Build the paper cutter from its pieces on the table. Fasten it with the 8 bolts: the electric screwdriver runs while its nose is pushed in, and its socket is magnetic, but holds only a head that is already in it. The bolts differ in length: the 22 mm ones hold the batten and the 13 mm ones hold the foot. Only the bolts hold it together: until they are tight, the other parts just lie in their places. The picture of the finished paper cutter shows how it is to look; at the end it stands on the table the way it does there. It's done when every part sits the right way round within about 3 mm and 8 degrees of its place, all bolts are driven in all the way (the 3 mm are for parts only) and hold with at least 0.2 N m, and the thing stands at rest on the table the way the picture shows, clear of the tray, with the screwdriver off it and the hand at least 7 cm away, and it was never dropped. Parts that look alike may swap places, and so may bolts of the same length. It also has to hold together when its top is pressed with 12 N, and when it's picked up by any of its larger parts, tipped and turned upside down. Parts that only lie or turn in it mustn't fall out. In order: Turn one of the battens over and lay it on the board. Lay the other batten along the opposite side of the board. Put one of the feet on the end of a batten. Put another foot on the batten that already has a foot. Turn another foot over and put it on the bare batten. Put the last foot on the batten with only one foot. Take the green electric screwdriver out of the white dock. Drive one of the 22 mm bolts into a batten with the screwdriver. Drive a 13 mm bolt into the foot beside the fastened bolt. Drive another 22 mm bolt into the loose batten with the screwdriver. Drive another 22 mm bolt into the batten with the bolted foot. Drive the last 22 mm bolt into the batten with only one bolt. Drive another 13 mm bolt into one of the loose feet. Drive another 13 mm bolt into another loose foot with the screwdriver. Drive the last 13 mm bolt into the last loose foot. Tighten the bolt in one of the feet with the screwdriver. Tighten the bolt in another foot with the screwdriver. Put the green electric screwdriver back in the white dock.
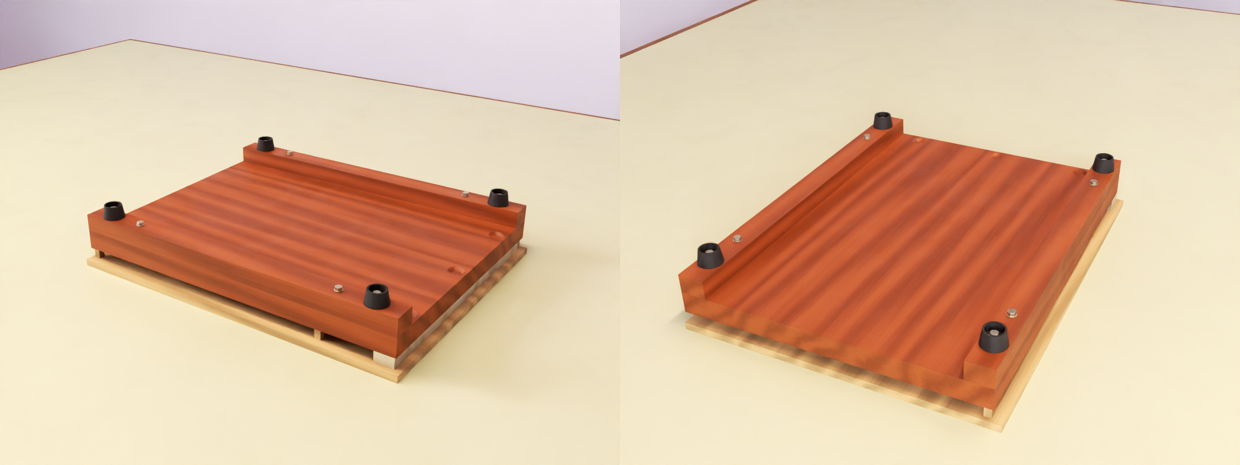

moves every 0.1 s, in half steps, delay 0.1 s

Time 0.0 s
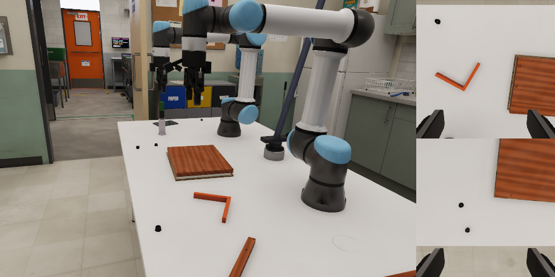C518 R448554584499600500533500406085 L490545476500600501467499594086

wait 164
R501502501500500500460 L500502497500500500460
R504508507500500500460 L502506490500496500460
R508518514500500500460 L505514479500492500463
R515534524500498500480 L509526463500488500500
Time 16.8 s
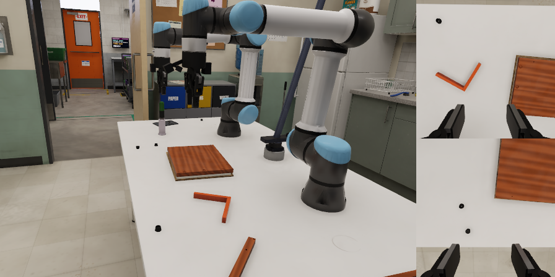C518 R449556586500600500533500406045 L490547474500600501464499593045

R522548534 L512538447500482500500
R527562546500498500500 L516550432500476500500
R533570552 L519556424499474501500
R536574555 L519558418499472501500
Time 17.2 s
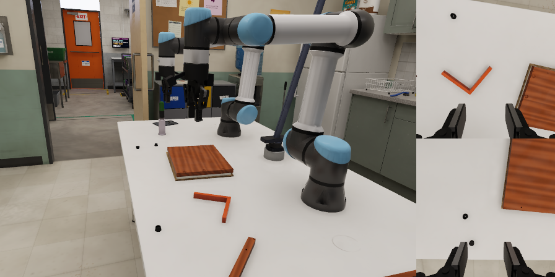C518 R455569595500600500535500406041 L493557460500600501449499586045

R533568552501498501500 L517556420500472500500
R532560545 L520558420499472499500
R526550536 L523558420497474500500
R518534524 L522556418497474500500
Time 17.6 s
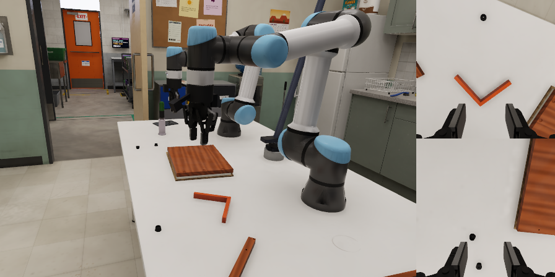C518 R461583605500600500536500407041 L497570443500600501433499574045

R511520514 L520558417497472500500
R506508506 L520558420499474501500
L520558423499476501500
L520558423497474500500
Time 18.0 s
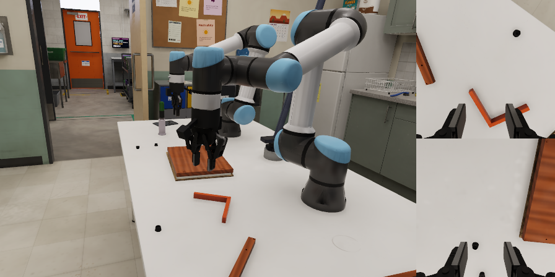C518 R463585607499600500536500407041 L501582425499600501419499559045

L520558425499476499500
R500500500 L517550434499480499500
L514538445499484501500
L509524463499488501500
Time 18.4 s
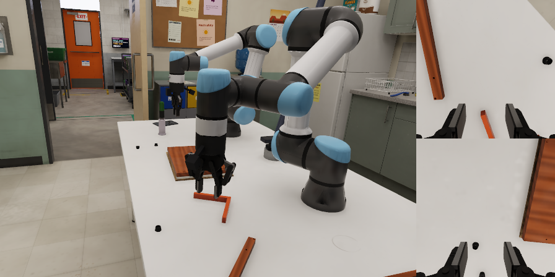C518 R463585607499600500536501407041 L505593411499600501411499546045

L505514479
L500506492497498500500
hold
L500500500
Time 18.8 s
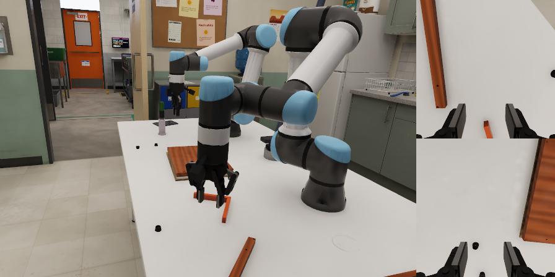C518 R463585607500600500536501407041 L505595408499600500410499543045

hold
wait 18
L503502497501500499500
L507508490504498496500
L518520475510498493500
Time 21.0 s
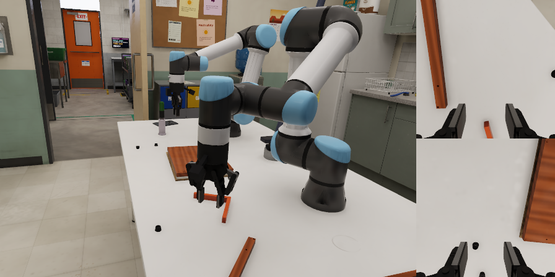C518 R463585607500600500536501407041 L506595407500600501410500543045

L526530458516498490500
L535542444523498486500
L540552434527498485500
L543556432530498488500
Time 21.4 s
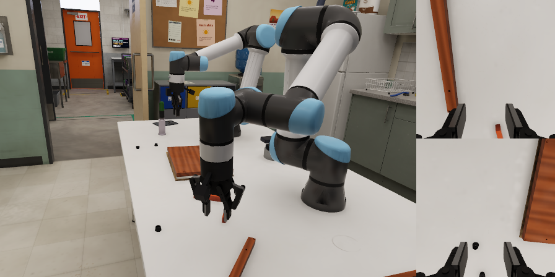C518 R463585607500600500536501407041 L512603397509599515409502542045

L544552433531498489500
L538550441527500491500
L526546455521500493500
L515534475511500497500
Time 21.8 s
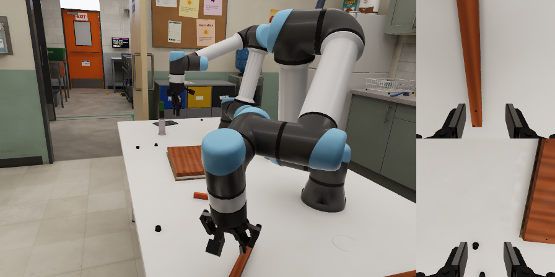C518 R463585607499600500536501407041 L520614383516592535409500541045

L507522487504500499500
L503512494
hold
hold
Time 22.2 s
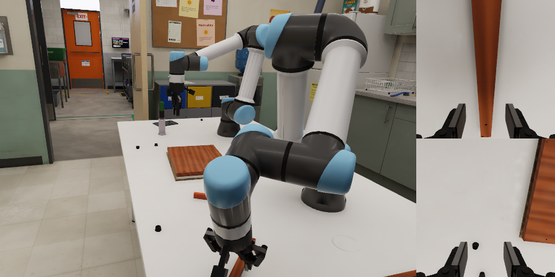C518 R463585607500600500536501407041 L522618381517591539409499541045

hold
hold
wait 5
L500504500
L500508500
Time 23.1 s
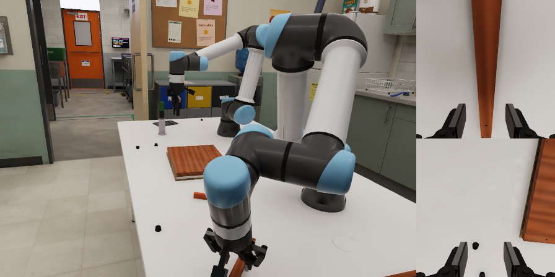C518 R463585607500600500536501407041 L522618381517591538409499541045

L500514500
L499520501
L500524503
L499524501
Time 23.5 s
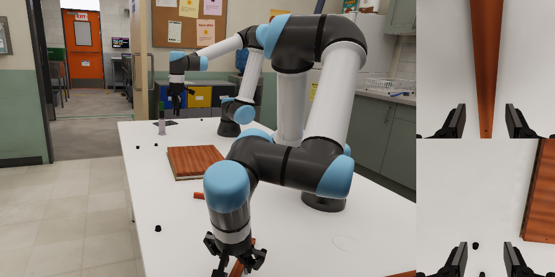C518 R463585607500600500536501407041 L521622381517591539409499541045

L499516501
L499508501
L500504500
hold
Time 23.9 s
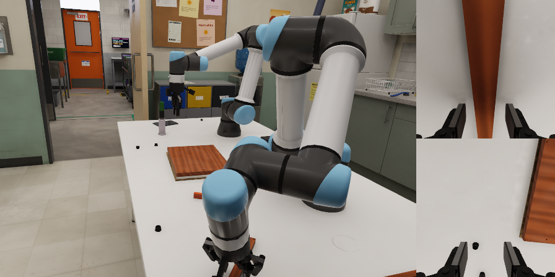C518 R463585607500600500536501407041 L521625381517591538409499541045

hold
L500498500500500500460
L500498500500500500460
L500500500500500500460
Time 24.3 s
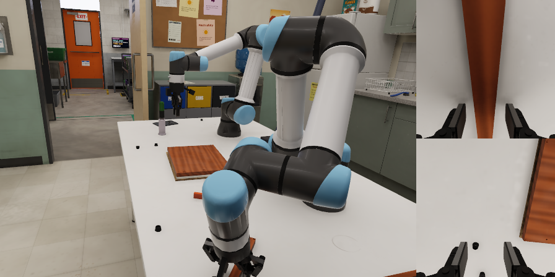C518 R463585607500600500536501407041 L521625381517591538409499541031

L500502500501500499480
hold
L500502500500500500500
hold
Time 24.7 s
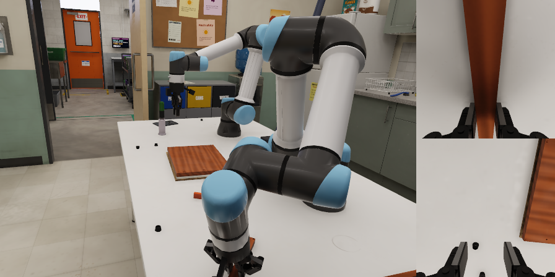C518 R463585607500600500536501407041 L521625381517591539409499541020

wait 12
R500500497499502499504 L500500500
R499498490497504494500 L500492500
R496494482496508487500 L500482500
R491490464495516477500 L498466504499500501500
R487486449492524466500 L497456514498500504500
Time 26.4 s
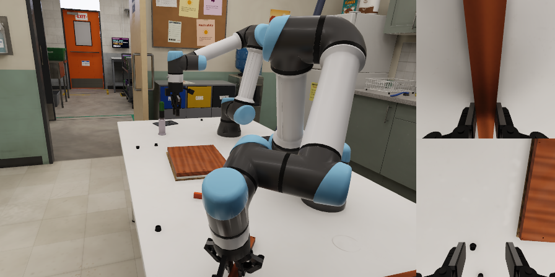C518 R462584604506600498531496405045 L521622381517591538409499541020

R483480433493530455500 L489448529494500508500
R479476423493536446500 L482444548490500513500
R479476420494538445500 L475442563487500518500
R481476419498540443500 L470444576485500522500
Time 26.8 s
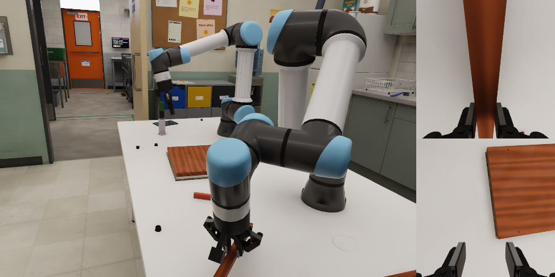C518 R458580589537592487504485401045 L518611389510594533409495541020

R479476420501540443500 L469448580485502525500
R476476420504540441500 L468448583487504527500
R476474417506542439500 L470446584487504527500
R478474416510542438500 L470446587488506528500
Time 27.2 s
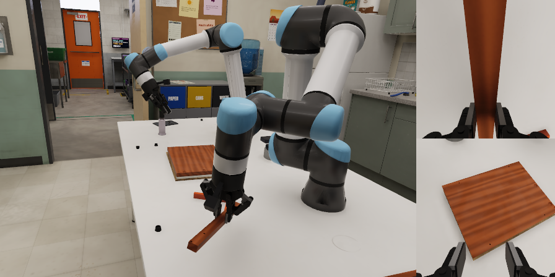C518 R453575571565571474470492405045 L512599407492597522412483544020

R479474417514542439500 L468456588487508529500
R479476420515542441500 L465472591488508531500
R482476423517538442500 L465486594491510534500
R486480428515534447500 L464496595492514535500
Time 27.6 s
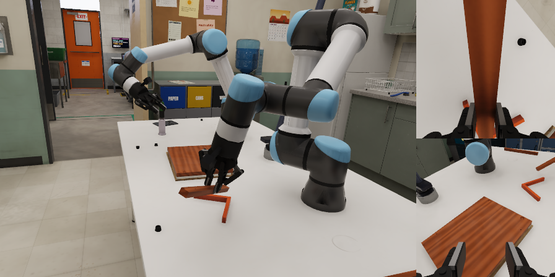C518 R449569554579543457445521419045 L505591427472595514420469552020

R500488434512528458500 L461500598492516535500
R513496444509520469500 L460500600494516537500
R526502458505512482500 L461500601496518537500
R532506470502506493500 L464500601496522537500
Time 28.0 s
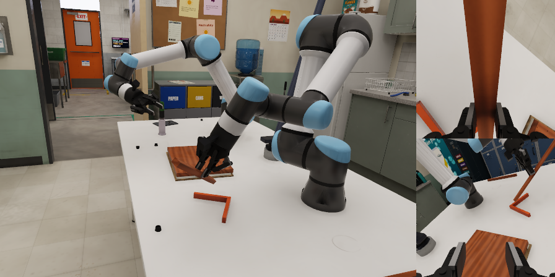C518 R450567541580526446441544432045 L497591449450586513437454562020

R526506481 L464500601496524537500
R514504489 L464500601496526537500
R507502496 L462500600496528537500
L461500598498530538500
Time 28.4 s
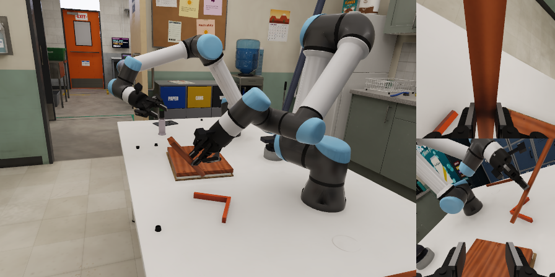C518 R454568537580524445440545433045 L490591471432571521463443573020

L461500598498532538500
L460498600498532538500
L460498602499534537500
L461496601499534537500
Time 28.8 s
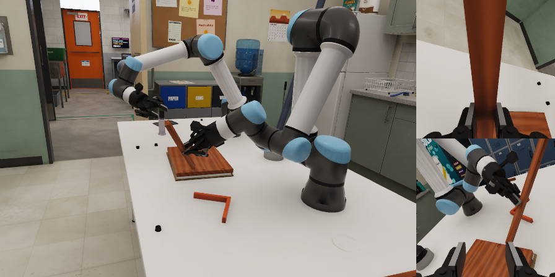C518 R454568537580524445440545433045 L482590493422552535496440580020

L462494600499534537500
L464494604499534537500
L465492602501534535500
L465492602501534535500
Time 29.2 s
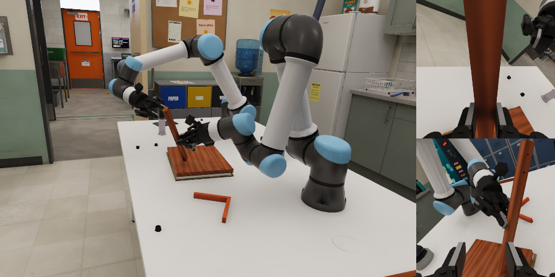C518 R454568537580525445440545433045 L475588516423533554530444578020

L471492588502532531500
L474494572502528526500
L482496548502518517500
L488498531503512511500
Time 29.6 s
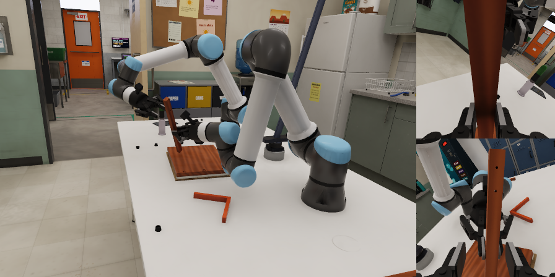C518 R454568537580525445440545433045 L470586533431518570556453568020

hold
hold
hold
hold
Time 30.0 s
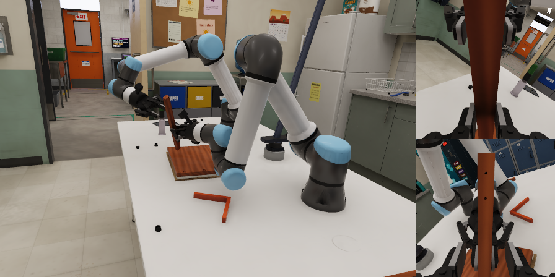C518 R454568537580524445440545433045 L469586536433515572560454565020

L499500501
hold
L500500500
hold
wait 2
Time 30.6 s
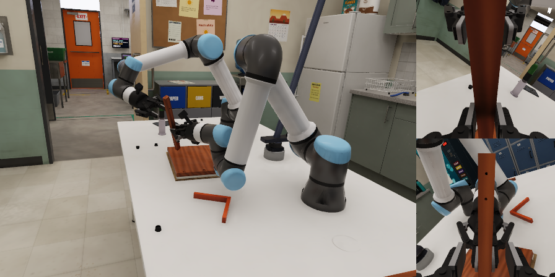C518 R454568537580524445440545433045 L469586536432515572560454565020

R501500499
R504500499
R509502495
R513504490501500499500
R520506486
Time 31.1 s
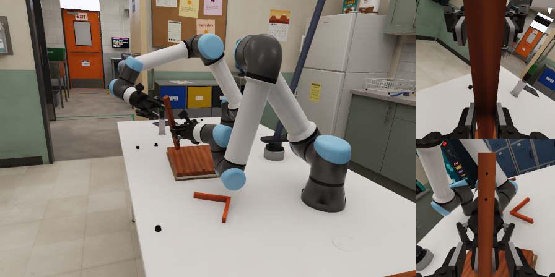C518 R456568535580524445440545434045 L469586536432515572560454565020

R523506484
R524506482
R523506484501502499500
R517504489
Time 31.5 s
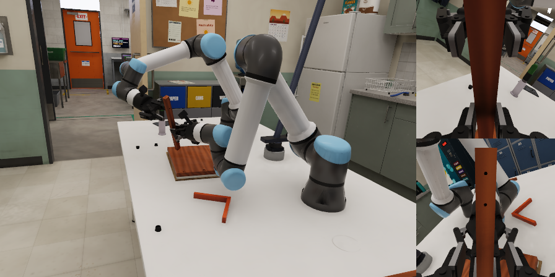C518 R461570532580524445441546434045 L469586536433515572560454565020

R510504493
R504502496
hold
hold
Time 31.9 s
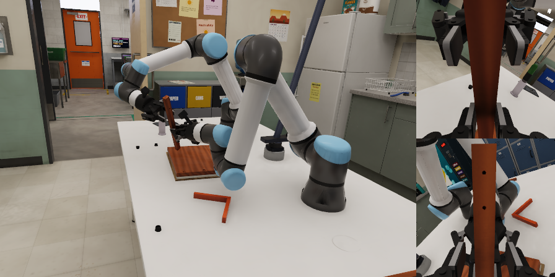C518 R462570531580524444440546434045 L469586536432515572560454565020

R501500501500500500460
R500500500499500499460
R500500500500500500469
R500500500500500500500
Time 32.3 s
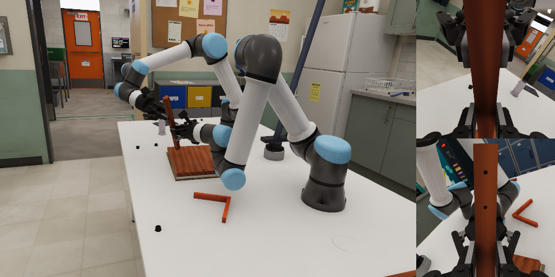C518 R463570531580524444440546434020 L469586536433515572560454565020

L500500500499500501500
hold
hold
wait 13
L501500501500500500524
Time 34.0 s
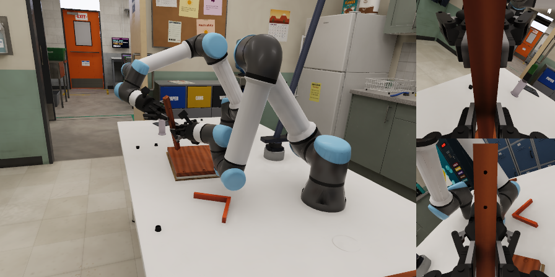C518 R463570531580524444440546434020 L469586536432515572560454566020

hold
L500500500
hold
hold
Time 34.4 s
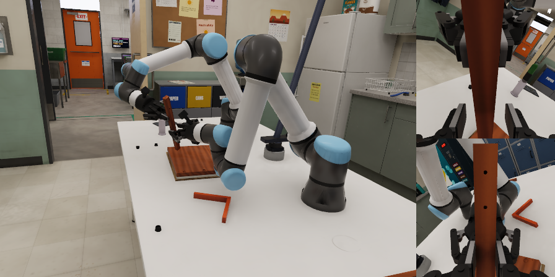C518 R463570531580524444440546434020 L469586536432515572560454566044

L504498496
L512496489
L520496478
L528494468499498499500
R497498503 L531492457500492494500
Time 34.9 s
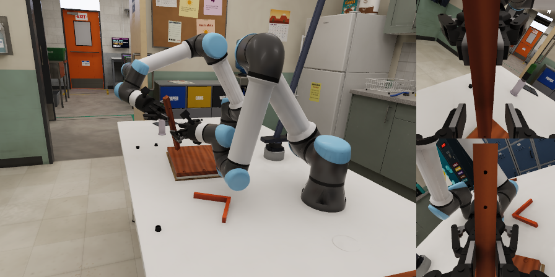C518 R463570531580524444440546434020 L472585532432515572560454566044

R494498506501498501500 L527488444503484489500
R491504508508492503500 L518488433508472479500
R496512510515486507500 L510488424511458471500
R508522509527480513500 L503486417509448466500
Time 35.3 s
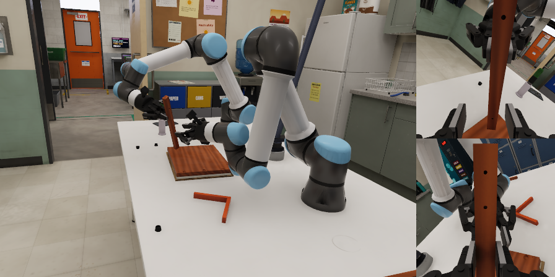C518 R461571532581527448442548434020 L477583519423521561543446572044

R518532505536474521500 L502484410508442465500
R525542503543474531500 L512488408509440466500
R531546501547478541500 L522492410509444469500
R533546496546486551500 L536494410509448472500
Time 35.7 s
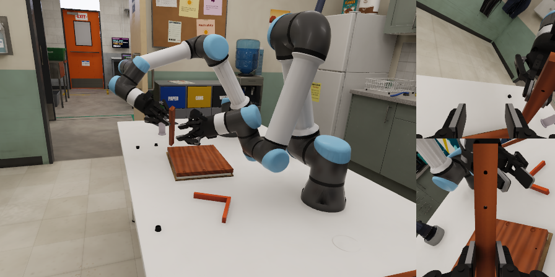C518 R465579534582552474445557439020 L478580500412538529497435576044

R530546496541492555500 L549498409510452473500
R530546496535502560500 L557500412515454475500
R530546496528508564500 L561502414516456476500
R528544495521514568500 L564502414517456478500
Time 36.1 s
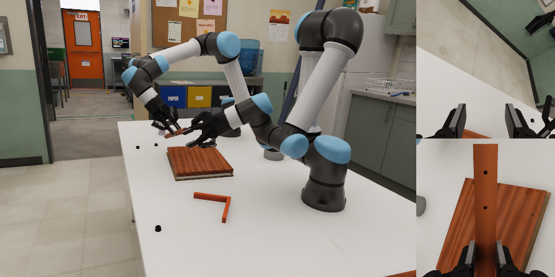C518 R472589533555583497425548454020 L488580481415552505462431562044

R527544494514520567500 L566502412520454478500
R526536495506524561500 L567500414522452479500
R524530496499522551500 L567500417523452481500
R517520498496516537500 L566498415524450482500
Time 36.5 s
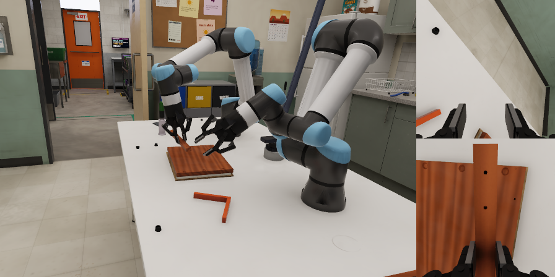C518 R477598531514599502406514470020 L502580462424564488436431534044

R511512500497510523500 L567498411526450484500
L570498411527448485500
R503502500 L568498412527448485500
L567498414527448488500
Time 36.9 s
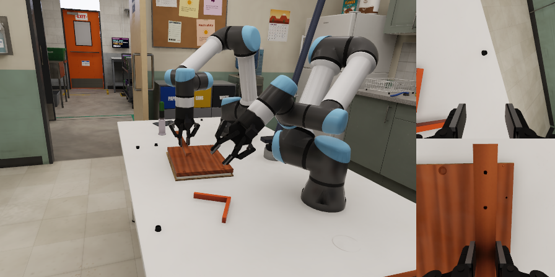C518 R479600531500600499403500476020 L516580443438575477424435494044

L564498417527448488500
L564498419526448489500
L564498417526448489500
L567500417523450489500
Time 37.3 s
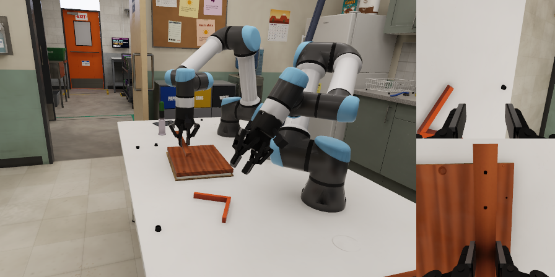C518 R479600531500600499403500476020 L529580425454585472430447453044

L571504421523452489500
L576510435523452489500
L583516448523450489500
L591522462521450488500
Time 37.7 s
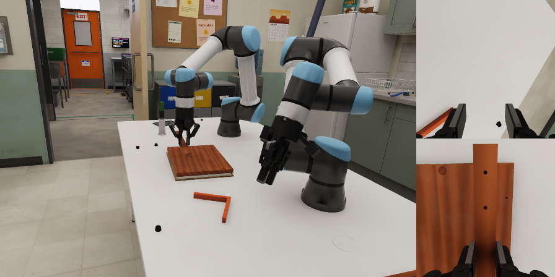C518 R479600531500600499403500476020 L544582409470592475449463422044

L598528475521450488500
L602530480521448488500
L599530482521448488500
L602528482521448488500
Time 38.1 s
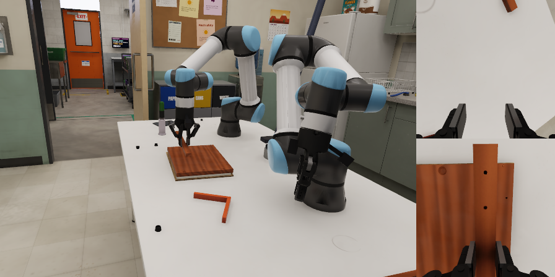C518 R479600531500600499403500476020 L565588403486597482480480404044

L602526482521450488500
L592526484520456489500
L577522485517464492500
L553514491511474495500
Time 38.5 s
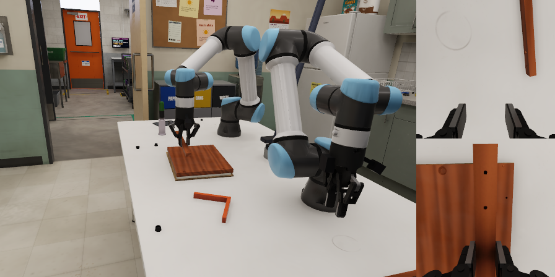C518 R479600531500600499403500476020 L585594399496600495514495401044

L533508496507484496500
L514504497
hold
hold
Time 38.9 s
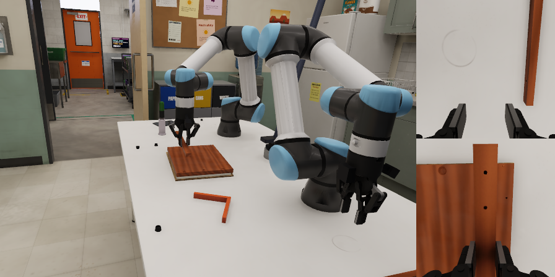C518 R479600531500600500403500476020 L592595398499600499524500403044

L500500500
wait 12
R499502501
R494506500
R487514498
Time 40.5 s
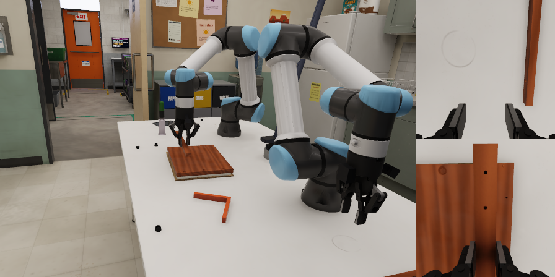C518 R479601531500600500403500476020 L592595398499600499523499403044

R480524497
R475534497500498503500
R472540497
R473542495
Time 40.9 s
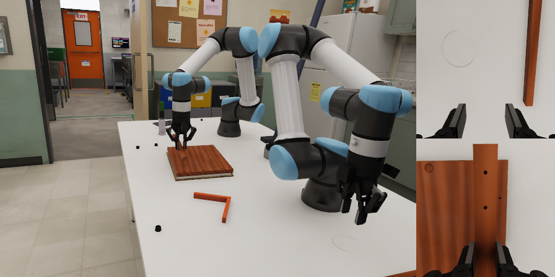C518 R474607531499600500403499475020 L592595398499600499523499403044

R480536494
R489526497500498500500
R494514497
R499508499
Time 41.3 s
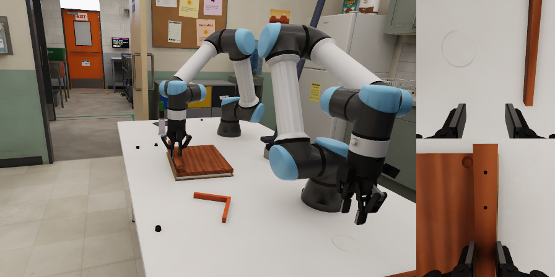C518 R470613530499600500403499474020 L592595398499600499523499403044

R500504500
hold
hold
hold
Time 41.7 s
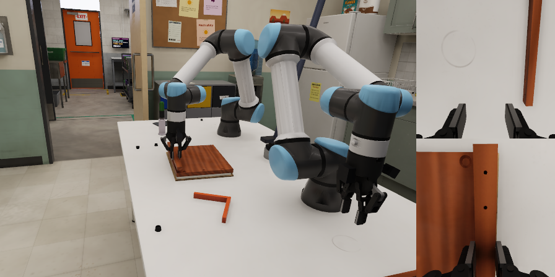C518 R470614530499600500403499474020 L592595398499600499523499403044

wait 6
R500504500
R500508500
R500512500
R500512500
R500512500
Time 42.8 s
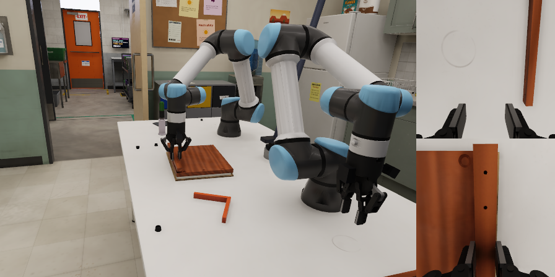C518 R470616530499600500403499474020 L592595398499600499523499403044

R500510500
R501512501
R501514501
hold
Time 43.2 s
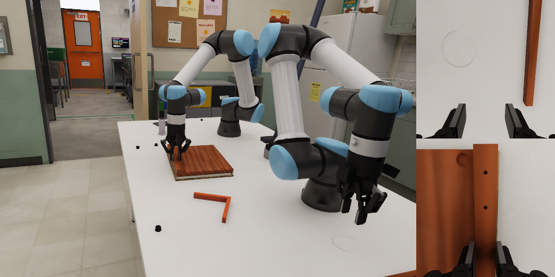C518 R470617530499600500403499474020 L592595398499600499523499403044

hold
hold
R501512501
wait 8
R501512501500500500520
hold
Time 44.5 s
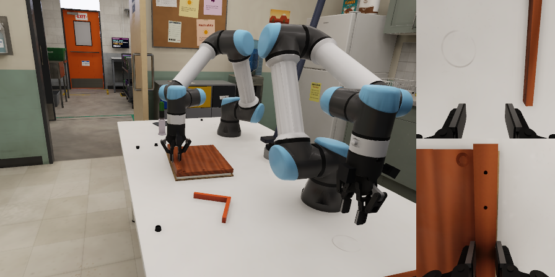C518 R470618530499600500403499474031 L592595398499600499523499403044

hold
hold
hold
R500494500
R501486499
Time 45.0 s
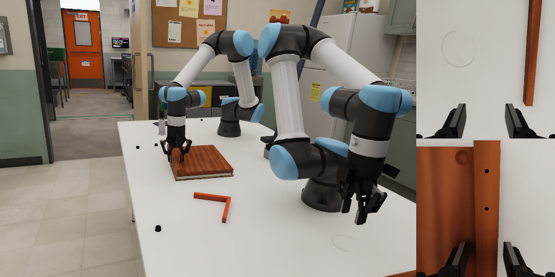C518 R470619530499600500403499474040 L592595398499600499523499403044

R500472500
R500460503500500500540
R503442509499500499540
R510428513496500498540
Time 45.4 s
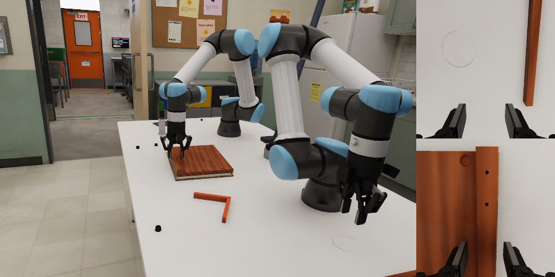C518 R471612530499600499403499474053 L592595398499600499523499403044

R518418519493500498516
R525414526490500496500
R530408529490500496500
R533406529490500496500
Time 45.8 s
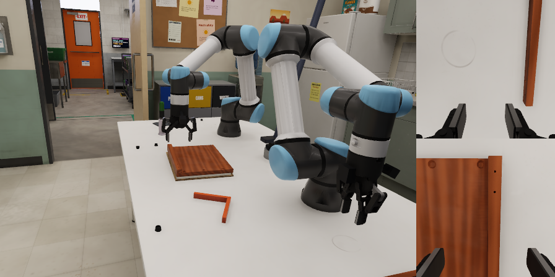C518 R475594535501600493403499475085 L592595398499600499523499403044

R535404530489500494500
R533404532489500494500
R532412530490500496500
R529422528492500497500
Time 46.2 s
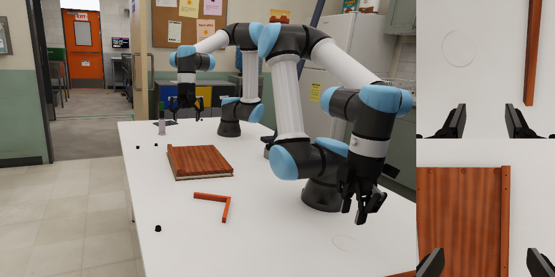C518 R482573541503599484403499475085 L592596398499600499523499403044

R521442522494500497500
R512462513496500498500
R506482506499500499500
hold
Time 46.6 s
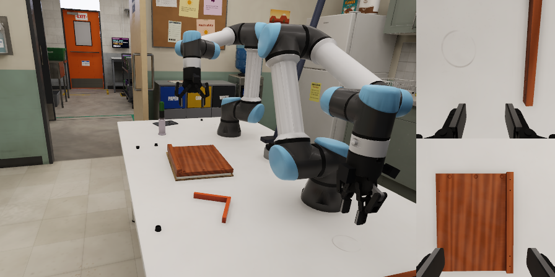C518 R486562545504598479403498475085 L592595398499600499523499403044

hold
hold
hold
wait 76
R500500503500498500460 L501502499
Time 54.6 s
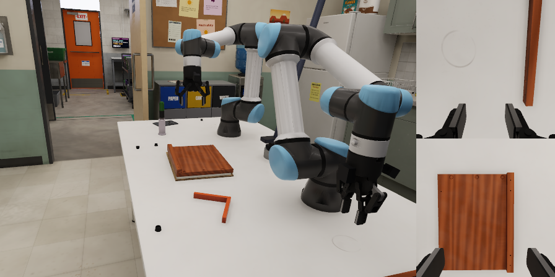C518 R486562545504598479403499475085 L592595398499600499523499403044

R495504513500490503460 L509506495500498500500
R488508525500478506460 L519514488
R481518546503462511500 L530526477500498500500
R475526566505448514500 L540538467500496500500
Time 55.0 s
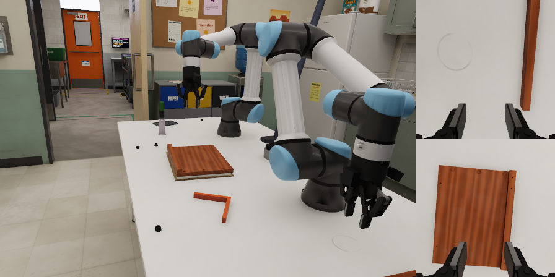C518 R484564551503598481409495459041 L595599395499600499525500403044

R467530581507436516500 L553548457
R463532588507428516500 L563554453499498499500
R461534593508426514500 L563556453
R460534594510428513500 L556554457
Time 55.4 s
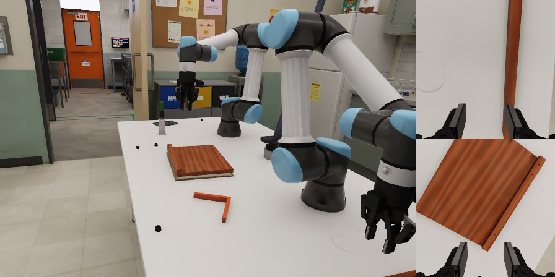C518 R477571570500599486443489419041 L608610385499600500526500404044

R461534593511428512500 L543548464499500499500
R463536594511428509500 L529540472
R464538595511428506500 L516528485
R464538593513432505500 L506516494
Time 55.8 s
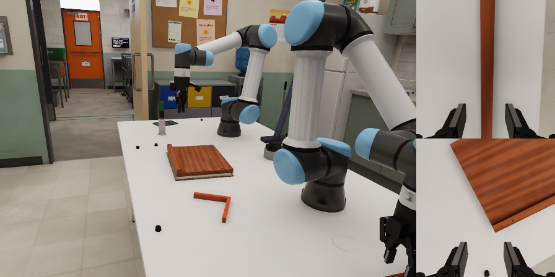C518 R469579591500600493494493400041 L614619379499600500526501404044

R468534583511440503500 L501506499
R474530569510450502500
R481520549507466502500
R487508527504480502500
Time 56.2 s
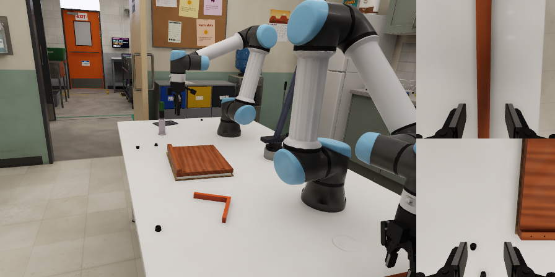C518 R464585606500600499531499405041 L615620379499600499526500404044

R494502511
hold
hold
hold
hold
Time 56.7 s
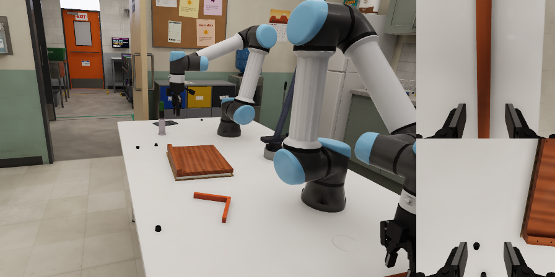C518 R463585607499600500534500406041 L615620379499600499526500404044

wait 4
L501502501
L501506501
L499514501
L499520501
L499522501
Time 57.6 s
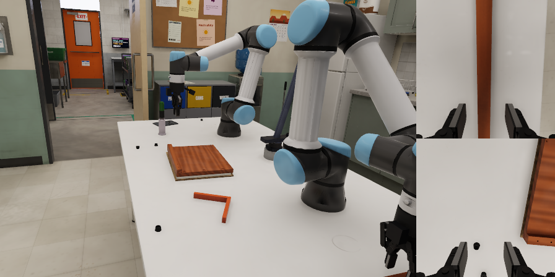C518 R463585607499600500534500406041 L615622379499600499526500404044

L499522501
L499516501
L500510503
L500504500
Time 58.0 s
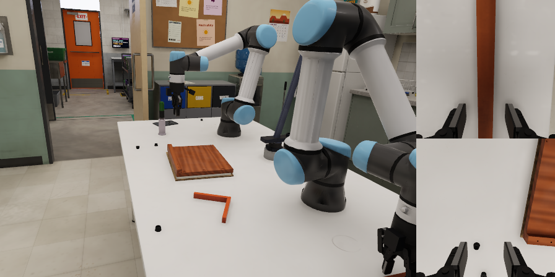C518 R463585607499600500534500406041 L614626380499600499526500404044

L500502500
hold
L500500500500500500460
L500500500500500500460
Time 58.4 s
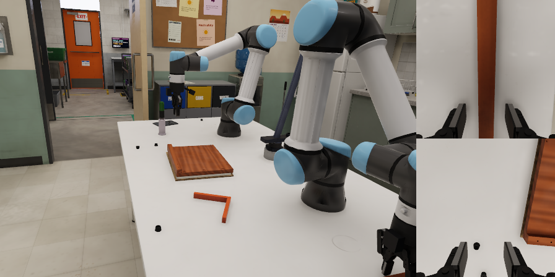C518 R463585607499600500534500406041 L614626380499600499526500404044

L500500500500500500460
L500500500500500500484
hold
hold
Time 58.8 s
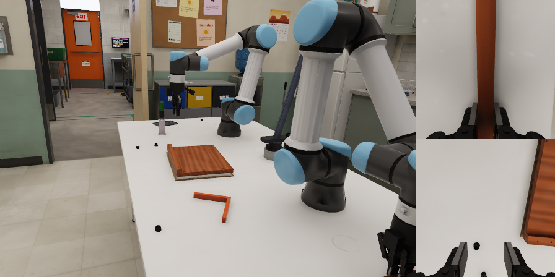C518 R463585607499600500534500406041 L614626380499600499526500404014

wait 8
R502498496500500500503 L500496500
R507496487500502503500 L500490500
R518490472497508506500 L497478503
R529482453496514510500 L490466504501500501500
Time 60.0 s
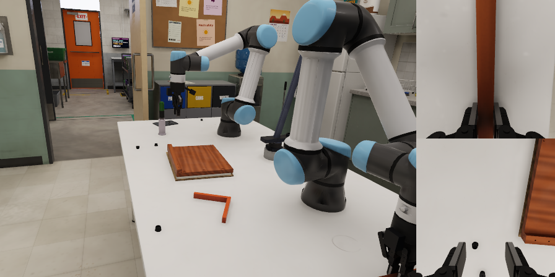C518 R465584604497600499532500405044 L614624380499600499526499404014

R540474434493518513500 L474460508501502504500
R546470423491520514500 L453462515503504509500
R551468418487522512500 L429466521505506511500
R553464416484524512500 L409474523508508514500
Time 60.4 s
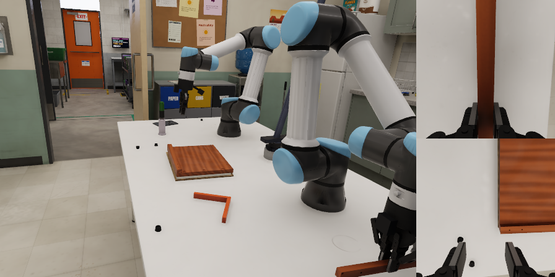C518 R474578588487599495517497402044 L604616383494600501524502403014

R553460416480526511500 L400480526509508519500
R553462413477526508500 L399482527509510519500
R553464413476526507500 L399482527511510517500
R553464413476526504500 L399482525512512516500
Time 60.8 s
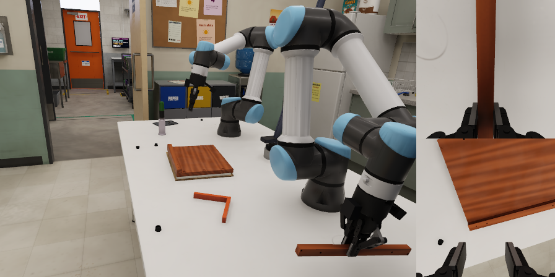C518 R485570569477596484498483401044 L583611390484598509516511402014

R551466415473526501500 L402482530512512516500
R550466416470526498500 L407482542512510516500
R541478425473524495500 L415482553511508514500
R525496434479518495500 L422484566510508513500
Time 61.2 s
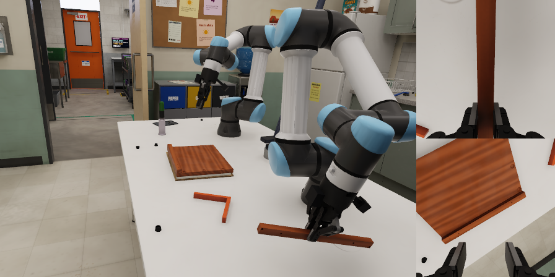C518 R496563551473592471479465409044 L563607399476595519507521402014

R510518449486512497500 L426484576510508513500
R498532466492506497500 L432484585511510512500
R492534480 L436486589511510512500
R490528490 L437488588510512510500
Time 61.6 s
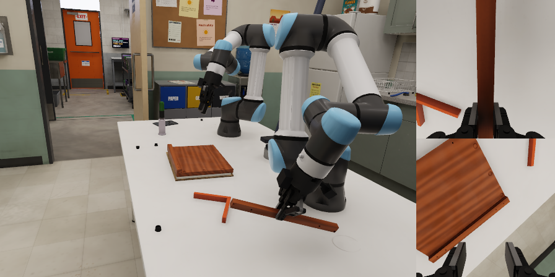C518 R496568543472590467473460412044 L548604417470592527498527404014

R494516494 L437488585511514509500
L434486588513516510500
L433484586511518512500
L433484583510518510500
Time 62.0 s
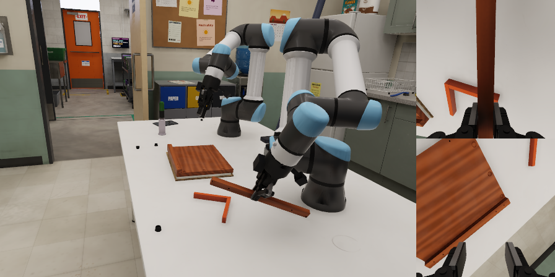C518 R496570542473590467473459413044 L535601436469588537485534407014

L433486583511520509500
L434488585513520510500
L433488589513522510500
L436486586511522512500
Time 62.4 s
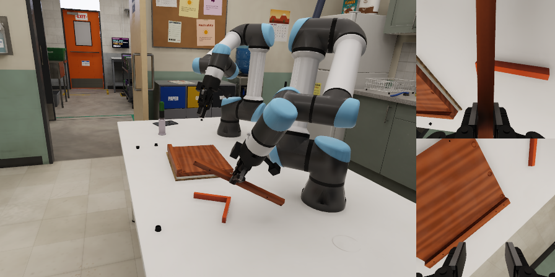C518 R496570542473590467473459413044 L521598455471583548469539413014

L436484586513522510500
L434484588513522510500
L433484586514522509500
L433484583514520509500
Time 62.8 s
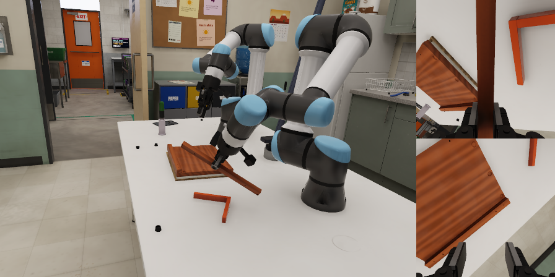C518 R496570542473590467473459413044 L507595474475577559453544423014

L432484582514520506500
L436486583515518505500
L436488583516518502500
L435486579516516502500
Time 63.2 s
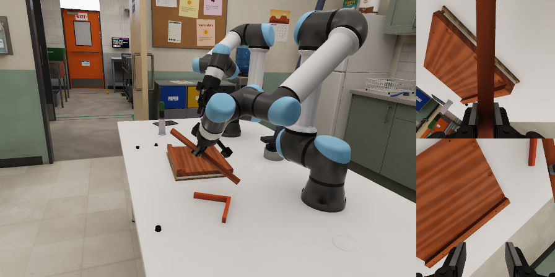C518 R496570542472590467473459413044 L494591492483570569442549436014

L436486583517516498500
L444484586517514492500
L453480592519512485500
L458476595522510476500
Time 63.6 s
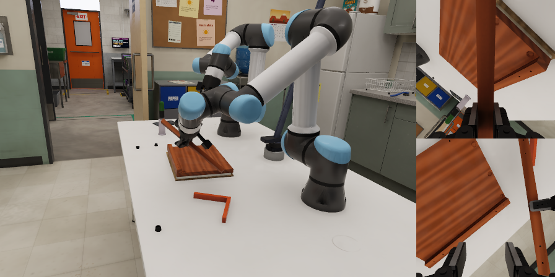C518 R496570542472590467473459413044 L482587511496562578439560448014

L467472598523508467500
L477470597522506459500
L482472594519504457500
L483474583516504459500
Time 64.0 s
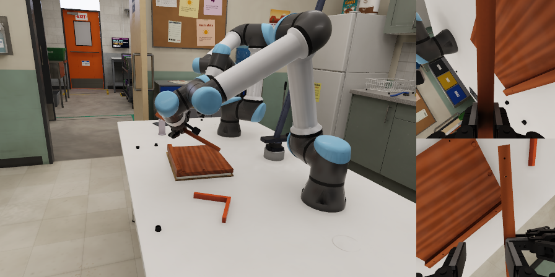C518 R496570542472590467473459413044 L477581532516549586458582461014

L486480563511504468500
L491488542506502478500
L494494525505500487500
hold
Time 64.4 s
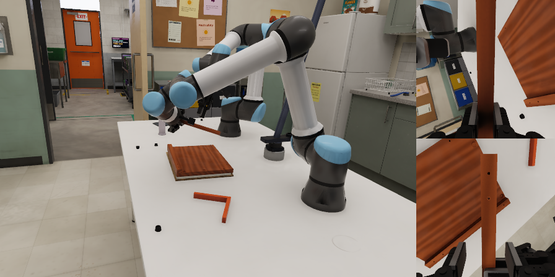C518 R496570542473590467473459413044 L475578543525541587472590466014

L499502501501500499500
hold
hold
hold
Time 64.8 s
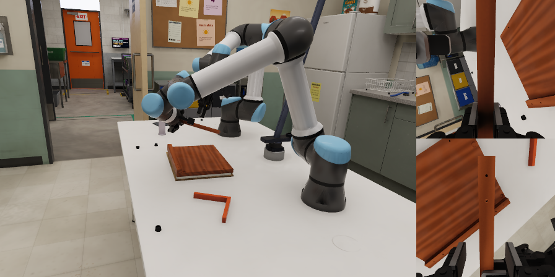C518 R496570542473590466474459413044 L475578543526541588473590466014

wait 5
R499502499
R497506497
R497512494
R496518493
R493524490
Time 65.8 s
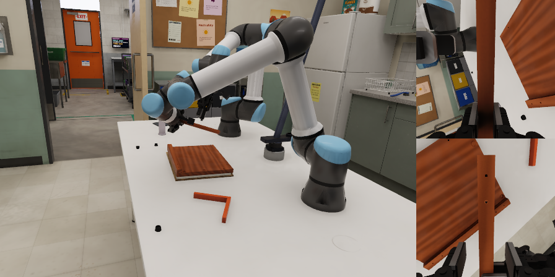C518 R495573541473590467473459413044 L475578543526541588473590466014

R489528488
R489526488
R492524491
R494516494499498501500
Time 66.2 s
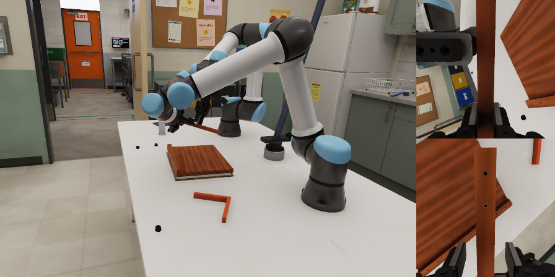C518 R493578539473590467473460413044 L475578543526541588473590466014

R496512496
hold
hold
hold
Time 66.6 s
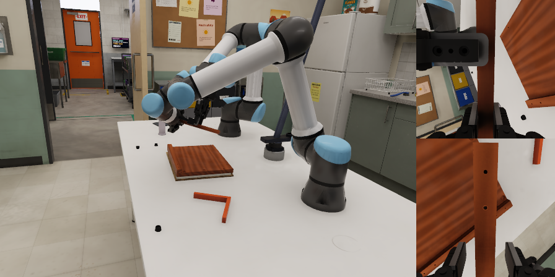C518 R492580538472590466474459412044 L475578543526541588473590466014

R500500500500500500460
R500500500500500500460
R500500500500500500463
hold
hold
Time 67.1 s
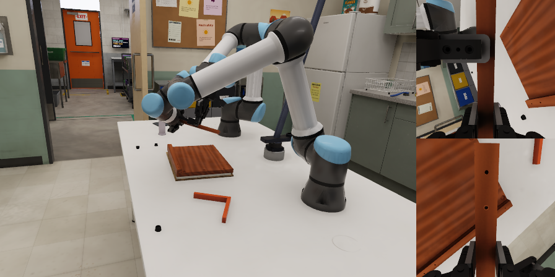C518 R492579538472590466474459413020 L475578543526541588473590466014

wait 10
R500500500500500500500
hold
hold
hold
hold
hold
hold
hold
hold
L500500500500500500530
hold
hold
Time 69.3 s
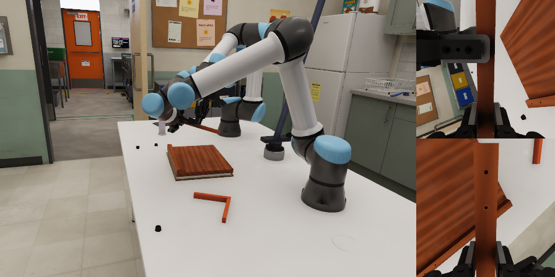C518 R492580538473590466474459413020 L475578543525541588473590466041

hold
hold
L499496496
L496494490
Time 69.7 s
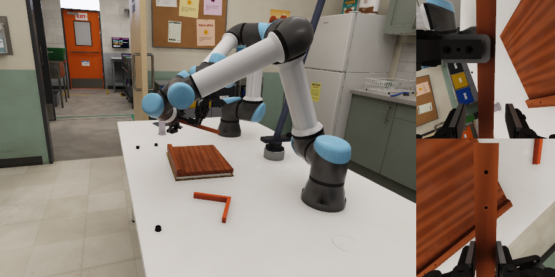C518 R492580538473590466474459413020 L475578542526541588473590466045

L493490476
L491486462500502500496
R501496501 L487486446498504507500
R504492504500502500500 L487492435500510517500
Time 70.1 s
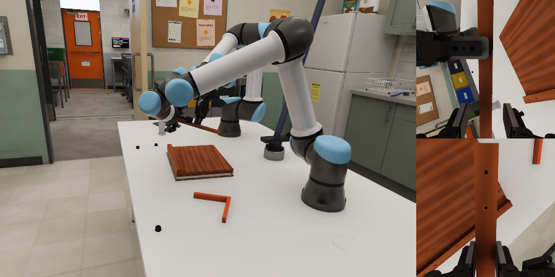C518 R492579539473590466474459413020 L473575535526542587470589466041

R511494506500508494500 L492504422498518532500
R518498507502516487500 L496518415496526545500
R528512506503530480500 L498528408493534556500
R535526505506542475500 L499534404492540561500
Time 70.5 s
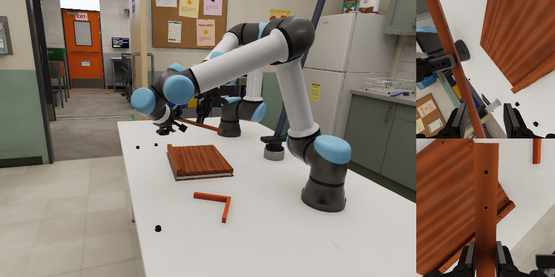C518 R496580540476592470459462417020 L471579516526552582438574473041

R541540505511550471500 L502536404490542562500
R545548504512556469500 L501538402489546561500
R545554501513560471500 L501534402487548559500
R544556500516560473500 L501532402485550556500
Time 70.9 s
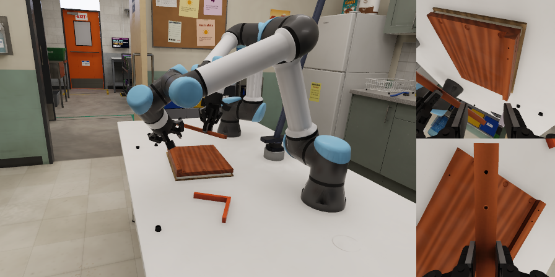C518 R506590540488598485422481440020 L471586495524568570407536496041

R540550501517554478500 L501532402485552553500
R532540505516548485500 L499534404483554549500
R525528503512536489500 L501536402482556548500
R518518502507522493500 L502534404481558543500
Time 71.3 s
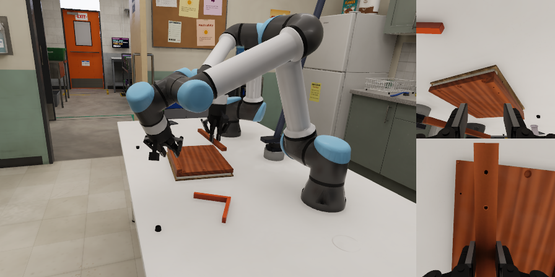C518 R513599541498600498404498471020 L471594474519582553406501533041

R507510502504510496500 L501534402479558539500
R501502501 L501536402479560536500
L501536400478562532500
R500498500 L501536402477562528500
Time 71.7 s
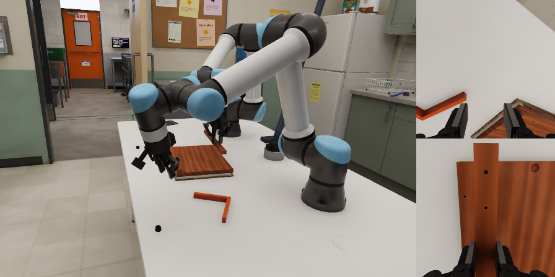C518 R514600541500600500403500475020 L471601452514593534432484571041

L501536402475562524500
L499534404474562519500
L499530412476556515500
L499526424477550511500
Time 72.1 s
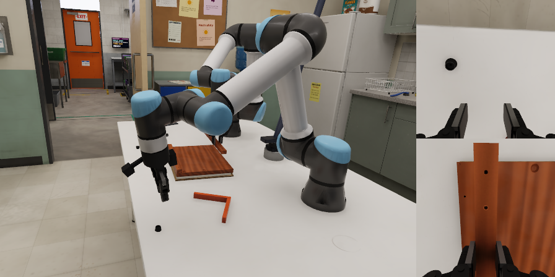C518 R514600541500600500403500475020 L471608432510599513472490596041

L498518443481538507500
L497512465486524503500
L498506483
L499502496497504500500
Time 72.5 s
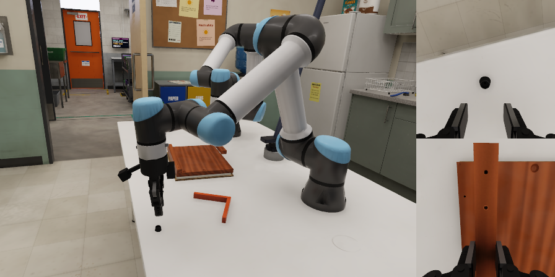C518 R514600541500600500403500475020 L470611423509600502492499600041

hold
L500500500
hold
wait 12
R503504500
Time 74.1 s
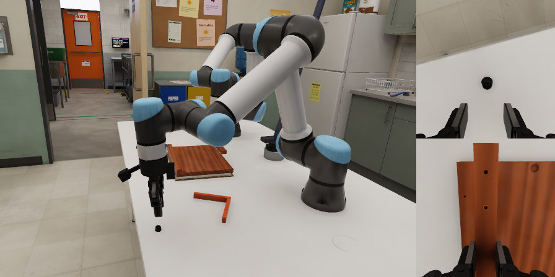C518 R514600541500600500403500475020 L470611423509600501492499600041

R507510504
R515522507
R522532509
R527540508
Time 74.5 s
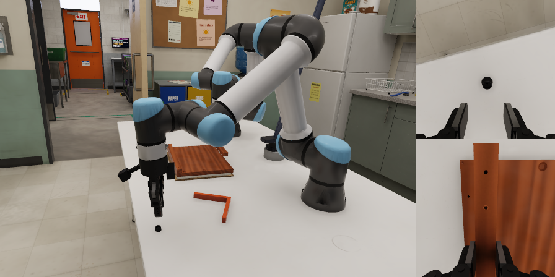C518 R517605542500600500403500475020 L470611423509600501492499600041

R528544506
R522540506497498500500
R515530505
R508518503
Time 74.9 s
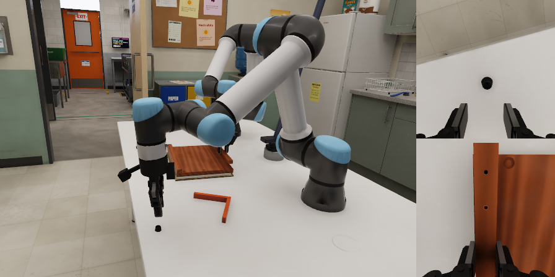C518 R522613543500600499403500474020 L470611423509600501492499600041

R504512502
hold
hold
R500500500
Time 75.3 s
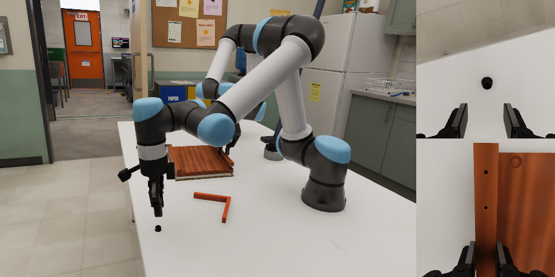C518 R523615543500600499403500474020 L470611423509600501492499600041

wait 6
R500502500
R500506500
R501510501
R501510501
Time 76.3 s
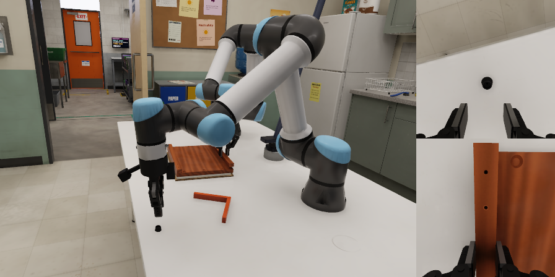C518 R523616544500600499403500474020 L470611423509600501492499600041

R500510500
R500510500
R499510501
R501510501
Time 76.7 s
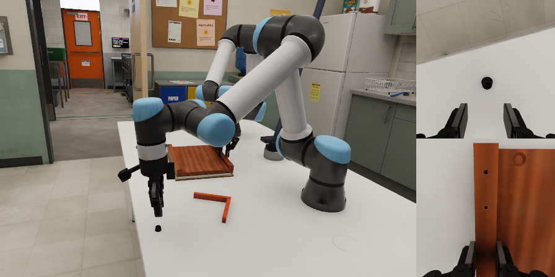C518 R523618543500600499403499474020 L470611423509600501492499600041

R501512501
R501510501
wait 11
R501510501500500500520
hold
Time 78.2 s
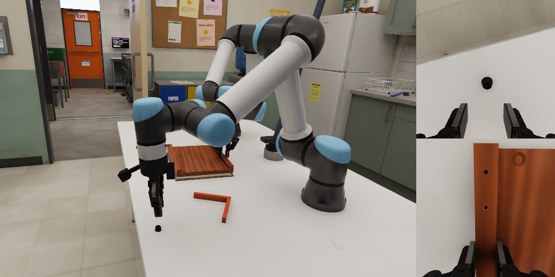C518 R523618543500600499403500474022 L470611423509600501492499600041

hold
hold
R500494500
R500488500
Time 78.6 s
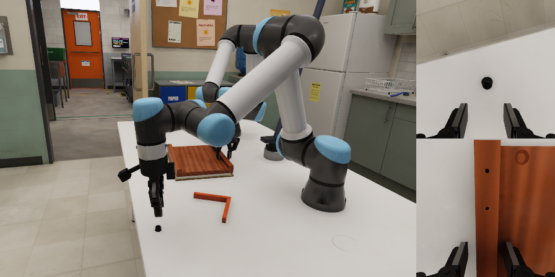C518 R523619544500600499403500474040 L470611423509600501492499600041

R500476500
R499462501
R493444501499500499540
R486428503497500497540
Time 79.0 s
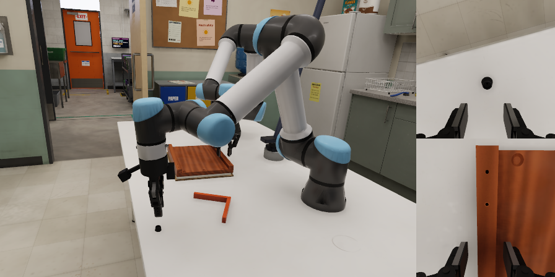C518 R523612544500600499403500474040 L470611423509600501492499600041

R476418504494500497540
R464412506492500494519
R456406509489500494500
R455404510490502496500
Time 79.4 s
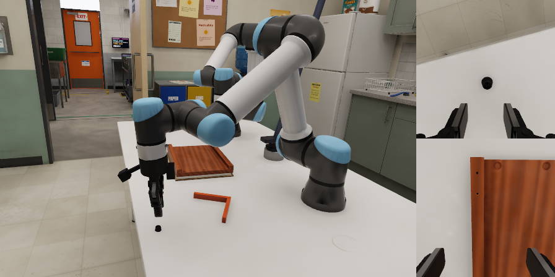C518 R516594545503600493403501474085 L470611423509600501492499600041

R456402509490502496500
R456404509489500497500
R456410509490500498500
R462426506490500498500
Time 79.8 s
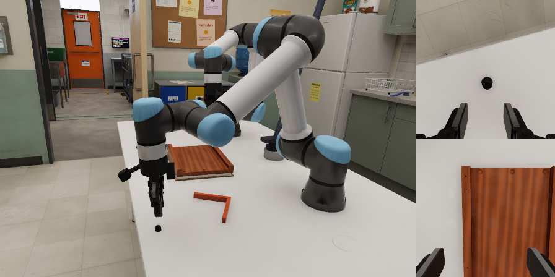C518 R507573547505599484403500474085 L470611423509600501492499600041

R469442505493500498500
R480460502496500498500
R489478503
hold
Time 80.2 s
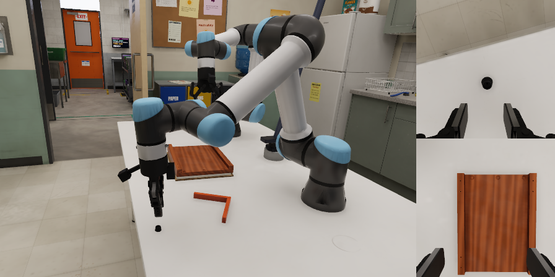C518 R501562549506598479403500474085 L470611423509600501492499600041

hold
hold
hold
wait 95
R499500499499500501460 L500500500500500500492
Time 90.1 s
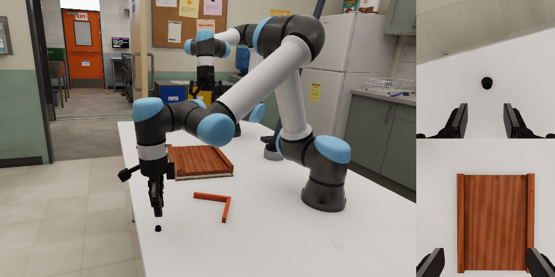C518 R501561549506598479403500474085 L470611423509600501492499600041

R494502503500496503460 L500502500500500497500
R490508510500490503460 L500504500502498490500
R478518521501478504480 L499508501503498477500
R464528532503466509500 L499512501506498463500
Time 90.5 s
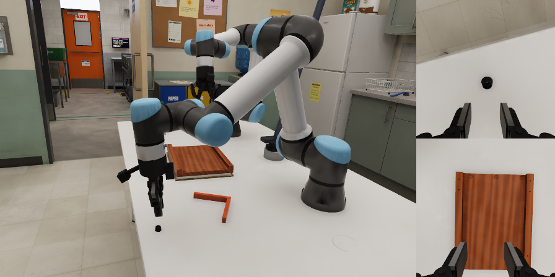C518 R499563550505598479405498469040 L470612423514599502491499600033

R451540544504454513500 L499518501507498452500
R441548551505444514500 L499522501507500444500
R435552557505438514500 L497524503505502445500
R435552557507438513500 L497524503504504458500
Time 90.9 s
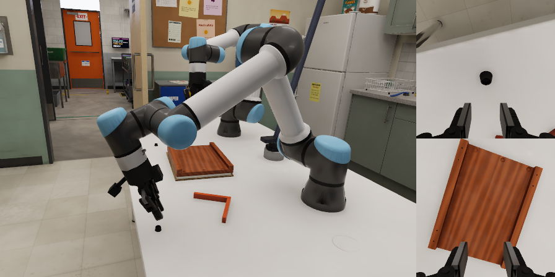C518 R488572560503599484423492436040 L470616423548588506490499600033

R434552555507438510500 L499520501501504472500
R435554554508438509500 L500518500
R435554554508436509500 L500510500500500494500
R435554557508436509500
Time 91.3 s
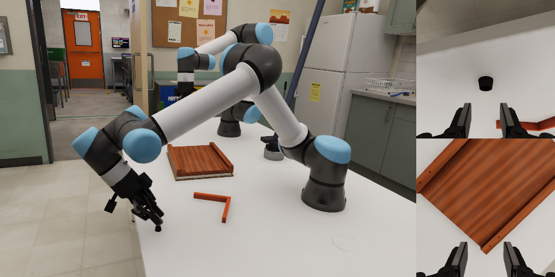C518 R474583573502600491461492408040 L469619423562578505492500600033

R432552557508436506500
R431552555508436503500 L500500500
R429550556507434502500
R431548558507434502500
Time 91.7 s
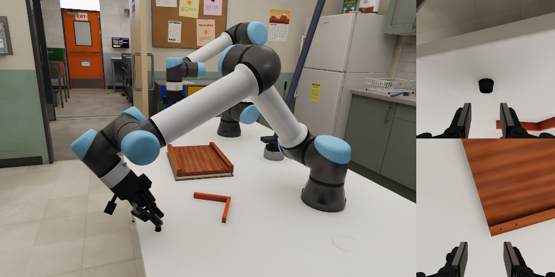C518 R459595586502600497509497400040 L469620423562578505492500600033

R432548557507436499500
R434552555506436497500
R439548550506440497500
R450540543506446497500
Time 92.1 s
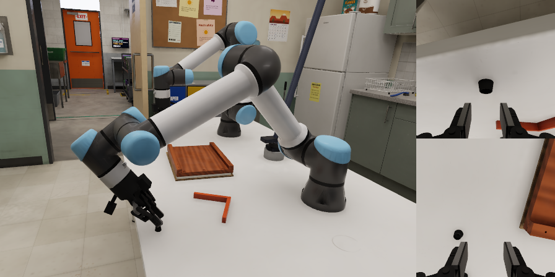C518 R445606598504600503555500417040 L469620423562578505492500600033

R460528533503458497500
R475518521501474499500
R486510511503488500500
R494504503501496501500
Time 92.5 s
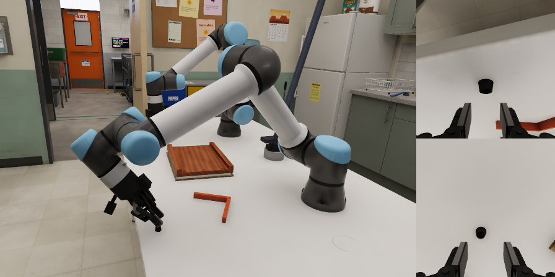C518 R438611605506600506576500435040 L469620423562578505492500600033

hold
hold
R500498500
hold
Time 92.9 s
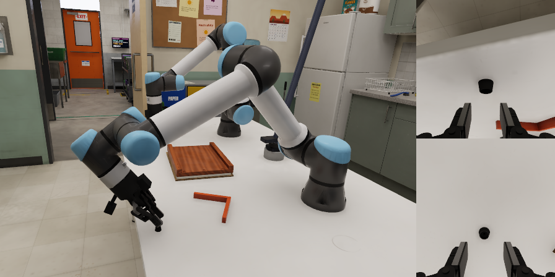C518 R437612605505600507576501435040 L469620423562578505492500600033

R500500500
hold
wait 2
L500504500
L500508500
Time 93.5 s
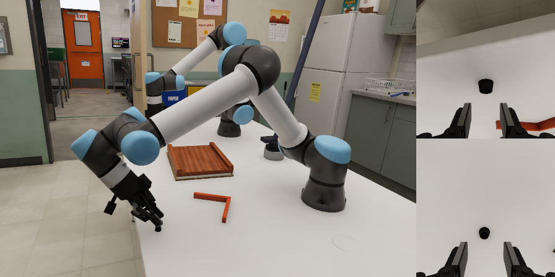C518 R437611605505600507576501435040 L469620423562578505492500600033

L499512501
L499514501
L499516501
L500514500
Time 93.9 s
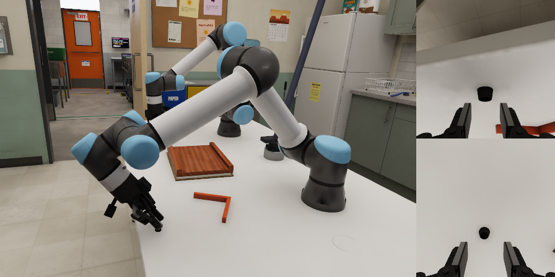C518 R437611605505600507576501435040 L469623423563578505492500600033

L500510500
hold
L499502499
L499500499500500500480
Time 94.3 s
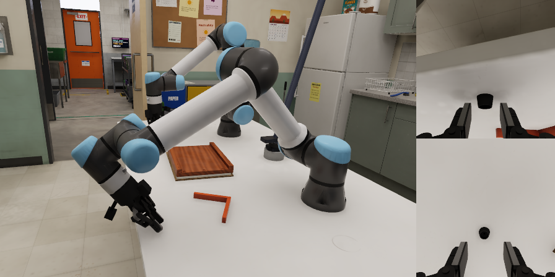C518 R437611605505600507576501435040 L469625423562578505492500600033

L500500500
hold
hold
hold
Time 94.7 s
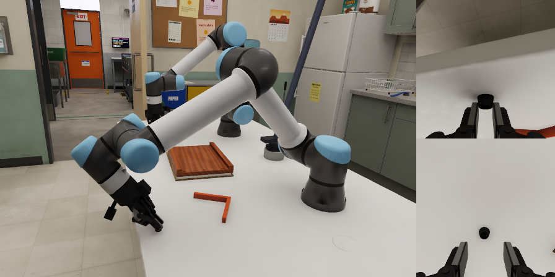C518 R437611605505600507576501435040 L469624423563578505492500600016

L500500500500500500495
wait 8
L500498500
L500492500
L500480503499498501500
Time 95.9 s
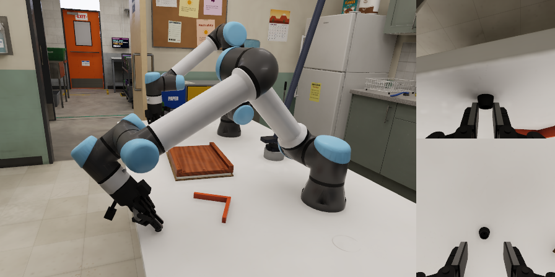C518 R437611605505600507576501435040 L469624423563578505492500600016

L501468510497494503500
L502462523494484506500
L505464545488472511500
L506472569485458517500
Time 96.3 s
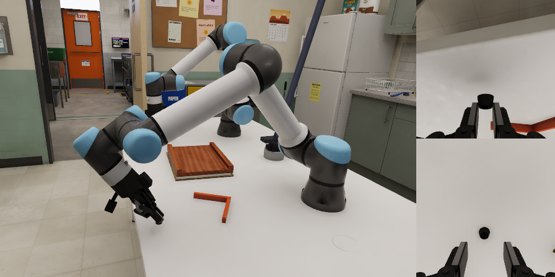C518 R437611605505600507576501435040 L469617427559580508483503599016

L504478591484444521500
L502482600487434521500
L502482603490432518500
L502482606494432517500
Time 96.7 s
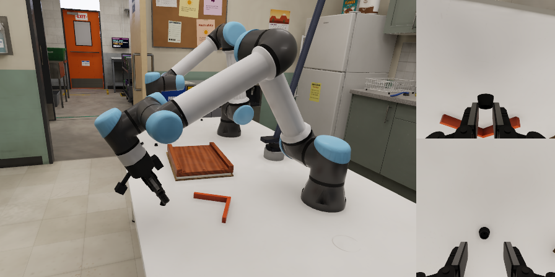C518 R437611605505600507576501435040 L471613447542589520443508582016

L503482608500432517500
L505484609504434516500
L505484606508436511500
L506484605513436507500
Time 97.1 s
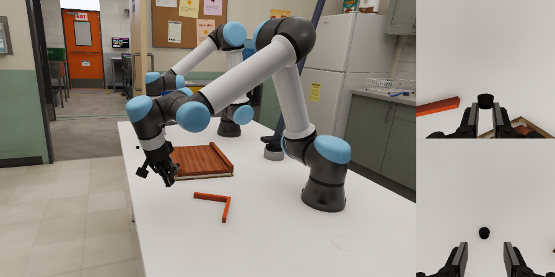C518 R437611605505600507576501435040 L472609470519592534411501545016

L509486608517438506500
L510486606521442505500
L509484605525446503500
L506486596527452502500
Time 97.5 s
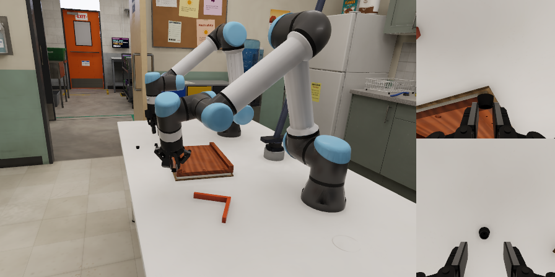C518 R437611605505600507576501435040 L474606494497587549400496501016

L505494578524464499500
L506504558521474499500
L502514534514484500500
L500520517
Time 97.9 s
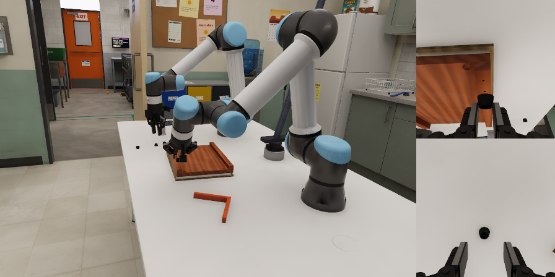C518 R437611605505600507576501435040 L476605509484578560403499476016

L498516507503498500500
L500510503
L500504500
hold
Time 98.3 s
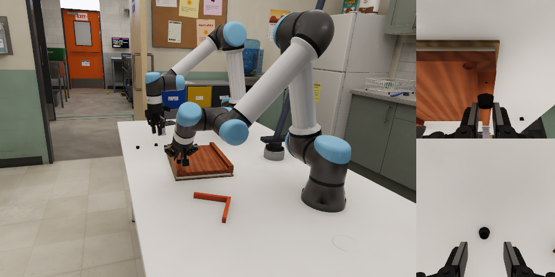C518 R437611605505600507576501435040 L476608510483577561403500474016

hold
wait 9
L500502500
L500506500
L500508500
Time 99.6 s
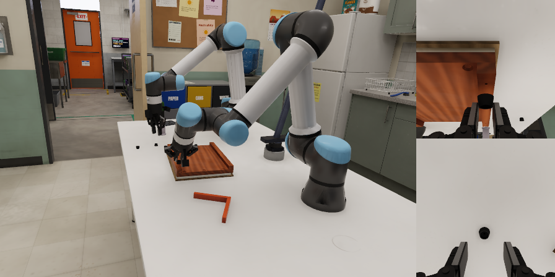C518 R437611605505600507576501435040 L476609510483577561403500474016

L499508499
L499506499
L501506499
L501508499
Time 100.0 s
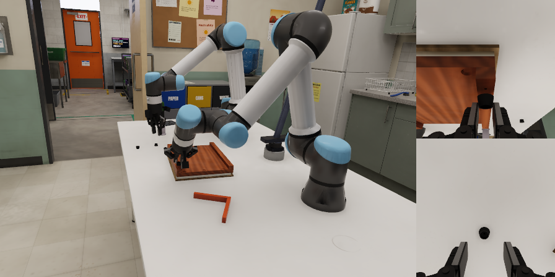C518 R437611605505600507576501435040 L476610510483577561403500474016

L500508500
L499506499
L499506499
L500506500
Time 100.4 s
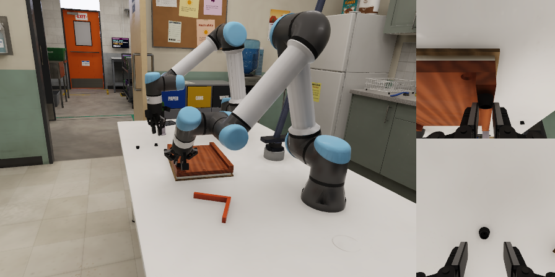C518 R437611605505600507576501435040 L475612510483577561403500474016

L500508500
L500508500
L500508500
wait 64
L500508500499500499514
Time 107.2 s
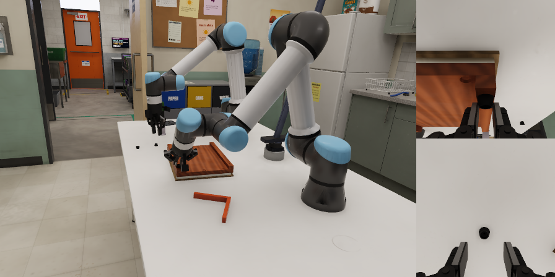C518 R437611605505600507576501435040 L475613510483577562403499474016

hold
hold
hold
R500500500503500497492 L501496499
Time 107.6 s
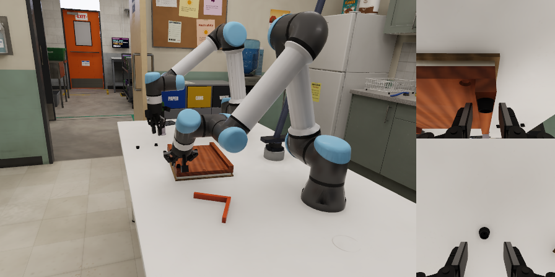C518 R437611605505600507576501435040 L475614510484577561403500474030

R499502501507500493500 L501490499
R497506500514502486500 L500482497499502501500
R499512499525502476500 L502470496497504503500
R499514499533502468500 L509462492494510506510
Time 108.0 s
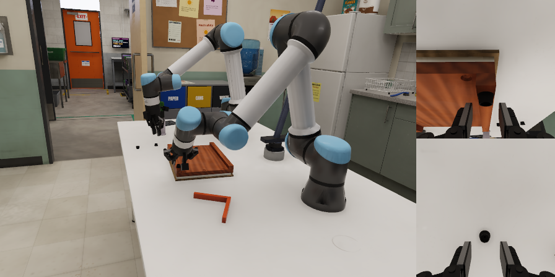C518 R437613605515597517575500434032 L476610509484578561403499476030

R496520498542500463500 L517458483487518510500
R494524500542498466500 L527460474478530515500
R494524500536496474500 L538464467471542519500
R496522498524498482500 L545468460467550520500
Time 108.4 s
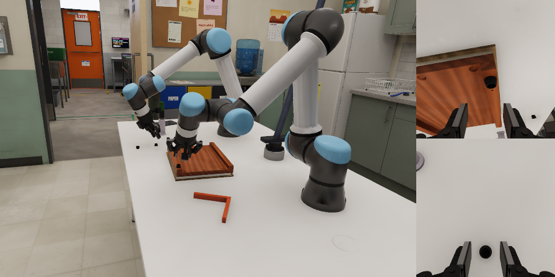C518 R436617605537583543576500435032 L481601504486584552401485498040

R499516499513498490500 L545474460466552519500
R500512500 L545474460466556516500
R501506499501500499500 L546476461466558513500
L546474459467562512500
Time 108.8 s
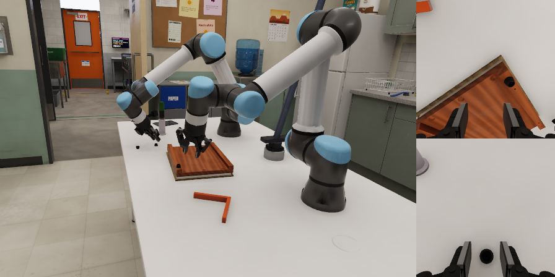C518 R436620605540578548576500435032 L491596495491593535413476542040

R500498500 L545474457467562509500
L546472456467562506500
L546472459469562502500
L543472461472560499500
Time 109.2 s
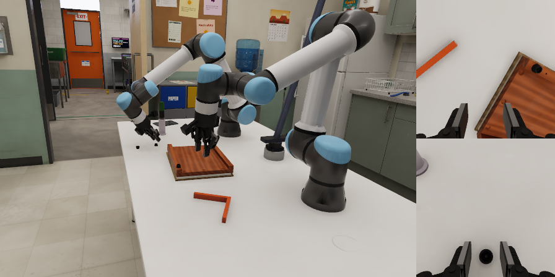C518 R436620605541578548576500435032 L501590486496599516443485581040

L538474467476552498500
L529480475480540497500
L519488485486528497500
L510494490492516497500
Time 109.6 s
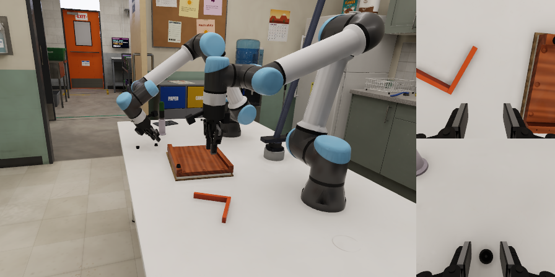C518 R436620605540578548576500435032 L507586480499600502471498596040

L504498496
hold
L500500500
hold
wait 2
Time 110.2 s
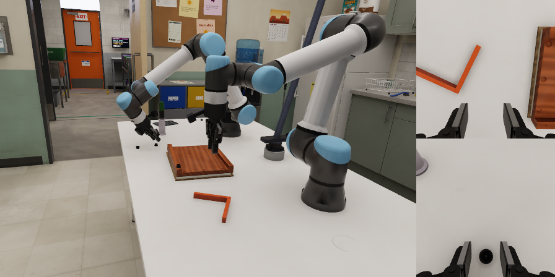C518 R436620605540578548576500435032 L508585479500600501473499596040

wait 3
R500504500
R500508500
R500512500
R501514499
R501518499
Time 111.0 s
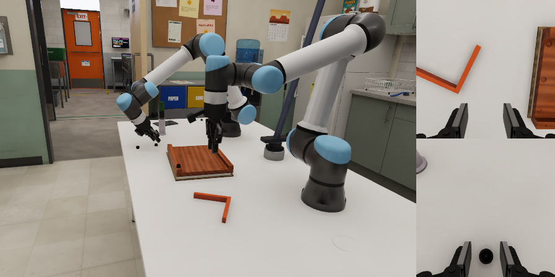C518 R436622605541578548576500435032 L508585479500600501473499596040

R501516499
R501512501
R501506501
hold
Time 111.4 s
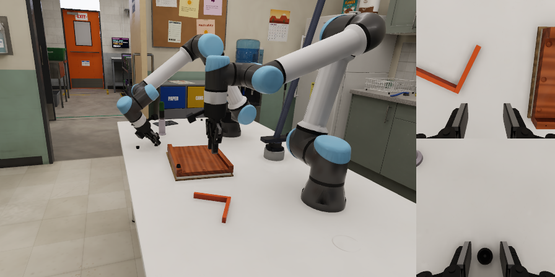C518 R436625605541578548576500435032 L508585479500600501473499596040

R500502500
R500500500500500500480
R500500500
hold
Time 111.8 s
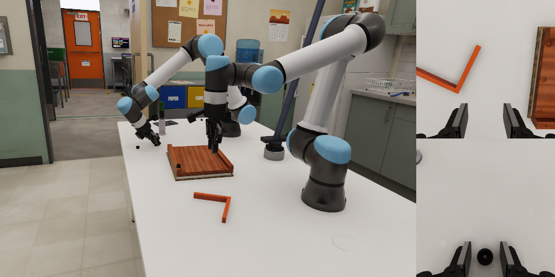C518 R436625605540578548576500435017 L508585479500600501473499596040

hold
hold
R500500500500500500494
hold
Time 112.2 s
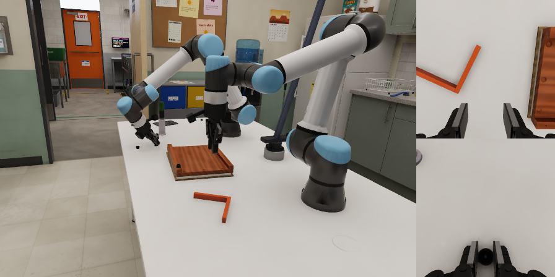C518 R436625605541578548576500435016 L508585479500600501473499596040

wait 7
R500496500
R500490500
R503478497500496500500
R507466493500492500500
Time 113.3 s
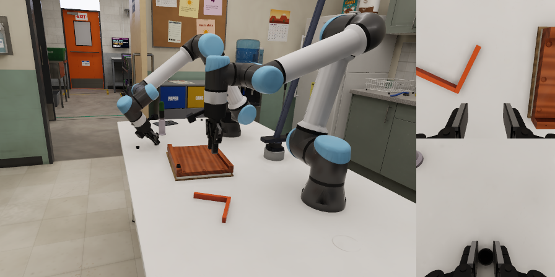C518 R437623604540578548577500436016 L508585479500600501473499596040

R516456479499480501500
R526454464499464501500
R541458447499448501500
R552466436499436501500
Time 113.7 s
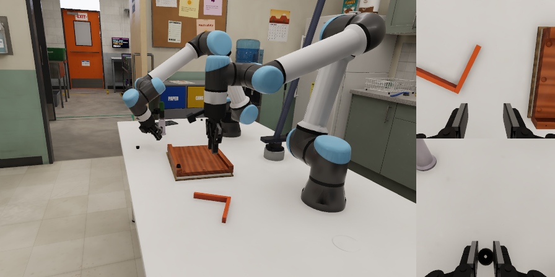C518 R442613597526579555590500457016 L508585479500600500473499596040

R558468428500430500500
R558468425501430501500
R552476430501436501500
R544488442503448500500
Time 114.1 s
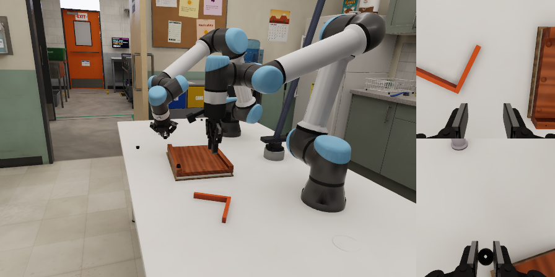C518 R454607581495579562600501508016 L508585479500600500473500596040

R531502460503466500500
R516512476501480501500
R506514492500492500500
R503512497
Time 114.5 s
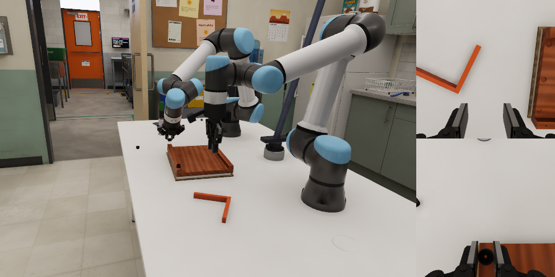C518 R458608575484577561597500526016 L508585479500600501473499596040

R501508499
hold
hold
hold
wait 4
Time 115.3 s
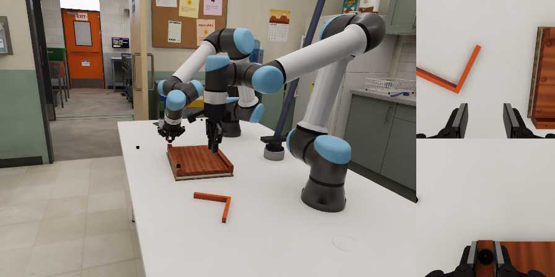C518 R458609574484578561597500525016 L508585479500600501473499596040

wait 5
R500502500
R500504500
R500506500
R500506500
R500506500
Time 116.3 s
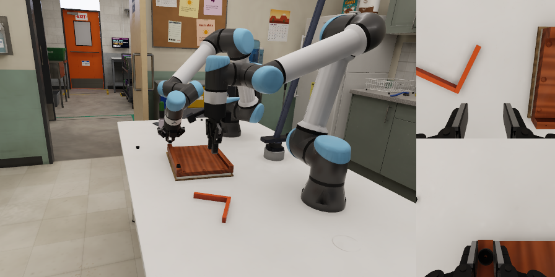C518 R458610574484578561597500525016 L508585479500600501473499596040

R499506499
hold
R500504500
R500506500
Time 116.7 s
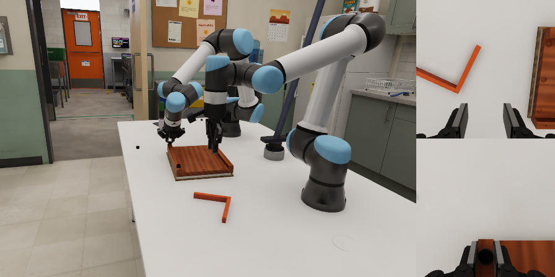C518 R458611574484578561597500525016 L508585479500600501473499596040

R500506500
R500504500
R499504499
R499506499
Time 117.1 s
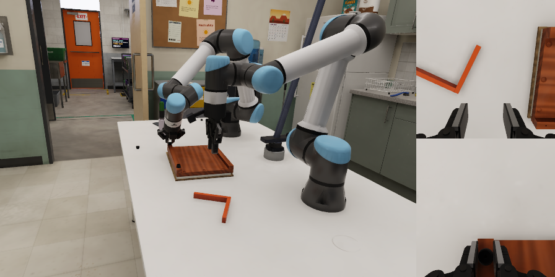C518 R458612574484578561597500525016 L508585479500600501473499596040

R500506500
R501504499
R501504499
R500506500
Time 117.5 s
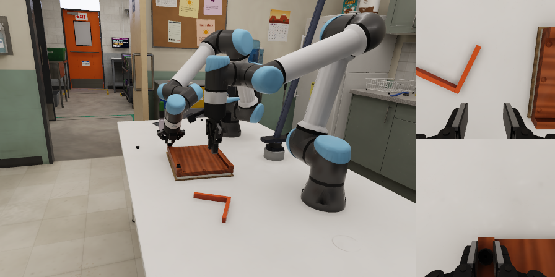C518 R458613574484577561597501525016 L508585479500600501473499596040

hold
hold
hold
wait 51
R501506501499500499514
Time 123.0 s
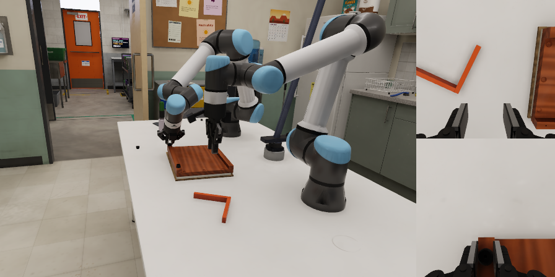C518 R458613574483577561597501525016 L508585479500600501473499596040

hold
R500502500
hold
hold
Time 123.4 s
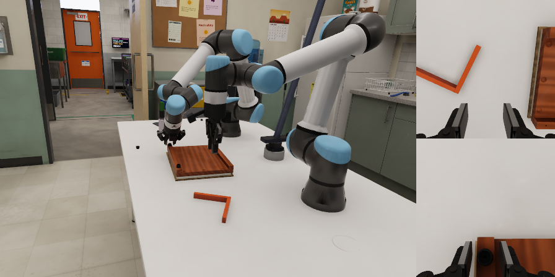C518 R458614574484578561597500525031 L508585479500600501473499596040

R500496500
R500490500
R497478500500498500500
R490470501497496497510
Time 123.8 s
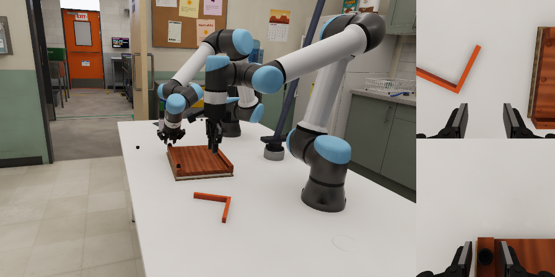C518 R458611574484578560597500526031 L508585479500600501473499596040

R474472505493490493500
R457476510489484488500
R439486517483474485500
R426496521479466484500
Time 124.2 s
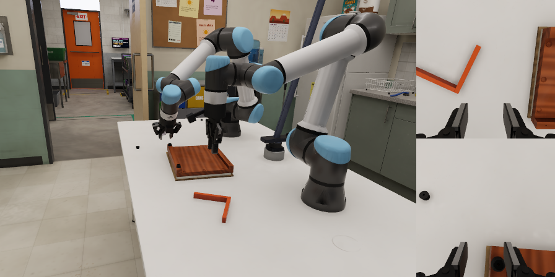C518 R449606576483584551592496538041 L508585479500600501473499596040

R419504525479460487500
R413508525478454491500
R423508521480456497500
R433506517487460501500
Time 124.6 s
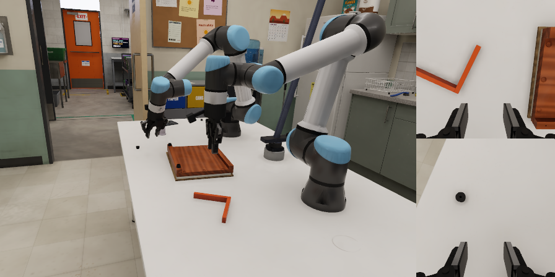C518 R432608582477592532576496565041 L508585479500600501473499596040

R453504512491472503500
R472504508494482503500
R486502503
hold
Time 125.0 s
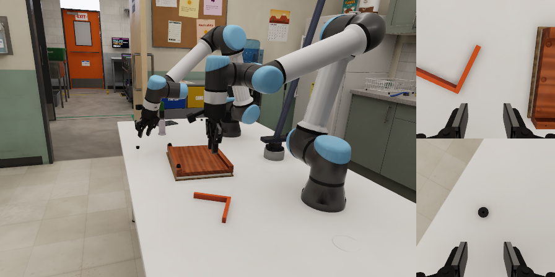C518 R424608584471593524565500576041 L508585479500600501473499596040

hold
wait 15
R500500500500500500492
R496504504503500503500
R489508508507498507500
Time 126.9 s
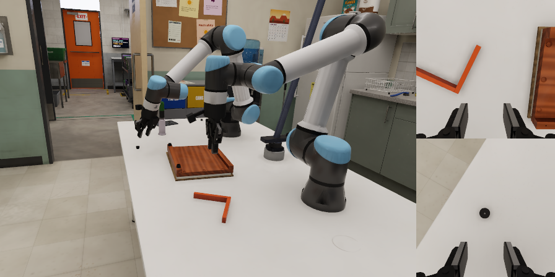C518 R424608584471592525565500576041 L508585479500600501473499596040

R478520518511498514500
R470532526518500522500
R465538528521500525500
R467538523519500523500
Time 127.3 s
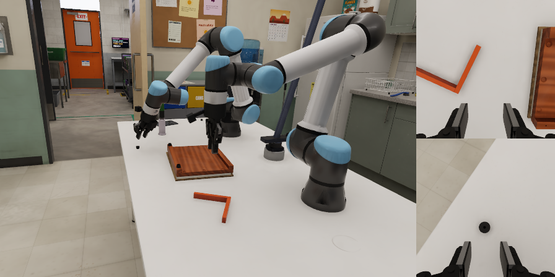C518 R419613588461586533565500576032 L508585479500600501473499596040

R476534518515502519500
R487524510508502511500
R496512504503500506500
R499504501
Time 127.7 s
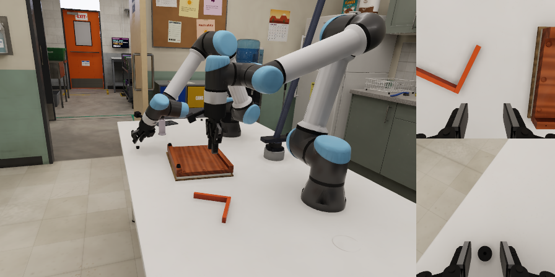C518 R415619591452578541565500576033 L508585479500600500473499596040

hold
hold
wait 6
R500502500
R499506499
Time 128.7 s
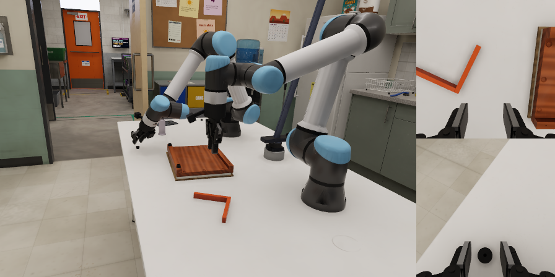C518 R415620591452578541565500576033 L508585479500600501473499596040

R499512499
R500516500
R501516501
R501516501
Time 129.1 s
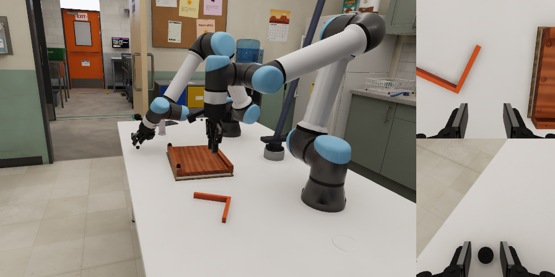C518 R415623591452578541565500576033 L508585479500600501473499596040

R500512500
R499506499
hold
R500500500
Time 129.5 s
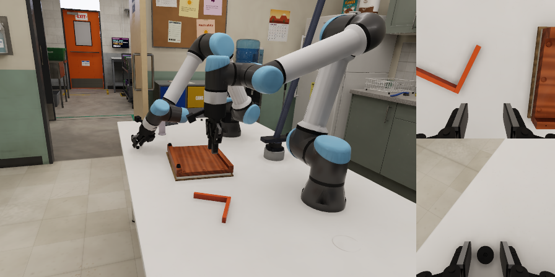C518 R415624591452578541565500576033 L508585479500600501473499596040

R500500500500500500480
R500500500
hold
hold
hold
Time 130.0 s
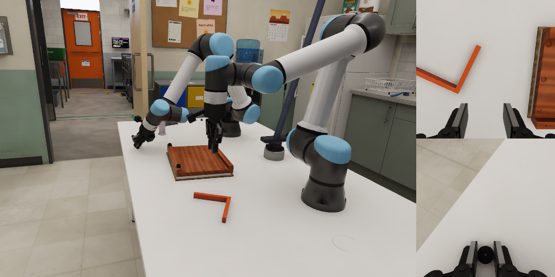C518 R415624591452577541565500576018 L508585479500600501473499596040

R500500500500500500492
hold
hold
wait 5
L500500500500500500492
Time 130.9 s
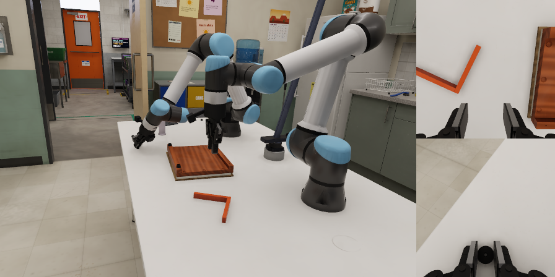C518 R415624591452577541565500576018 L508585479500600501473499596040

R500494500 L494500506506506497500
R500486500 L486500511511512492500
R504474496494500500500 L473498523523524486500
R510462490489502500500 L462496536536534482500
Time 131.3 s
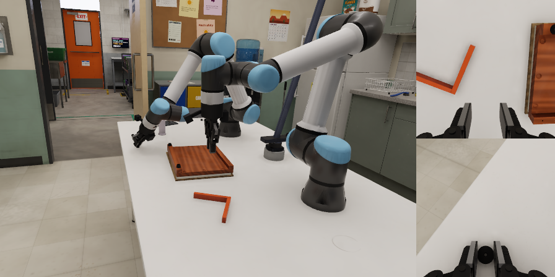C518 R415621591452578540565502576018 L505585482506599509483492598032

R523456475475506497500 L451494547547542480500
R536454460459508492500 L442492552558544480500
R551454443442510489500 L439490555564540486500
R561456431430512487500 L438488557567536489500
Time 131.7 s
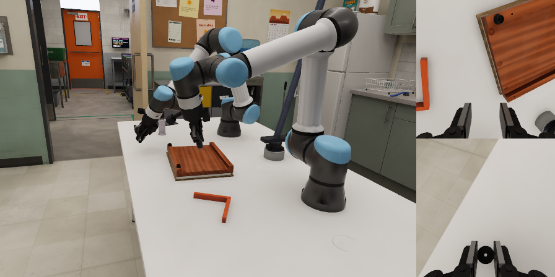C518 R423611582456588518570521569018 L493583493527587541510455589032

R567458428425514483500 L438486557568530493500
R568456429424512479500 L437488555569522497500
R569456428424510476500 L435488557568514504500
R569458428427508473500 L436490558564508506500
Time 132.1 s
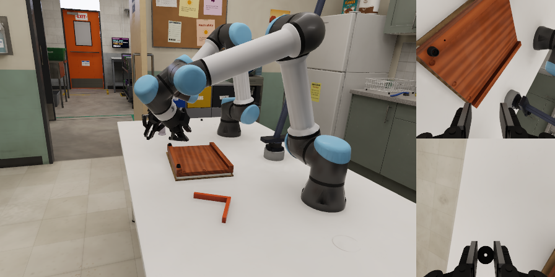C518 R437602566467590472579543543018 L480580506539559570522420555032

R568458429428504472500 L444496560551502507500
R568456429430498470500 L452504560538498505500
R567456428433492467500 L466506554523496503500
R568458427436488467500 L479510548513498502500
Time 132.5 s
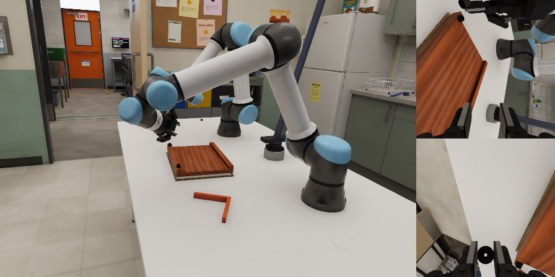C518 R452593551483571431588542521018 L470581518538540584526409532032

R565460435443484472500 L488506537
R555466447454482478500 L494506520
R540476461466484485500 L497502508
R525486476478488491500
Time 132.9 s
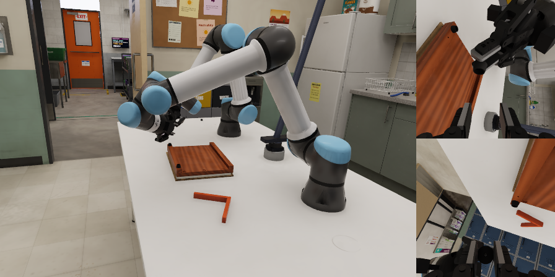C518 R463585539501545411592534518018 L468582524537537585526408529032

R512494489
R504500496494496497500
hold
R499502501500500500500
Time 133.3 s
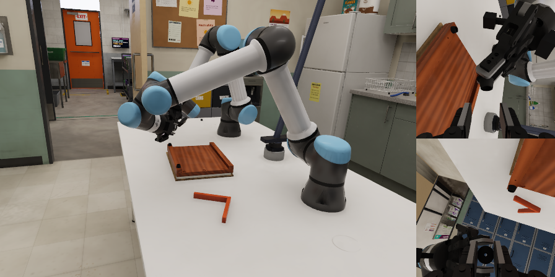C518 R465584537505540409592533519018 L468582524537537585526408529032

hold
R500500500
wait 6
L500500503
L500502506
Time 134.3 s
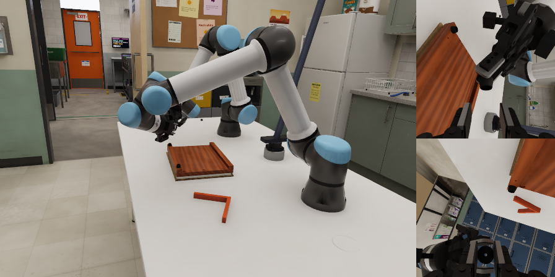C518 R465584537504541409592533519018 L468582524537537585526408529032

L498502510
L497504514
L497506517
L495506518
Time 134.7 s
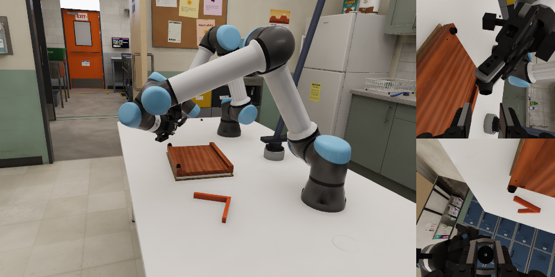C518 R465584537504541409592533519018 L468582526537537585526408529032

L497504517
L498502513
hold
hold
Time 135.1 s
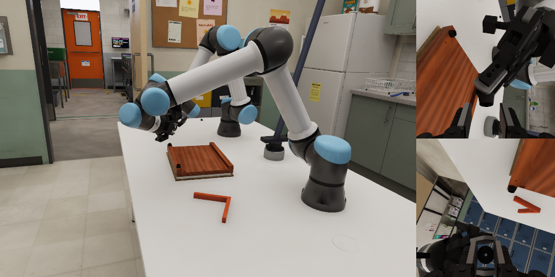C518 R465584537504541409592533519018 L467583529537537585526408529032

L500500500500498500481
hold
hold
hold
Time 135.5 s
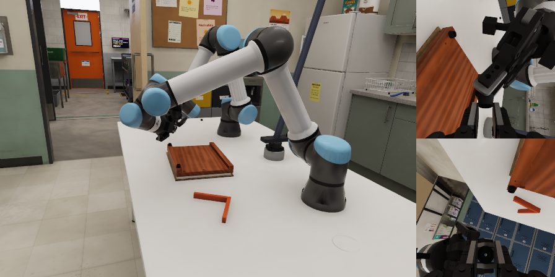C518 R465584537504541409592533519018 L467583529537537585526408529016

hold
L500500500500502500495
hold
hold
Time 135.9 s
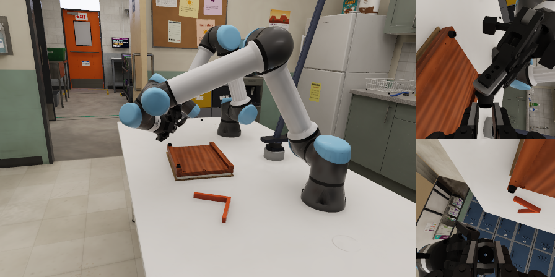C518 R465584537504541409592533519018 L467583529537537585526408529016

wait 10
R500500500500500500515
R500500500500500500514
hold
hold
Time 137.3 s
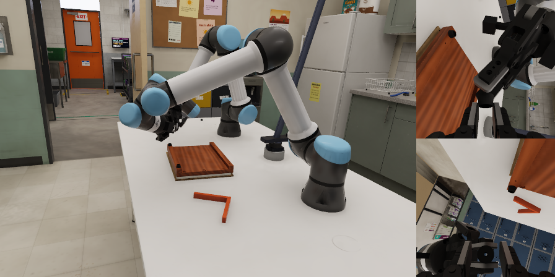C518 R465584537504541409592533519032 L467583529537537585526408529016

R498500504
R497502508
R492506524501502499500
R486510541504506499500
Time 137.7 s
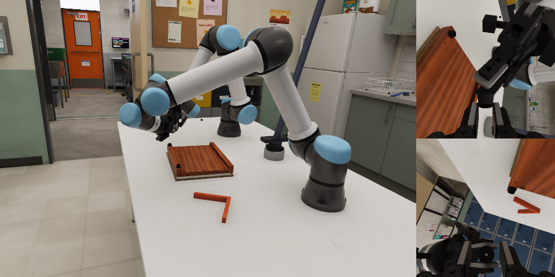C518 R464585540504541409593533519032 L467583529537537585526408529016

R473514559510516499508 L500500497
R462518573517528498500 L503498492
R457520585523538495500 L512498486496504498500
R456522592527546496500 L526502481489512497500
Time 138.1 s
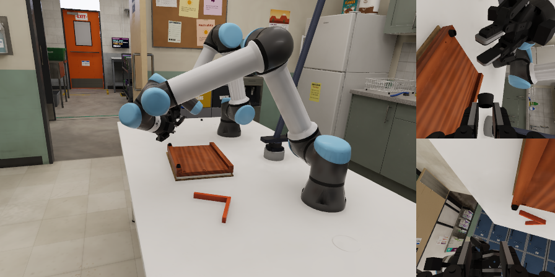C518 R457589555488550414596529504032 L468583528538538584526408530016

R460522597527550496500 L543508481480524497500
R467518598524548496500 L558516489470538495500
R477516603521546493500 L574522496459548495500
R488514603516544490500 L578528497452552499500
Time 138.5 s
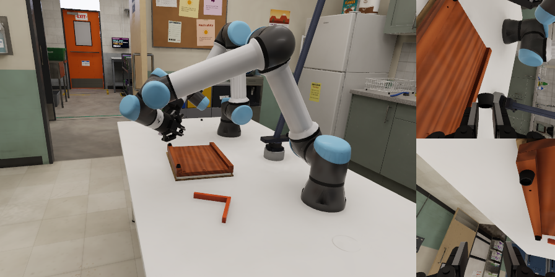C518 R450593577464564432593527476040 L481586525558552563532414541016

R498514607513542488500 L582528499449554505500
R500514610510542485500 L581528498447552509500
R502512609507542482500 L578528497447550514500
R505510609503542480500 L578526500447550520500
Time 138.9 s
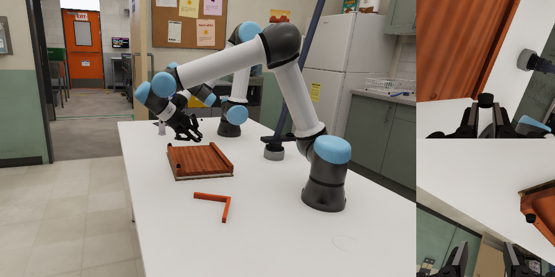C518 R451595601453572449584518449040 L498593524569570516554435553016

R506510608503544480500 L576524502448548527500
R506510610502548479500 L579526505450548531500
R506508610499548476500 L578528503453546534500
R506506594499542479500 L576528502457546536500
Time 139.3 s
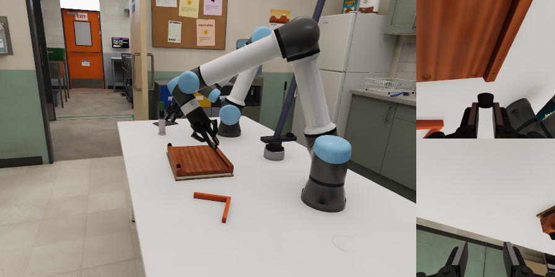C518 R452598624450579463565506424040 L515598524550580467582468547016

R505502551500524489500 L558520500468536530500
L528508501484518518500
hold
hold
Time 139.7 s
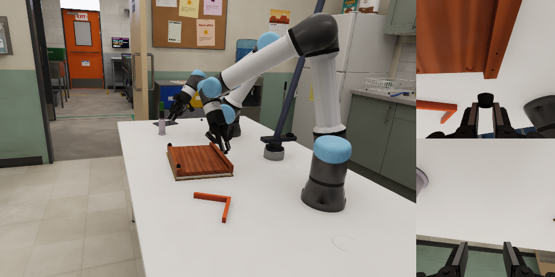C518 R453598630451581468557502418040 L522601523532580449592486536016

hold
hold
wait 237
R500498500
R503492506506500497500 L504502499499500501500
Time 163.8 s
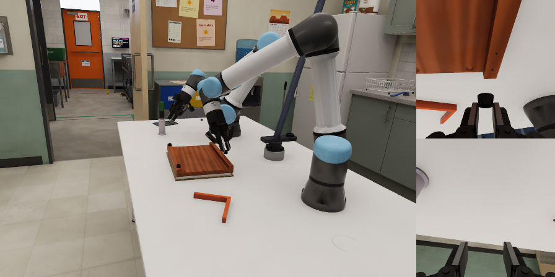C518 R453598630451581469557503418040 L522601523532580449592486537016

R510484513510500493500 L508504500497500503500
R519470523520496489500 L513510502494500506500
R529454536530492482500 L517514500491498508500
R534444550539490474500 L523520500491498511500
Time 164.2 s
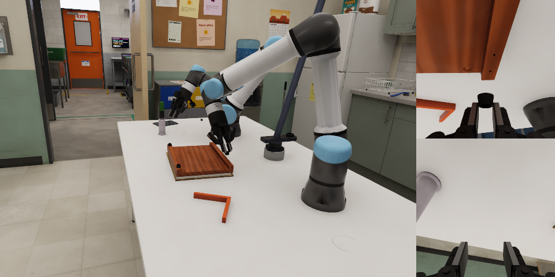C518 R457592635458588479559509420040 L525603523529579446592491538016

R535442566543490470500 L523524500491498511500
R529456580539494463500 L514524500491498508500
R519472590532500458500 L508520500496500504500
R511490595522506459500 L506514500
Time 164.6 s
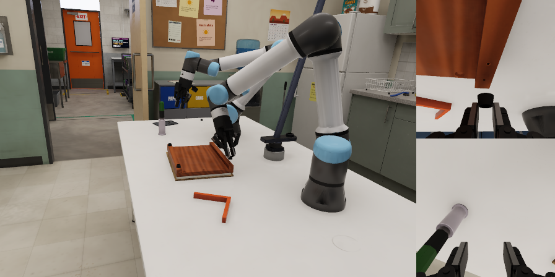C518 R463582652483599503566513426040 L528608523525578442592499539016

R506502599515512461500 L503508500
R508512603511518468500
R512520602509522475500
R515526599509524483500
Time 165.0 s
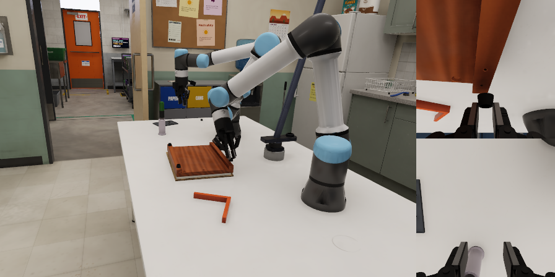C518 R466584673507599510559504419040 L529609523525578442592499539016

R515530599509526489500
R516532601507528490500
R518534599507528490500
R519534595509526492500
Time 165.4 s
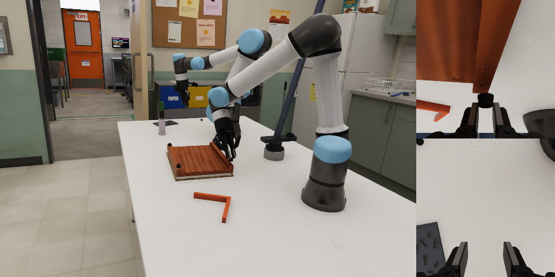C518 R470591695517598511542503409040 L529609523525578443592499539016

R519534598507524493500
R520532599506522492500
R522530598504520490500
R519530598504520490500
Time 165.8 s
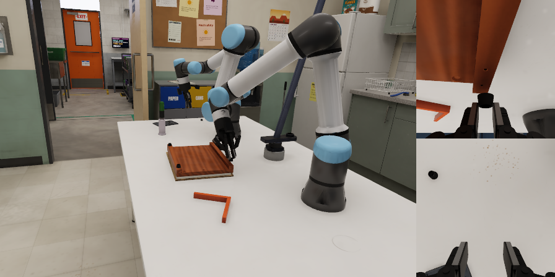C518 R475597716525596511526504404040 L529609523525578443592499539016

R518530599504518490500
R518530599502516490500
R519530601500516489500
R518526588500512492500
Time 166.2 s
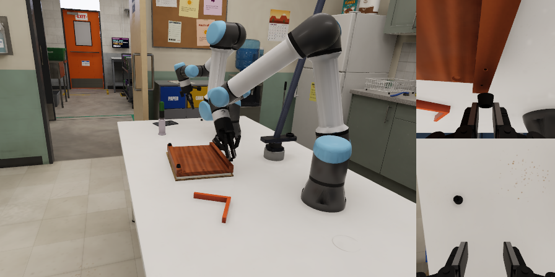C518 R479604737534594507513502401040 L529609523525578443592499539016

R517524575499510493500
R513518557500506494500
R508512534502504496500
R503504514
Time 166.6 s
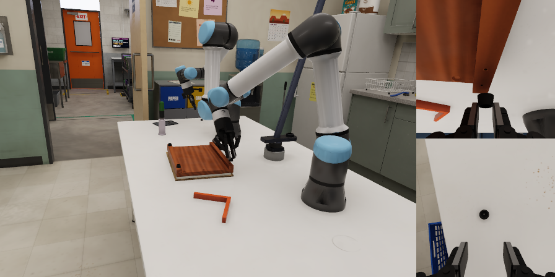C518 R482607749538592504508501400040 L529609523525578442592499539016

hold
hold
R500500500
hold
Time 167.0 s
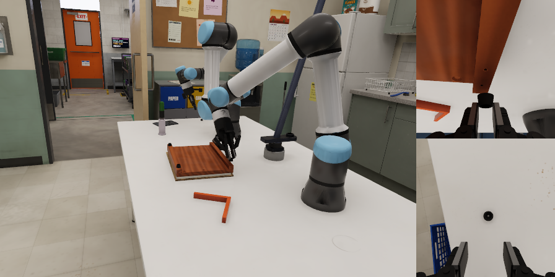C518 R483607750538592504508501400040 L529609523525578442592499539016

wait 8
L497500500
L492500500
L492500500
hold
hold
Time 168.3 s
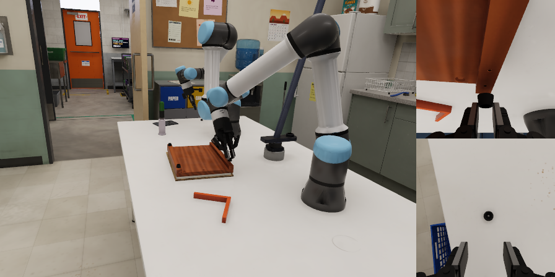C518 R483607750538592504508501400040 L527609523525578442592499539016

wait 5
L500502500
L500504500
L500506500
L500508500
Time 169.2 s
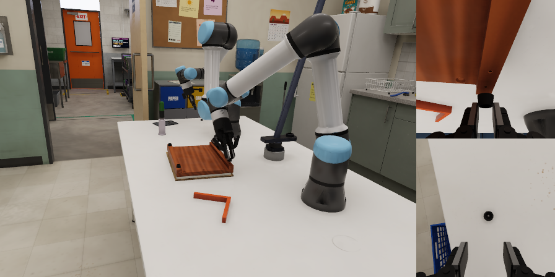C518 R483607750538592504508501400040 L527609523525578442592499539016

L501508499
L501506499
L500506500
L500506500
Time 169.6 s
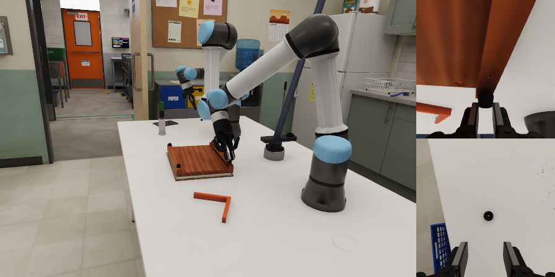C518 R483607750538592504508501400040 L528611523525578442592499539016

L500506500
L500506500
L500506500
L500506500
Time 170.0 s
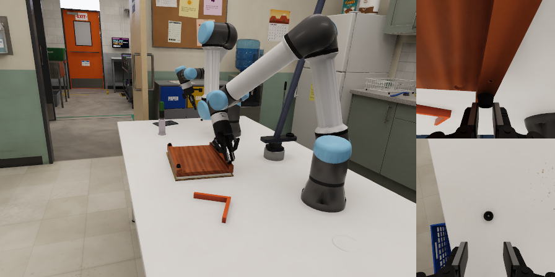C518 R483607750538592504508501400040 L528612523525578442592499539016

L501506499
hold
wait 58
L500506500500500500515
hold
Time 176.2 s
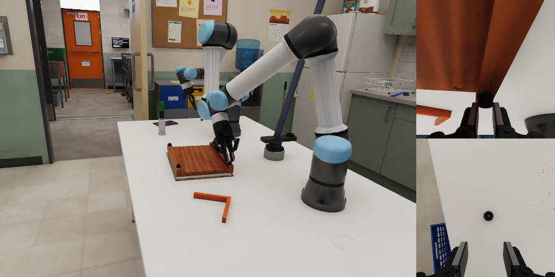C518 R483607750538592504508501400040 L528612523525578442592499539016

L501504499
hold
R504504499500500497492 L500496500
R510508499500500492500 L500490500
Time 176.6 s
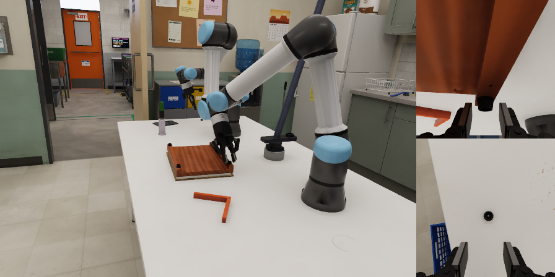C518 R483608750538592504508501400039 L528613523525578442592499539031

R521518499500500483500 L500480497501498501500
R534530501501500475500 L496470493503494503500
R541538499502500470500 L491460481507488504510
R541540499505500470500 L485454464513478507500
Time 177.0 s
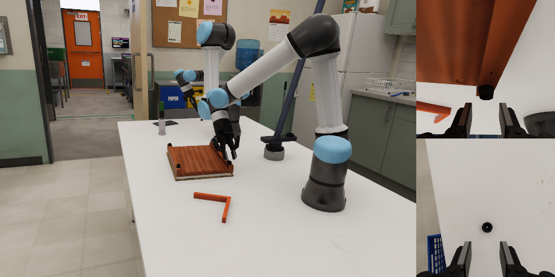C518 R488613749551586504508500400032 L527608522525579444591500542031

R531534501505500476500 L479456446518466513500
R518526499503500486500 L472458430524456519500
R506514500 L468460423526452525500
L464462419526450527500
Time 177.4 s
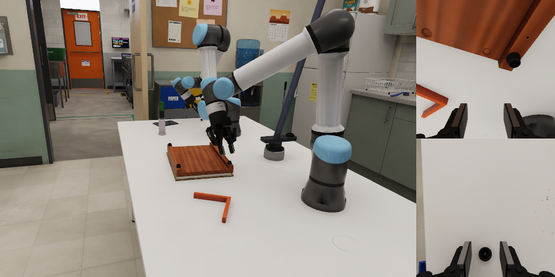C518 R494619749563578506508501400032 L522599509528590465576501565041

R500500500 L462462414525452529500
L462462414522454532500
L465464420518458530500
L468468426514464529500
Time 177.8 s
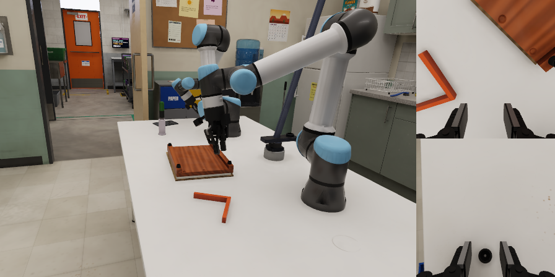C518 R494620749563578506508501400032 L513590491515599492548500588041

L476476443511474523500
L482484461505482517500
L489492480501490510500
hold
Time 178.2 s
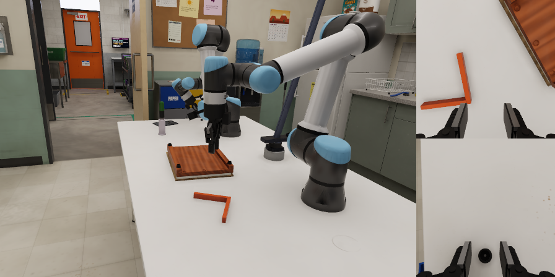C518 R494620749563578506508501400032 L508586480501600501531499595041

hold
L500500500
hold
hold
R500500500499500499500
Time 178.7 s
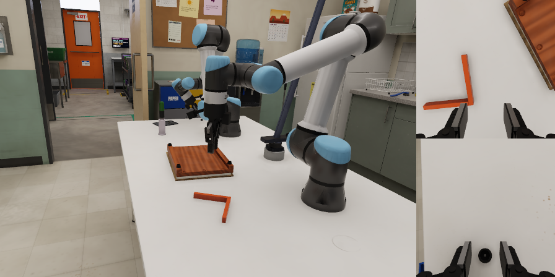C518 R494620749563578506508501400032 L508585480500600500531500595041

hold
hold
hold
R500502500
R500506500
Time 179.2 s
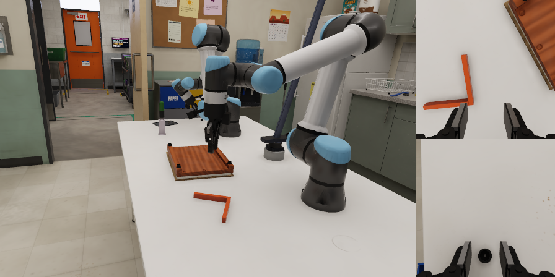C518 R494620749563577506508501400032 L508585480500600500531500595041

R501512501
R501516501
R500518500
R500516500
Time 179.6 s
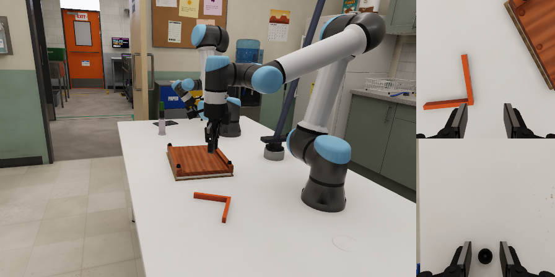C518 R494623749563577505508501400032 L508585480500600500531500595041

R500512500
R500508500
hold
hold
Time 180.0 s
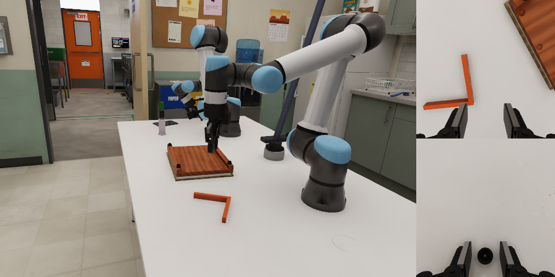C518 R494625749563577505508501400032 L508585480500600500531500595041

R500500500500500500481
hold
hold
hold
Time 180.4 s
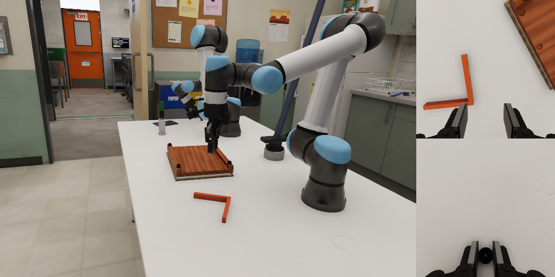C518 R494625749563577506508501400016 L508585480500600500531500595041

hold
R500500500500500500495
hold
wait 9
R500494500
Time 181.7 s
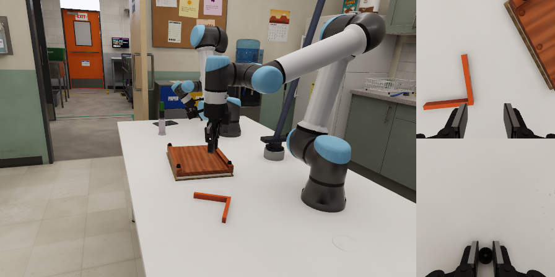C518 R494625749563577505508501400016 L508585480500600500531500595041

R500486500
R502474496501498501500
R503466486503498500500
R505464468506496500500
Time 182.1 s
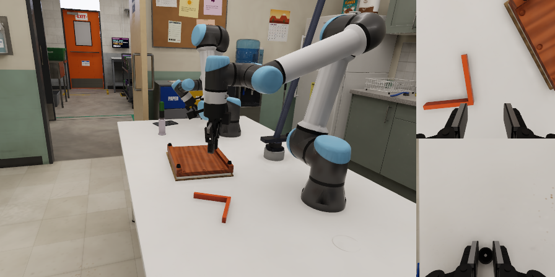C518 R495620748563577507509502400016 L508585480500600500531500595041

R510468446507494502500
R513476424511490503500
R515484408511488503500
R515492403511484503500
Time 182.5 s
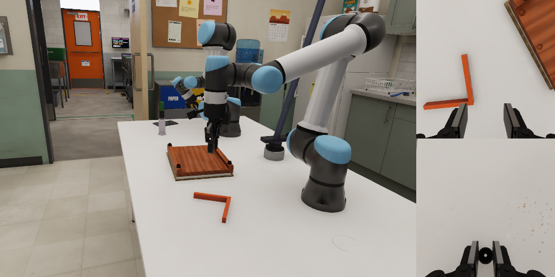C518 R497614732560578518516510402016 L508585480500600500531500595041

R515494400508482503500
R514494398506480503500
R514494398503476503500
R514494398501472501500
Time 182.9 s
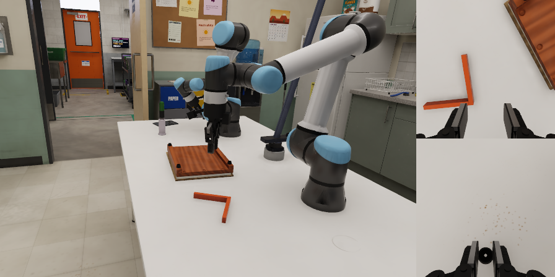C518 R499613710554578532532517407016 L508585480500600500531500595041

R514492398497468500500
R514492398494464497500
R514492398492462494500
R512490400489458491500
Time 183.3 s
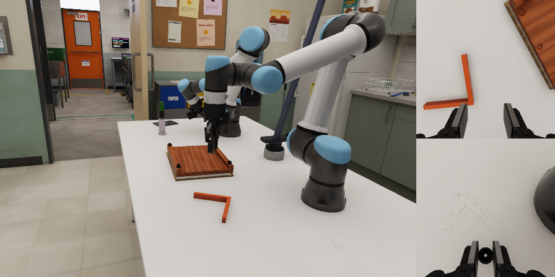C518 R502611688545578545556515419016 L508586480500600500531500595041

R512490400487454490500
R511488401488452487500
R509490400489452486500
R509492397489452486500
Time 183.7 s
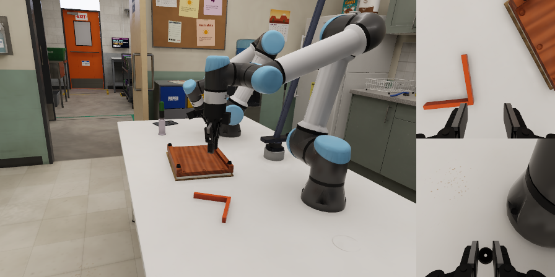C518 R504609666532578554583505444016 L508585480500600500531500595041

R512496397490454487500
R512494397492456489500
R512492394495458489500
R511492396497462491500
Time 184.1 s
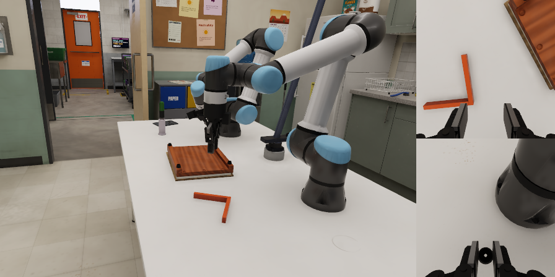C518 R506607643519578560597496475016 L508585480500600500531500595041

R511492396497464494500
R512492397497468497500
R511492398499470499500
R511494396499472501500
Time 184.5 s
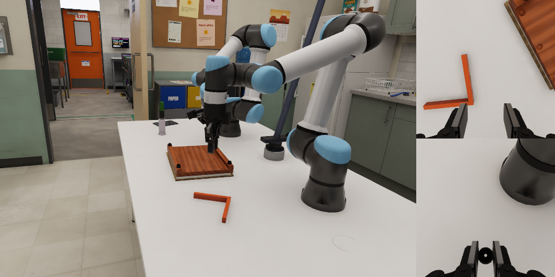C518 R508605621504578563600494501016 L508585480500600500531500595041

R509494397499476501500
R509494394498478504500
R511494396500478506500
R509502411497482506500
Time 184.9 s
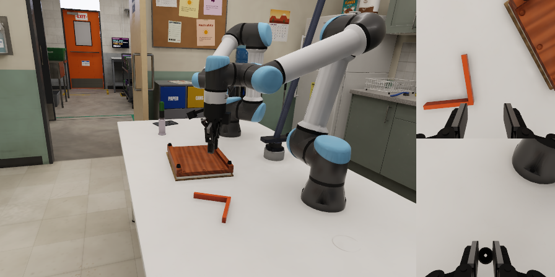C518 R510604599490577563598498519016 L508585480500600500531500595041

R507512429497488506500
R504518452498492504500
R499522473
R500518489
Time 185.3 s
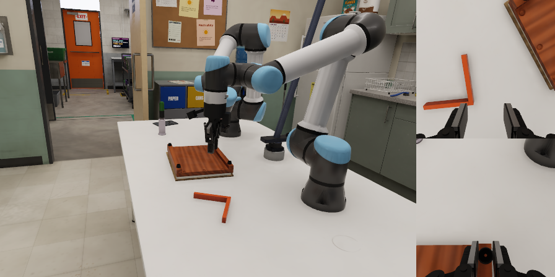C518 R511607588483577561597501525016 L508585480500600500531500595041

R500512497
R499506499
R497504500500498500500
hold
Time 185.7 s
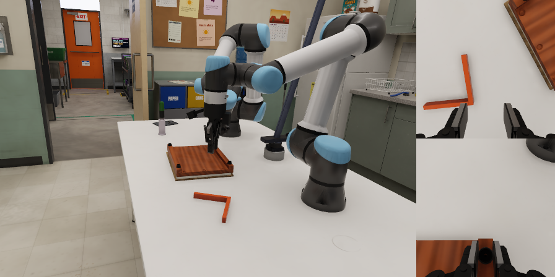C518 R511609587483577561597501526016 L508585480500600500531500595041

R500500500
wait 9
R500504500
hold
R500504500
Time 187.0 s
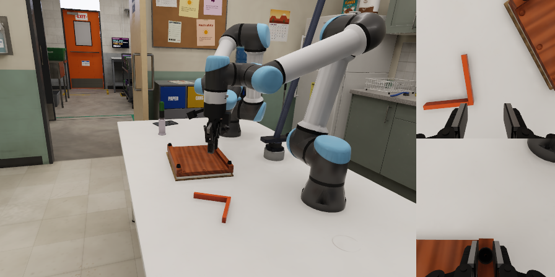C518 R511609587483577561597501526016 L508585480500600500531500595041

R500504500
R500506500
R500506500
R500504500
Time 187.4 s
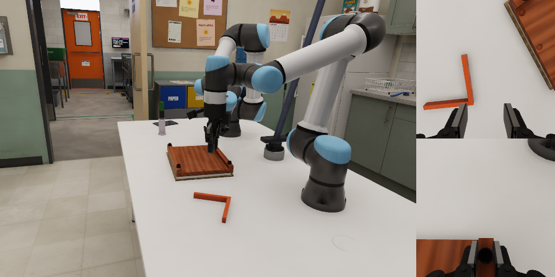C518 R511610588483577561597501526016 L508585480500600500531500595041

R500504500
R501504499
R501504499
R500504500
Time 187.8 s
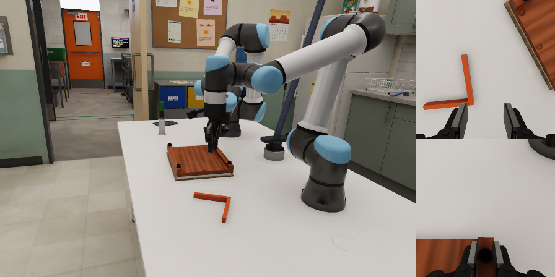C518 R511611587483577561597501526016 L508585480500600500531500595041

R500506500
R500504500
R500504500
R500504500
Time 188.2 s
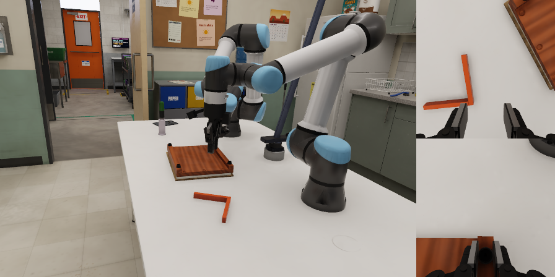C518 R511612587483577561597501526016 L508585480500600500531500595041

R500506500
hold
R500506500
hold
hold
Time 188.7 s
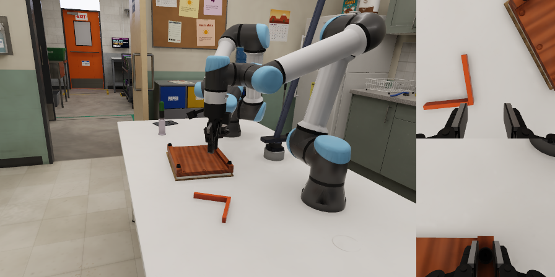C518 R511613587483577561596501526016 L508585480500600500531500595041

hold
hold
R500504500
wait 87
R500504500500500500515
hold
hold
hold
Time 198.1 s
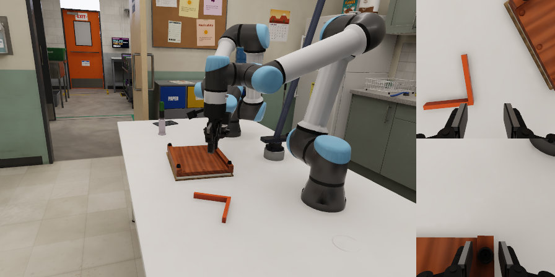C518 R511613587483577561596501526031 L508585480500600500531500595041

hold
R500496500
R499490501
R496478501500502500500
R493468504500506500540
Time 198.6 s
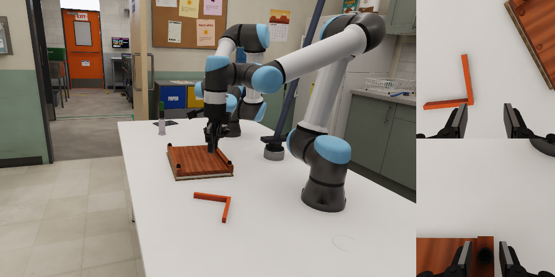C518 R511612588483577561597501526031 L508585480500600500531500595041

R479464512504512499500
R461468526510520499500
R443474538513528499500
R427482545516536499500
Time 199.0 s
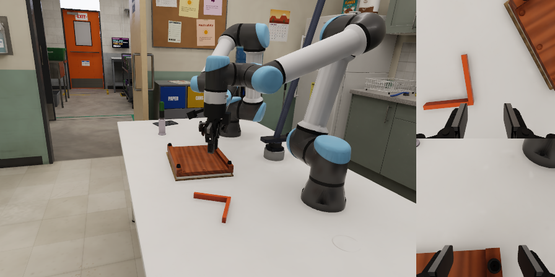C518 R505605592490575565599500515071 L508585480500600500531500595041

R418486551518540499500
R415486550521540499500
R414488552521540496500
R414490552520540495500
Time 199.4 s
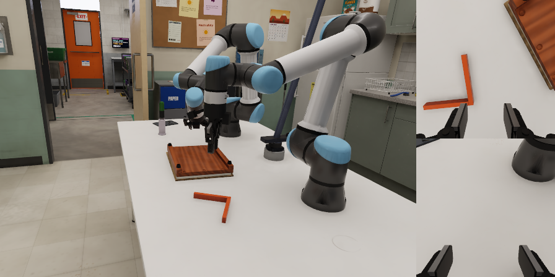C518 R488601603513566574599498485071 L508585480500600500531500595041

R415488550521538493500
R418486548521536493500
R415488548521536491500
R414490549520536489500
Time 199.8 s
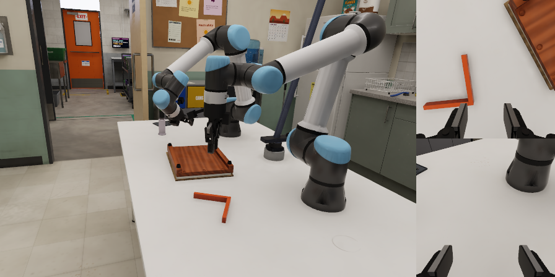C518 R470598614537554575590497457071 L508585480500600500531500595041

R413492550520536489500
R414490549519534488500
R413490550519534485500
R414490549519532485500
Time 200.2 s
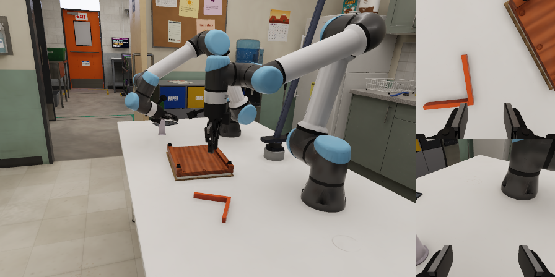C518 R451596625561541568575496434071 L508585480500600500531500595041

R413490550517532483500
R414488549516532482500
R414488549516534482500
R415488548516532482500
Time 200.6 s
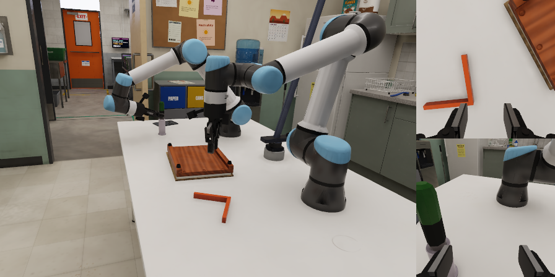C518 R433593636580526554556497417071 L508585480500600500531500595041

R424492545515528481500
R434494541513526482500
R453498529510520487500
R468500519507512490500
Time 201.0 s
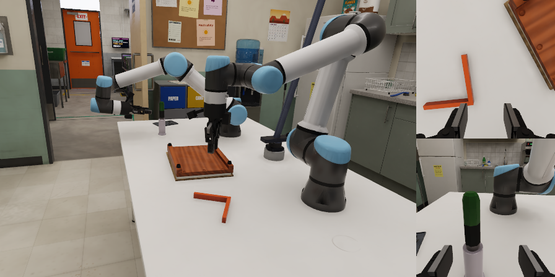C518 R417591646592513537538499407071 L508585480500600500531500595041

R486500508
hold
R500500500
hold
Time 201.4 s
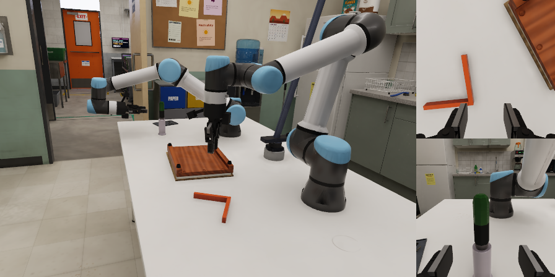C518 R414591647594509534534500406071 L508585480500600500531500595041

hold
hold
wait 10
R500500500500500500485
R504504502500496500500
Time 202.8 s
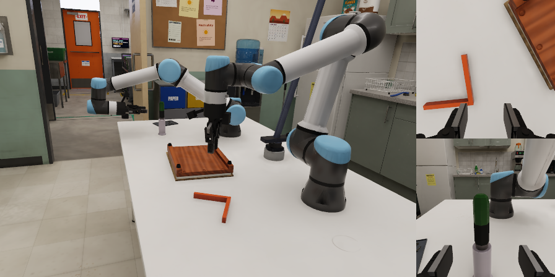C518 R414591647593509534534500406071 L508585480500600500531500595041

R513510505500490500500
R528518506500480500500
R542526509500470500500
R552532514500464500500
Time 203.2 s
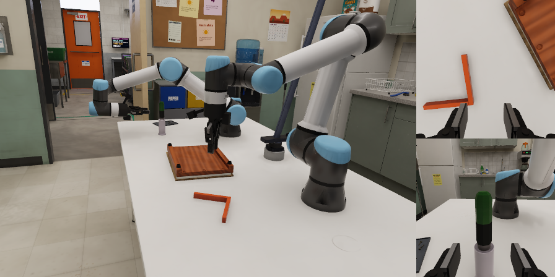C518 R419594649589508544544500410056 L508586480500600500531500595041

R556534521500462500500
R552528525499470501500
R545518526499482501500
R535508525499492501500
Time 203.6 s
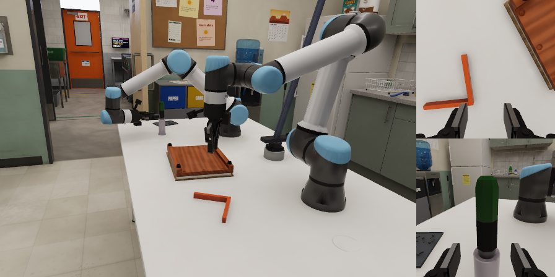C518 R430600653577507563563500423056 L508585480500600500531500595041

R529502522
R519500517
R513502510 L500500500
R507502504
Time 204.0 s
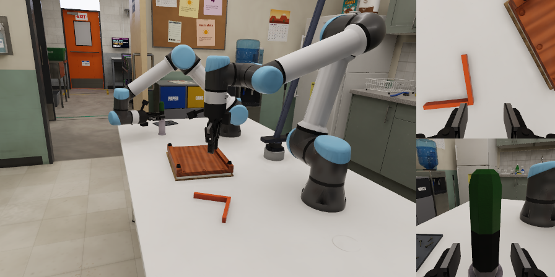C518 R436601657576507565565500424056 L508585480500600500531500595041

hold
hold
R500500500499500501460
R500500500499500501460
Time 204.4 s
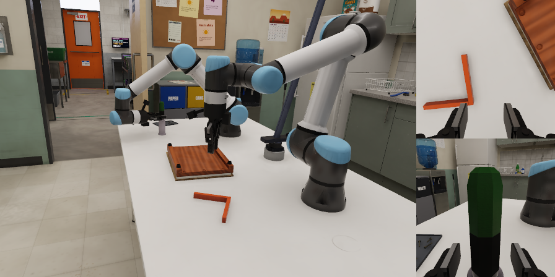C518 R437601658576508565565500424055 L508586480500600500531500595041

R500500500500500500460
R500500500501500499490
R500500500500500500490
R500502500500500500490
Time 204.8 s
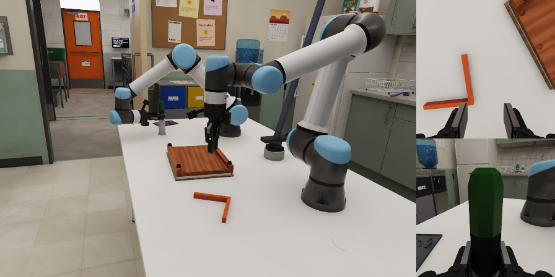C518 R437601658576508565565500424027 L508586480500600500531500595041

hold
hold
hold
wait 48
L500500500500500500516
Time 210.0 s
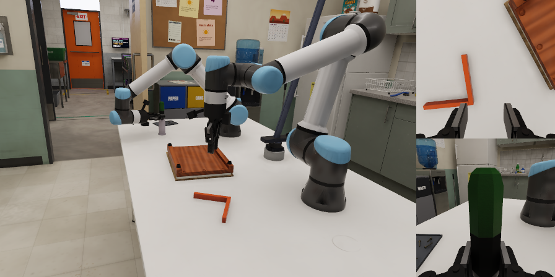C518 R437601658576508565565500424027 L508586480500600500531500595041

R500498500 L500498506
R501490501 L498494516497500503500
R500476503 L495486535494498506500
R499462501 L492478555490496507500
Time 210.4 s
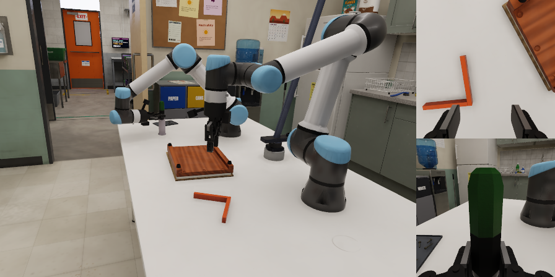C518 R437599658576508565565500424027 L507584484498600498530502595057

R500448500 L487470573487494512500
R500438500 L484466585485492517500
R499434501 L481462590488492520500
R500434500 L480460591491492522500
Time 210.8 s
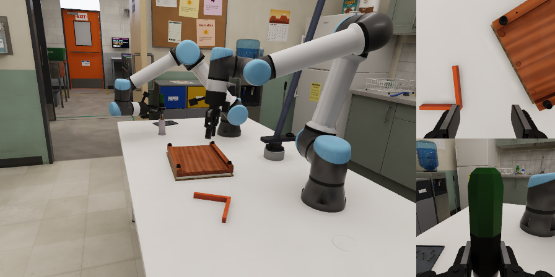C518 R436586658576509565565500424027 L504577501487598488523515596057

R502438496 L482460592494490522500
R502444487501500501500 L482460594497488525500
R509456472503502509500 L482462594498486527500
R521466452503504514500 L485464597502484528500
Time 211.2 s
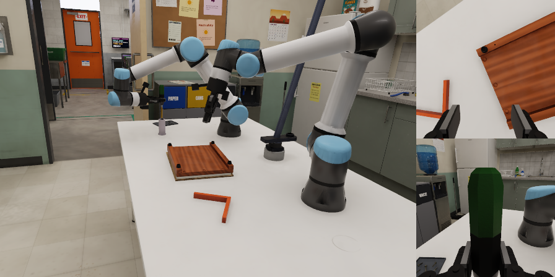C518 R437574655576510565565503424027 L501568522471594482511522597057

R528480431501506518500 L485464597508484528500
R534492417500508523500 L485466597511482529500
R537502409499510525500 L484464596515482530500
R540506403498512527500 L484458599519480532500
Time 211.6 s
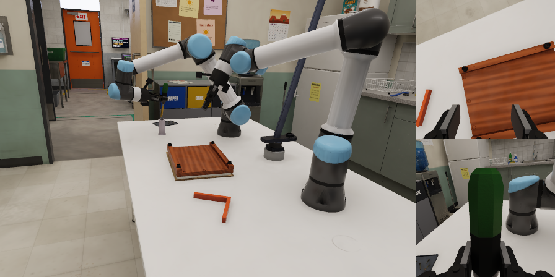C518 R444572638576522561560513421027 L498560544454587484493515599057

R539506405497512525500 L484460593522480529500
R537506406494510525500 L484464590525482529500
R537506406492510524500 L479478576525484526500
R540506406491512522500 L470496556521488519500
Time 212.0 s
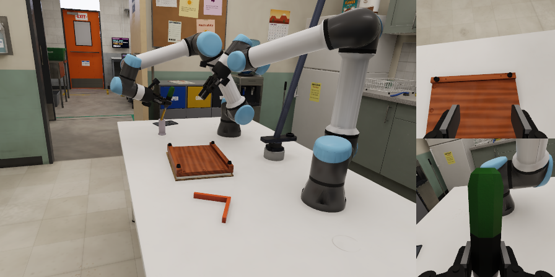C518 R452574617574538555551521416027 L495552563439579490478495597057

R540506406490512521500 L467514532514492512500
R540506406490512521500 L469526511
R540506403488512520500 L473528501503500503500
R539504405485512519500 L482520498
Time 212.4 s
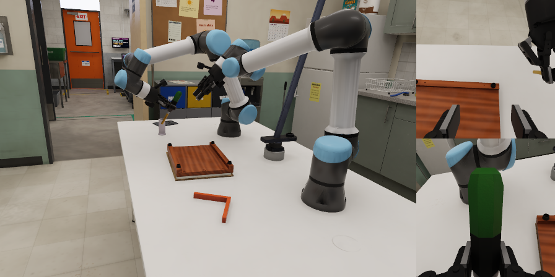C518 R460575596571553546541522411027 L489557567436576492474488596057

R539502405484512518500 L490510498
R542502405484512515500
R537500415484512512500
R533500422486510511500
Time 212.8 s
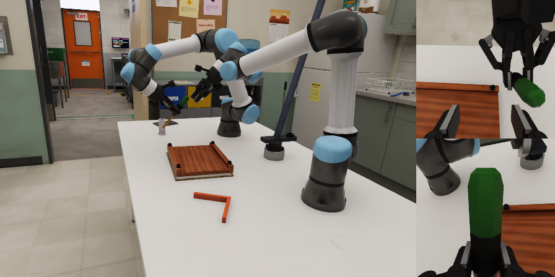C518 R469575576567566534531517407027 L487558567435576493474487596057

R523502440489508508500
R515502461493506504500
R506502480496504501500
hold
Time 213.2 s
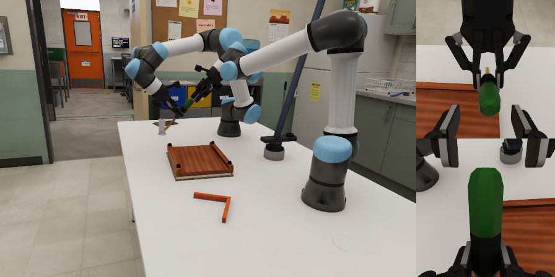C518 R472576566565570528527513405027 L487558567435576493474487596057

R500500500
hold
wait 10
L499502499
L496504498
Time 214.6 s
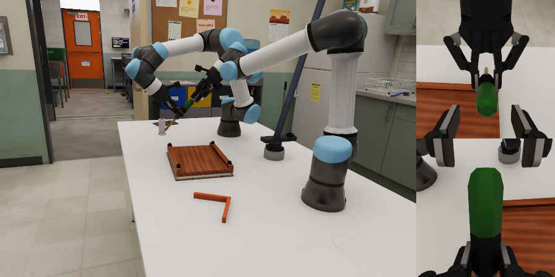C518 R472576566565570528527513404027 L487558567435576493474487596057

L492510500
L487514498
L482520498
L477526497501498501500
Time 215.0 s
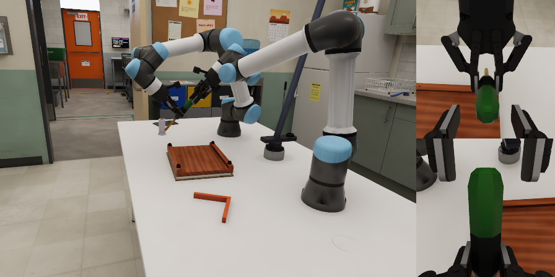C518 R472576566565570528527513404027 L485561567435576493474487596057

L476528498
L476528498
L479526498
L480522497
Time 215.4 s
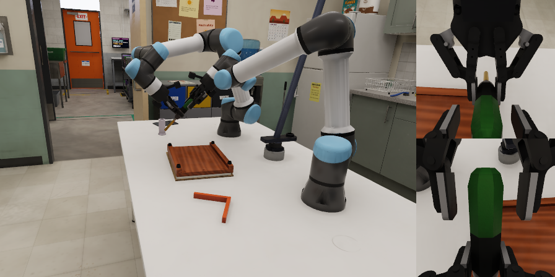C518 R472576566565570528527513404027 L479567566435576493474487596057

L486516497
L490510498
L494504500
hold
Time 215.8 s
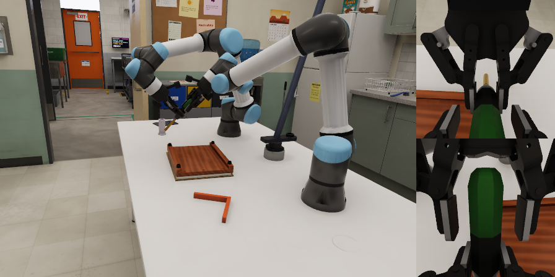C518 R472576566565570528527513404027 L477569566435576493474486596057

hold
L500500500500500500460
L500500500500500500460
L500500500500500500460
L500500500500498500473
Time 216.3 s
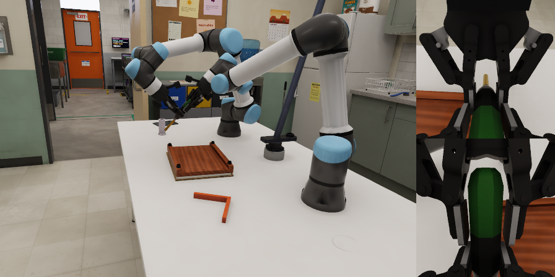C518 R472576566566570528526513404027 L477569566435576493474486596027

hold
hold
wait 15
R500500500500500500529
hold
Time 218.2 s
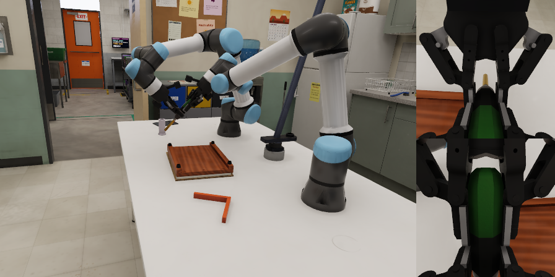C518 R472576566565570528527513405027 L477569566435576493473486595027

hold
L500498500
hold
R497496497
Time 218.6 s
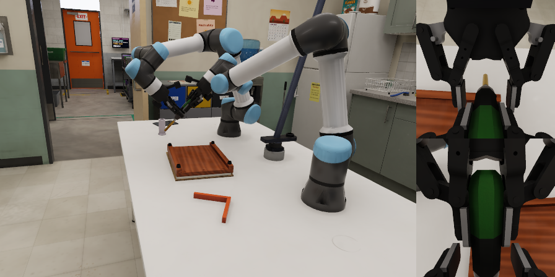C518 R472576566565570528527513405056 L477570566435576492473486595027

R493492496
R483484494
R473474490
R466466488
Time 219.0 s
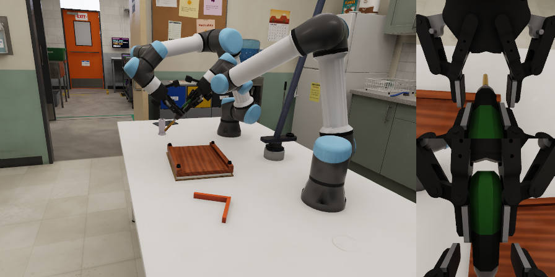C518 R470573565565570528527513405056 L477570566435576492473486595027

R461460488499500499489
R460466502493498498500
R466478522486494500500
R471494547477488502500
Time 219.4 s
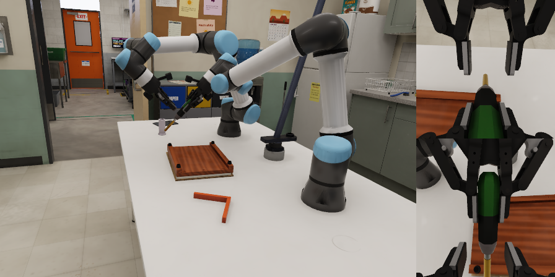C518 R461566565565572526528509404045 L477570566435576492473486595027

R474508572472484505500
R478518587467480506500
R479520597464478509500
R481522599467478512500
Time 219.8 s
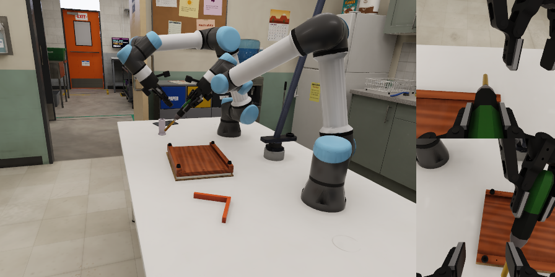C518 R456568581560578517540489409045 L477570566435576492473486595027

R484522599471478514500
R484522599473476515500
R481520599474476516500
R479522600478476518500
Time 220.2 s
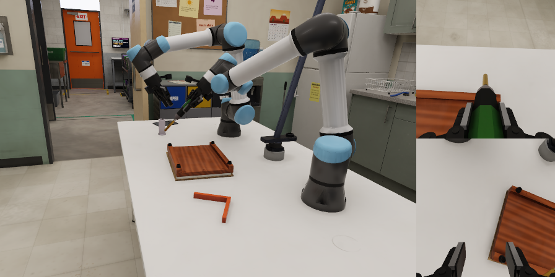C518 R453573603550586508557475422045 L477570566435576492473486595027

R478524601481476518500
R477524600484476518500
R478524599487476518500
R479524600490476521500
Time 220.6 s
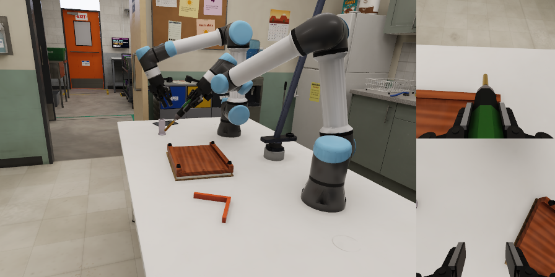C518 R449578625538592503572472437045 L477570566435576492473486595027

R479522600491476520500
R477520603494476520500
R478518601498476518500
R479518603500476517500
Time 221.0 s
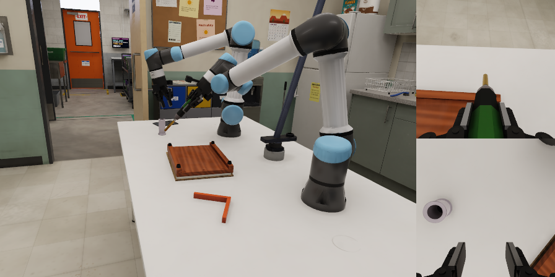C518 R444583647525597502586479453045 L477570566435576492473486595027

R479520606501474518500
R482522603504474516500
R482522603505474514500
R479522603508474514500
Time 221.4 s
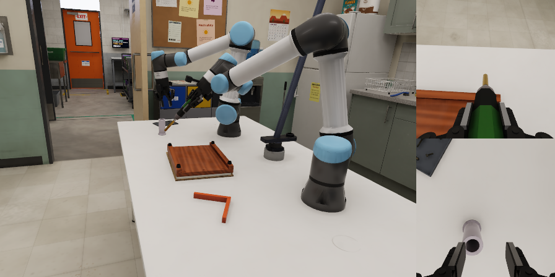C518 R441588669513599505595489470045 L477570566435576492473486595027

R477522603510474513500
R475522604511472512500
R477522603513470510500
R480520594514472506500
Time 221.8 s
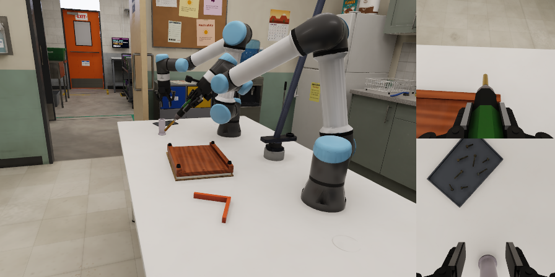C518 R437592692503599513599498490045 L477570566435576492473486595027

R484520582513476505500
R489514561511482503500
R492508538508488503500
R494504520506494503500
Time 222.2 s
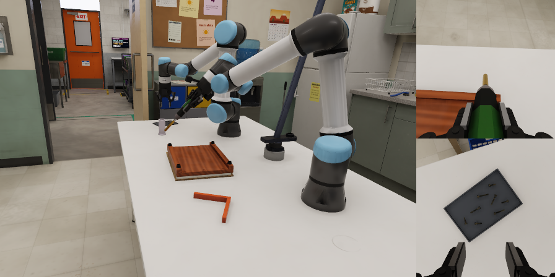C518 R434596707499598520600500506045 L477570566435576492473486595027

hold
R499500501
hold
hold
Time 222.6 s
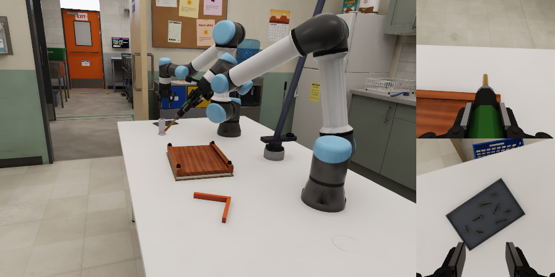C518 R434596709497598522600501507045 L477570566435576492473486595027

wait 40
R500502500500502500463 L499498501501502499500
R499506501499508501500 L496494507506504494500
R496516504496518501500 L490488518513506485500
R494526506493532504500 L482480534523510472500
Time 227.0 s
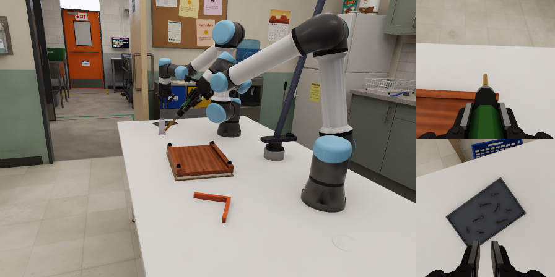C518 R433598709498598521600502500006 L476569568439579497474484595027

R491534505490546507500 L475474543535514464500
R489542508489558508500 L469466552545514457500
R487546510487564507500 L468462553549514456500
R487546510487566507500 L472464549548510460500
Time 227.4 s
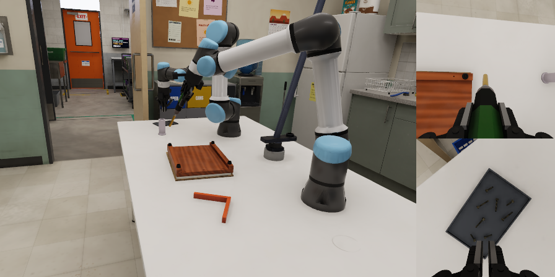C518 R431607711500599513592506460006 L470563579467591527475465590027

R489546508487564507500 L478472538540508470500
R489546508487562504500 L485482525527506482500
R490544507489554503500 L491488514517502492500
R493540507493540501500 L496494507507500496500
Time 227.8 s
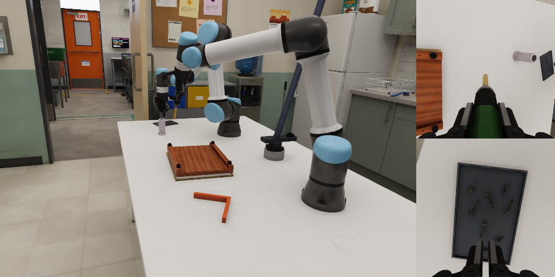C518 R429617713500600504564503423006 L467558585483587546472451582027

R496534504496528501500
R496526501499514501500
R497522500
R500514500
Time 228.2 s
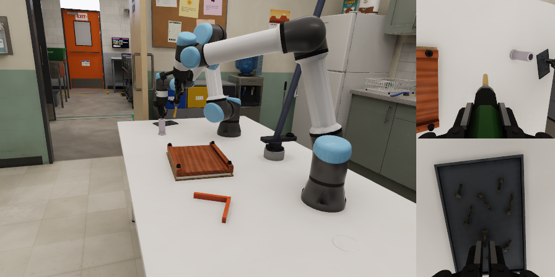C518 R428623713500600502553501415006 L467558585484587547471450582027

R500506500
R500502500
hold
R500500500
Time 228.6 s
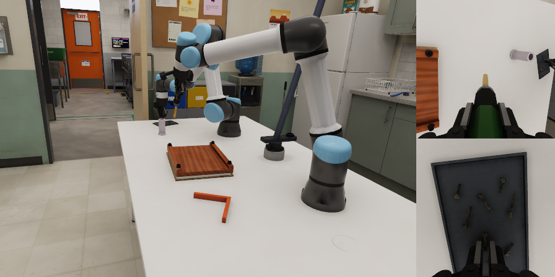C518 R428624713500600502553502415006 L467558585484587547471450582027

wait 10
R500502500
hold
R500502500
R499502501
hold
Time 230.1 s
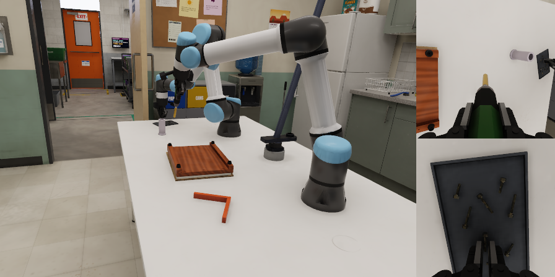C518 R428624713500600502553502415006 L467558585484587547471450582027

R499502499
R499502499
hold
R500502500
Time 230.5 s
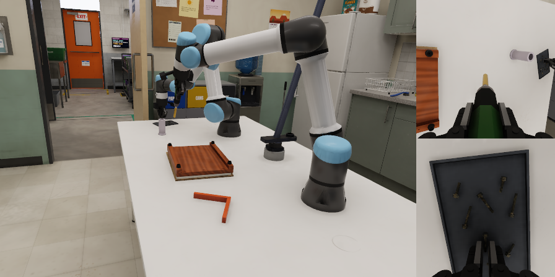C518 R428625713500600502553502415006 L467558585484587547471450582027

R500504500
hold
R499502501
R499502501
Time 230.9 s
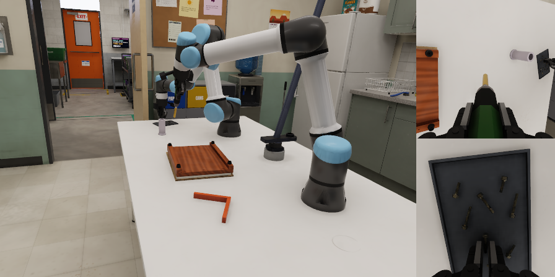C518 R427625713500600502553502415006 L467558585484587547471450582027

R500502500
R499502499
R499504499
hold
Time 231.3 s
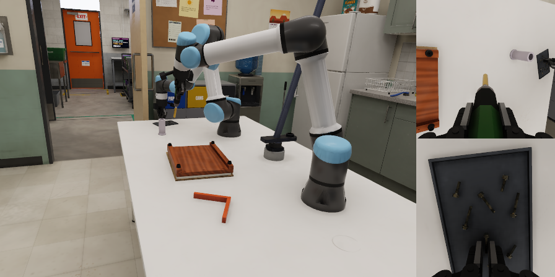C518 R427626713500600502553502415006 L467558585484587547471450582027

R500502500
hold
hold
hold
R500504500
hold
R500502500
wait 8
R500500500
hold
hold
R500502500500500500494
hold
hold
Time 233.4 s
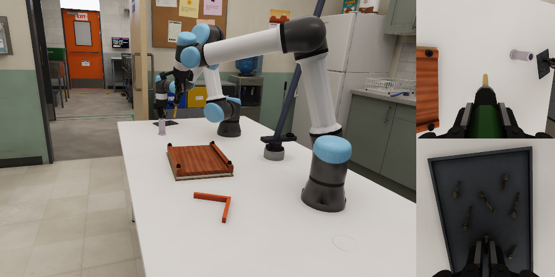C518 R427626713500600502553502415002 L467558585484587547471450582027

R500500500
hold
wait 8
R500496500
R500488500
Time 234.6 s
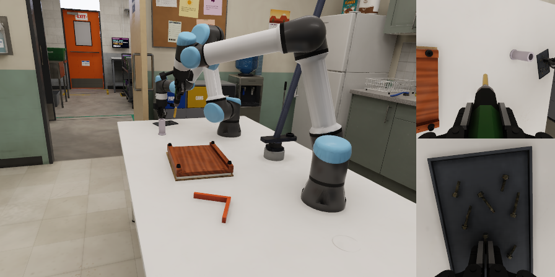C518 R427626713500600502553502415002 L467558585484587547471450582027

R496476496497504500500
R486464488494508500500
R471454475490512498500
R454450461485518495500
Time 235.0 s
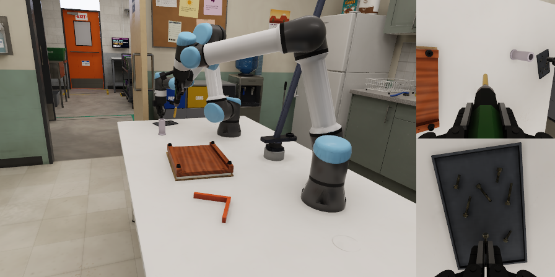C518 R424619711500600498549498413002 L467558585484587547471450582027

R440450449480524494500
R433454439478530491500 L500498500503500500500
R439462434478532488500
R455468430478532488500
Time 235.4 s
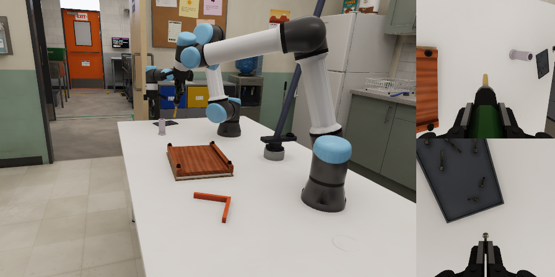C518 R411609698504599483529483406002 L467558585484586548471450581027

R475476422478536485500
R495486414478536483500
R512494405479536481500
R522498401479536481500
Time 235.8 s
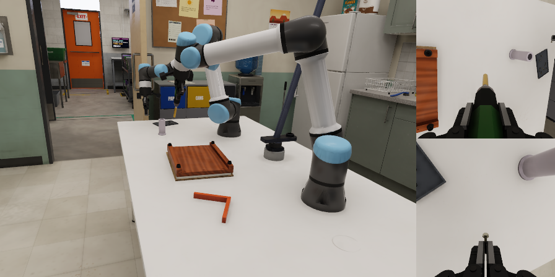C518 R408605680509594467501467406002 L467558585484586548471450581027

R526498397481536477500
R526496400481534474500
R528496399482532473500
R529498397482532473500
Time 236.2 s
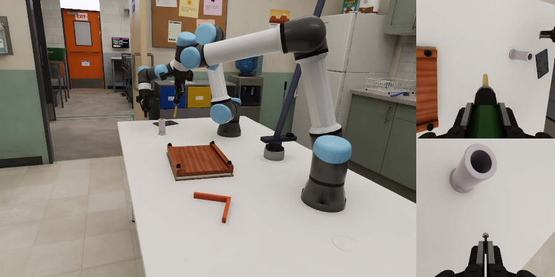C518 R413605658514587452470458414002 L467558585484586548471450581027

R531498399484532471500
R533500402485532467500
R543500412487530466500
R554500426488530464500
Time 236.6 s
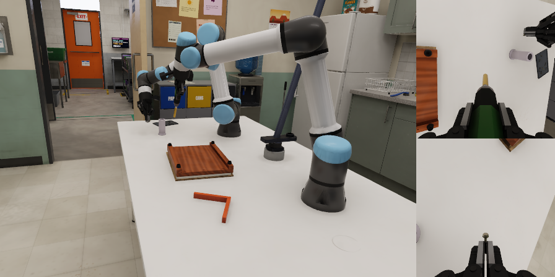C518 R421604636521577439442460429002 L467558585484586548471450581027

R569500442491532464500
R585500452492532460500
R594500460494532459500
R597504463497530459500
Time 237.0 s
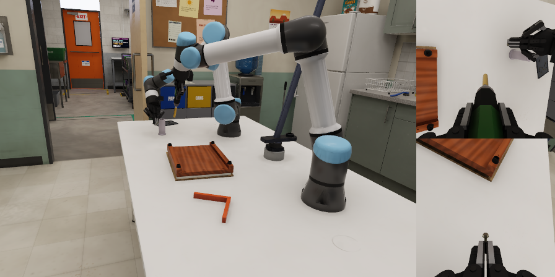C518 R438604625525566430418476448002 L467558585484586548471450581027

R589504462497526462500 L498506504
R574504465498522466500 L496516510
R556504472498516474500 L495528515
R537506478499510484500 L494536520
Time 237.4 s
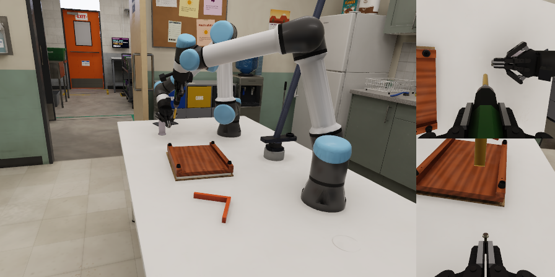C518 R454605617527558424407497464002 L466561587484586548471450582027

R522506485 L493536518
R509504492 L494528514
R502502496 L497518511
L498510507
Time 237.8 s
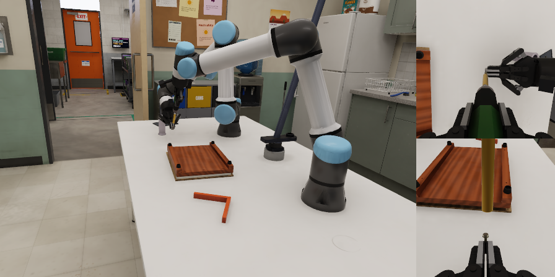C518 R457606615528557423406500466002 L465568591484586548471450581027

hold
hold
L500500500
hold
hold
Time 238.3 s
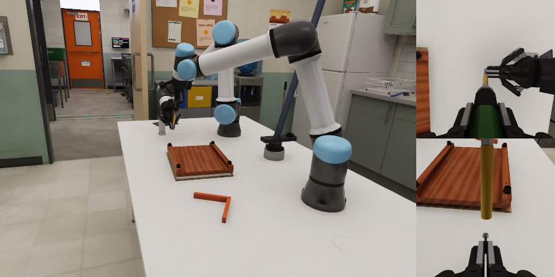C518 R457606615528557423406500466002 L465569591484586548471450581027

hold
L500498500
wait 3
L500500500
L499502501
hold
L500502503
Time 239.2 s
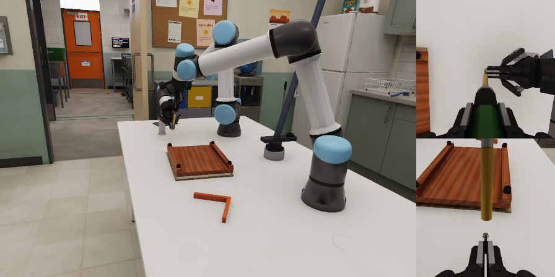C518 R457606615528557423406500466002 L465569591484586548471450581027

hold
L500502500
L499502501
hold
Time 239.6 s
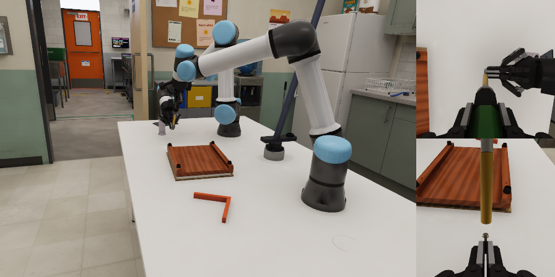C518 R457606615528557423406500466002 L465570592484586548471450581027

hold
L500500500
L500502503
L500504503
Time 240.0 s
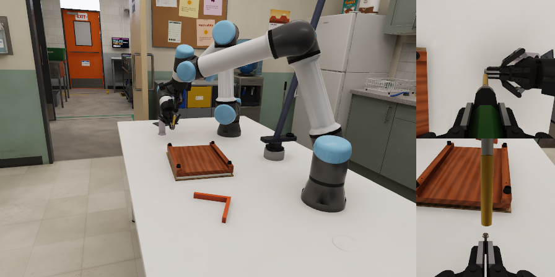C518 R457606615528557423406500466002 L464571592484586548471450581027

hold
R500498500 L500500500
L499502501
hold
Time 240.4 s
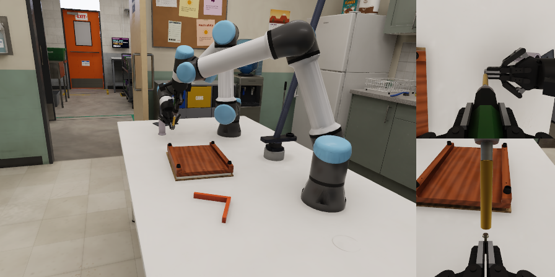C518 R457606615528557423406500466002 L464571593484586548471450581027

L500502500
L501500501
L500502503
L499502501
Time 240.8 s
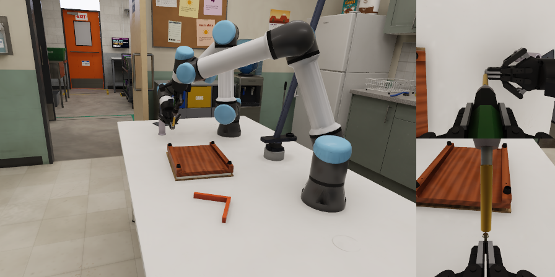C518 R457606615528557423406500466002 L464572593484586548471450581027

L499502501
hold
L499502501
L499502501
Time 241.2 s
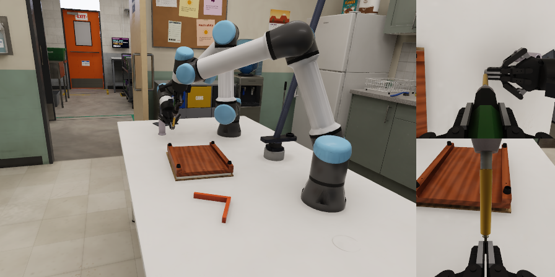C518 R457606615528557423406500466002 L464572593484586548471450581027

L501502501
L501502501
hold
L499504501
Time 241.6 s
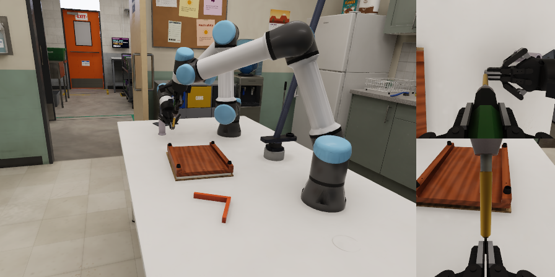C518 R457606615528558423406500466002 L464573594483586548471450581027

hold
hold
hold
L500504503
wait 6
L499504501
hold
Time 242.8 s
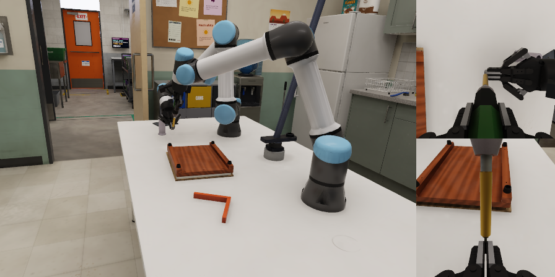C518 R457606615528558423406500466002 L464573594484586548471450582027

hold
hold
L500504503
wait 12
L501504501500498500500
L497502500503486492500
L499502501506470483500
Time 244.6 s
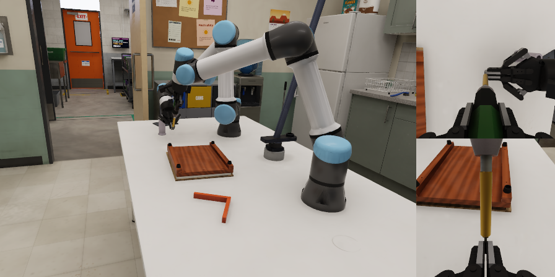C518 R457606615528558423406500466002 L464573594483586547470450581027

L499504501508460479500
L501502501508458479500
L499500499509458478500
L500500500508460479500
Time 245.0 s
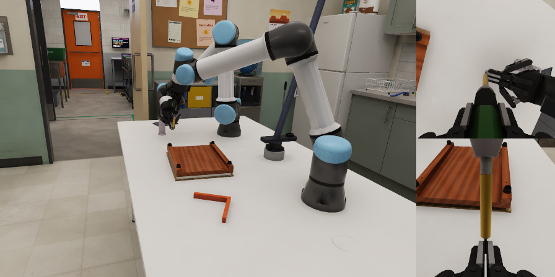C518 R457606615528558423406500466002 L464573594484586547440453565027

L500502500506472486500
hold
hold
hold
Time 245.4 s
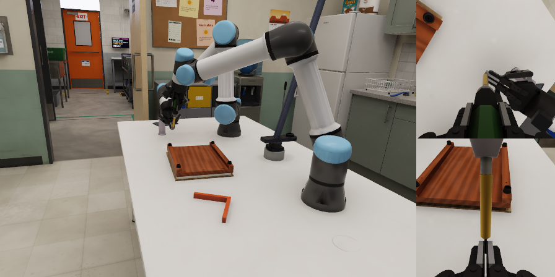C518 R457606615528558423406500466001 L464573594483586548427457553027

hold
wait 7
R500500500499500499514
R500500500499500499508
hold
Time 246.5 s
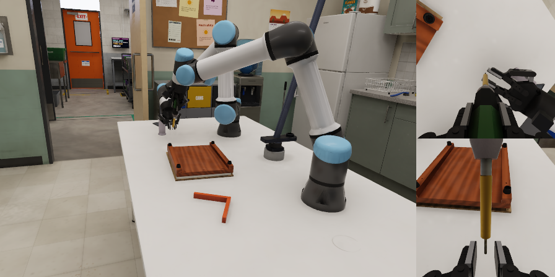C518 R457606615528557423406500466014 L464574594484586548427457553027

hold
hold
L501494499
L503490494
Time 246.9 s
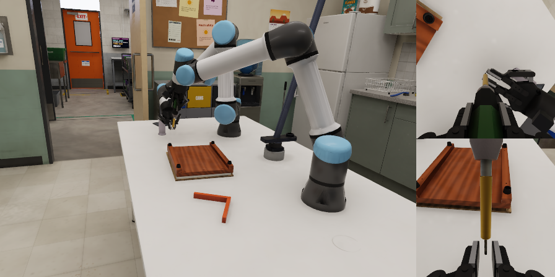C518 R457606615528557423406500466014 L464574594483586548427457553027

L503484492
L503482492
L502482493
L502486493
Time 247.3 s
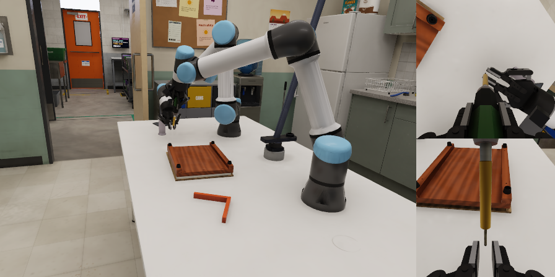C518 R457606615528557423406500466014 L465570592483586548427457553027

hold
hold
hold
hold
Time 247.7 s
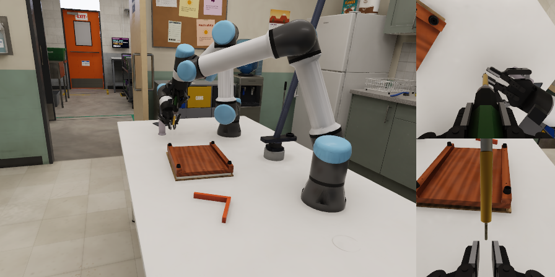C518 R457606615528557423406500466014 L465570592483586548427457553027

hold
hold
hold
hold
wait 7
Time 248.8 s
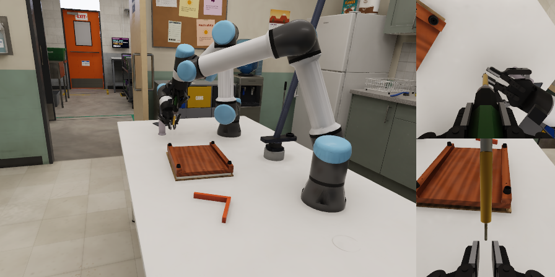C518 R457606615528557423406500466014 L465570592483586548427457553027

hold
hold
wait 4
L499498499499500499500
R498496507 L497496489494500497500
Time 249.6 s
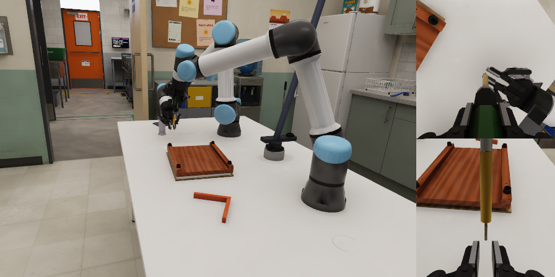C518 R457606615528557423406500466014 L465570592483586547427457553027

R493490515501502501494 L498496477487498495500
R478486526504502499500 L495494457476498492500
R462486536507504499500 L493492435466498488500
R442494544511508497500 L490492421458498485500
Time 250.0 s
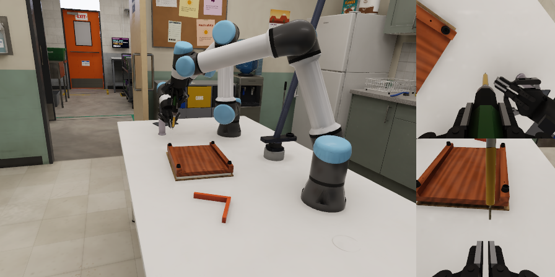C518 R453604619527559424406501467006 L464569585487593535425468557027

R424502551517510495500 L489494416454500483500
R413510553520512495500 L492502428461502485500
R410512556520514495500 L494508448472504488500
R414512560523518495500 L496514473482502493500
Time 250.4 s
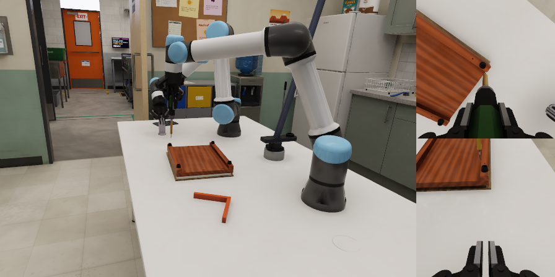C518 R437604630523567429403508476006 L462569569497600507423493563027

R424510568523522495500 L499518487
R443512579523526492500 L500514494
R463514591524528491500 L500508497
R477512600526532489500
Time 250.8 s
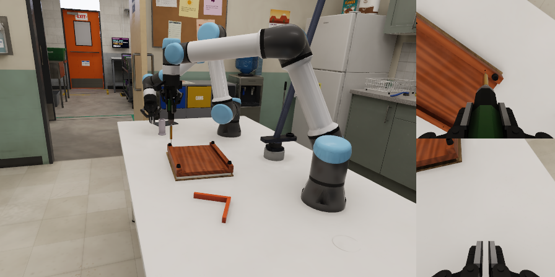C518 R423607647517577438402517494006 L461572566499600502423498564027

R485512606526534489500 L500500500
R486514610526536489500
R486518613527536488500
R485516609526536489500
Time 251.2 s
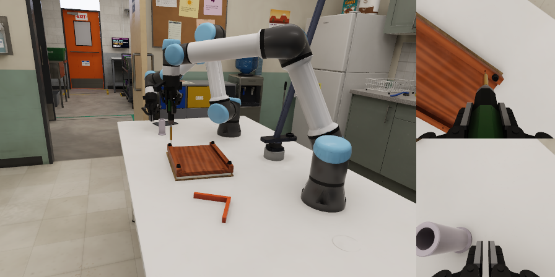C518 R419610670509586449406524523006 L461573566499600502423498564027

R485514609527536491500
R489512607526536492500
R493512609526538492500
R503512602526540492500
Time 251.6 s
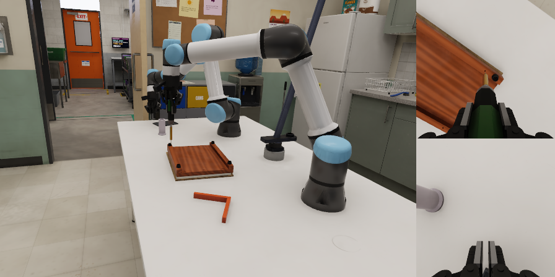C518 R417613694504593463418524552006 L461573566499600502423498564027

R516514595526540492500
R535514586526542495500
R555514578526544495500
R571516571527548496500
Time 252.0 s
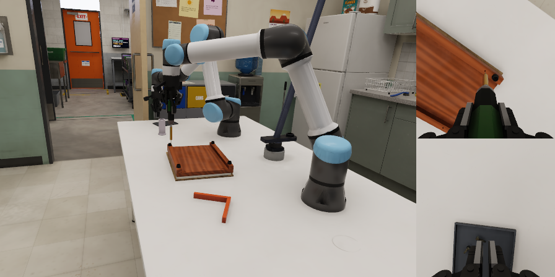C518 R422616714500598480440516578006 L461573566499600502423498564027

R578518561527546496500
R570520550523540498500
R552522536517530498500
R533524521511518497500
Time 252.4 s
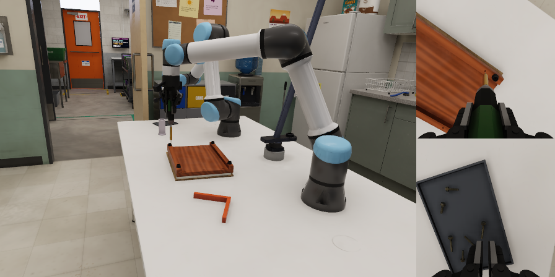C518 R437620727498600496468503595006 L461573566499600502423498564027

R517522509506508497500
R504516502
R500510500
R501506499
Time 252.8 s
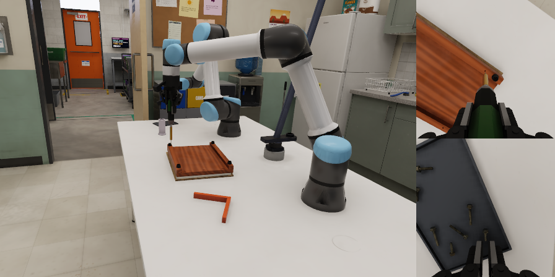C518 R440623729499600500474500597006 L461573566499600502423498564027

hold
hold
hold
hold
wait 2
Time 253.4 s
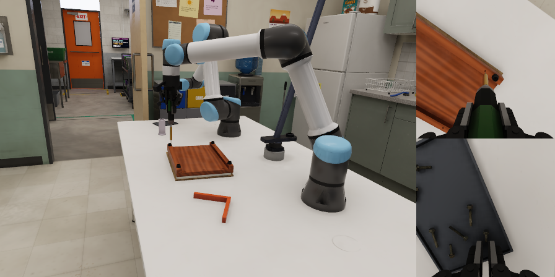C518 R440624729500600500474500597006 L461573566499600502423498564027

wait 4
L500500500
L500502500
L500504500
L500506500
L500506500
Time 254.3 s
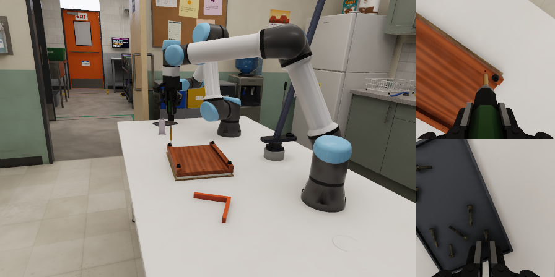C518 R440624729500600500474500597006 L461574566499600502423498564027

L501506499
L501506499
L500506500
L500506500
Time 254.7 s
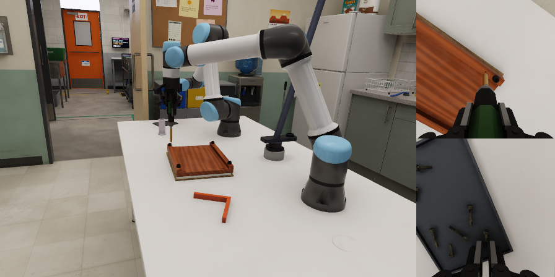C518 R440624729500600500474500597006 L461575566499600502423498564027

L500504500
L499504499
L499506499
L500506500
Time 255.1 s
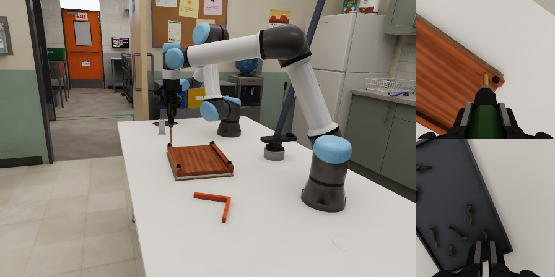C518 R440624729500600500474500597006 L461577566499600502423498564027

L500504500
L500506500
L501506499
L500504500
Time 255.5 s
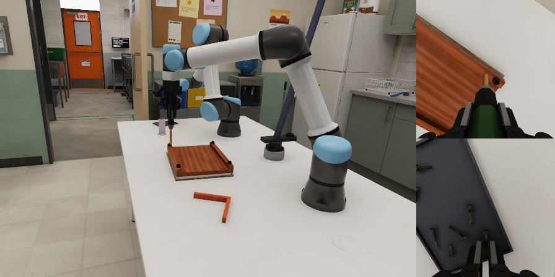C518 R440624729500600500474500597006 L461578566499600502423498564027

hold
L500500500
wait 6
L500500500
L500506500
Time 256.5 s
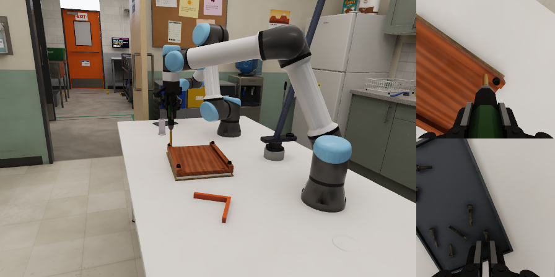C518 R440624729500600500474500597006 L461579566499600502423498564027

L500512500
L500512500
L500512500
L501512499
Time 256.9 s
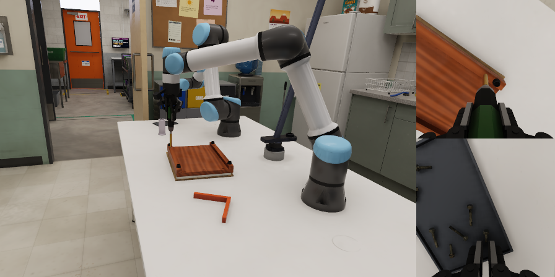C518 R440624729500600500474500597006 L461581566499600502423498564027

L501514499
L500510500499500499500
hold
L500510500
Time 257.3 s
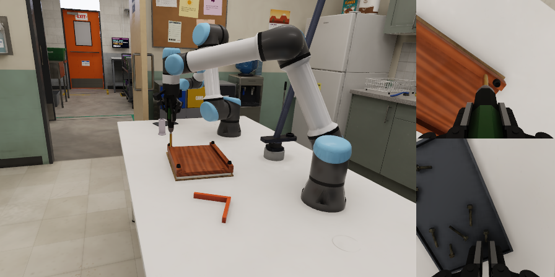C518 R440624729500600500474500597006 L461582566499600502423498564027

hold
hold
hold
hold
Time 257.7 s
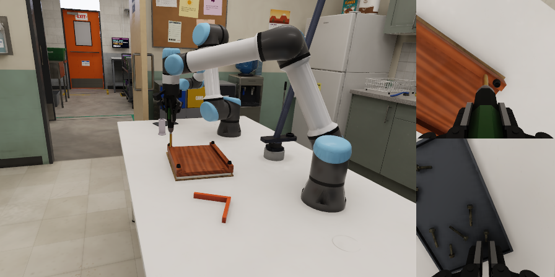C518 R440624729500600500474500597006 L461582566499600502423498564027

hold
L500510500
hold
L501510499
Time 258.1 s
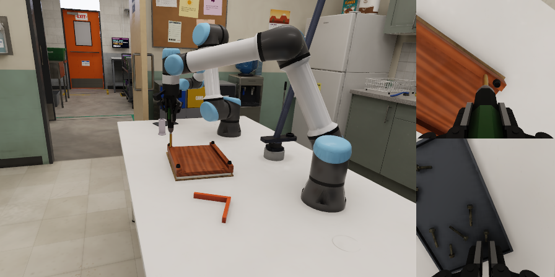C518 R440624729500600500474500597006 L461582566500600501423499564027

L501512499
hold
hold
hold
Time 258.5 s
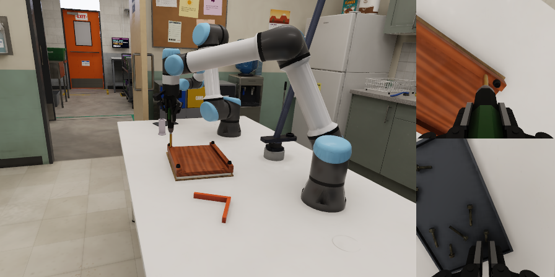C518 R440624729500600500474500597006 L461582566499600502423498564027

hold
hold
hold
R500502500
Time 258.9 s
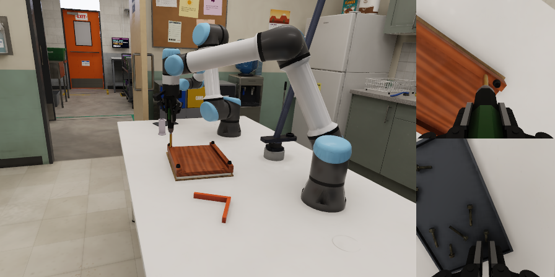C518 R440624729500600500474500597006 L461582566499600502423498564027

R500504500 L500512500
hold
R499502501
R499502501
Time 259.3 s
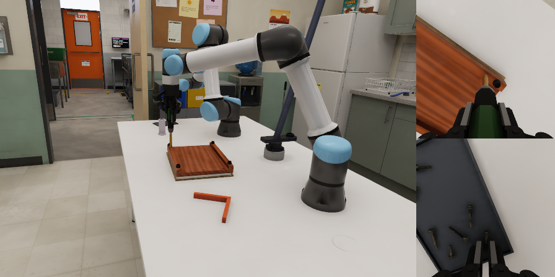C518 R440625729500600500474500597006 L461582566500600501423499564027

hold
R499502499
R499504499
hold
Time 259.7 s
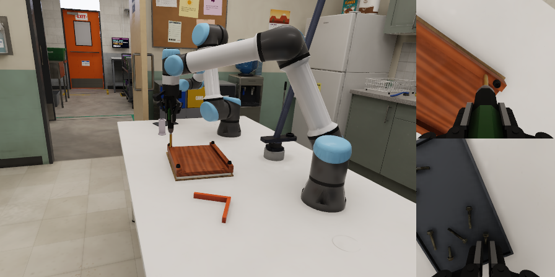C518 R440625729500600500474500597006 L461583566500600501423499564027

R500502500
R500502500 L501510499
hold
R500502500
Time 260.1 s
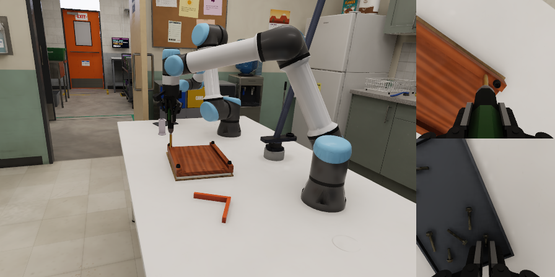C518 R440626729500600500474500597006 L461583566499600502423498564027

R500504500 L500512500
hold
R500502500
R500502500
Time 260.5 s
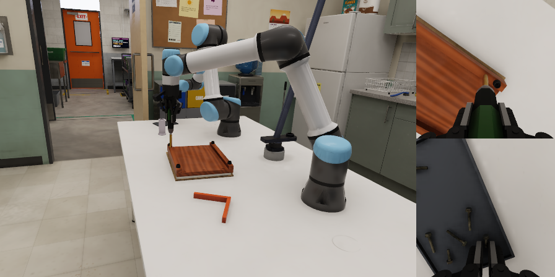C518 R440626729500600500474500597006 L461583566500600501423499564027

R500504500
hold
hold
hold
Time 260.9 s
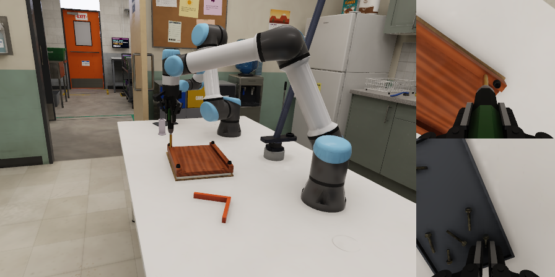C518 R440626729500600500474500597006 L461583566500600501423499564027

hold
R500502500
L501512499
hold
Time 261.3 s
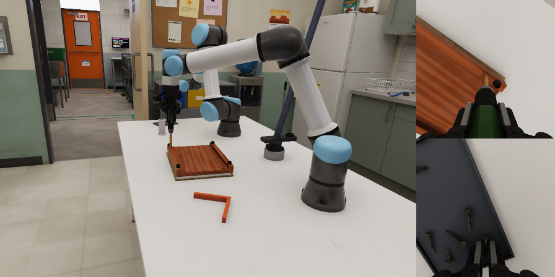C518 R440626729500600500474500597006 L461583566499600502423499564027

hold
hold
hold
R500502500501502501495
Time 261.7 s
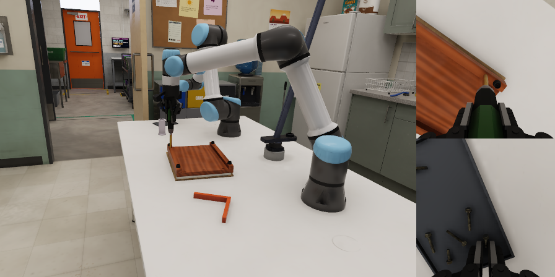C518 R440626729500600500474500597006 L461583566499600502423498564027

hold
R500502500500500500500
L500512500
hold
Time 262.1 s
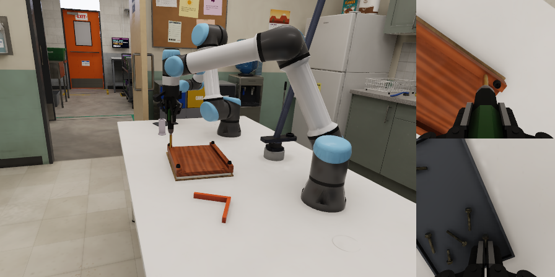C518 R440626729499600500474500597002 L461583566500600502423499564027

hold
hold
hold
hold
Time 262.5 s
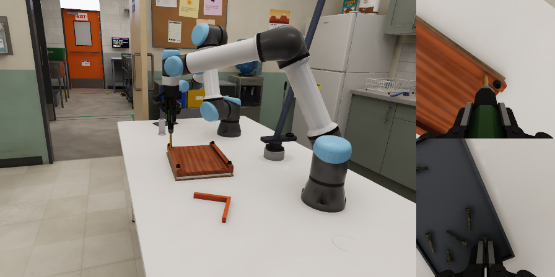C518 R440626729499600500474500597002 L461583566500600501423499564027

hold
hold
hold
hold
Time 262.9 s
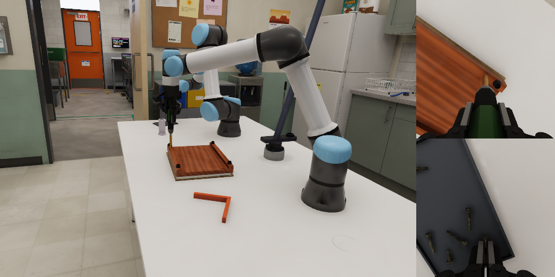C518 R440626729499600500474500597002 L461583566500600501423499564027

L501512499
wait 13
R500496500
R496488498500498500500
R487474490497492500500
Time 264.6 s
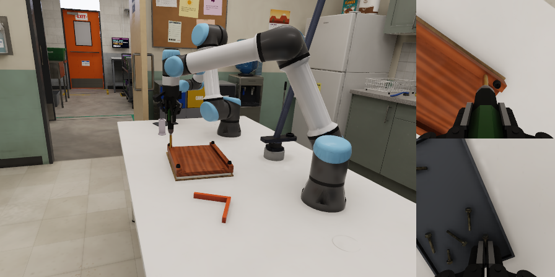C518 R440625729499600500474500597002 L461583566499600502423499564027

R475466480492486500500
R456464465486474503500
R440470452480464502500
R428472442477458502500
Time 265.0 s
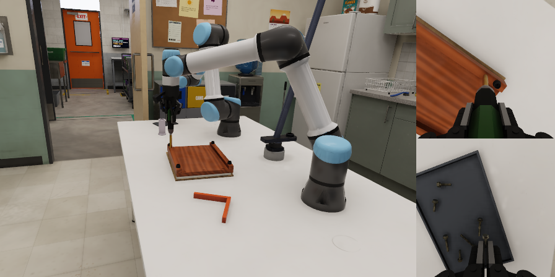C518 R432619723499600493460506591002 L461583566499600502423499564027

R425474433476454504500
R441476424474454505500
R461482416473458506500
R482486403474462508500
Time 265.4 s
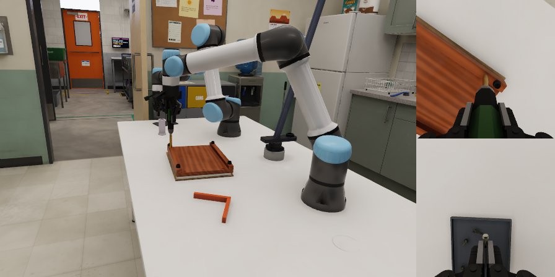C518 R418613708502597476432518571002 L461583566499600502423499564027

R499488395474462508500
R508490393476464509500
R512494394476464509500
R512496391476464509500
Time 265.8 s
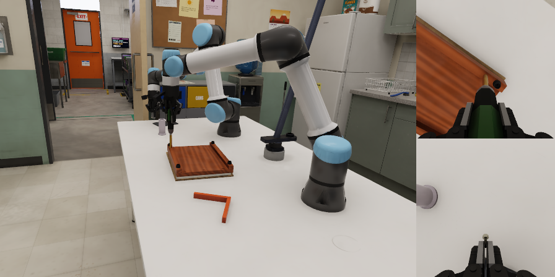C518 R418611686504592461414523546002 L461583566499600502423499564027

R512496391474464508500
R514496393476464509500
R514496393474466511500 L501510499
R517494390473466512500 L501504499
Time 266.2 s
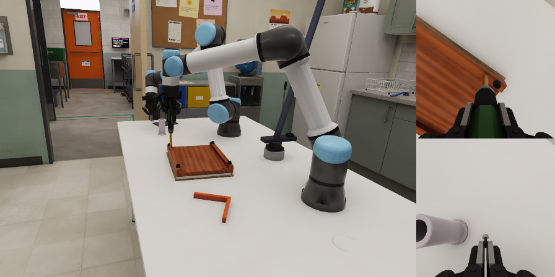C518 R420610662510585448404522517002 L461583566499600502423499564027

R521492392473466512500 L500496500
R532492400474470511500 L500480500
R544494410476474509500 L500466503500502500500
R561492425474478508500 L503446514506508503500
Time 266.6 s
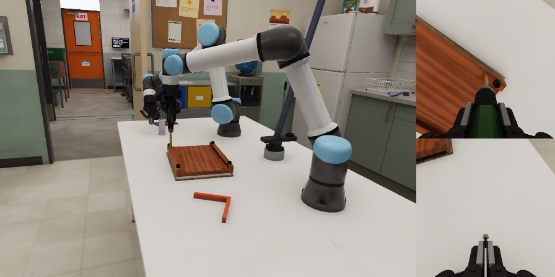C518 R425608640517575437402514490002 L461581566500600501423499564027

R576490435477480505500 L506446530513516507500
R588488441477482505500 L507450551522528512500
R589488448479484504500 L510460565531538518500
R587488452480488502500 L512466579533546523500
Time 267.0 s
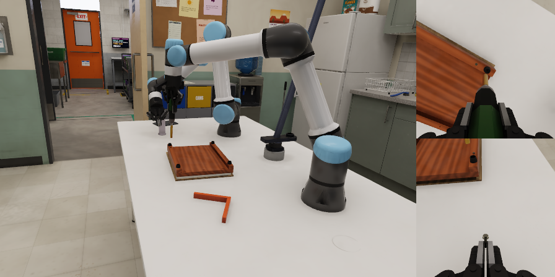C518 R442606625524565428404506474002 L462570574494599514435485575027

R574490459483490502500 L515472582533546526500
R553496466489492503500 L513484571528538523500
R533502474493494501500 L506496550521528519500
R517506483 L501508533513518510500
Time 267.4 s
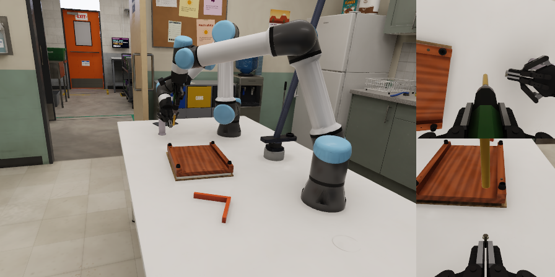C518 R455604616527558423406500467002 L465565590486592538464460584027

R506506492 L498512518
L497512506503502500500
L499506501
hold
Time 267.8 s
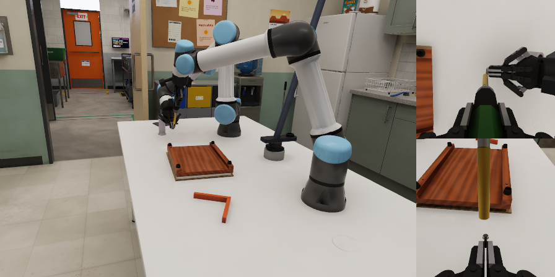C518 R457605615528557423406500466002 L465568593485589542471455584027

hold
L499498501
hold
hold
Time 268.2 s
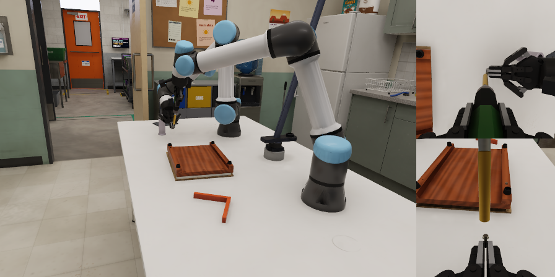C518 R457605615528557423406500466002 L465568593485589542471455584027

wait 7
L500498500
L499496501
L497496503
L497496503
hold
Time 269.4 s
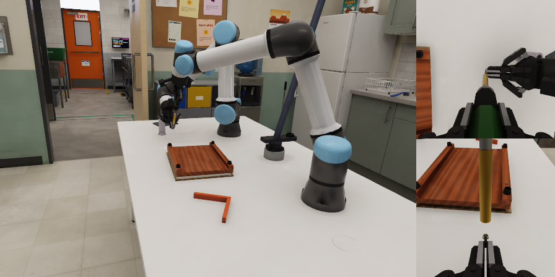C518 R457605615528557423406500466002 L464568594485589542471455584027

hold
L500498500
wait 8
L500500500
L500502503
L500502503
L499502501
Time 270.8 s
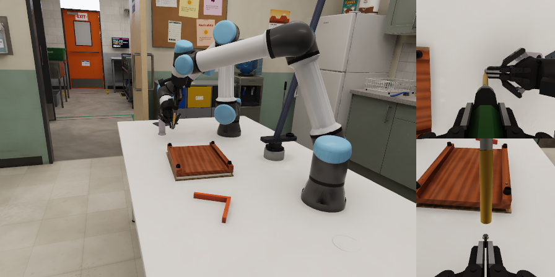C518 R457605615528557423406500466002 L464568594486589542471455584027

L499502501
L500504503
L500504503
L499504501
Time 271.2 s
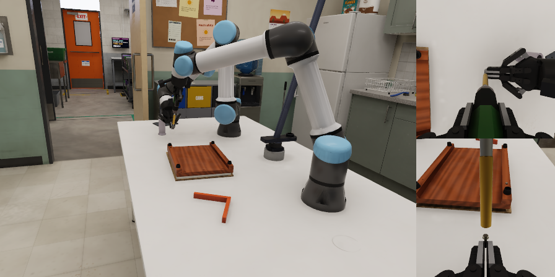C518 R457605615528557423406500466002 L464569595485589542471455584027

L500502500
L500500500
L501500501
L500502503
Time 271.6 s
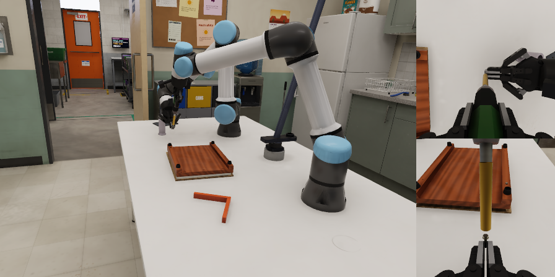C518 R457605615528557423406500466002 L464569595485589542471455584027

hold
L500502500
L500502500
hold
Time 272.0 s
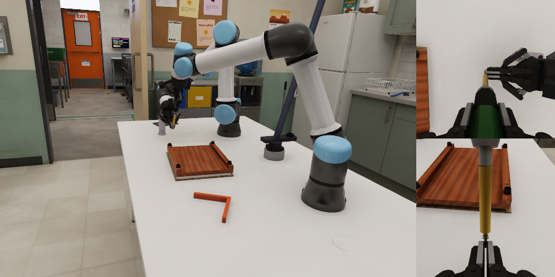C518 R457605615528557423406500466002 L464570595485589542471455584027

L499500501
L499500501
L500502503
hold
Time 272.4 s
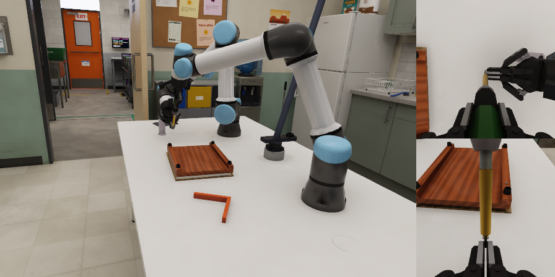C518 R457605615528557423406500466002 L464571596485589542471455584027

L500502500
L500502500
L499504501
L500504503
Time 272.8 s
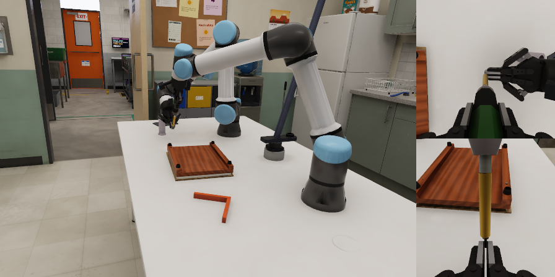C518 R457605615528557423406500466002 L464571596485589542471455584027

L500504503
hold
hold
hold
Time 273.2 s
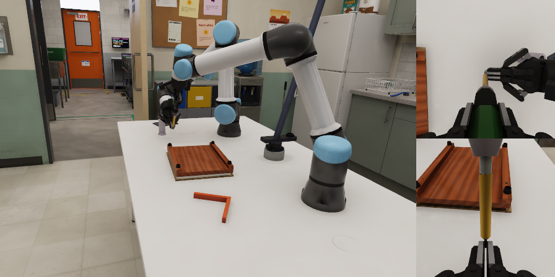C518 R457605615528558423406500466002 L464572596485589542471455584027

L499504501
hold
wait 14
L500504503498508504500
L503502503497520511500
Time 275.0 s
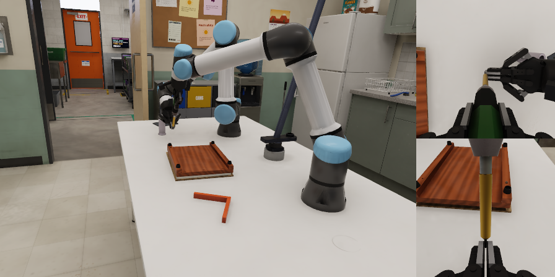C518 R457605615528558423406500466002 L463572596485590542473455585027

L501502501498512507500
L499502501502492496500
R501498499 L500502500504480490500
L499502499506478489500
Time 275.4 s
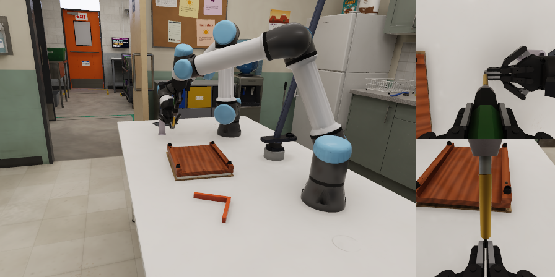C518 R457605615528558423406500466002 L464572596485590542471456585027

L499502501504480490500
L499500499504480490500
L500500500503486494500
hold
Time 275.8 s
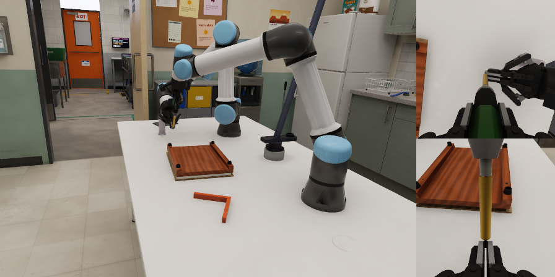C518 R457605615528558423406500466002 L464572596485589543457456579027

L501500501500498500500
hold
hold
hold
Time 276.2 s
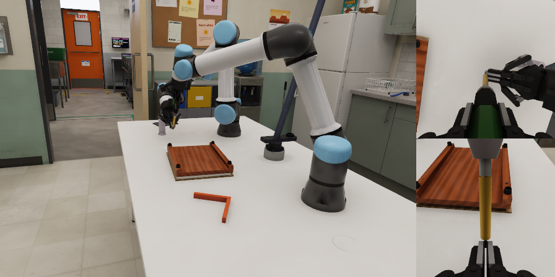C518 R457605615528558423406500466002 L464572596485589542456456578027

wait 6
R500500500500500500514
R500500500500500500508
hold
L499496499
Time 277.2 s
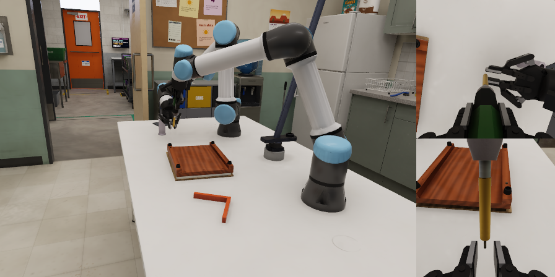C518 R457605615528558423406500466014 L464572596485589542456456578027

L500492497
L503484494
L503480492
L503482492
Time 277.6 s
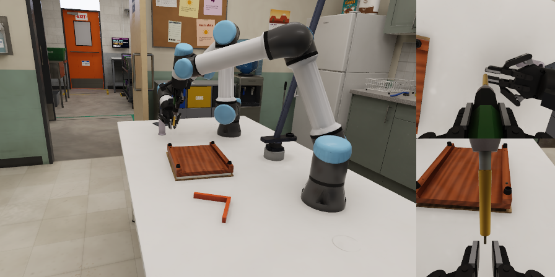C518 R457605615528558423406500466014 L464570595485589542456456578027

L503486494
L503492497
hold
L500498500
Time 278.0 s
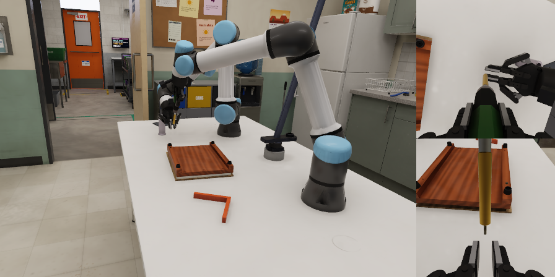C518 R457605615528558423406500466014 L464568594485589542456456578027

hold
hold
hold
hold
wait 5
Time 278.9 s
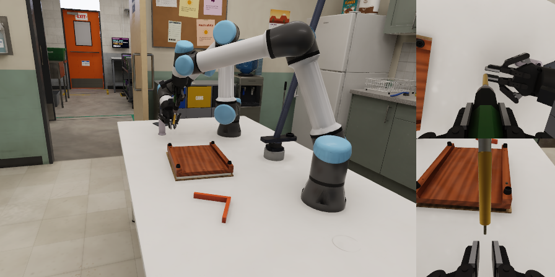C518 R457605615528558423406500466014 L464568594485589542456456578027

hold
hold
hold
hold
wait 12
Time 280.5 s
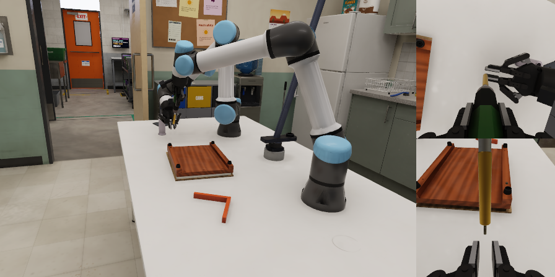C518 R457605615528558423406500466014 L464568594485589542456456578027

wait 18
L500500494
R497496506 L496500484493500498500
R493494513500500500494 L491500470483500494500
R478492524501502499500 L484500446468502489500
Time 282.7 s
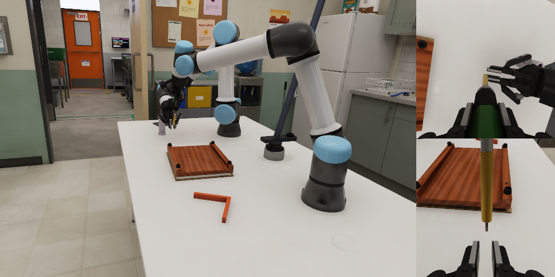C518 R456605616528558423406500466013 L464568592486591539456459580027

R461492535506504497500 L482502426456502486500
R440494541513506496500 L483506425455504485500
R425500544516508496500 L484512435461506485500
R414506546518512496500 L490518457473506490500
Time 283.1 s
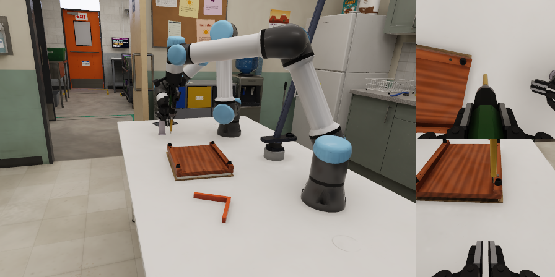C518 R446603623526562426405504470006 L460570577496599511455488589027

R408512549520514495500 L493520479486502494500
R411514552521516493500 L497516491
R418514556521518493500 L500508497
R435514568524522493500
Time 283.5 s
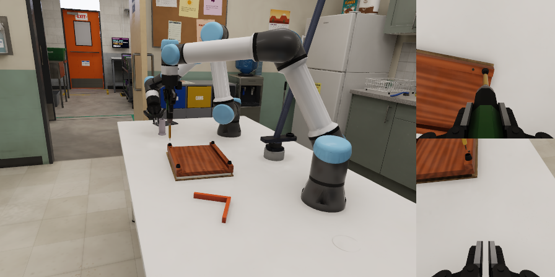C518 R428606635522571433403513481006 L459573573500600502457498590027

R450516581526528492500
R467514590526532489500
R475514601527534488500
R481512607527536488500
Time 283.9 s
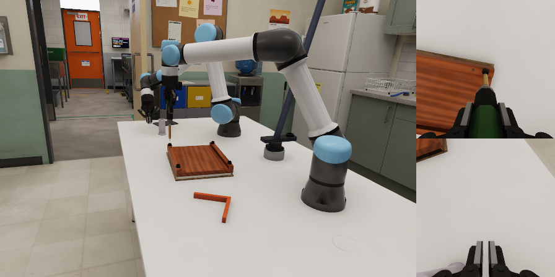C518 R418609654515581443403522505006 L459574573500600502456498590027

R483514607529536489500
R482514606527536491500
R479514606527538491500
R479514606527538491500
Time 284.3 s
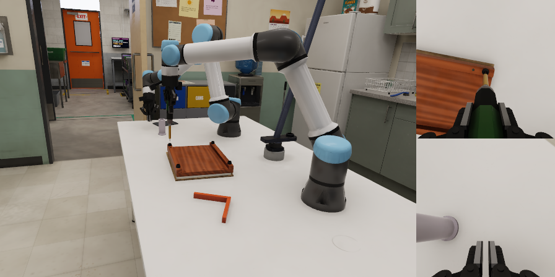C518 R414612677508589456410526536006 L459574573500600502456498590027

R484514604526538492500
R495516602527540494500
R512514596527540494500
R536512587528544495500
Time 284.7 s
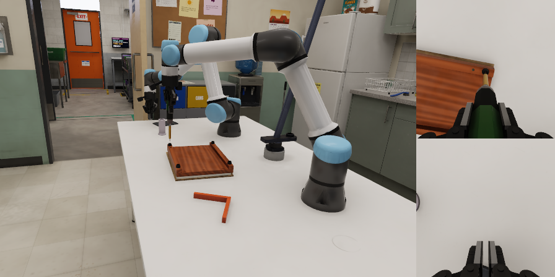C518 R412615699504596472427522565006 L459574573500600502457498590027

R556512576527546496500
R571514571528548498500 L501498501499500501500
R575514564526546498500
R564518550521538499500
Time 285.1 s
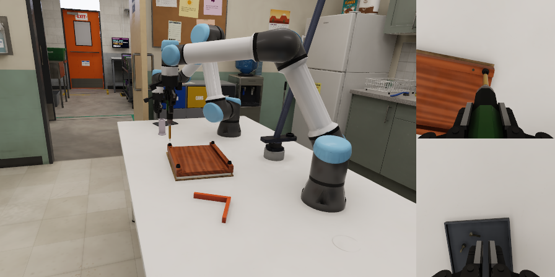C518 R425618716500599490455509589006 L459574573499600501456498590027

R549522534516530499500
R529524516510518499500 L500500500
R514522506507506499500
R506518500504502499500
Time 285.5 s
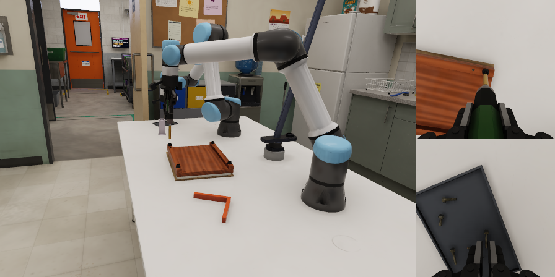C518 R433622722499600499473501596006 L459574573499600501457498590027

R503510497
hold
hold
hold
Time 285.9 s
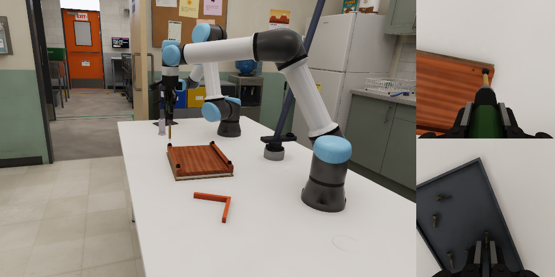C518 R434624722499600500473500596006 L459574573499600501457498590027

hold
hold
hold
hold
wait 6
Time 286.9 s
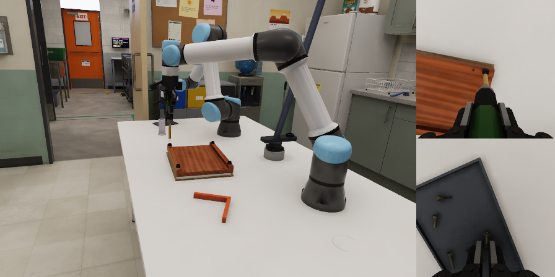C518 R434624722499600500473500596006 L459574573499600501457498590027

hold
hold
L499498501
L497500503
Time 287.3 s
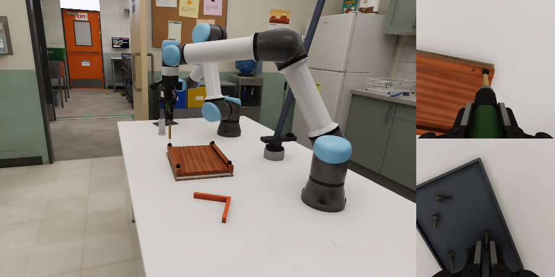C518 R434624722499600500473500596006 L459574573499600501457498590027

hold
L497500500
L496498501
hold
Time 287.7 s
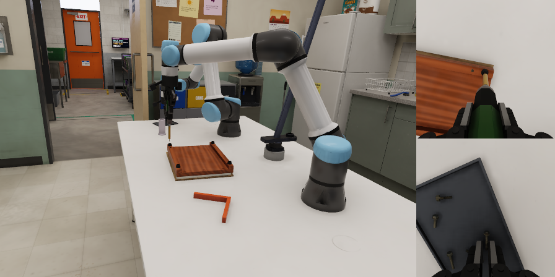C518 R434624722499600500473500596006 L458574574499600501457498590027

hold
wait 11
L500500500
L500502500
L501502499
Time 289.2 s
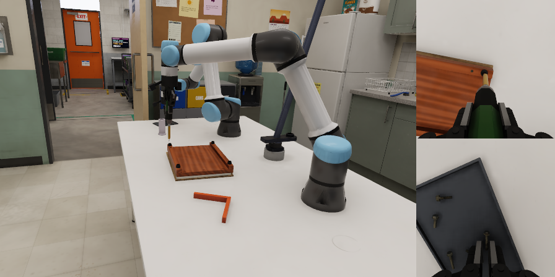C518 R434624722499600500473500596006 L458574574499600501457498590027

L501502499
L500502500
L501504501
L501504501
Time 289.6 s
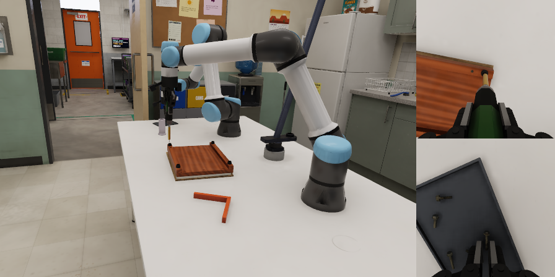C518 R434624722499600500473500596006 L458575574499600501456499590027

L501502499
L501502499
L500502500
L500504500
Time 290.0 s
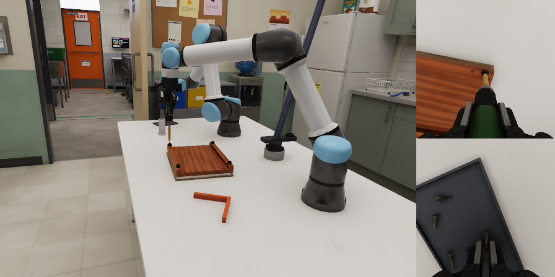C518 R434624722499600500473500596006 L458576574499600501457498590027

L500504500
L501504499
L503502500
L501502501
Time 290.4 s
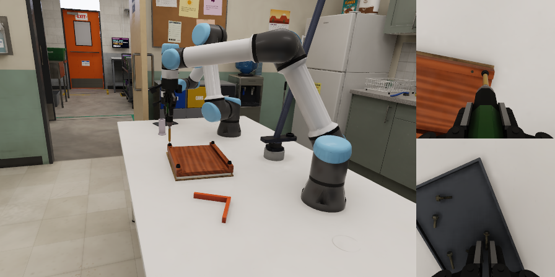C518 R434624722499600500473500596006 L459577573499600501456498590027

L500502500
L501502499
L501502499
L500502500
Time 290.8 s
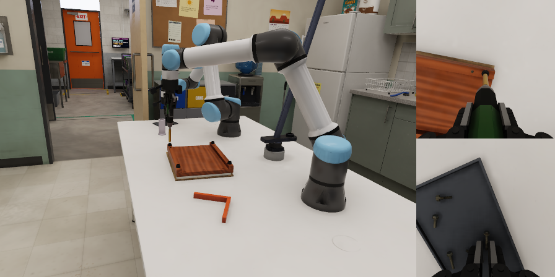C518 R434624722499600500473500596006 L459578573499600501457498590027

L500504500
hold
L501502501
L501502501
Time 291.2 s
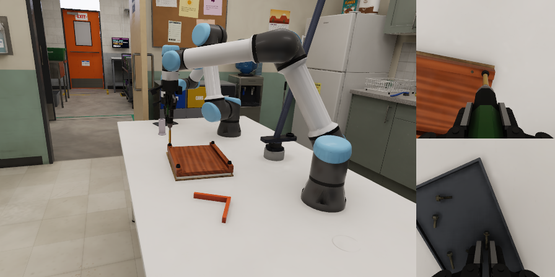C518 R434624722499600500473500596006 L459579573499600501456498590027

L501504499
L501504499
L500502500
L500502500
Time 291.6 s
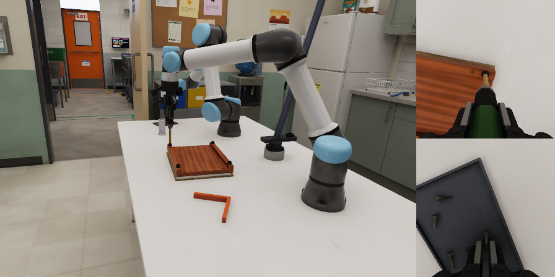C518 R434624722499600500473500596006 L459580573499600501457498590027

L501502499
L503504500
hold
hold
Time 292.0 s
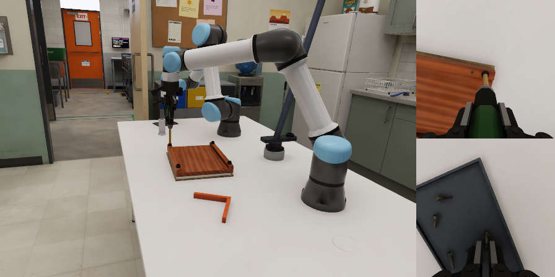C518 R434624722499600500473500596006 L459580573498600501457498590027

L500502500
hold
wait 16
L500506500
L500508500
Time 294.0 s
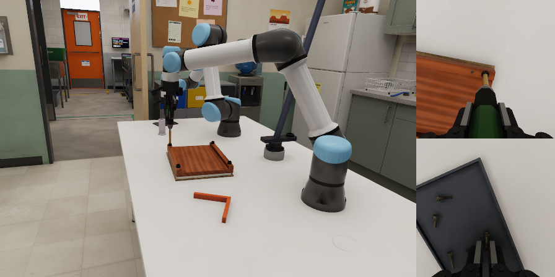C518 R434624722499600500473500596006 L459580573499600501457498590027

L500510500
hold
L501510499
hold
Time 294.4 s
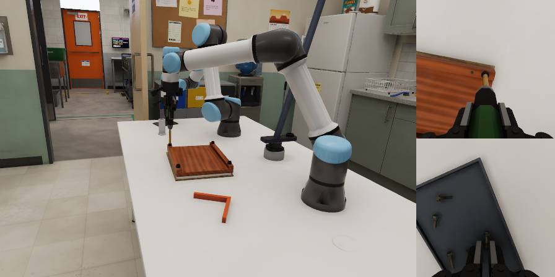C518 R434624722499600500473500596006 L459581573499600501457498590027

hold
L500510500
hold
L500510500
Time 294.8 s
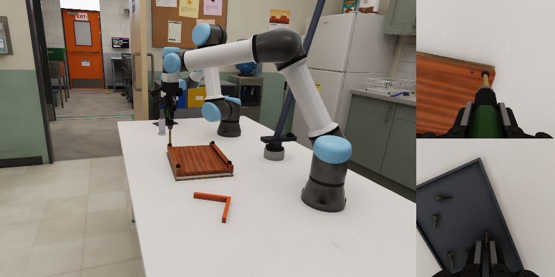C518 R434624722499600500473500596006 L459581573499600501457498590027

hold
hold
hold
hold
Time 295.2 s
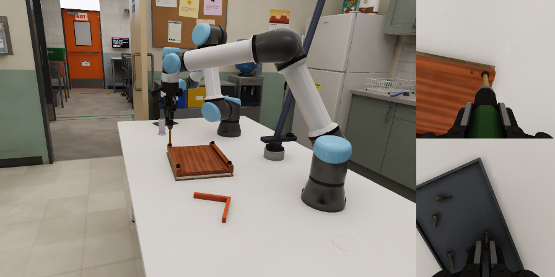C518 R434624722499600500473500596006 L459581573499600501456498590027

hold
L501510499
L501512499
hold
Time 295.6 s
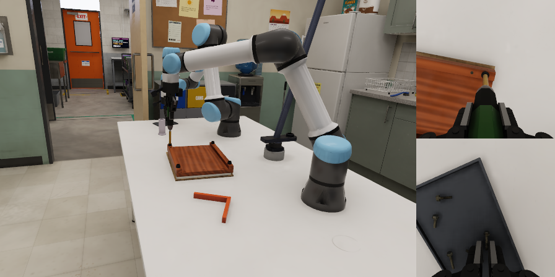C518 R434624722499600500473500596006 L459581573498600502457498590027

L500510500
hold
hold
L501512501
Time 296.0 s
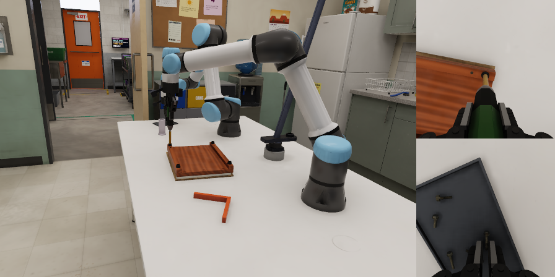C518 R434624722499600500473500596006 L459581573499600501456498590027

hold
hold
R500502500
R500504500 L501510499
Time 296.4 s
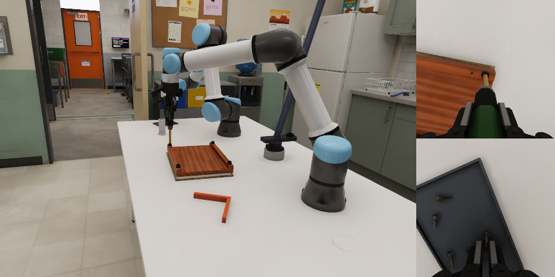C518 R434624722499600500473500596006 L459581573499600501456498590027

hold
R500502500 L500512500
R499504501
hold
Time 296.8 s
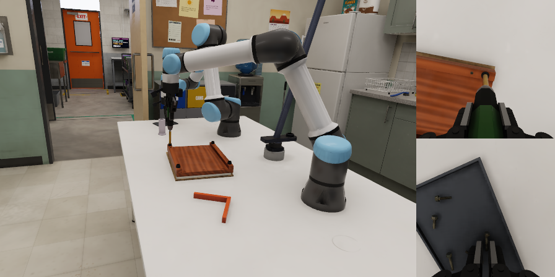C518 R434625722499600500473500596006 L459582573499600501456498590027

R501502501
R501502501
R500504500
hold
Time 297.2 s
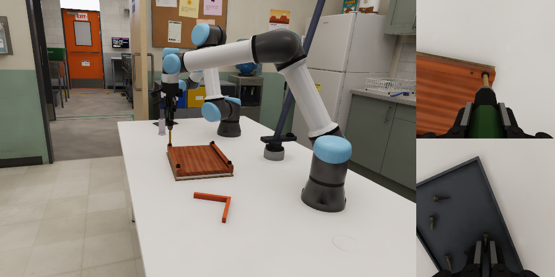C518 R434625723499600500473500596006 L459582573499600501456498590027

R500502500
R500502500 L501512499
R500504500
hold
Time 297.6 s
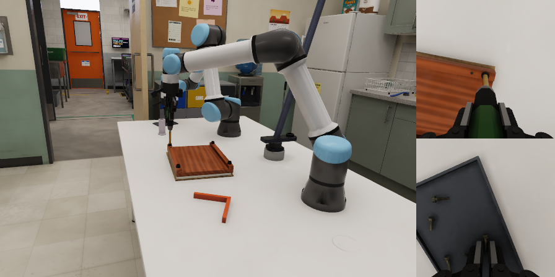C518 R434626723499600500473500596006 L459582573499600501456498590027

R501504501
hold
hold
hold
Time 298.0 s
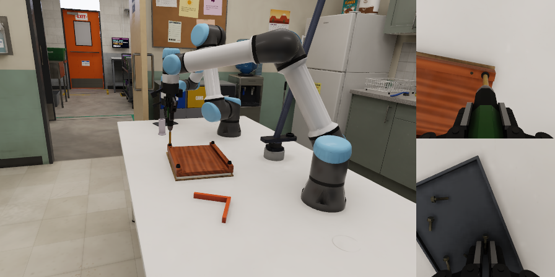C518 R434626723499600500473500596006 L459582573499600502456498590027

L500512500
hold
hold
hold
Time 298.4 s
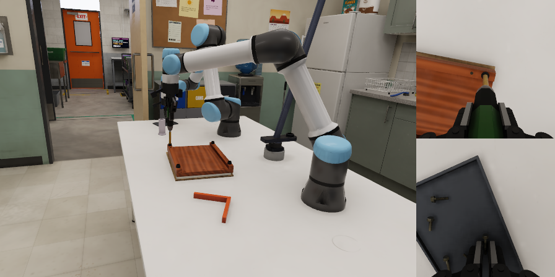C518 R434626723499600500473500596006 L459582573499600501456498590027

hold
hold
L503512500
hold
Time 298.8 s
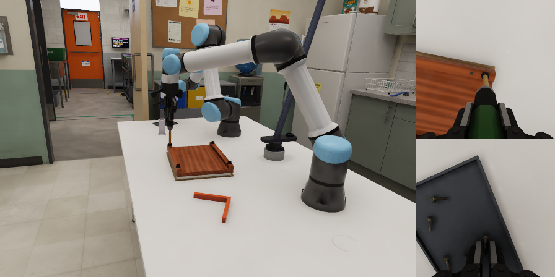C518 R434626723499600500473500596006 L459582573499600501456498590027

hold
R500502500500500500495
hold
hold
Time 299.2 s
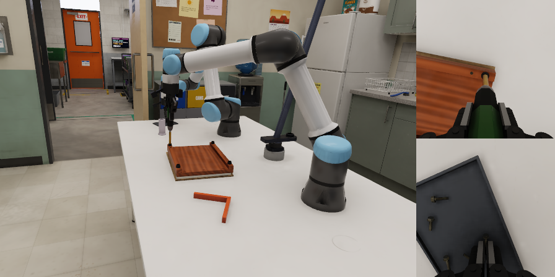C518 R434626723499600500473500596002 L459582573498600501456498590027

hold
hold
hold
hold
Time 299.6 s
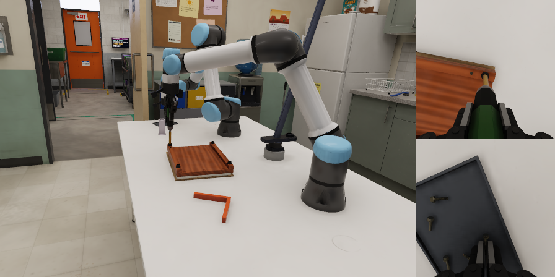C518 R434626723499600500473500596002 L459582573498600501456498590027

hold
hold
hold
hold
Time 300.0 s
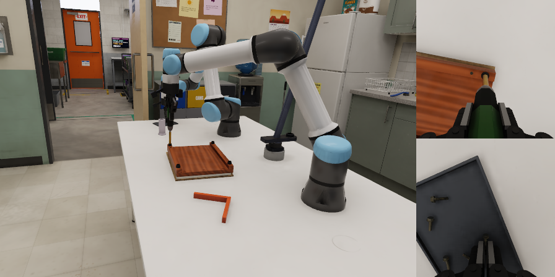C518 R434626723499600500473500596002 L459582573498600501456498590027

hold
hold
hold
hold
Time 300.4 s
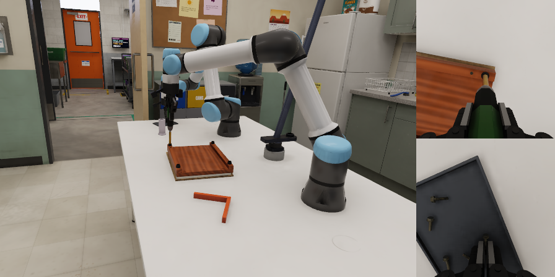C518 R434626723499600500473500596002 L459582573498600501456498590027

hold
R501496499
R499486496499498499500
R489476491497492500500
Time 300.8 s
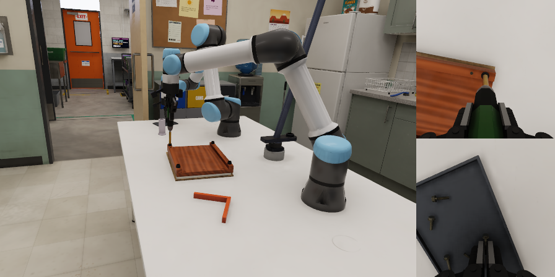C518 R434625722499600500472500596002 L459582573498600501456498590027

R475472482492484500500
R458472465486472500500
R443474452482464501500
R431480439477458502500
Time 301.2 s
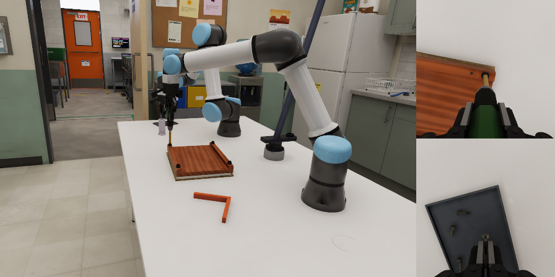C518 R425619715500600491454508589002 L459582573498600501456498590027

R428484431473454504500 L500512500
R441488421472454505500
R464488413473456506500
R488488406474460508500
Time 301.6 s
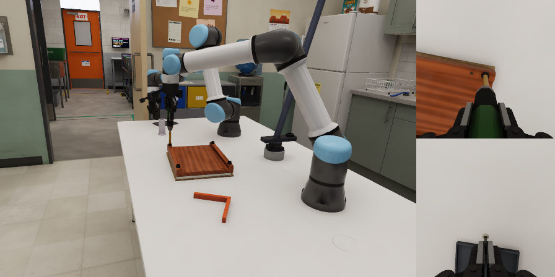C518 R413616699503596473427521566002 L459582573499600501456498590027

R506488403474462508500 L501512499
R518488397474464508500
R521486394474464508500
R519484393474464508500
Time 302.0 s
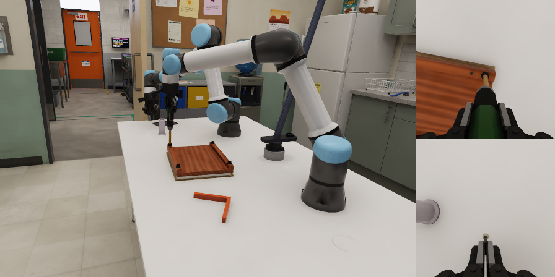C518 R415613677507591459411524539002 L459582573499600501456498590027

R519486393474464508500
R521488397473464509500
R523488397471466511500
R523488397473466512500 L501506499
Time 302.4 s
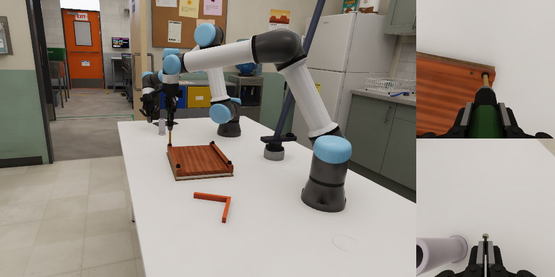C518 R419610654514583445403522509002 L459582573499600501456498590027

R525488399473468512500 L501496499
R537488409474472511500 L501482499
R553488419474476508500 L500468500501502499500
R571488432476480507500 L504450507507502502500
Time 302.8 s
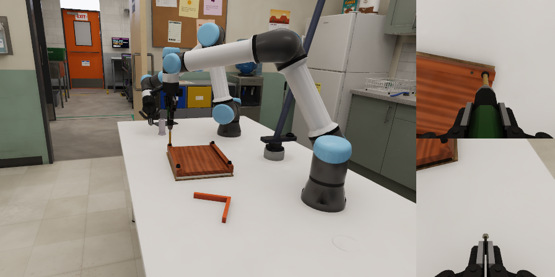C518 R426607634520573435402513484002 L459579573499600502457498590027

R585490444477482505500 L505446517515502505500
R590490450477484505500 L512454533527504510500
R592490454479486504500 L520462541538506516500
R583490459482490504500 L520470547543508519500
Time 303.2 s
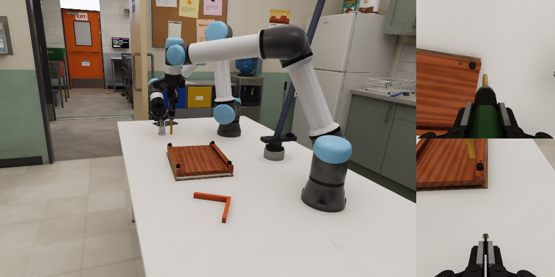C518 R445605622525563427404505471002 L462569580492598520460478589027

R572492462484492504500 L519480549545510521500
R552500470489494503500 L515494541538510516500
R529506481493496501500 L509502533525508512500
R513506488 L504510521514504506500
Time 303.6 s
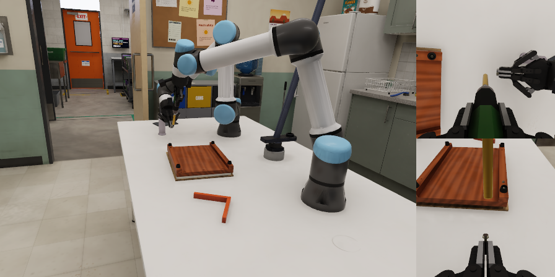C518 R456605615527557423406500467002 L465567589484588545470452582027

R504504493 L500510514
L498510507
R500500500 L498504504
hold
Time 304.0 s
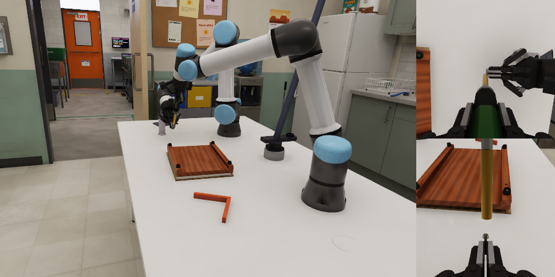C518 R457605614528557423406500466002 L465569591483586548471449581027

hold
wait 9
L500498503
hold
L500496503
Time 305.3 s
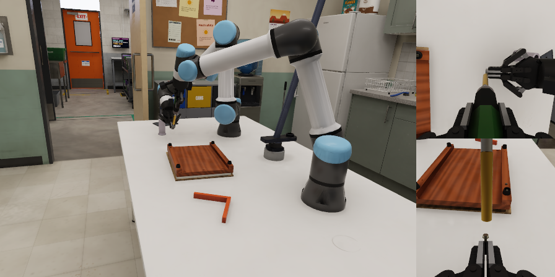C518 R457605614528557423406500466002 L465569591483586548471450581027

L500496503
L500496503
L500496503
hold
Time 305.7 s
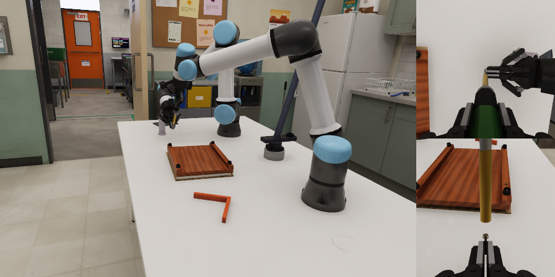C518 R457605615527557423406500466002 L465568592483586548471449581027

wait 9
L499500501
L499502501
L499504501
hold
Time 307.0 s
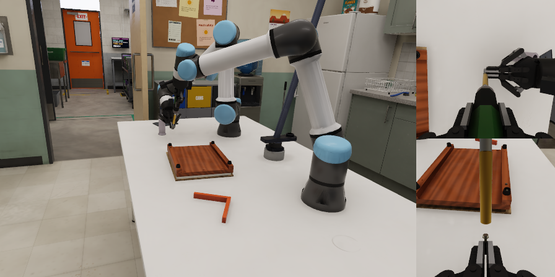C518 R457605615527557423406500466002 L465569592483586548471449581027

L501502501
hold
L499502501
L499502501
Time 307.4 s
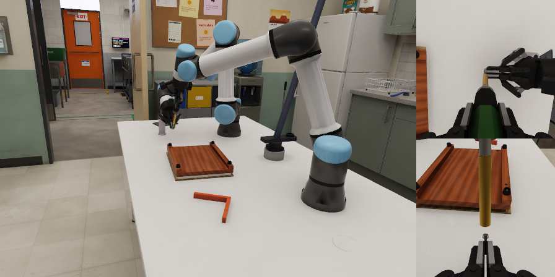C518 R457605615527557423406500466002 L465569592483586548471449581027

hold
L500500500
L500502500
L499502501
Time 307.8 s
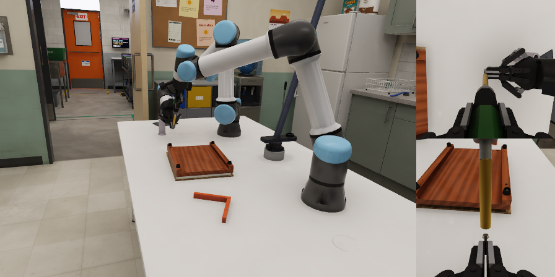C518 R457605615527557423406500466002 L465570593483586548471449581027

L499502501
hold
L501500501
L500500503
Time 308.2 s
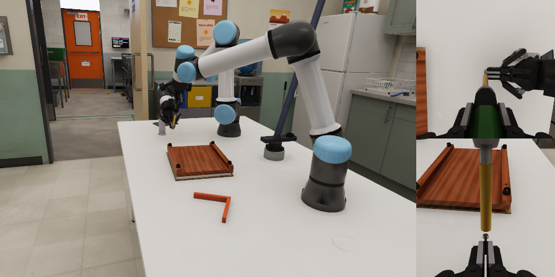C518 R457605615527557423406500466002 L465571593483586548471449581027

L499502501
hold
L500500500
L500502500
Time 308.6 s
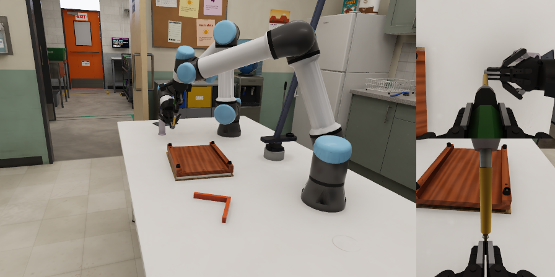C518 R457605615527557423406500466002 L465571593483586548471449581027

L499502501
L499502501
hold
L501502501
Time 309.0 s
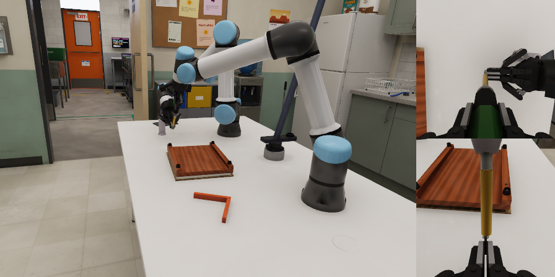C518 R457605614527557423406500466002 L464572593483586548471449581027

hold
L499502501
L499502501
hold
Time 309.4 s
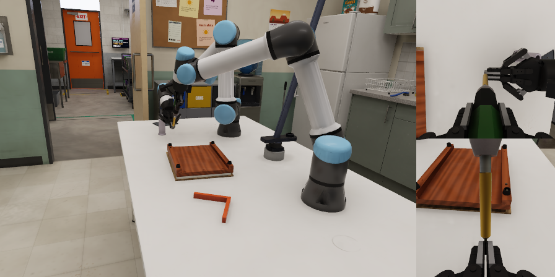C518 R457605615527557423406500466002 L464572594483586548471450581027

hold
L499504501
hold
hold
hold
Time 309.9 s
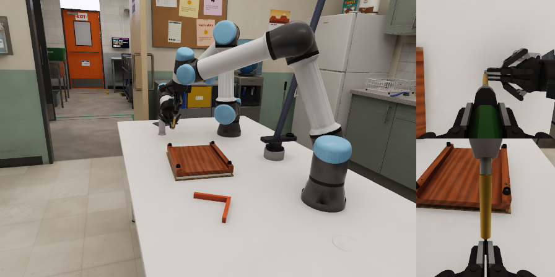C518 R457605615527557423406500466002 L464573594483586548471449581027

L500500500
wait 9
R501500499500500500514
R501500499500500500508
hold
hold
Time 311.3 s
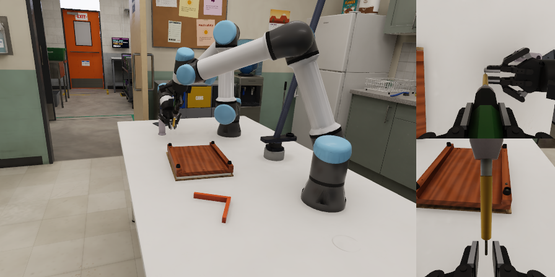C518 R457605614527557423406500466014 L464573594483586548471450581027

L501496499
L502492496
L503488494
L504484493
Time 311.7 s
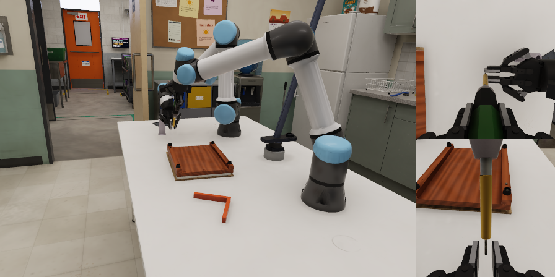C518 R457605614527557423406500466014 L465572593483586548471449581027

L503482492
L502484493
L502490496
L501494499
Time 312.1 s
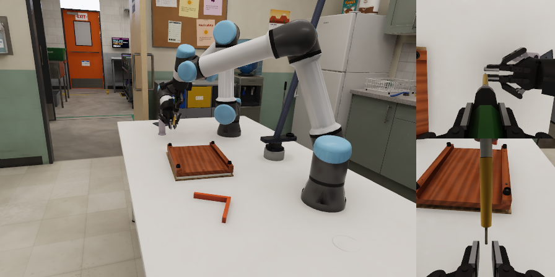C518 R457605614527557423406500466014 L465569592483586548471449581027

hold
hold
hold
hold
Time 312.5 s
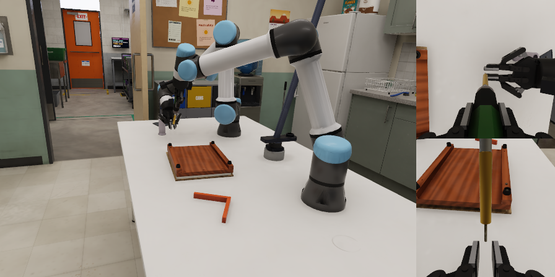C518 R457605614527557423406500466014 L465569592483586548471449581027

hold
hold
hold
hold
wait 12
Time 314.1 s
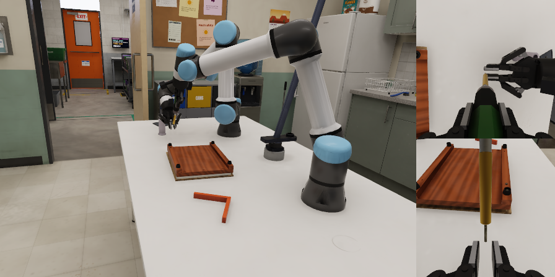C518 R457605614527557423406500466014 L465569592483586548471449581027

hold
hold
hold
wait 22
R498498504 L506500497499502501500
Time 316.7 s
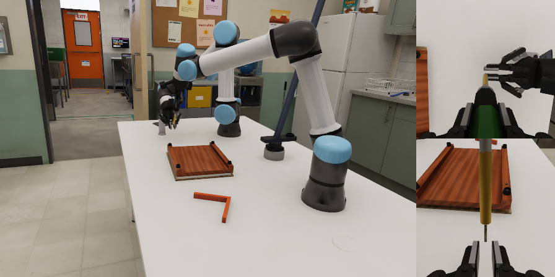C518 R457605614527557423406500466014 L465569592483586548471449581027

R497494508 L516500496496504501500
R494490522501496504494 L533496494490508498500
R491488539501492513500 L553492488483512497500
R486490555501484524500 L574492485477516497500
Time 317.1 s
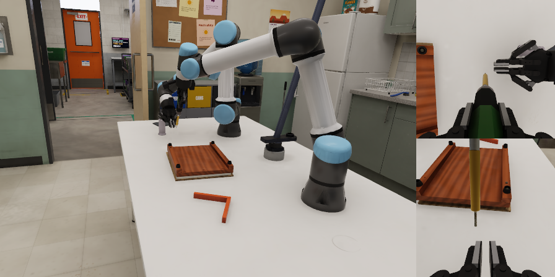C518 R456603619527559424407496464006 L472569590486590542476456586027

R481496570501474538500 L592494481472522497500
R480500580505466548500 L602494477469526496500
R480504589506460555500 L605494477468530495500
R480506591509454555500 L602494477468532495500
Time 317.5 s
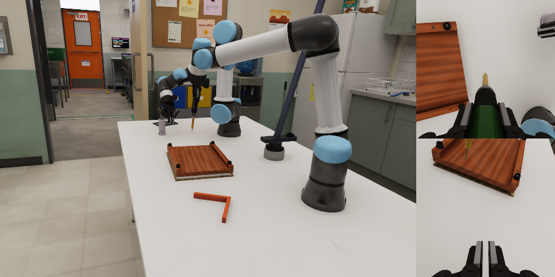C518 R452603636522569431424468443006 L493568585493597524493476597027

R480508594512452555500 L597494477469532494500
R482504594512450553500 L584498478473530495500
R481502596514446550500 L567508480479524495500
R480500594517446547500 L544514488486516497500
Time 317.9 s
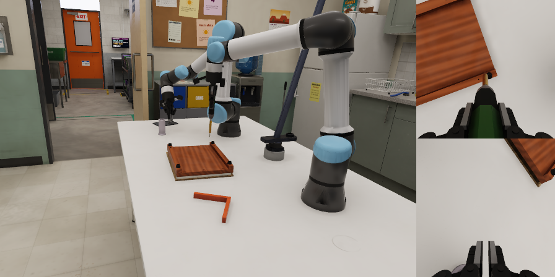C518 R448604657516582445467451419006 L511568580499600506513495599027

R479500597519444546500 L523518495492508497500
R481502596519442543500 L508516500496504498500
R482502594520438539500 L501514501
R484504593522438534500
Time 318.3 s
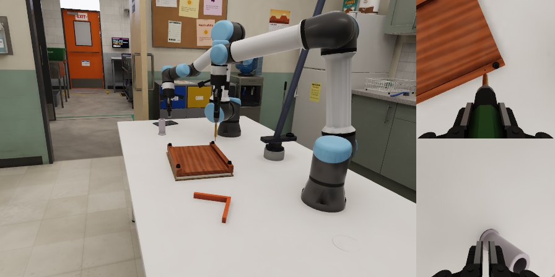C518 R445604678508592461519460410006 L514572579500600501518499598027

R484510596525438532500 L499502499
R482522594526436527500
R481532593526436522500
R481540590525438518500
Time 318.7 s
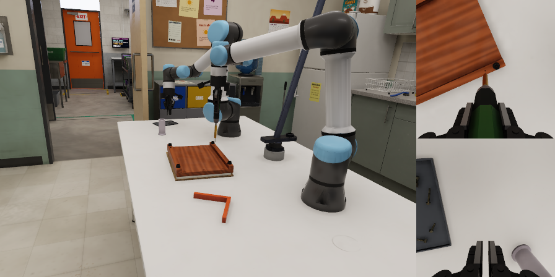C518 R441608699503598481565483426006 L514572579500600502517498598027

R481548587527438513500
R484552576524444510500
R487548562521456508500
R492542544515470505500
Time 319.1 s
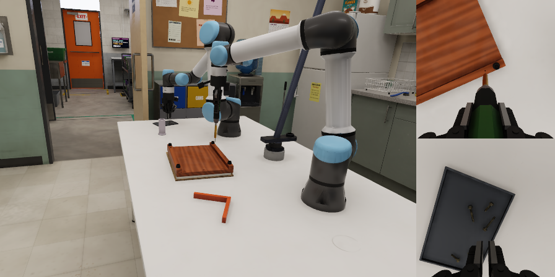C518 R438618715500600497590498456006 L514572579500600502517499598027

R497534523508484503500
R500526508504494502500
R500516503
hold
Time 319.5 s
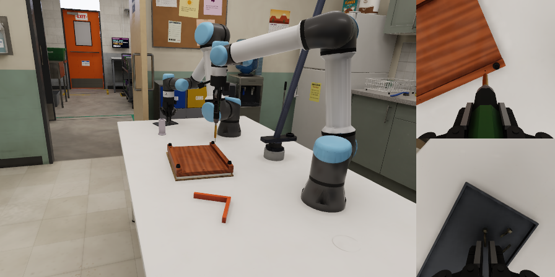C518 R438624718500600501593500463006 L514572579500600501517499598027

R500502500
hold
hold
hold
hold
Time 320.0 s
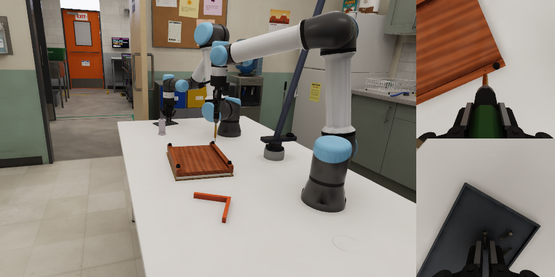C518 R438624718500600501593501463006 L514572579500600501517499598027

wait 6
L500500500
L500502500
L500504500
L499506501
L499506501
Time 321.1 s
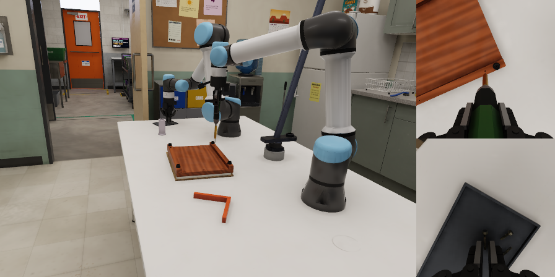C518 R438624718500600501593501463006 L514573579500600501517499598027

L500504500
L500504500
L499504499
L499504499
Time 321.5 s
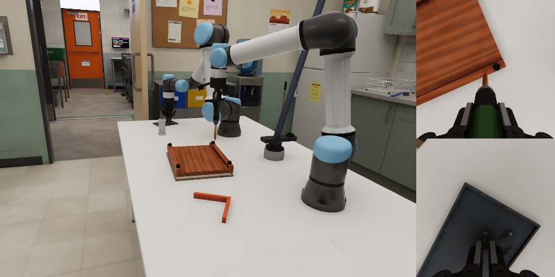C518 R438624718500600501593501463006 L514575579500600501517499598027

L500504500
L500504500
L500504500
L500506500
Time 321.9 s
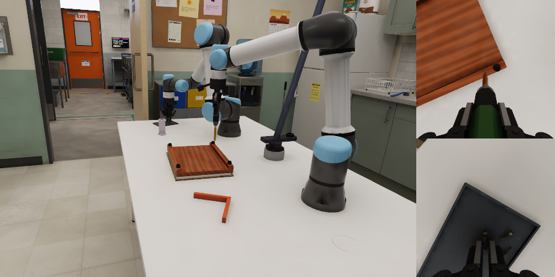C518 R438624718500600501593501463006 L513576579500600501517499598027

L500506500
L500504500
L499504501
L499504501
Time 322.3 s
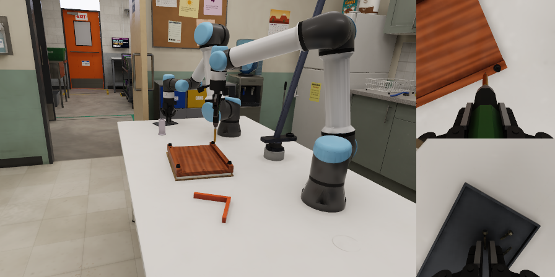C518 R438624718500600501593501463006 L513578579500600501517499598027

L500504500
L500504500
L499504499
L499504499
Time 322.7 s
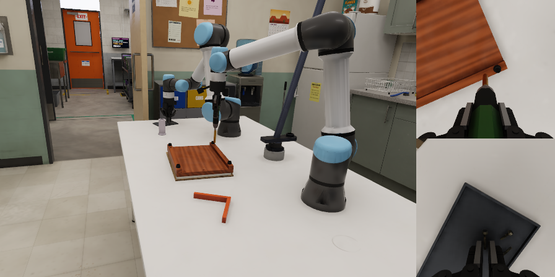C518 R438624718500600501593501463006 L513579579500600501517499598027

hold
hold
hold
hold
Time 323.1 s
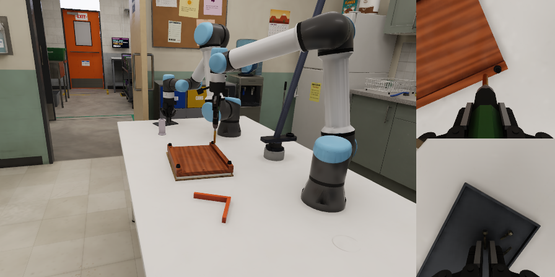C518 R438624718500600501593501463006 L513579579500600502517498598027

hold
hold
hold
hold
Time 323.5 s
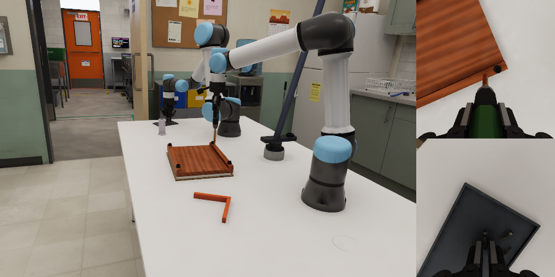C518 R438624718500600501593501463006 L513579579500600502517498598027

L500500500
L500504500
L500510500
L500512500
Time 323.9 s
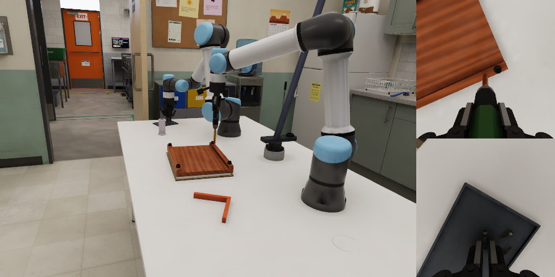C518 R438624718500600501593501463006 L513580579500600502517499598027

L500512500
L500512500
hold
L500508500
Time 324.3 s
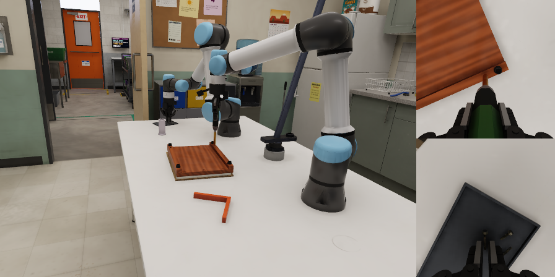C518 R438624718500600501593501463006 L513582579500600502517498598027

hold
L500510500
hold
hold
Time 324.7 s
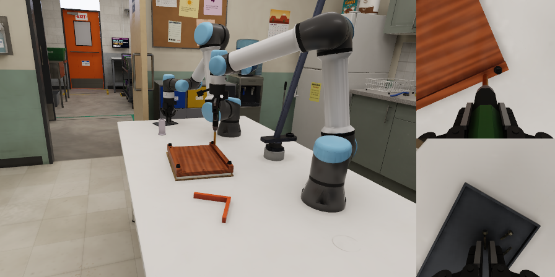C518 R438624718500600501593501463006 L513582579500600501517499598027

hold
hold
hold
L500510500
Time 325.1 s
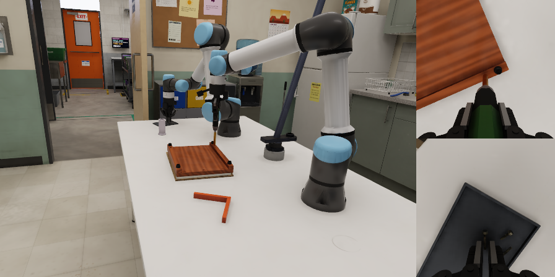C518 R438624718500600501593501463006 L513582579500600501517499598027

hold
hold
L500510500
hold
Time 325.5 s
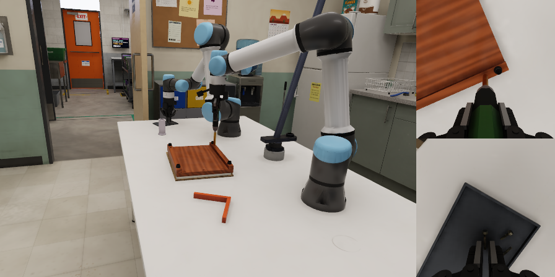C518 R438624718500600501593501463006 L513582579500600501517499598027

L500510500
hold
hold
L500510500
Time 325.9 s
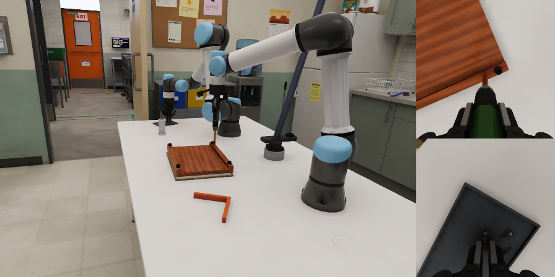C518 R438624718500600501593501463006 L513582579500600501517499598027

R500502500
hold
hold
L499510499
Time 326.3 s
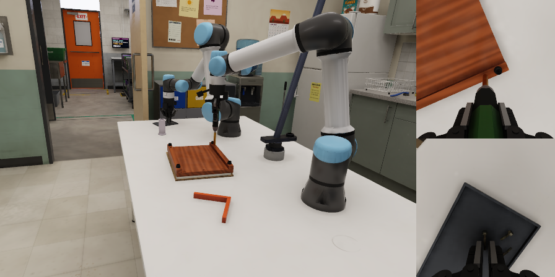C518 R438624718500600501593501463006 L513582579500600501517499598027

R499502501
L500510500
R500502500
hold
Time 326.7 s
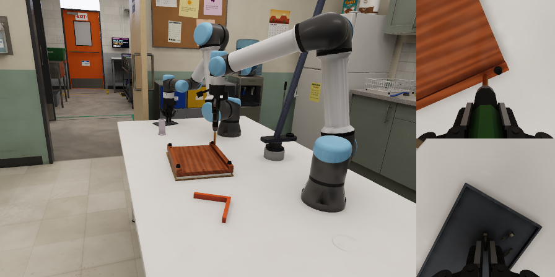C518 R438625719500600501593501463006 L513583579500600501517499598027

L500510500
R500502500
hold
R500502500
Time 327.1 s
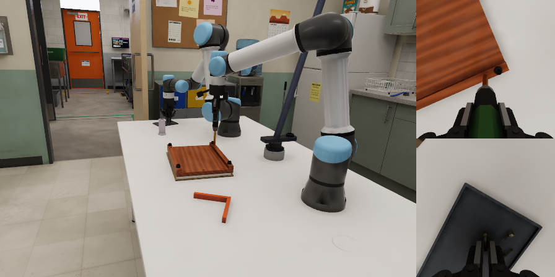C518 R438625718500600501593501463006 L513583579500600501517499598027

L500510500
R500502500
hold
R500502500
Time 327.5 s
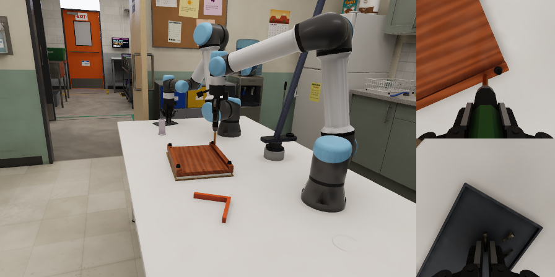C518 R438625718500600501593501463006 L513583579500600501517499598027

hold
R500502500 L499510499
hold
R500502500
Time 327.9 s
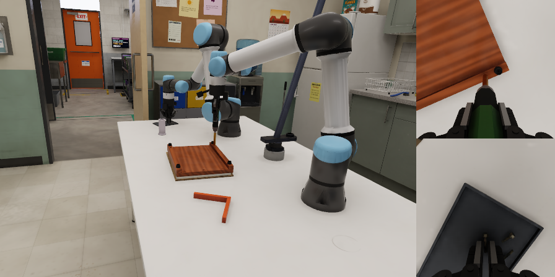C518 R438626719500600501593501463006 L513583579501600501517498598027

hold
R500502500 L500510500
hold
R500502500
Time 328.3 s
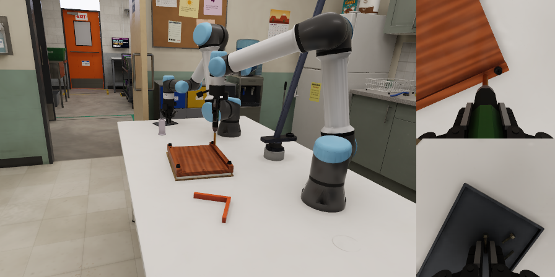C518 R438626719500600501593501463006 L513583579501600501517499598027

hold
hold
R499502501 L500510500
hold
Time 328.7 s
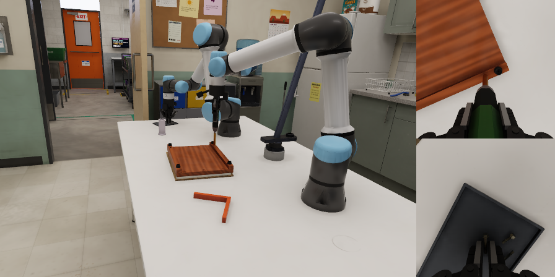C518 R438626719500600501593501463006 L513583579501600501517499598027

hold
hold
hold
hold
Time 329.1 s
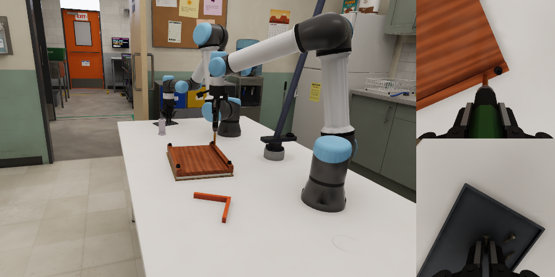C518 R438626719500600501593501463006 L513583579501600501517499598027

L500510500
hold
hold
hold
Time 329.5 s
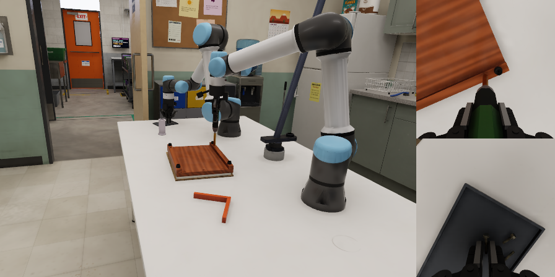C518 R438626719500600501593501463006 L513583579500600501517499598027

hold
hold
hold
L501510499
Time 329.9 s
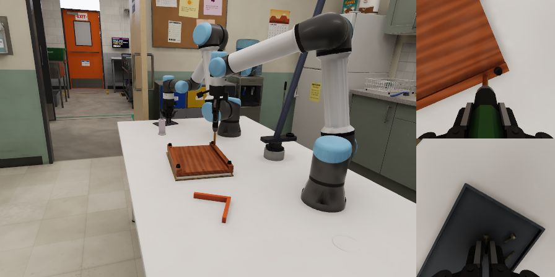C518 R438626719500600501593501463006 L513583579500600501517499598027

hold
R501500501
hold
R500500500501500501494
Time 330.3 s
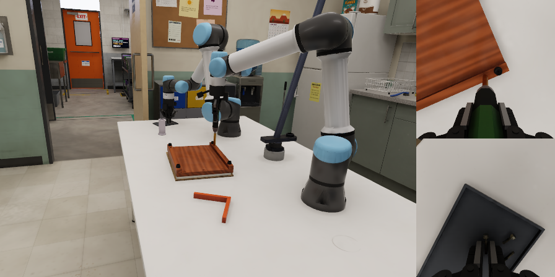C518 R438626719500600501593501463006 L513583579500600502517498598027

hold
R500502500
hold
hold
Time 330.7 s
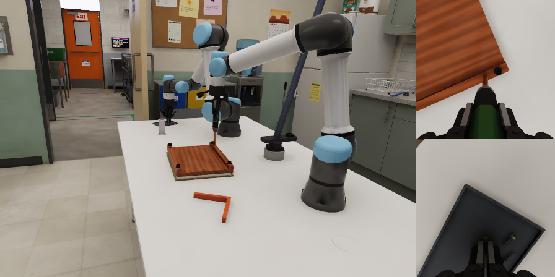C518 R438626719499600502593502463002 L513583579500600502517498598027

hold
hold
hold
hold
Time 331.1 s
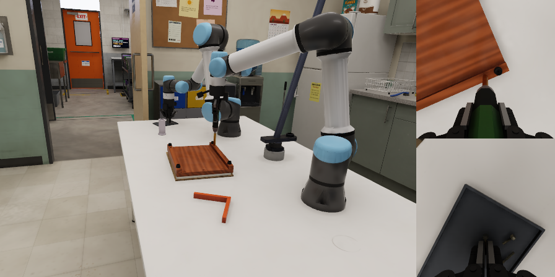C518 R438626719499600502593502463002 L513583579500600502517498598027

hold
hold
hold
hold
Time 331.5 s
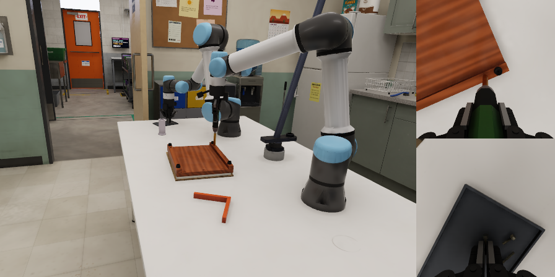C518 R438626719499600502593502463002 L513583579500600502517498598027

R500500500
R501494499
R502484496499502499500
R502470487496508498500
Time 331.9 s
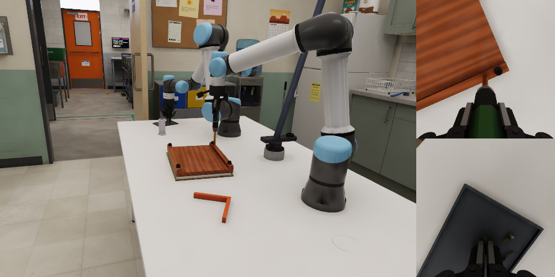C518 R438625718499600501593501462002 L513583579500600502517498598027

R505458476493518498500
R508448456487532495500
R510444435482544493500
R513448421478552491500
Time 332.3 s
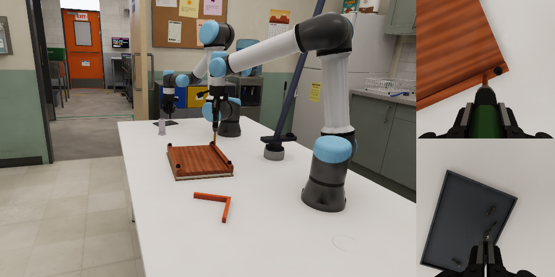C518 R439614709501600493582495443002 L513583579500600502517498598027

R518452411475560488500
R516460407475562482500
R515470408475560477500
R518484408475560474500 L499504499
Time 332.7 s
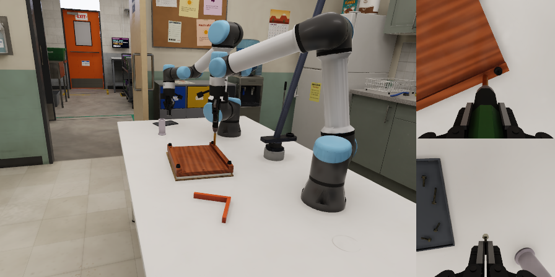C518 R443606689504597475547476415002 L513583579500600502517498598027

R519492407475560471500 L499494499
R519496404477560467500 L499480499
R520498406478558463500 L496466501
R520500406481558460500 L486452503504494502500
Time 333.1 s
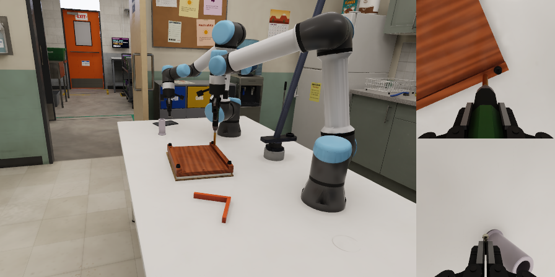C518 R447604669511589457499456410002 L513579579500600502517498598027

R519500407481556457500 L472452505510488502500
R518500406484552454500 L447462512516480502500
R518500406485550453500 L428472514521474502500
R519498404487550449500 L413480514528470503500
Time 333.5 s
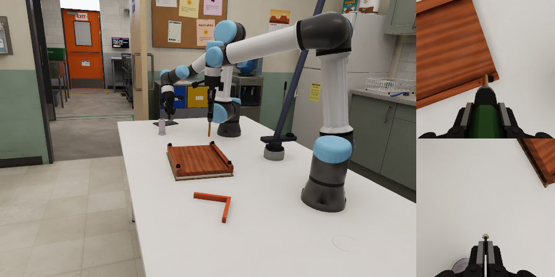C518 R450604648518579441450456425002 L502571582498599512503488599027

R518498406488548447500 L406484512532468505500
R518498406490544446500 L403484515532470505500
R520498406491542445500 L399484516532472505500
R520502417494536450500 L405486516532474505500
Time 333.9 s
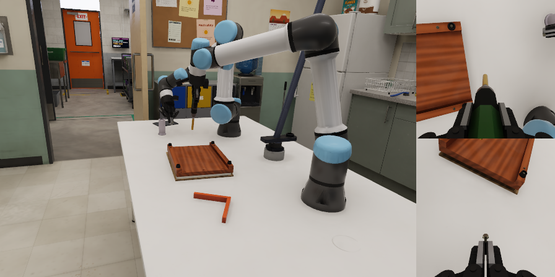C518 R454604628525566429415479451002 L482568585491594533482466592027

R517506431495530457500 L415490515530478505500
R514508448496520470500 L430496517521484505500
R508508465498512483500 L450502514514490503500
R505506479 L473508512508494503500
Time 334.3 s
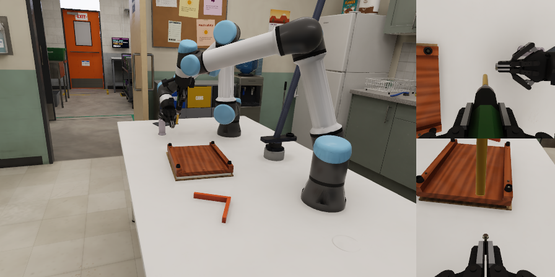C518 R457605616528558424406499465002 L466567589484587546472451583027

R503504492499502499500 L488512511
L497510508
L500506506
L500502503
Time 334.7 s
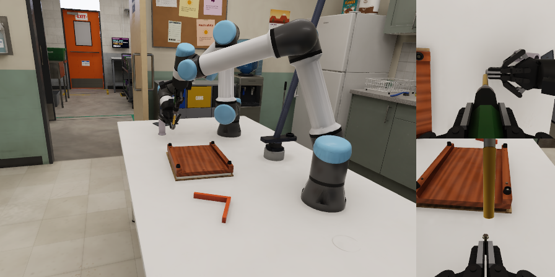C518 R457606615528557423406500466002 L465569591483587547472450582027

hold
L499500499501500499500
hold
hold
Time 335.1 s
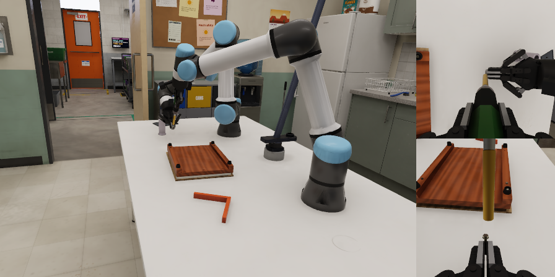C518 R457606615528557423406500466002 L465569591484586548471450582027

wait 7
L501498501
hold
L503496503
hold
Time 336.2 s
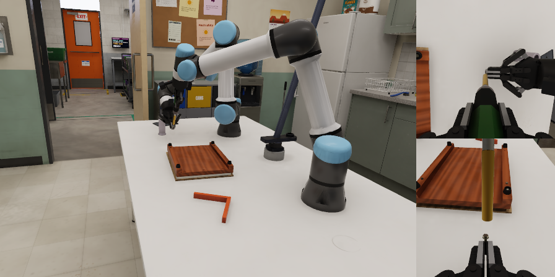C518 R457606615528557423406500466002 L465569591484586548471450582027

L503498503
L501498501
L500498503
hold
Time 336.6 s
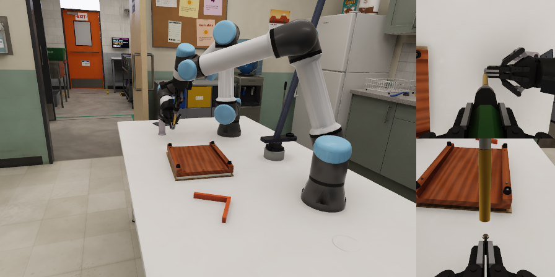C518 R457606615528557423406500466002 L465569592484586548471450582027

hold
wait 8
L500502500
L499504501
L500504503
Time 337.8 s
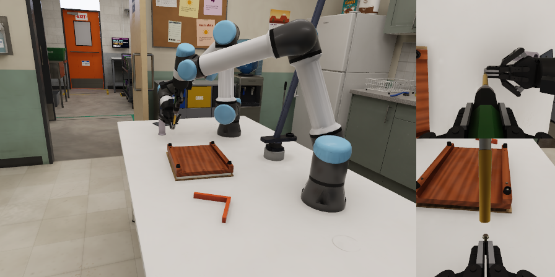C518 R457606615528557423406500466002 L465569592484586547471450582027

L500502503
L499502501
hold
L500500500
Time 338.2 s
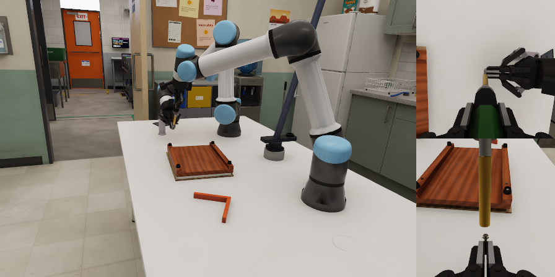C518 R457606615528557423406500466002 L465570592484586547471450582027

L500500500
L499502501
hold
L501500501
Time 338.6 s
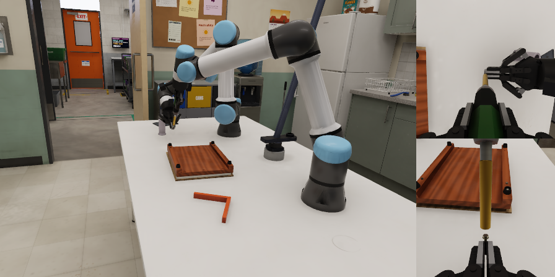C518 R457606615528557423406500466002 L465571593484586547471450582027

L501500501
L499502501
hold
L500500500
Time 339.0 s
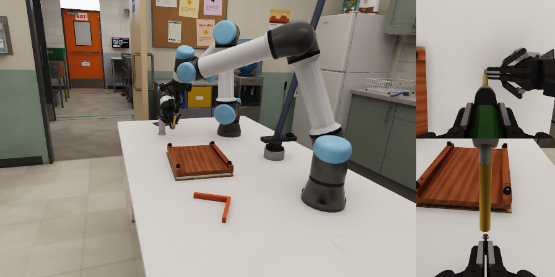C518 R457606615528557423406500466002 L465571593484586548471450582027

L500500500
L499502501
L499502501
hold
L500500500
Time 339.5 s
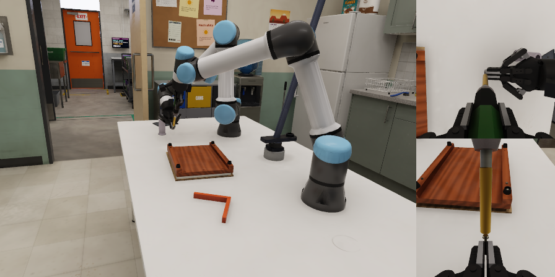C518 R457606615528557423406500466002 L465572593484586547471450582027

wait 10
L500498500
L500496500
L502492496
L502490493
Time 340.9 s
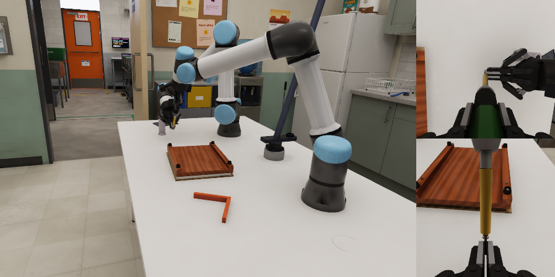C518 R457606615528557423406500466002 L465572593484586548471450582027

L503488494
L503488494
L502488496
hold
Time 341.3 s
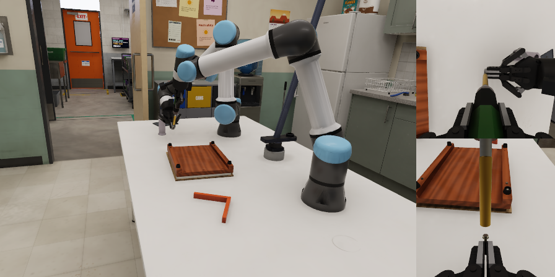C518 R457606615528557423406500466002 L465569592483586548471450581027

L501496499
hold
L500498500
hold
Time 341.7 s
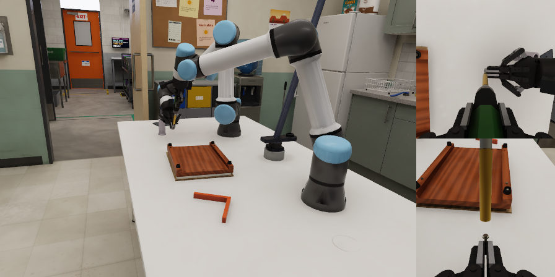C518 R457606615528557423406500466002 L465569592484586548471450582027

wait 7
L499500501
L500502503
L500504503
hold
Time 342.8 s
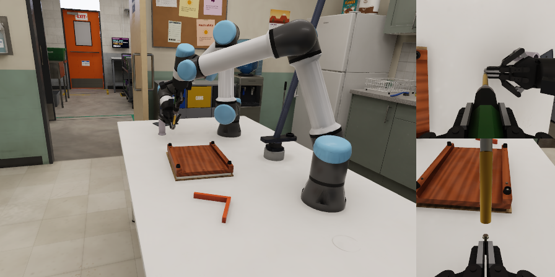C518 R457606615528557423406500466002 L465569592484586548471450582027

hold
L500500500
L499502501
L499504501
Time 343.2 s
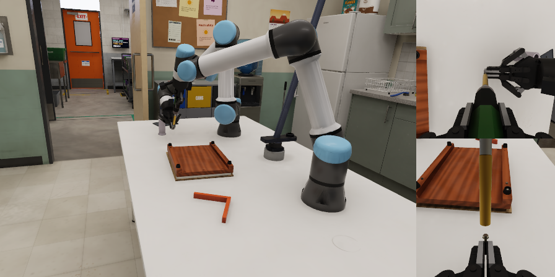C518 R457606615528557423406500466002 L465570592484586548471450582027

L500502503
hold
L500500500
L500502500
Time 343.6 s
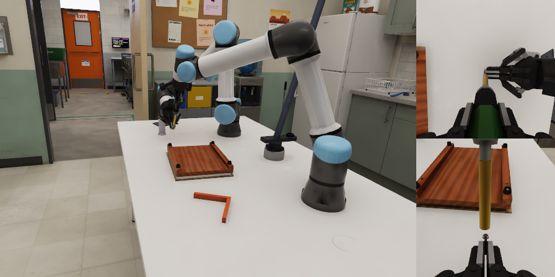C518 R457606615528557423406500466002 L465571593484586547471450582027

L499502501
hold
L500500500
L500502500
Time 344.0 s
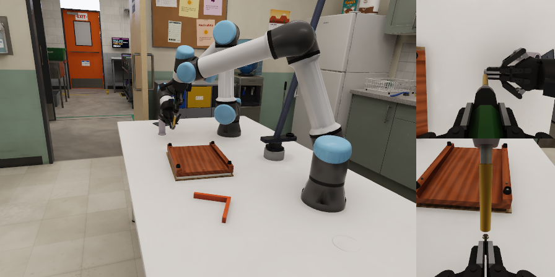C518 R457606615528557423406500466002 L465571593484586547471450582027

L499502501
hold
L500500503
L501502501
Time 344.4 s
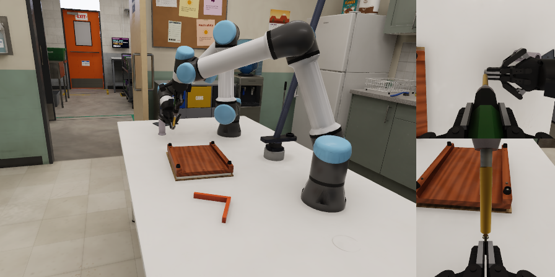C518 R457606615528557423406500466002 L465572593484586548471450582027

L500502500
hold
L499502501
hold
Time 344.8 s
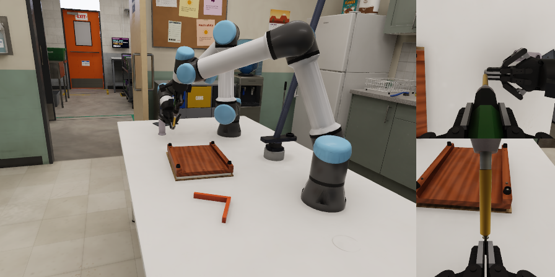C518 R457606615528557423406500466002 L465572594484586548471450582027

hold
L499500501
L499502501
hold
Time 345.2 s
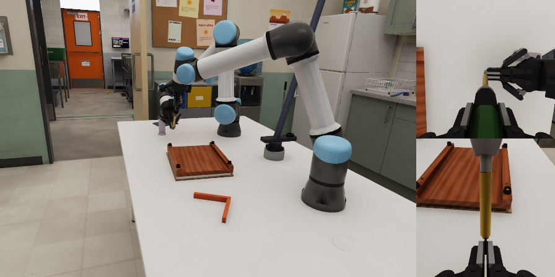C518 R457606615528557423406500466002 L464573594484586547471450582027

L501500501
L500502503
L500504503
hold
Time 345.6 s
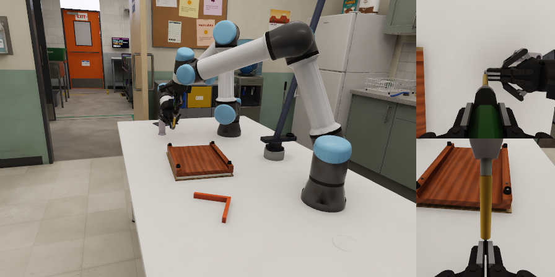C518 R457606615528558423406500466002 L464573594483587547471450582027

R499498499
hold
hold
hold
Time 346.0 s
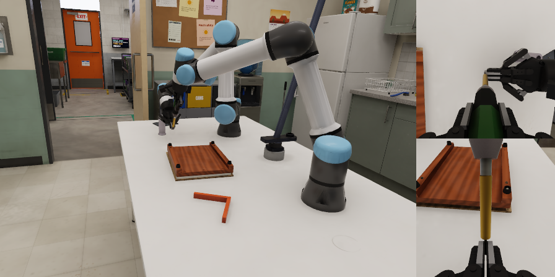C518 R457606615528558423406500466002 L464573594483586547471450582027

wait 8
R501500499499500499514
R501500499499500499508
R500500500500500500500 L499502501
hold
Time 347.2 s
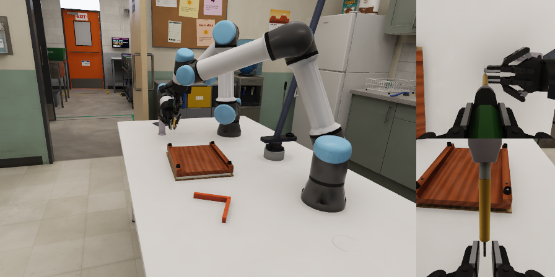C518 R457606615528557423406500466014 L464574595484586548471450582027

L500496497
L502492496
L502486493
L502482490
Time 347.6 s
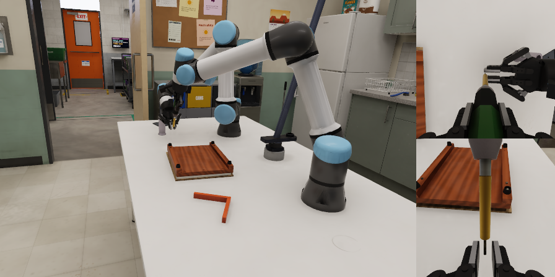C518 R457606615528557423406500466014 L464573594484586548471450582027

L502482490
L503486494
L503490497
hold
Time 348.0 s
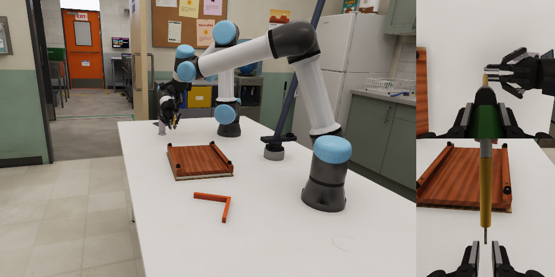C518 R457606615528557423406500466014 L465570592484586548471450581027

hold
hold
hold
hold
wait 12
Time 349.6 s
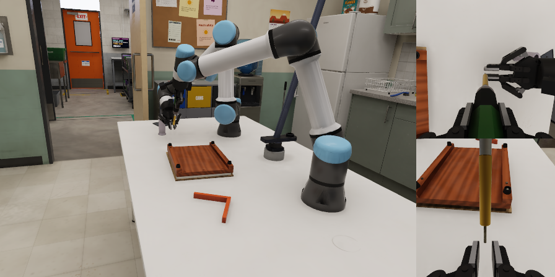C518 R457606615528557423406500466014 L465570592484586548471450582027

hold
hold
hold
hold
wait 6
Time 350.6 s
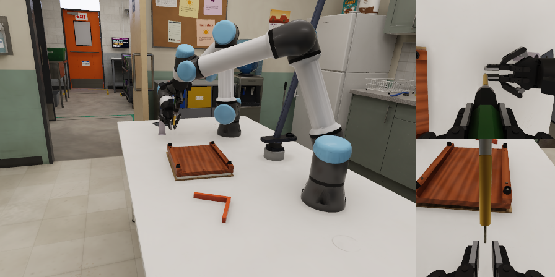C518 R457606615528557423406500466014 L465570592484586548471450582027

hold
hold
hold
hold
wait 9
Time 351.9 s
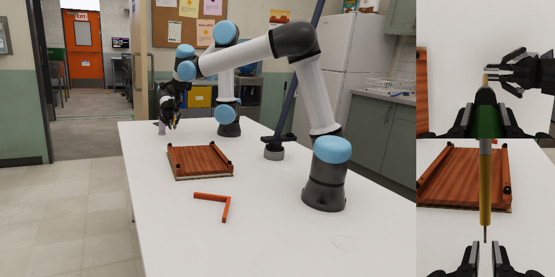C518 R457606615528557423406500466014 L465570592484586548471450582027

hold
hold
hold
hold
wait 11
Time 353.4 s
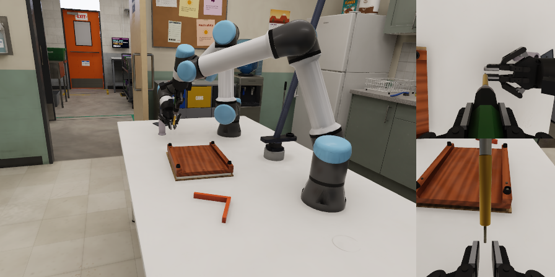C518 R457606615528557423406500466014 L465570592484586548471450582027

hold
hold
hold
hold
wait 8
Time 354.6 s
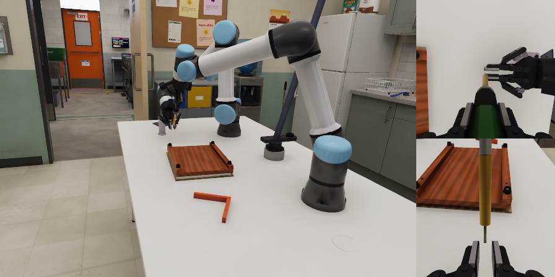C518 R457606615528557423406500466014 L465570592484586548471450582027

hold
hold
hold
hold
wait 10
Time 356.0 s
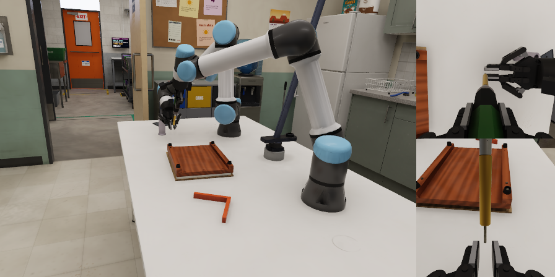C518 R457606615528557423406500466014 L465570592484586548471450582027

hold
R497496503 L500498492499502501500
R494492508500500500503 L503498480497502503500
R484490518501502499503 L504494460491506503500
R470488529506504497495 L508494439484510504500
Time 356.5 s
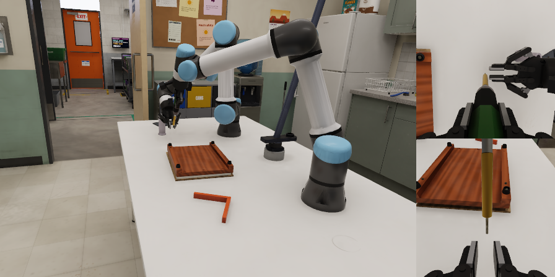C518 R455604617527558423406500467017 L465570588483588545474452584027

R448492538513508493500 L512492417480514505500
R427500542519512491500 L513494401477516505500
R410506545523514489500 L512496394476518501500
R403510543523518489500 L514496396475518499500
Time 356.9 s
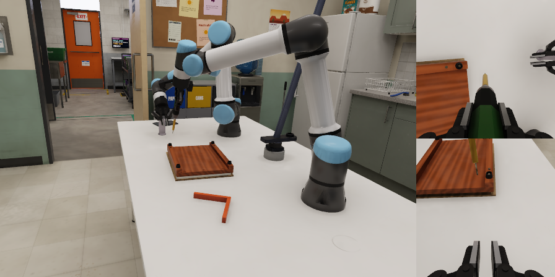C518 R440604626525565428404510475013 L468569567484593533486465593027

R407512547524524488500 L515496394476518498500
R418514556527528488500 L518494397476520498500
R433514572530532485500 L516494396476520495500
R451516585530538482500 L514492396476520492500
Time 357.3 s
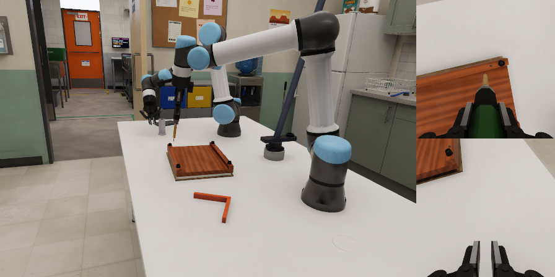C518 R423607639520576438403524498013 L471568545489598519500481598027

R465516597532544481500 L514494396478520491500
R475514604533548482500 L515494397480520491500
R482514606531550484500 L512502411485516490500
R486516607531550484500 L511508431487512493500
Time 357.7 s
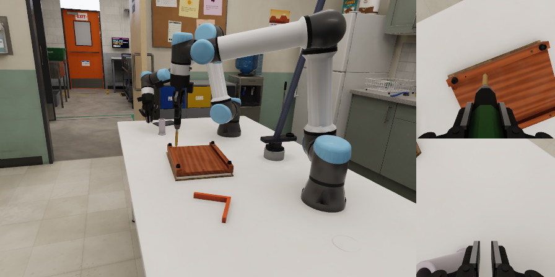C518 R417610662512586450414533538013 L473568523497600506513494599027

R483516607531550484500 L507514455492508494500
R481516607531552487500 L502518479494506497500
R489518602531554489500 L500520492
R503518599531554489500 L499512499
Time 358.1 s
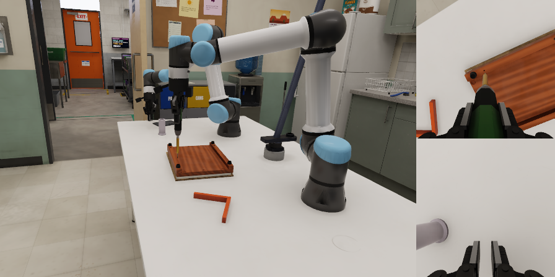C518 R414613685505594467440530574013 L474572517499600502518498598027

R525516590530556491500 L497504500
R549516580530558494500
R568516571528560495500
R579516565527562496500
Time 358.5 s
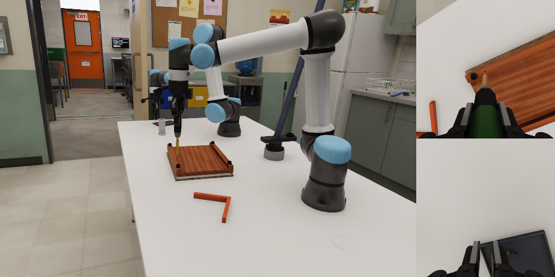C518 R423617702501599485479515597013 L474572517499600502518498598027

R575518555526554498500
R561520541521542499500
R542522526513528499500
R524522513507514499500
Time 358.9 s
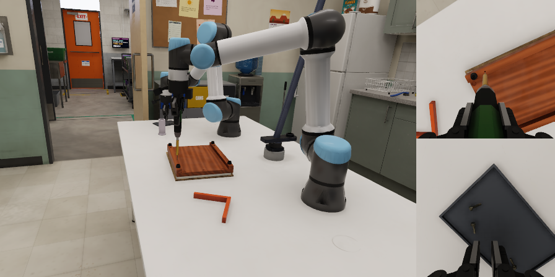C518 R436621712498600498512502599013 L474572517499600502518498598027

R510518504504506499500
R504512502
hold
hold
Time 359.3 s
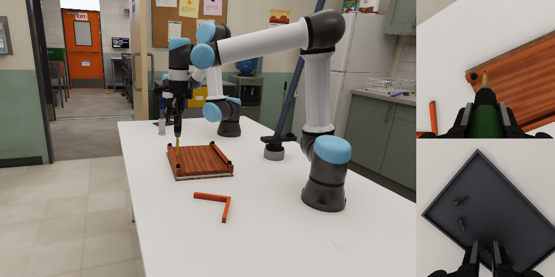C518 R438623713499600500514500599013 L474572517499600502518498598027

R500500500
hold
hold
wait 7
L500502500
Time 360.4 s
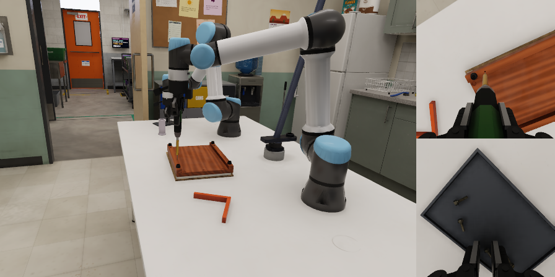C518 R438623713499600500514500599013 L474572517499600502518498598027

L500504500
L500506500
L500504500
L500504500
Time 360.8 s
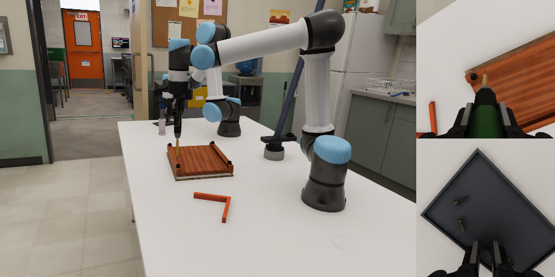C518 R438623713499600500514500599013 L474573517499600502518498598027

L500504500
L500506500
L500506500
L500504500
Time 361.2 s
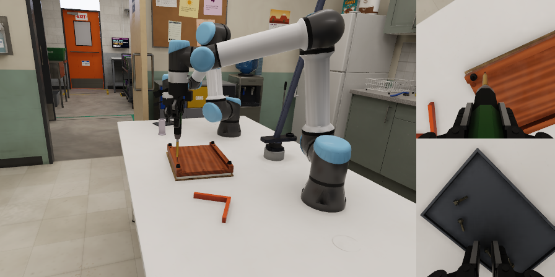C518 R438623713499600500514500599013 L474575517499600502518498598027

L500504500
L500504500
L500504500
L500504500
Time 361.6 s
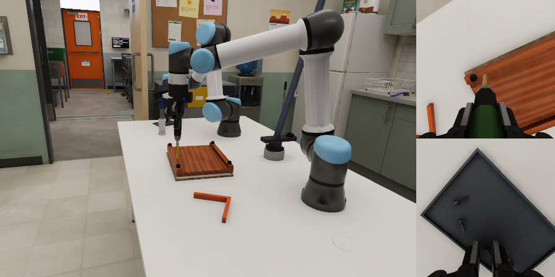C518 R438623713499600500514500599013 L474576517499600502518498598027

hold
L500500500
L500500500
L500502500
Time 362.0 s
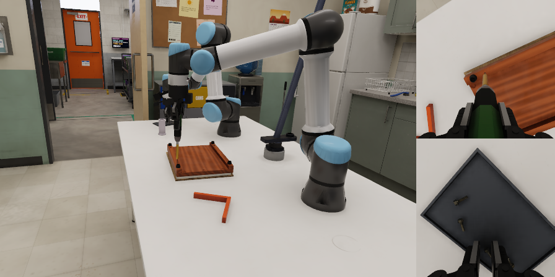C518 R438623713499600500514500599013 L474577517499600502518498598027

L500504500
hold
hold
hold
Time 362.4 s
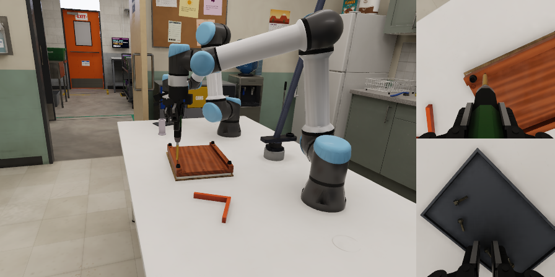C518 R438623713499600500514500599013 L474577517499600502518498598027

hold
hold
hold
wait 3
L500504500
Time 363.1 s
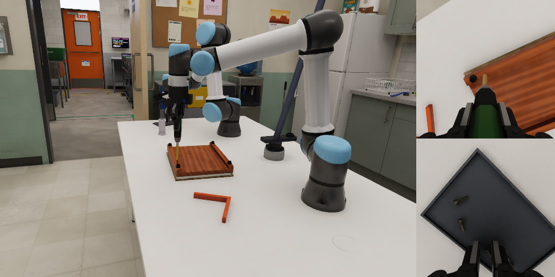C518 R438623713499600500514500599013 L474577517499600502518498598027

L500508500
L500512500
L500510500
L500510500
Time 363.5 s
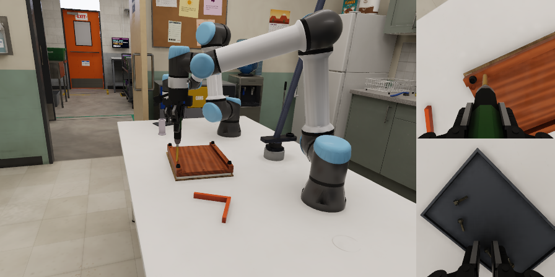C518 R438623713499600500514500599013 L474580517499600502518498598027

L500508500
L500510500
L500510500
L500510500
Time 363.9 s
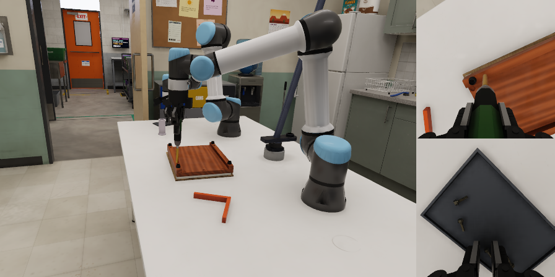C518 R438623713499600500514500599013 L473581517499600502518498598027

hold
L501508499
L500510500
hold
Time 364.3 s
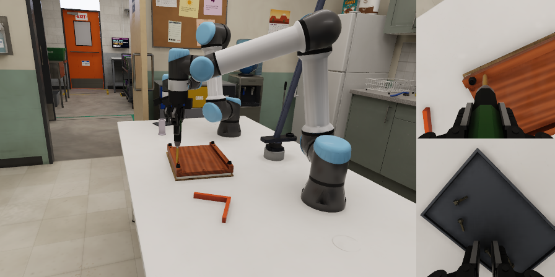C518 R438623713499600500514500599013 L473582517499600502518498598027

hold
hold
hold
hold
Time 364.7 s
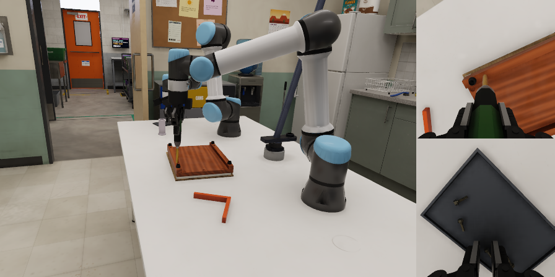C518 R438623713499600500514500599013 L473582517499600502518498598027

hold
L501510499
hold
hold
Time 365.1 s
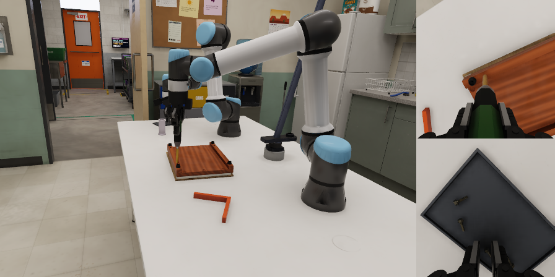C518 R438623713499600500514500599013 L473582517499600502518498598027

hold
L500510500
hold
hold
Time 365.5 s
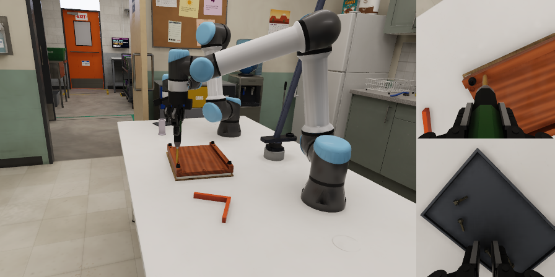C518 R438623713499600500514500599013 L473582517500600502518498598027

hold
L501510501
R500500500500500500503
hold
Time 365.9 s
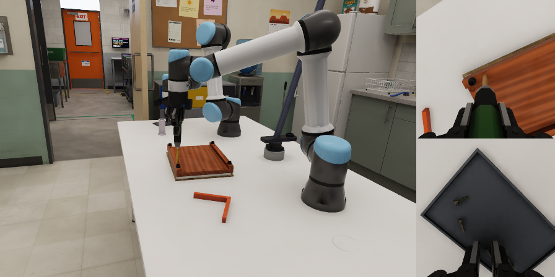C518 R438623713499600500514500599016 L473582517499600502518498598027

R501502501500502500495 L501510499
hold
R501500501500502500500
L500510500
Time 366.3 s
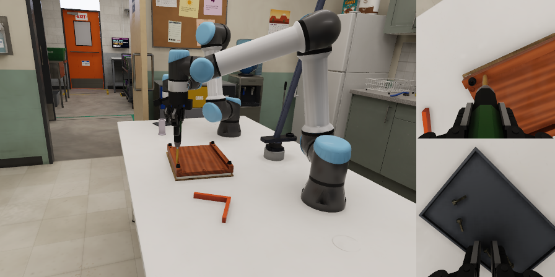C518 R438624713499600500516500599011 L473583517499600502518498598027

R500500500
L500512500
hold
hold
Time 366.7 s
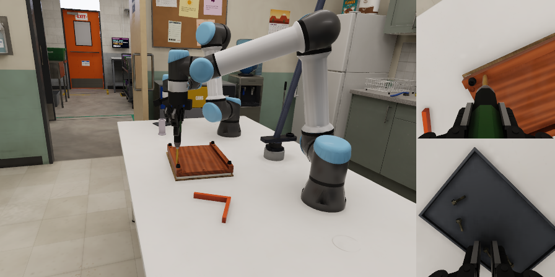C518 R438624713499600500516500599011 L473583517500600502518498598027

L501510499
hold
hold
hold
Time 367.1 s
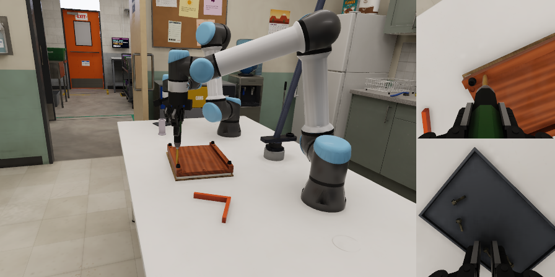C518 R438624713499600500516500599011 L473583517499600502518498598027

L501510501
hold
hold
L501510499
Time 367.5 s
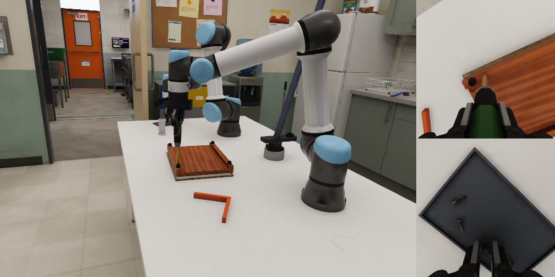C518 R438624713499600500516500599011 L473583517499600502518498598027

hold
hold
L500510500
hold
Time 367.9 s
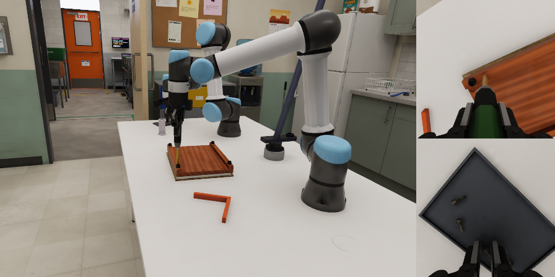C518 R438624713499600500516500599011 L473583517499600502518498598027

R500502500
hold
R500504500
L500510500
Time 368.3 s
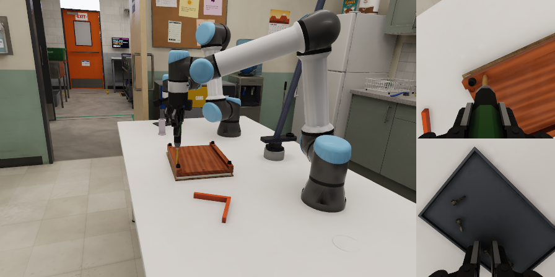C518 R438624713499600500516500599011 L473583517499600502518498598027

R500502500
R500502500
R500504500 L501510499
hold
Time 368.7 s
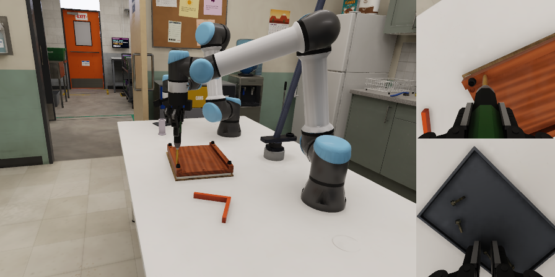C518 R438625713499600500516500599011 L473583517499600502518498598027

R500502500
R501502501
R501504501 L500510500
hold
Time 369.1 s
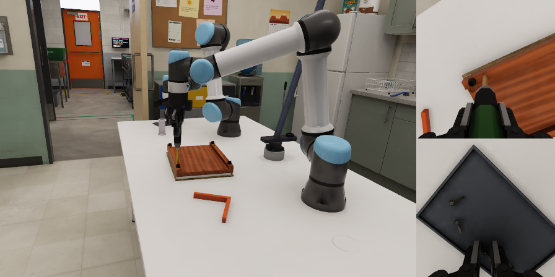C518 R438625713499600500516500599011 L473583517499600502518498598027

R500502500
R500502500
R500504500
L501510499
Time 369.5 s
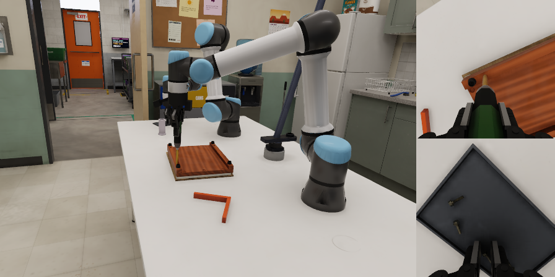C518 R438626713499600500516500599011 L473583517500600502517498599027

R500502500
R500502500
R500504500
hold
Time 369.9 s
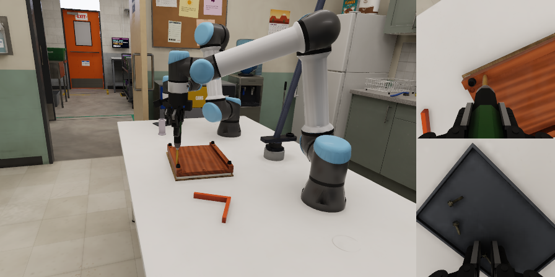C518 R438626713499600500516500599011 L473583517499600502518498598027

hold
hold
hold
hold
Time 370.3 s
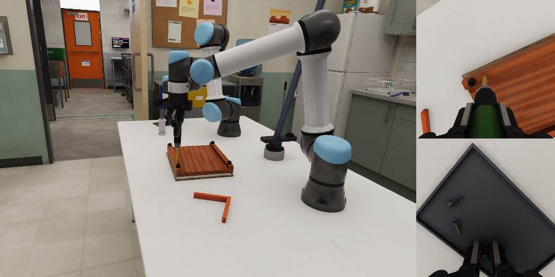C518 R438626713499600500516500599011 L473583517499600502518498598027

R500502500
hold
hold
hold
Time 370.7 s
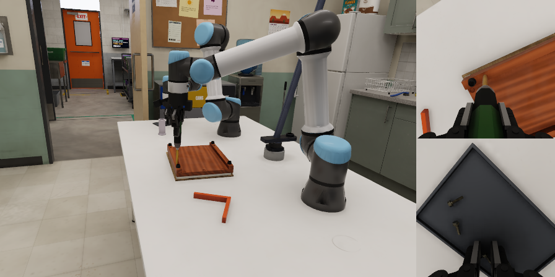C518 R438626713499600500516500599011 L473583517499600502518498598027

hold
hold
hold
R500502500500500500494
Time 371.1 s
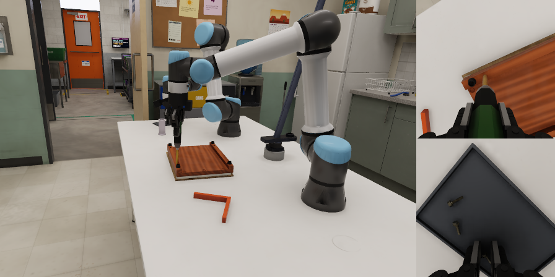C518 R438626713499600500516500599011 L473583517499600502518498598027

R500502500500500500494
R500502500500500500494
hold
hold
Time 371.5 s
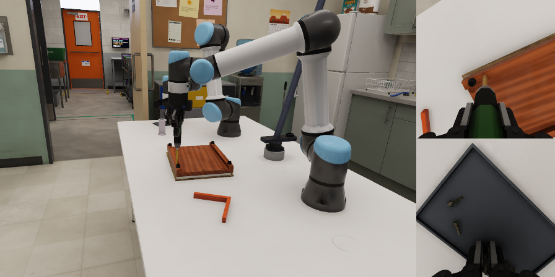C518 R438626713499600500516500599006 L473583517499600502518498598027

hold
hold
hold
hold
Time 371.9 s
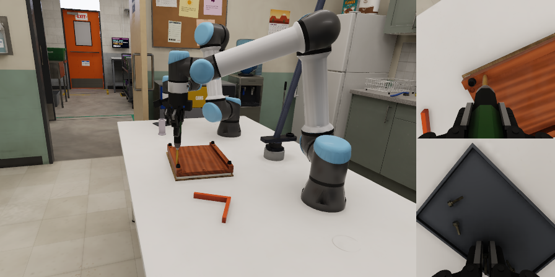C518 R438626713499600500516500599006 L473583517499600502518498598027

hold
hold
hold
R500502500
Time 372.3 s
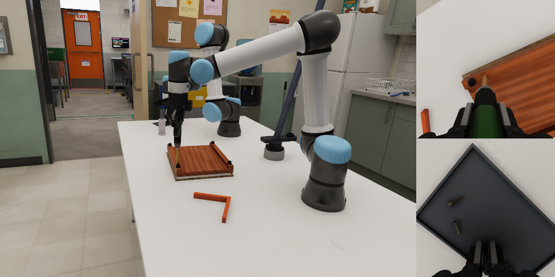C518 R438626713499600500516500599006 L473583517499600502518498598027

R500500500
R500498500
R497498500
R493500501
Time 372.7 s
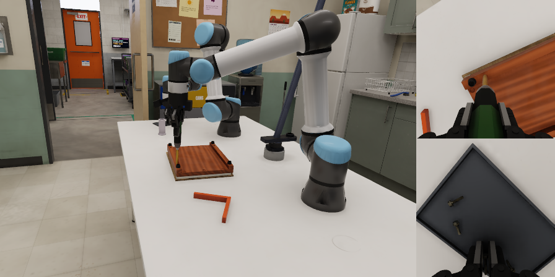C518 R438626713499600500516500599006 L473583517499600502518498598027

R489500503
R487500504
R486500503
R487500501
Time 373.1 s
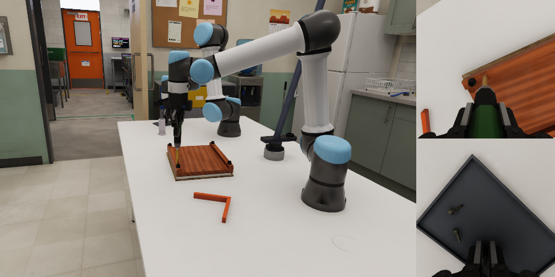C518 R435626714499600500516500599006 L473583517499600502518498598027

R490500501
R494500503500500500505
hold
hold
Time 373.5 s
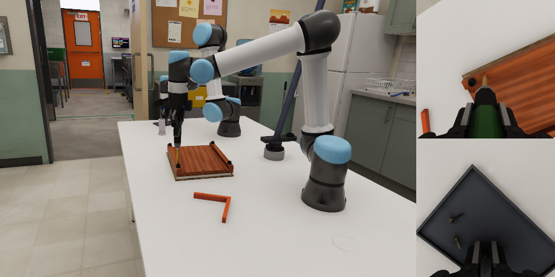C518 R434626714499600500516500599011 L473583517499600502518498598027

hold
hold
hold
R500498500
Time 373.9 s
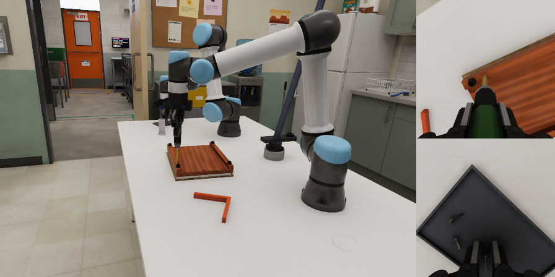C518 R434626714499600500516500599011 L473583517499600502518498598027

R500492500
R501488499500498500497
R504492502500494500500
R507498502500486500500
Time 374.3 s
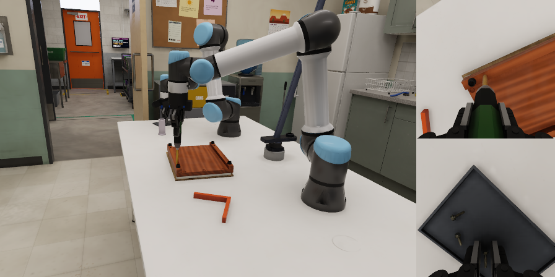C518 R434624714499600500514500599007 L473583517499600502518498598027

R513500502500474500500
R518500502500466500500
R520500500500462500500
R517500500500466500500
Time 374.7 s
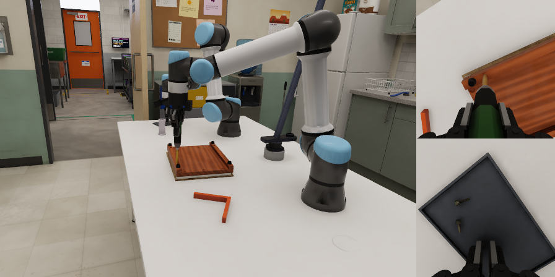C518 R437624714499600500490500600006 L473583517499600502518498598027

R513500502500476500500
R508502500500486500500
hold
hold
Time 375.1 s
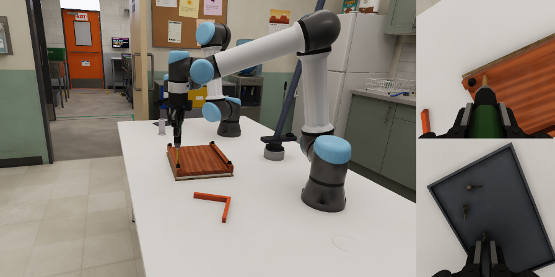C518 R439624714499600500478500598006 L473583517499600502518498598027

hold
hold
hold
hold
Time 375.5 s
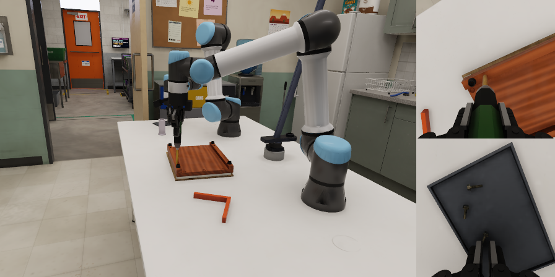C518 R439624714499600500478500598006 L473583517499600502518498598027

hold
hold
hold
hold
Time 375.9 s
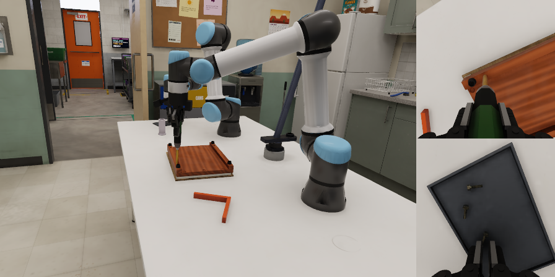C518 R439624714499600500478500598006 L473583517499600502518498598027

hold
hold
hold
hold
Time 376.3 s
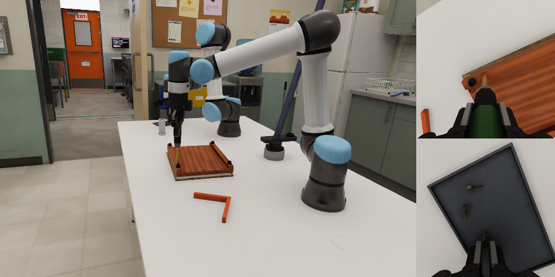C518 R439624714499600500478500598006 L473583517499600502518498598027

hold
hold
R500500500500504500500
R501500499500510500500
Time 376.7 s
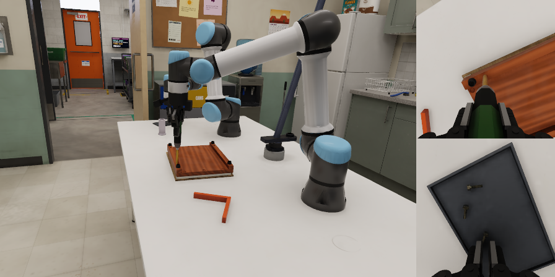C518 R439624714499600500479500598006 L473583517499600502518498598027

R500500497500518500500
R500500497500522500500
R500500497500518500500
R501500499500514500500
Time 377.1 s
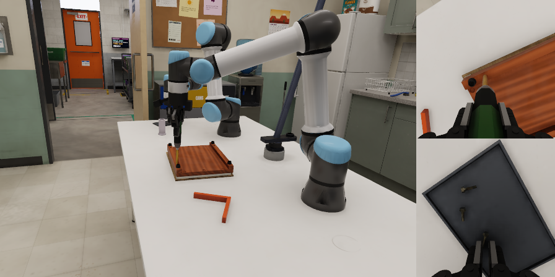C518 R439624714499600500493500600006 L473583517499600502518498598027

R501500499500508500500
hold
hold
hold
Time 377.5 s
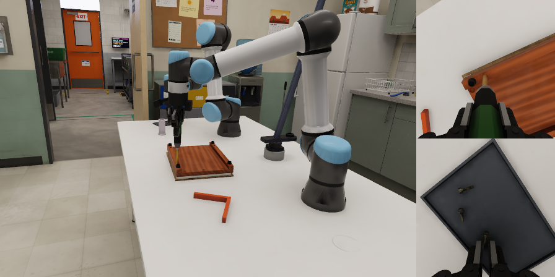C518 R440624713499600500496500600006 L473583517499600502518498598027

hold
hold
hold
hold
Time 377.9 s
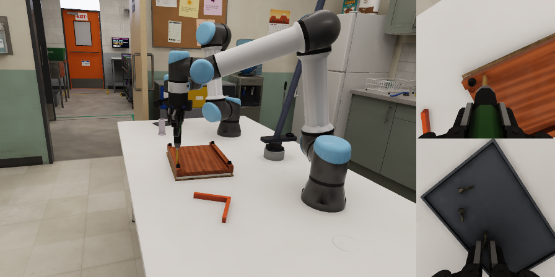C518 R440624713499600500496500600006 L473583517499600502518498598027

hold
hold
hold
hold
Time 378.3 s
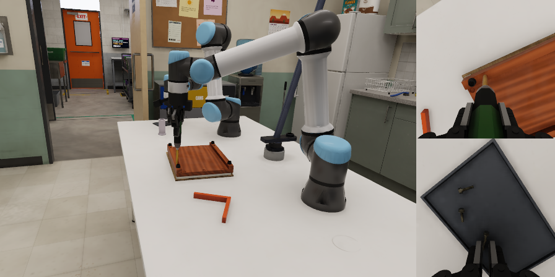C518 R440624713499600500496500600006 L473583517499600502518498598027

hold
hold
hold
hold
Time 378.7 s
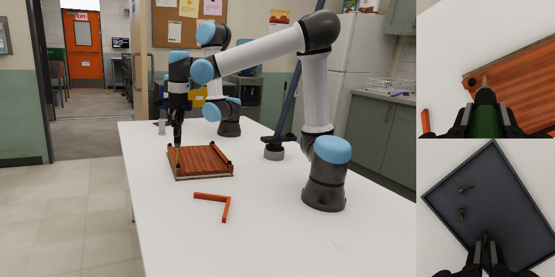C518 R440624713499600500496500600006 L473583517499600502518498598027

R500498500500502500504
R497498500500504500500
R492498500500508500500
R486498500500512500500
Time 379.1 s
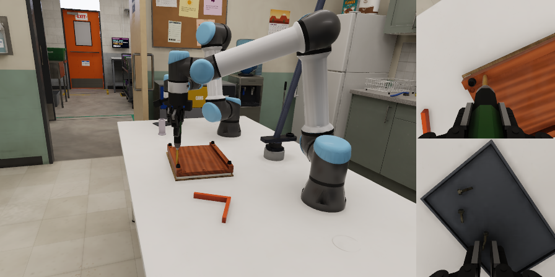C518 R439624713499600500500500600010 L473583517499600502518498598027

R482498501500516500500
R480500500499518499500
R484500498499516499500
R489500500500512500500
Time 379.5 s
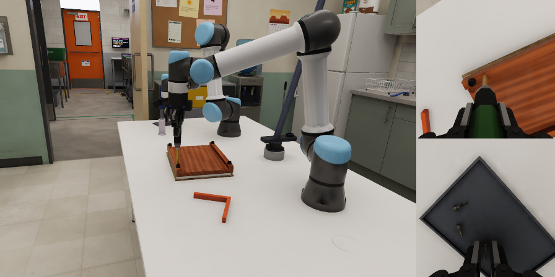C518 R435623714499600500512500599010 L473583517499600502518498598027

R494500500
R497500500
hold
hold
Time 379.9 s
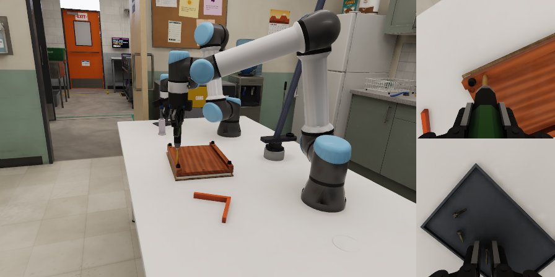C518 R434623713499600500514500599010 L473583517499600502518498598027

hold
hold
hold
hold
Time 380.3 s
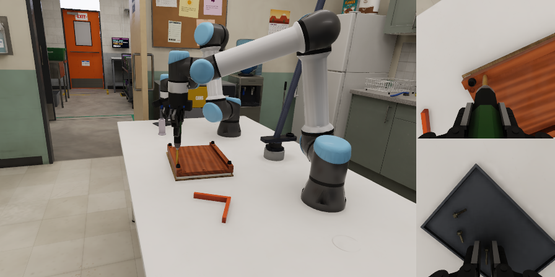C518 R434623713499600500514500599010 L473583517499600502518498598027

hold
hold
hold
hold
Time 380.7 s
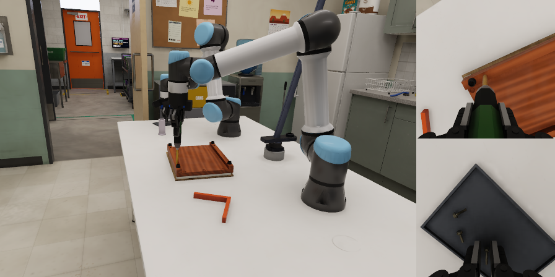C518 R434623714499600500514500599010 L473583517499600502518498598027

hold
hold
R500502500
hold
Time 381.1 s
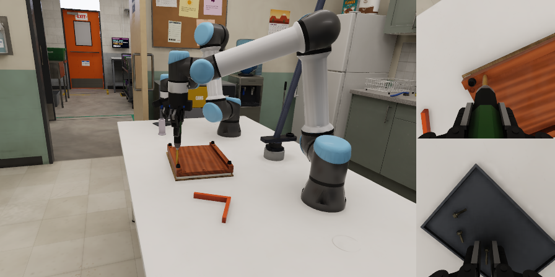C518 R434624714499600500514500599010 L473583517499600502518498598027

R500504500
hold
R500504500
hold
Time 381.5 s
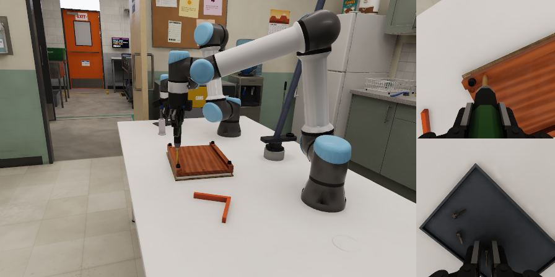C518 R434624714499600500514500599010 L473583517499600502518498598027

R500502500
R500502500
R500504500
hold
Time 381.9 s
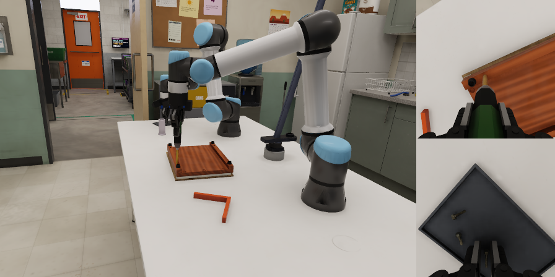C518 R434625714499600500514500599010 L473583517499600502518498598027

R500502500
R500502500
R500504500
hold
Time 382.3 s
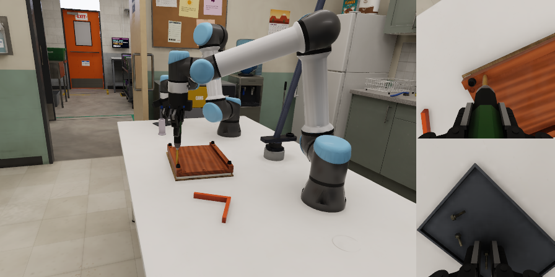C518 R434625714499600500514500599010 L473583517499600502518498598027

R501502501
R501502501
R500504500
hold
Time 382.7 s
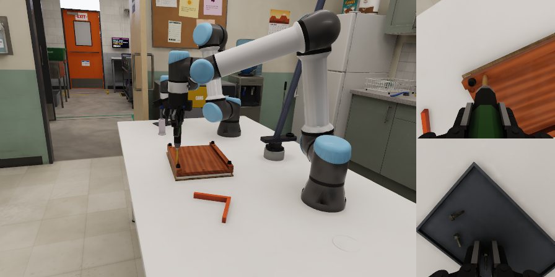C518 R434626714499600500514500599010 L473583517499600502518498598027

R499502501
R499502501
hold
R500504500
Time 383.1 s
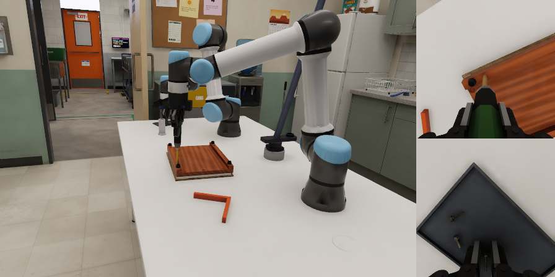C518 R434626714499600500514500599010 L473583517499600502518498598027

R500502500
hold
hold
hold
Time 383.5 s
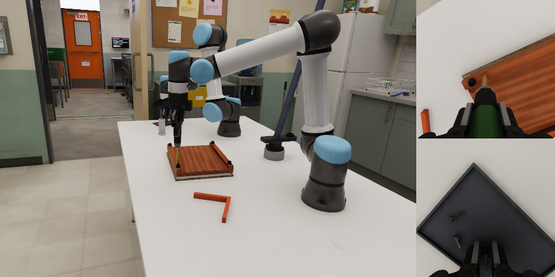C518 R434626714499600500514500599010 L473583517499600502518498598027

hold
hold
hold
hold
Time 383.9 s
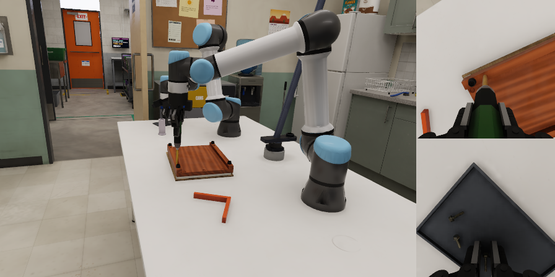C518 R434626714499600500514500599010 L473583517499600502518498598027

hold
R500502500500502500495
R500502500500502500495
hold
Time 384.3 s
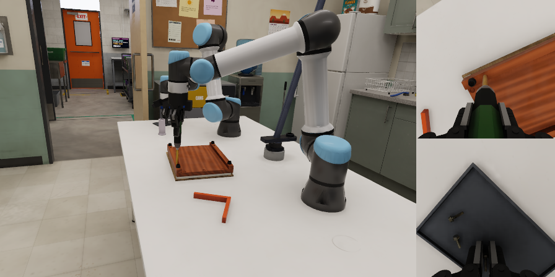C518 R434626714499600500515500599006 L473583517499600502518498598027

hold
hold
hold
hold
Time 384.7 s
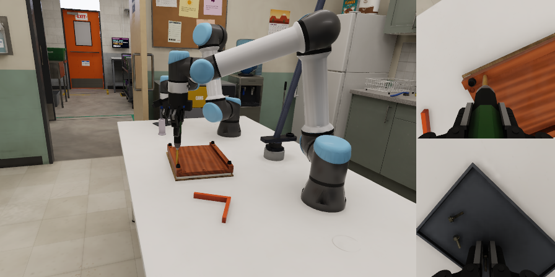C518 R434626714499600500515500599006 L473583517499600502518498598027

hold
hold
hold
hold
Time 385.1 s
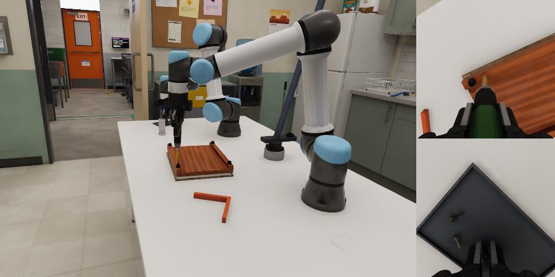C518 R434626714499600500515500599006 L473583517499600502518498598027

hold
hold
R500500500
R500498500
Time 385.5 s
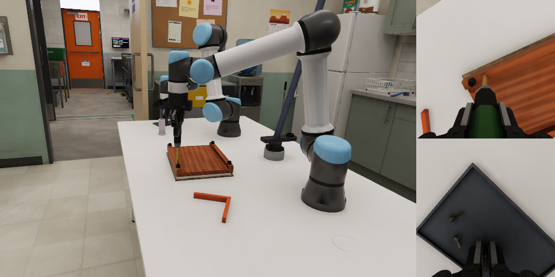C518 R434626714499600500515500599006 L473583517499600502518498598027

hold
R497500500
R496500501
R496498501
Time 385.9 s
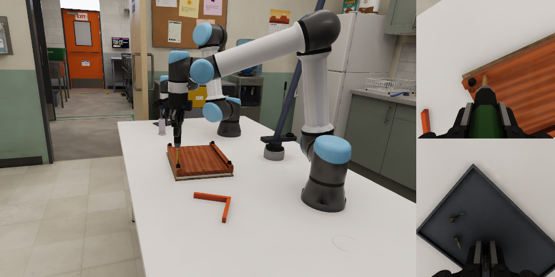C518 R433626714499600500515500599006 L473583517499600502518498598027

R497498503
R497500503500500500504
hold
hold
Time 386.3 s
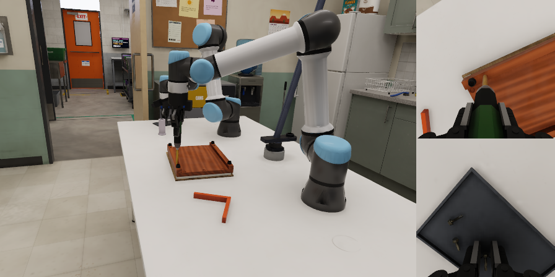C518 R433626714499600500515500599010 L473583517499600502518498598027

hold
hold
hold
R500498500
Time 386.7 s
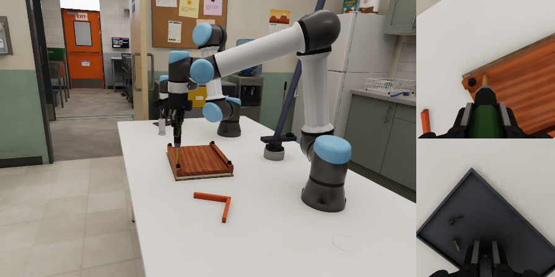C518 R433626714499600500515500599010 L473583517499600502518498598027

R500490500
R500486500500500500503
R504492499
R509500497500498500497
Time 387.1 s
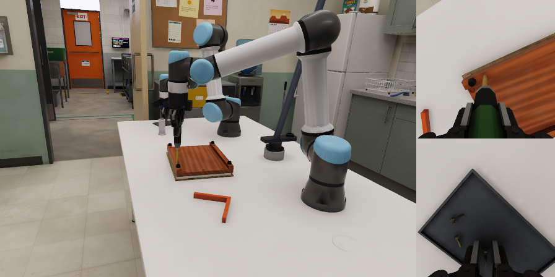C518 R433624714499600500515500599013 L473583517499600502518498598027

R514502497
R517500498
R520500498
R517500498
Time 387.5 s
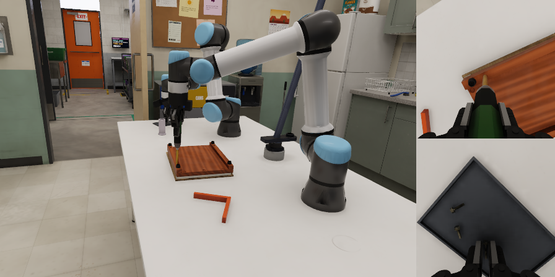C518 R437624714499600500514500599007 L473583517499600502518498598027

R511500497
R507502499
hold
hold
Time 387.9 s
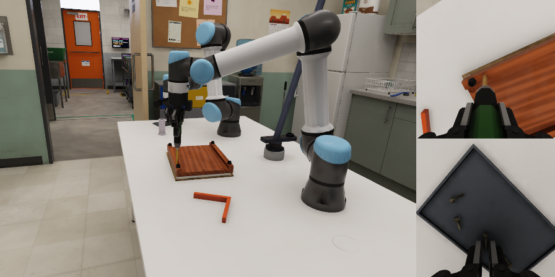C518 R439624713499600500514500599007 L473583517499600502518498598027

hold
hold
hold
hold
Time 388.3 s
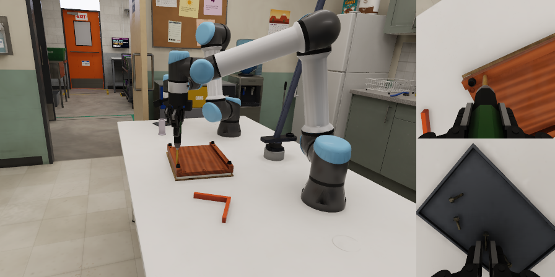C518 R438624713499600500514500599007 L473583517499600502518498598027

hold
hold
hold
hold
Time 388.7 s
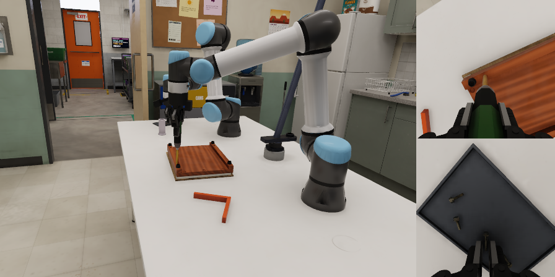C518 R438624713499600500514500599007 L473583517499600502518498598027

hold
hold
hold
hold
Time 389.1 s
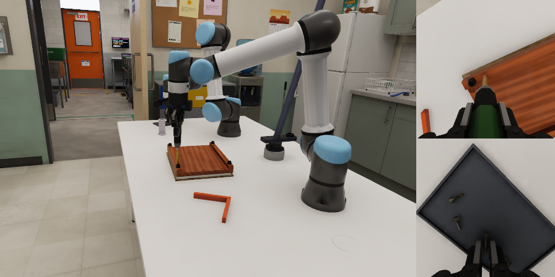C518 R438624713499600500514500599007 L473583517499600502518498598027

hold
hold
hold
hold
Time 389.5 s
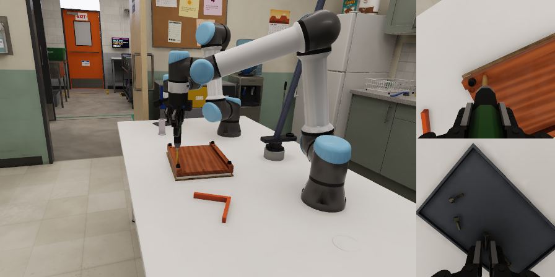C518 R438624713499600500514500599007 L473583517499600502518498598027

hold
hold
hold
hold
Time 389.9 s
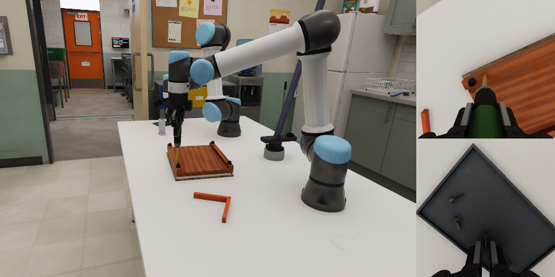C518 R438624713499600500514500599007 L473583517499600502518498598027

hold
hold
hold
hold
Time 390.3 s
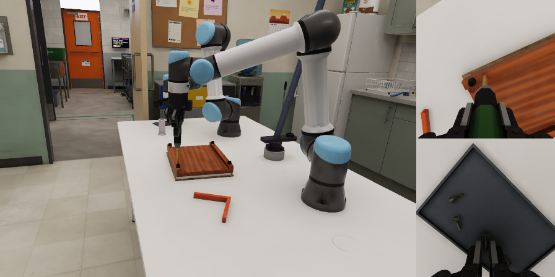C518 R438624713499600500514500599007 L473583517499600502518498598027

hold
hold
hold
hold
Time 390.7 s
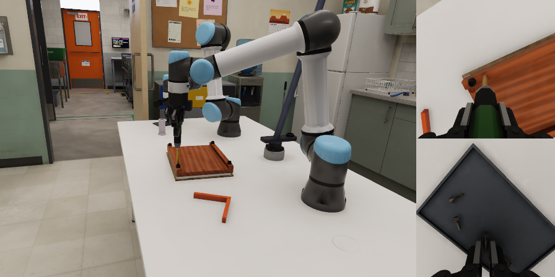C518 R438624713499600500514500599007 L473583517499600502518498598027

hold
hold
hold
hold
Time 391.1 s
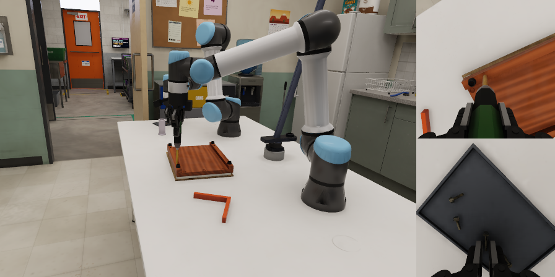C518 R438624713499600500514500599007 L473583517499600502518498598027

hold
hold
hold
hold
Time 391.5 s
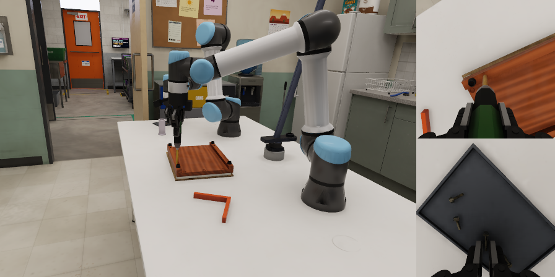C518 R438624713499600500514500599007 L473583517499600502518498598027

hold
hold
hold
hold
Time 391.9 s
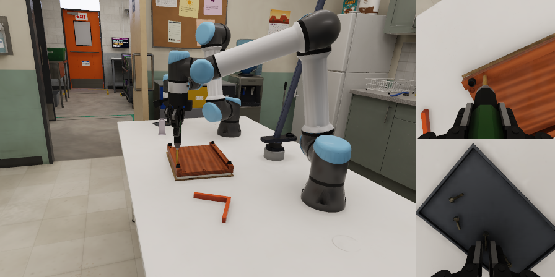C518 R438624713499600500514500599007 L473583517499600502518498598027

hold
hold
hold
hold
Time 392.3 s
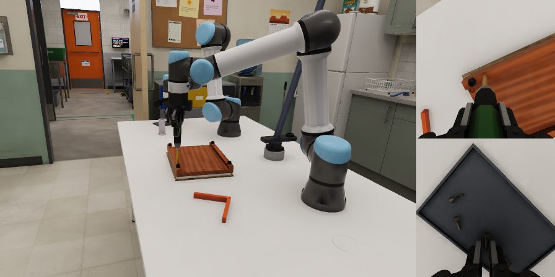C518 R438624713499600500514500599007 L473583517499600502518498598027

hold
hold
hold
hold
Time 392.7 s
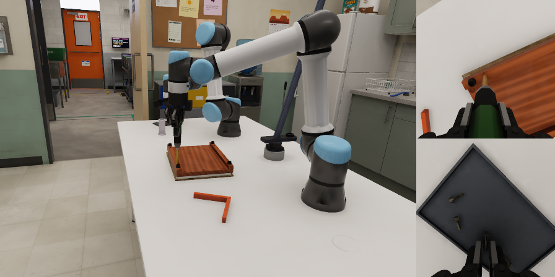C518 R438624713499600500514500599007 L473583517499600502518498598027

hold
hold
hold
hold
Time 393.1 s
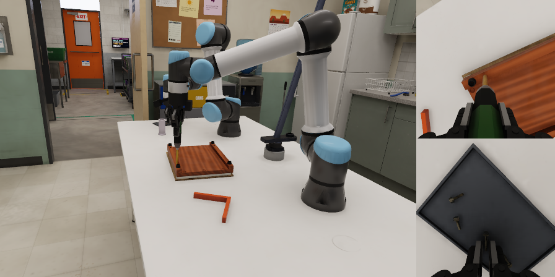C518 R438624713499600500514500599007 L473583517499600502518498598027

hold
hold
hold
hold
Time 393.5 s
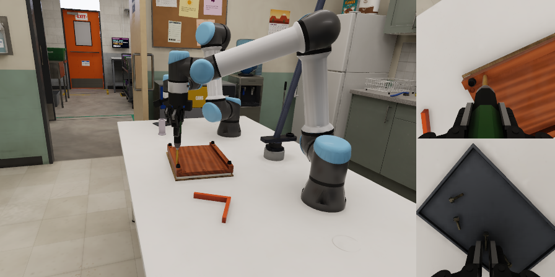C518 R438624713499600500514500599007 L473583517499600502518498598027

hold
hold
hold
hold
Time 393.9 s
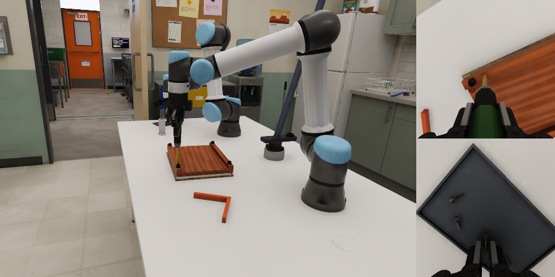C518 R438624713499600500514500599007 L473583517499600502518498598027

hold
hold
hold
hold
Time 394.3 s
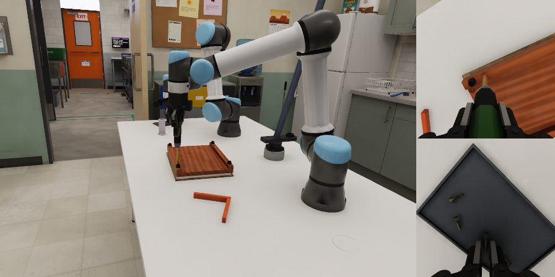C518 R438624713499600500514500599007 L473583517499600502518498598027

hold
hold
hold
hold
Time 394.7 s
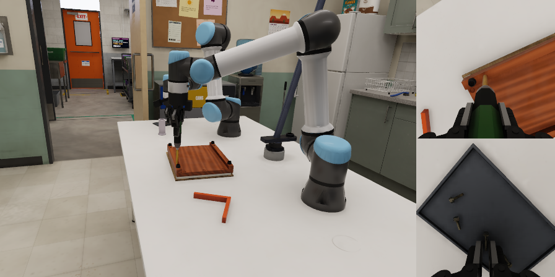C518 R438624713499600500514500599007 L473583517499600502518498598027

hold
hold
hold
hold
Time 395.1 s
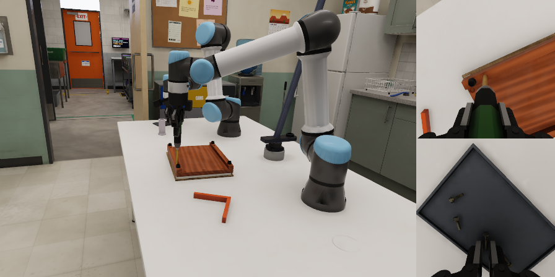C518 R438624713499600500514500599007 L473583517499600502518498598027

hold
hold
hold
hold
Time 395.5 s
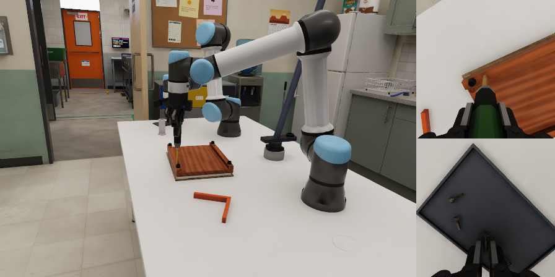C518 R438624713499600500514500599007 L473583517499600502518498598027

hold
hold
hold
hold
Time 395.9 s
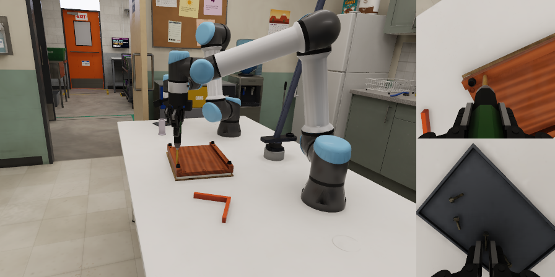C518 R438624713499600500514500599007 L473583517499600502518498598027

hold
hold
hold
hold
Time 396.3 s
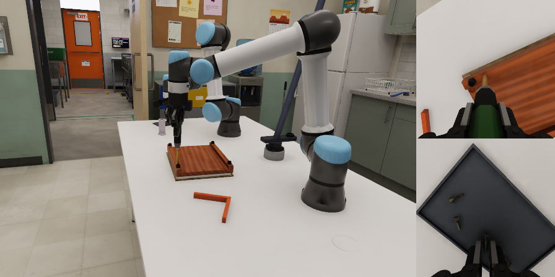C518 R438624713499600500514500599007 L473583517499600502518498598027

hold
hold
hold
hold
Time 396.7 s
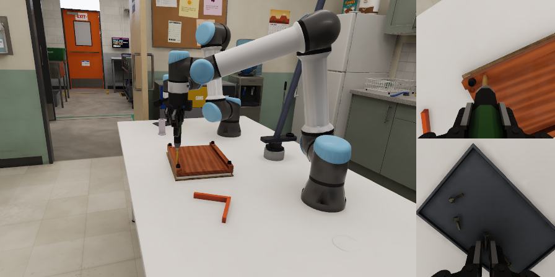C518 R438624713499600500514500599007 L473583517499600502518498598027

hold
hold
hold
R501502499
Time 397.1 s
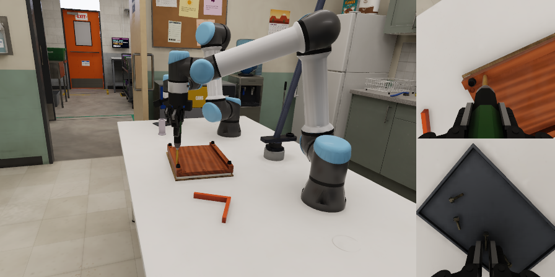C518 R438624713499600500514500599007 L473583517499600502518498598027

hold
R500504500
hold
R500504500
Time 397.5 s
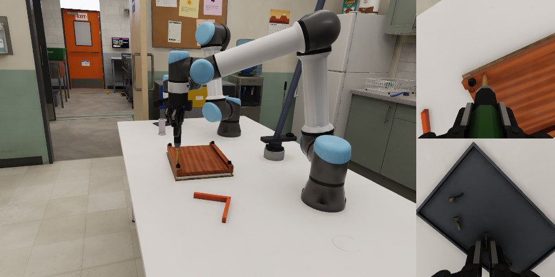C518 R439625713499600500514500599007 L473583517499600502518498598027

hold
R500502500
R501502501
R501504501
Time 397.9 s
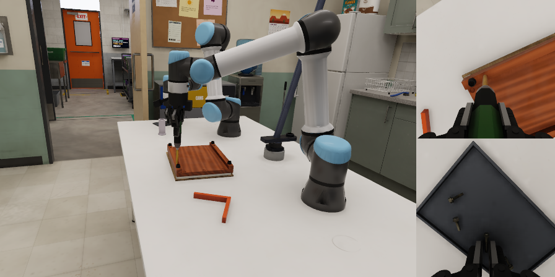C518 R439625713499600500514500599007 L473583517499600502518498598027

R500504500
hold
R501502499
hold
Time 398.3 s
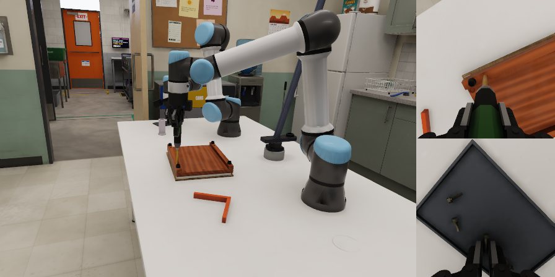C518 R439626713499600500514500599007 L473583517499600502518498598027

R500504500
hold
R500504500
hold
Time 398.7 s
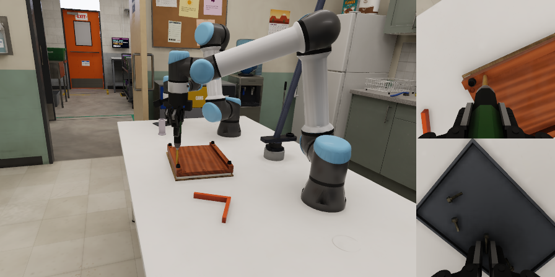C518 R439626713499600500514500599007 L473583517499600502518498598027

hold
R500502500
hold
hold
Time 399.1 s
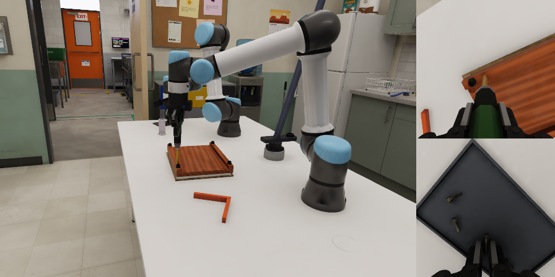C518 R439626713499600500514500599007 L473583517499600502518498598027

hold
hold
hold
hold
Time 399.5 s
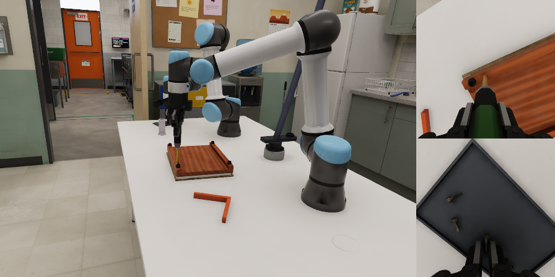C518 R439626713499600500514500599007 L473583517499600502518498598027

hold
R500502500500500500495
hold
hold
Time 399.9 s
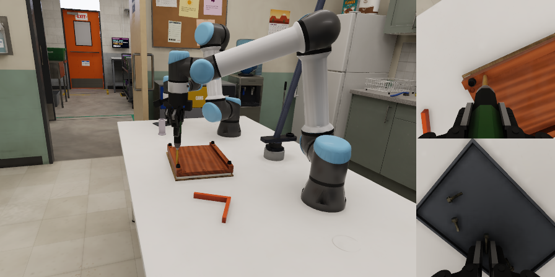C518 R439626713499600500514500599001 L473583517499600502518498598027

hold
hold
hold
hold
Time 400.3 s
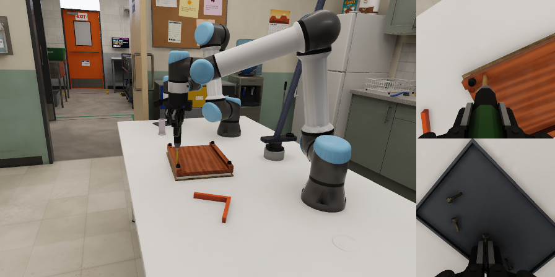C518 R439626713499600500514500599001 L473583517499600502518498598027

hold
hold
hold
hold
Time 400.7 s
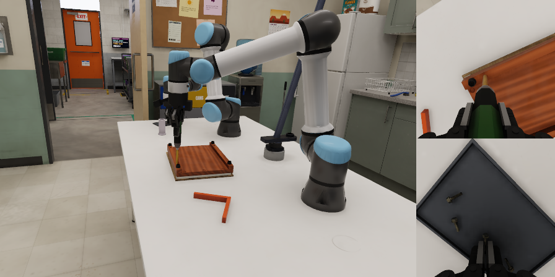C518 R439626713499600500514500599001 L473583517499600502518498598027

hold
hold
hold
hold
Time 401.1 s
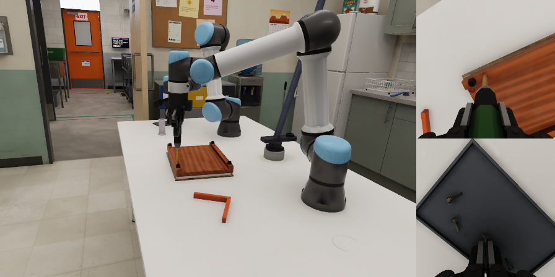C518 R439626713499600500514500599001 L473583517499600502518498598027

R500498500
R500492500
R493482496499496501500
R482474487496488501500
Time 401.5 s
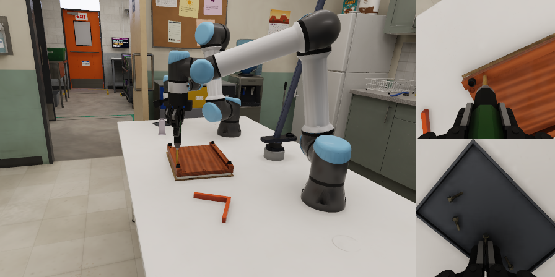C518 R438624713499600500513501599001 L473583517499600502518498598027

R467472474492476500500
R446472458483462500500
R432476446479450501500
R425482436476442504500
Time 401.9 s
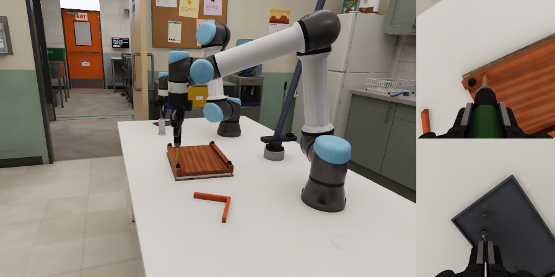C518 R428618705500599490487510599001 L473583517499600502518498598027

R432486429473442506500 L500508500
R447486421470444506500 L500502500
R467484413472444508500 L503490500
R489486402471446511500 L503474500
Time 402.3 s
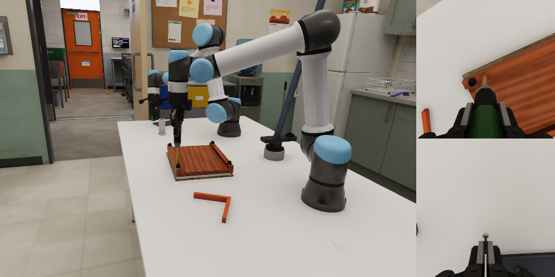C518 R416615688504596472446526580001 L473582517499600502518498598027

R507488397470450512500 L501458507500498500500
R514488396470450512500 L494450520503496500500
R515488394470450515500 L494456537507492504500
R519488399470452515500 L492470561510488507500
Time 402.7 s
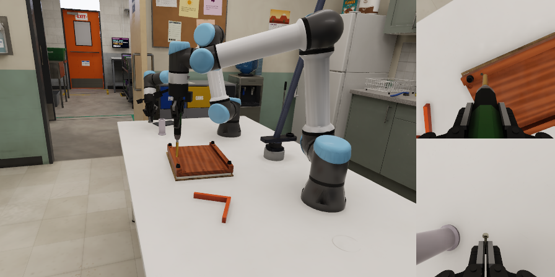C518 R417613665509589456418532548001 L473573521498600504514496599027

R522486399469452516500 L488478580514484509500
R522486393468452519500 L487484590520480509500
R526488394468456519500 L488488595522480509500
R535488400469458516500 L485488603522480506500
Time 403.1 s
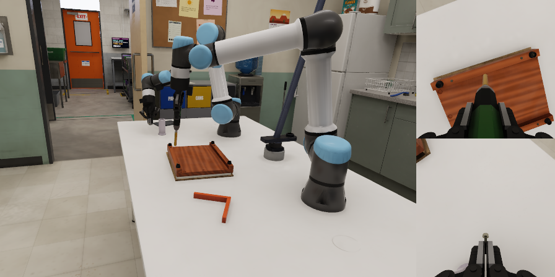C518 R422610643516580442404526509001 L471570540491598516501484599027

R549488415469464516500 L486488604522480506500
R567488428470470515500 L488488603524480505500
R583488440471474514500 L491488606525480503500
R593488453473476512500 L489488604527480499500
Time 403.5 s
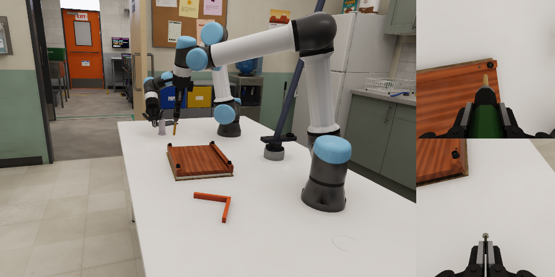C518 R435607626523569431403513481001 L469568563485594529487469594027

R596490458476480509500 L488488603527482499500
R586492462479484509500 L487492596526484498500
R569496468481488507500 L490498585523486498500
R549500473487492504500 L490504568517490498500
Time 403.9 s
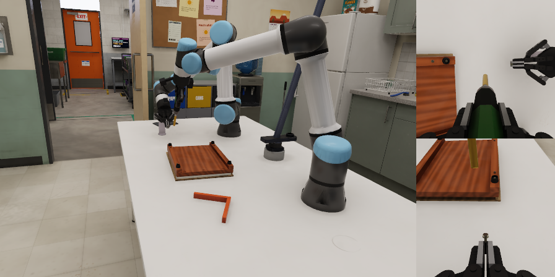C518 R453605617527559424405502468001 L467566583483589543474454585027

R530502479493494501500 L493510548513494499500
R514502489 L495512530
R504502496 L497512514
L497508506
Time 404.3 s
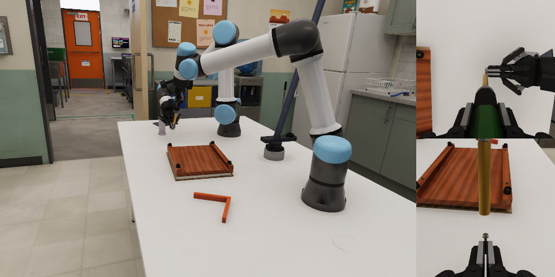C518 R457606614528557423406500466001 L466569591483586547472450582027

L499504501
hold
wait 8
L500500500
L499502501
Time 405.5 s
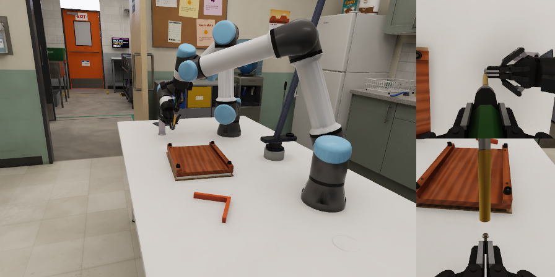C518 R457606614528557423406500466002 L466569591483586547472450582027

hold
L499500501
L500502503
hold
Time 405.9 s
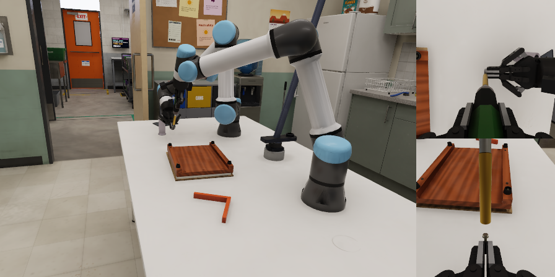C518 R457606614528557423406500466002 L465570592483586547472450582027

L500502500
L499500501
L499502501
L499502501
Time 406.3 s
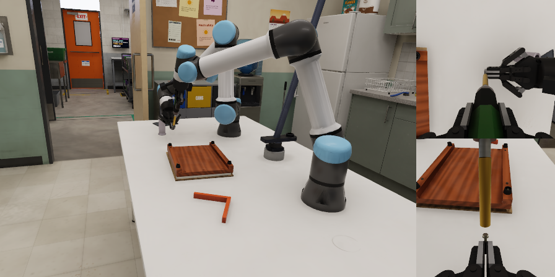C518 R457606614528557423406500466002 L465571592483586547472450582027

R500498500 L499502501
hold
L500500500
L499502501
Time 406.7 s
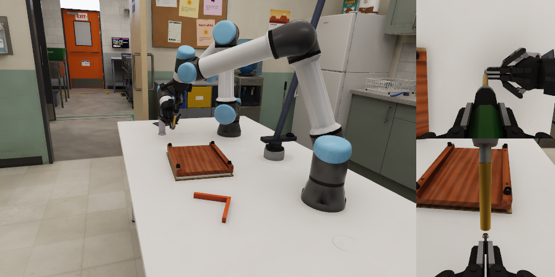C518 R457606614528557423406500466002 L465571592483586547472450582027

hold
L501502501
L501500501
L499502501
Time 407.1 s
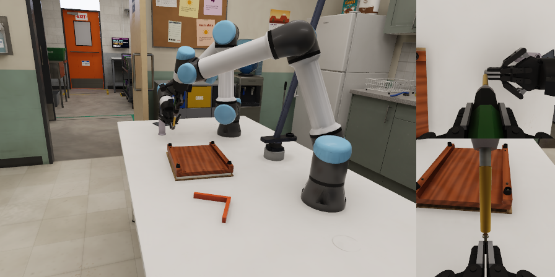C518 R457606614528557423406500466002 L465572593483586547472450582027

hold
L500502500
hold
L499502501
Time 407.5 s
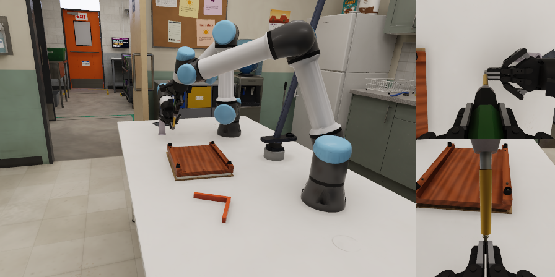C518 R457606614528557423406500466002 L465573593483586547472450582027

hold
L500502503
hold
hold
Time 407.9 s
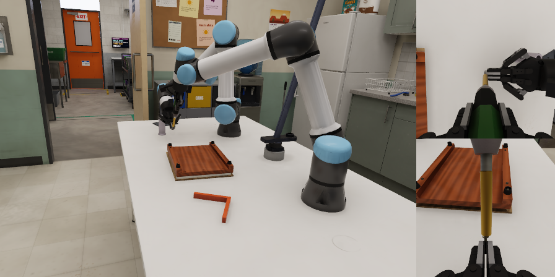C518 R457606614528557423406500466002 L465573593482586547472450582027

L499504501501500499500
hold
hold
hold
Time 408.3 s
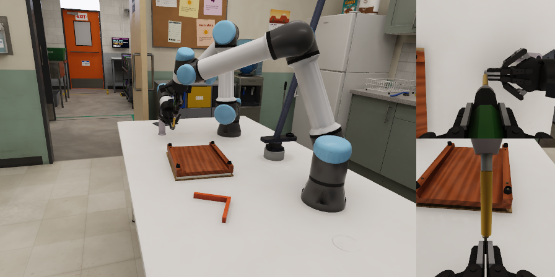C518 R457606614528557423406500466002 L464573593483586548472450582027

hold
L499504501
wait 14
L501502501500498500500
L501502501501496499500
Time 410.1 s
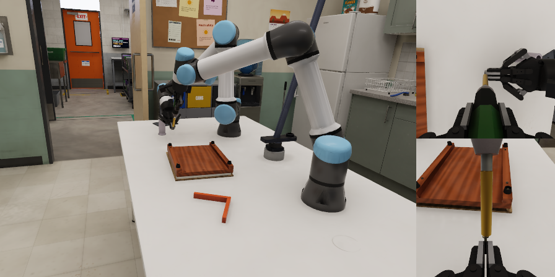C518 R457606614528557423406500466002 L464573593483586548471449581027

L500502500503490494500
L500504500504482490500
L500502500504478490500
L501500499504478490500
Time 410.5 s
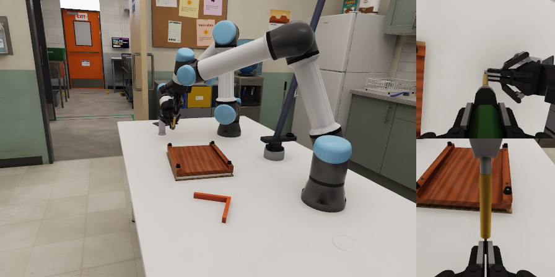C518 R457606614528557423406500466001 L465573593483586548459449576027

L499500501503480489500
L497500500503482489500
L499500501502486493500
hold
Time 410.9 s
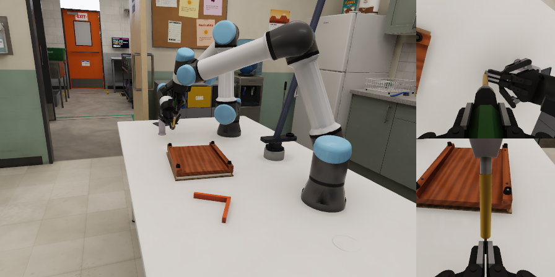C518 R457606614528557423406500466001 L464573593483586548446451568027

L500502500500498500500
hold
hold
hold
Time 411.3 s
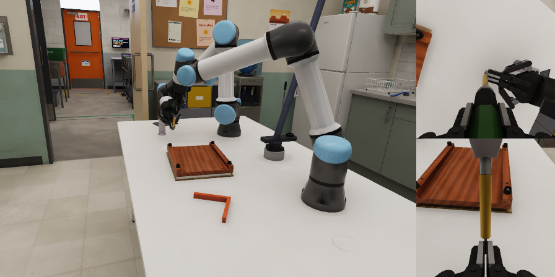C518 R457606614528557423406500466001 L465573593483586548445451568027

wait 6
R500500500499500501514
R500500500499500501508
hold
hold
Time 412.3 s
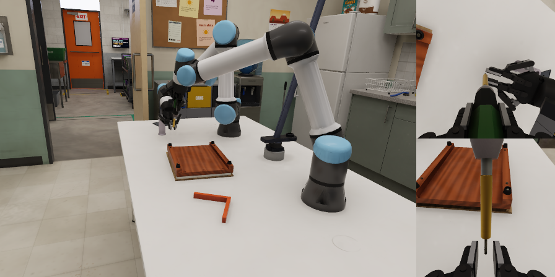C518 R457606614528557423406500466013 L465574593483586548445451568027

hold
L501494499
L502492496
L502488493
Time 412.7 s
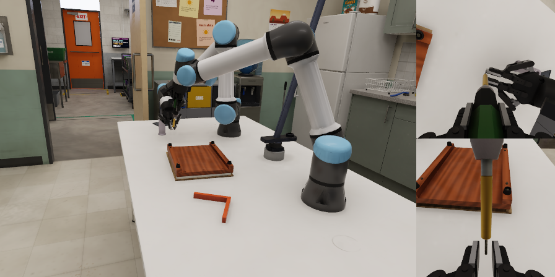C518 R457606614528557423406500466014 L465573593483586548445451568027

L503484492
L503482492
L503484494
L502490496
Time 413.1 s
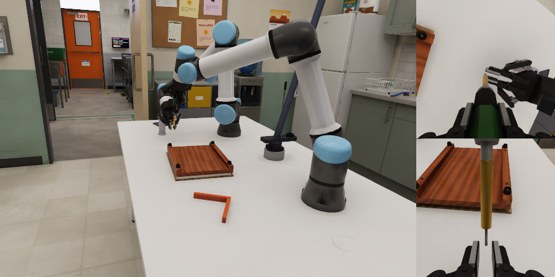C518 R457606614528557423406500466014 L465570592483586548445451568027

hold
hold
hold
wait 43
R498496504 L506498494
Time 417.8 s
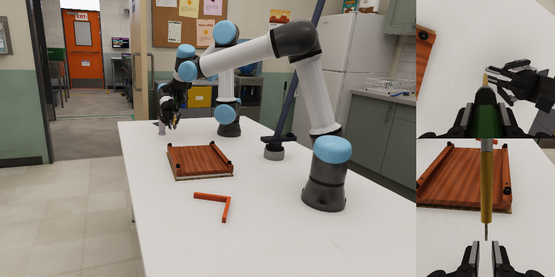C518 R457606614528557423406500466014 L465570591483586548445451568027

R496492510500500500494 L514498486499498499500
R485488519501500501500 L529496472494496497500
R468488528504498504500 L543496459490496496500
R444492534507494507500 L561496448486494494500
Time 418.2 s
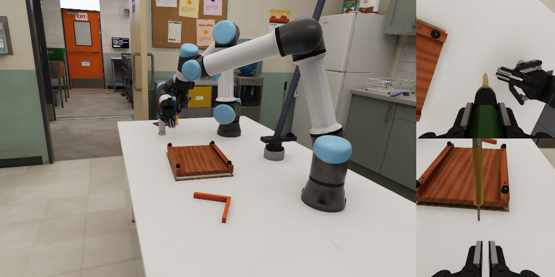C518 R453604618527559424406499466006 L471569585483588544443455568027

R421500536508492511500 L571496438483492491500
R406506538511492514500 L578496431483492491500
R399508539512490516500 L579496427483492491500
R400512540514492517500 L575496428482492490500
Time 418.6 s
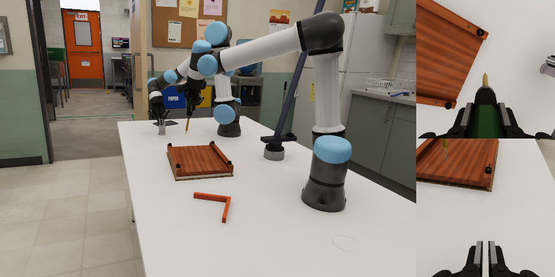C518 R434604627526567430409493459006 L487569571485593532436466569027

R409516543514494517500 L575496425482492490500
R418516556517496515500 L577494424482492490500
R433514572519498515500 L579492427482492490500
R450512587521500513500 L579494427482492490500
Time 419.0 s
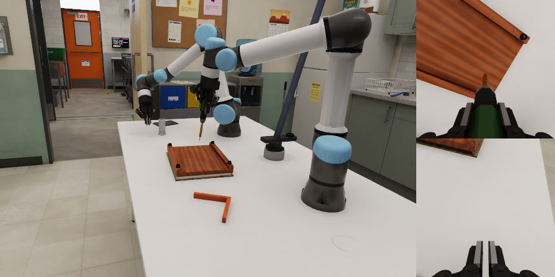C518 R417607640521577440412488454006 L503568554490598520430479569027

R461512598522502512500 L577494424482492490500
R467514604525504509500 L572494425482492490500
R469516604525504509500 L569492431482492490500
R469518607525504509500 L561498439486494491500
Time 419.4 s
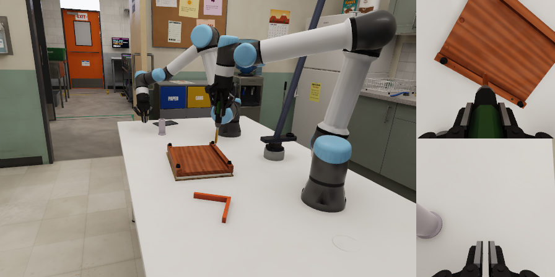C518 R409610662514587454412490454006 L519567538495600507425492566027

R471516605525502509500 L543508456487496493500
R475516607528502509500 L529518470492496494500
R482516606528504509500 L516520485494498497500
R501518596527506508500 L506518494
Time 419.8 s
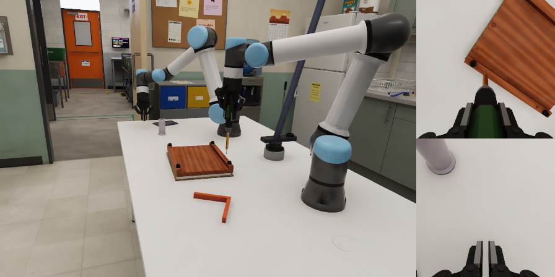C518 R404614685508595470411493455006 L526571531498600501423498564027

R524518588528506506500 L501512501
R551516582530506508500
R570514577530508508500 L500500500
R571518562525508506500
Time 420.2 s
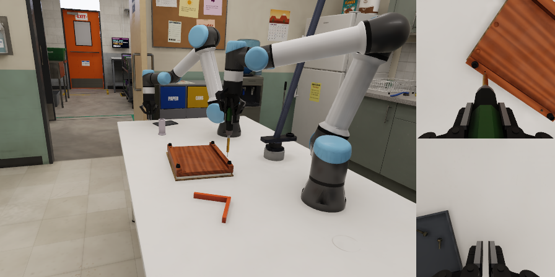C518 R413617703502599489409497458006 L526572531498600501424498564027

R560522548520508503500
R540524528514506500500
R522524512508504500500
R508520503
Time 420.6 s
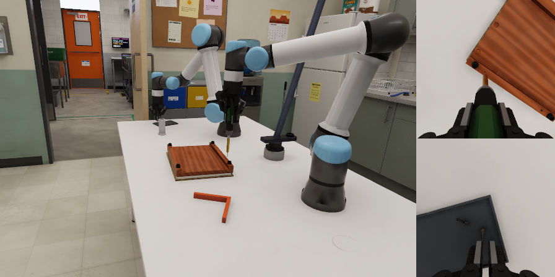C518 R422622710500600499407500462006 L526573531498600501424498564027

R503514500
hold
hold
R500500500
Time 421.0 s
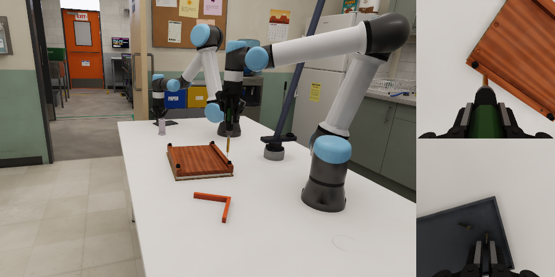C518 R423624710500600500407500462006 L526572531498600501424498564027

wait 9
L500500500
L500504500
L500506500
L500504500
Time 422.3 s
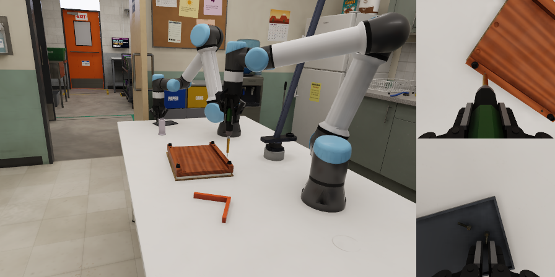C518 R423624710500600500407500462006 L526573531498600501424498564027

L500504500
L500504500
L500504500
L500504500
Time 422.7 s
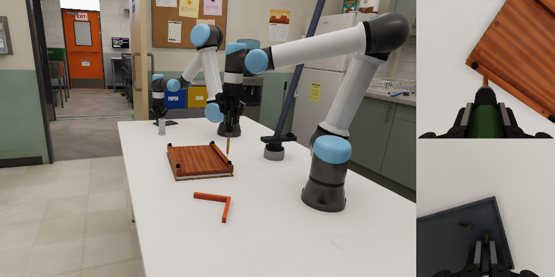C518 R423624710500600500407500462006 L526575531498600501424498564027

L500504500
L500504500
L500504500
L500506500
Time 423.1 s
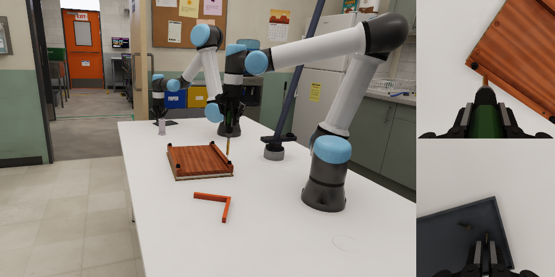C518 R423624710500600500407500462006 L526576531498600501424498564027

L500506500
L500504500
L500504500
L500504500
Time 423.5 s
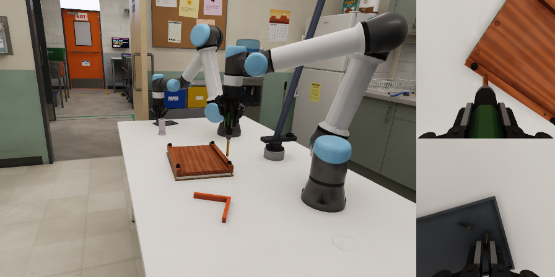C518 R423624710500600500407500462006 L526577531499600501424499564027

L500504500
L500504500
hold
hold
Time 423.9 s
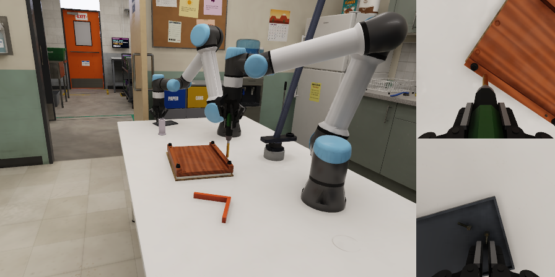C518 R423624710500600500407500462006 L526578531499600501424498564027

hold
hold
hold
hold
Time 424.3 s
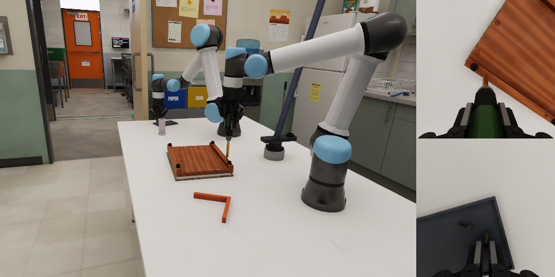C518 R423624710500600500407500462006 L526578531499600501424498564027

hold
hold
hold
L500500500
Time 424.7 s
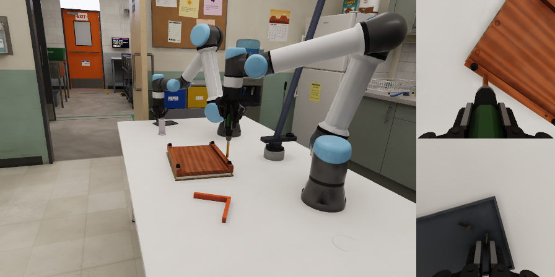C518 R423624710500600500407500462006 L526578531498600501424498564027

L500506500
L500510500
L500510500
L500510500
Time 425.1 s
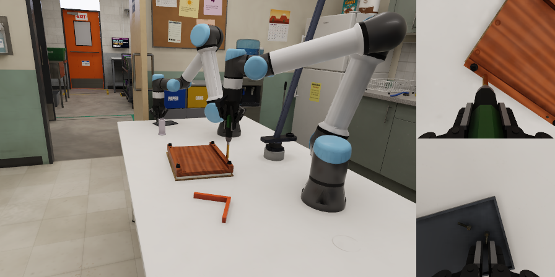C518 R423624710500600500407500462006 L526580531499600501424499564027

L500510500
L500510500
L500512500
L500508500
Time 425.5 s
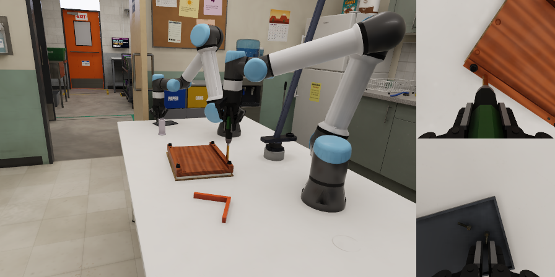C518 R423624710500600500407500462006 L526582531499600501424499564027

hold
L501508499
hold
L500508500
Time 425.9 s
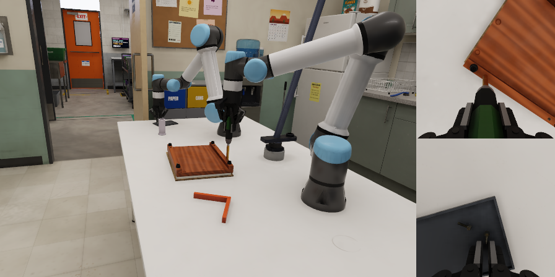C518 R423624710500600500407500462006 L526582531499600501424498564027

hold
hold
hold
hold
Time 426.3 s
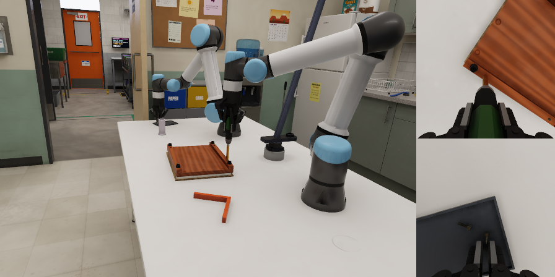C518 R423624710500600500407500462006 L526582531499600501424499564027

hold
L500508500
hold
L501510499
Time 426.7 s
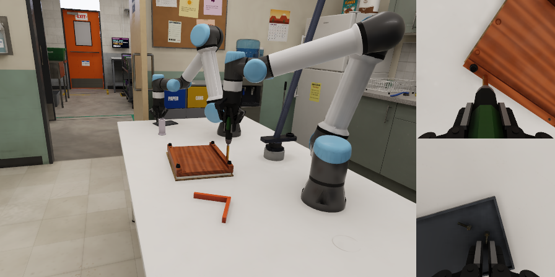C518 R423624710500600500407500462006 L526582531499600501424499564027

hold
hold
L500508500
hold
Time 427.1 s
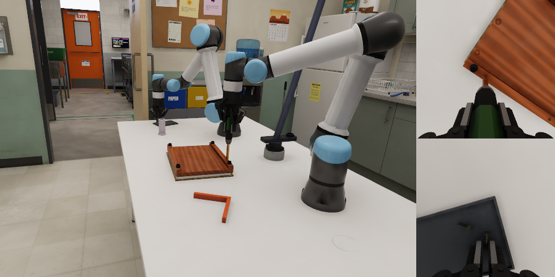C518 R423624710500600500407500462006 L526582531499600501424499564027

R500500500500502500500
R500502500500506500500 L500510500
R500502500500508500500
R500502500
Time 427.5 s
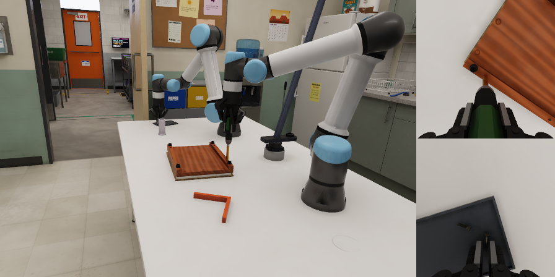C518 R423624710500600500406500466006 L526582531499600501424499564027

R499502501
hold
R500502500
R500502500
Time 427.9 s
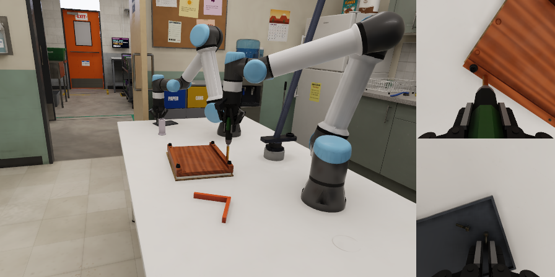C518 R423625710500600500406500466006 L526583531499600501424499564027

hold
R500502500
R500504500 L501510499
hold
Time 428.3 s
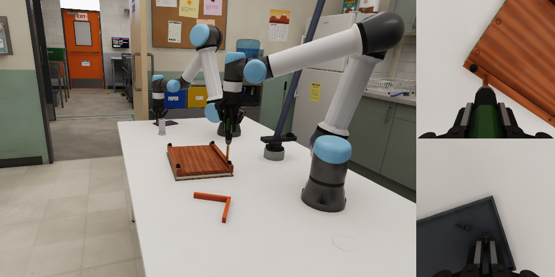C518 R423625710500600500406500466006 L526583531499600501424499564027

R499502501
hold
R500502500
R500502500
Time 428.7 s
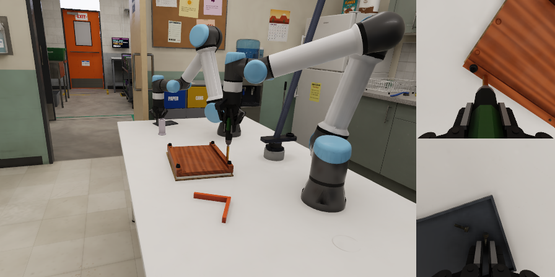C518 R422626710500600500406500466006 L526583531499600501424499564027

R500504500
L500510500
R500502500
R500502500
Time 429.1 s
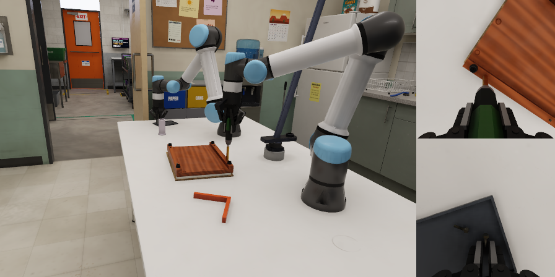C518 R422626710500600500406500466006 L526583531499600501424499564027

R500504500
hold
hold
hold
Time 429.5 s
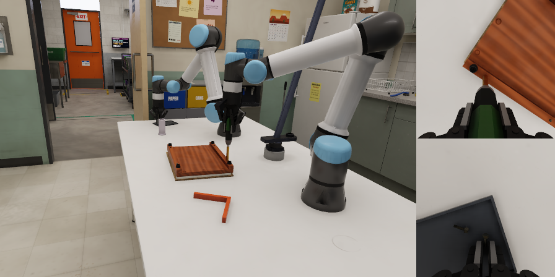C518 R422626710500600500406500466006 L526583531499600501424499564027

hold
R500502500 L500510500
hold
hold
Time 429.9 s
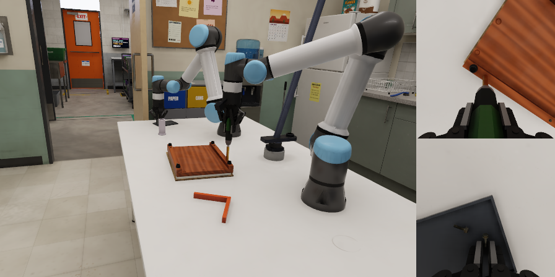C518 R422626710500600500406500466006 L526583531499600501424499564027

hold
hold
R500502500500500500495
hold
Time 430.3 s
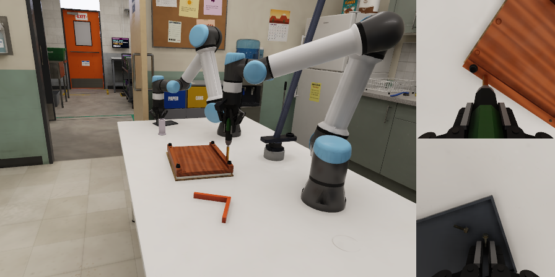C518 R422626710500600500406500466006 L526583531499600501424499564027

L501510499
hold
hold
hold
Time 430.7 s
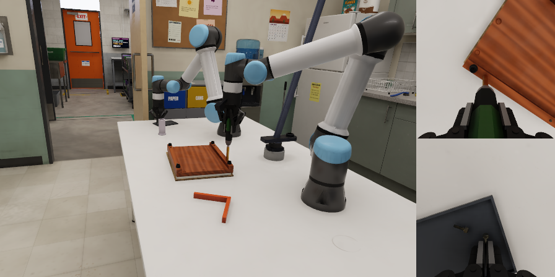C518 R422626710500600500406500466002 L526583531499600501424499564027

hold
hold
hold
L500510500
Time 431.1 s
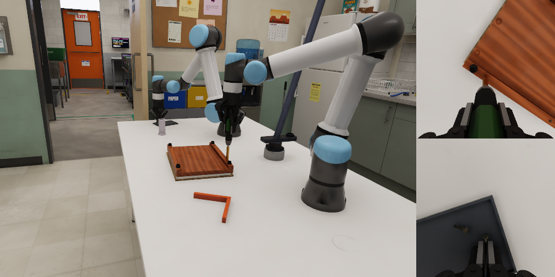C518 R422626710500600500406500466002 L526583531499600501423499564027

hold
hold
hold
hold
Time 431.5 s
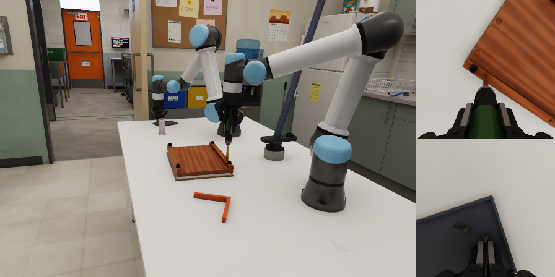C518 R422626710500600500406500466002 L526583531499600501423499564027

hold
hold
hold
hold
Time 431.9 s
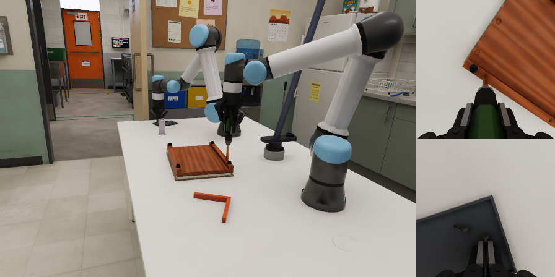C518 R422626710500600500406500466002 L526583531499600501424499564027

hold
hold
hold
hold
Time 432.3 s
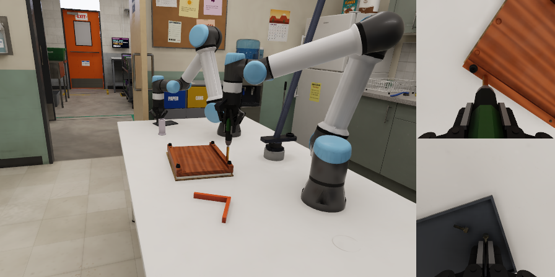C518 R422626710500600500406500466002 L526583531499600501424499564027

hold
hold
hold
hold
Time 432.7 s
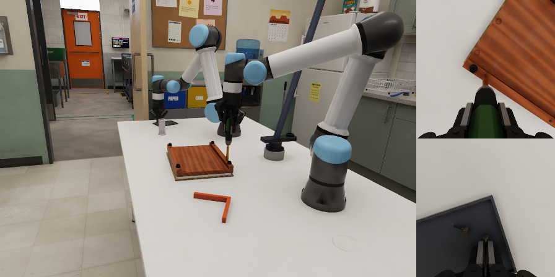C518 R422626710500600500406500466002 L526583531499600501424499564027

hold
hold
R500498500
R500490500
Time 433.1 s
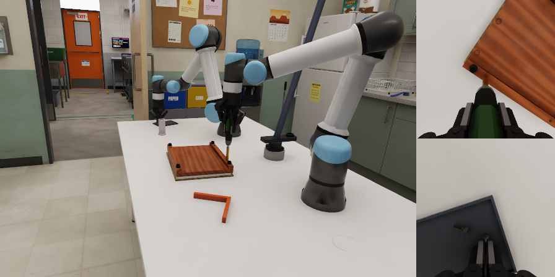C518 R422626710500600500406500466002 L526583531499600501424499564027

R492478491499498499500
R479470481493496498500
R463470467487494498500
R445474451480492497500
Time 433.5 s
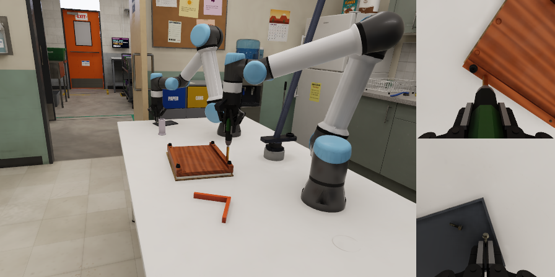C518 R418621706501600495407499464002 L526583531499600501424499564027

R436480436478492494500 L501506499
R438484429475492494500 L501498499
R452484421473492495500 L501484499
R475486413473494495500 L500468500
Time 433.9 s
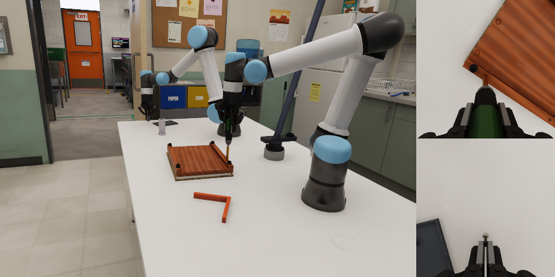C518 R405617692506597478409497458002 L526582531499600501424498564027

R499484404473496495500 L491454508501502501500
R521484400473496495500 L480450519504504502500
R531484396475496494500 L465458533506508503500
R535486395473496492500 L449468546510514504500
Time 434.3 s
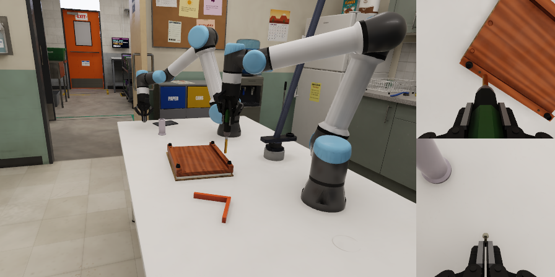C518 R407613670511592461410492456002 L522572535497600503426495567027

R533488396475496491500 L439482558511516506500
R533488396475496491500 L432488565514518509500
R535486395475496491500 L426488571515520510500
R536486399475498491500 L425488572515518510500
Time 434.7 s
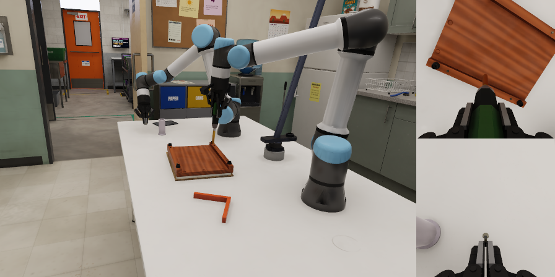C518 R414611647517583446411489455002 L508569549493599513436486575027

R544486408478500491500 L423490573515518510500
R557486421479500490500 L422492575515518510500
R574488435482502487500 L421490573515518510500
R587490450482506484500 L422488572515518510500
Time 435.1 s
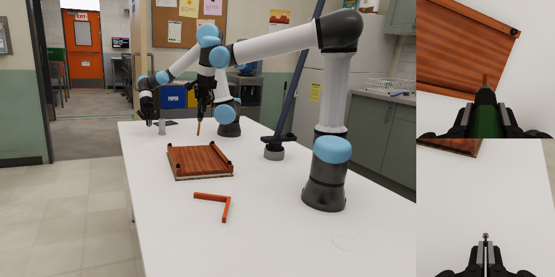C518 R426608629523572435410490457002 L492567565489597524448474581027

R597488457485508484500 L426486571515518513500
R598488461486508483500 L425490572515518513500
R594490462488508484500 L426492571515518513500
R586494465489506486500 L428494566515516510500
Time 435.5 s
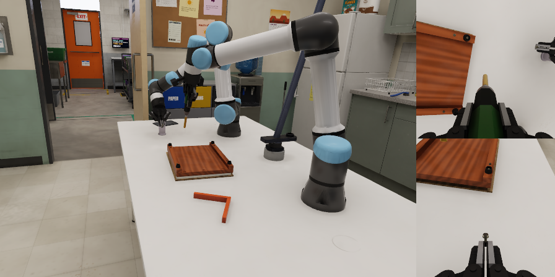C518 R446605620526562426407496464002 L476565581486593535462463584027

R566498470492504489500 L438496557513514510500
R543502478495502491500 L452506543510510507500
R524504485497502494500 L468510530
R509504492 L484512518503502503500
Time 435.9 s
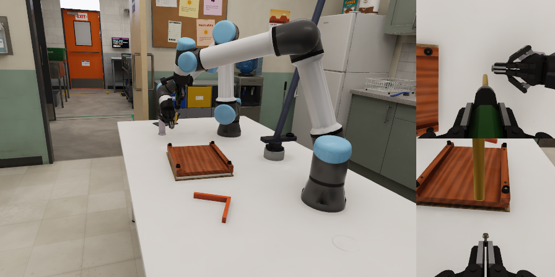C518 R457605615528557423406500466002 L465566591485590542470456584027

L496510510
L498506504
L499500501
hold
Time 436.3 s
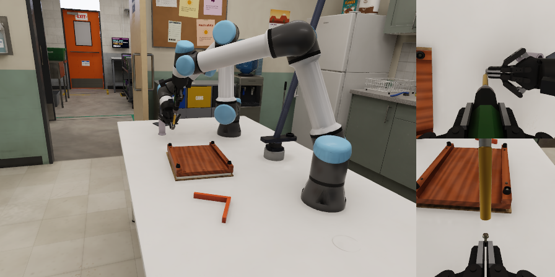C518 R457606614528557423406500466002 L465568593485589542471455584027

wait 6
L501500501
hold
hold
L499500501
L499502501
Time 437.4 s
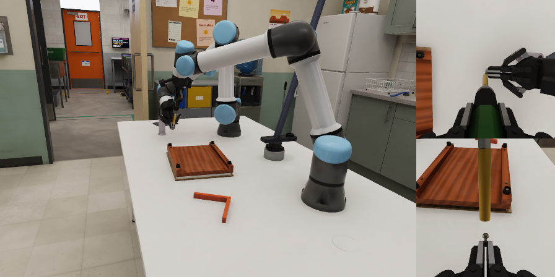C518 R457606614528557423406500466002 L465568593485589542471455584027

L499504501
hold
L500500503
L500500503
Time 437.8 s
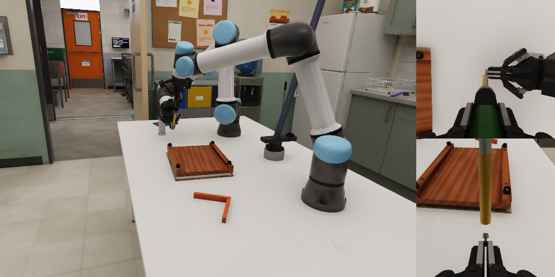C518 R457606614528557423406500466002 L464569594485589542471455584027

L499502501
L500502500
L500502500
L499500501
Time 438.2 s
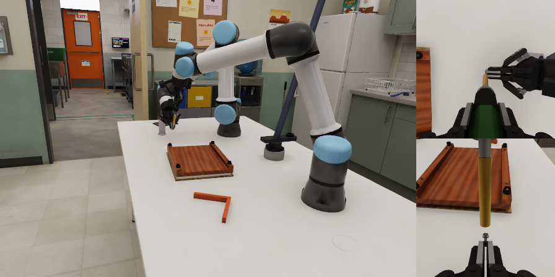C518 R457606614528557423406500466002 L464569594485589542471455584027

L500500503
L500502503
hold
L499502501
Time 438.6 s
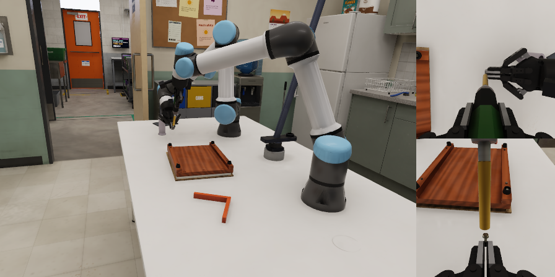C518 R457606614528557423406500466002 L464570594485589542471455584027

hold
hold
L499500501
L500502503
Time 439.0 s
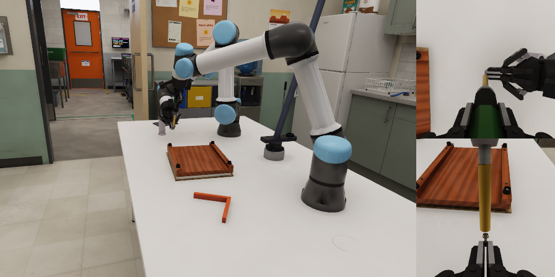C518 R457606614528557423406500466002 L464570595485589542471455584027

L500504503
L499502501
L499502501
hold
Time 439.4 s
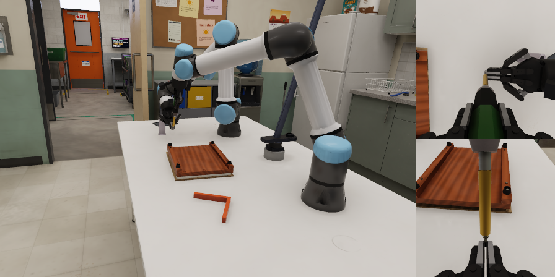C518 R457606614528557423406500466002 L464571595485589542471455584027

L501500501
L500502500
L499502501
R500498500 L499502501
R500498500 L500502503
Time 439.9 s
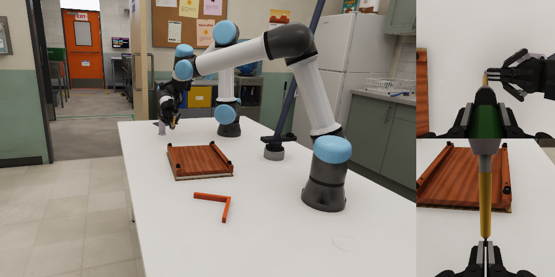C518 R457606614528558423406500466002 L464572595485589542471455584027

hold
hold
L499504501
hold
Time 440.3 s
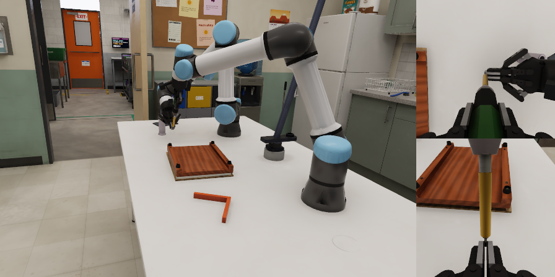C518 R457606615528558423406500466002 L464572596484589542471455584027

hold
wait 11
L501504499500510506500
L500504500498522510500
L500502500498510504500
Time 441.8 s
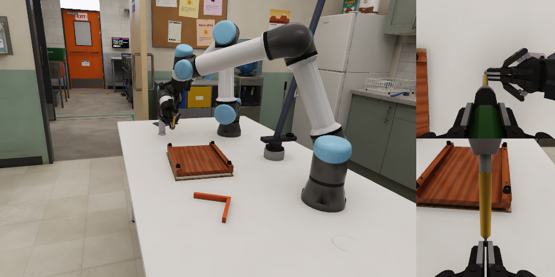C518 R457606614528558423406500466002 L464572595484589543476455586027

L500498503500490494500
L501500501503480492500
L500502500504478490500
L500502500504478490500
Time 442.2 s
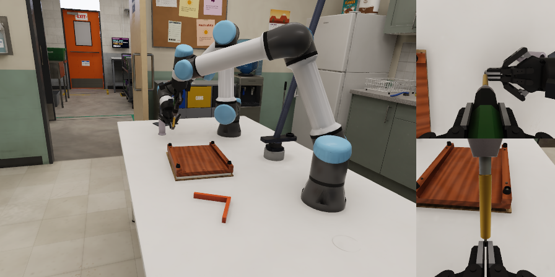C518 R457606614528558423406500466002 L464572596484589542469455584027

L500500500504480490500
L501500501503486494500
hold
hold
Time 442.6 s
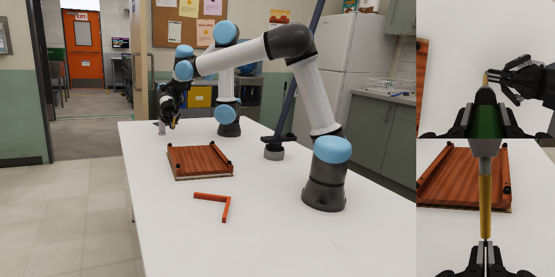C518 R457606614528558423406500466001 L464572596484589542457455578027

hold
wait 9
R500500500499500501514
R500500500499500501508
hold
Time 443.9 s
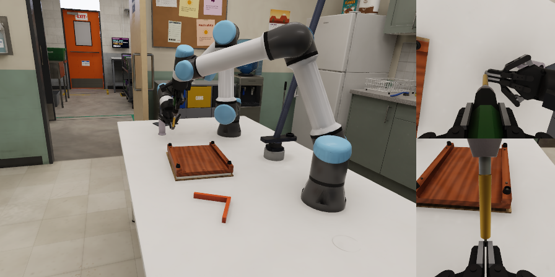C518 R457606614527557423406499466017 L464572596484589542457455578027

L499498499
L500496497
L502492496
L503486494
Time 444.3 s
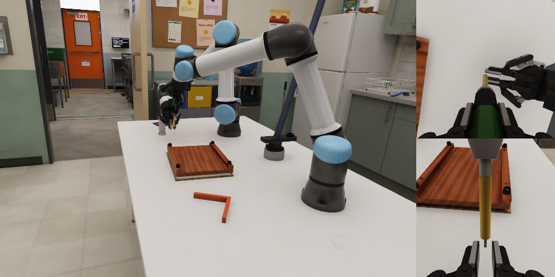C518 R457606614527557423406499466014 L464572595484589542457455578027

L503482492
L502482493
L502486496
L503492497
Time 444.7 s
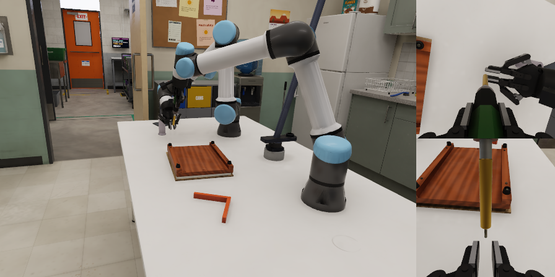C518 R457606614527557423406499466014 L464569594484589542457455578027

hold
hold
hold
hold
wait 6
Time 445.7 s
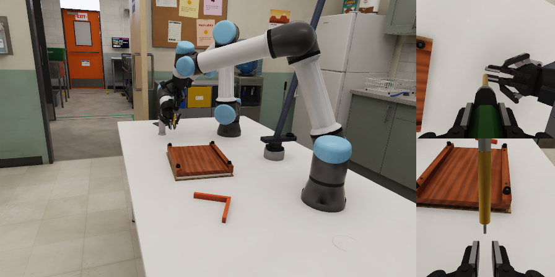C518 R457606614527557423406499466014 L465568594484589542457455578027

hold
hold
hold
hold
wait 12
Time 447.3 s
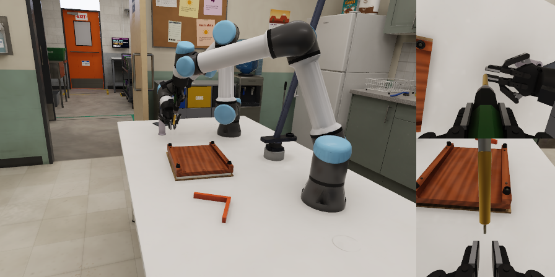C518 R457606614527557423406499466014 L465568594484589542457455578027

hold
hold
hold
hold
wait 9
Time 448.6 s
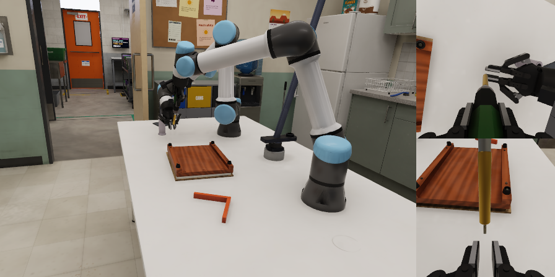C518 R457606614527557423406499466014 L465568594484589542457455578027

hold
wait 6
R500498503 L503498500499500499500
R498494507 L511498497497500497500
R494490520500498503494 L528498495493500496500
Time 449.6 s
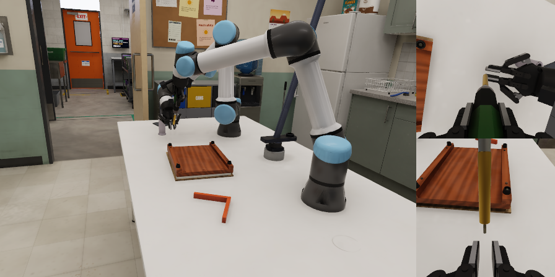C518 R457605615527557423406499466014 L465568594485590542456456578027

R489488538503494509500 L548498493487500493500
R486488561505490520500 L569498492483498491500
R486492580508482531500 L585498488479500490500
R485496594510476540500 L595496489475502488500
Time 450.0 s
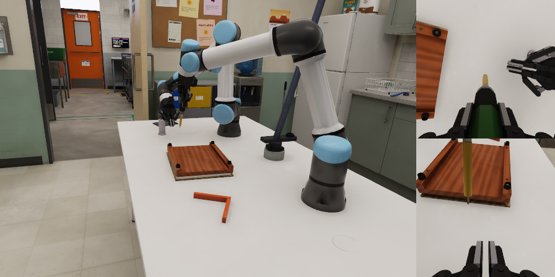C518 R455603625525562426408490461006 L477568592489594533454466582027

R485502603515470544500 L599498488472502488500
R484506604517466544500 L596498488472504491500
R482506606519464543500 L594498491473506492500
R482504606520462541500 L584504489478506494500
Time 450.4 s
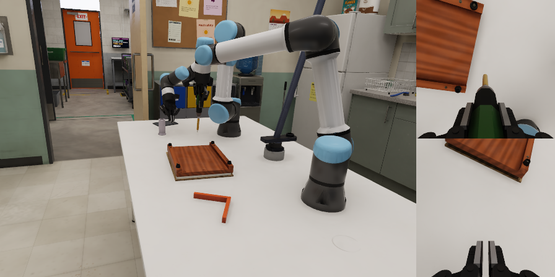C518 R452603647518576438426468440006 L498568589496599514454486588027

R481500607522460540500 L567510492482504495500
R482498609525460537500 L544514494487502495500
R482500611528458535500 L526518498492502497500
R482504609529456530500 L510518499
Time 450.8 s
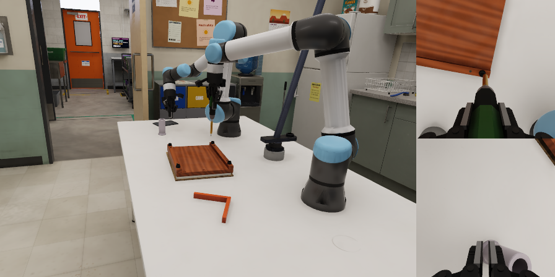C518 R448603671510589455458463417006 L511571587499600502456498590027

R485508606528454526500 L503512500
R486516604529454522500 L500506500
R488528600529456519500
R488542600529458516500
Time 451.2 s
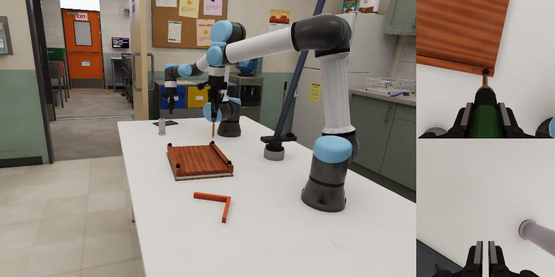C518 R445606694504597477494477403006 L511573587499600501457499590027

R487550593528460512500
R488556583527462508500
R491552566522470506500
R495544547517480503500
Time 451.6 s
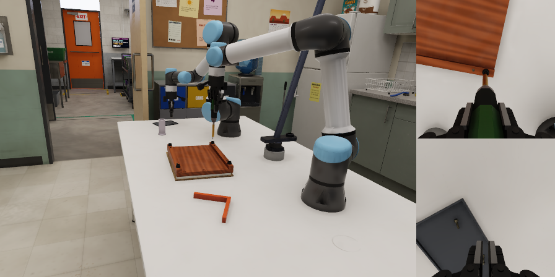C518 R443616713501600495524495403006 L511573587499600501457498590027

R497536525510488502500
R498526510
R497518503
R497510500
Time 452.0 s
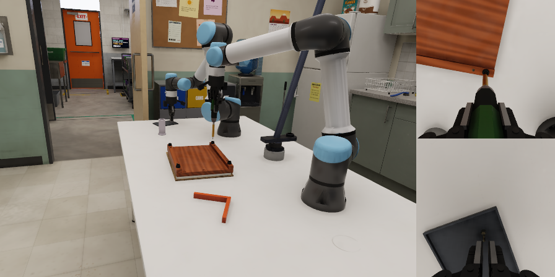C518 R443623718501600500531500405006 L511573587499600501457499590027

hold
R500500500501500501500
hold
hold
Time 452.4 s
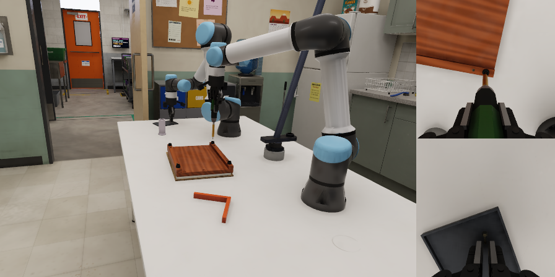C518 R443624718500600501531501405006 L511573587499600501457499590027

hold
hold
hold
hold
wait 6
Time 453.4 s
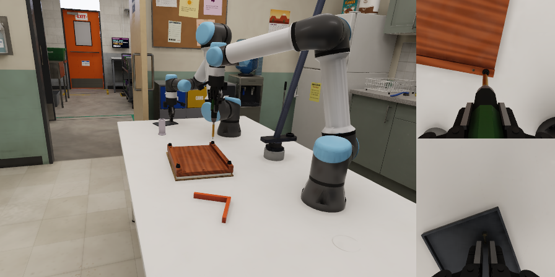C518 R443624718500600501531501405006 L511573587499600501457499590027

L499500501
hold
L500502503
L498502504
hold
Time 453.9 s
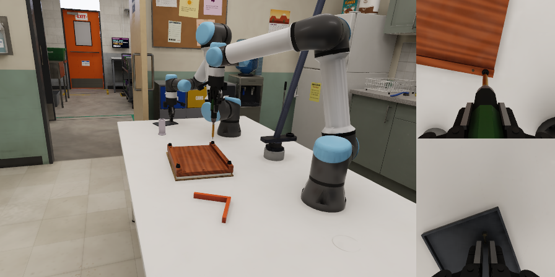C518 R443624718500600501531501405006 L511574587499600501457499590027

L500500503
hold
hold
hold
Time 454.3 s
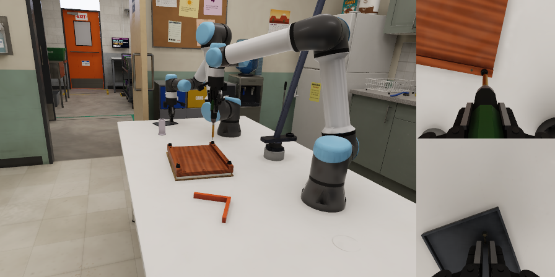C518 R443624718500600501531501405006 L511574588499600501457499590027

hold
hold
hold
hold
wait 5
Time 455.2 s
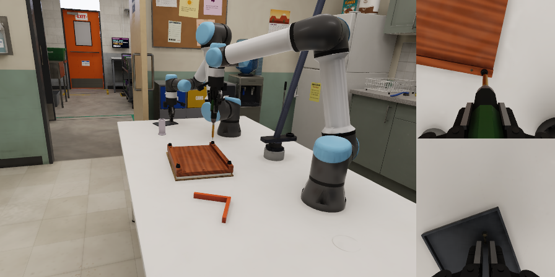C518 R443624718500600501531501405006 L511574588499600501457499590027

hold
L500500500
L500502500
L501504499
L501506499
L499506499
L499504499
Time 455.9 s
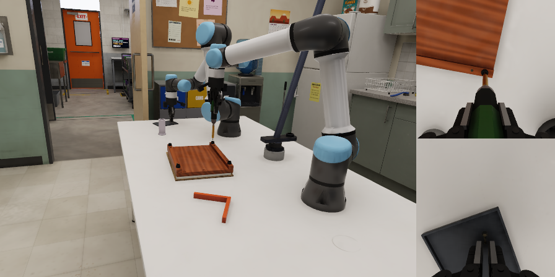C518 R443624718500600501531501405006 L511576588499600501457499590027

L500504500
L500504500
L501504499
L501504499
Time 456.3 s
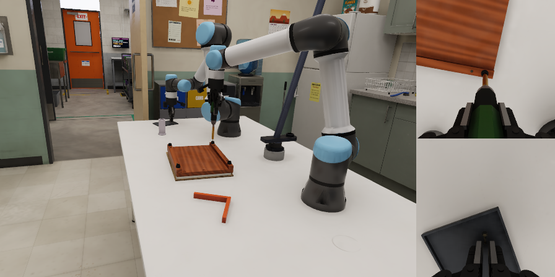C518 R443624718500600501531501405006 L511577587499600501457499590027

L500504500
L500504500
L501504499
L501504499
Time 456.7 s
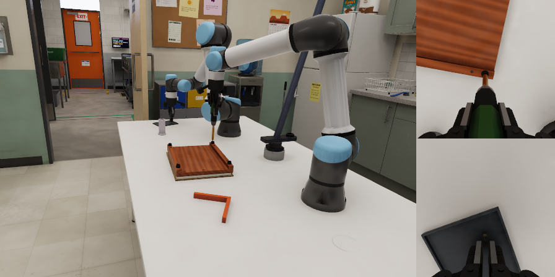C518 R443624718500600501531501405006 L511578587499600501457499590027

L500504500
L500504500
L500504500
L500504500
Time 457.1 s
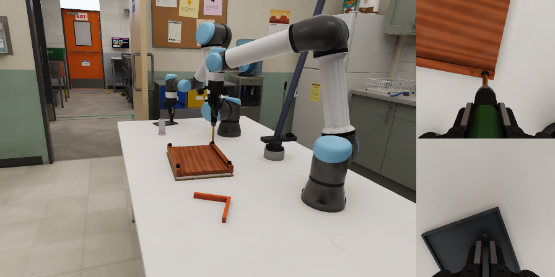C518 R443624718500600501531501405006 L512579587499600501457499590027

L500504497
L500504497
L501506499
L500506500
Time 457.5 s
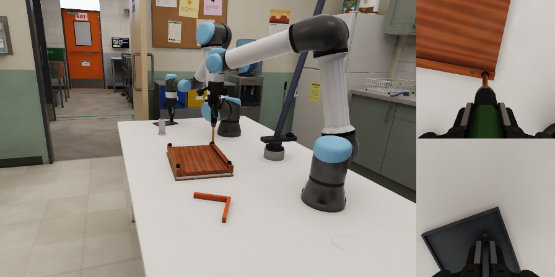C518 R443624718500600501531501405006 L511580587499600502457498590027

L500504500
hold
hold
hold
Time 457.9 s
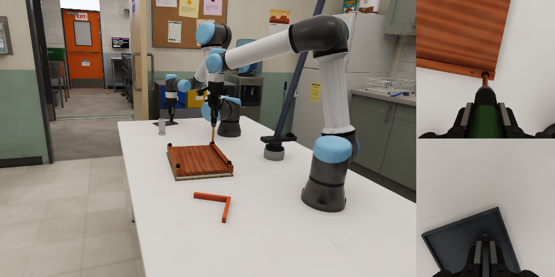C518 R443624718500600501531501405006 L511580587499600501457498590027

hold
hold
hold
hold
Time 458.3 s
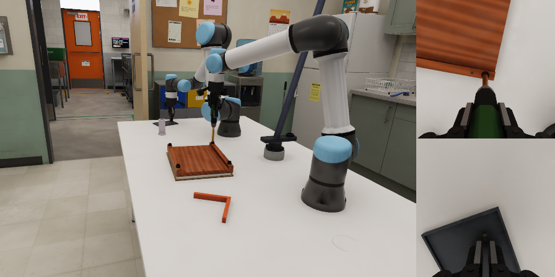C518 R443624718500600501531501405006 L511580587499600501457498590027

hold
hold
hold
hold
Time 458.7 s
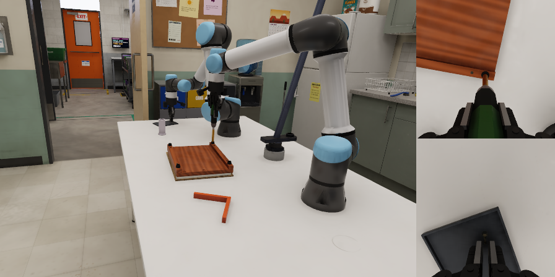C518 R443624718500600501531501405006 L511580587499600501457498590027

hold
hold
hold
L500502500
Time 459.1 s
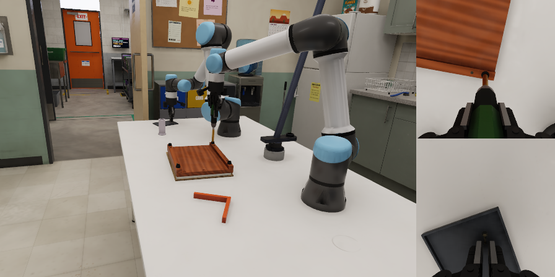C518 R443624718500600501531501405006 L511580587499600501457498590027

hold
L501502501
hold
hold
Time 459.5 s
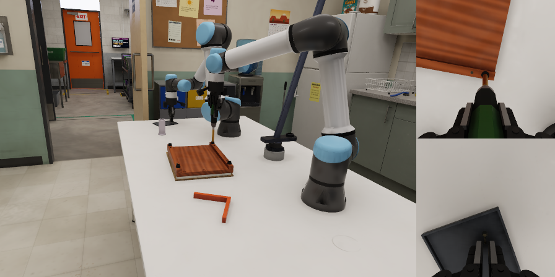C518 R443624718500600501531501405006 L512580587499600501457499590027

hold
L500502500
L499504499
hold
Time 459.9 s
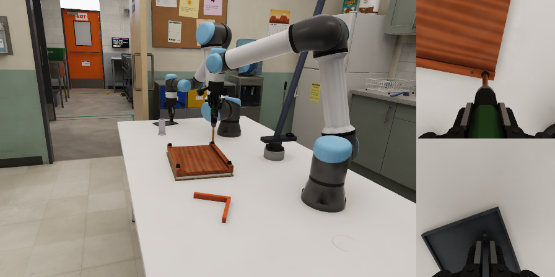C518 R443624718500600501531501405006 L512580587499600501457499590027

hold
hold
hold
hold
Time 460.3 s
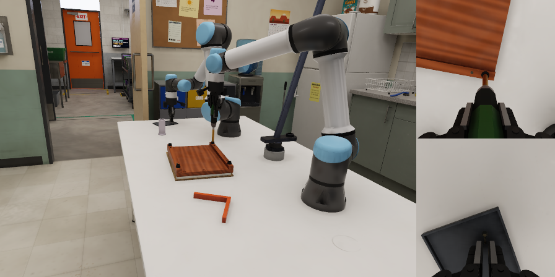C518 R443624718500600501531501405006 L511580587499600501457498590027

hold
hold
hold
hold
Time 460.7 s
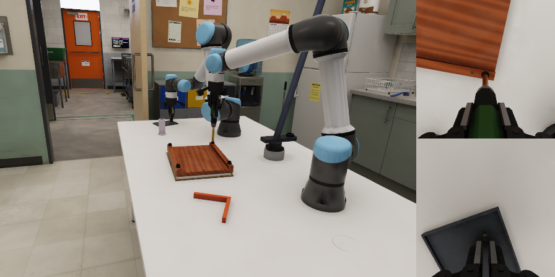C518 R443624718500600501531501405006 L511580587499600501457498590027

L500506500
L500508500
L500508500
L500508500
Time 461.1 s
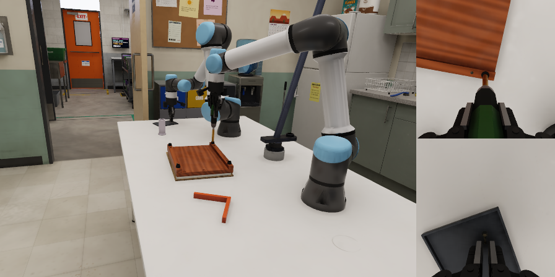C518 R443624718500600501531501405006 L511580587499600501457499590027

hold
L500508500
hold
L500510500
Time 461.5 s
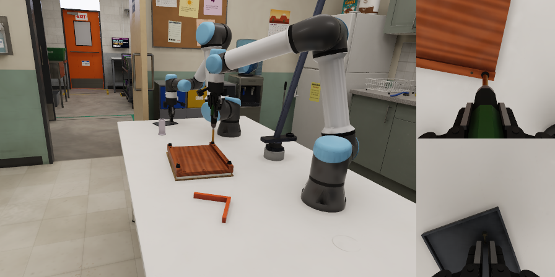C518 R443624718500600501531501405006 L511581587499600501457499590027

hold
hold
hold
hold
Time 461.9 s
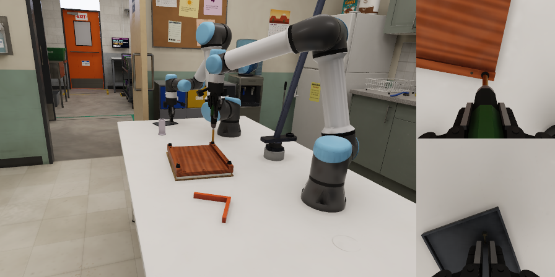C518 R443624718500600501531501405006 L511581587499600501457499590027

hold
hold
hold
L501508499
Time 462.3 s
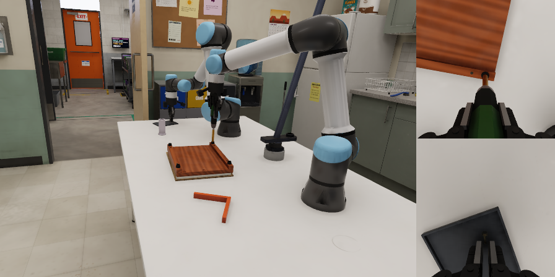C518 R443624718500600501531501405006 L511581587499600501457499590027

L501510499
hold
hold
hold
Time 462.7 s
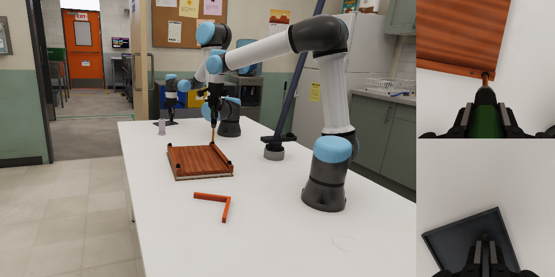C518 R443624718500600501531501405006 L512581587499600501457498590027

L499510499
hold
hold
R500500500500498500500
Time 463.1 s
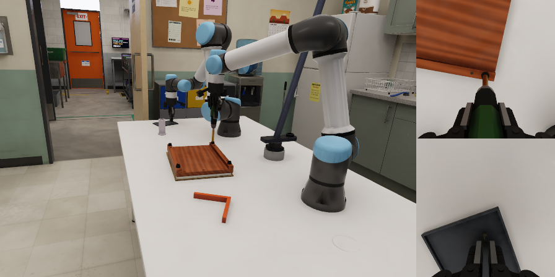C518 R443624718500600501531501405006 L511581587499600501457498590027

R500502500500490500500
R500502500500486500500
R500502500 L500510500
R499502499
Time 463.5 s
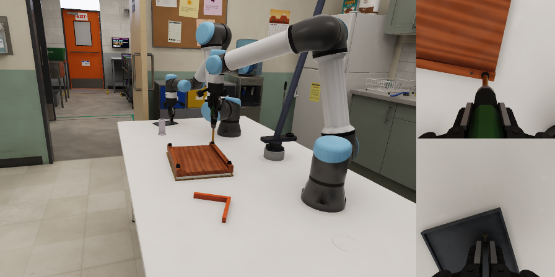C518 R443624718500600501537501407006 L511581587499600501457498590027

hold
R500502500
hold
R500504500
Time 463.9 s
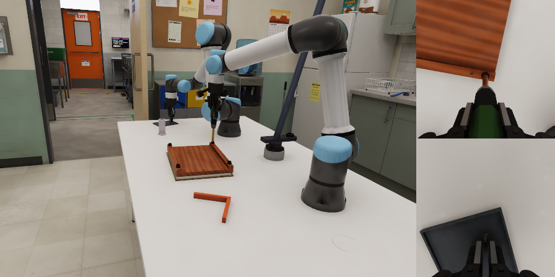C518 R443625718500600501537501407006 L511582587499600501457499590027

L500510500
hold
R500502500
hold
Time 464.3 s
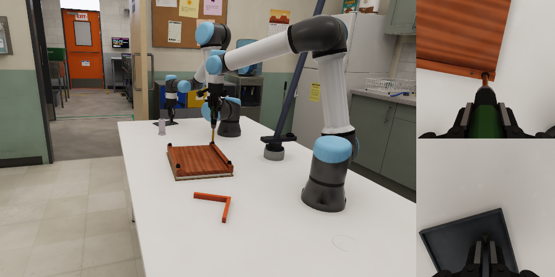C518 R443625718500600501537501407006 L511582587499600501457499590027

R499504499
L501510499
R500502500
R499502501
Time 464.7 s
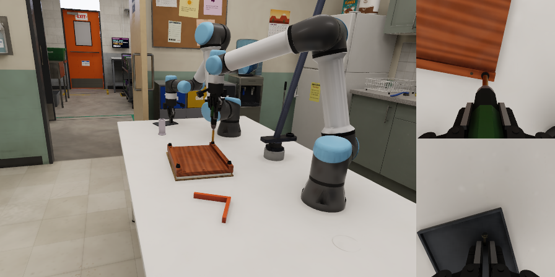C518 R442626718500600501537501407006 L512582587499600501457498590027

hold
R500502500 L500510500
R500502500
R500504500
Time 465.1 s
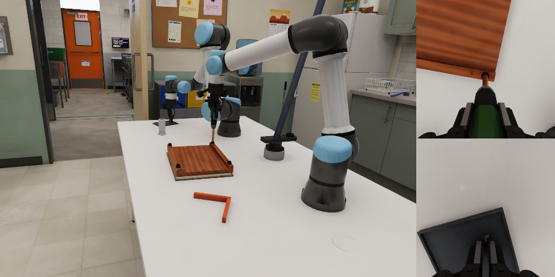C518 R442626718500600501537501407006 L511582587499600501457498590027

hold
hold
L500510500
hold
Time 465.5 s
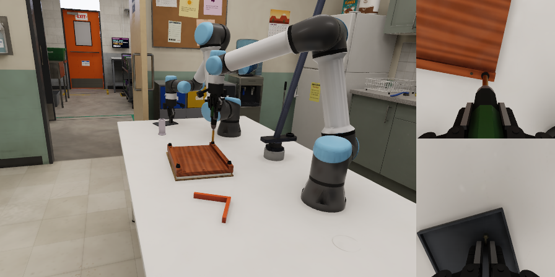C518 R442626718500600501537501407006 L511582587499600501457498590027

hold
hold
hold
hold
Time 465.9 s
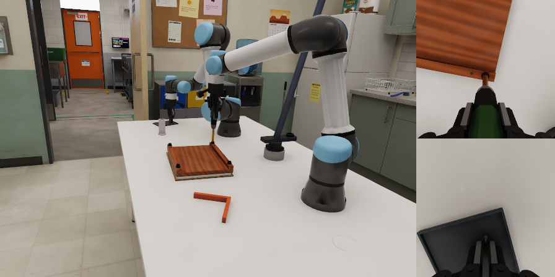C518 R442626718500600501537501407006 L511582587499600501457499590027

hold
hold
R500502500
hold
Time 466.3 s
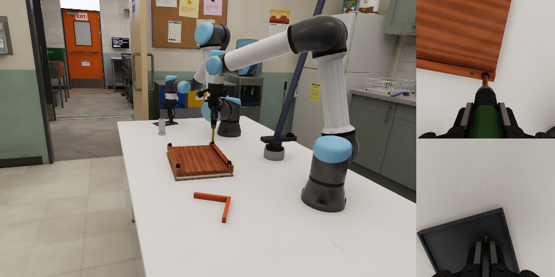C518 R442626718500600501537501407006 L511582587499600501457499590027

R500500500
hold
hold
R500500500500500500494
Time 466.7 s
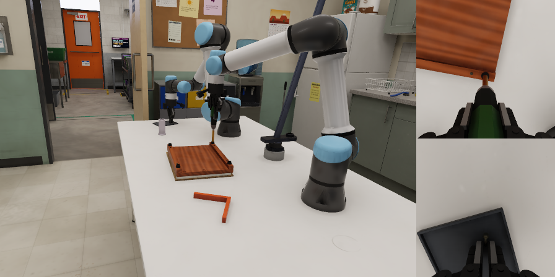C518 R442626718500600501537501407006 L511582587499600501457499590027

hold
R500502500
hold
hold
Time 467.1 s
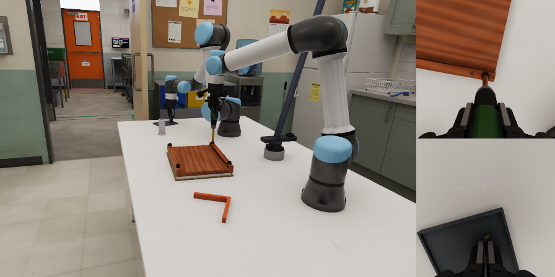C518 R442626718500600501537501407002 L511582587499600501457499590027

hold
hold
hold
hold
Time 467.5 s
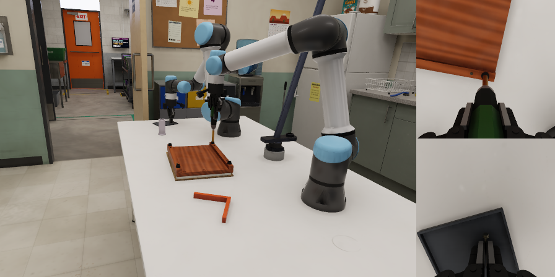C518 R442626718500600501537501407002 L511582587499600501457499590027

hold
hold
hold
hold
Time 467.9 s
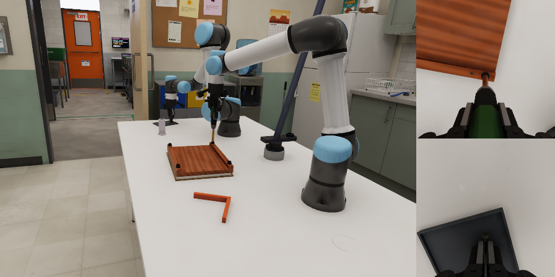C518 R442626718500600501537501407002 L511582587499600501457499590027

hold
hold
hold
R500496500
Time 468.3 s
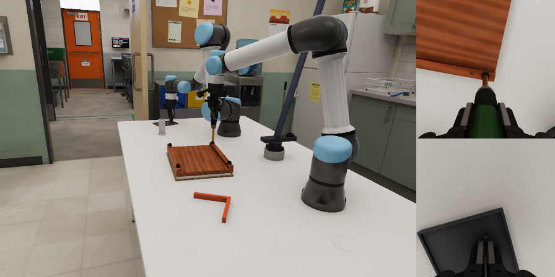C518 R442626718500600501537501407002 L511582587499600501457499590027

R500488500
R500474492497504500500
R500462477493510498500
R504450458489520497500
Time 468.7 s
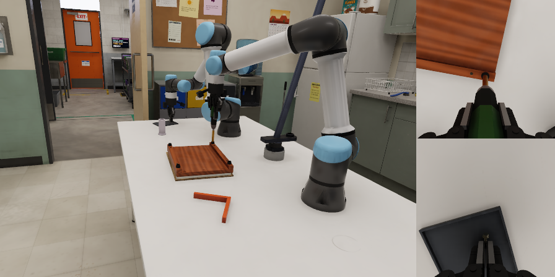C518 R442622717500600500535500406002 L511582587499600501457499590027

R508446439482528495500
R512446422478536494500
R513450410473540490500
R515458403472542485500 L501504499
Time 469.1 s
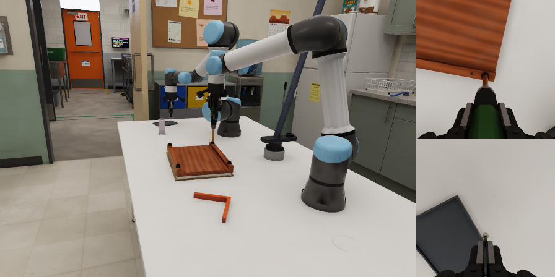C518 R444611702501599487512487402002 L511582587499600501457499590027

R515468400472544482500 L501498499
R516482399471544478500 L499484499
R519492399471544475500 L499470499
R519496396472544471500 L490454498503500500500
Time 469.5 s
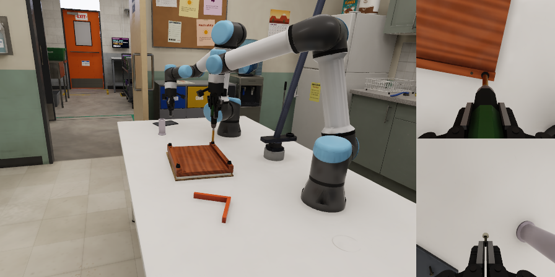C518 R447605680506594466477468408002 L511580587499600501457499590027

R518498394474542467500 L477450500507500502500
R518498391477542464500 L456456500513500502500
R518498391478540463500 L436466506517502503500
R518498391478538460500 L419478505522502506500
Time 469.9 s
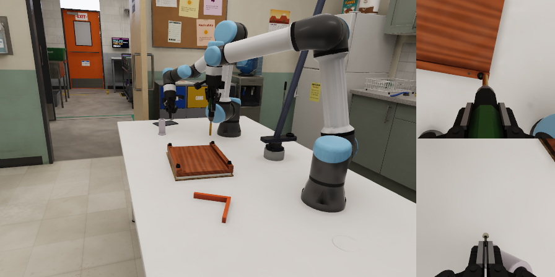C518 R451605657514584448443464427002 L505570587498600508457492590027

R517498390478538457500 L411486508525504509500
R517498393483536456500 L402484508527506510500
R518498394483534453500 L401480506527506513500
R515498406485528456500 L406480506525506515500
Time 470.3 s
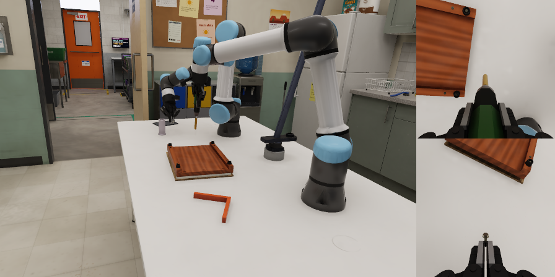C518 R454604634522570433416479450002 L485567589493596526461474588027

R513500415488524462500 L412486507522508515500
R510504435492516472500 L429496507518508513500
R510508452495510483500 L446502510513506510500
R508508473497506491500 L469510511507502507500
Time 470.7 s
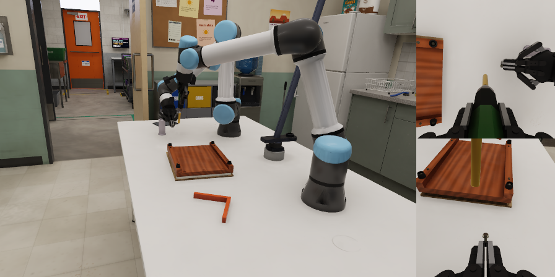C518 R456605617528559424407498464002 L468565591487591540469458585027

R503506489 L486514511
R502502496 L496514507
L500508503501500501500
R500500500
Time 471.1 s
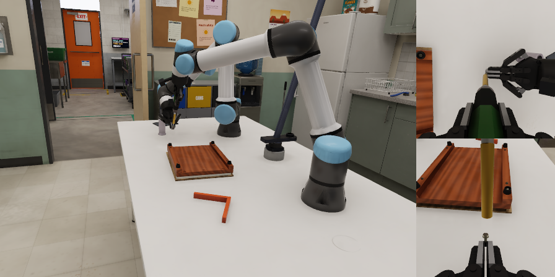C518 R457606614528558423406500466002 L464567593485589542470455584027

L500500500
hold
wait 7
L500500500
L500502503
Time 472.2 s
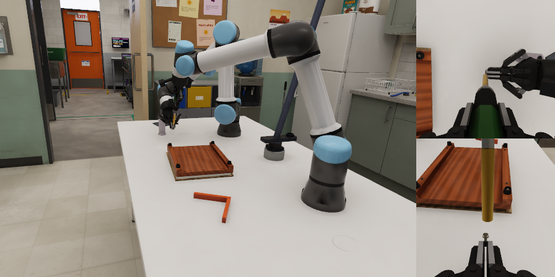C518 R457606614528558423406500466002 L464568593484589542471455584027

L500504503
L500502503
L500502503
L500502503
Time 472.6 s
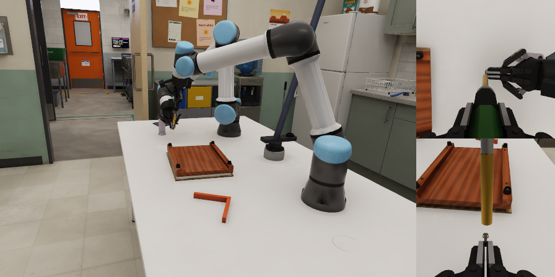C518 R457606614528558423406500466002 L464569594484589542471455584027

L499502501
L499502501
hold
L501502501
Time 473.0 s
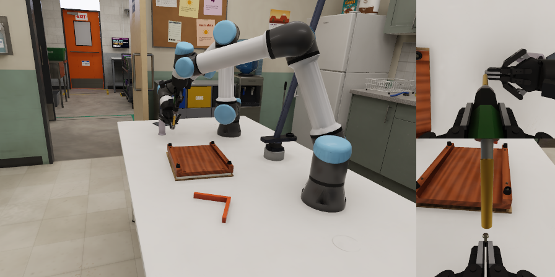C518 R457606614528558423406500466002 L464570594484589542471455584027

L500502503
hold
L500500500
L500502500
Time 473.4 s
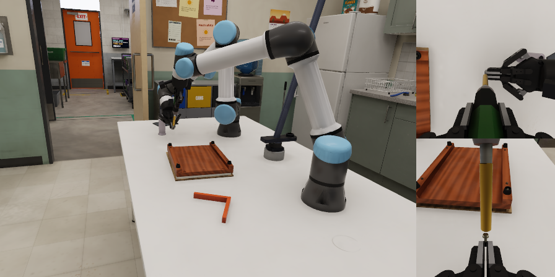C518 R457606614528558423406500466002 L464570594484589542471455584027

L500502503
hold
L500500500
L500502500
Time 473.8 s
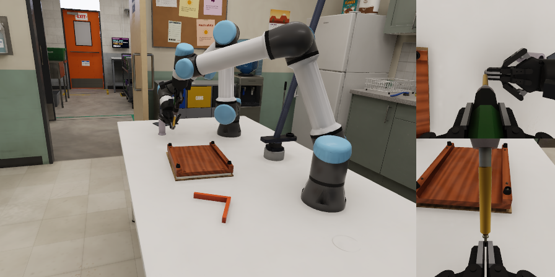C518 R457606614528558423406500466002 L464571595484589542471455584027

L500502503
L500502503
L500502503
L500504503
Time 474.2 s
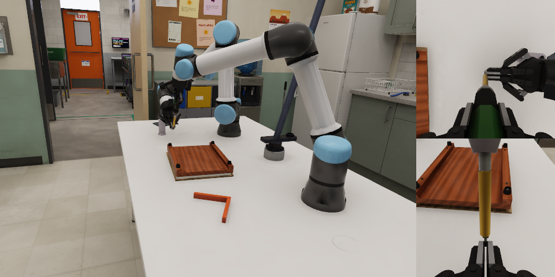C518 R457606614528558423406500466002 L464572595484589542471455584027

L500504503
hold
hold
R500498500 L500502503
hold
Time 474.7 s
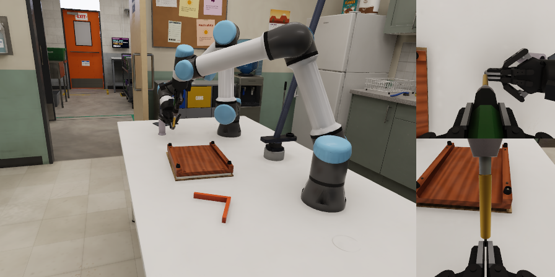C518 R457606615528558423406500466002 L464572596484589542471455584027

L500504503
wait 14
R500498497499500499514
R500498497499500499508
hold
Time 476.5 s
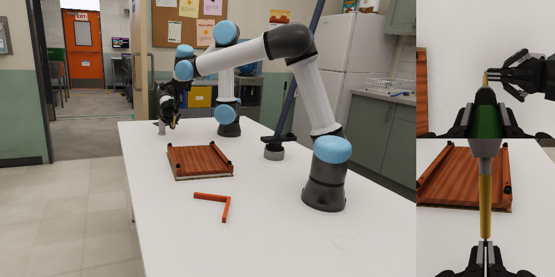C518 R457606614528557423406500466022 L464573596484589542471455584027

hold
hold
L500494497
L500490494
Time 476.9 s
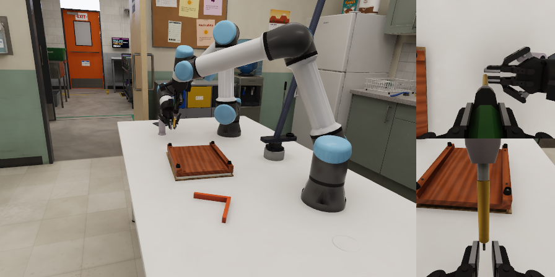C518 R457605614528557423406500466014 L464573596484589542471455584027

L502484493
L503480492
L504482493
L503488494
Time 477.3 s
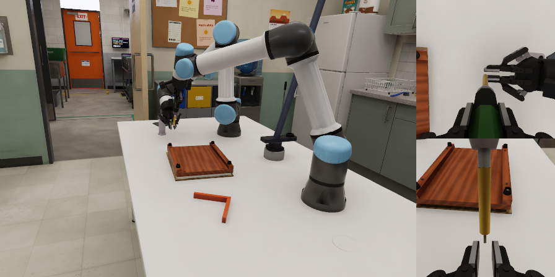C518 R457605614528557423406500466014 L465569595484589542471455584027

hold
hold
L500498500
hold
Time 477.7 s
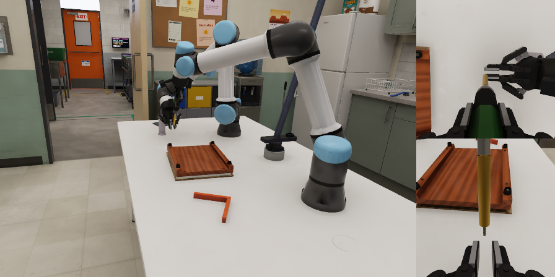C518 R457605614528557423406500466014 L465568594484589542471455584027

hold
hold
hold
hold
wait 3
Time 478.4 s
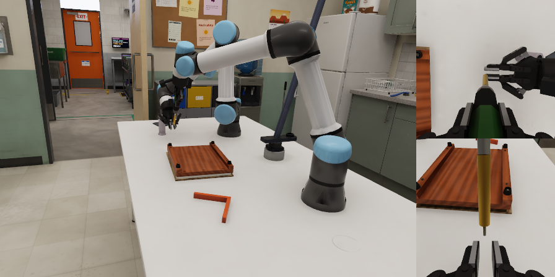C518 R457605614528557423406500466014 L465568594484589542471455584027

hold
hold
hold
hold
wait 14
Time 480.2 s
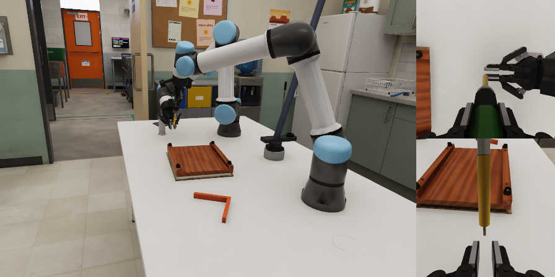C518 R457605614528557423406500466014 L465568594484589542471455584027

hold
hold
hold
hold
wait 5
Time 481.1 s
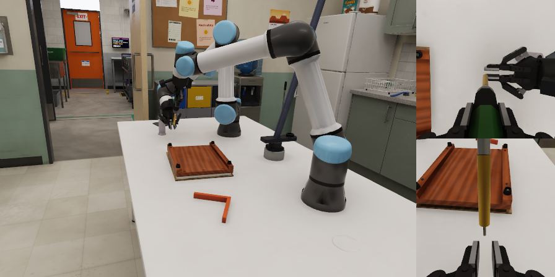C518 R457605614528557423406500466014 L465568594484589542471455584027

hold
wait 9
R498498504 L502498493
R496494510500500500497 L502496484497500500500
R484492518503502500500 L505496465494498500500
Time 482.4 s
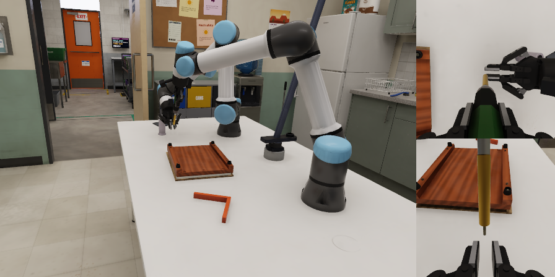C518 R457605615528557423406500466014 L465568593484589542471455584027

R470490526504502499500 L506498442490498498500
R451490533510504496500 L510498421487498498500
R430496534516508493500 L515500403486496497500
R414504535519512491500 L519498399483496497500
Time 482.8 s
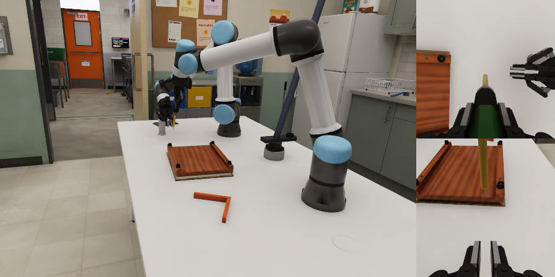C518 R449603621527561425405504469011 L466568579484592535469462587027

R404510536521514491500 L516500396482496495500
R402514539524516491500 L514500393483496494500
R404514542526520489500 L514500390485496493500
R420514555526526489500 L517498393485496493500
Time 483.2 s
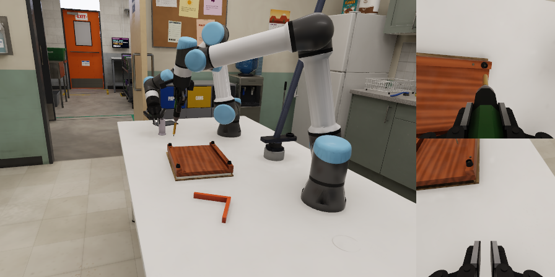C518 R428605630525570433403516481011 L469569556486596524465473590027

R436514569529532486500 L515498394483496491500
R451516585533538485500 L515498394483496491500
R464518598534542484500 L516500396483496491500
R469516604533546485500 L515498397486496491500
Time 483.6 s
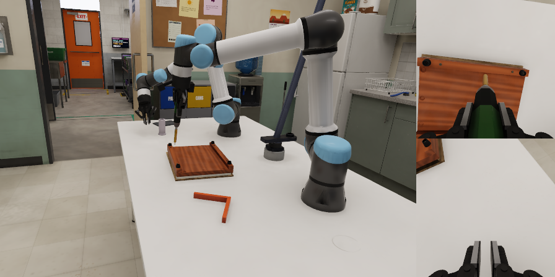C518 R415609646518581444405528510011 L472568533491599513462485591027

R468518605533548485500 L512498397487494490500
R469518607534548487500 L510504415487494490500
R472518604533548488500 L508512437489496491500
R481516601533550491500 L508516456
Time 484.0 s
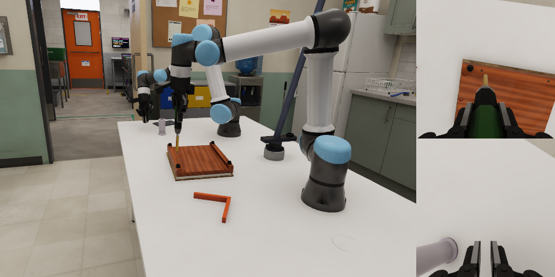C518 R409612669511591459419532549011 L475569514497600504458495590027

R494518597533550494500 L503518477497500497500
R512518591533552494500 L502514493
R536516581531556495500 L500512497
R556512573530558499500 L501504499
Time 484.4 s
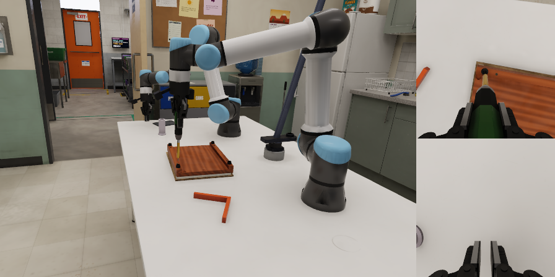C518 R409616690505597477447522582011 L475573509499600502457498590027

R571512571530558499500
R568516559525552501500 L500498500
R558518544520540500500
R540520528514526500500
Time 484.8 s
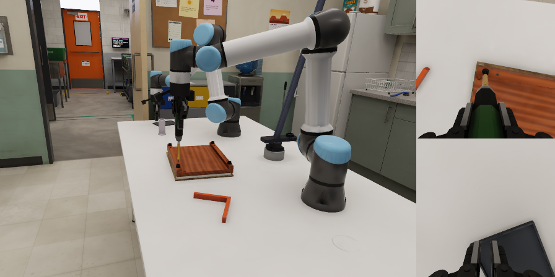C518 R423619703499600495484505599011 L476574509499600502457498590027

R521522513508514500500
R510520504504506499500
R504514502
R500506500
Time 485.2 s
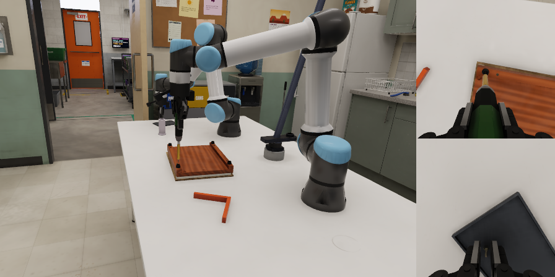C518 R427623706499600500494500600011 L476574509499600502457498590027

hold
hold
hold
hold
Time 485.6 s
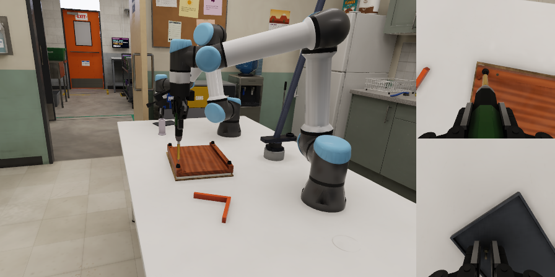C518 R427624706499600500493500600011 L476574509499600502457498590027

hold
hold
hold
hold
hold
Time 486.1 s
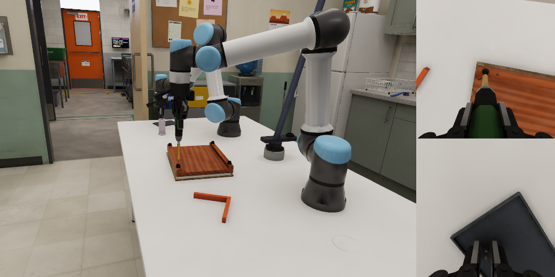C518 R427624706499600500493500600011 L476574509499600502457498590027

hold
hold
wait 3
L497498500
L497500500
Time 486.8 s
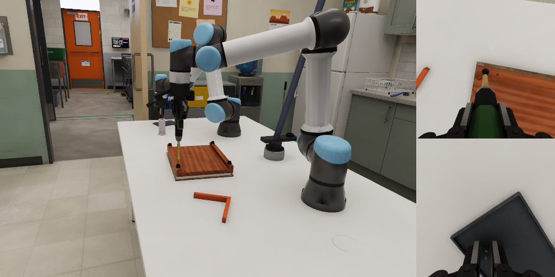C518 R427623706499600500493500600011 L475574509499600502457498590027

L496500501
L496500501
L496500501
hold
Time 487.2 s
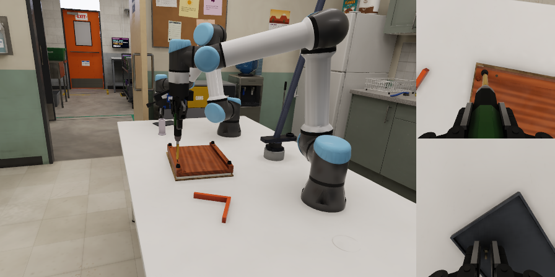C518 R427623706499600500493500600011 L474574509499600501457498590027

hold
L503500503499500501500
hold
L500498500
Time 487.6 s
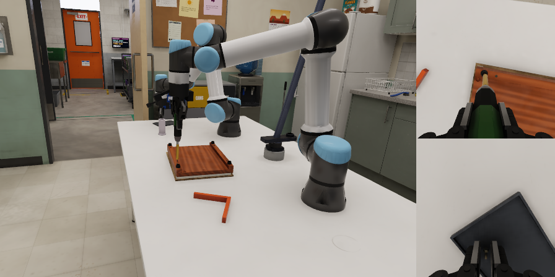C518 R427624706499600500493500600011 L475574510498600501457498590027

hold
L500498500
hold
hold
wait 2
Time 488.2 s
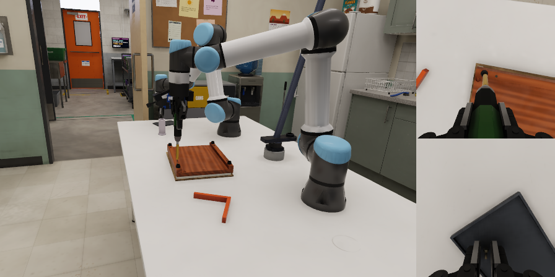C518 R427624706499600500493500600011 L475574510498600501457498590027

hold
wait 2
L500500500
L500502500
L500502500
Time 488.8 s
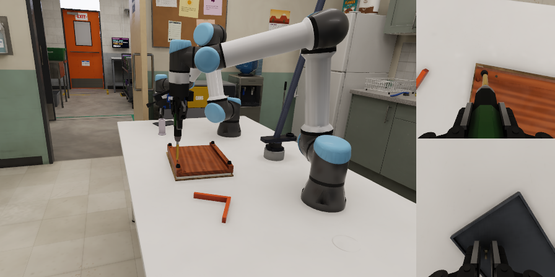C518 R427623706499600500493500600011 L475574510498600501457498590027

L500502500
L501502501
L503502500
L501502499
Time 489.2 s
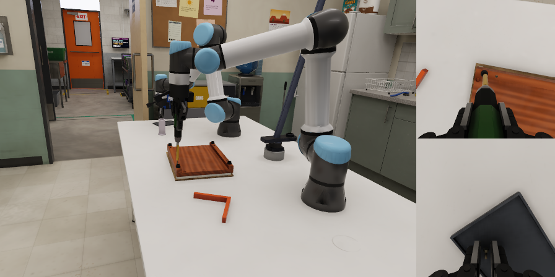C518 R427624706499600500493500600011 L475575510498600501457498590027

L500502500
L500504500
hold
L500502500
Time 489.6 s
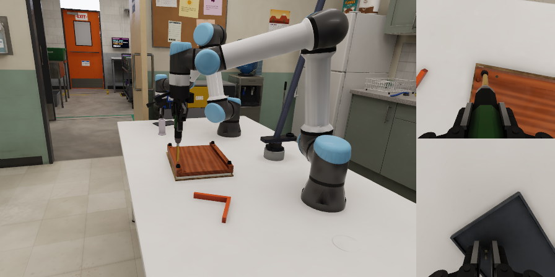C518 R427624706499600500493500600011 L475576510498600501457498590027

L501502501
L503504500
L501504499
hold
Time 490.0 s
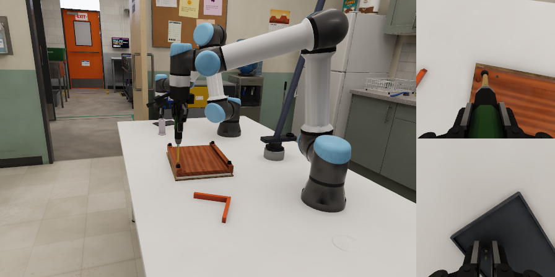C518 R427623706499600500493500600011 L475577510498600501457498590027

L500502500
L501502501
L503504500
hold
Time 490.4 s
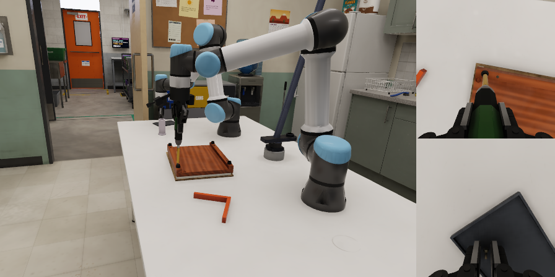C518 R427624706499600500493500600011 L476578510498600501457498590027

L500502500
hold
L500502500
L500502500
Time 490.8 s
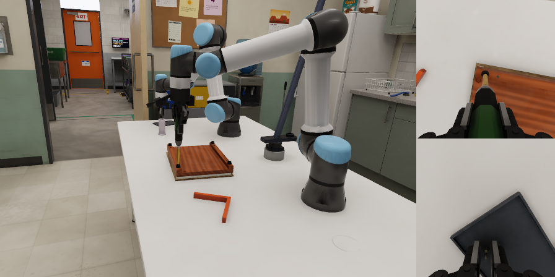C518 R427624706499600500493500600011 L476579510498600501457498590027

L501502499
L501502499
L500502500
L500504500
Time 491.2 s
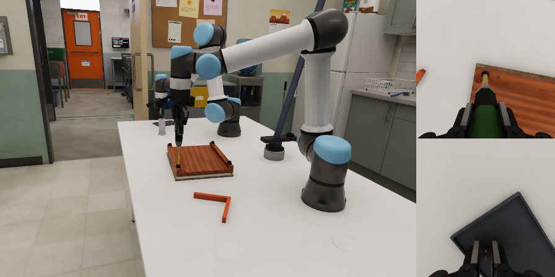C518 R427623706499600500493500600011 L476579509498600501457498590027

hold
L503502500
L503504500
hold
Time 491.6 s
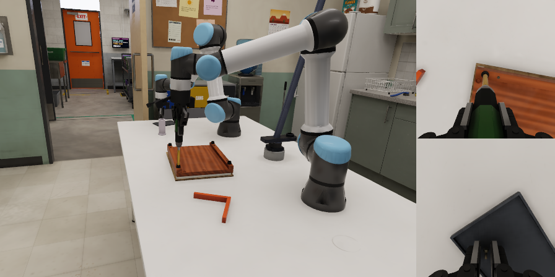C518 R427623706499600500493500600011 L476580509498600501457498590027

hold
hold
hold
L500502500
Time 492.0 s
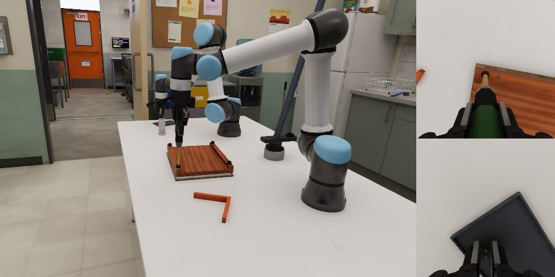C518 R427623706499600500493500600011 L476580509498600501457498590027

hold
hold
hold
hold
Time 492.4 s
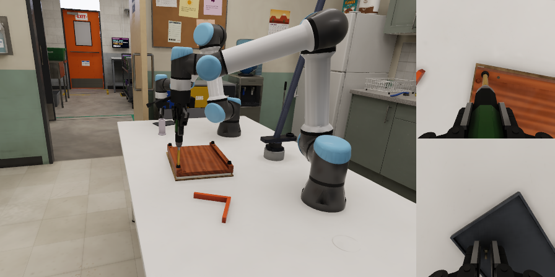C518 R427623706499600500493500600011 L476580509498600501457498590027

hold
hold
hold
hold
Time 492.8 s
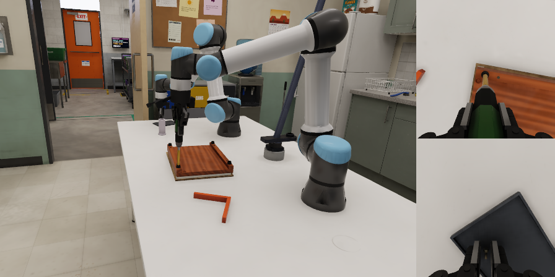C518 R427623706499600500493500600011 L476580509498600501457498590027

hold
hold
hold
hold
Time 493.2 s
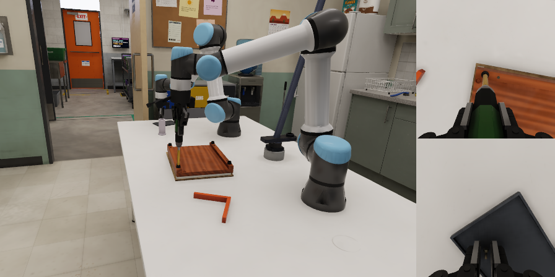C518 R427623706499600500493500600011 L476580509498600501457498590027

hold
L500504500
L500506500
L500508500
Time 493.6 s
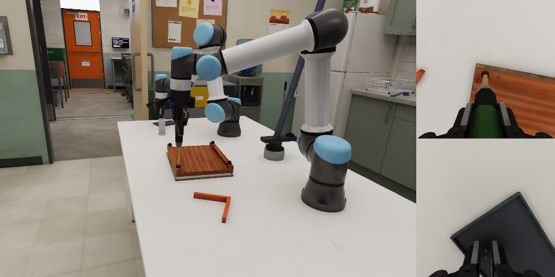C518 R427623706499600500493500600011 L476580509498600501457498590027

L500508500
hold
L500508500
hold
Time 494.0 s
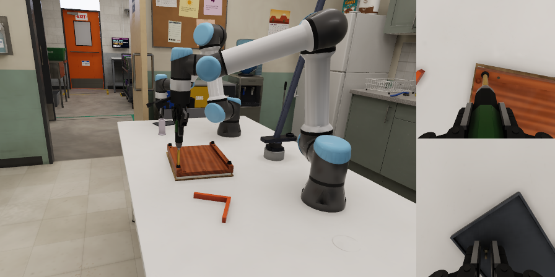C518 R427623706499600500493500600011 L476581510498600501457498590027

L501508499
L501508499
L500510500
hold
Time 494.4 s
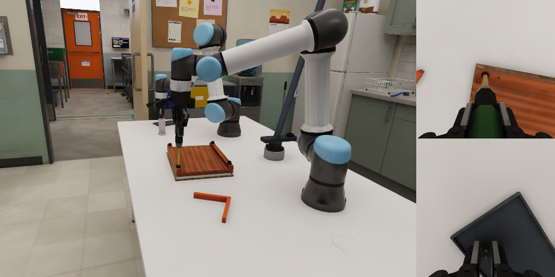C518 R427623706499600500493500600011 L476581509498600501457498590027

hold
hold
hold
hold
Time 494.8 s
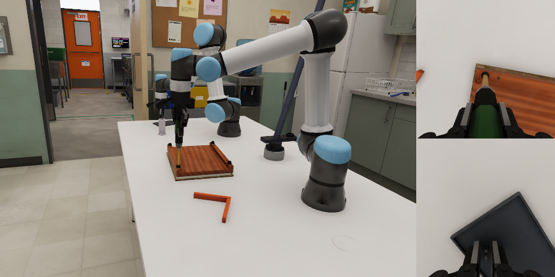C518 R427623706499600500493500600011 L476581509498600501457498590027

hold
hold
L501510499
hold
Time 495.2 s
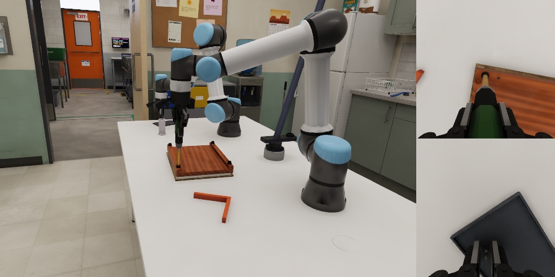C518 R427623706499600500493500600011 L476581509498600501457498590027

L500508500
hold
L500510500
hold
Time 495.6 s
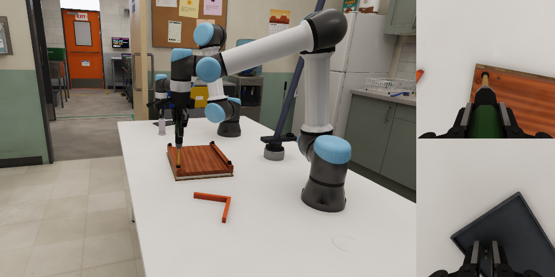C518 R427623706499600500493500600011 L476581509498600501457498590027

hold
hold
R500502500
hold
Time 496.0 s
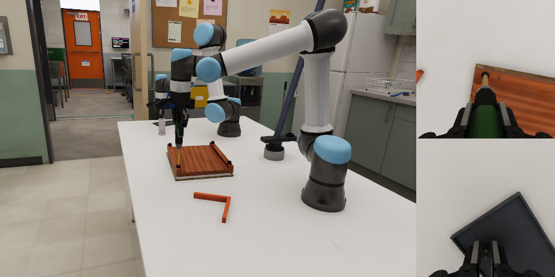C518 R427624706499600500493500600011 L476582509498600501457498590027

R500504500
hold
R500504500
hold
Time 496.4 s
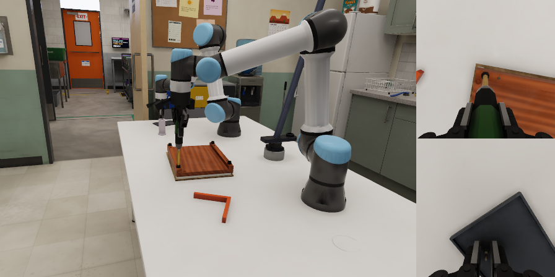C518 R427624706499600500493500600011 L476582509498600501457498590027

R500502500 L500510500
R500502500
R501504501
hold
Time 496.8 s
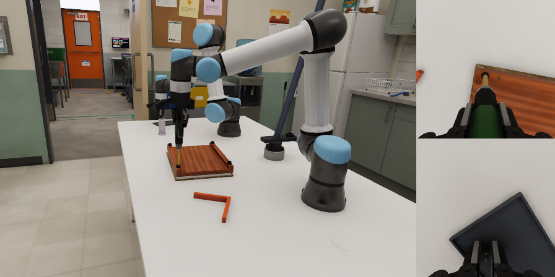C518 R427625706499600500493500600011 L476582509498600501457498590027

R500502500
R500504500
R500504500
hold
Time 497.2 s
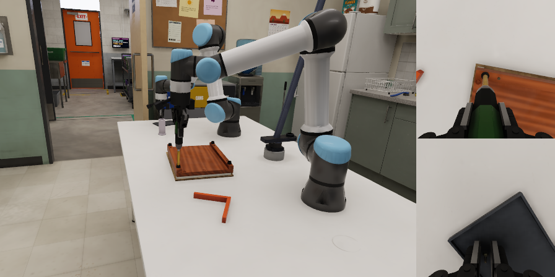C518 R427626706499600500493500600011 L476582509498600501457498590027

R500502500
R500504500
hold
R500502500 L501508499
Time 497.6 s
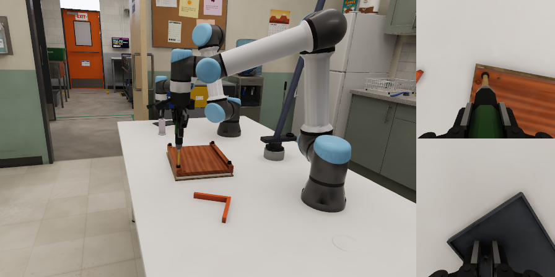C518 R427626706499600500493500600011 L476582509498600501457498590027

hold
R500504500 L500508500
L500510500
hold
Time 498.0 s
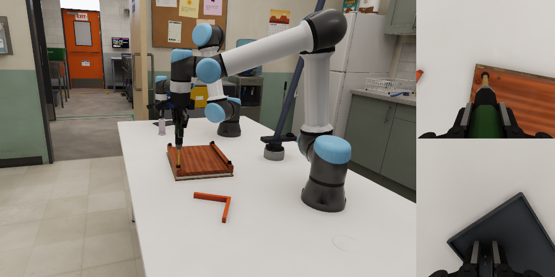C518 R427626706499600500493500600011 L476582509498600501457498590027

hold
R500502500
hold
hold
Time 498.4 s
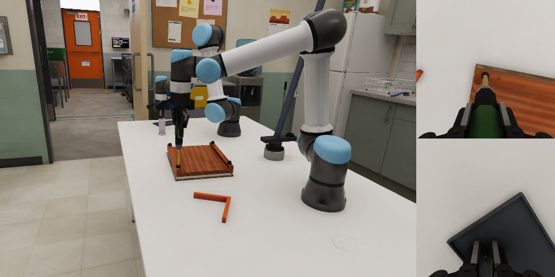C518 R427626706499600500493500600011 L476582509498600501456498590027

hold
hold
hold
hold
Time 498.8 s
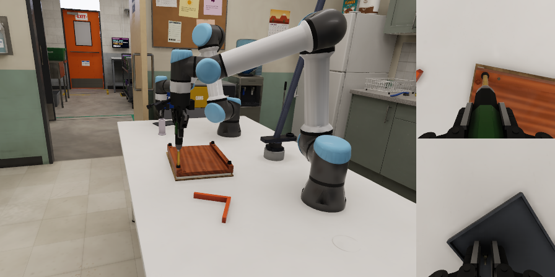C518 R427626706499600500493500600011 L476582509498600501457498590027

hold
R500502500500500500494
R500502500500500500494
R500502500500500500495
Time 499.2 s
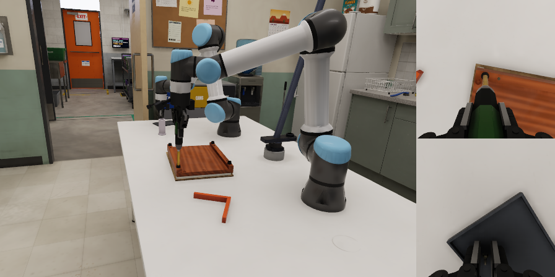C518 R427626706499600500493500600006 L476582509498600501457498590027

hold
hold
hold
hold
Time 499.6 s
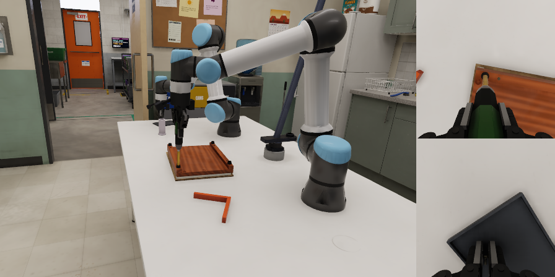C518 R427626706499600500493500600006 L476582509498600501457498590027

hold
hold
hold
hold
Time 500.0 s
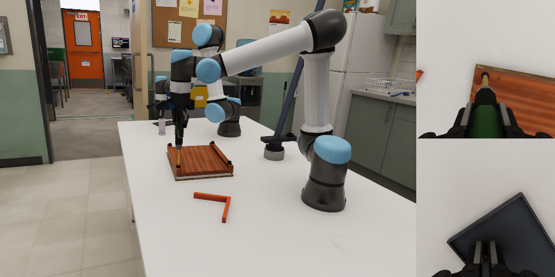C518 R427626706499600500493500600006 L476582509498600501457498590027

hold
hold
R500500500
R500498500
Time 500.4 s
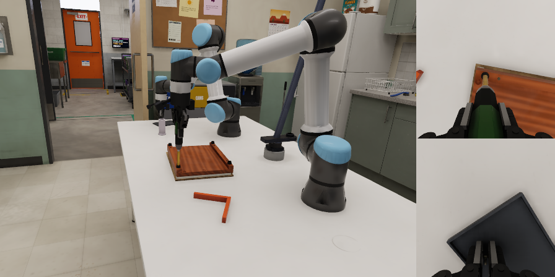C518 R427626706499600500493500600006 L476582509498600501457498590027

R499498501
R496498501
R494500503
R493500504
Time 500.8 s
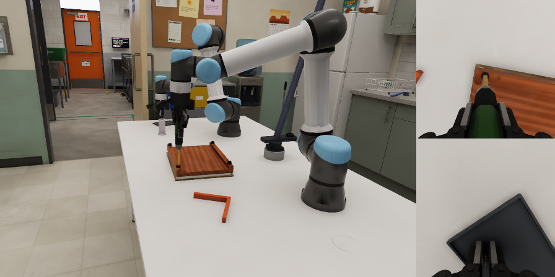C518 R427626707499600500493500600006 L476582509498600501457498590027

R493500504
R494500503500500500504
hold
R500500500
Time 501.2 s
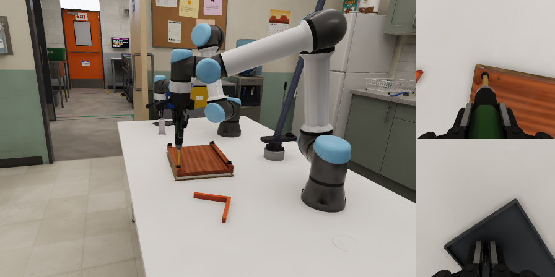C518 R425626707499600500493500600010 L476582509498600501457498590027

hold
hold
hold
R500498500
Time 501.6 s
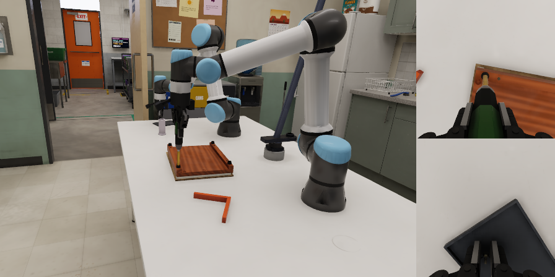C518 R425626707499600500493500600010 L476582509498600501457498590027

R500492500
R500488500500500500503
R503492500
R507498499500500500497
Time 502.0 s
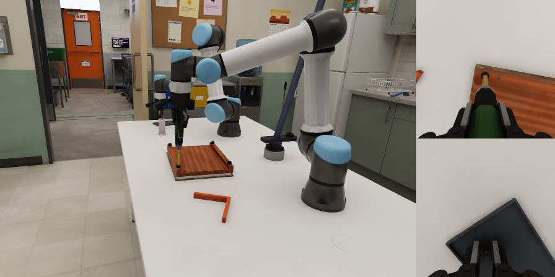C518 R426624707499600500493500600013 L476582509498600501457498590027

R511500500
R516500502
R518502502
R518500502
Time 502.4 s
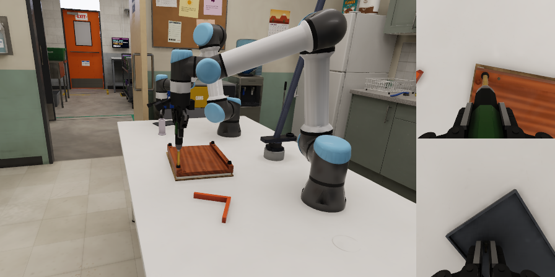C518 R429624708499600500493500600007 L476582509498600501457498590027

R514500500
R508500500
hold
R501500501
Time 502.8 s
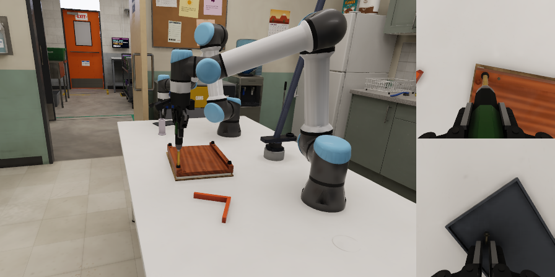C518 R431624708499600500493500600007 L476582509498600501457498590027

hold
hold
hold
hold
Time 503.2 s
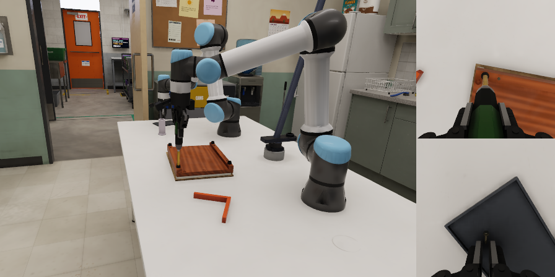C518 R431624708499600500493500600007 L476582509498600501457498590027

hold
hold
hold
hold
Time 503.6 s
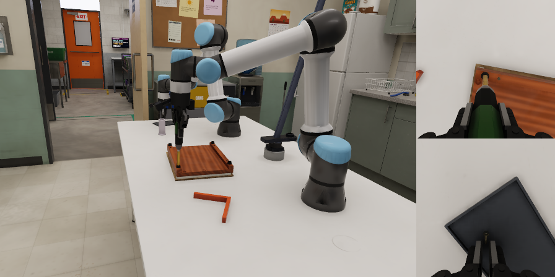C518 R431624708499600500493500600007 L476582509498600501457498590027

hold
hold
hold
hold
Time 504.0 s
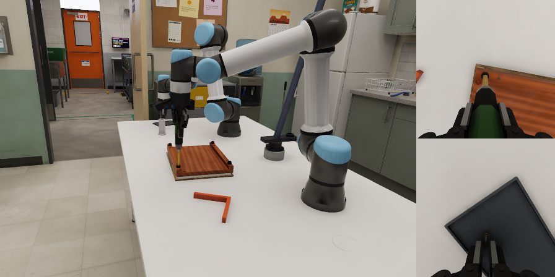C518 R431624708499600500493500600007 L476582509498600501457498590027

R500502500
R500504500
hold
R500502500
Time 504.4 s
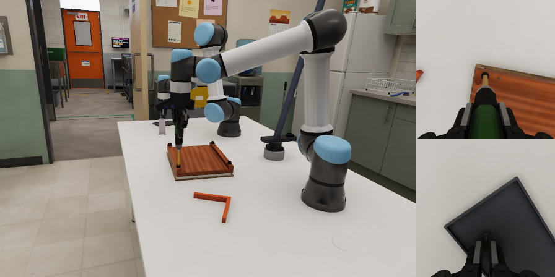C518 R431625708499600500493500600007 L476582509498600501457498590027

R500502500
R500504500
hold
R501502501
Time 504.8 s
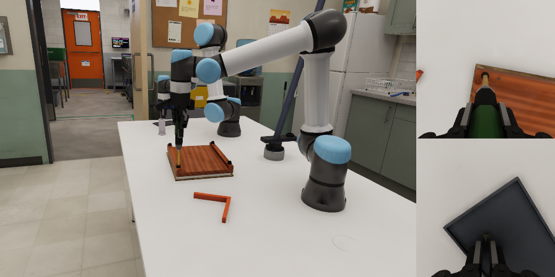C518 R431625708499600500493500600007 L476582509498600501457498590027

R501502501
R500502500
R500502500
R500502500
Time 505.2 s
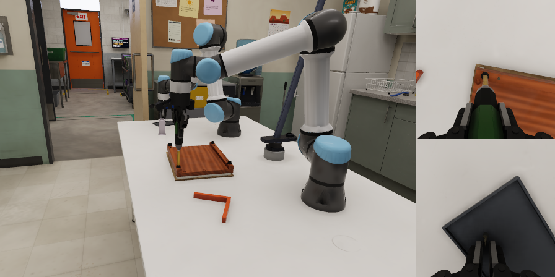C518 R431626708499600500493500600007 L476582509498600501457498590027

R500504500
hold
R500502500
hold
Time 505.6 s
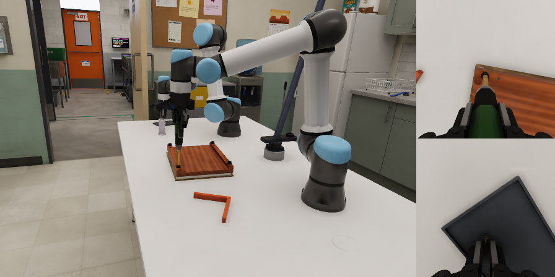C518 R431626708499600500493500600007 L476582509498600501457498590027

R500502500
R500504500
hold
hold
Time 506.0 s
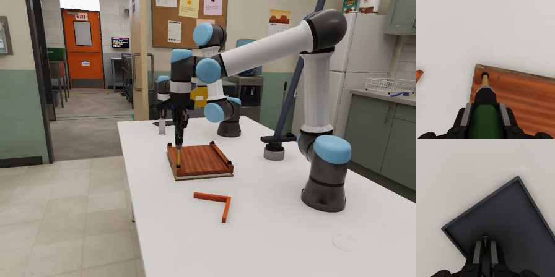C518 R431626708499600500493500600007 L476582509498600501457498590027

R500502500
hold
hold
hold
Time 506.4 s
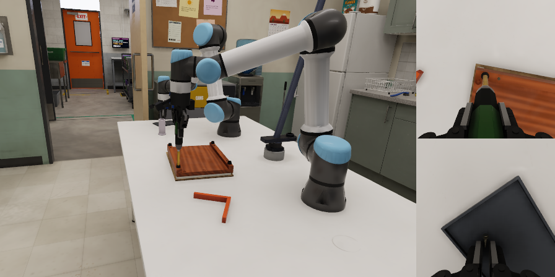C518 R431626708499600500493500600007 L476582509498600501457498590027

hold
hold
R500502500500500500495
hold
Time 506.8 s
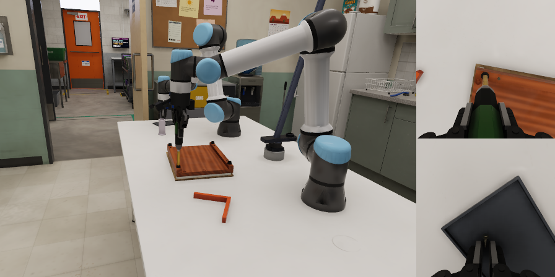C518 R431626708499600500493500600006 L476582509498600501457498590027

R500502500500500500494
hold
hold
hold
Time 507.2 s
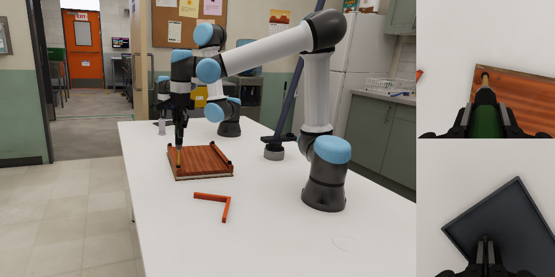C518 R431626708499600500493500600002 L476582509498600501457498590027

hold
hold
hold
hold
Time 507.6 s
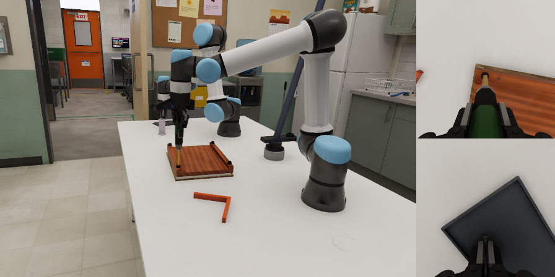C518 R431626708499600500493500600002 L476582509498600501457498590027

hold
hold
hold
hold
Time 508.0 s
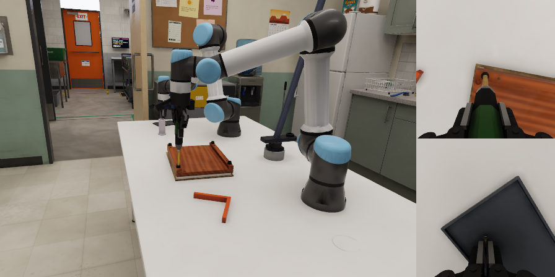C518 R431626708499600500493500600002 L476582509498600501457498590027

hold
hold
R500496500
R499488499
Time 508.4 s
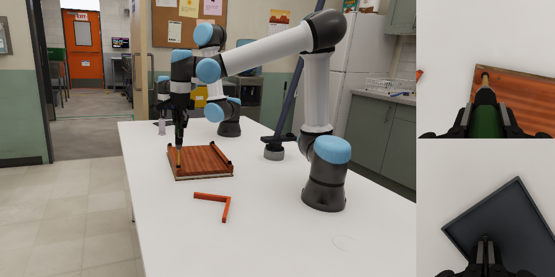C518 R431626708499600500493500600002 L476582509498600501457498590027

R490478493497492500500
R479472484493484501500
R461472468486472500500
R443474452482460498500
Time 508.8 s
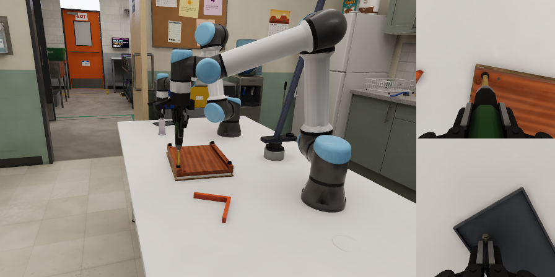C518 R426620704499600495481505598002 L476582509498600501457498590027

R432478441477450500500 L500504500
R429482435474446502500 L500496500
R442486425472446505500 L500482500
R464486419470448506500 L500466503
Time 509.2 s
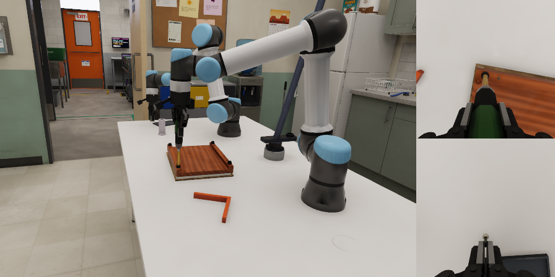C518 R412616690504598479446520582002 L476581509498600501457498590027

R489486408470450506500 L498450513501500501500
R509488403470452509500 L495452524504502502500
R519488399469452511500 L492460547507502504500
R524486394469452511500 L487470568510502507500
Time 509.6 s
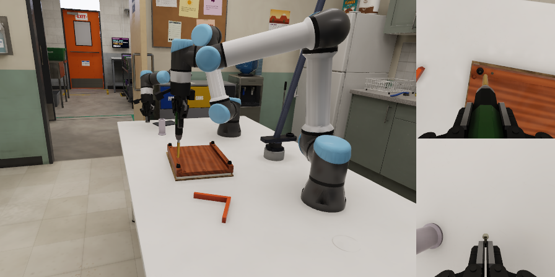C518 R412614670509592461419529551002 L475571515496600504458495591027

R525484393469454511500 L484480585511504509500
R529486395469456513500 L482488594513506510500
R531488396467458515500 L481490599514504509500
R531486396466458516500 L484488601515504510500
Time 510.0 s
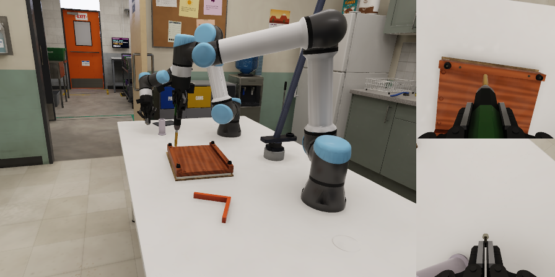C518 R418611646516583446405527514002 L472568535491599512461485591027

R539488407469462516500 L484490599517504509500
R550488419470466515500 L487490599517504509500
R567486434470472512500 L485490600517506506500
R582486449473478509500 L485490600517504506500
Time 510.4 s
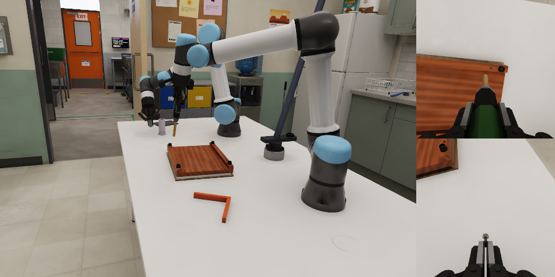C518 R428608628523572434403516484002 L469566557486596523466473590027

R591486460476482509500 L484490601518504505500
R598488464476482509500 L485490606518504505500
R593492470479486507500 L488494597517504506500
R583494471480490505500 L487494593515504505500
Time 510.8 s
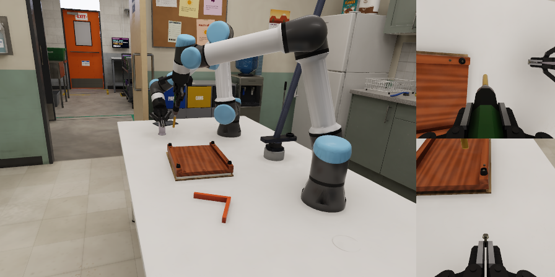C518 R448605620526562426405504470002 L466565579484592535469462587027

R561498474487492504500 L490498576514502503500
R540502478491494503500 L490506556511502500500
R519504485 L492510535
R507506490 L494512520
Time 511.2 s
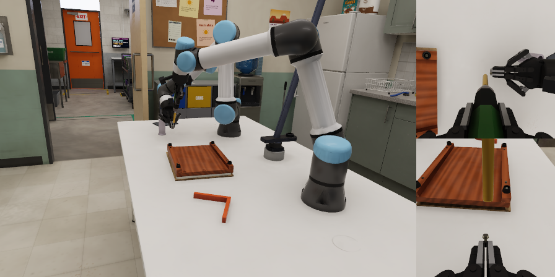C518 R457605615528557423406500466002 L465566592485590541470456585027

L497510508
L499508501
L500504500501500501500
hold
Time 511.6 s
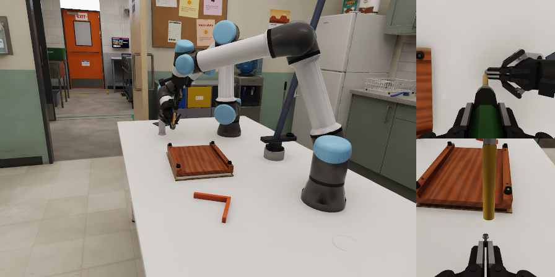C518 R457606615528557423406500466002 L464568593484589542471455584027

hold
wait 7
L500502500
L500504503
L500504503
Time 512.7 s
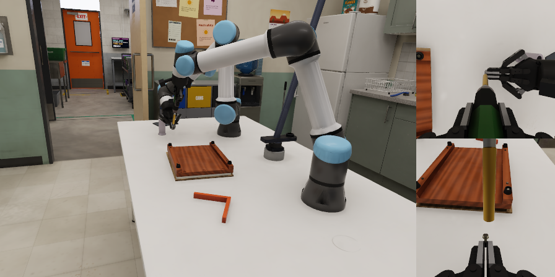C518 R457606615528557423406500466002 L464568593484589542471455584027

L500504503
L500504503
L500504503
L500504503
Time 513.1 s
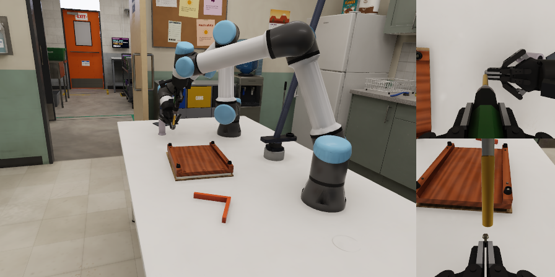C518 R457606615528557423406500466002 L464569594484589542471455584027

L500504503
L500504503
R500498500
L501502501
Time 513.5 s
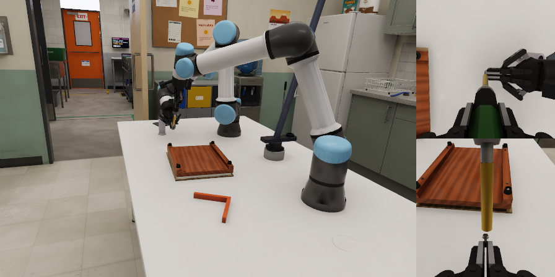C518 R457606615528557423406500466002 L464570595484589542471455584027

L500504503
hold
hold
L500498500
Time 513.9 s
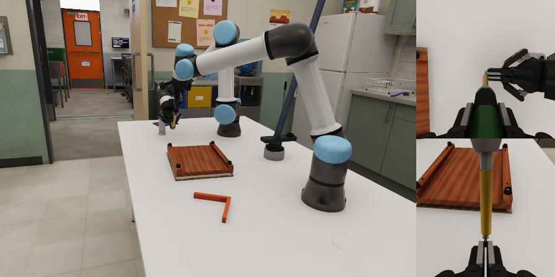C518 R457606615528557423406500466002 L464571595484589542471455584027

L500502500
L501504501
hold
L499500501
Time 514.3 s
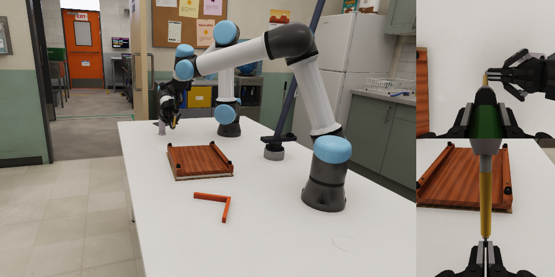C518 R457606615528557423406500466002 L465572595484589542471455584027

R500500500 L499502501
hold
L501502501
L500502503
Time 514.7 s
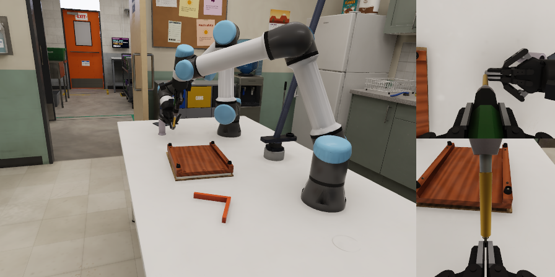C518 R457606615528558423406500466002 L464572595484589542471455584027

hold
hold
hold
L500504503
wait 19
L500502500
L500502500501504501500
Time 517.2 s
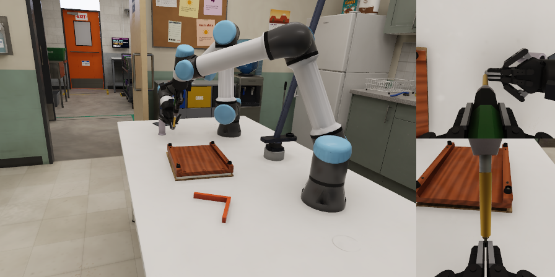C518 R457606615528558423406500466002 L464572596484589542471455584027

L499502501498512504500
L500502500498510504500
L501502499501496499500
R500498500 L500502500503482492500
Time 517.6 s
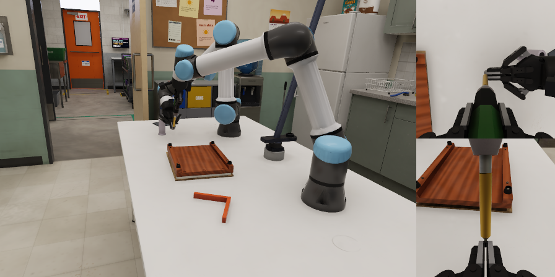C518 R457606615528558423406500466002 L464572595484589543476455586027

L499500501503478489500
L499502501503480489500
L501502501503480492500
L501500501502484493500
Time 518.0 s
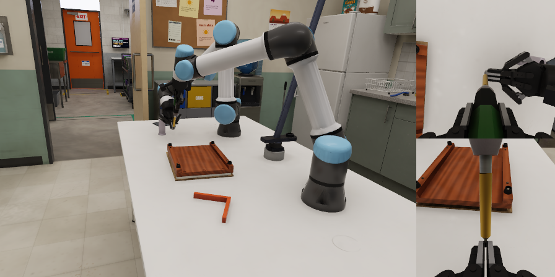C518 R457606615528558423406500466002 L464572596484589543459455580027

L500500500502492496500
L499502499
hold
hold
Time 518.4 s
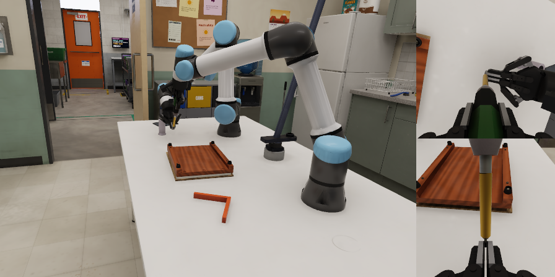C518 R457606615528558423406500466002 L464572596484589543454455577027

hold
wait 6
L501502501502488496500
L500500500505472487500
L499502499507462482500
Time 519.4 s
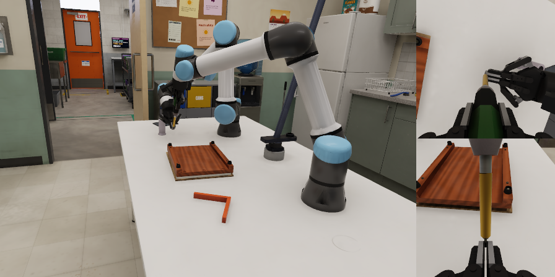C518 R457606615528558423406500466002 L465572596484589543448456573027

L497502500508460479500
L501500501506458480500
L501500501506456480500
L501500499506466486500
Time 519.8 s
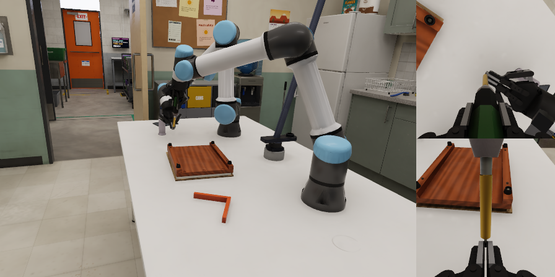C518 R457606615528557423406500466002 L464572596484589542422462550027

hold
L500500500500496497500
L499498501499500499500
L500500500
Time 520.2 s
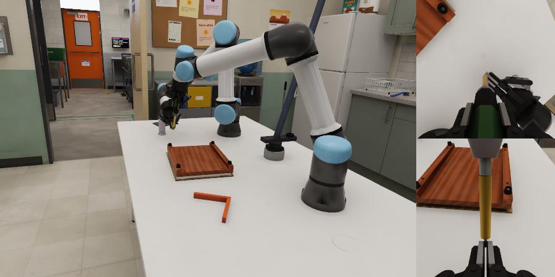C518 R457606615528557423406500466001 L464572596484589543415466540027

hold
hold
hold
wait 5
R500500500500500500514
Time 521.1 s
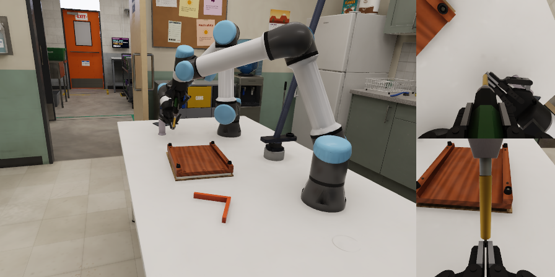C518 R457606615528557423406500466001 L464572596484589543416465541027

R500500500500500500508
hold
hold
L500496500
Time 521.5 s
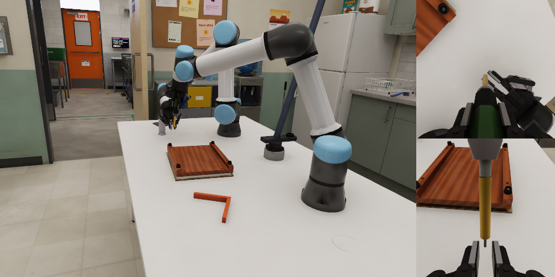C518 R457606615528557423406500466014 L464573596484589542415466541027

L500492497
L502486496
L502482493
L503482492
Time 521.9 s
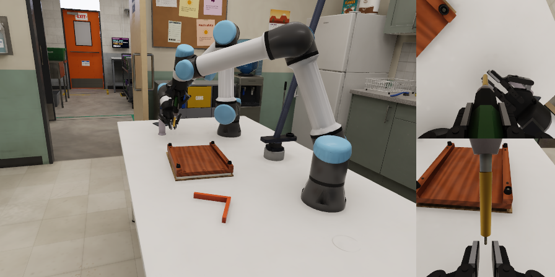C518 R457606615528557423406500466014 L465571595484589542416465541027

L502486493
L502490496
hold
hold
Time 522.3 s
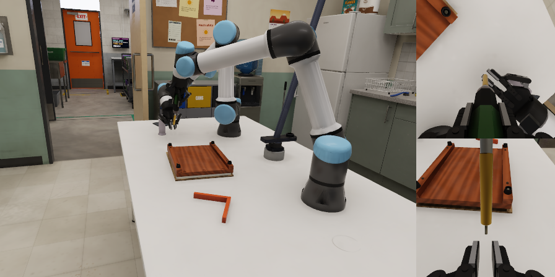C518 R457606615528557423406500466014 L465568594484589542415466541027

hold
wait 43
R498498504 L504498493
R496494510500500500526 L512498486497502500500
R490484521503498503500 L526500472494508503500
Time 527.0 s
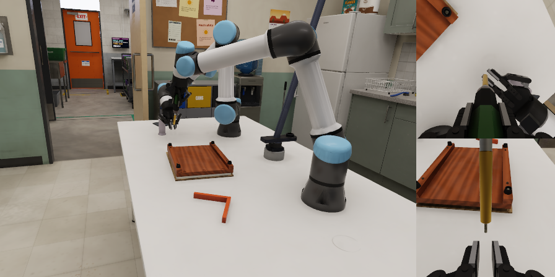C518 R457605615528557423406500466014 L466568593484589542416466541027

R485474536508496506500 L542500457490512504500
R482460551517492509500 L558496442486514505500
R480450563527486513500 L565494432482516504500
R481442573535482519500 L570496425482518504500
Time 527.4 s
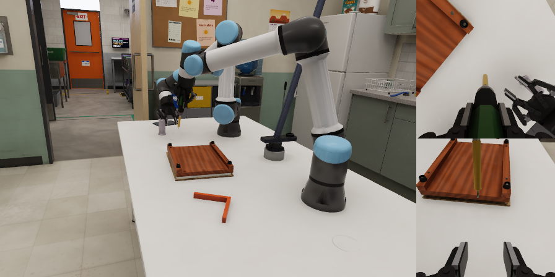C518 R454599624527565430407498462040 L475568583484592536421466551027

R481440579542482524500 L568498421482520501500
R478440579545484524500 L567498419483520500500
R476440579546486525500 L565498424482520498500
R474438580548488527500 L570498425482520498500
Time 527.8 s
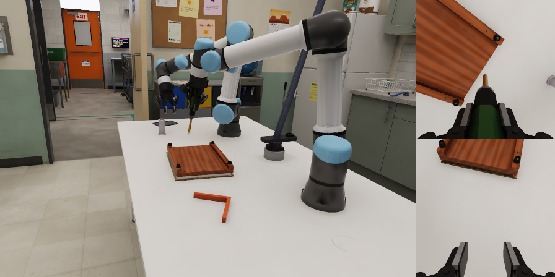C518 R450586641522587456413497451040 L490568565487595527430472566027

R473436579548490527500 L572500425482520498500
R473440573545492524500 L572500425483518497500
R479448567539494521500 L571498424483518497500
R486462549528498515500 L568498427483518494500
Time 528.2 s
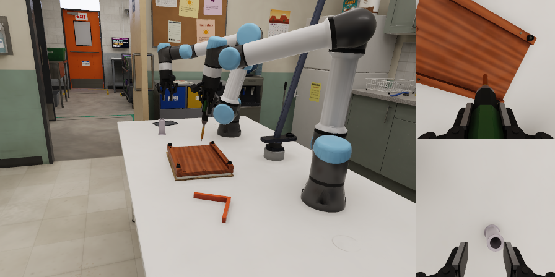C518 R444573658506599488417498444040 L505568549490598517441481578027

R492476530520500509500 L568496427485518493500
R495488515513498505500 L568496429485518493500
L568496432486516494500
R499500501501500501500 L558504439487514493500
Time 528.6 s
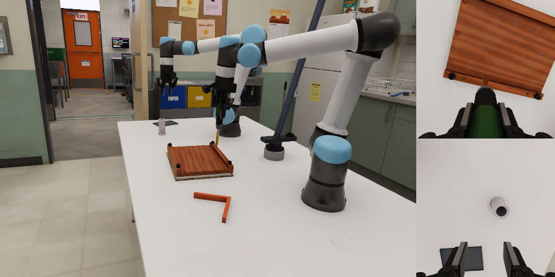C518 R443568664501600500418501443040 L520568533495600507452492587027

L544512450492510494500
L529518467493506496500
L515518483
L506516494
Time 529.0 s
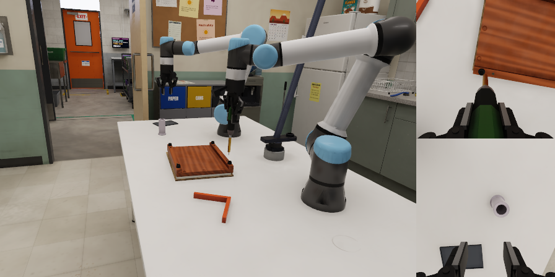C518 R443568664500600500417500444040 L528571523498600502457498590027

L501510499
L500504500
hold
hold
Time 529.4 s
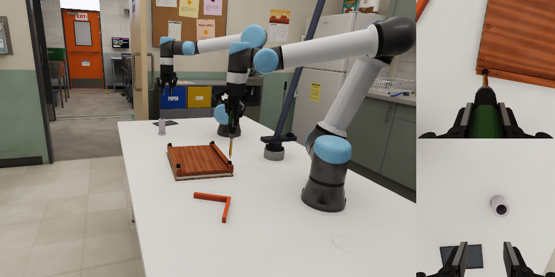C518 R443568664500600500417500444040 L528573523498600501457498590027

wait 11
L500500500
L500502500
L500504500
L500504500
L500504500
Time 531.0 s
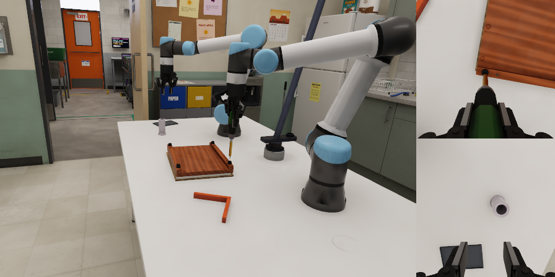C518 R443568664500600500417500444040 L528574523498600501457498590027

L500504500
L500504500
L500502500
L500502500
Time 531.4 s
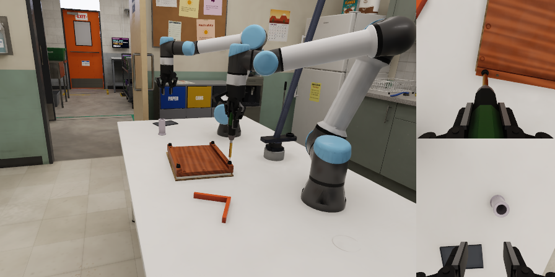C518 R443568664500600500417500444040 L528575523498600501457498590027

L500504500
L500504500
L500504500
L500504500
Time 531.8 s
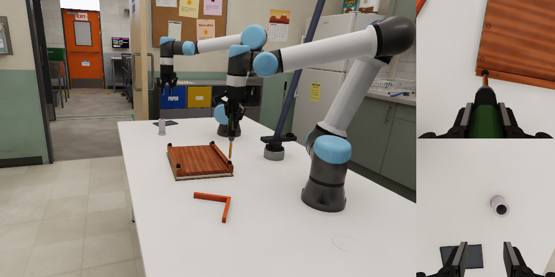C518 R443568664500600500417500444040 L528576523498600501457498590027

L500504500
L500504500
hold
L500502500
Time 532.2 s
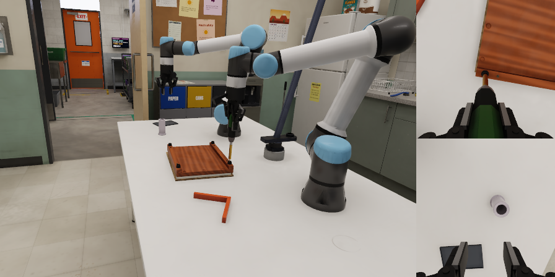C518 R443568664500600500417500444040 L528578523498600501457498590027

L500504500
L500504500
L500504500
L500504500
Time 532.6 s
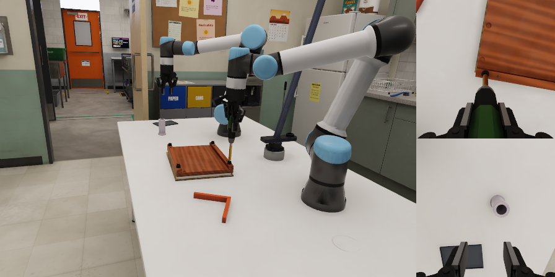C518 R443568664500600500417500444040 L528579523498600501457498590027

L500504500
L500502500
L500502500
L500504500
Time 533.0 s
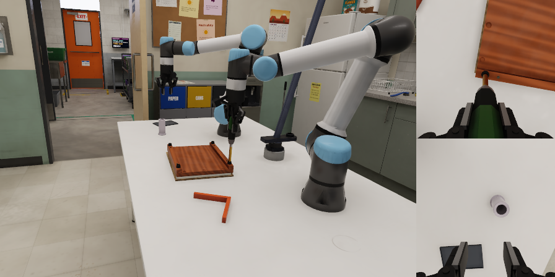C518 R443568664500600500417500444040 L528580523498600501457498590027

L500504500
L500504500
hold
hold
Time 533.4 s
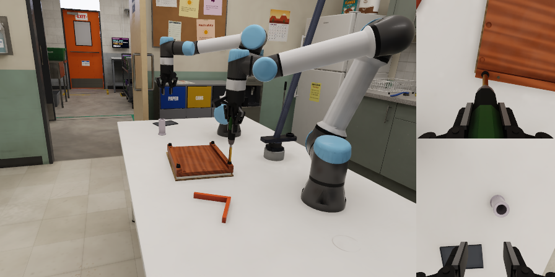C518 R443568664500600500417500444040 L528580523499600501457498590027

hold
hold
hold
hold
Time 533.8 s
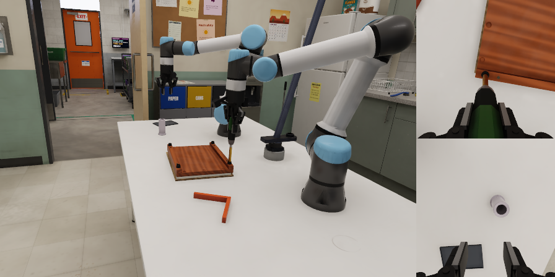C518 R443568664500600500417500444040 L528580523499600501457498590027

hold
hold
hold
hold
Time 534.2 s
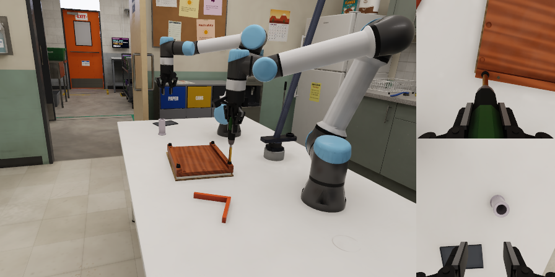C518 R443568664500600500417500444040 L528580523499600501457498590027

hold
hold
L500506500
hold
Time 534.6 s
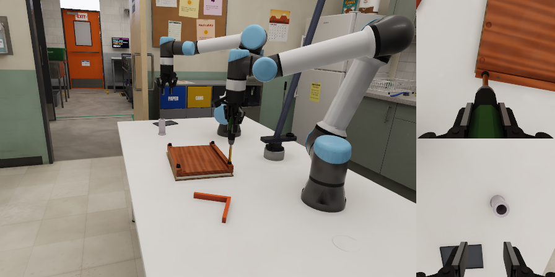C518 R443568664500600500417500444040 L528580523499600501457498590027

L500506500
L501508499
hold
hold
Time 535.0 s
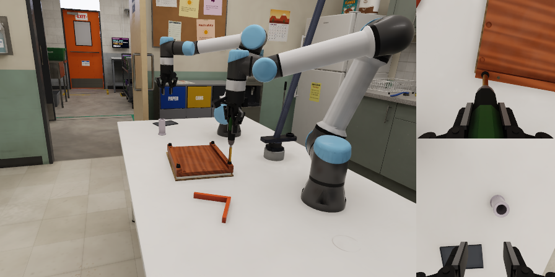C518 R443568664500600500417500444040 L528581523499600502457498590027

L500508500
hold
L501508501
hold
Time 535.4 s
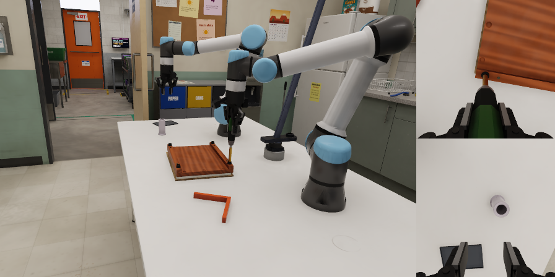C518 R443568664500600500417500444040 L528581523499600501457498590027

hold
L500508500500500500500
hold
hold
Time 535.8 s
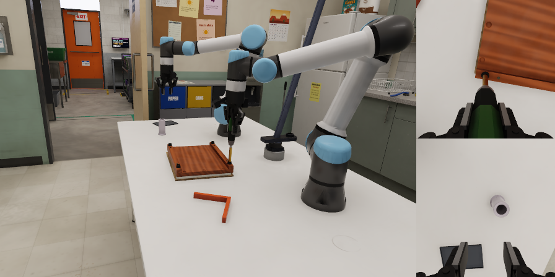C518 R443568664500600500417500444040 L528581523499600501457499590027

hold
hold
L501508499
hold
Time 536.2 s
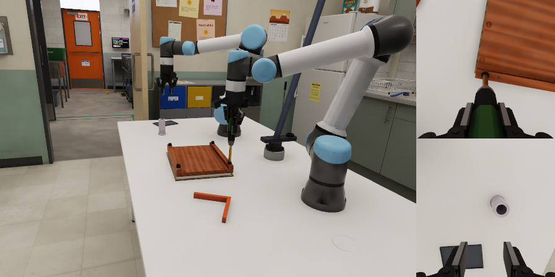C518 R443568664500600500417500444040 L528581523499600501457499590027

L500508500
hold
L503510500
hold
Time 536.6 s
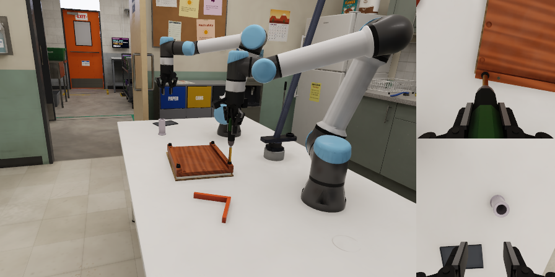C518 R443568664500600500417500444040 L528581523499600501457499590027

L501508499
L500508500
hold
hold
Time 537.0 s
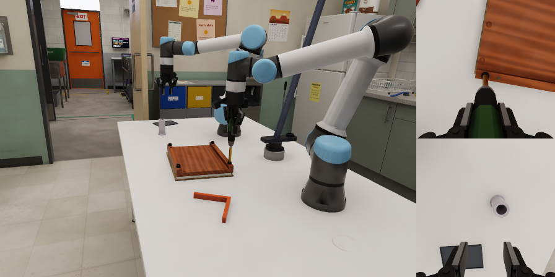C518 R443568664500600500417500444040 L528581523499600501457499590027

L501508499
hold
hold
L500510500
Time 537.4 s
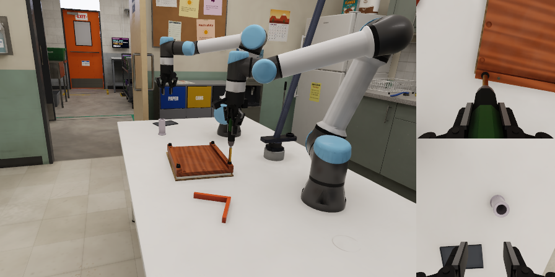C518 R443568664500600500417500444040 L528582523499600501457498590027

hold
hold
L503508500
hold
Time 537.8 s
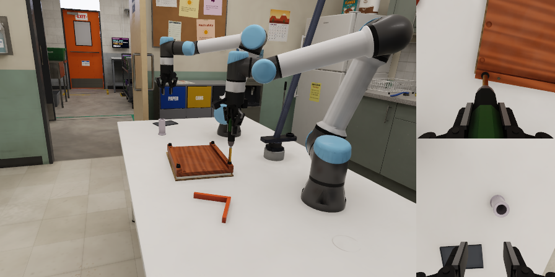C518 R443568664500600500417500444040 L528582523499600501457499590027

hold
L500508500
hold
hold
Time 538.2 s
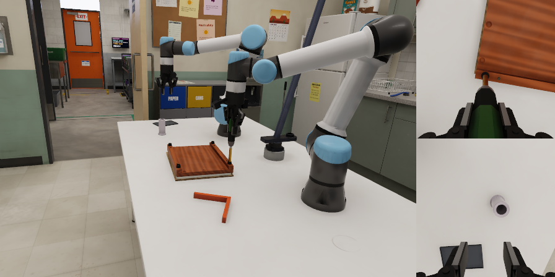C518 R443568664500600500417500444040 L528582523499600501457499590027

L501510499
hold
hold
L500508500
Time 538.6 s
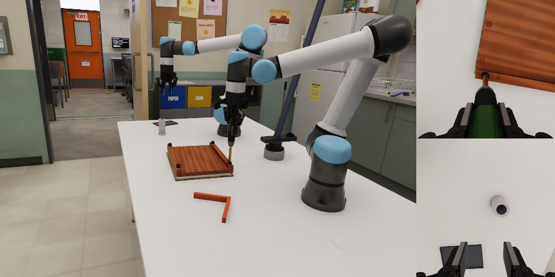C518 R443568664500600500417500444040 L528582523499600501457498590027

hold
hold
hold
L501508499
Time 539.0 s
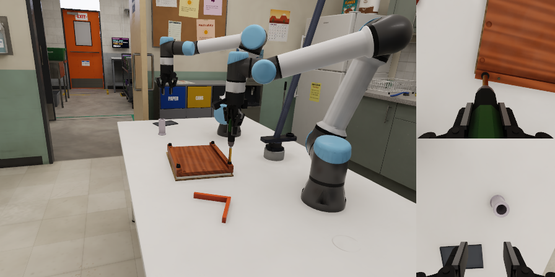C518 R443568664500600500417500444040 L528582523499600501457499590027

L501510499
hold
hold
L501508501
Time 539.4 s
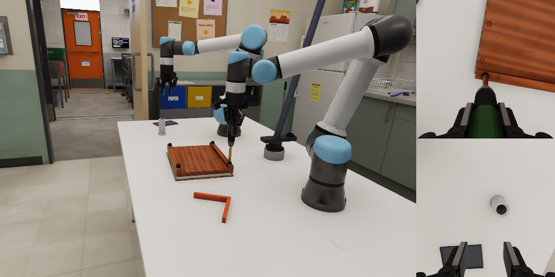C518 R443568664500600500417500444040 L528582523499600501457498590027

hold
hold
hold
L501508499
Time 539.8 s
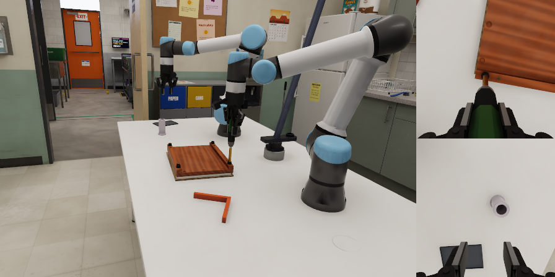C518 R443568664500600500417500444040 L528582523499600501457499590027

hold
hold
hold
hold
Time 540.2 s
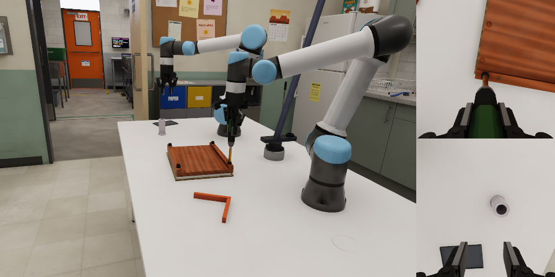C518 R443568664500600500417500444040 L528582523499600501457498590027

hold
hold
hold
hold
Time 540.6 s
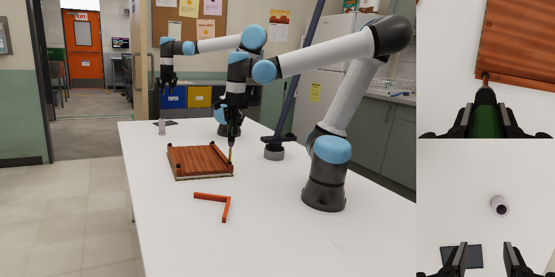C518 R443568664500600500417500444040 L528582523499600501457498590027

hold
hold
hold
hold
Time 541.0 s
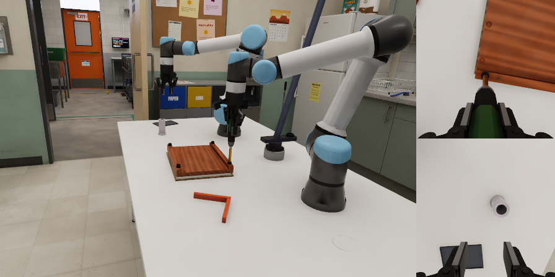C518 R443568664500600500417500444040 L528582523499600501457498590027

hold
hold
hold
hold
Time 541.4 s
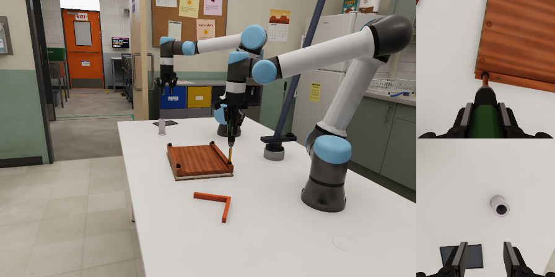C518 R443568664500600500417500444040 L528582523499600501457498590027

hold
hold
hold
hold
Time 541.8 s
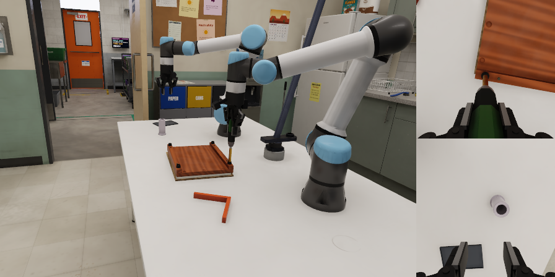C518 R443568664500600500417500444040 L528582523499600501457498590027

hold
hold
hold
hold
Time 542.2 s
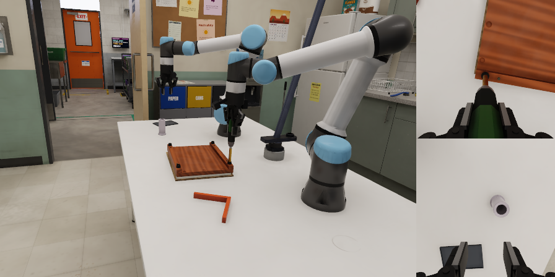C518 R443568664500600500417500444040 L528582523499600501457498590027

hold
hold
hold
hold
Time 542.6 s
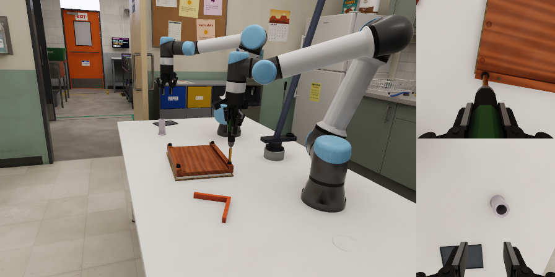C518 R443568664500600500417500444040 L528582523499600501457498590027

hold
hold
hold
hold
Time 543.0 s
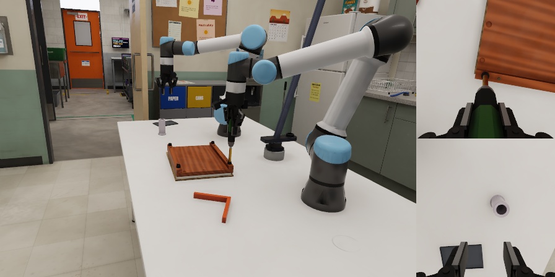C518 R443568664500600500417500444040 L528582523499600501457498590027

hold
hold
hold
hold
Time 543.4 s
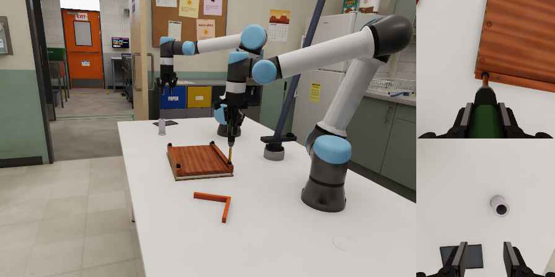C518 R443568664500600500417500444040 L528582523499600501457498590027

hold
hold
hold
hold
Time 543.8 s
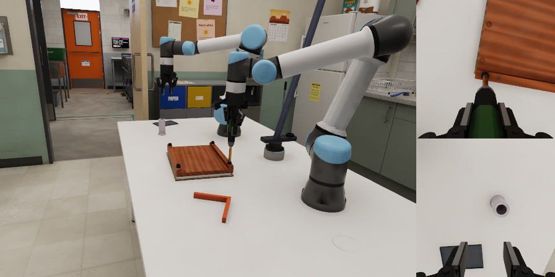C518 R443568664500600500417500444040 L528582523499600501457498590027

hold
hold
hold
hold
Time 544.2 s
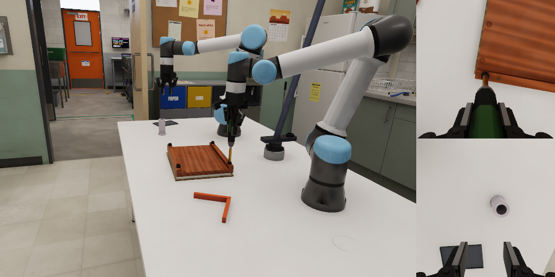C518 R443568664500600500417500444040 L528582523499600501457498590027

hold
hold
hold
hold
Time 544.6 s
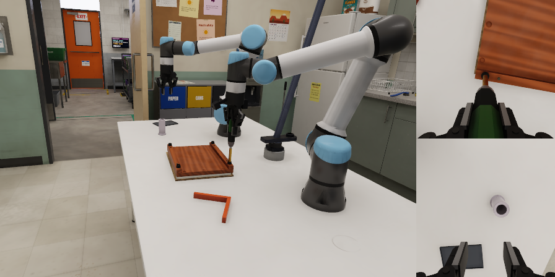C518 R443568664500600500417500444040 L528582523499600501457498590027

hold
hold
hold
hold
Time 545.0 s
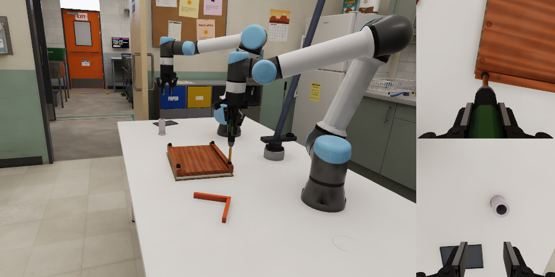C518 R443568664500600500417500444040 L528582523499600501457498590027

hold
hold
hold
hold
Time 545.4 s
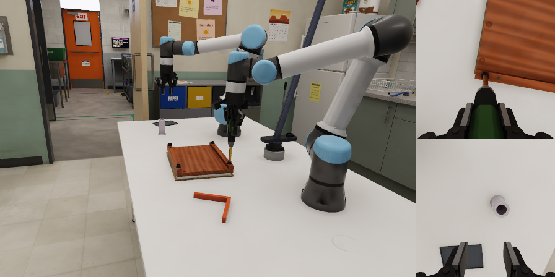C518 R443568664500600500417500444040 L528582523499600501457498590027

hold
hold
hold
hold
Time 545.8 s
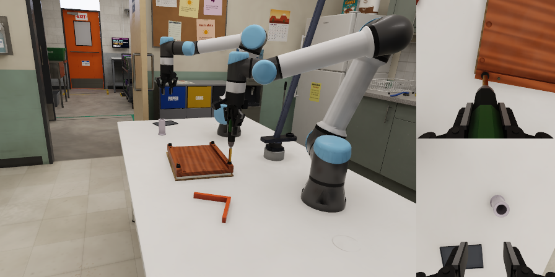C518 R443568664500600500417500444040 L528582523499600501457498590027

hold
hold
hold
hold
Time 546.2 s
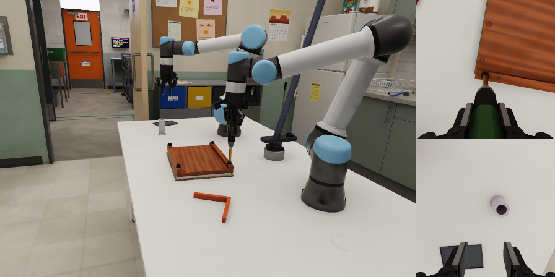C518 R443568664500600500417500444040 L528582523499600501457498590027

hold
hold
hold
hold
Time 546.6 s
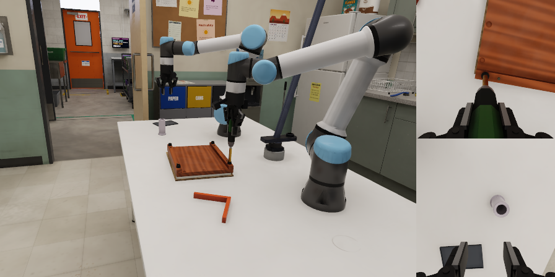C518 R443568664500600500417500444040 L528582523499600501457498590027

hold
hold
hold
hold
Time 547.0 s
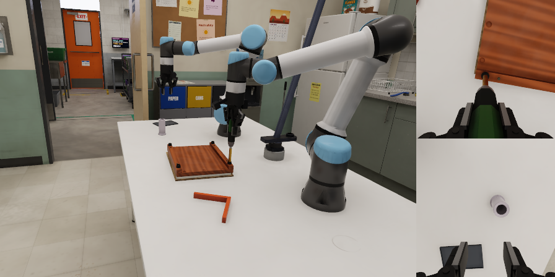C518 R443568664500600500417500444040 L528582523499600501457498590027

hold
hold
hold
hold
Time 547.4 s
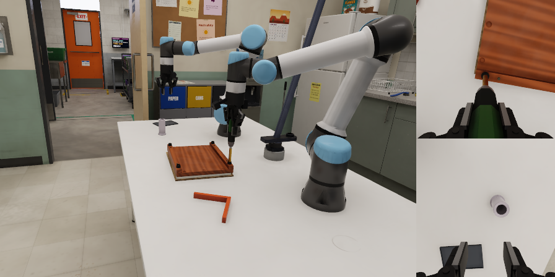C518 R443568664500600500417500444040 L528582523499600501457498590027

hold
hold
hold
hold
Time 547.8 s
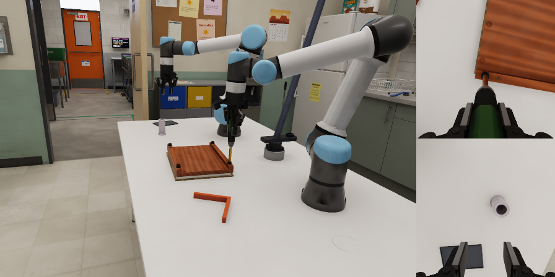C518 R443568664500600500417500444040 L528582523499600501457498590027

hold
hold
L501502499
L501492499
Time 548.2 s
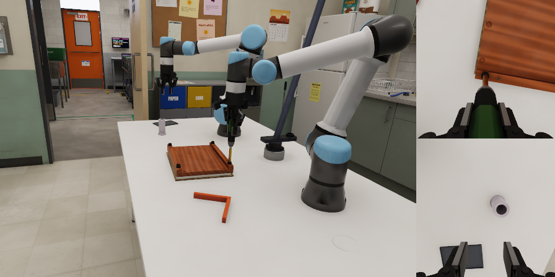C518 R443568664500600500417500444040 L528582523499600501457498590027

L501478499
L500466497
L490454496
L475456494
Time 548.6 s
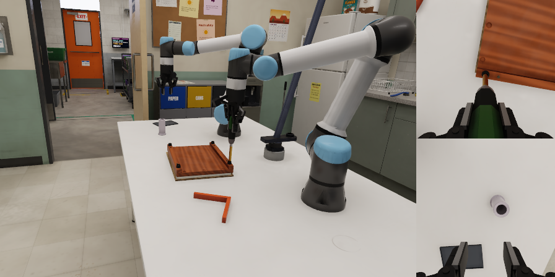C518 R443568664500600500417500444040 L528577523498600501457498590027

L453470492499498499500
L432484487
L418494478500498500500
L409500474
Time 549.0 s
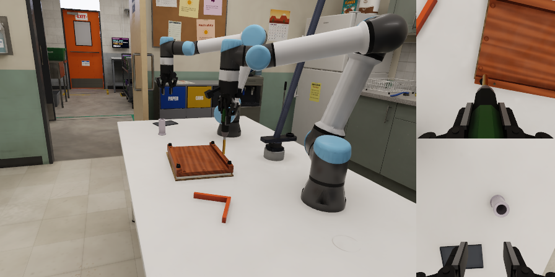C518 R443568664500600500417500444040 L517571520499600501456499590027

L404502472
R500500500 L404502472
L404504472
L407508475
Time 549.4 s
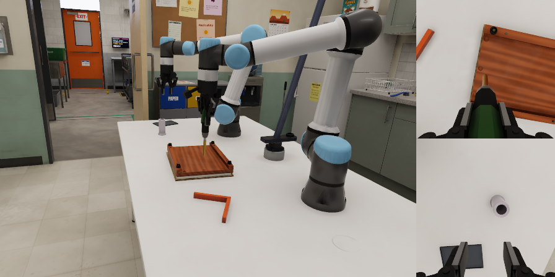C518 R443568664500600500417500444040 L496572515499600501456499590027

L411510477500502500500
L427508481
L447510485
L469512491
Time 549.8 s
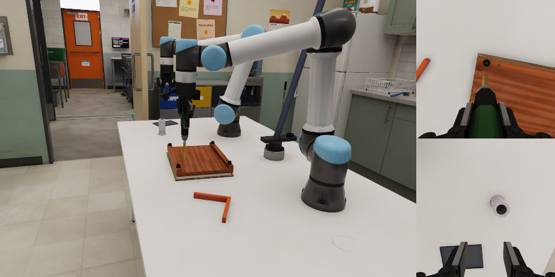C518 R443568664500600500417500444040 L478574510500600501457499590027

L487512495
L496506498
L500502500
hold
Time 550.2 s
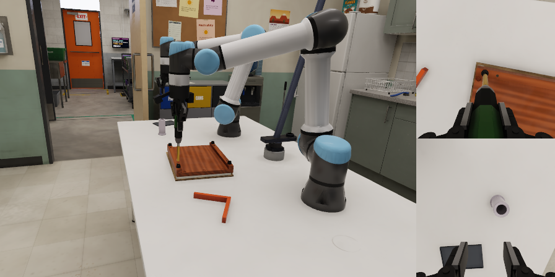C518 R443568664500600500417500444040 L475576510499600501457499590027

hold
hold
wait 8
L500504500
L500508500
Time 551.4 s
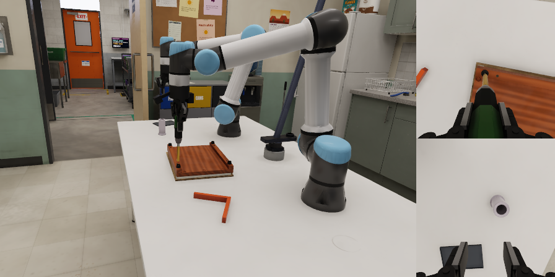C518 R443568664500600500417500444040 L475576510499600501457499590027

L501512499
L503512500
L501512501
L500510500
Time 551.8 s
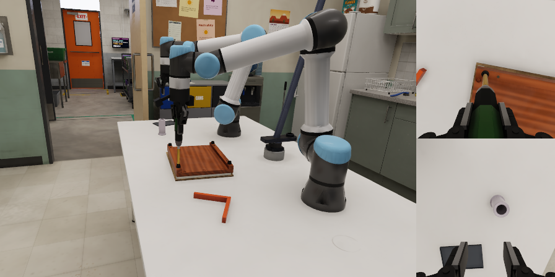C518 R443568664500600500417500444040 L475579510499600501457499590027

L501510499
L501510499
L500510500
L500512500
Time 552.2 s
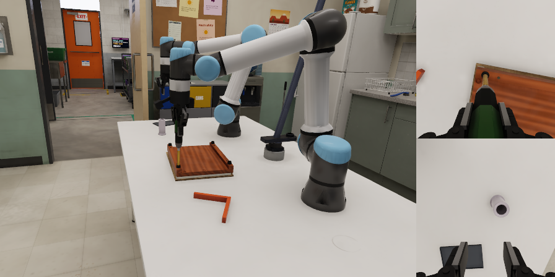C518 R443568664500600500417500444040 L475581509499600501457499590027

hold
L503508500
L503508500
hold
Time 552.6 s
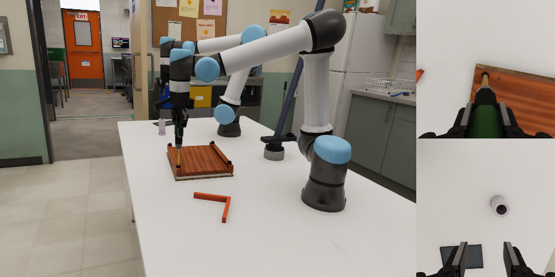C518 R443568664500600500417500444040 L476582509499600501457498590027

L503508500500502500500
L503510500
hold
hold
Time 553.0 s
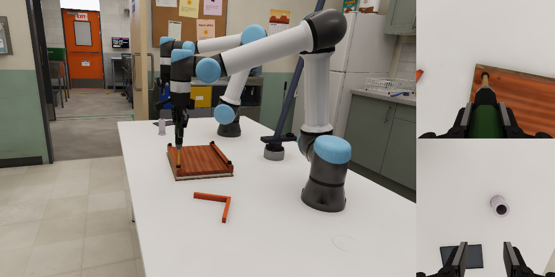C518 R443568664500600500417500444040 L476582509498600501457498590027

hold
hold
hold
hold
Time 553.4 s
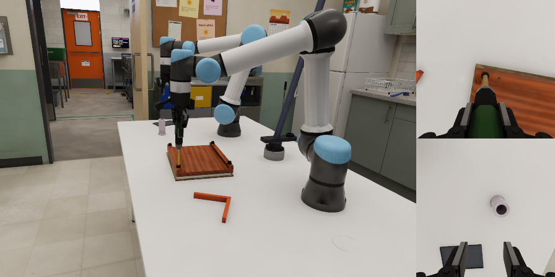C518 R443568664500600500417500444040 L476582509498600501457498590027

hold
hold
hold
hold
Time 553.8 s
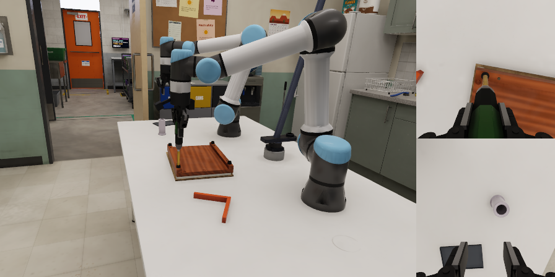C518 R443568664500600500417500444040 L476582509498600501457498591027

L501504499
L501498499
L501488499
L500472500
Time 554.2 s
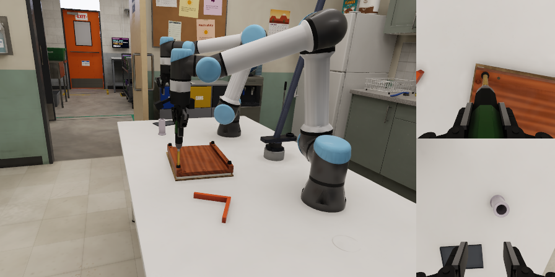C518 R443568664500600500417500444040 L476581509498600501458498591027

L497456506
L494454517
L488462534
L483474555500502500500
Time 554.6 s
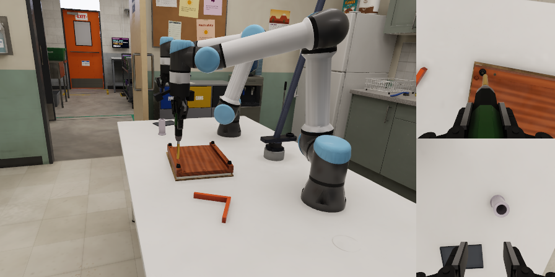C518 R443568664500600500417500444040 L475572513498600501458498591027

L479488573
L475496587500502500500
L475500593
L474502597503502500500
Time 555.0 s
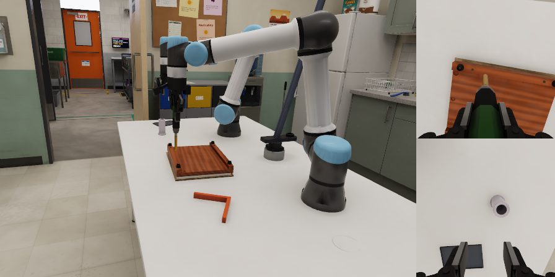C518 R443568664500600500417500444040 L470571531499600500459499591027

L474502597
L475504596
L474502594
L470504596
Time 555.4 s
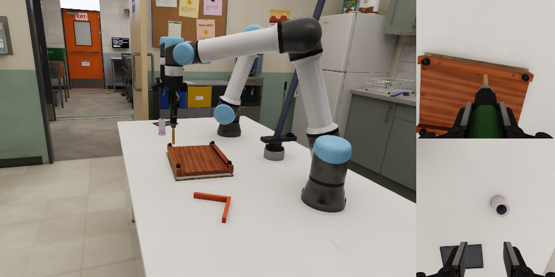C518 R443568664500600500417500444040 L465572552499600501459499591027

L473504590501498501500
L477506580
L482510565501498501500
L488516545
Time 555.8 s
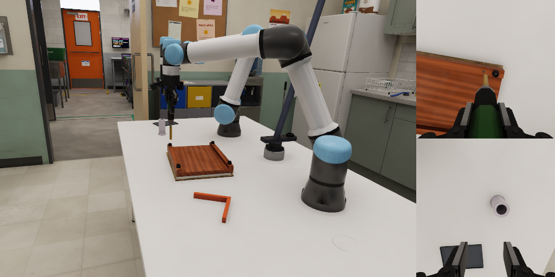C518 R443568664500600500417500444040 L460573570499600501458499591027

L494514525
L497510511
L499504501
hold
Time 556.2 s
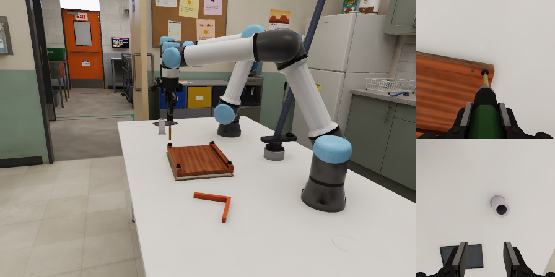C518 R443568664500600500417500444040 L459576573499600501458498591027

hold
L500498500
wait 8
L500500500
L500504500
L500510500
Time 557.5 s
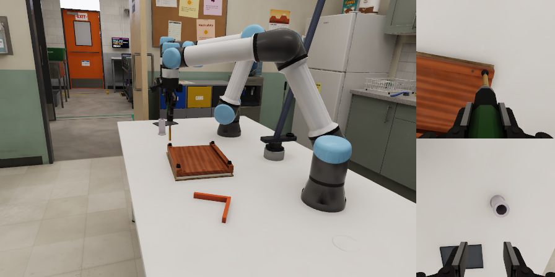C518 R443568664500600500417500444040 L459576573499600501458498591027

L500512500
L500512500
L500512500
L501512499
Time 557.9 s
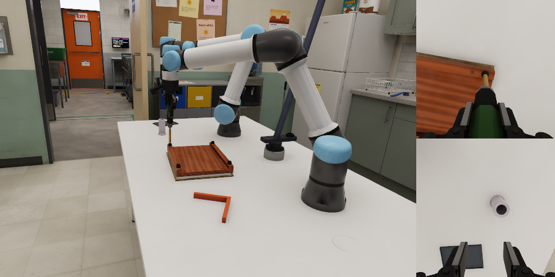C518 R443568664500600500417500444040 L459579573499600501458498591027

L501512499
L500512500
L500514500
hold
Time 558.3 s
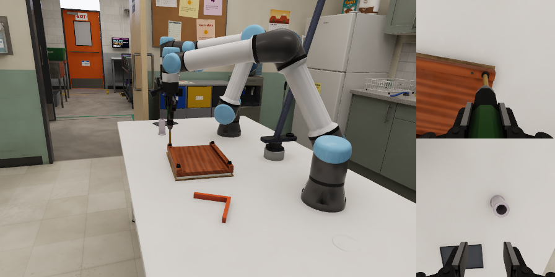C518 R443568664500600500417500444040 L459581573498600502458498591027

hold
L500508500
L500510500
L500512500
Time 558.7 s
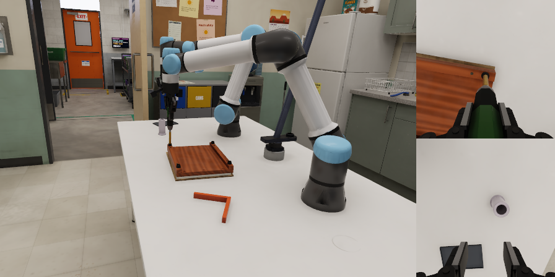C518 R443568664500600500417500444040 L459582573499600501458498591027

hold
L500510500
hold
hold
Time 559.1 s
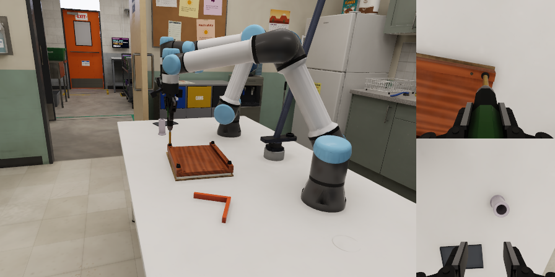C518 R443568664500600500417500444040 L459582573499600501458498591027

hold
hold
hold
hold
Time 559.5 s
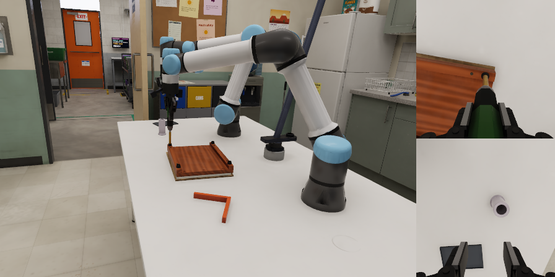C518 R443568664500600500417500444040 L459582573499600501458498591027

hold
hold
hold
hold
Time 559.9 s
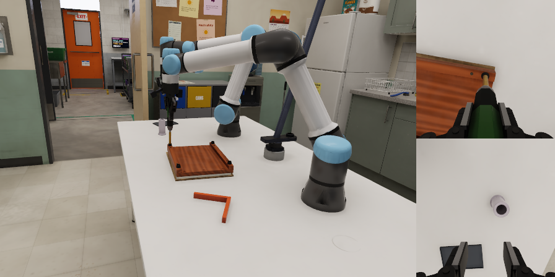C518 R443568664500600500417500444040 L459582573499600501458498591027

L503504500
L503496500
L503482500
L503464500
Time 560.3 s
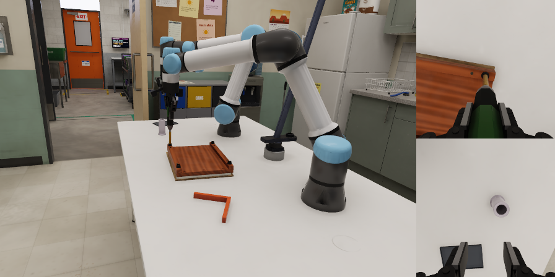C518 R443568664500600500417500444040 L459581573498600501458498591027

L516448502
L531454509499498499500
L553470518
L576482524
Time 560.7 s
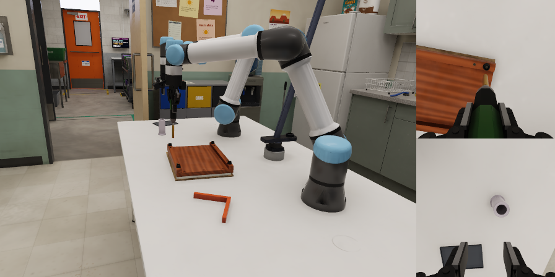C518 R443568664500600500417500444040 L466572575499600501457499590027

L591490529
L600498532
L604502531
L605504529
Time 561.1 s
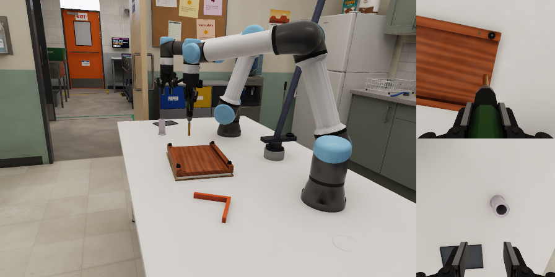C518 R443568664500600500417500444040 L488571581498600501457498590027

L603506526
L597506526
L577510520
L553514515501502499500
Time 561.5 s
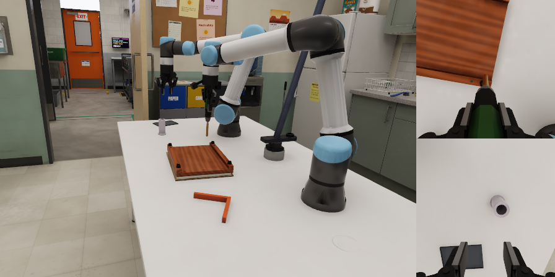C518 R443568664500600500417500444040 L508573586498600501457498590027

L527514508
L510510504
L501506501
hold
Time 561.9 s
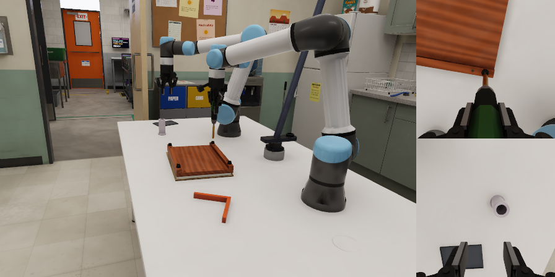C518 R443568664500600500417500444040 L512576587499600501458498591027

hold
hold
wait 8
L499502499
L499508499
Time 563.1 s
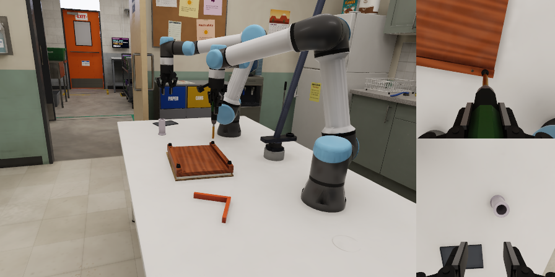C518 R443568664500600500417500444040 L512576587499600501458498591027

L500512500
L500512500
L499512499
L499512499
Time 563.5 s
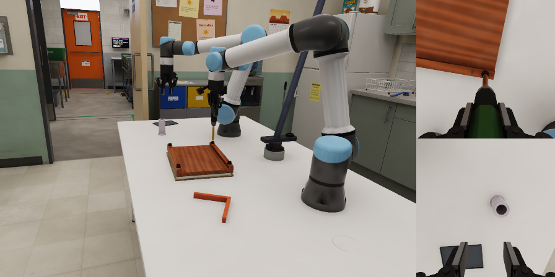C518 R443568664500600500417500444040 L511579587499600501458498591027

L500510500
L501510499
L501512499
hold
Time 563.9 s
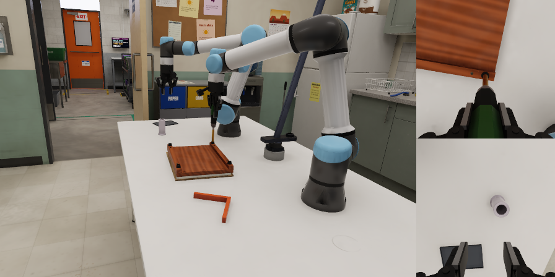C518 R443568664500600500417500444040 L511581587499600502458498591027

L500508500
L499510499
hold
L500508500499500501500
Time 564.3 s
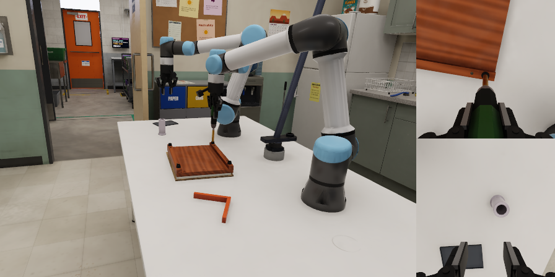C518 R443568664500600500417500444040 L511581587499600502458498591027

L500510500
hold
hold
hold
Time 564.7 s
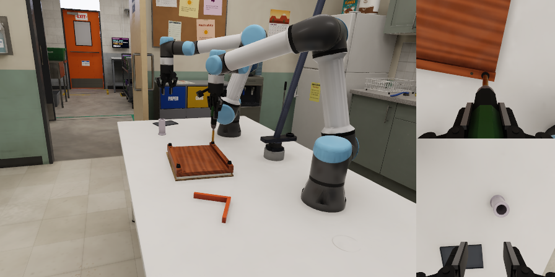C518 R443568664500600500417500444040 L511582587499600501457498590027

hold
hold
hold
hold
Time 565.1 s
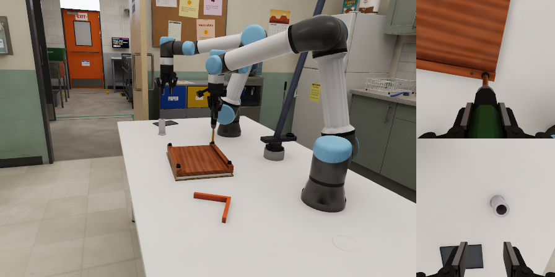C518 R443568664500600500417500444040 L511582587499600501458498591027

hold
hold
hold
hold
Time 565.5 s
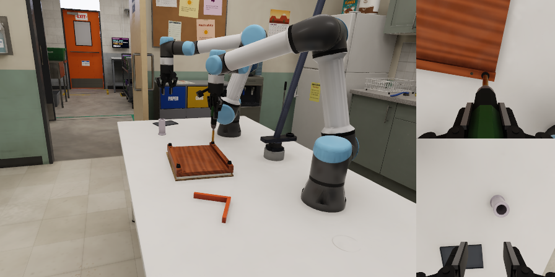C518 R443568664500600500417500444040 L511582587499600502458498591027

hold
hold
hold
hold
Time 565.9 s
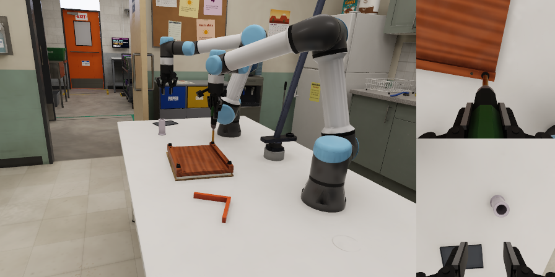C518 R443568664500600500417500444040 L511582587499600502458498591027

hold
hold
hold
hold
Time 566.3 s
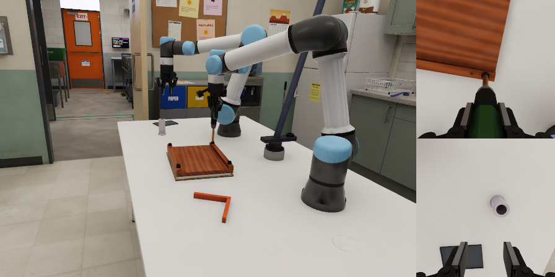C518 R443568664500600500417500444040 L511582587499600502458498591027

hold
hold
hold
hold
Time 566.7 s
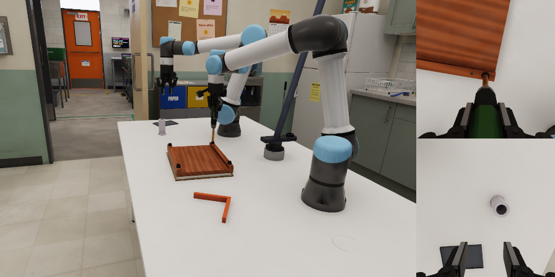C518 R443568664500600500417500444040 L511582587499600502458498591027

hold
hold
hold
hold
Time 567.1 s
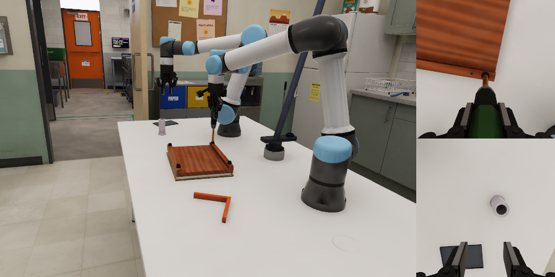C518 R443568664500600500417500444040 L511582587499600502458498591027

hold
hold
hold
hold
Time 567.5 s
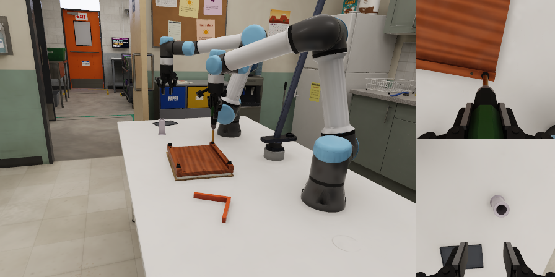C518 R443568664500600500417500444040 L511582587499600502458498591027

hold
hold
hold
hold
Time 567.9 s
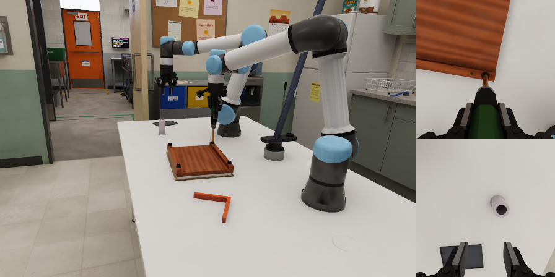C518 R443568664500600500417500444040 L511582587499600502458498591027

hold
hold
hold
hold
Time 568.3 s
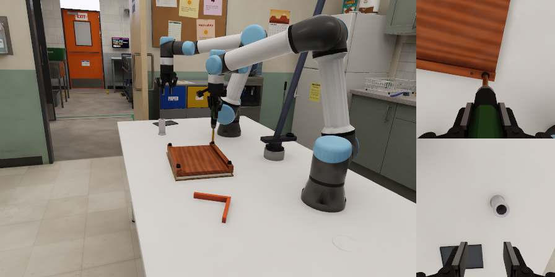C518 R443568664500600500417500444040 L511582587499600502458498591027

hold
hold
hold
hold
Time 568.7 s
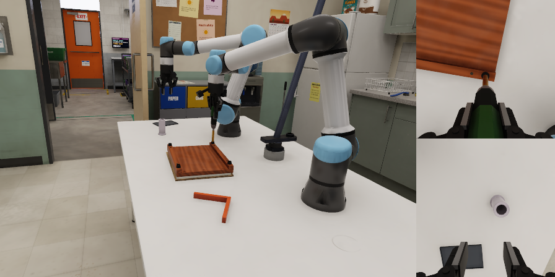C518 R443568664500600500417500444040 L511582587499600502458498591027

hold
hold
hold
hold
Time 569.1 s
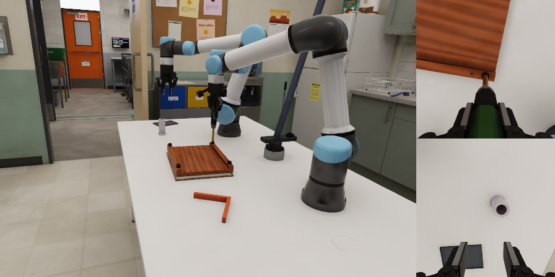C518 R443568664500600500417500444040 L511582587499600502458498591027

hold
hold
hold
R500500500500500500516
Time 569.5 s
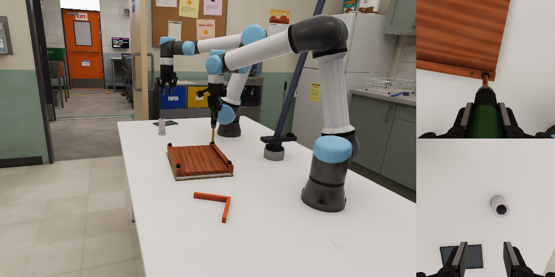C518 R443568664500600500417500444040 L511582587499600502458498591027

R503498492499496499500 L499502499
R505498479499492496500 L499494499
R504496458497486491500 L499478499
R506494436495478489500 L494458497
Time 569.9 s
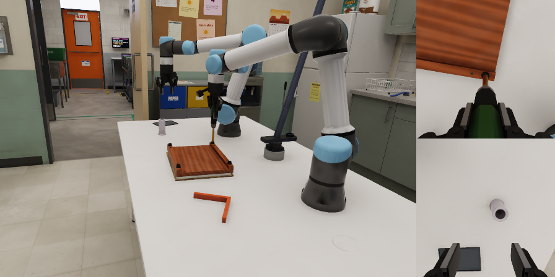C518 R444567659504600499421502439056 L511580587499600502458498591027

R510492418493470484500 L486448491498502510500
R513492404492464480500 L473454484498506518500
R515492397491462479500 L448468469498510530500
R518492397489464477500 L426480457495512541500
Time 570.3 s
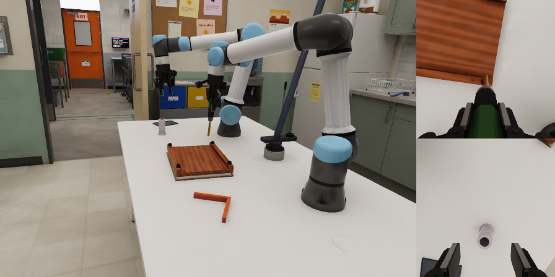C518 R446566639517598496440508420056 L504571583486599501462494592027

R518490397492464477500 L416490447493510551500
R515488394492464477500 L412496443489508558500
R514488396492466477500 L416496444488506553500
R514490396493466476500 L426496452486502546500
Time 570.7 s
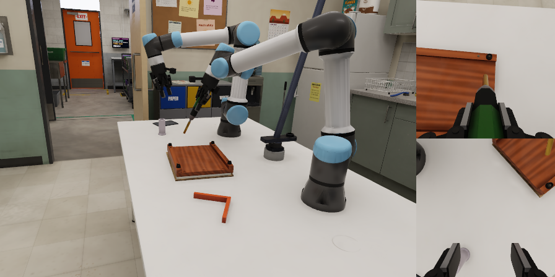C518 R449563617534594499465511407056 L486569572450587497472487595027

R515490397493468476500 L447496462491500534500
R514490398495468474500 L468498475494500522500
R512488400496470476500 L483498488497500511500
R514490398498470474500 L494500497498498504500
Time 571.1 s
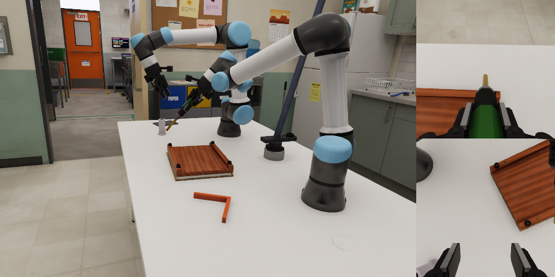C518 R451561594549587506490513401056 L477569566436576493475487596027

R513490401499472476500
R515494400501472475500
R516494404502474476500
R518496408503476477500
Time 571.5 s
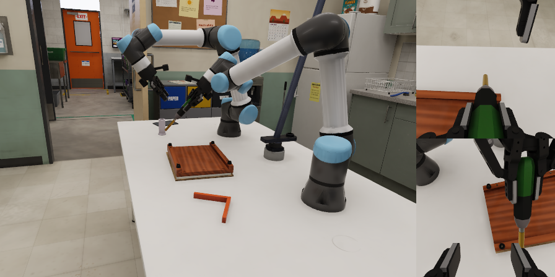C518 R454559573560578519513513402056 L477569566436576493474487596027

R521504424503480480500
R527516450502486484500
R529524478502492490500
R527528496 L500498500
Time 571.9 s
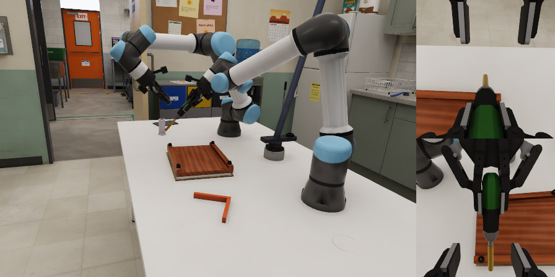C518 R459561562565571527526513404056 L477569566436576493474487596027

R523526503
R515516505499500499500
R508508503
hold
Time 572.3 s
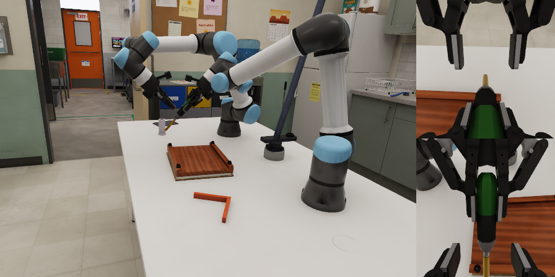C518 R463566562566570528527512405056 L477569566436576493474487596027

hold
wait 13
R501502501
R504506502
R510512504
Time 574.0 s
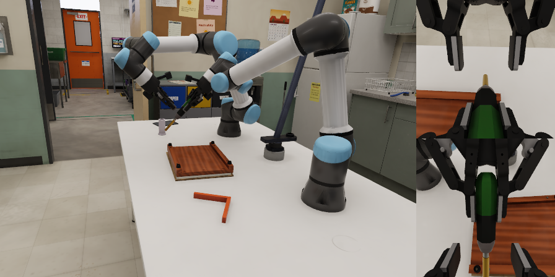C518 R463566562566570528527512404056 L477569566436576493474487596027

R517518509
R522524512501500499500
R525528512
R525528509
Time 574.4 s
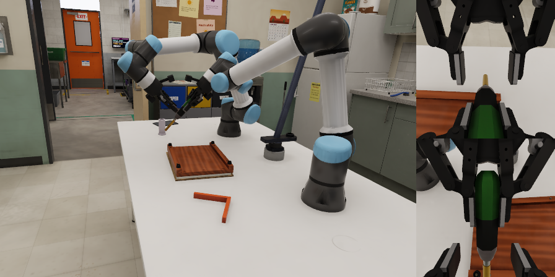C518 R467571564566569528527513405056 L477569566436576493474487596027

R522524509500500500500
R517518506
R511508503500500500500
hold
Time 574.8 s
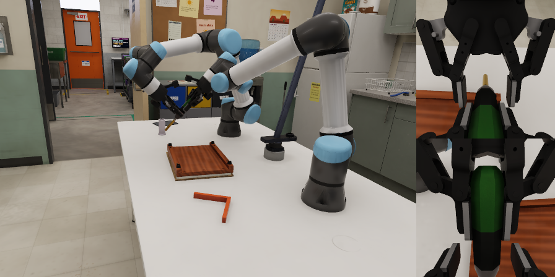C518 R472575566567569528527513405056 L477569566436576493474487596027

R501500501
R500500500500500500460
R500500500500500500460
R500502500500500500460
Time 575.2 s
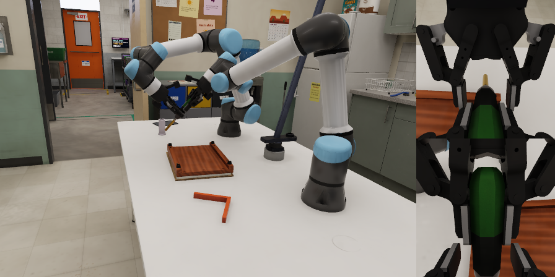C518 R472575566567569528527513405030 L477569566436576493474487596027

R500500500500500500490 L501500499499500501500
R500500500500500500490
R501500501500500500490
hold
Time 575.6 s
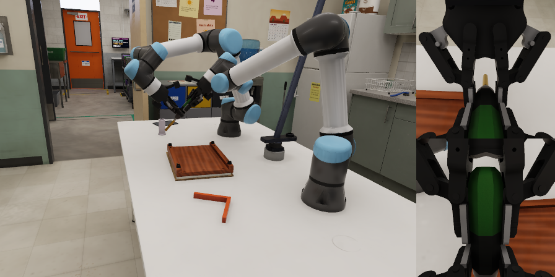C518 R472575566566569528527513404027 L477569566435576493474487596027

hold
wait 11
L499500499500500500529
hold
hold
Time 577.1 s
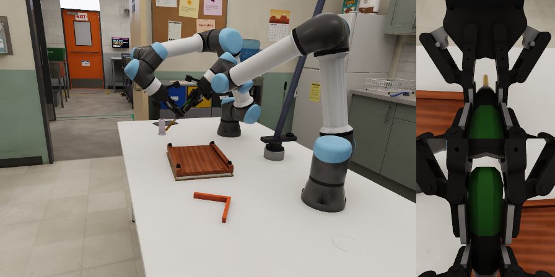C518 R472576566567569528527513405027 L477569566435576493475487596058

hold
L503498500
L507492502
L516484502
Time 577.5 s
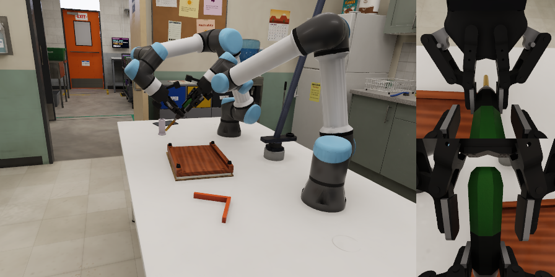C518 R472576566567569528527513405027 L478568566435576493475487596056

L524474502
R497500500 L530464502
R493506498 L535456502
R489512503501500499500 L538458494497500497484
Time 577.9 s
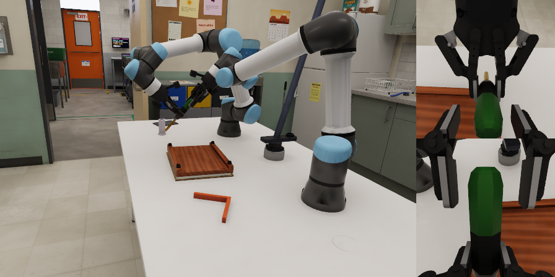C518 R472576566567569528527513405027 L484561566435576493475487596056

R481516515503498497500 L537474478493502493500
R474514531504496496500 L535492456489504486500
R466508552509494495500 L531510431486506480500
R463502569513492490500 L527524416485506476500
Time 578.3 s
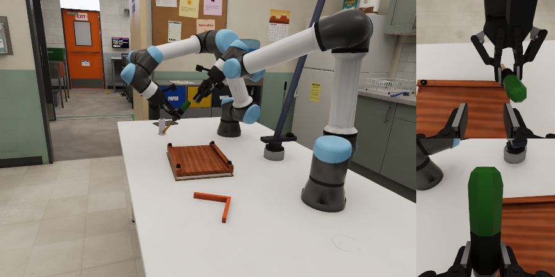C518 R467579573568566532530516406027 L492559557442580489477496597040

R461496584513490488500 L526532409485504473500
R463490594513488485500 L525536404488504470500
R465488594515488483500 L520534406492504472500
R464490595513488482500 L521534403496502473500
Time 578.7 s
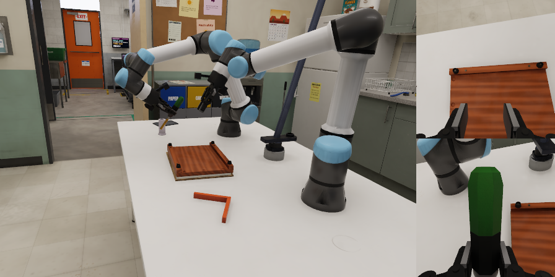C518 R459578592572555543538520410027 L497566537458589484481509598040

R463488597512488480500 L522536401498500472500
R464486595512490480500 L521534403501500475500
R467486595510488479500 L522534401503498475500
R468486597509488478500 L523534403506496478500
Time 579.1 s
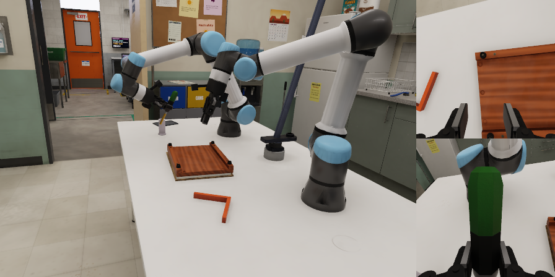C518 R452575613575541551548520414027 L501573515475596485484511598040

R467488595509488478500 L522532404509494478500
R463490597508488476500 L522532401510492479500
R463490594505488476500 L519530404512490480500
R464490595503490475500 L516530410513488482500
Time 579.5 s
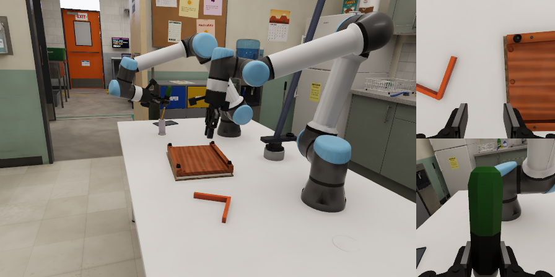C518 R445573635577525559557514419027 L505581494491599492480506598040

R465490594502490473500 L513526421512490486500
R467494587501490475500 L513522438510492490500
R472500572500490480500 L509514461507494493500
R480508555500492486500 L505508476
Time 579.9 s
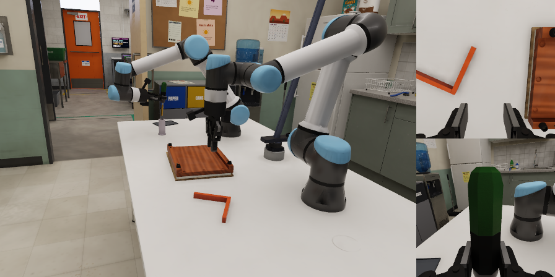C518 R438572653576512563563504423027 L508585481499600501474499597040

R489514532499496490500
R494516517500498494500
R497512506
R499506501
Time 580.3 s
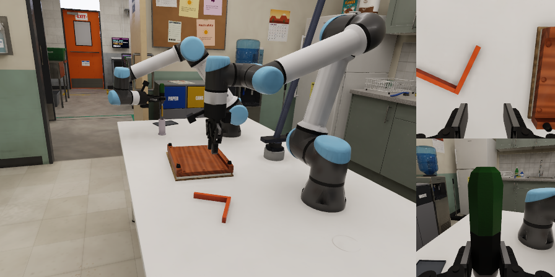C518 R437575658576508565565500424027 L508586479499600501474499597040

hold
hold
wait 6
R500502500
R500506497
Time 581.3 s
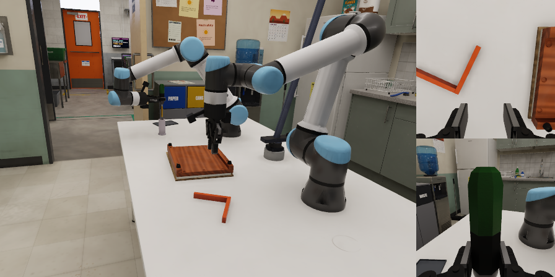C518 R437576658576509565565501424027 L508586479499600500474500597040

R500512497
R499524499
R497536500
R497544500
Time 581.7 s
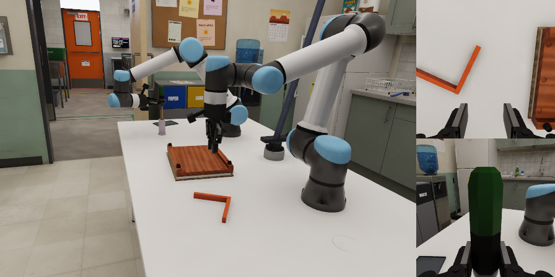C518 R436581658576508565565500424027 L508586479499600500474500597040

R497550500
R499554499
R501554499
R501546499
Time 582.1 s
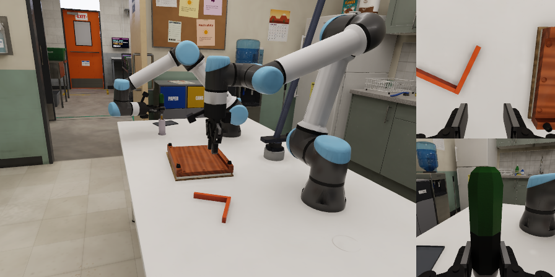C518 R436593658576508565565501424027 L508586479499600500474500597040

R501540499
R500526497
R499514499
hold
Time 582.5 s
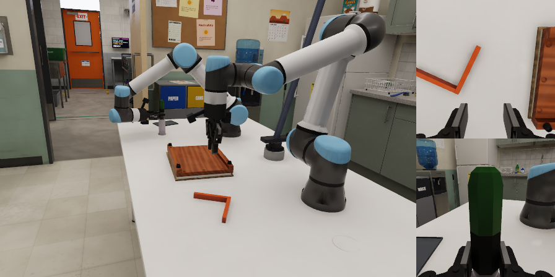C518 R436599657576508565565501424027 L508586479499600500474500597040

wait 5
R500500500
hold
R500502500
R500502500
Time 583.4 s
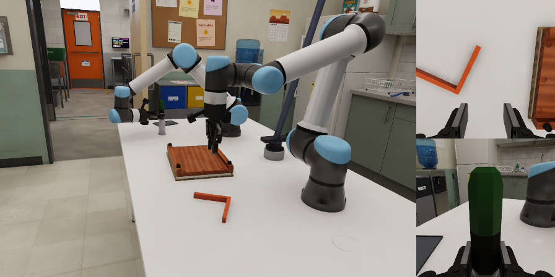C518 R436599657576508565565501424027 L508586479499600500474500597040

R500502500
R500502500
hold
R500502500
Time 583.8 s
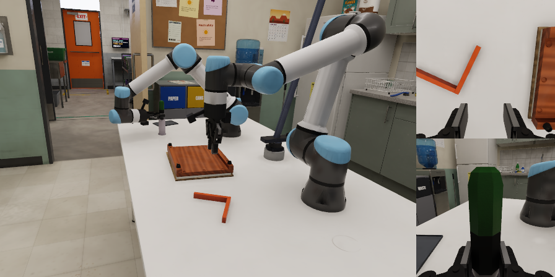C518 R436600657576508565565500424027 L508586479499600500474500597040

hold
hold
R499502499
hold
hold
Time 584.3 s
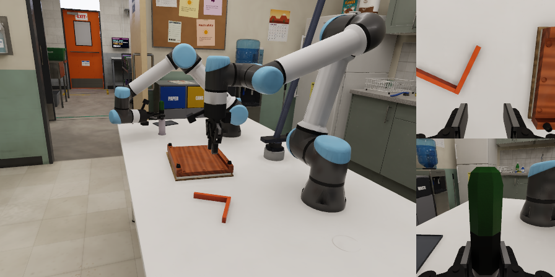C518 R436600657576508565565500424027 L508586479499600500474500597040

hold
R499502499
hold
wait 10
R499500499500500500533
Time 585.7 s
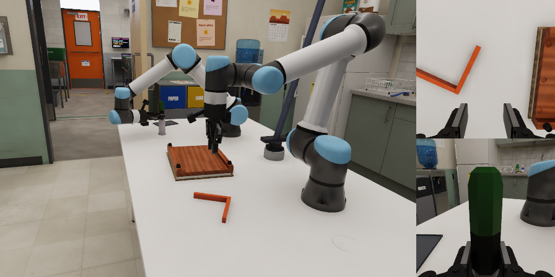C518 R436601657576508565565500424027 L508586479499600500474500597040

hold
hold
hold
hold
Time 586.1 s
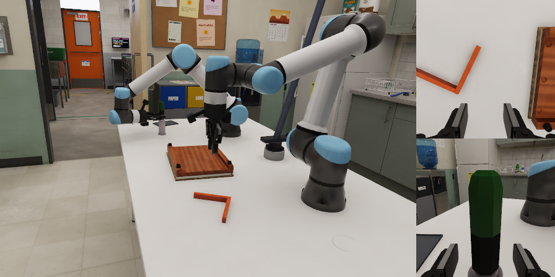C518 R436601657576508565565500424060 L508586479499600500474500597040

R494500494
R488500487
R474498475
R460498467
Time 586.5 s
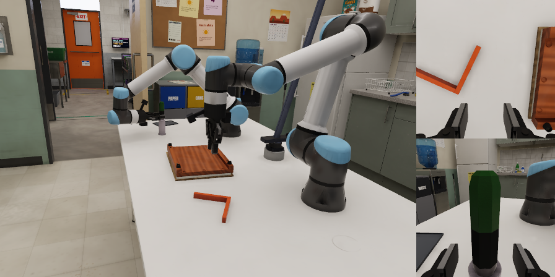C518 R433600654576508565565500424060 L508586479499600500474500597040

R453496459
R453494457
R464496465
R481498480
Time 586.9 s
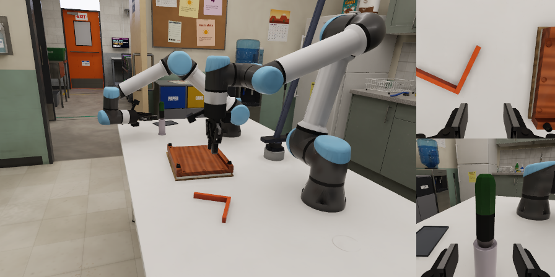C518 R423599646576509565565500424060 L508586479499600500474500597040

R492498491
hold
hold
hold
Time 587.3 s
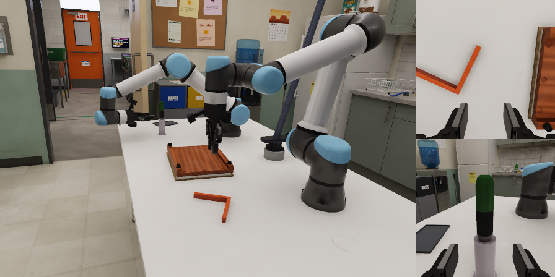C518 R422599645576508565565500424060 L508586479499600500474500597040

hold
R500500500
hold
hold
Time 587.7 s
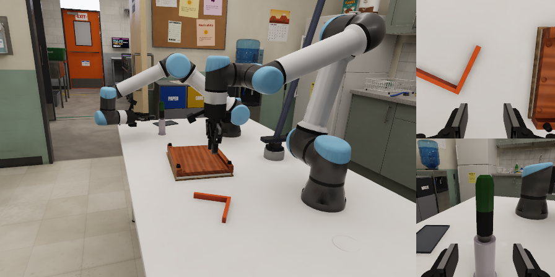C518 R422599645576508565565500424060 L508586479499600500474500597040

hold
hold
hold
hold
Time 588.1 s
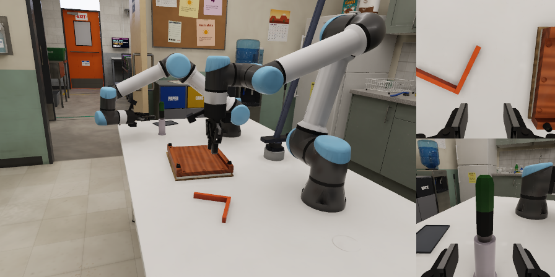C518 R422599645576508565565500424060 L508586479499600500474500597040

done
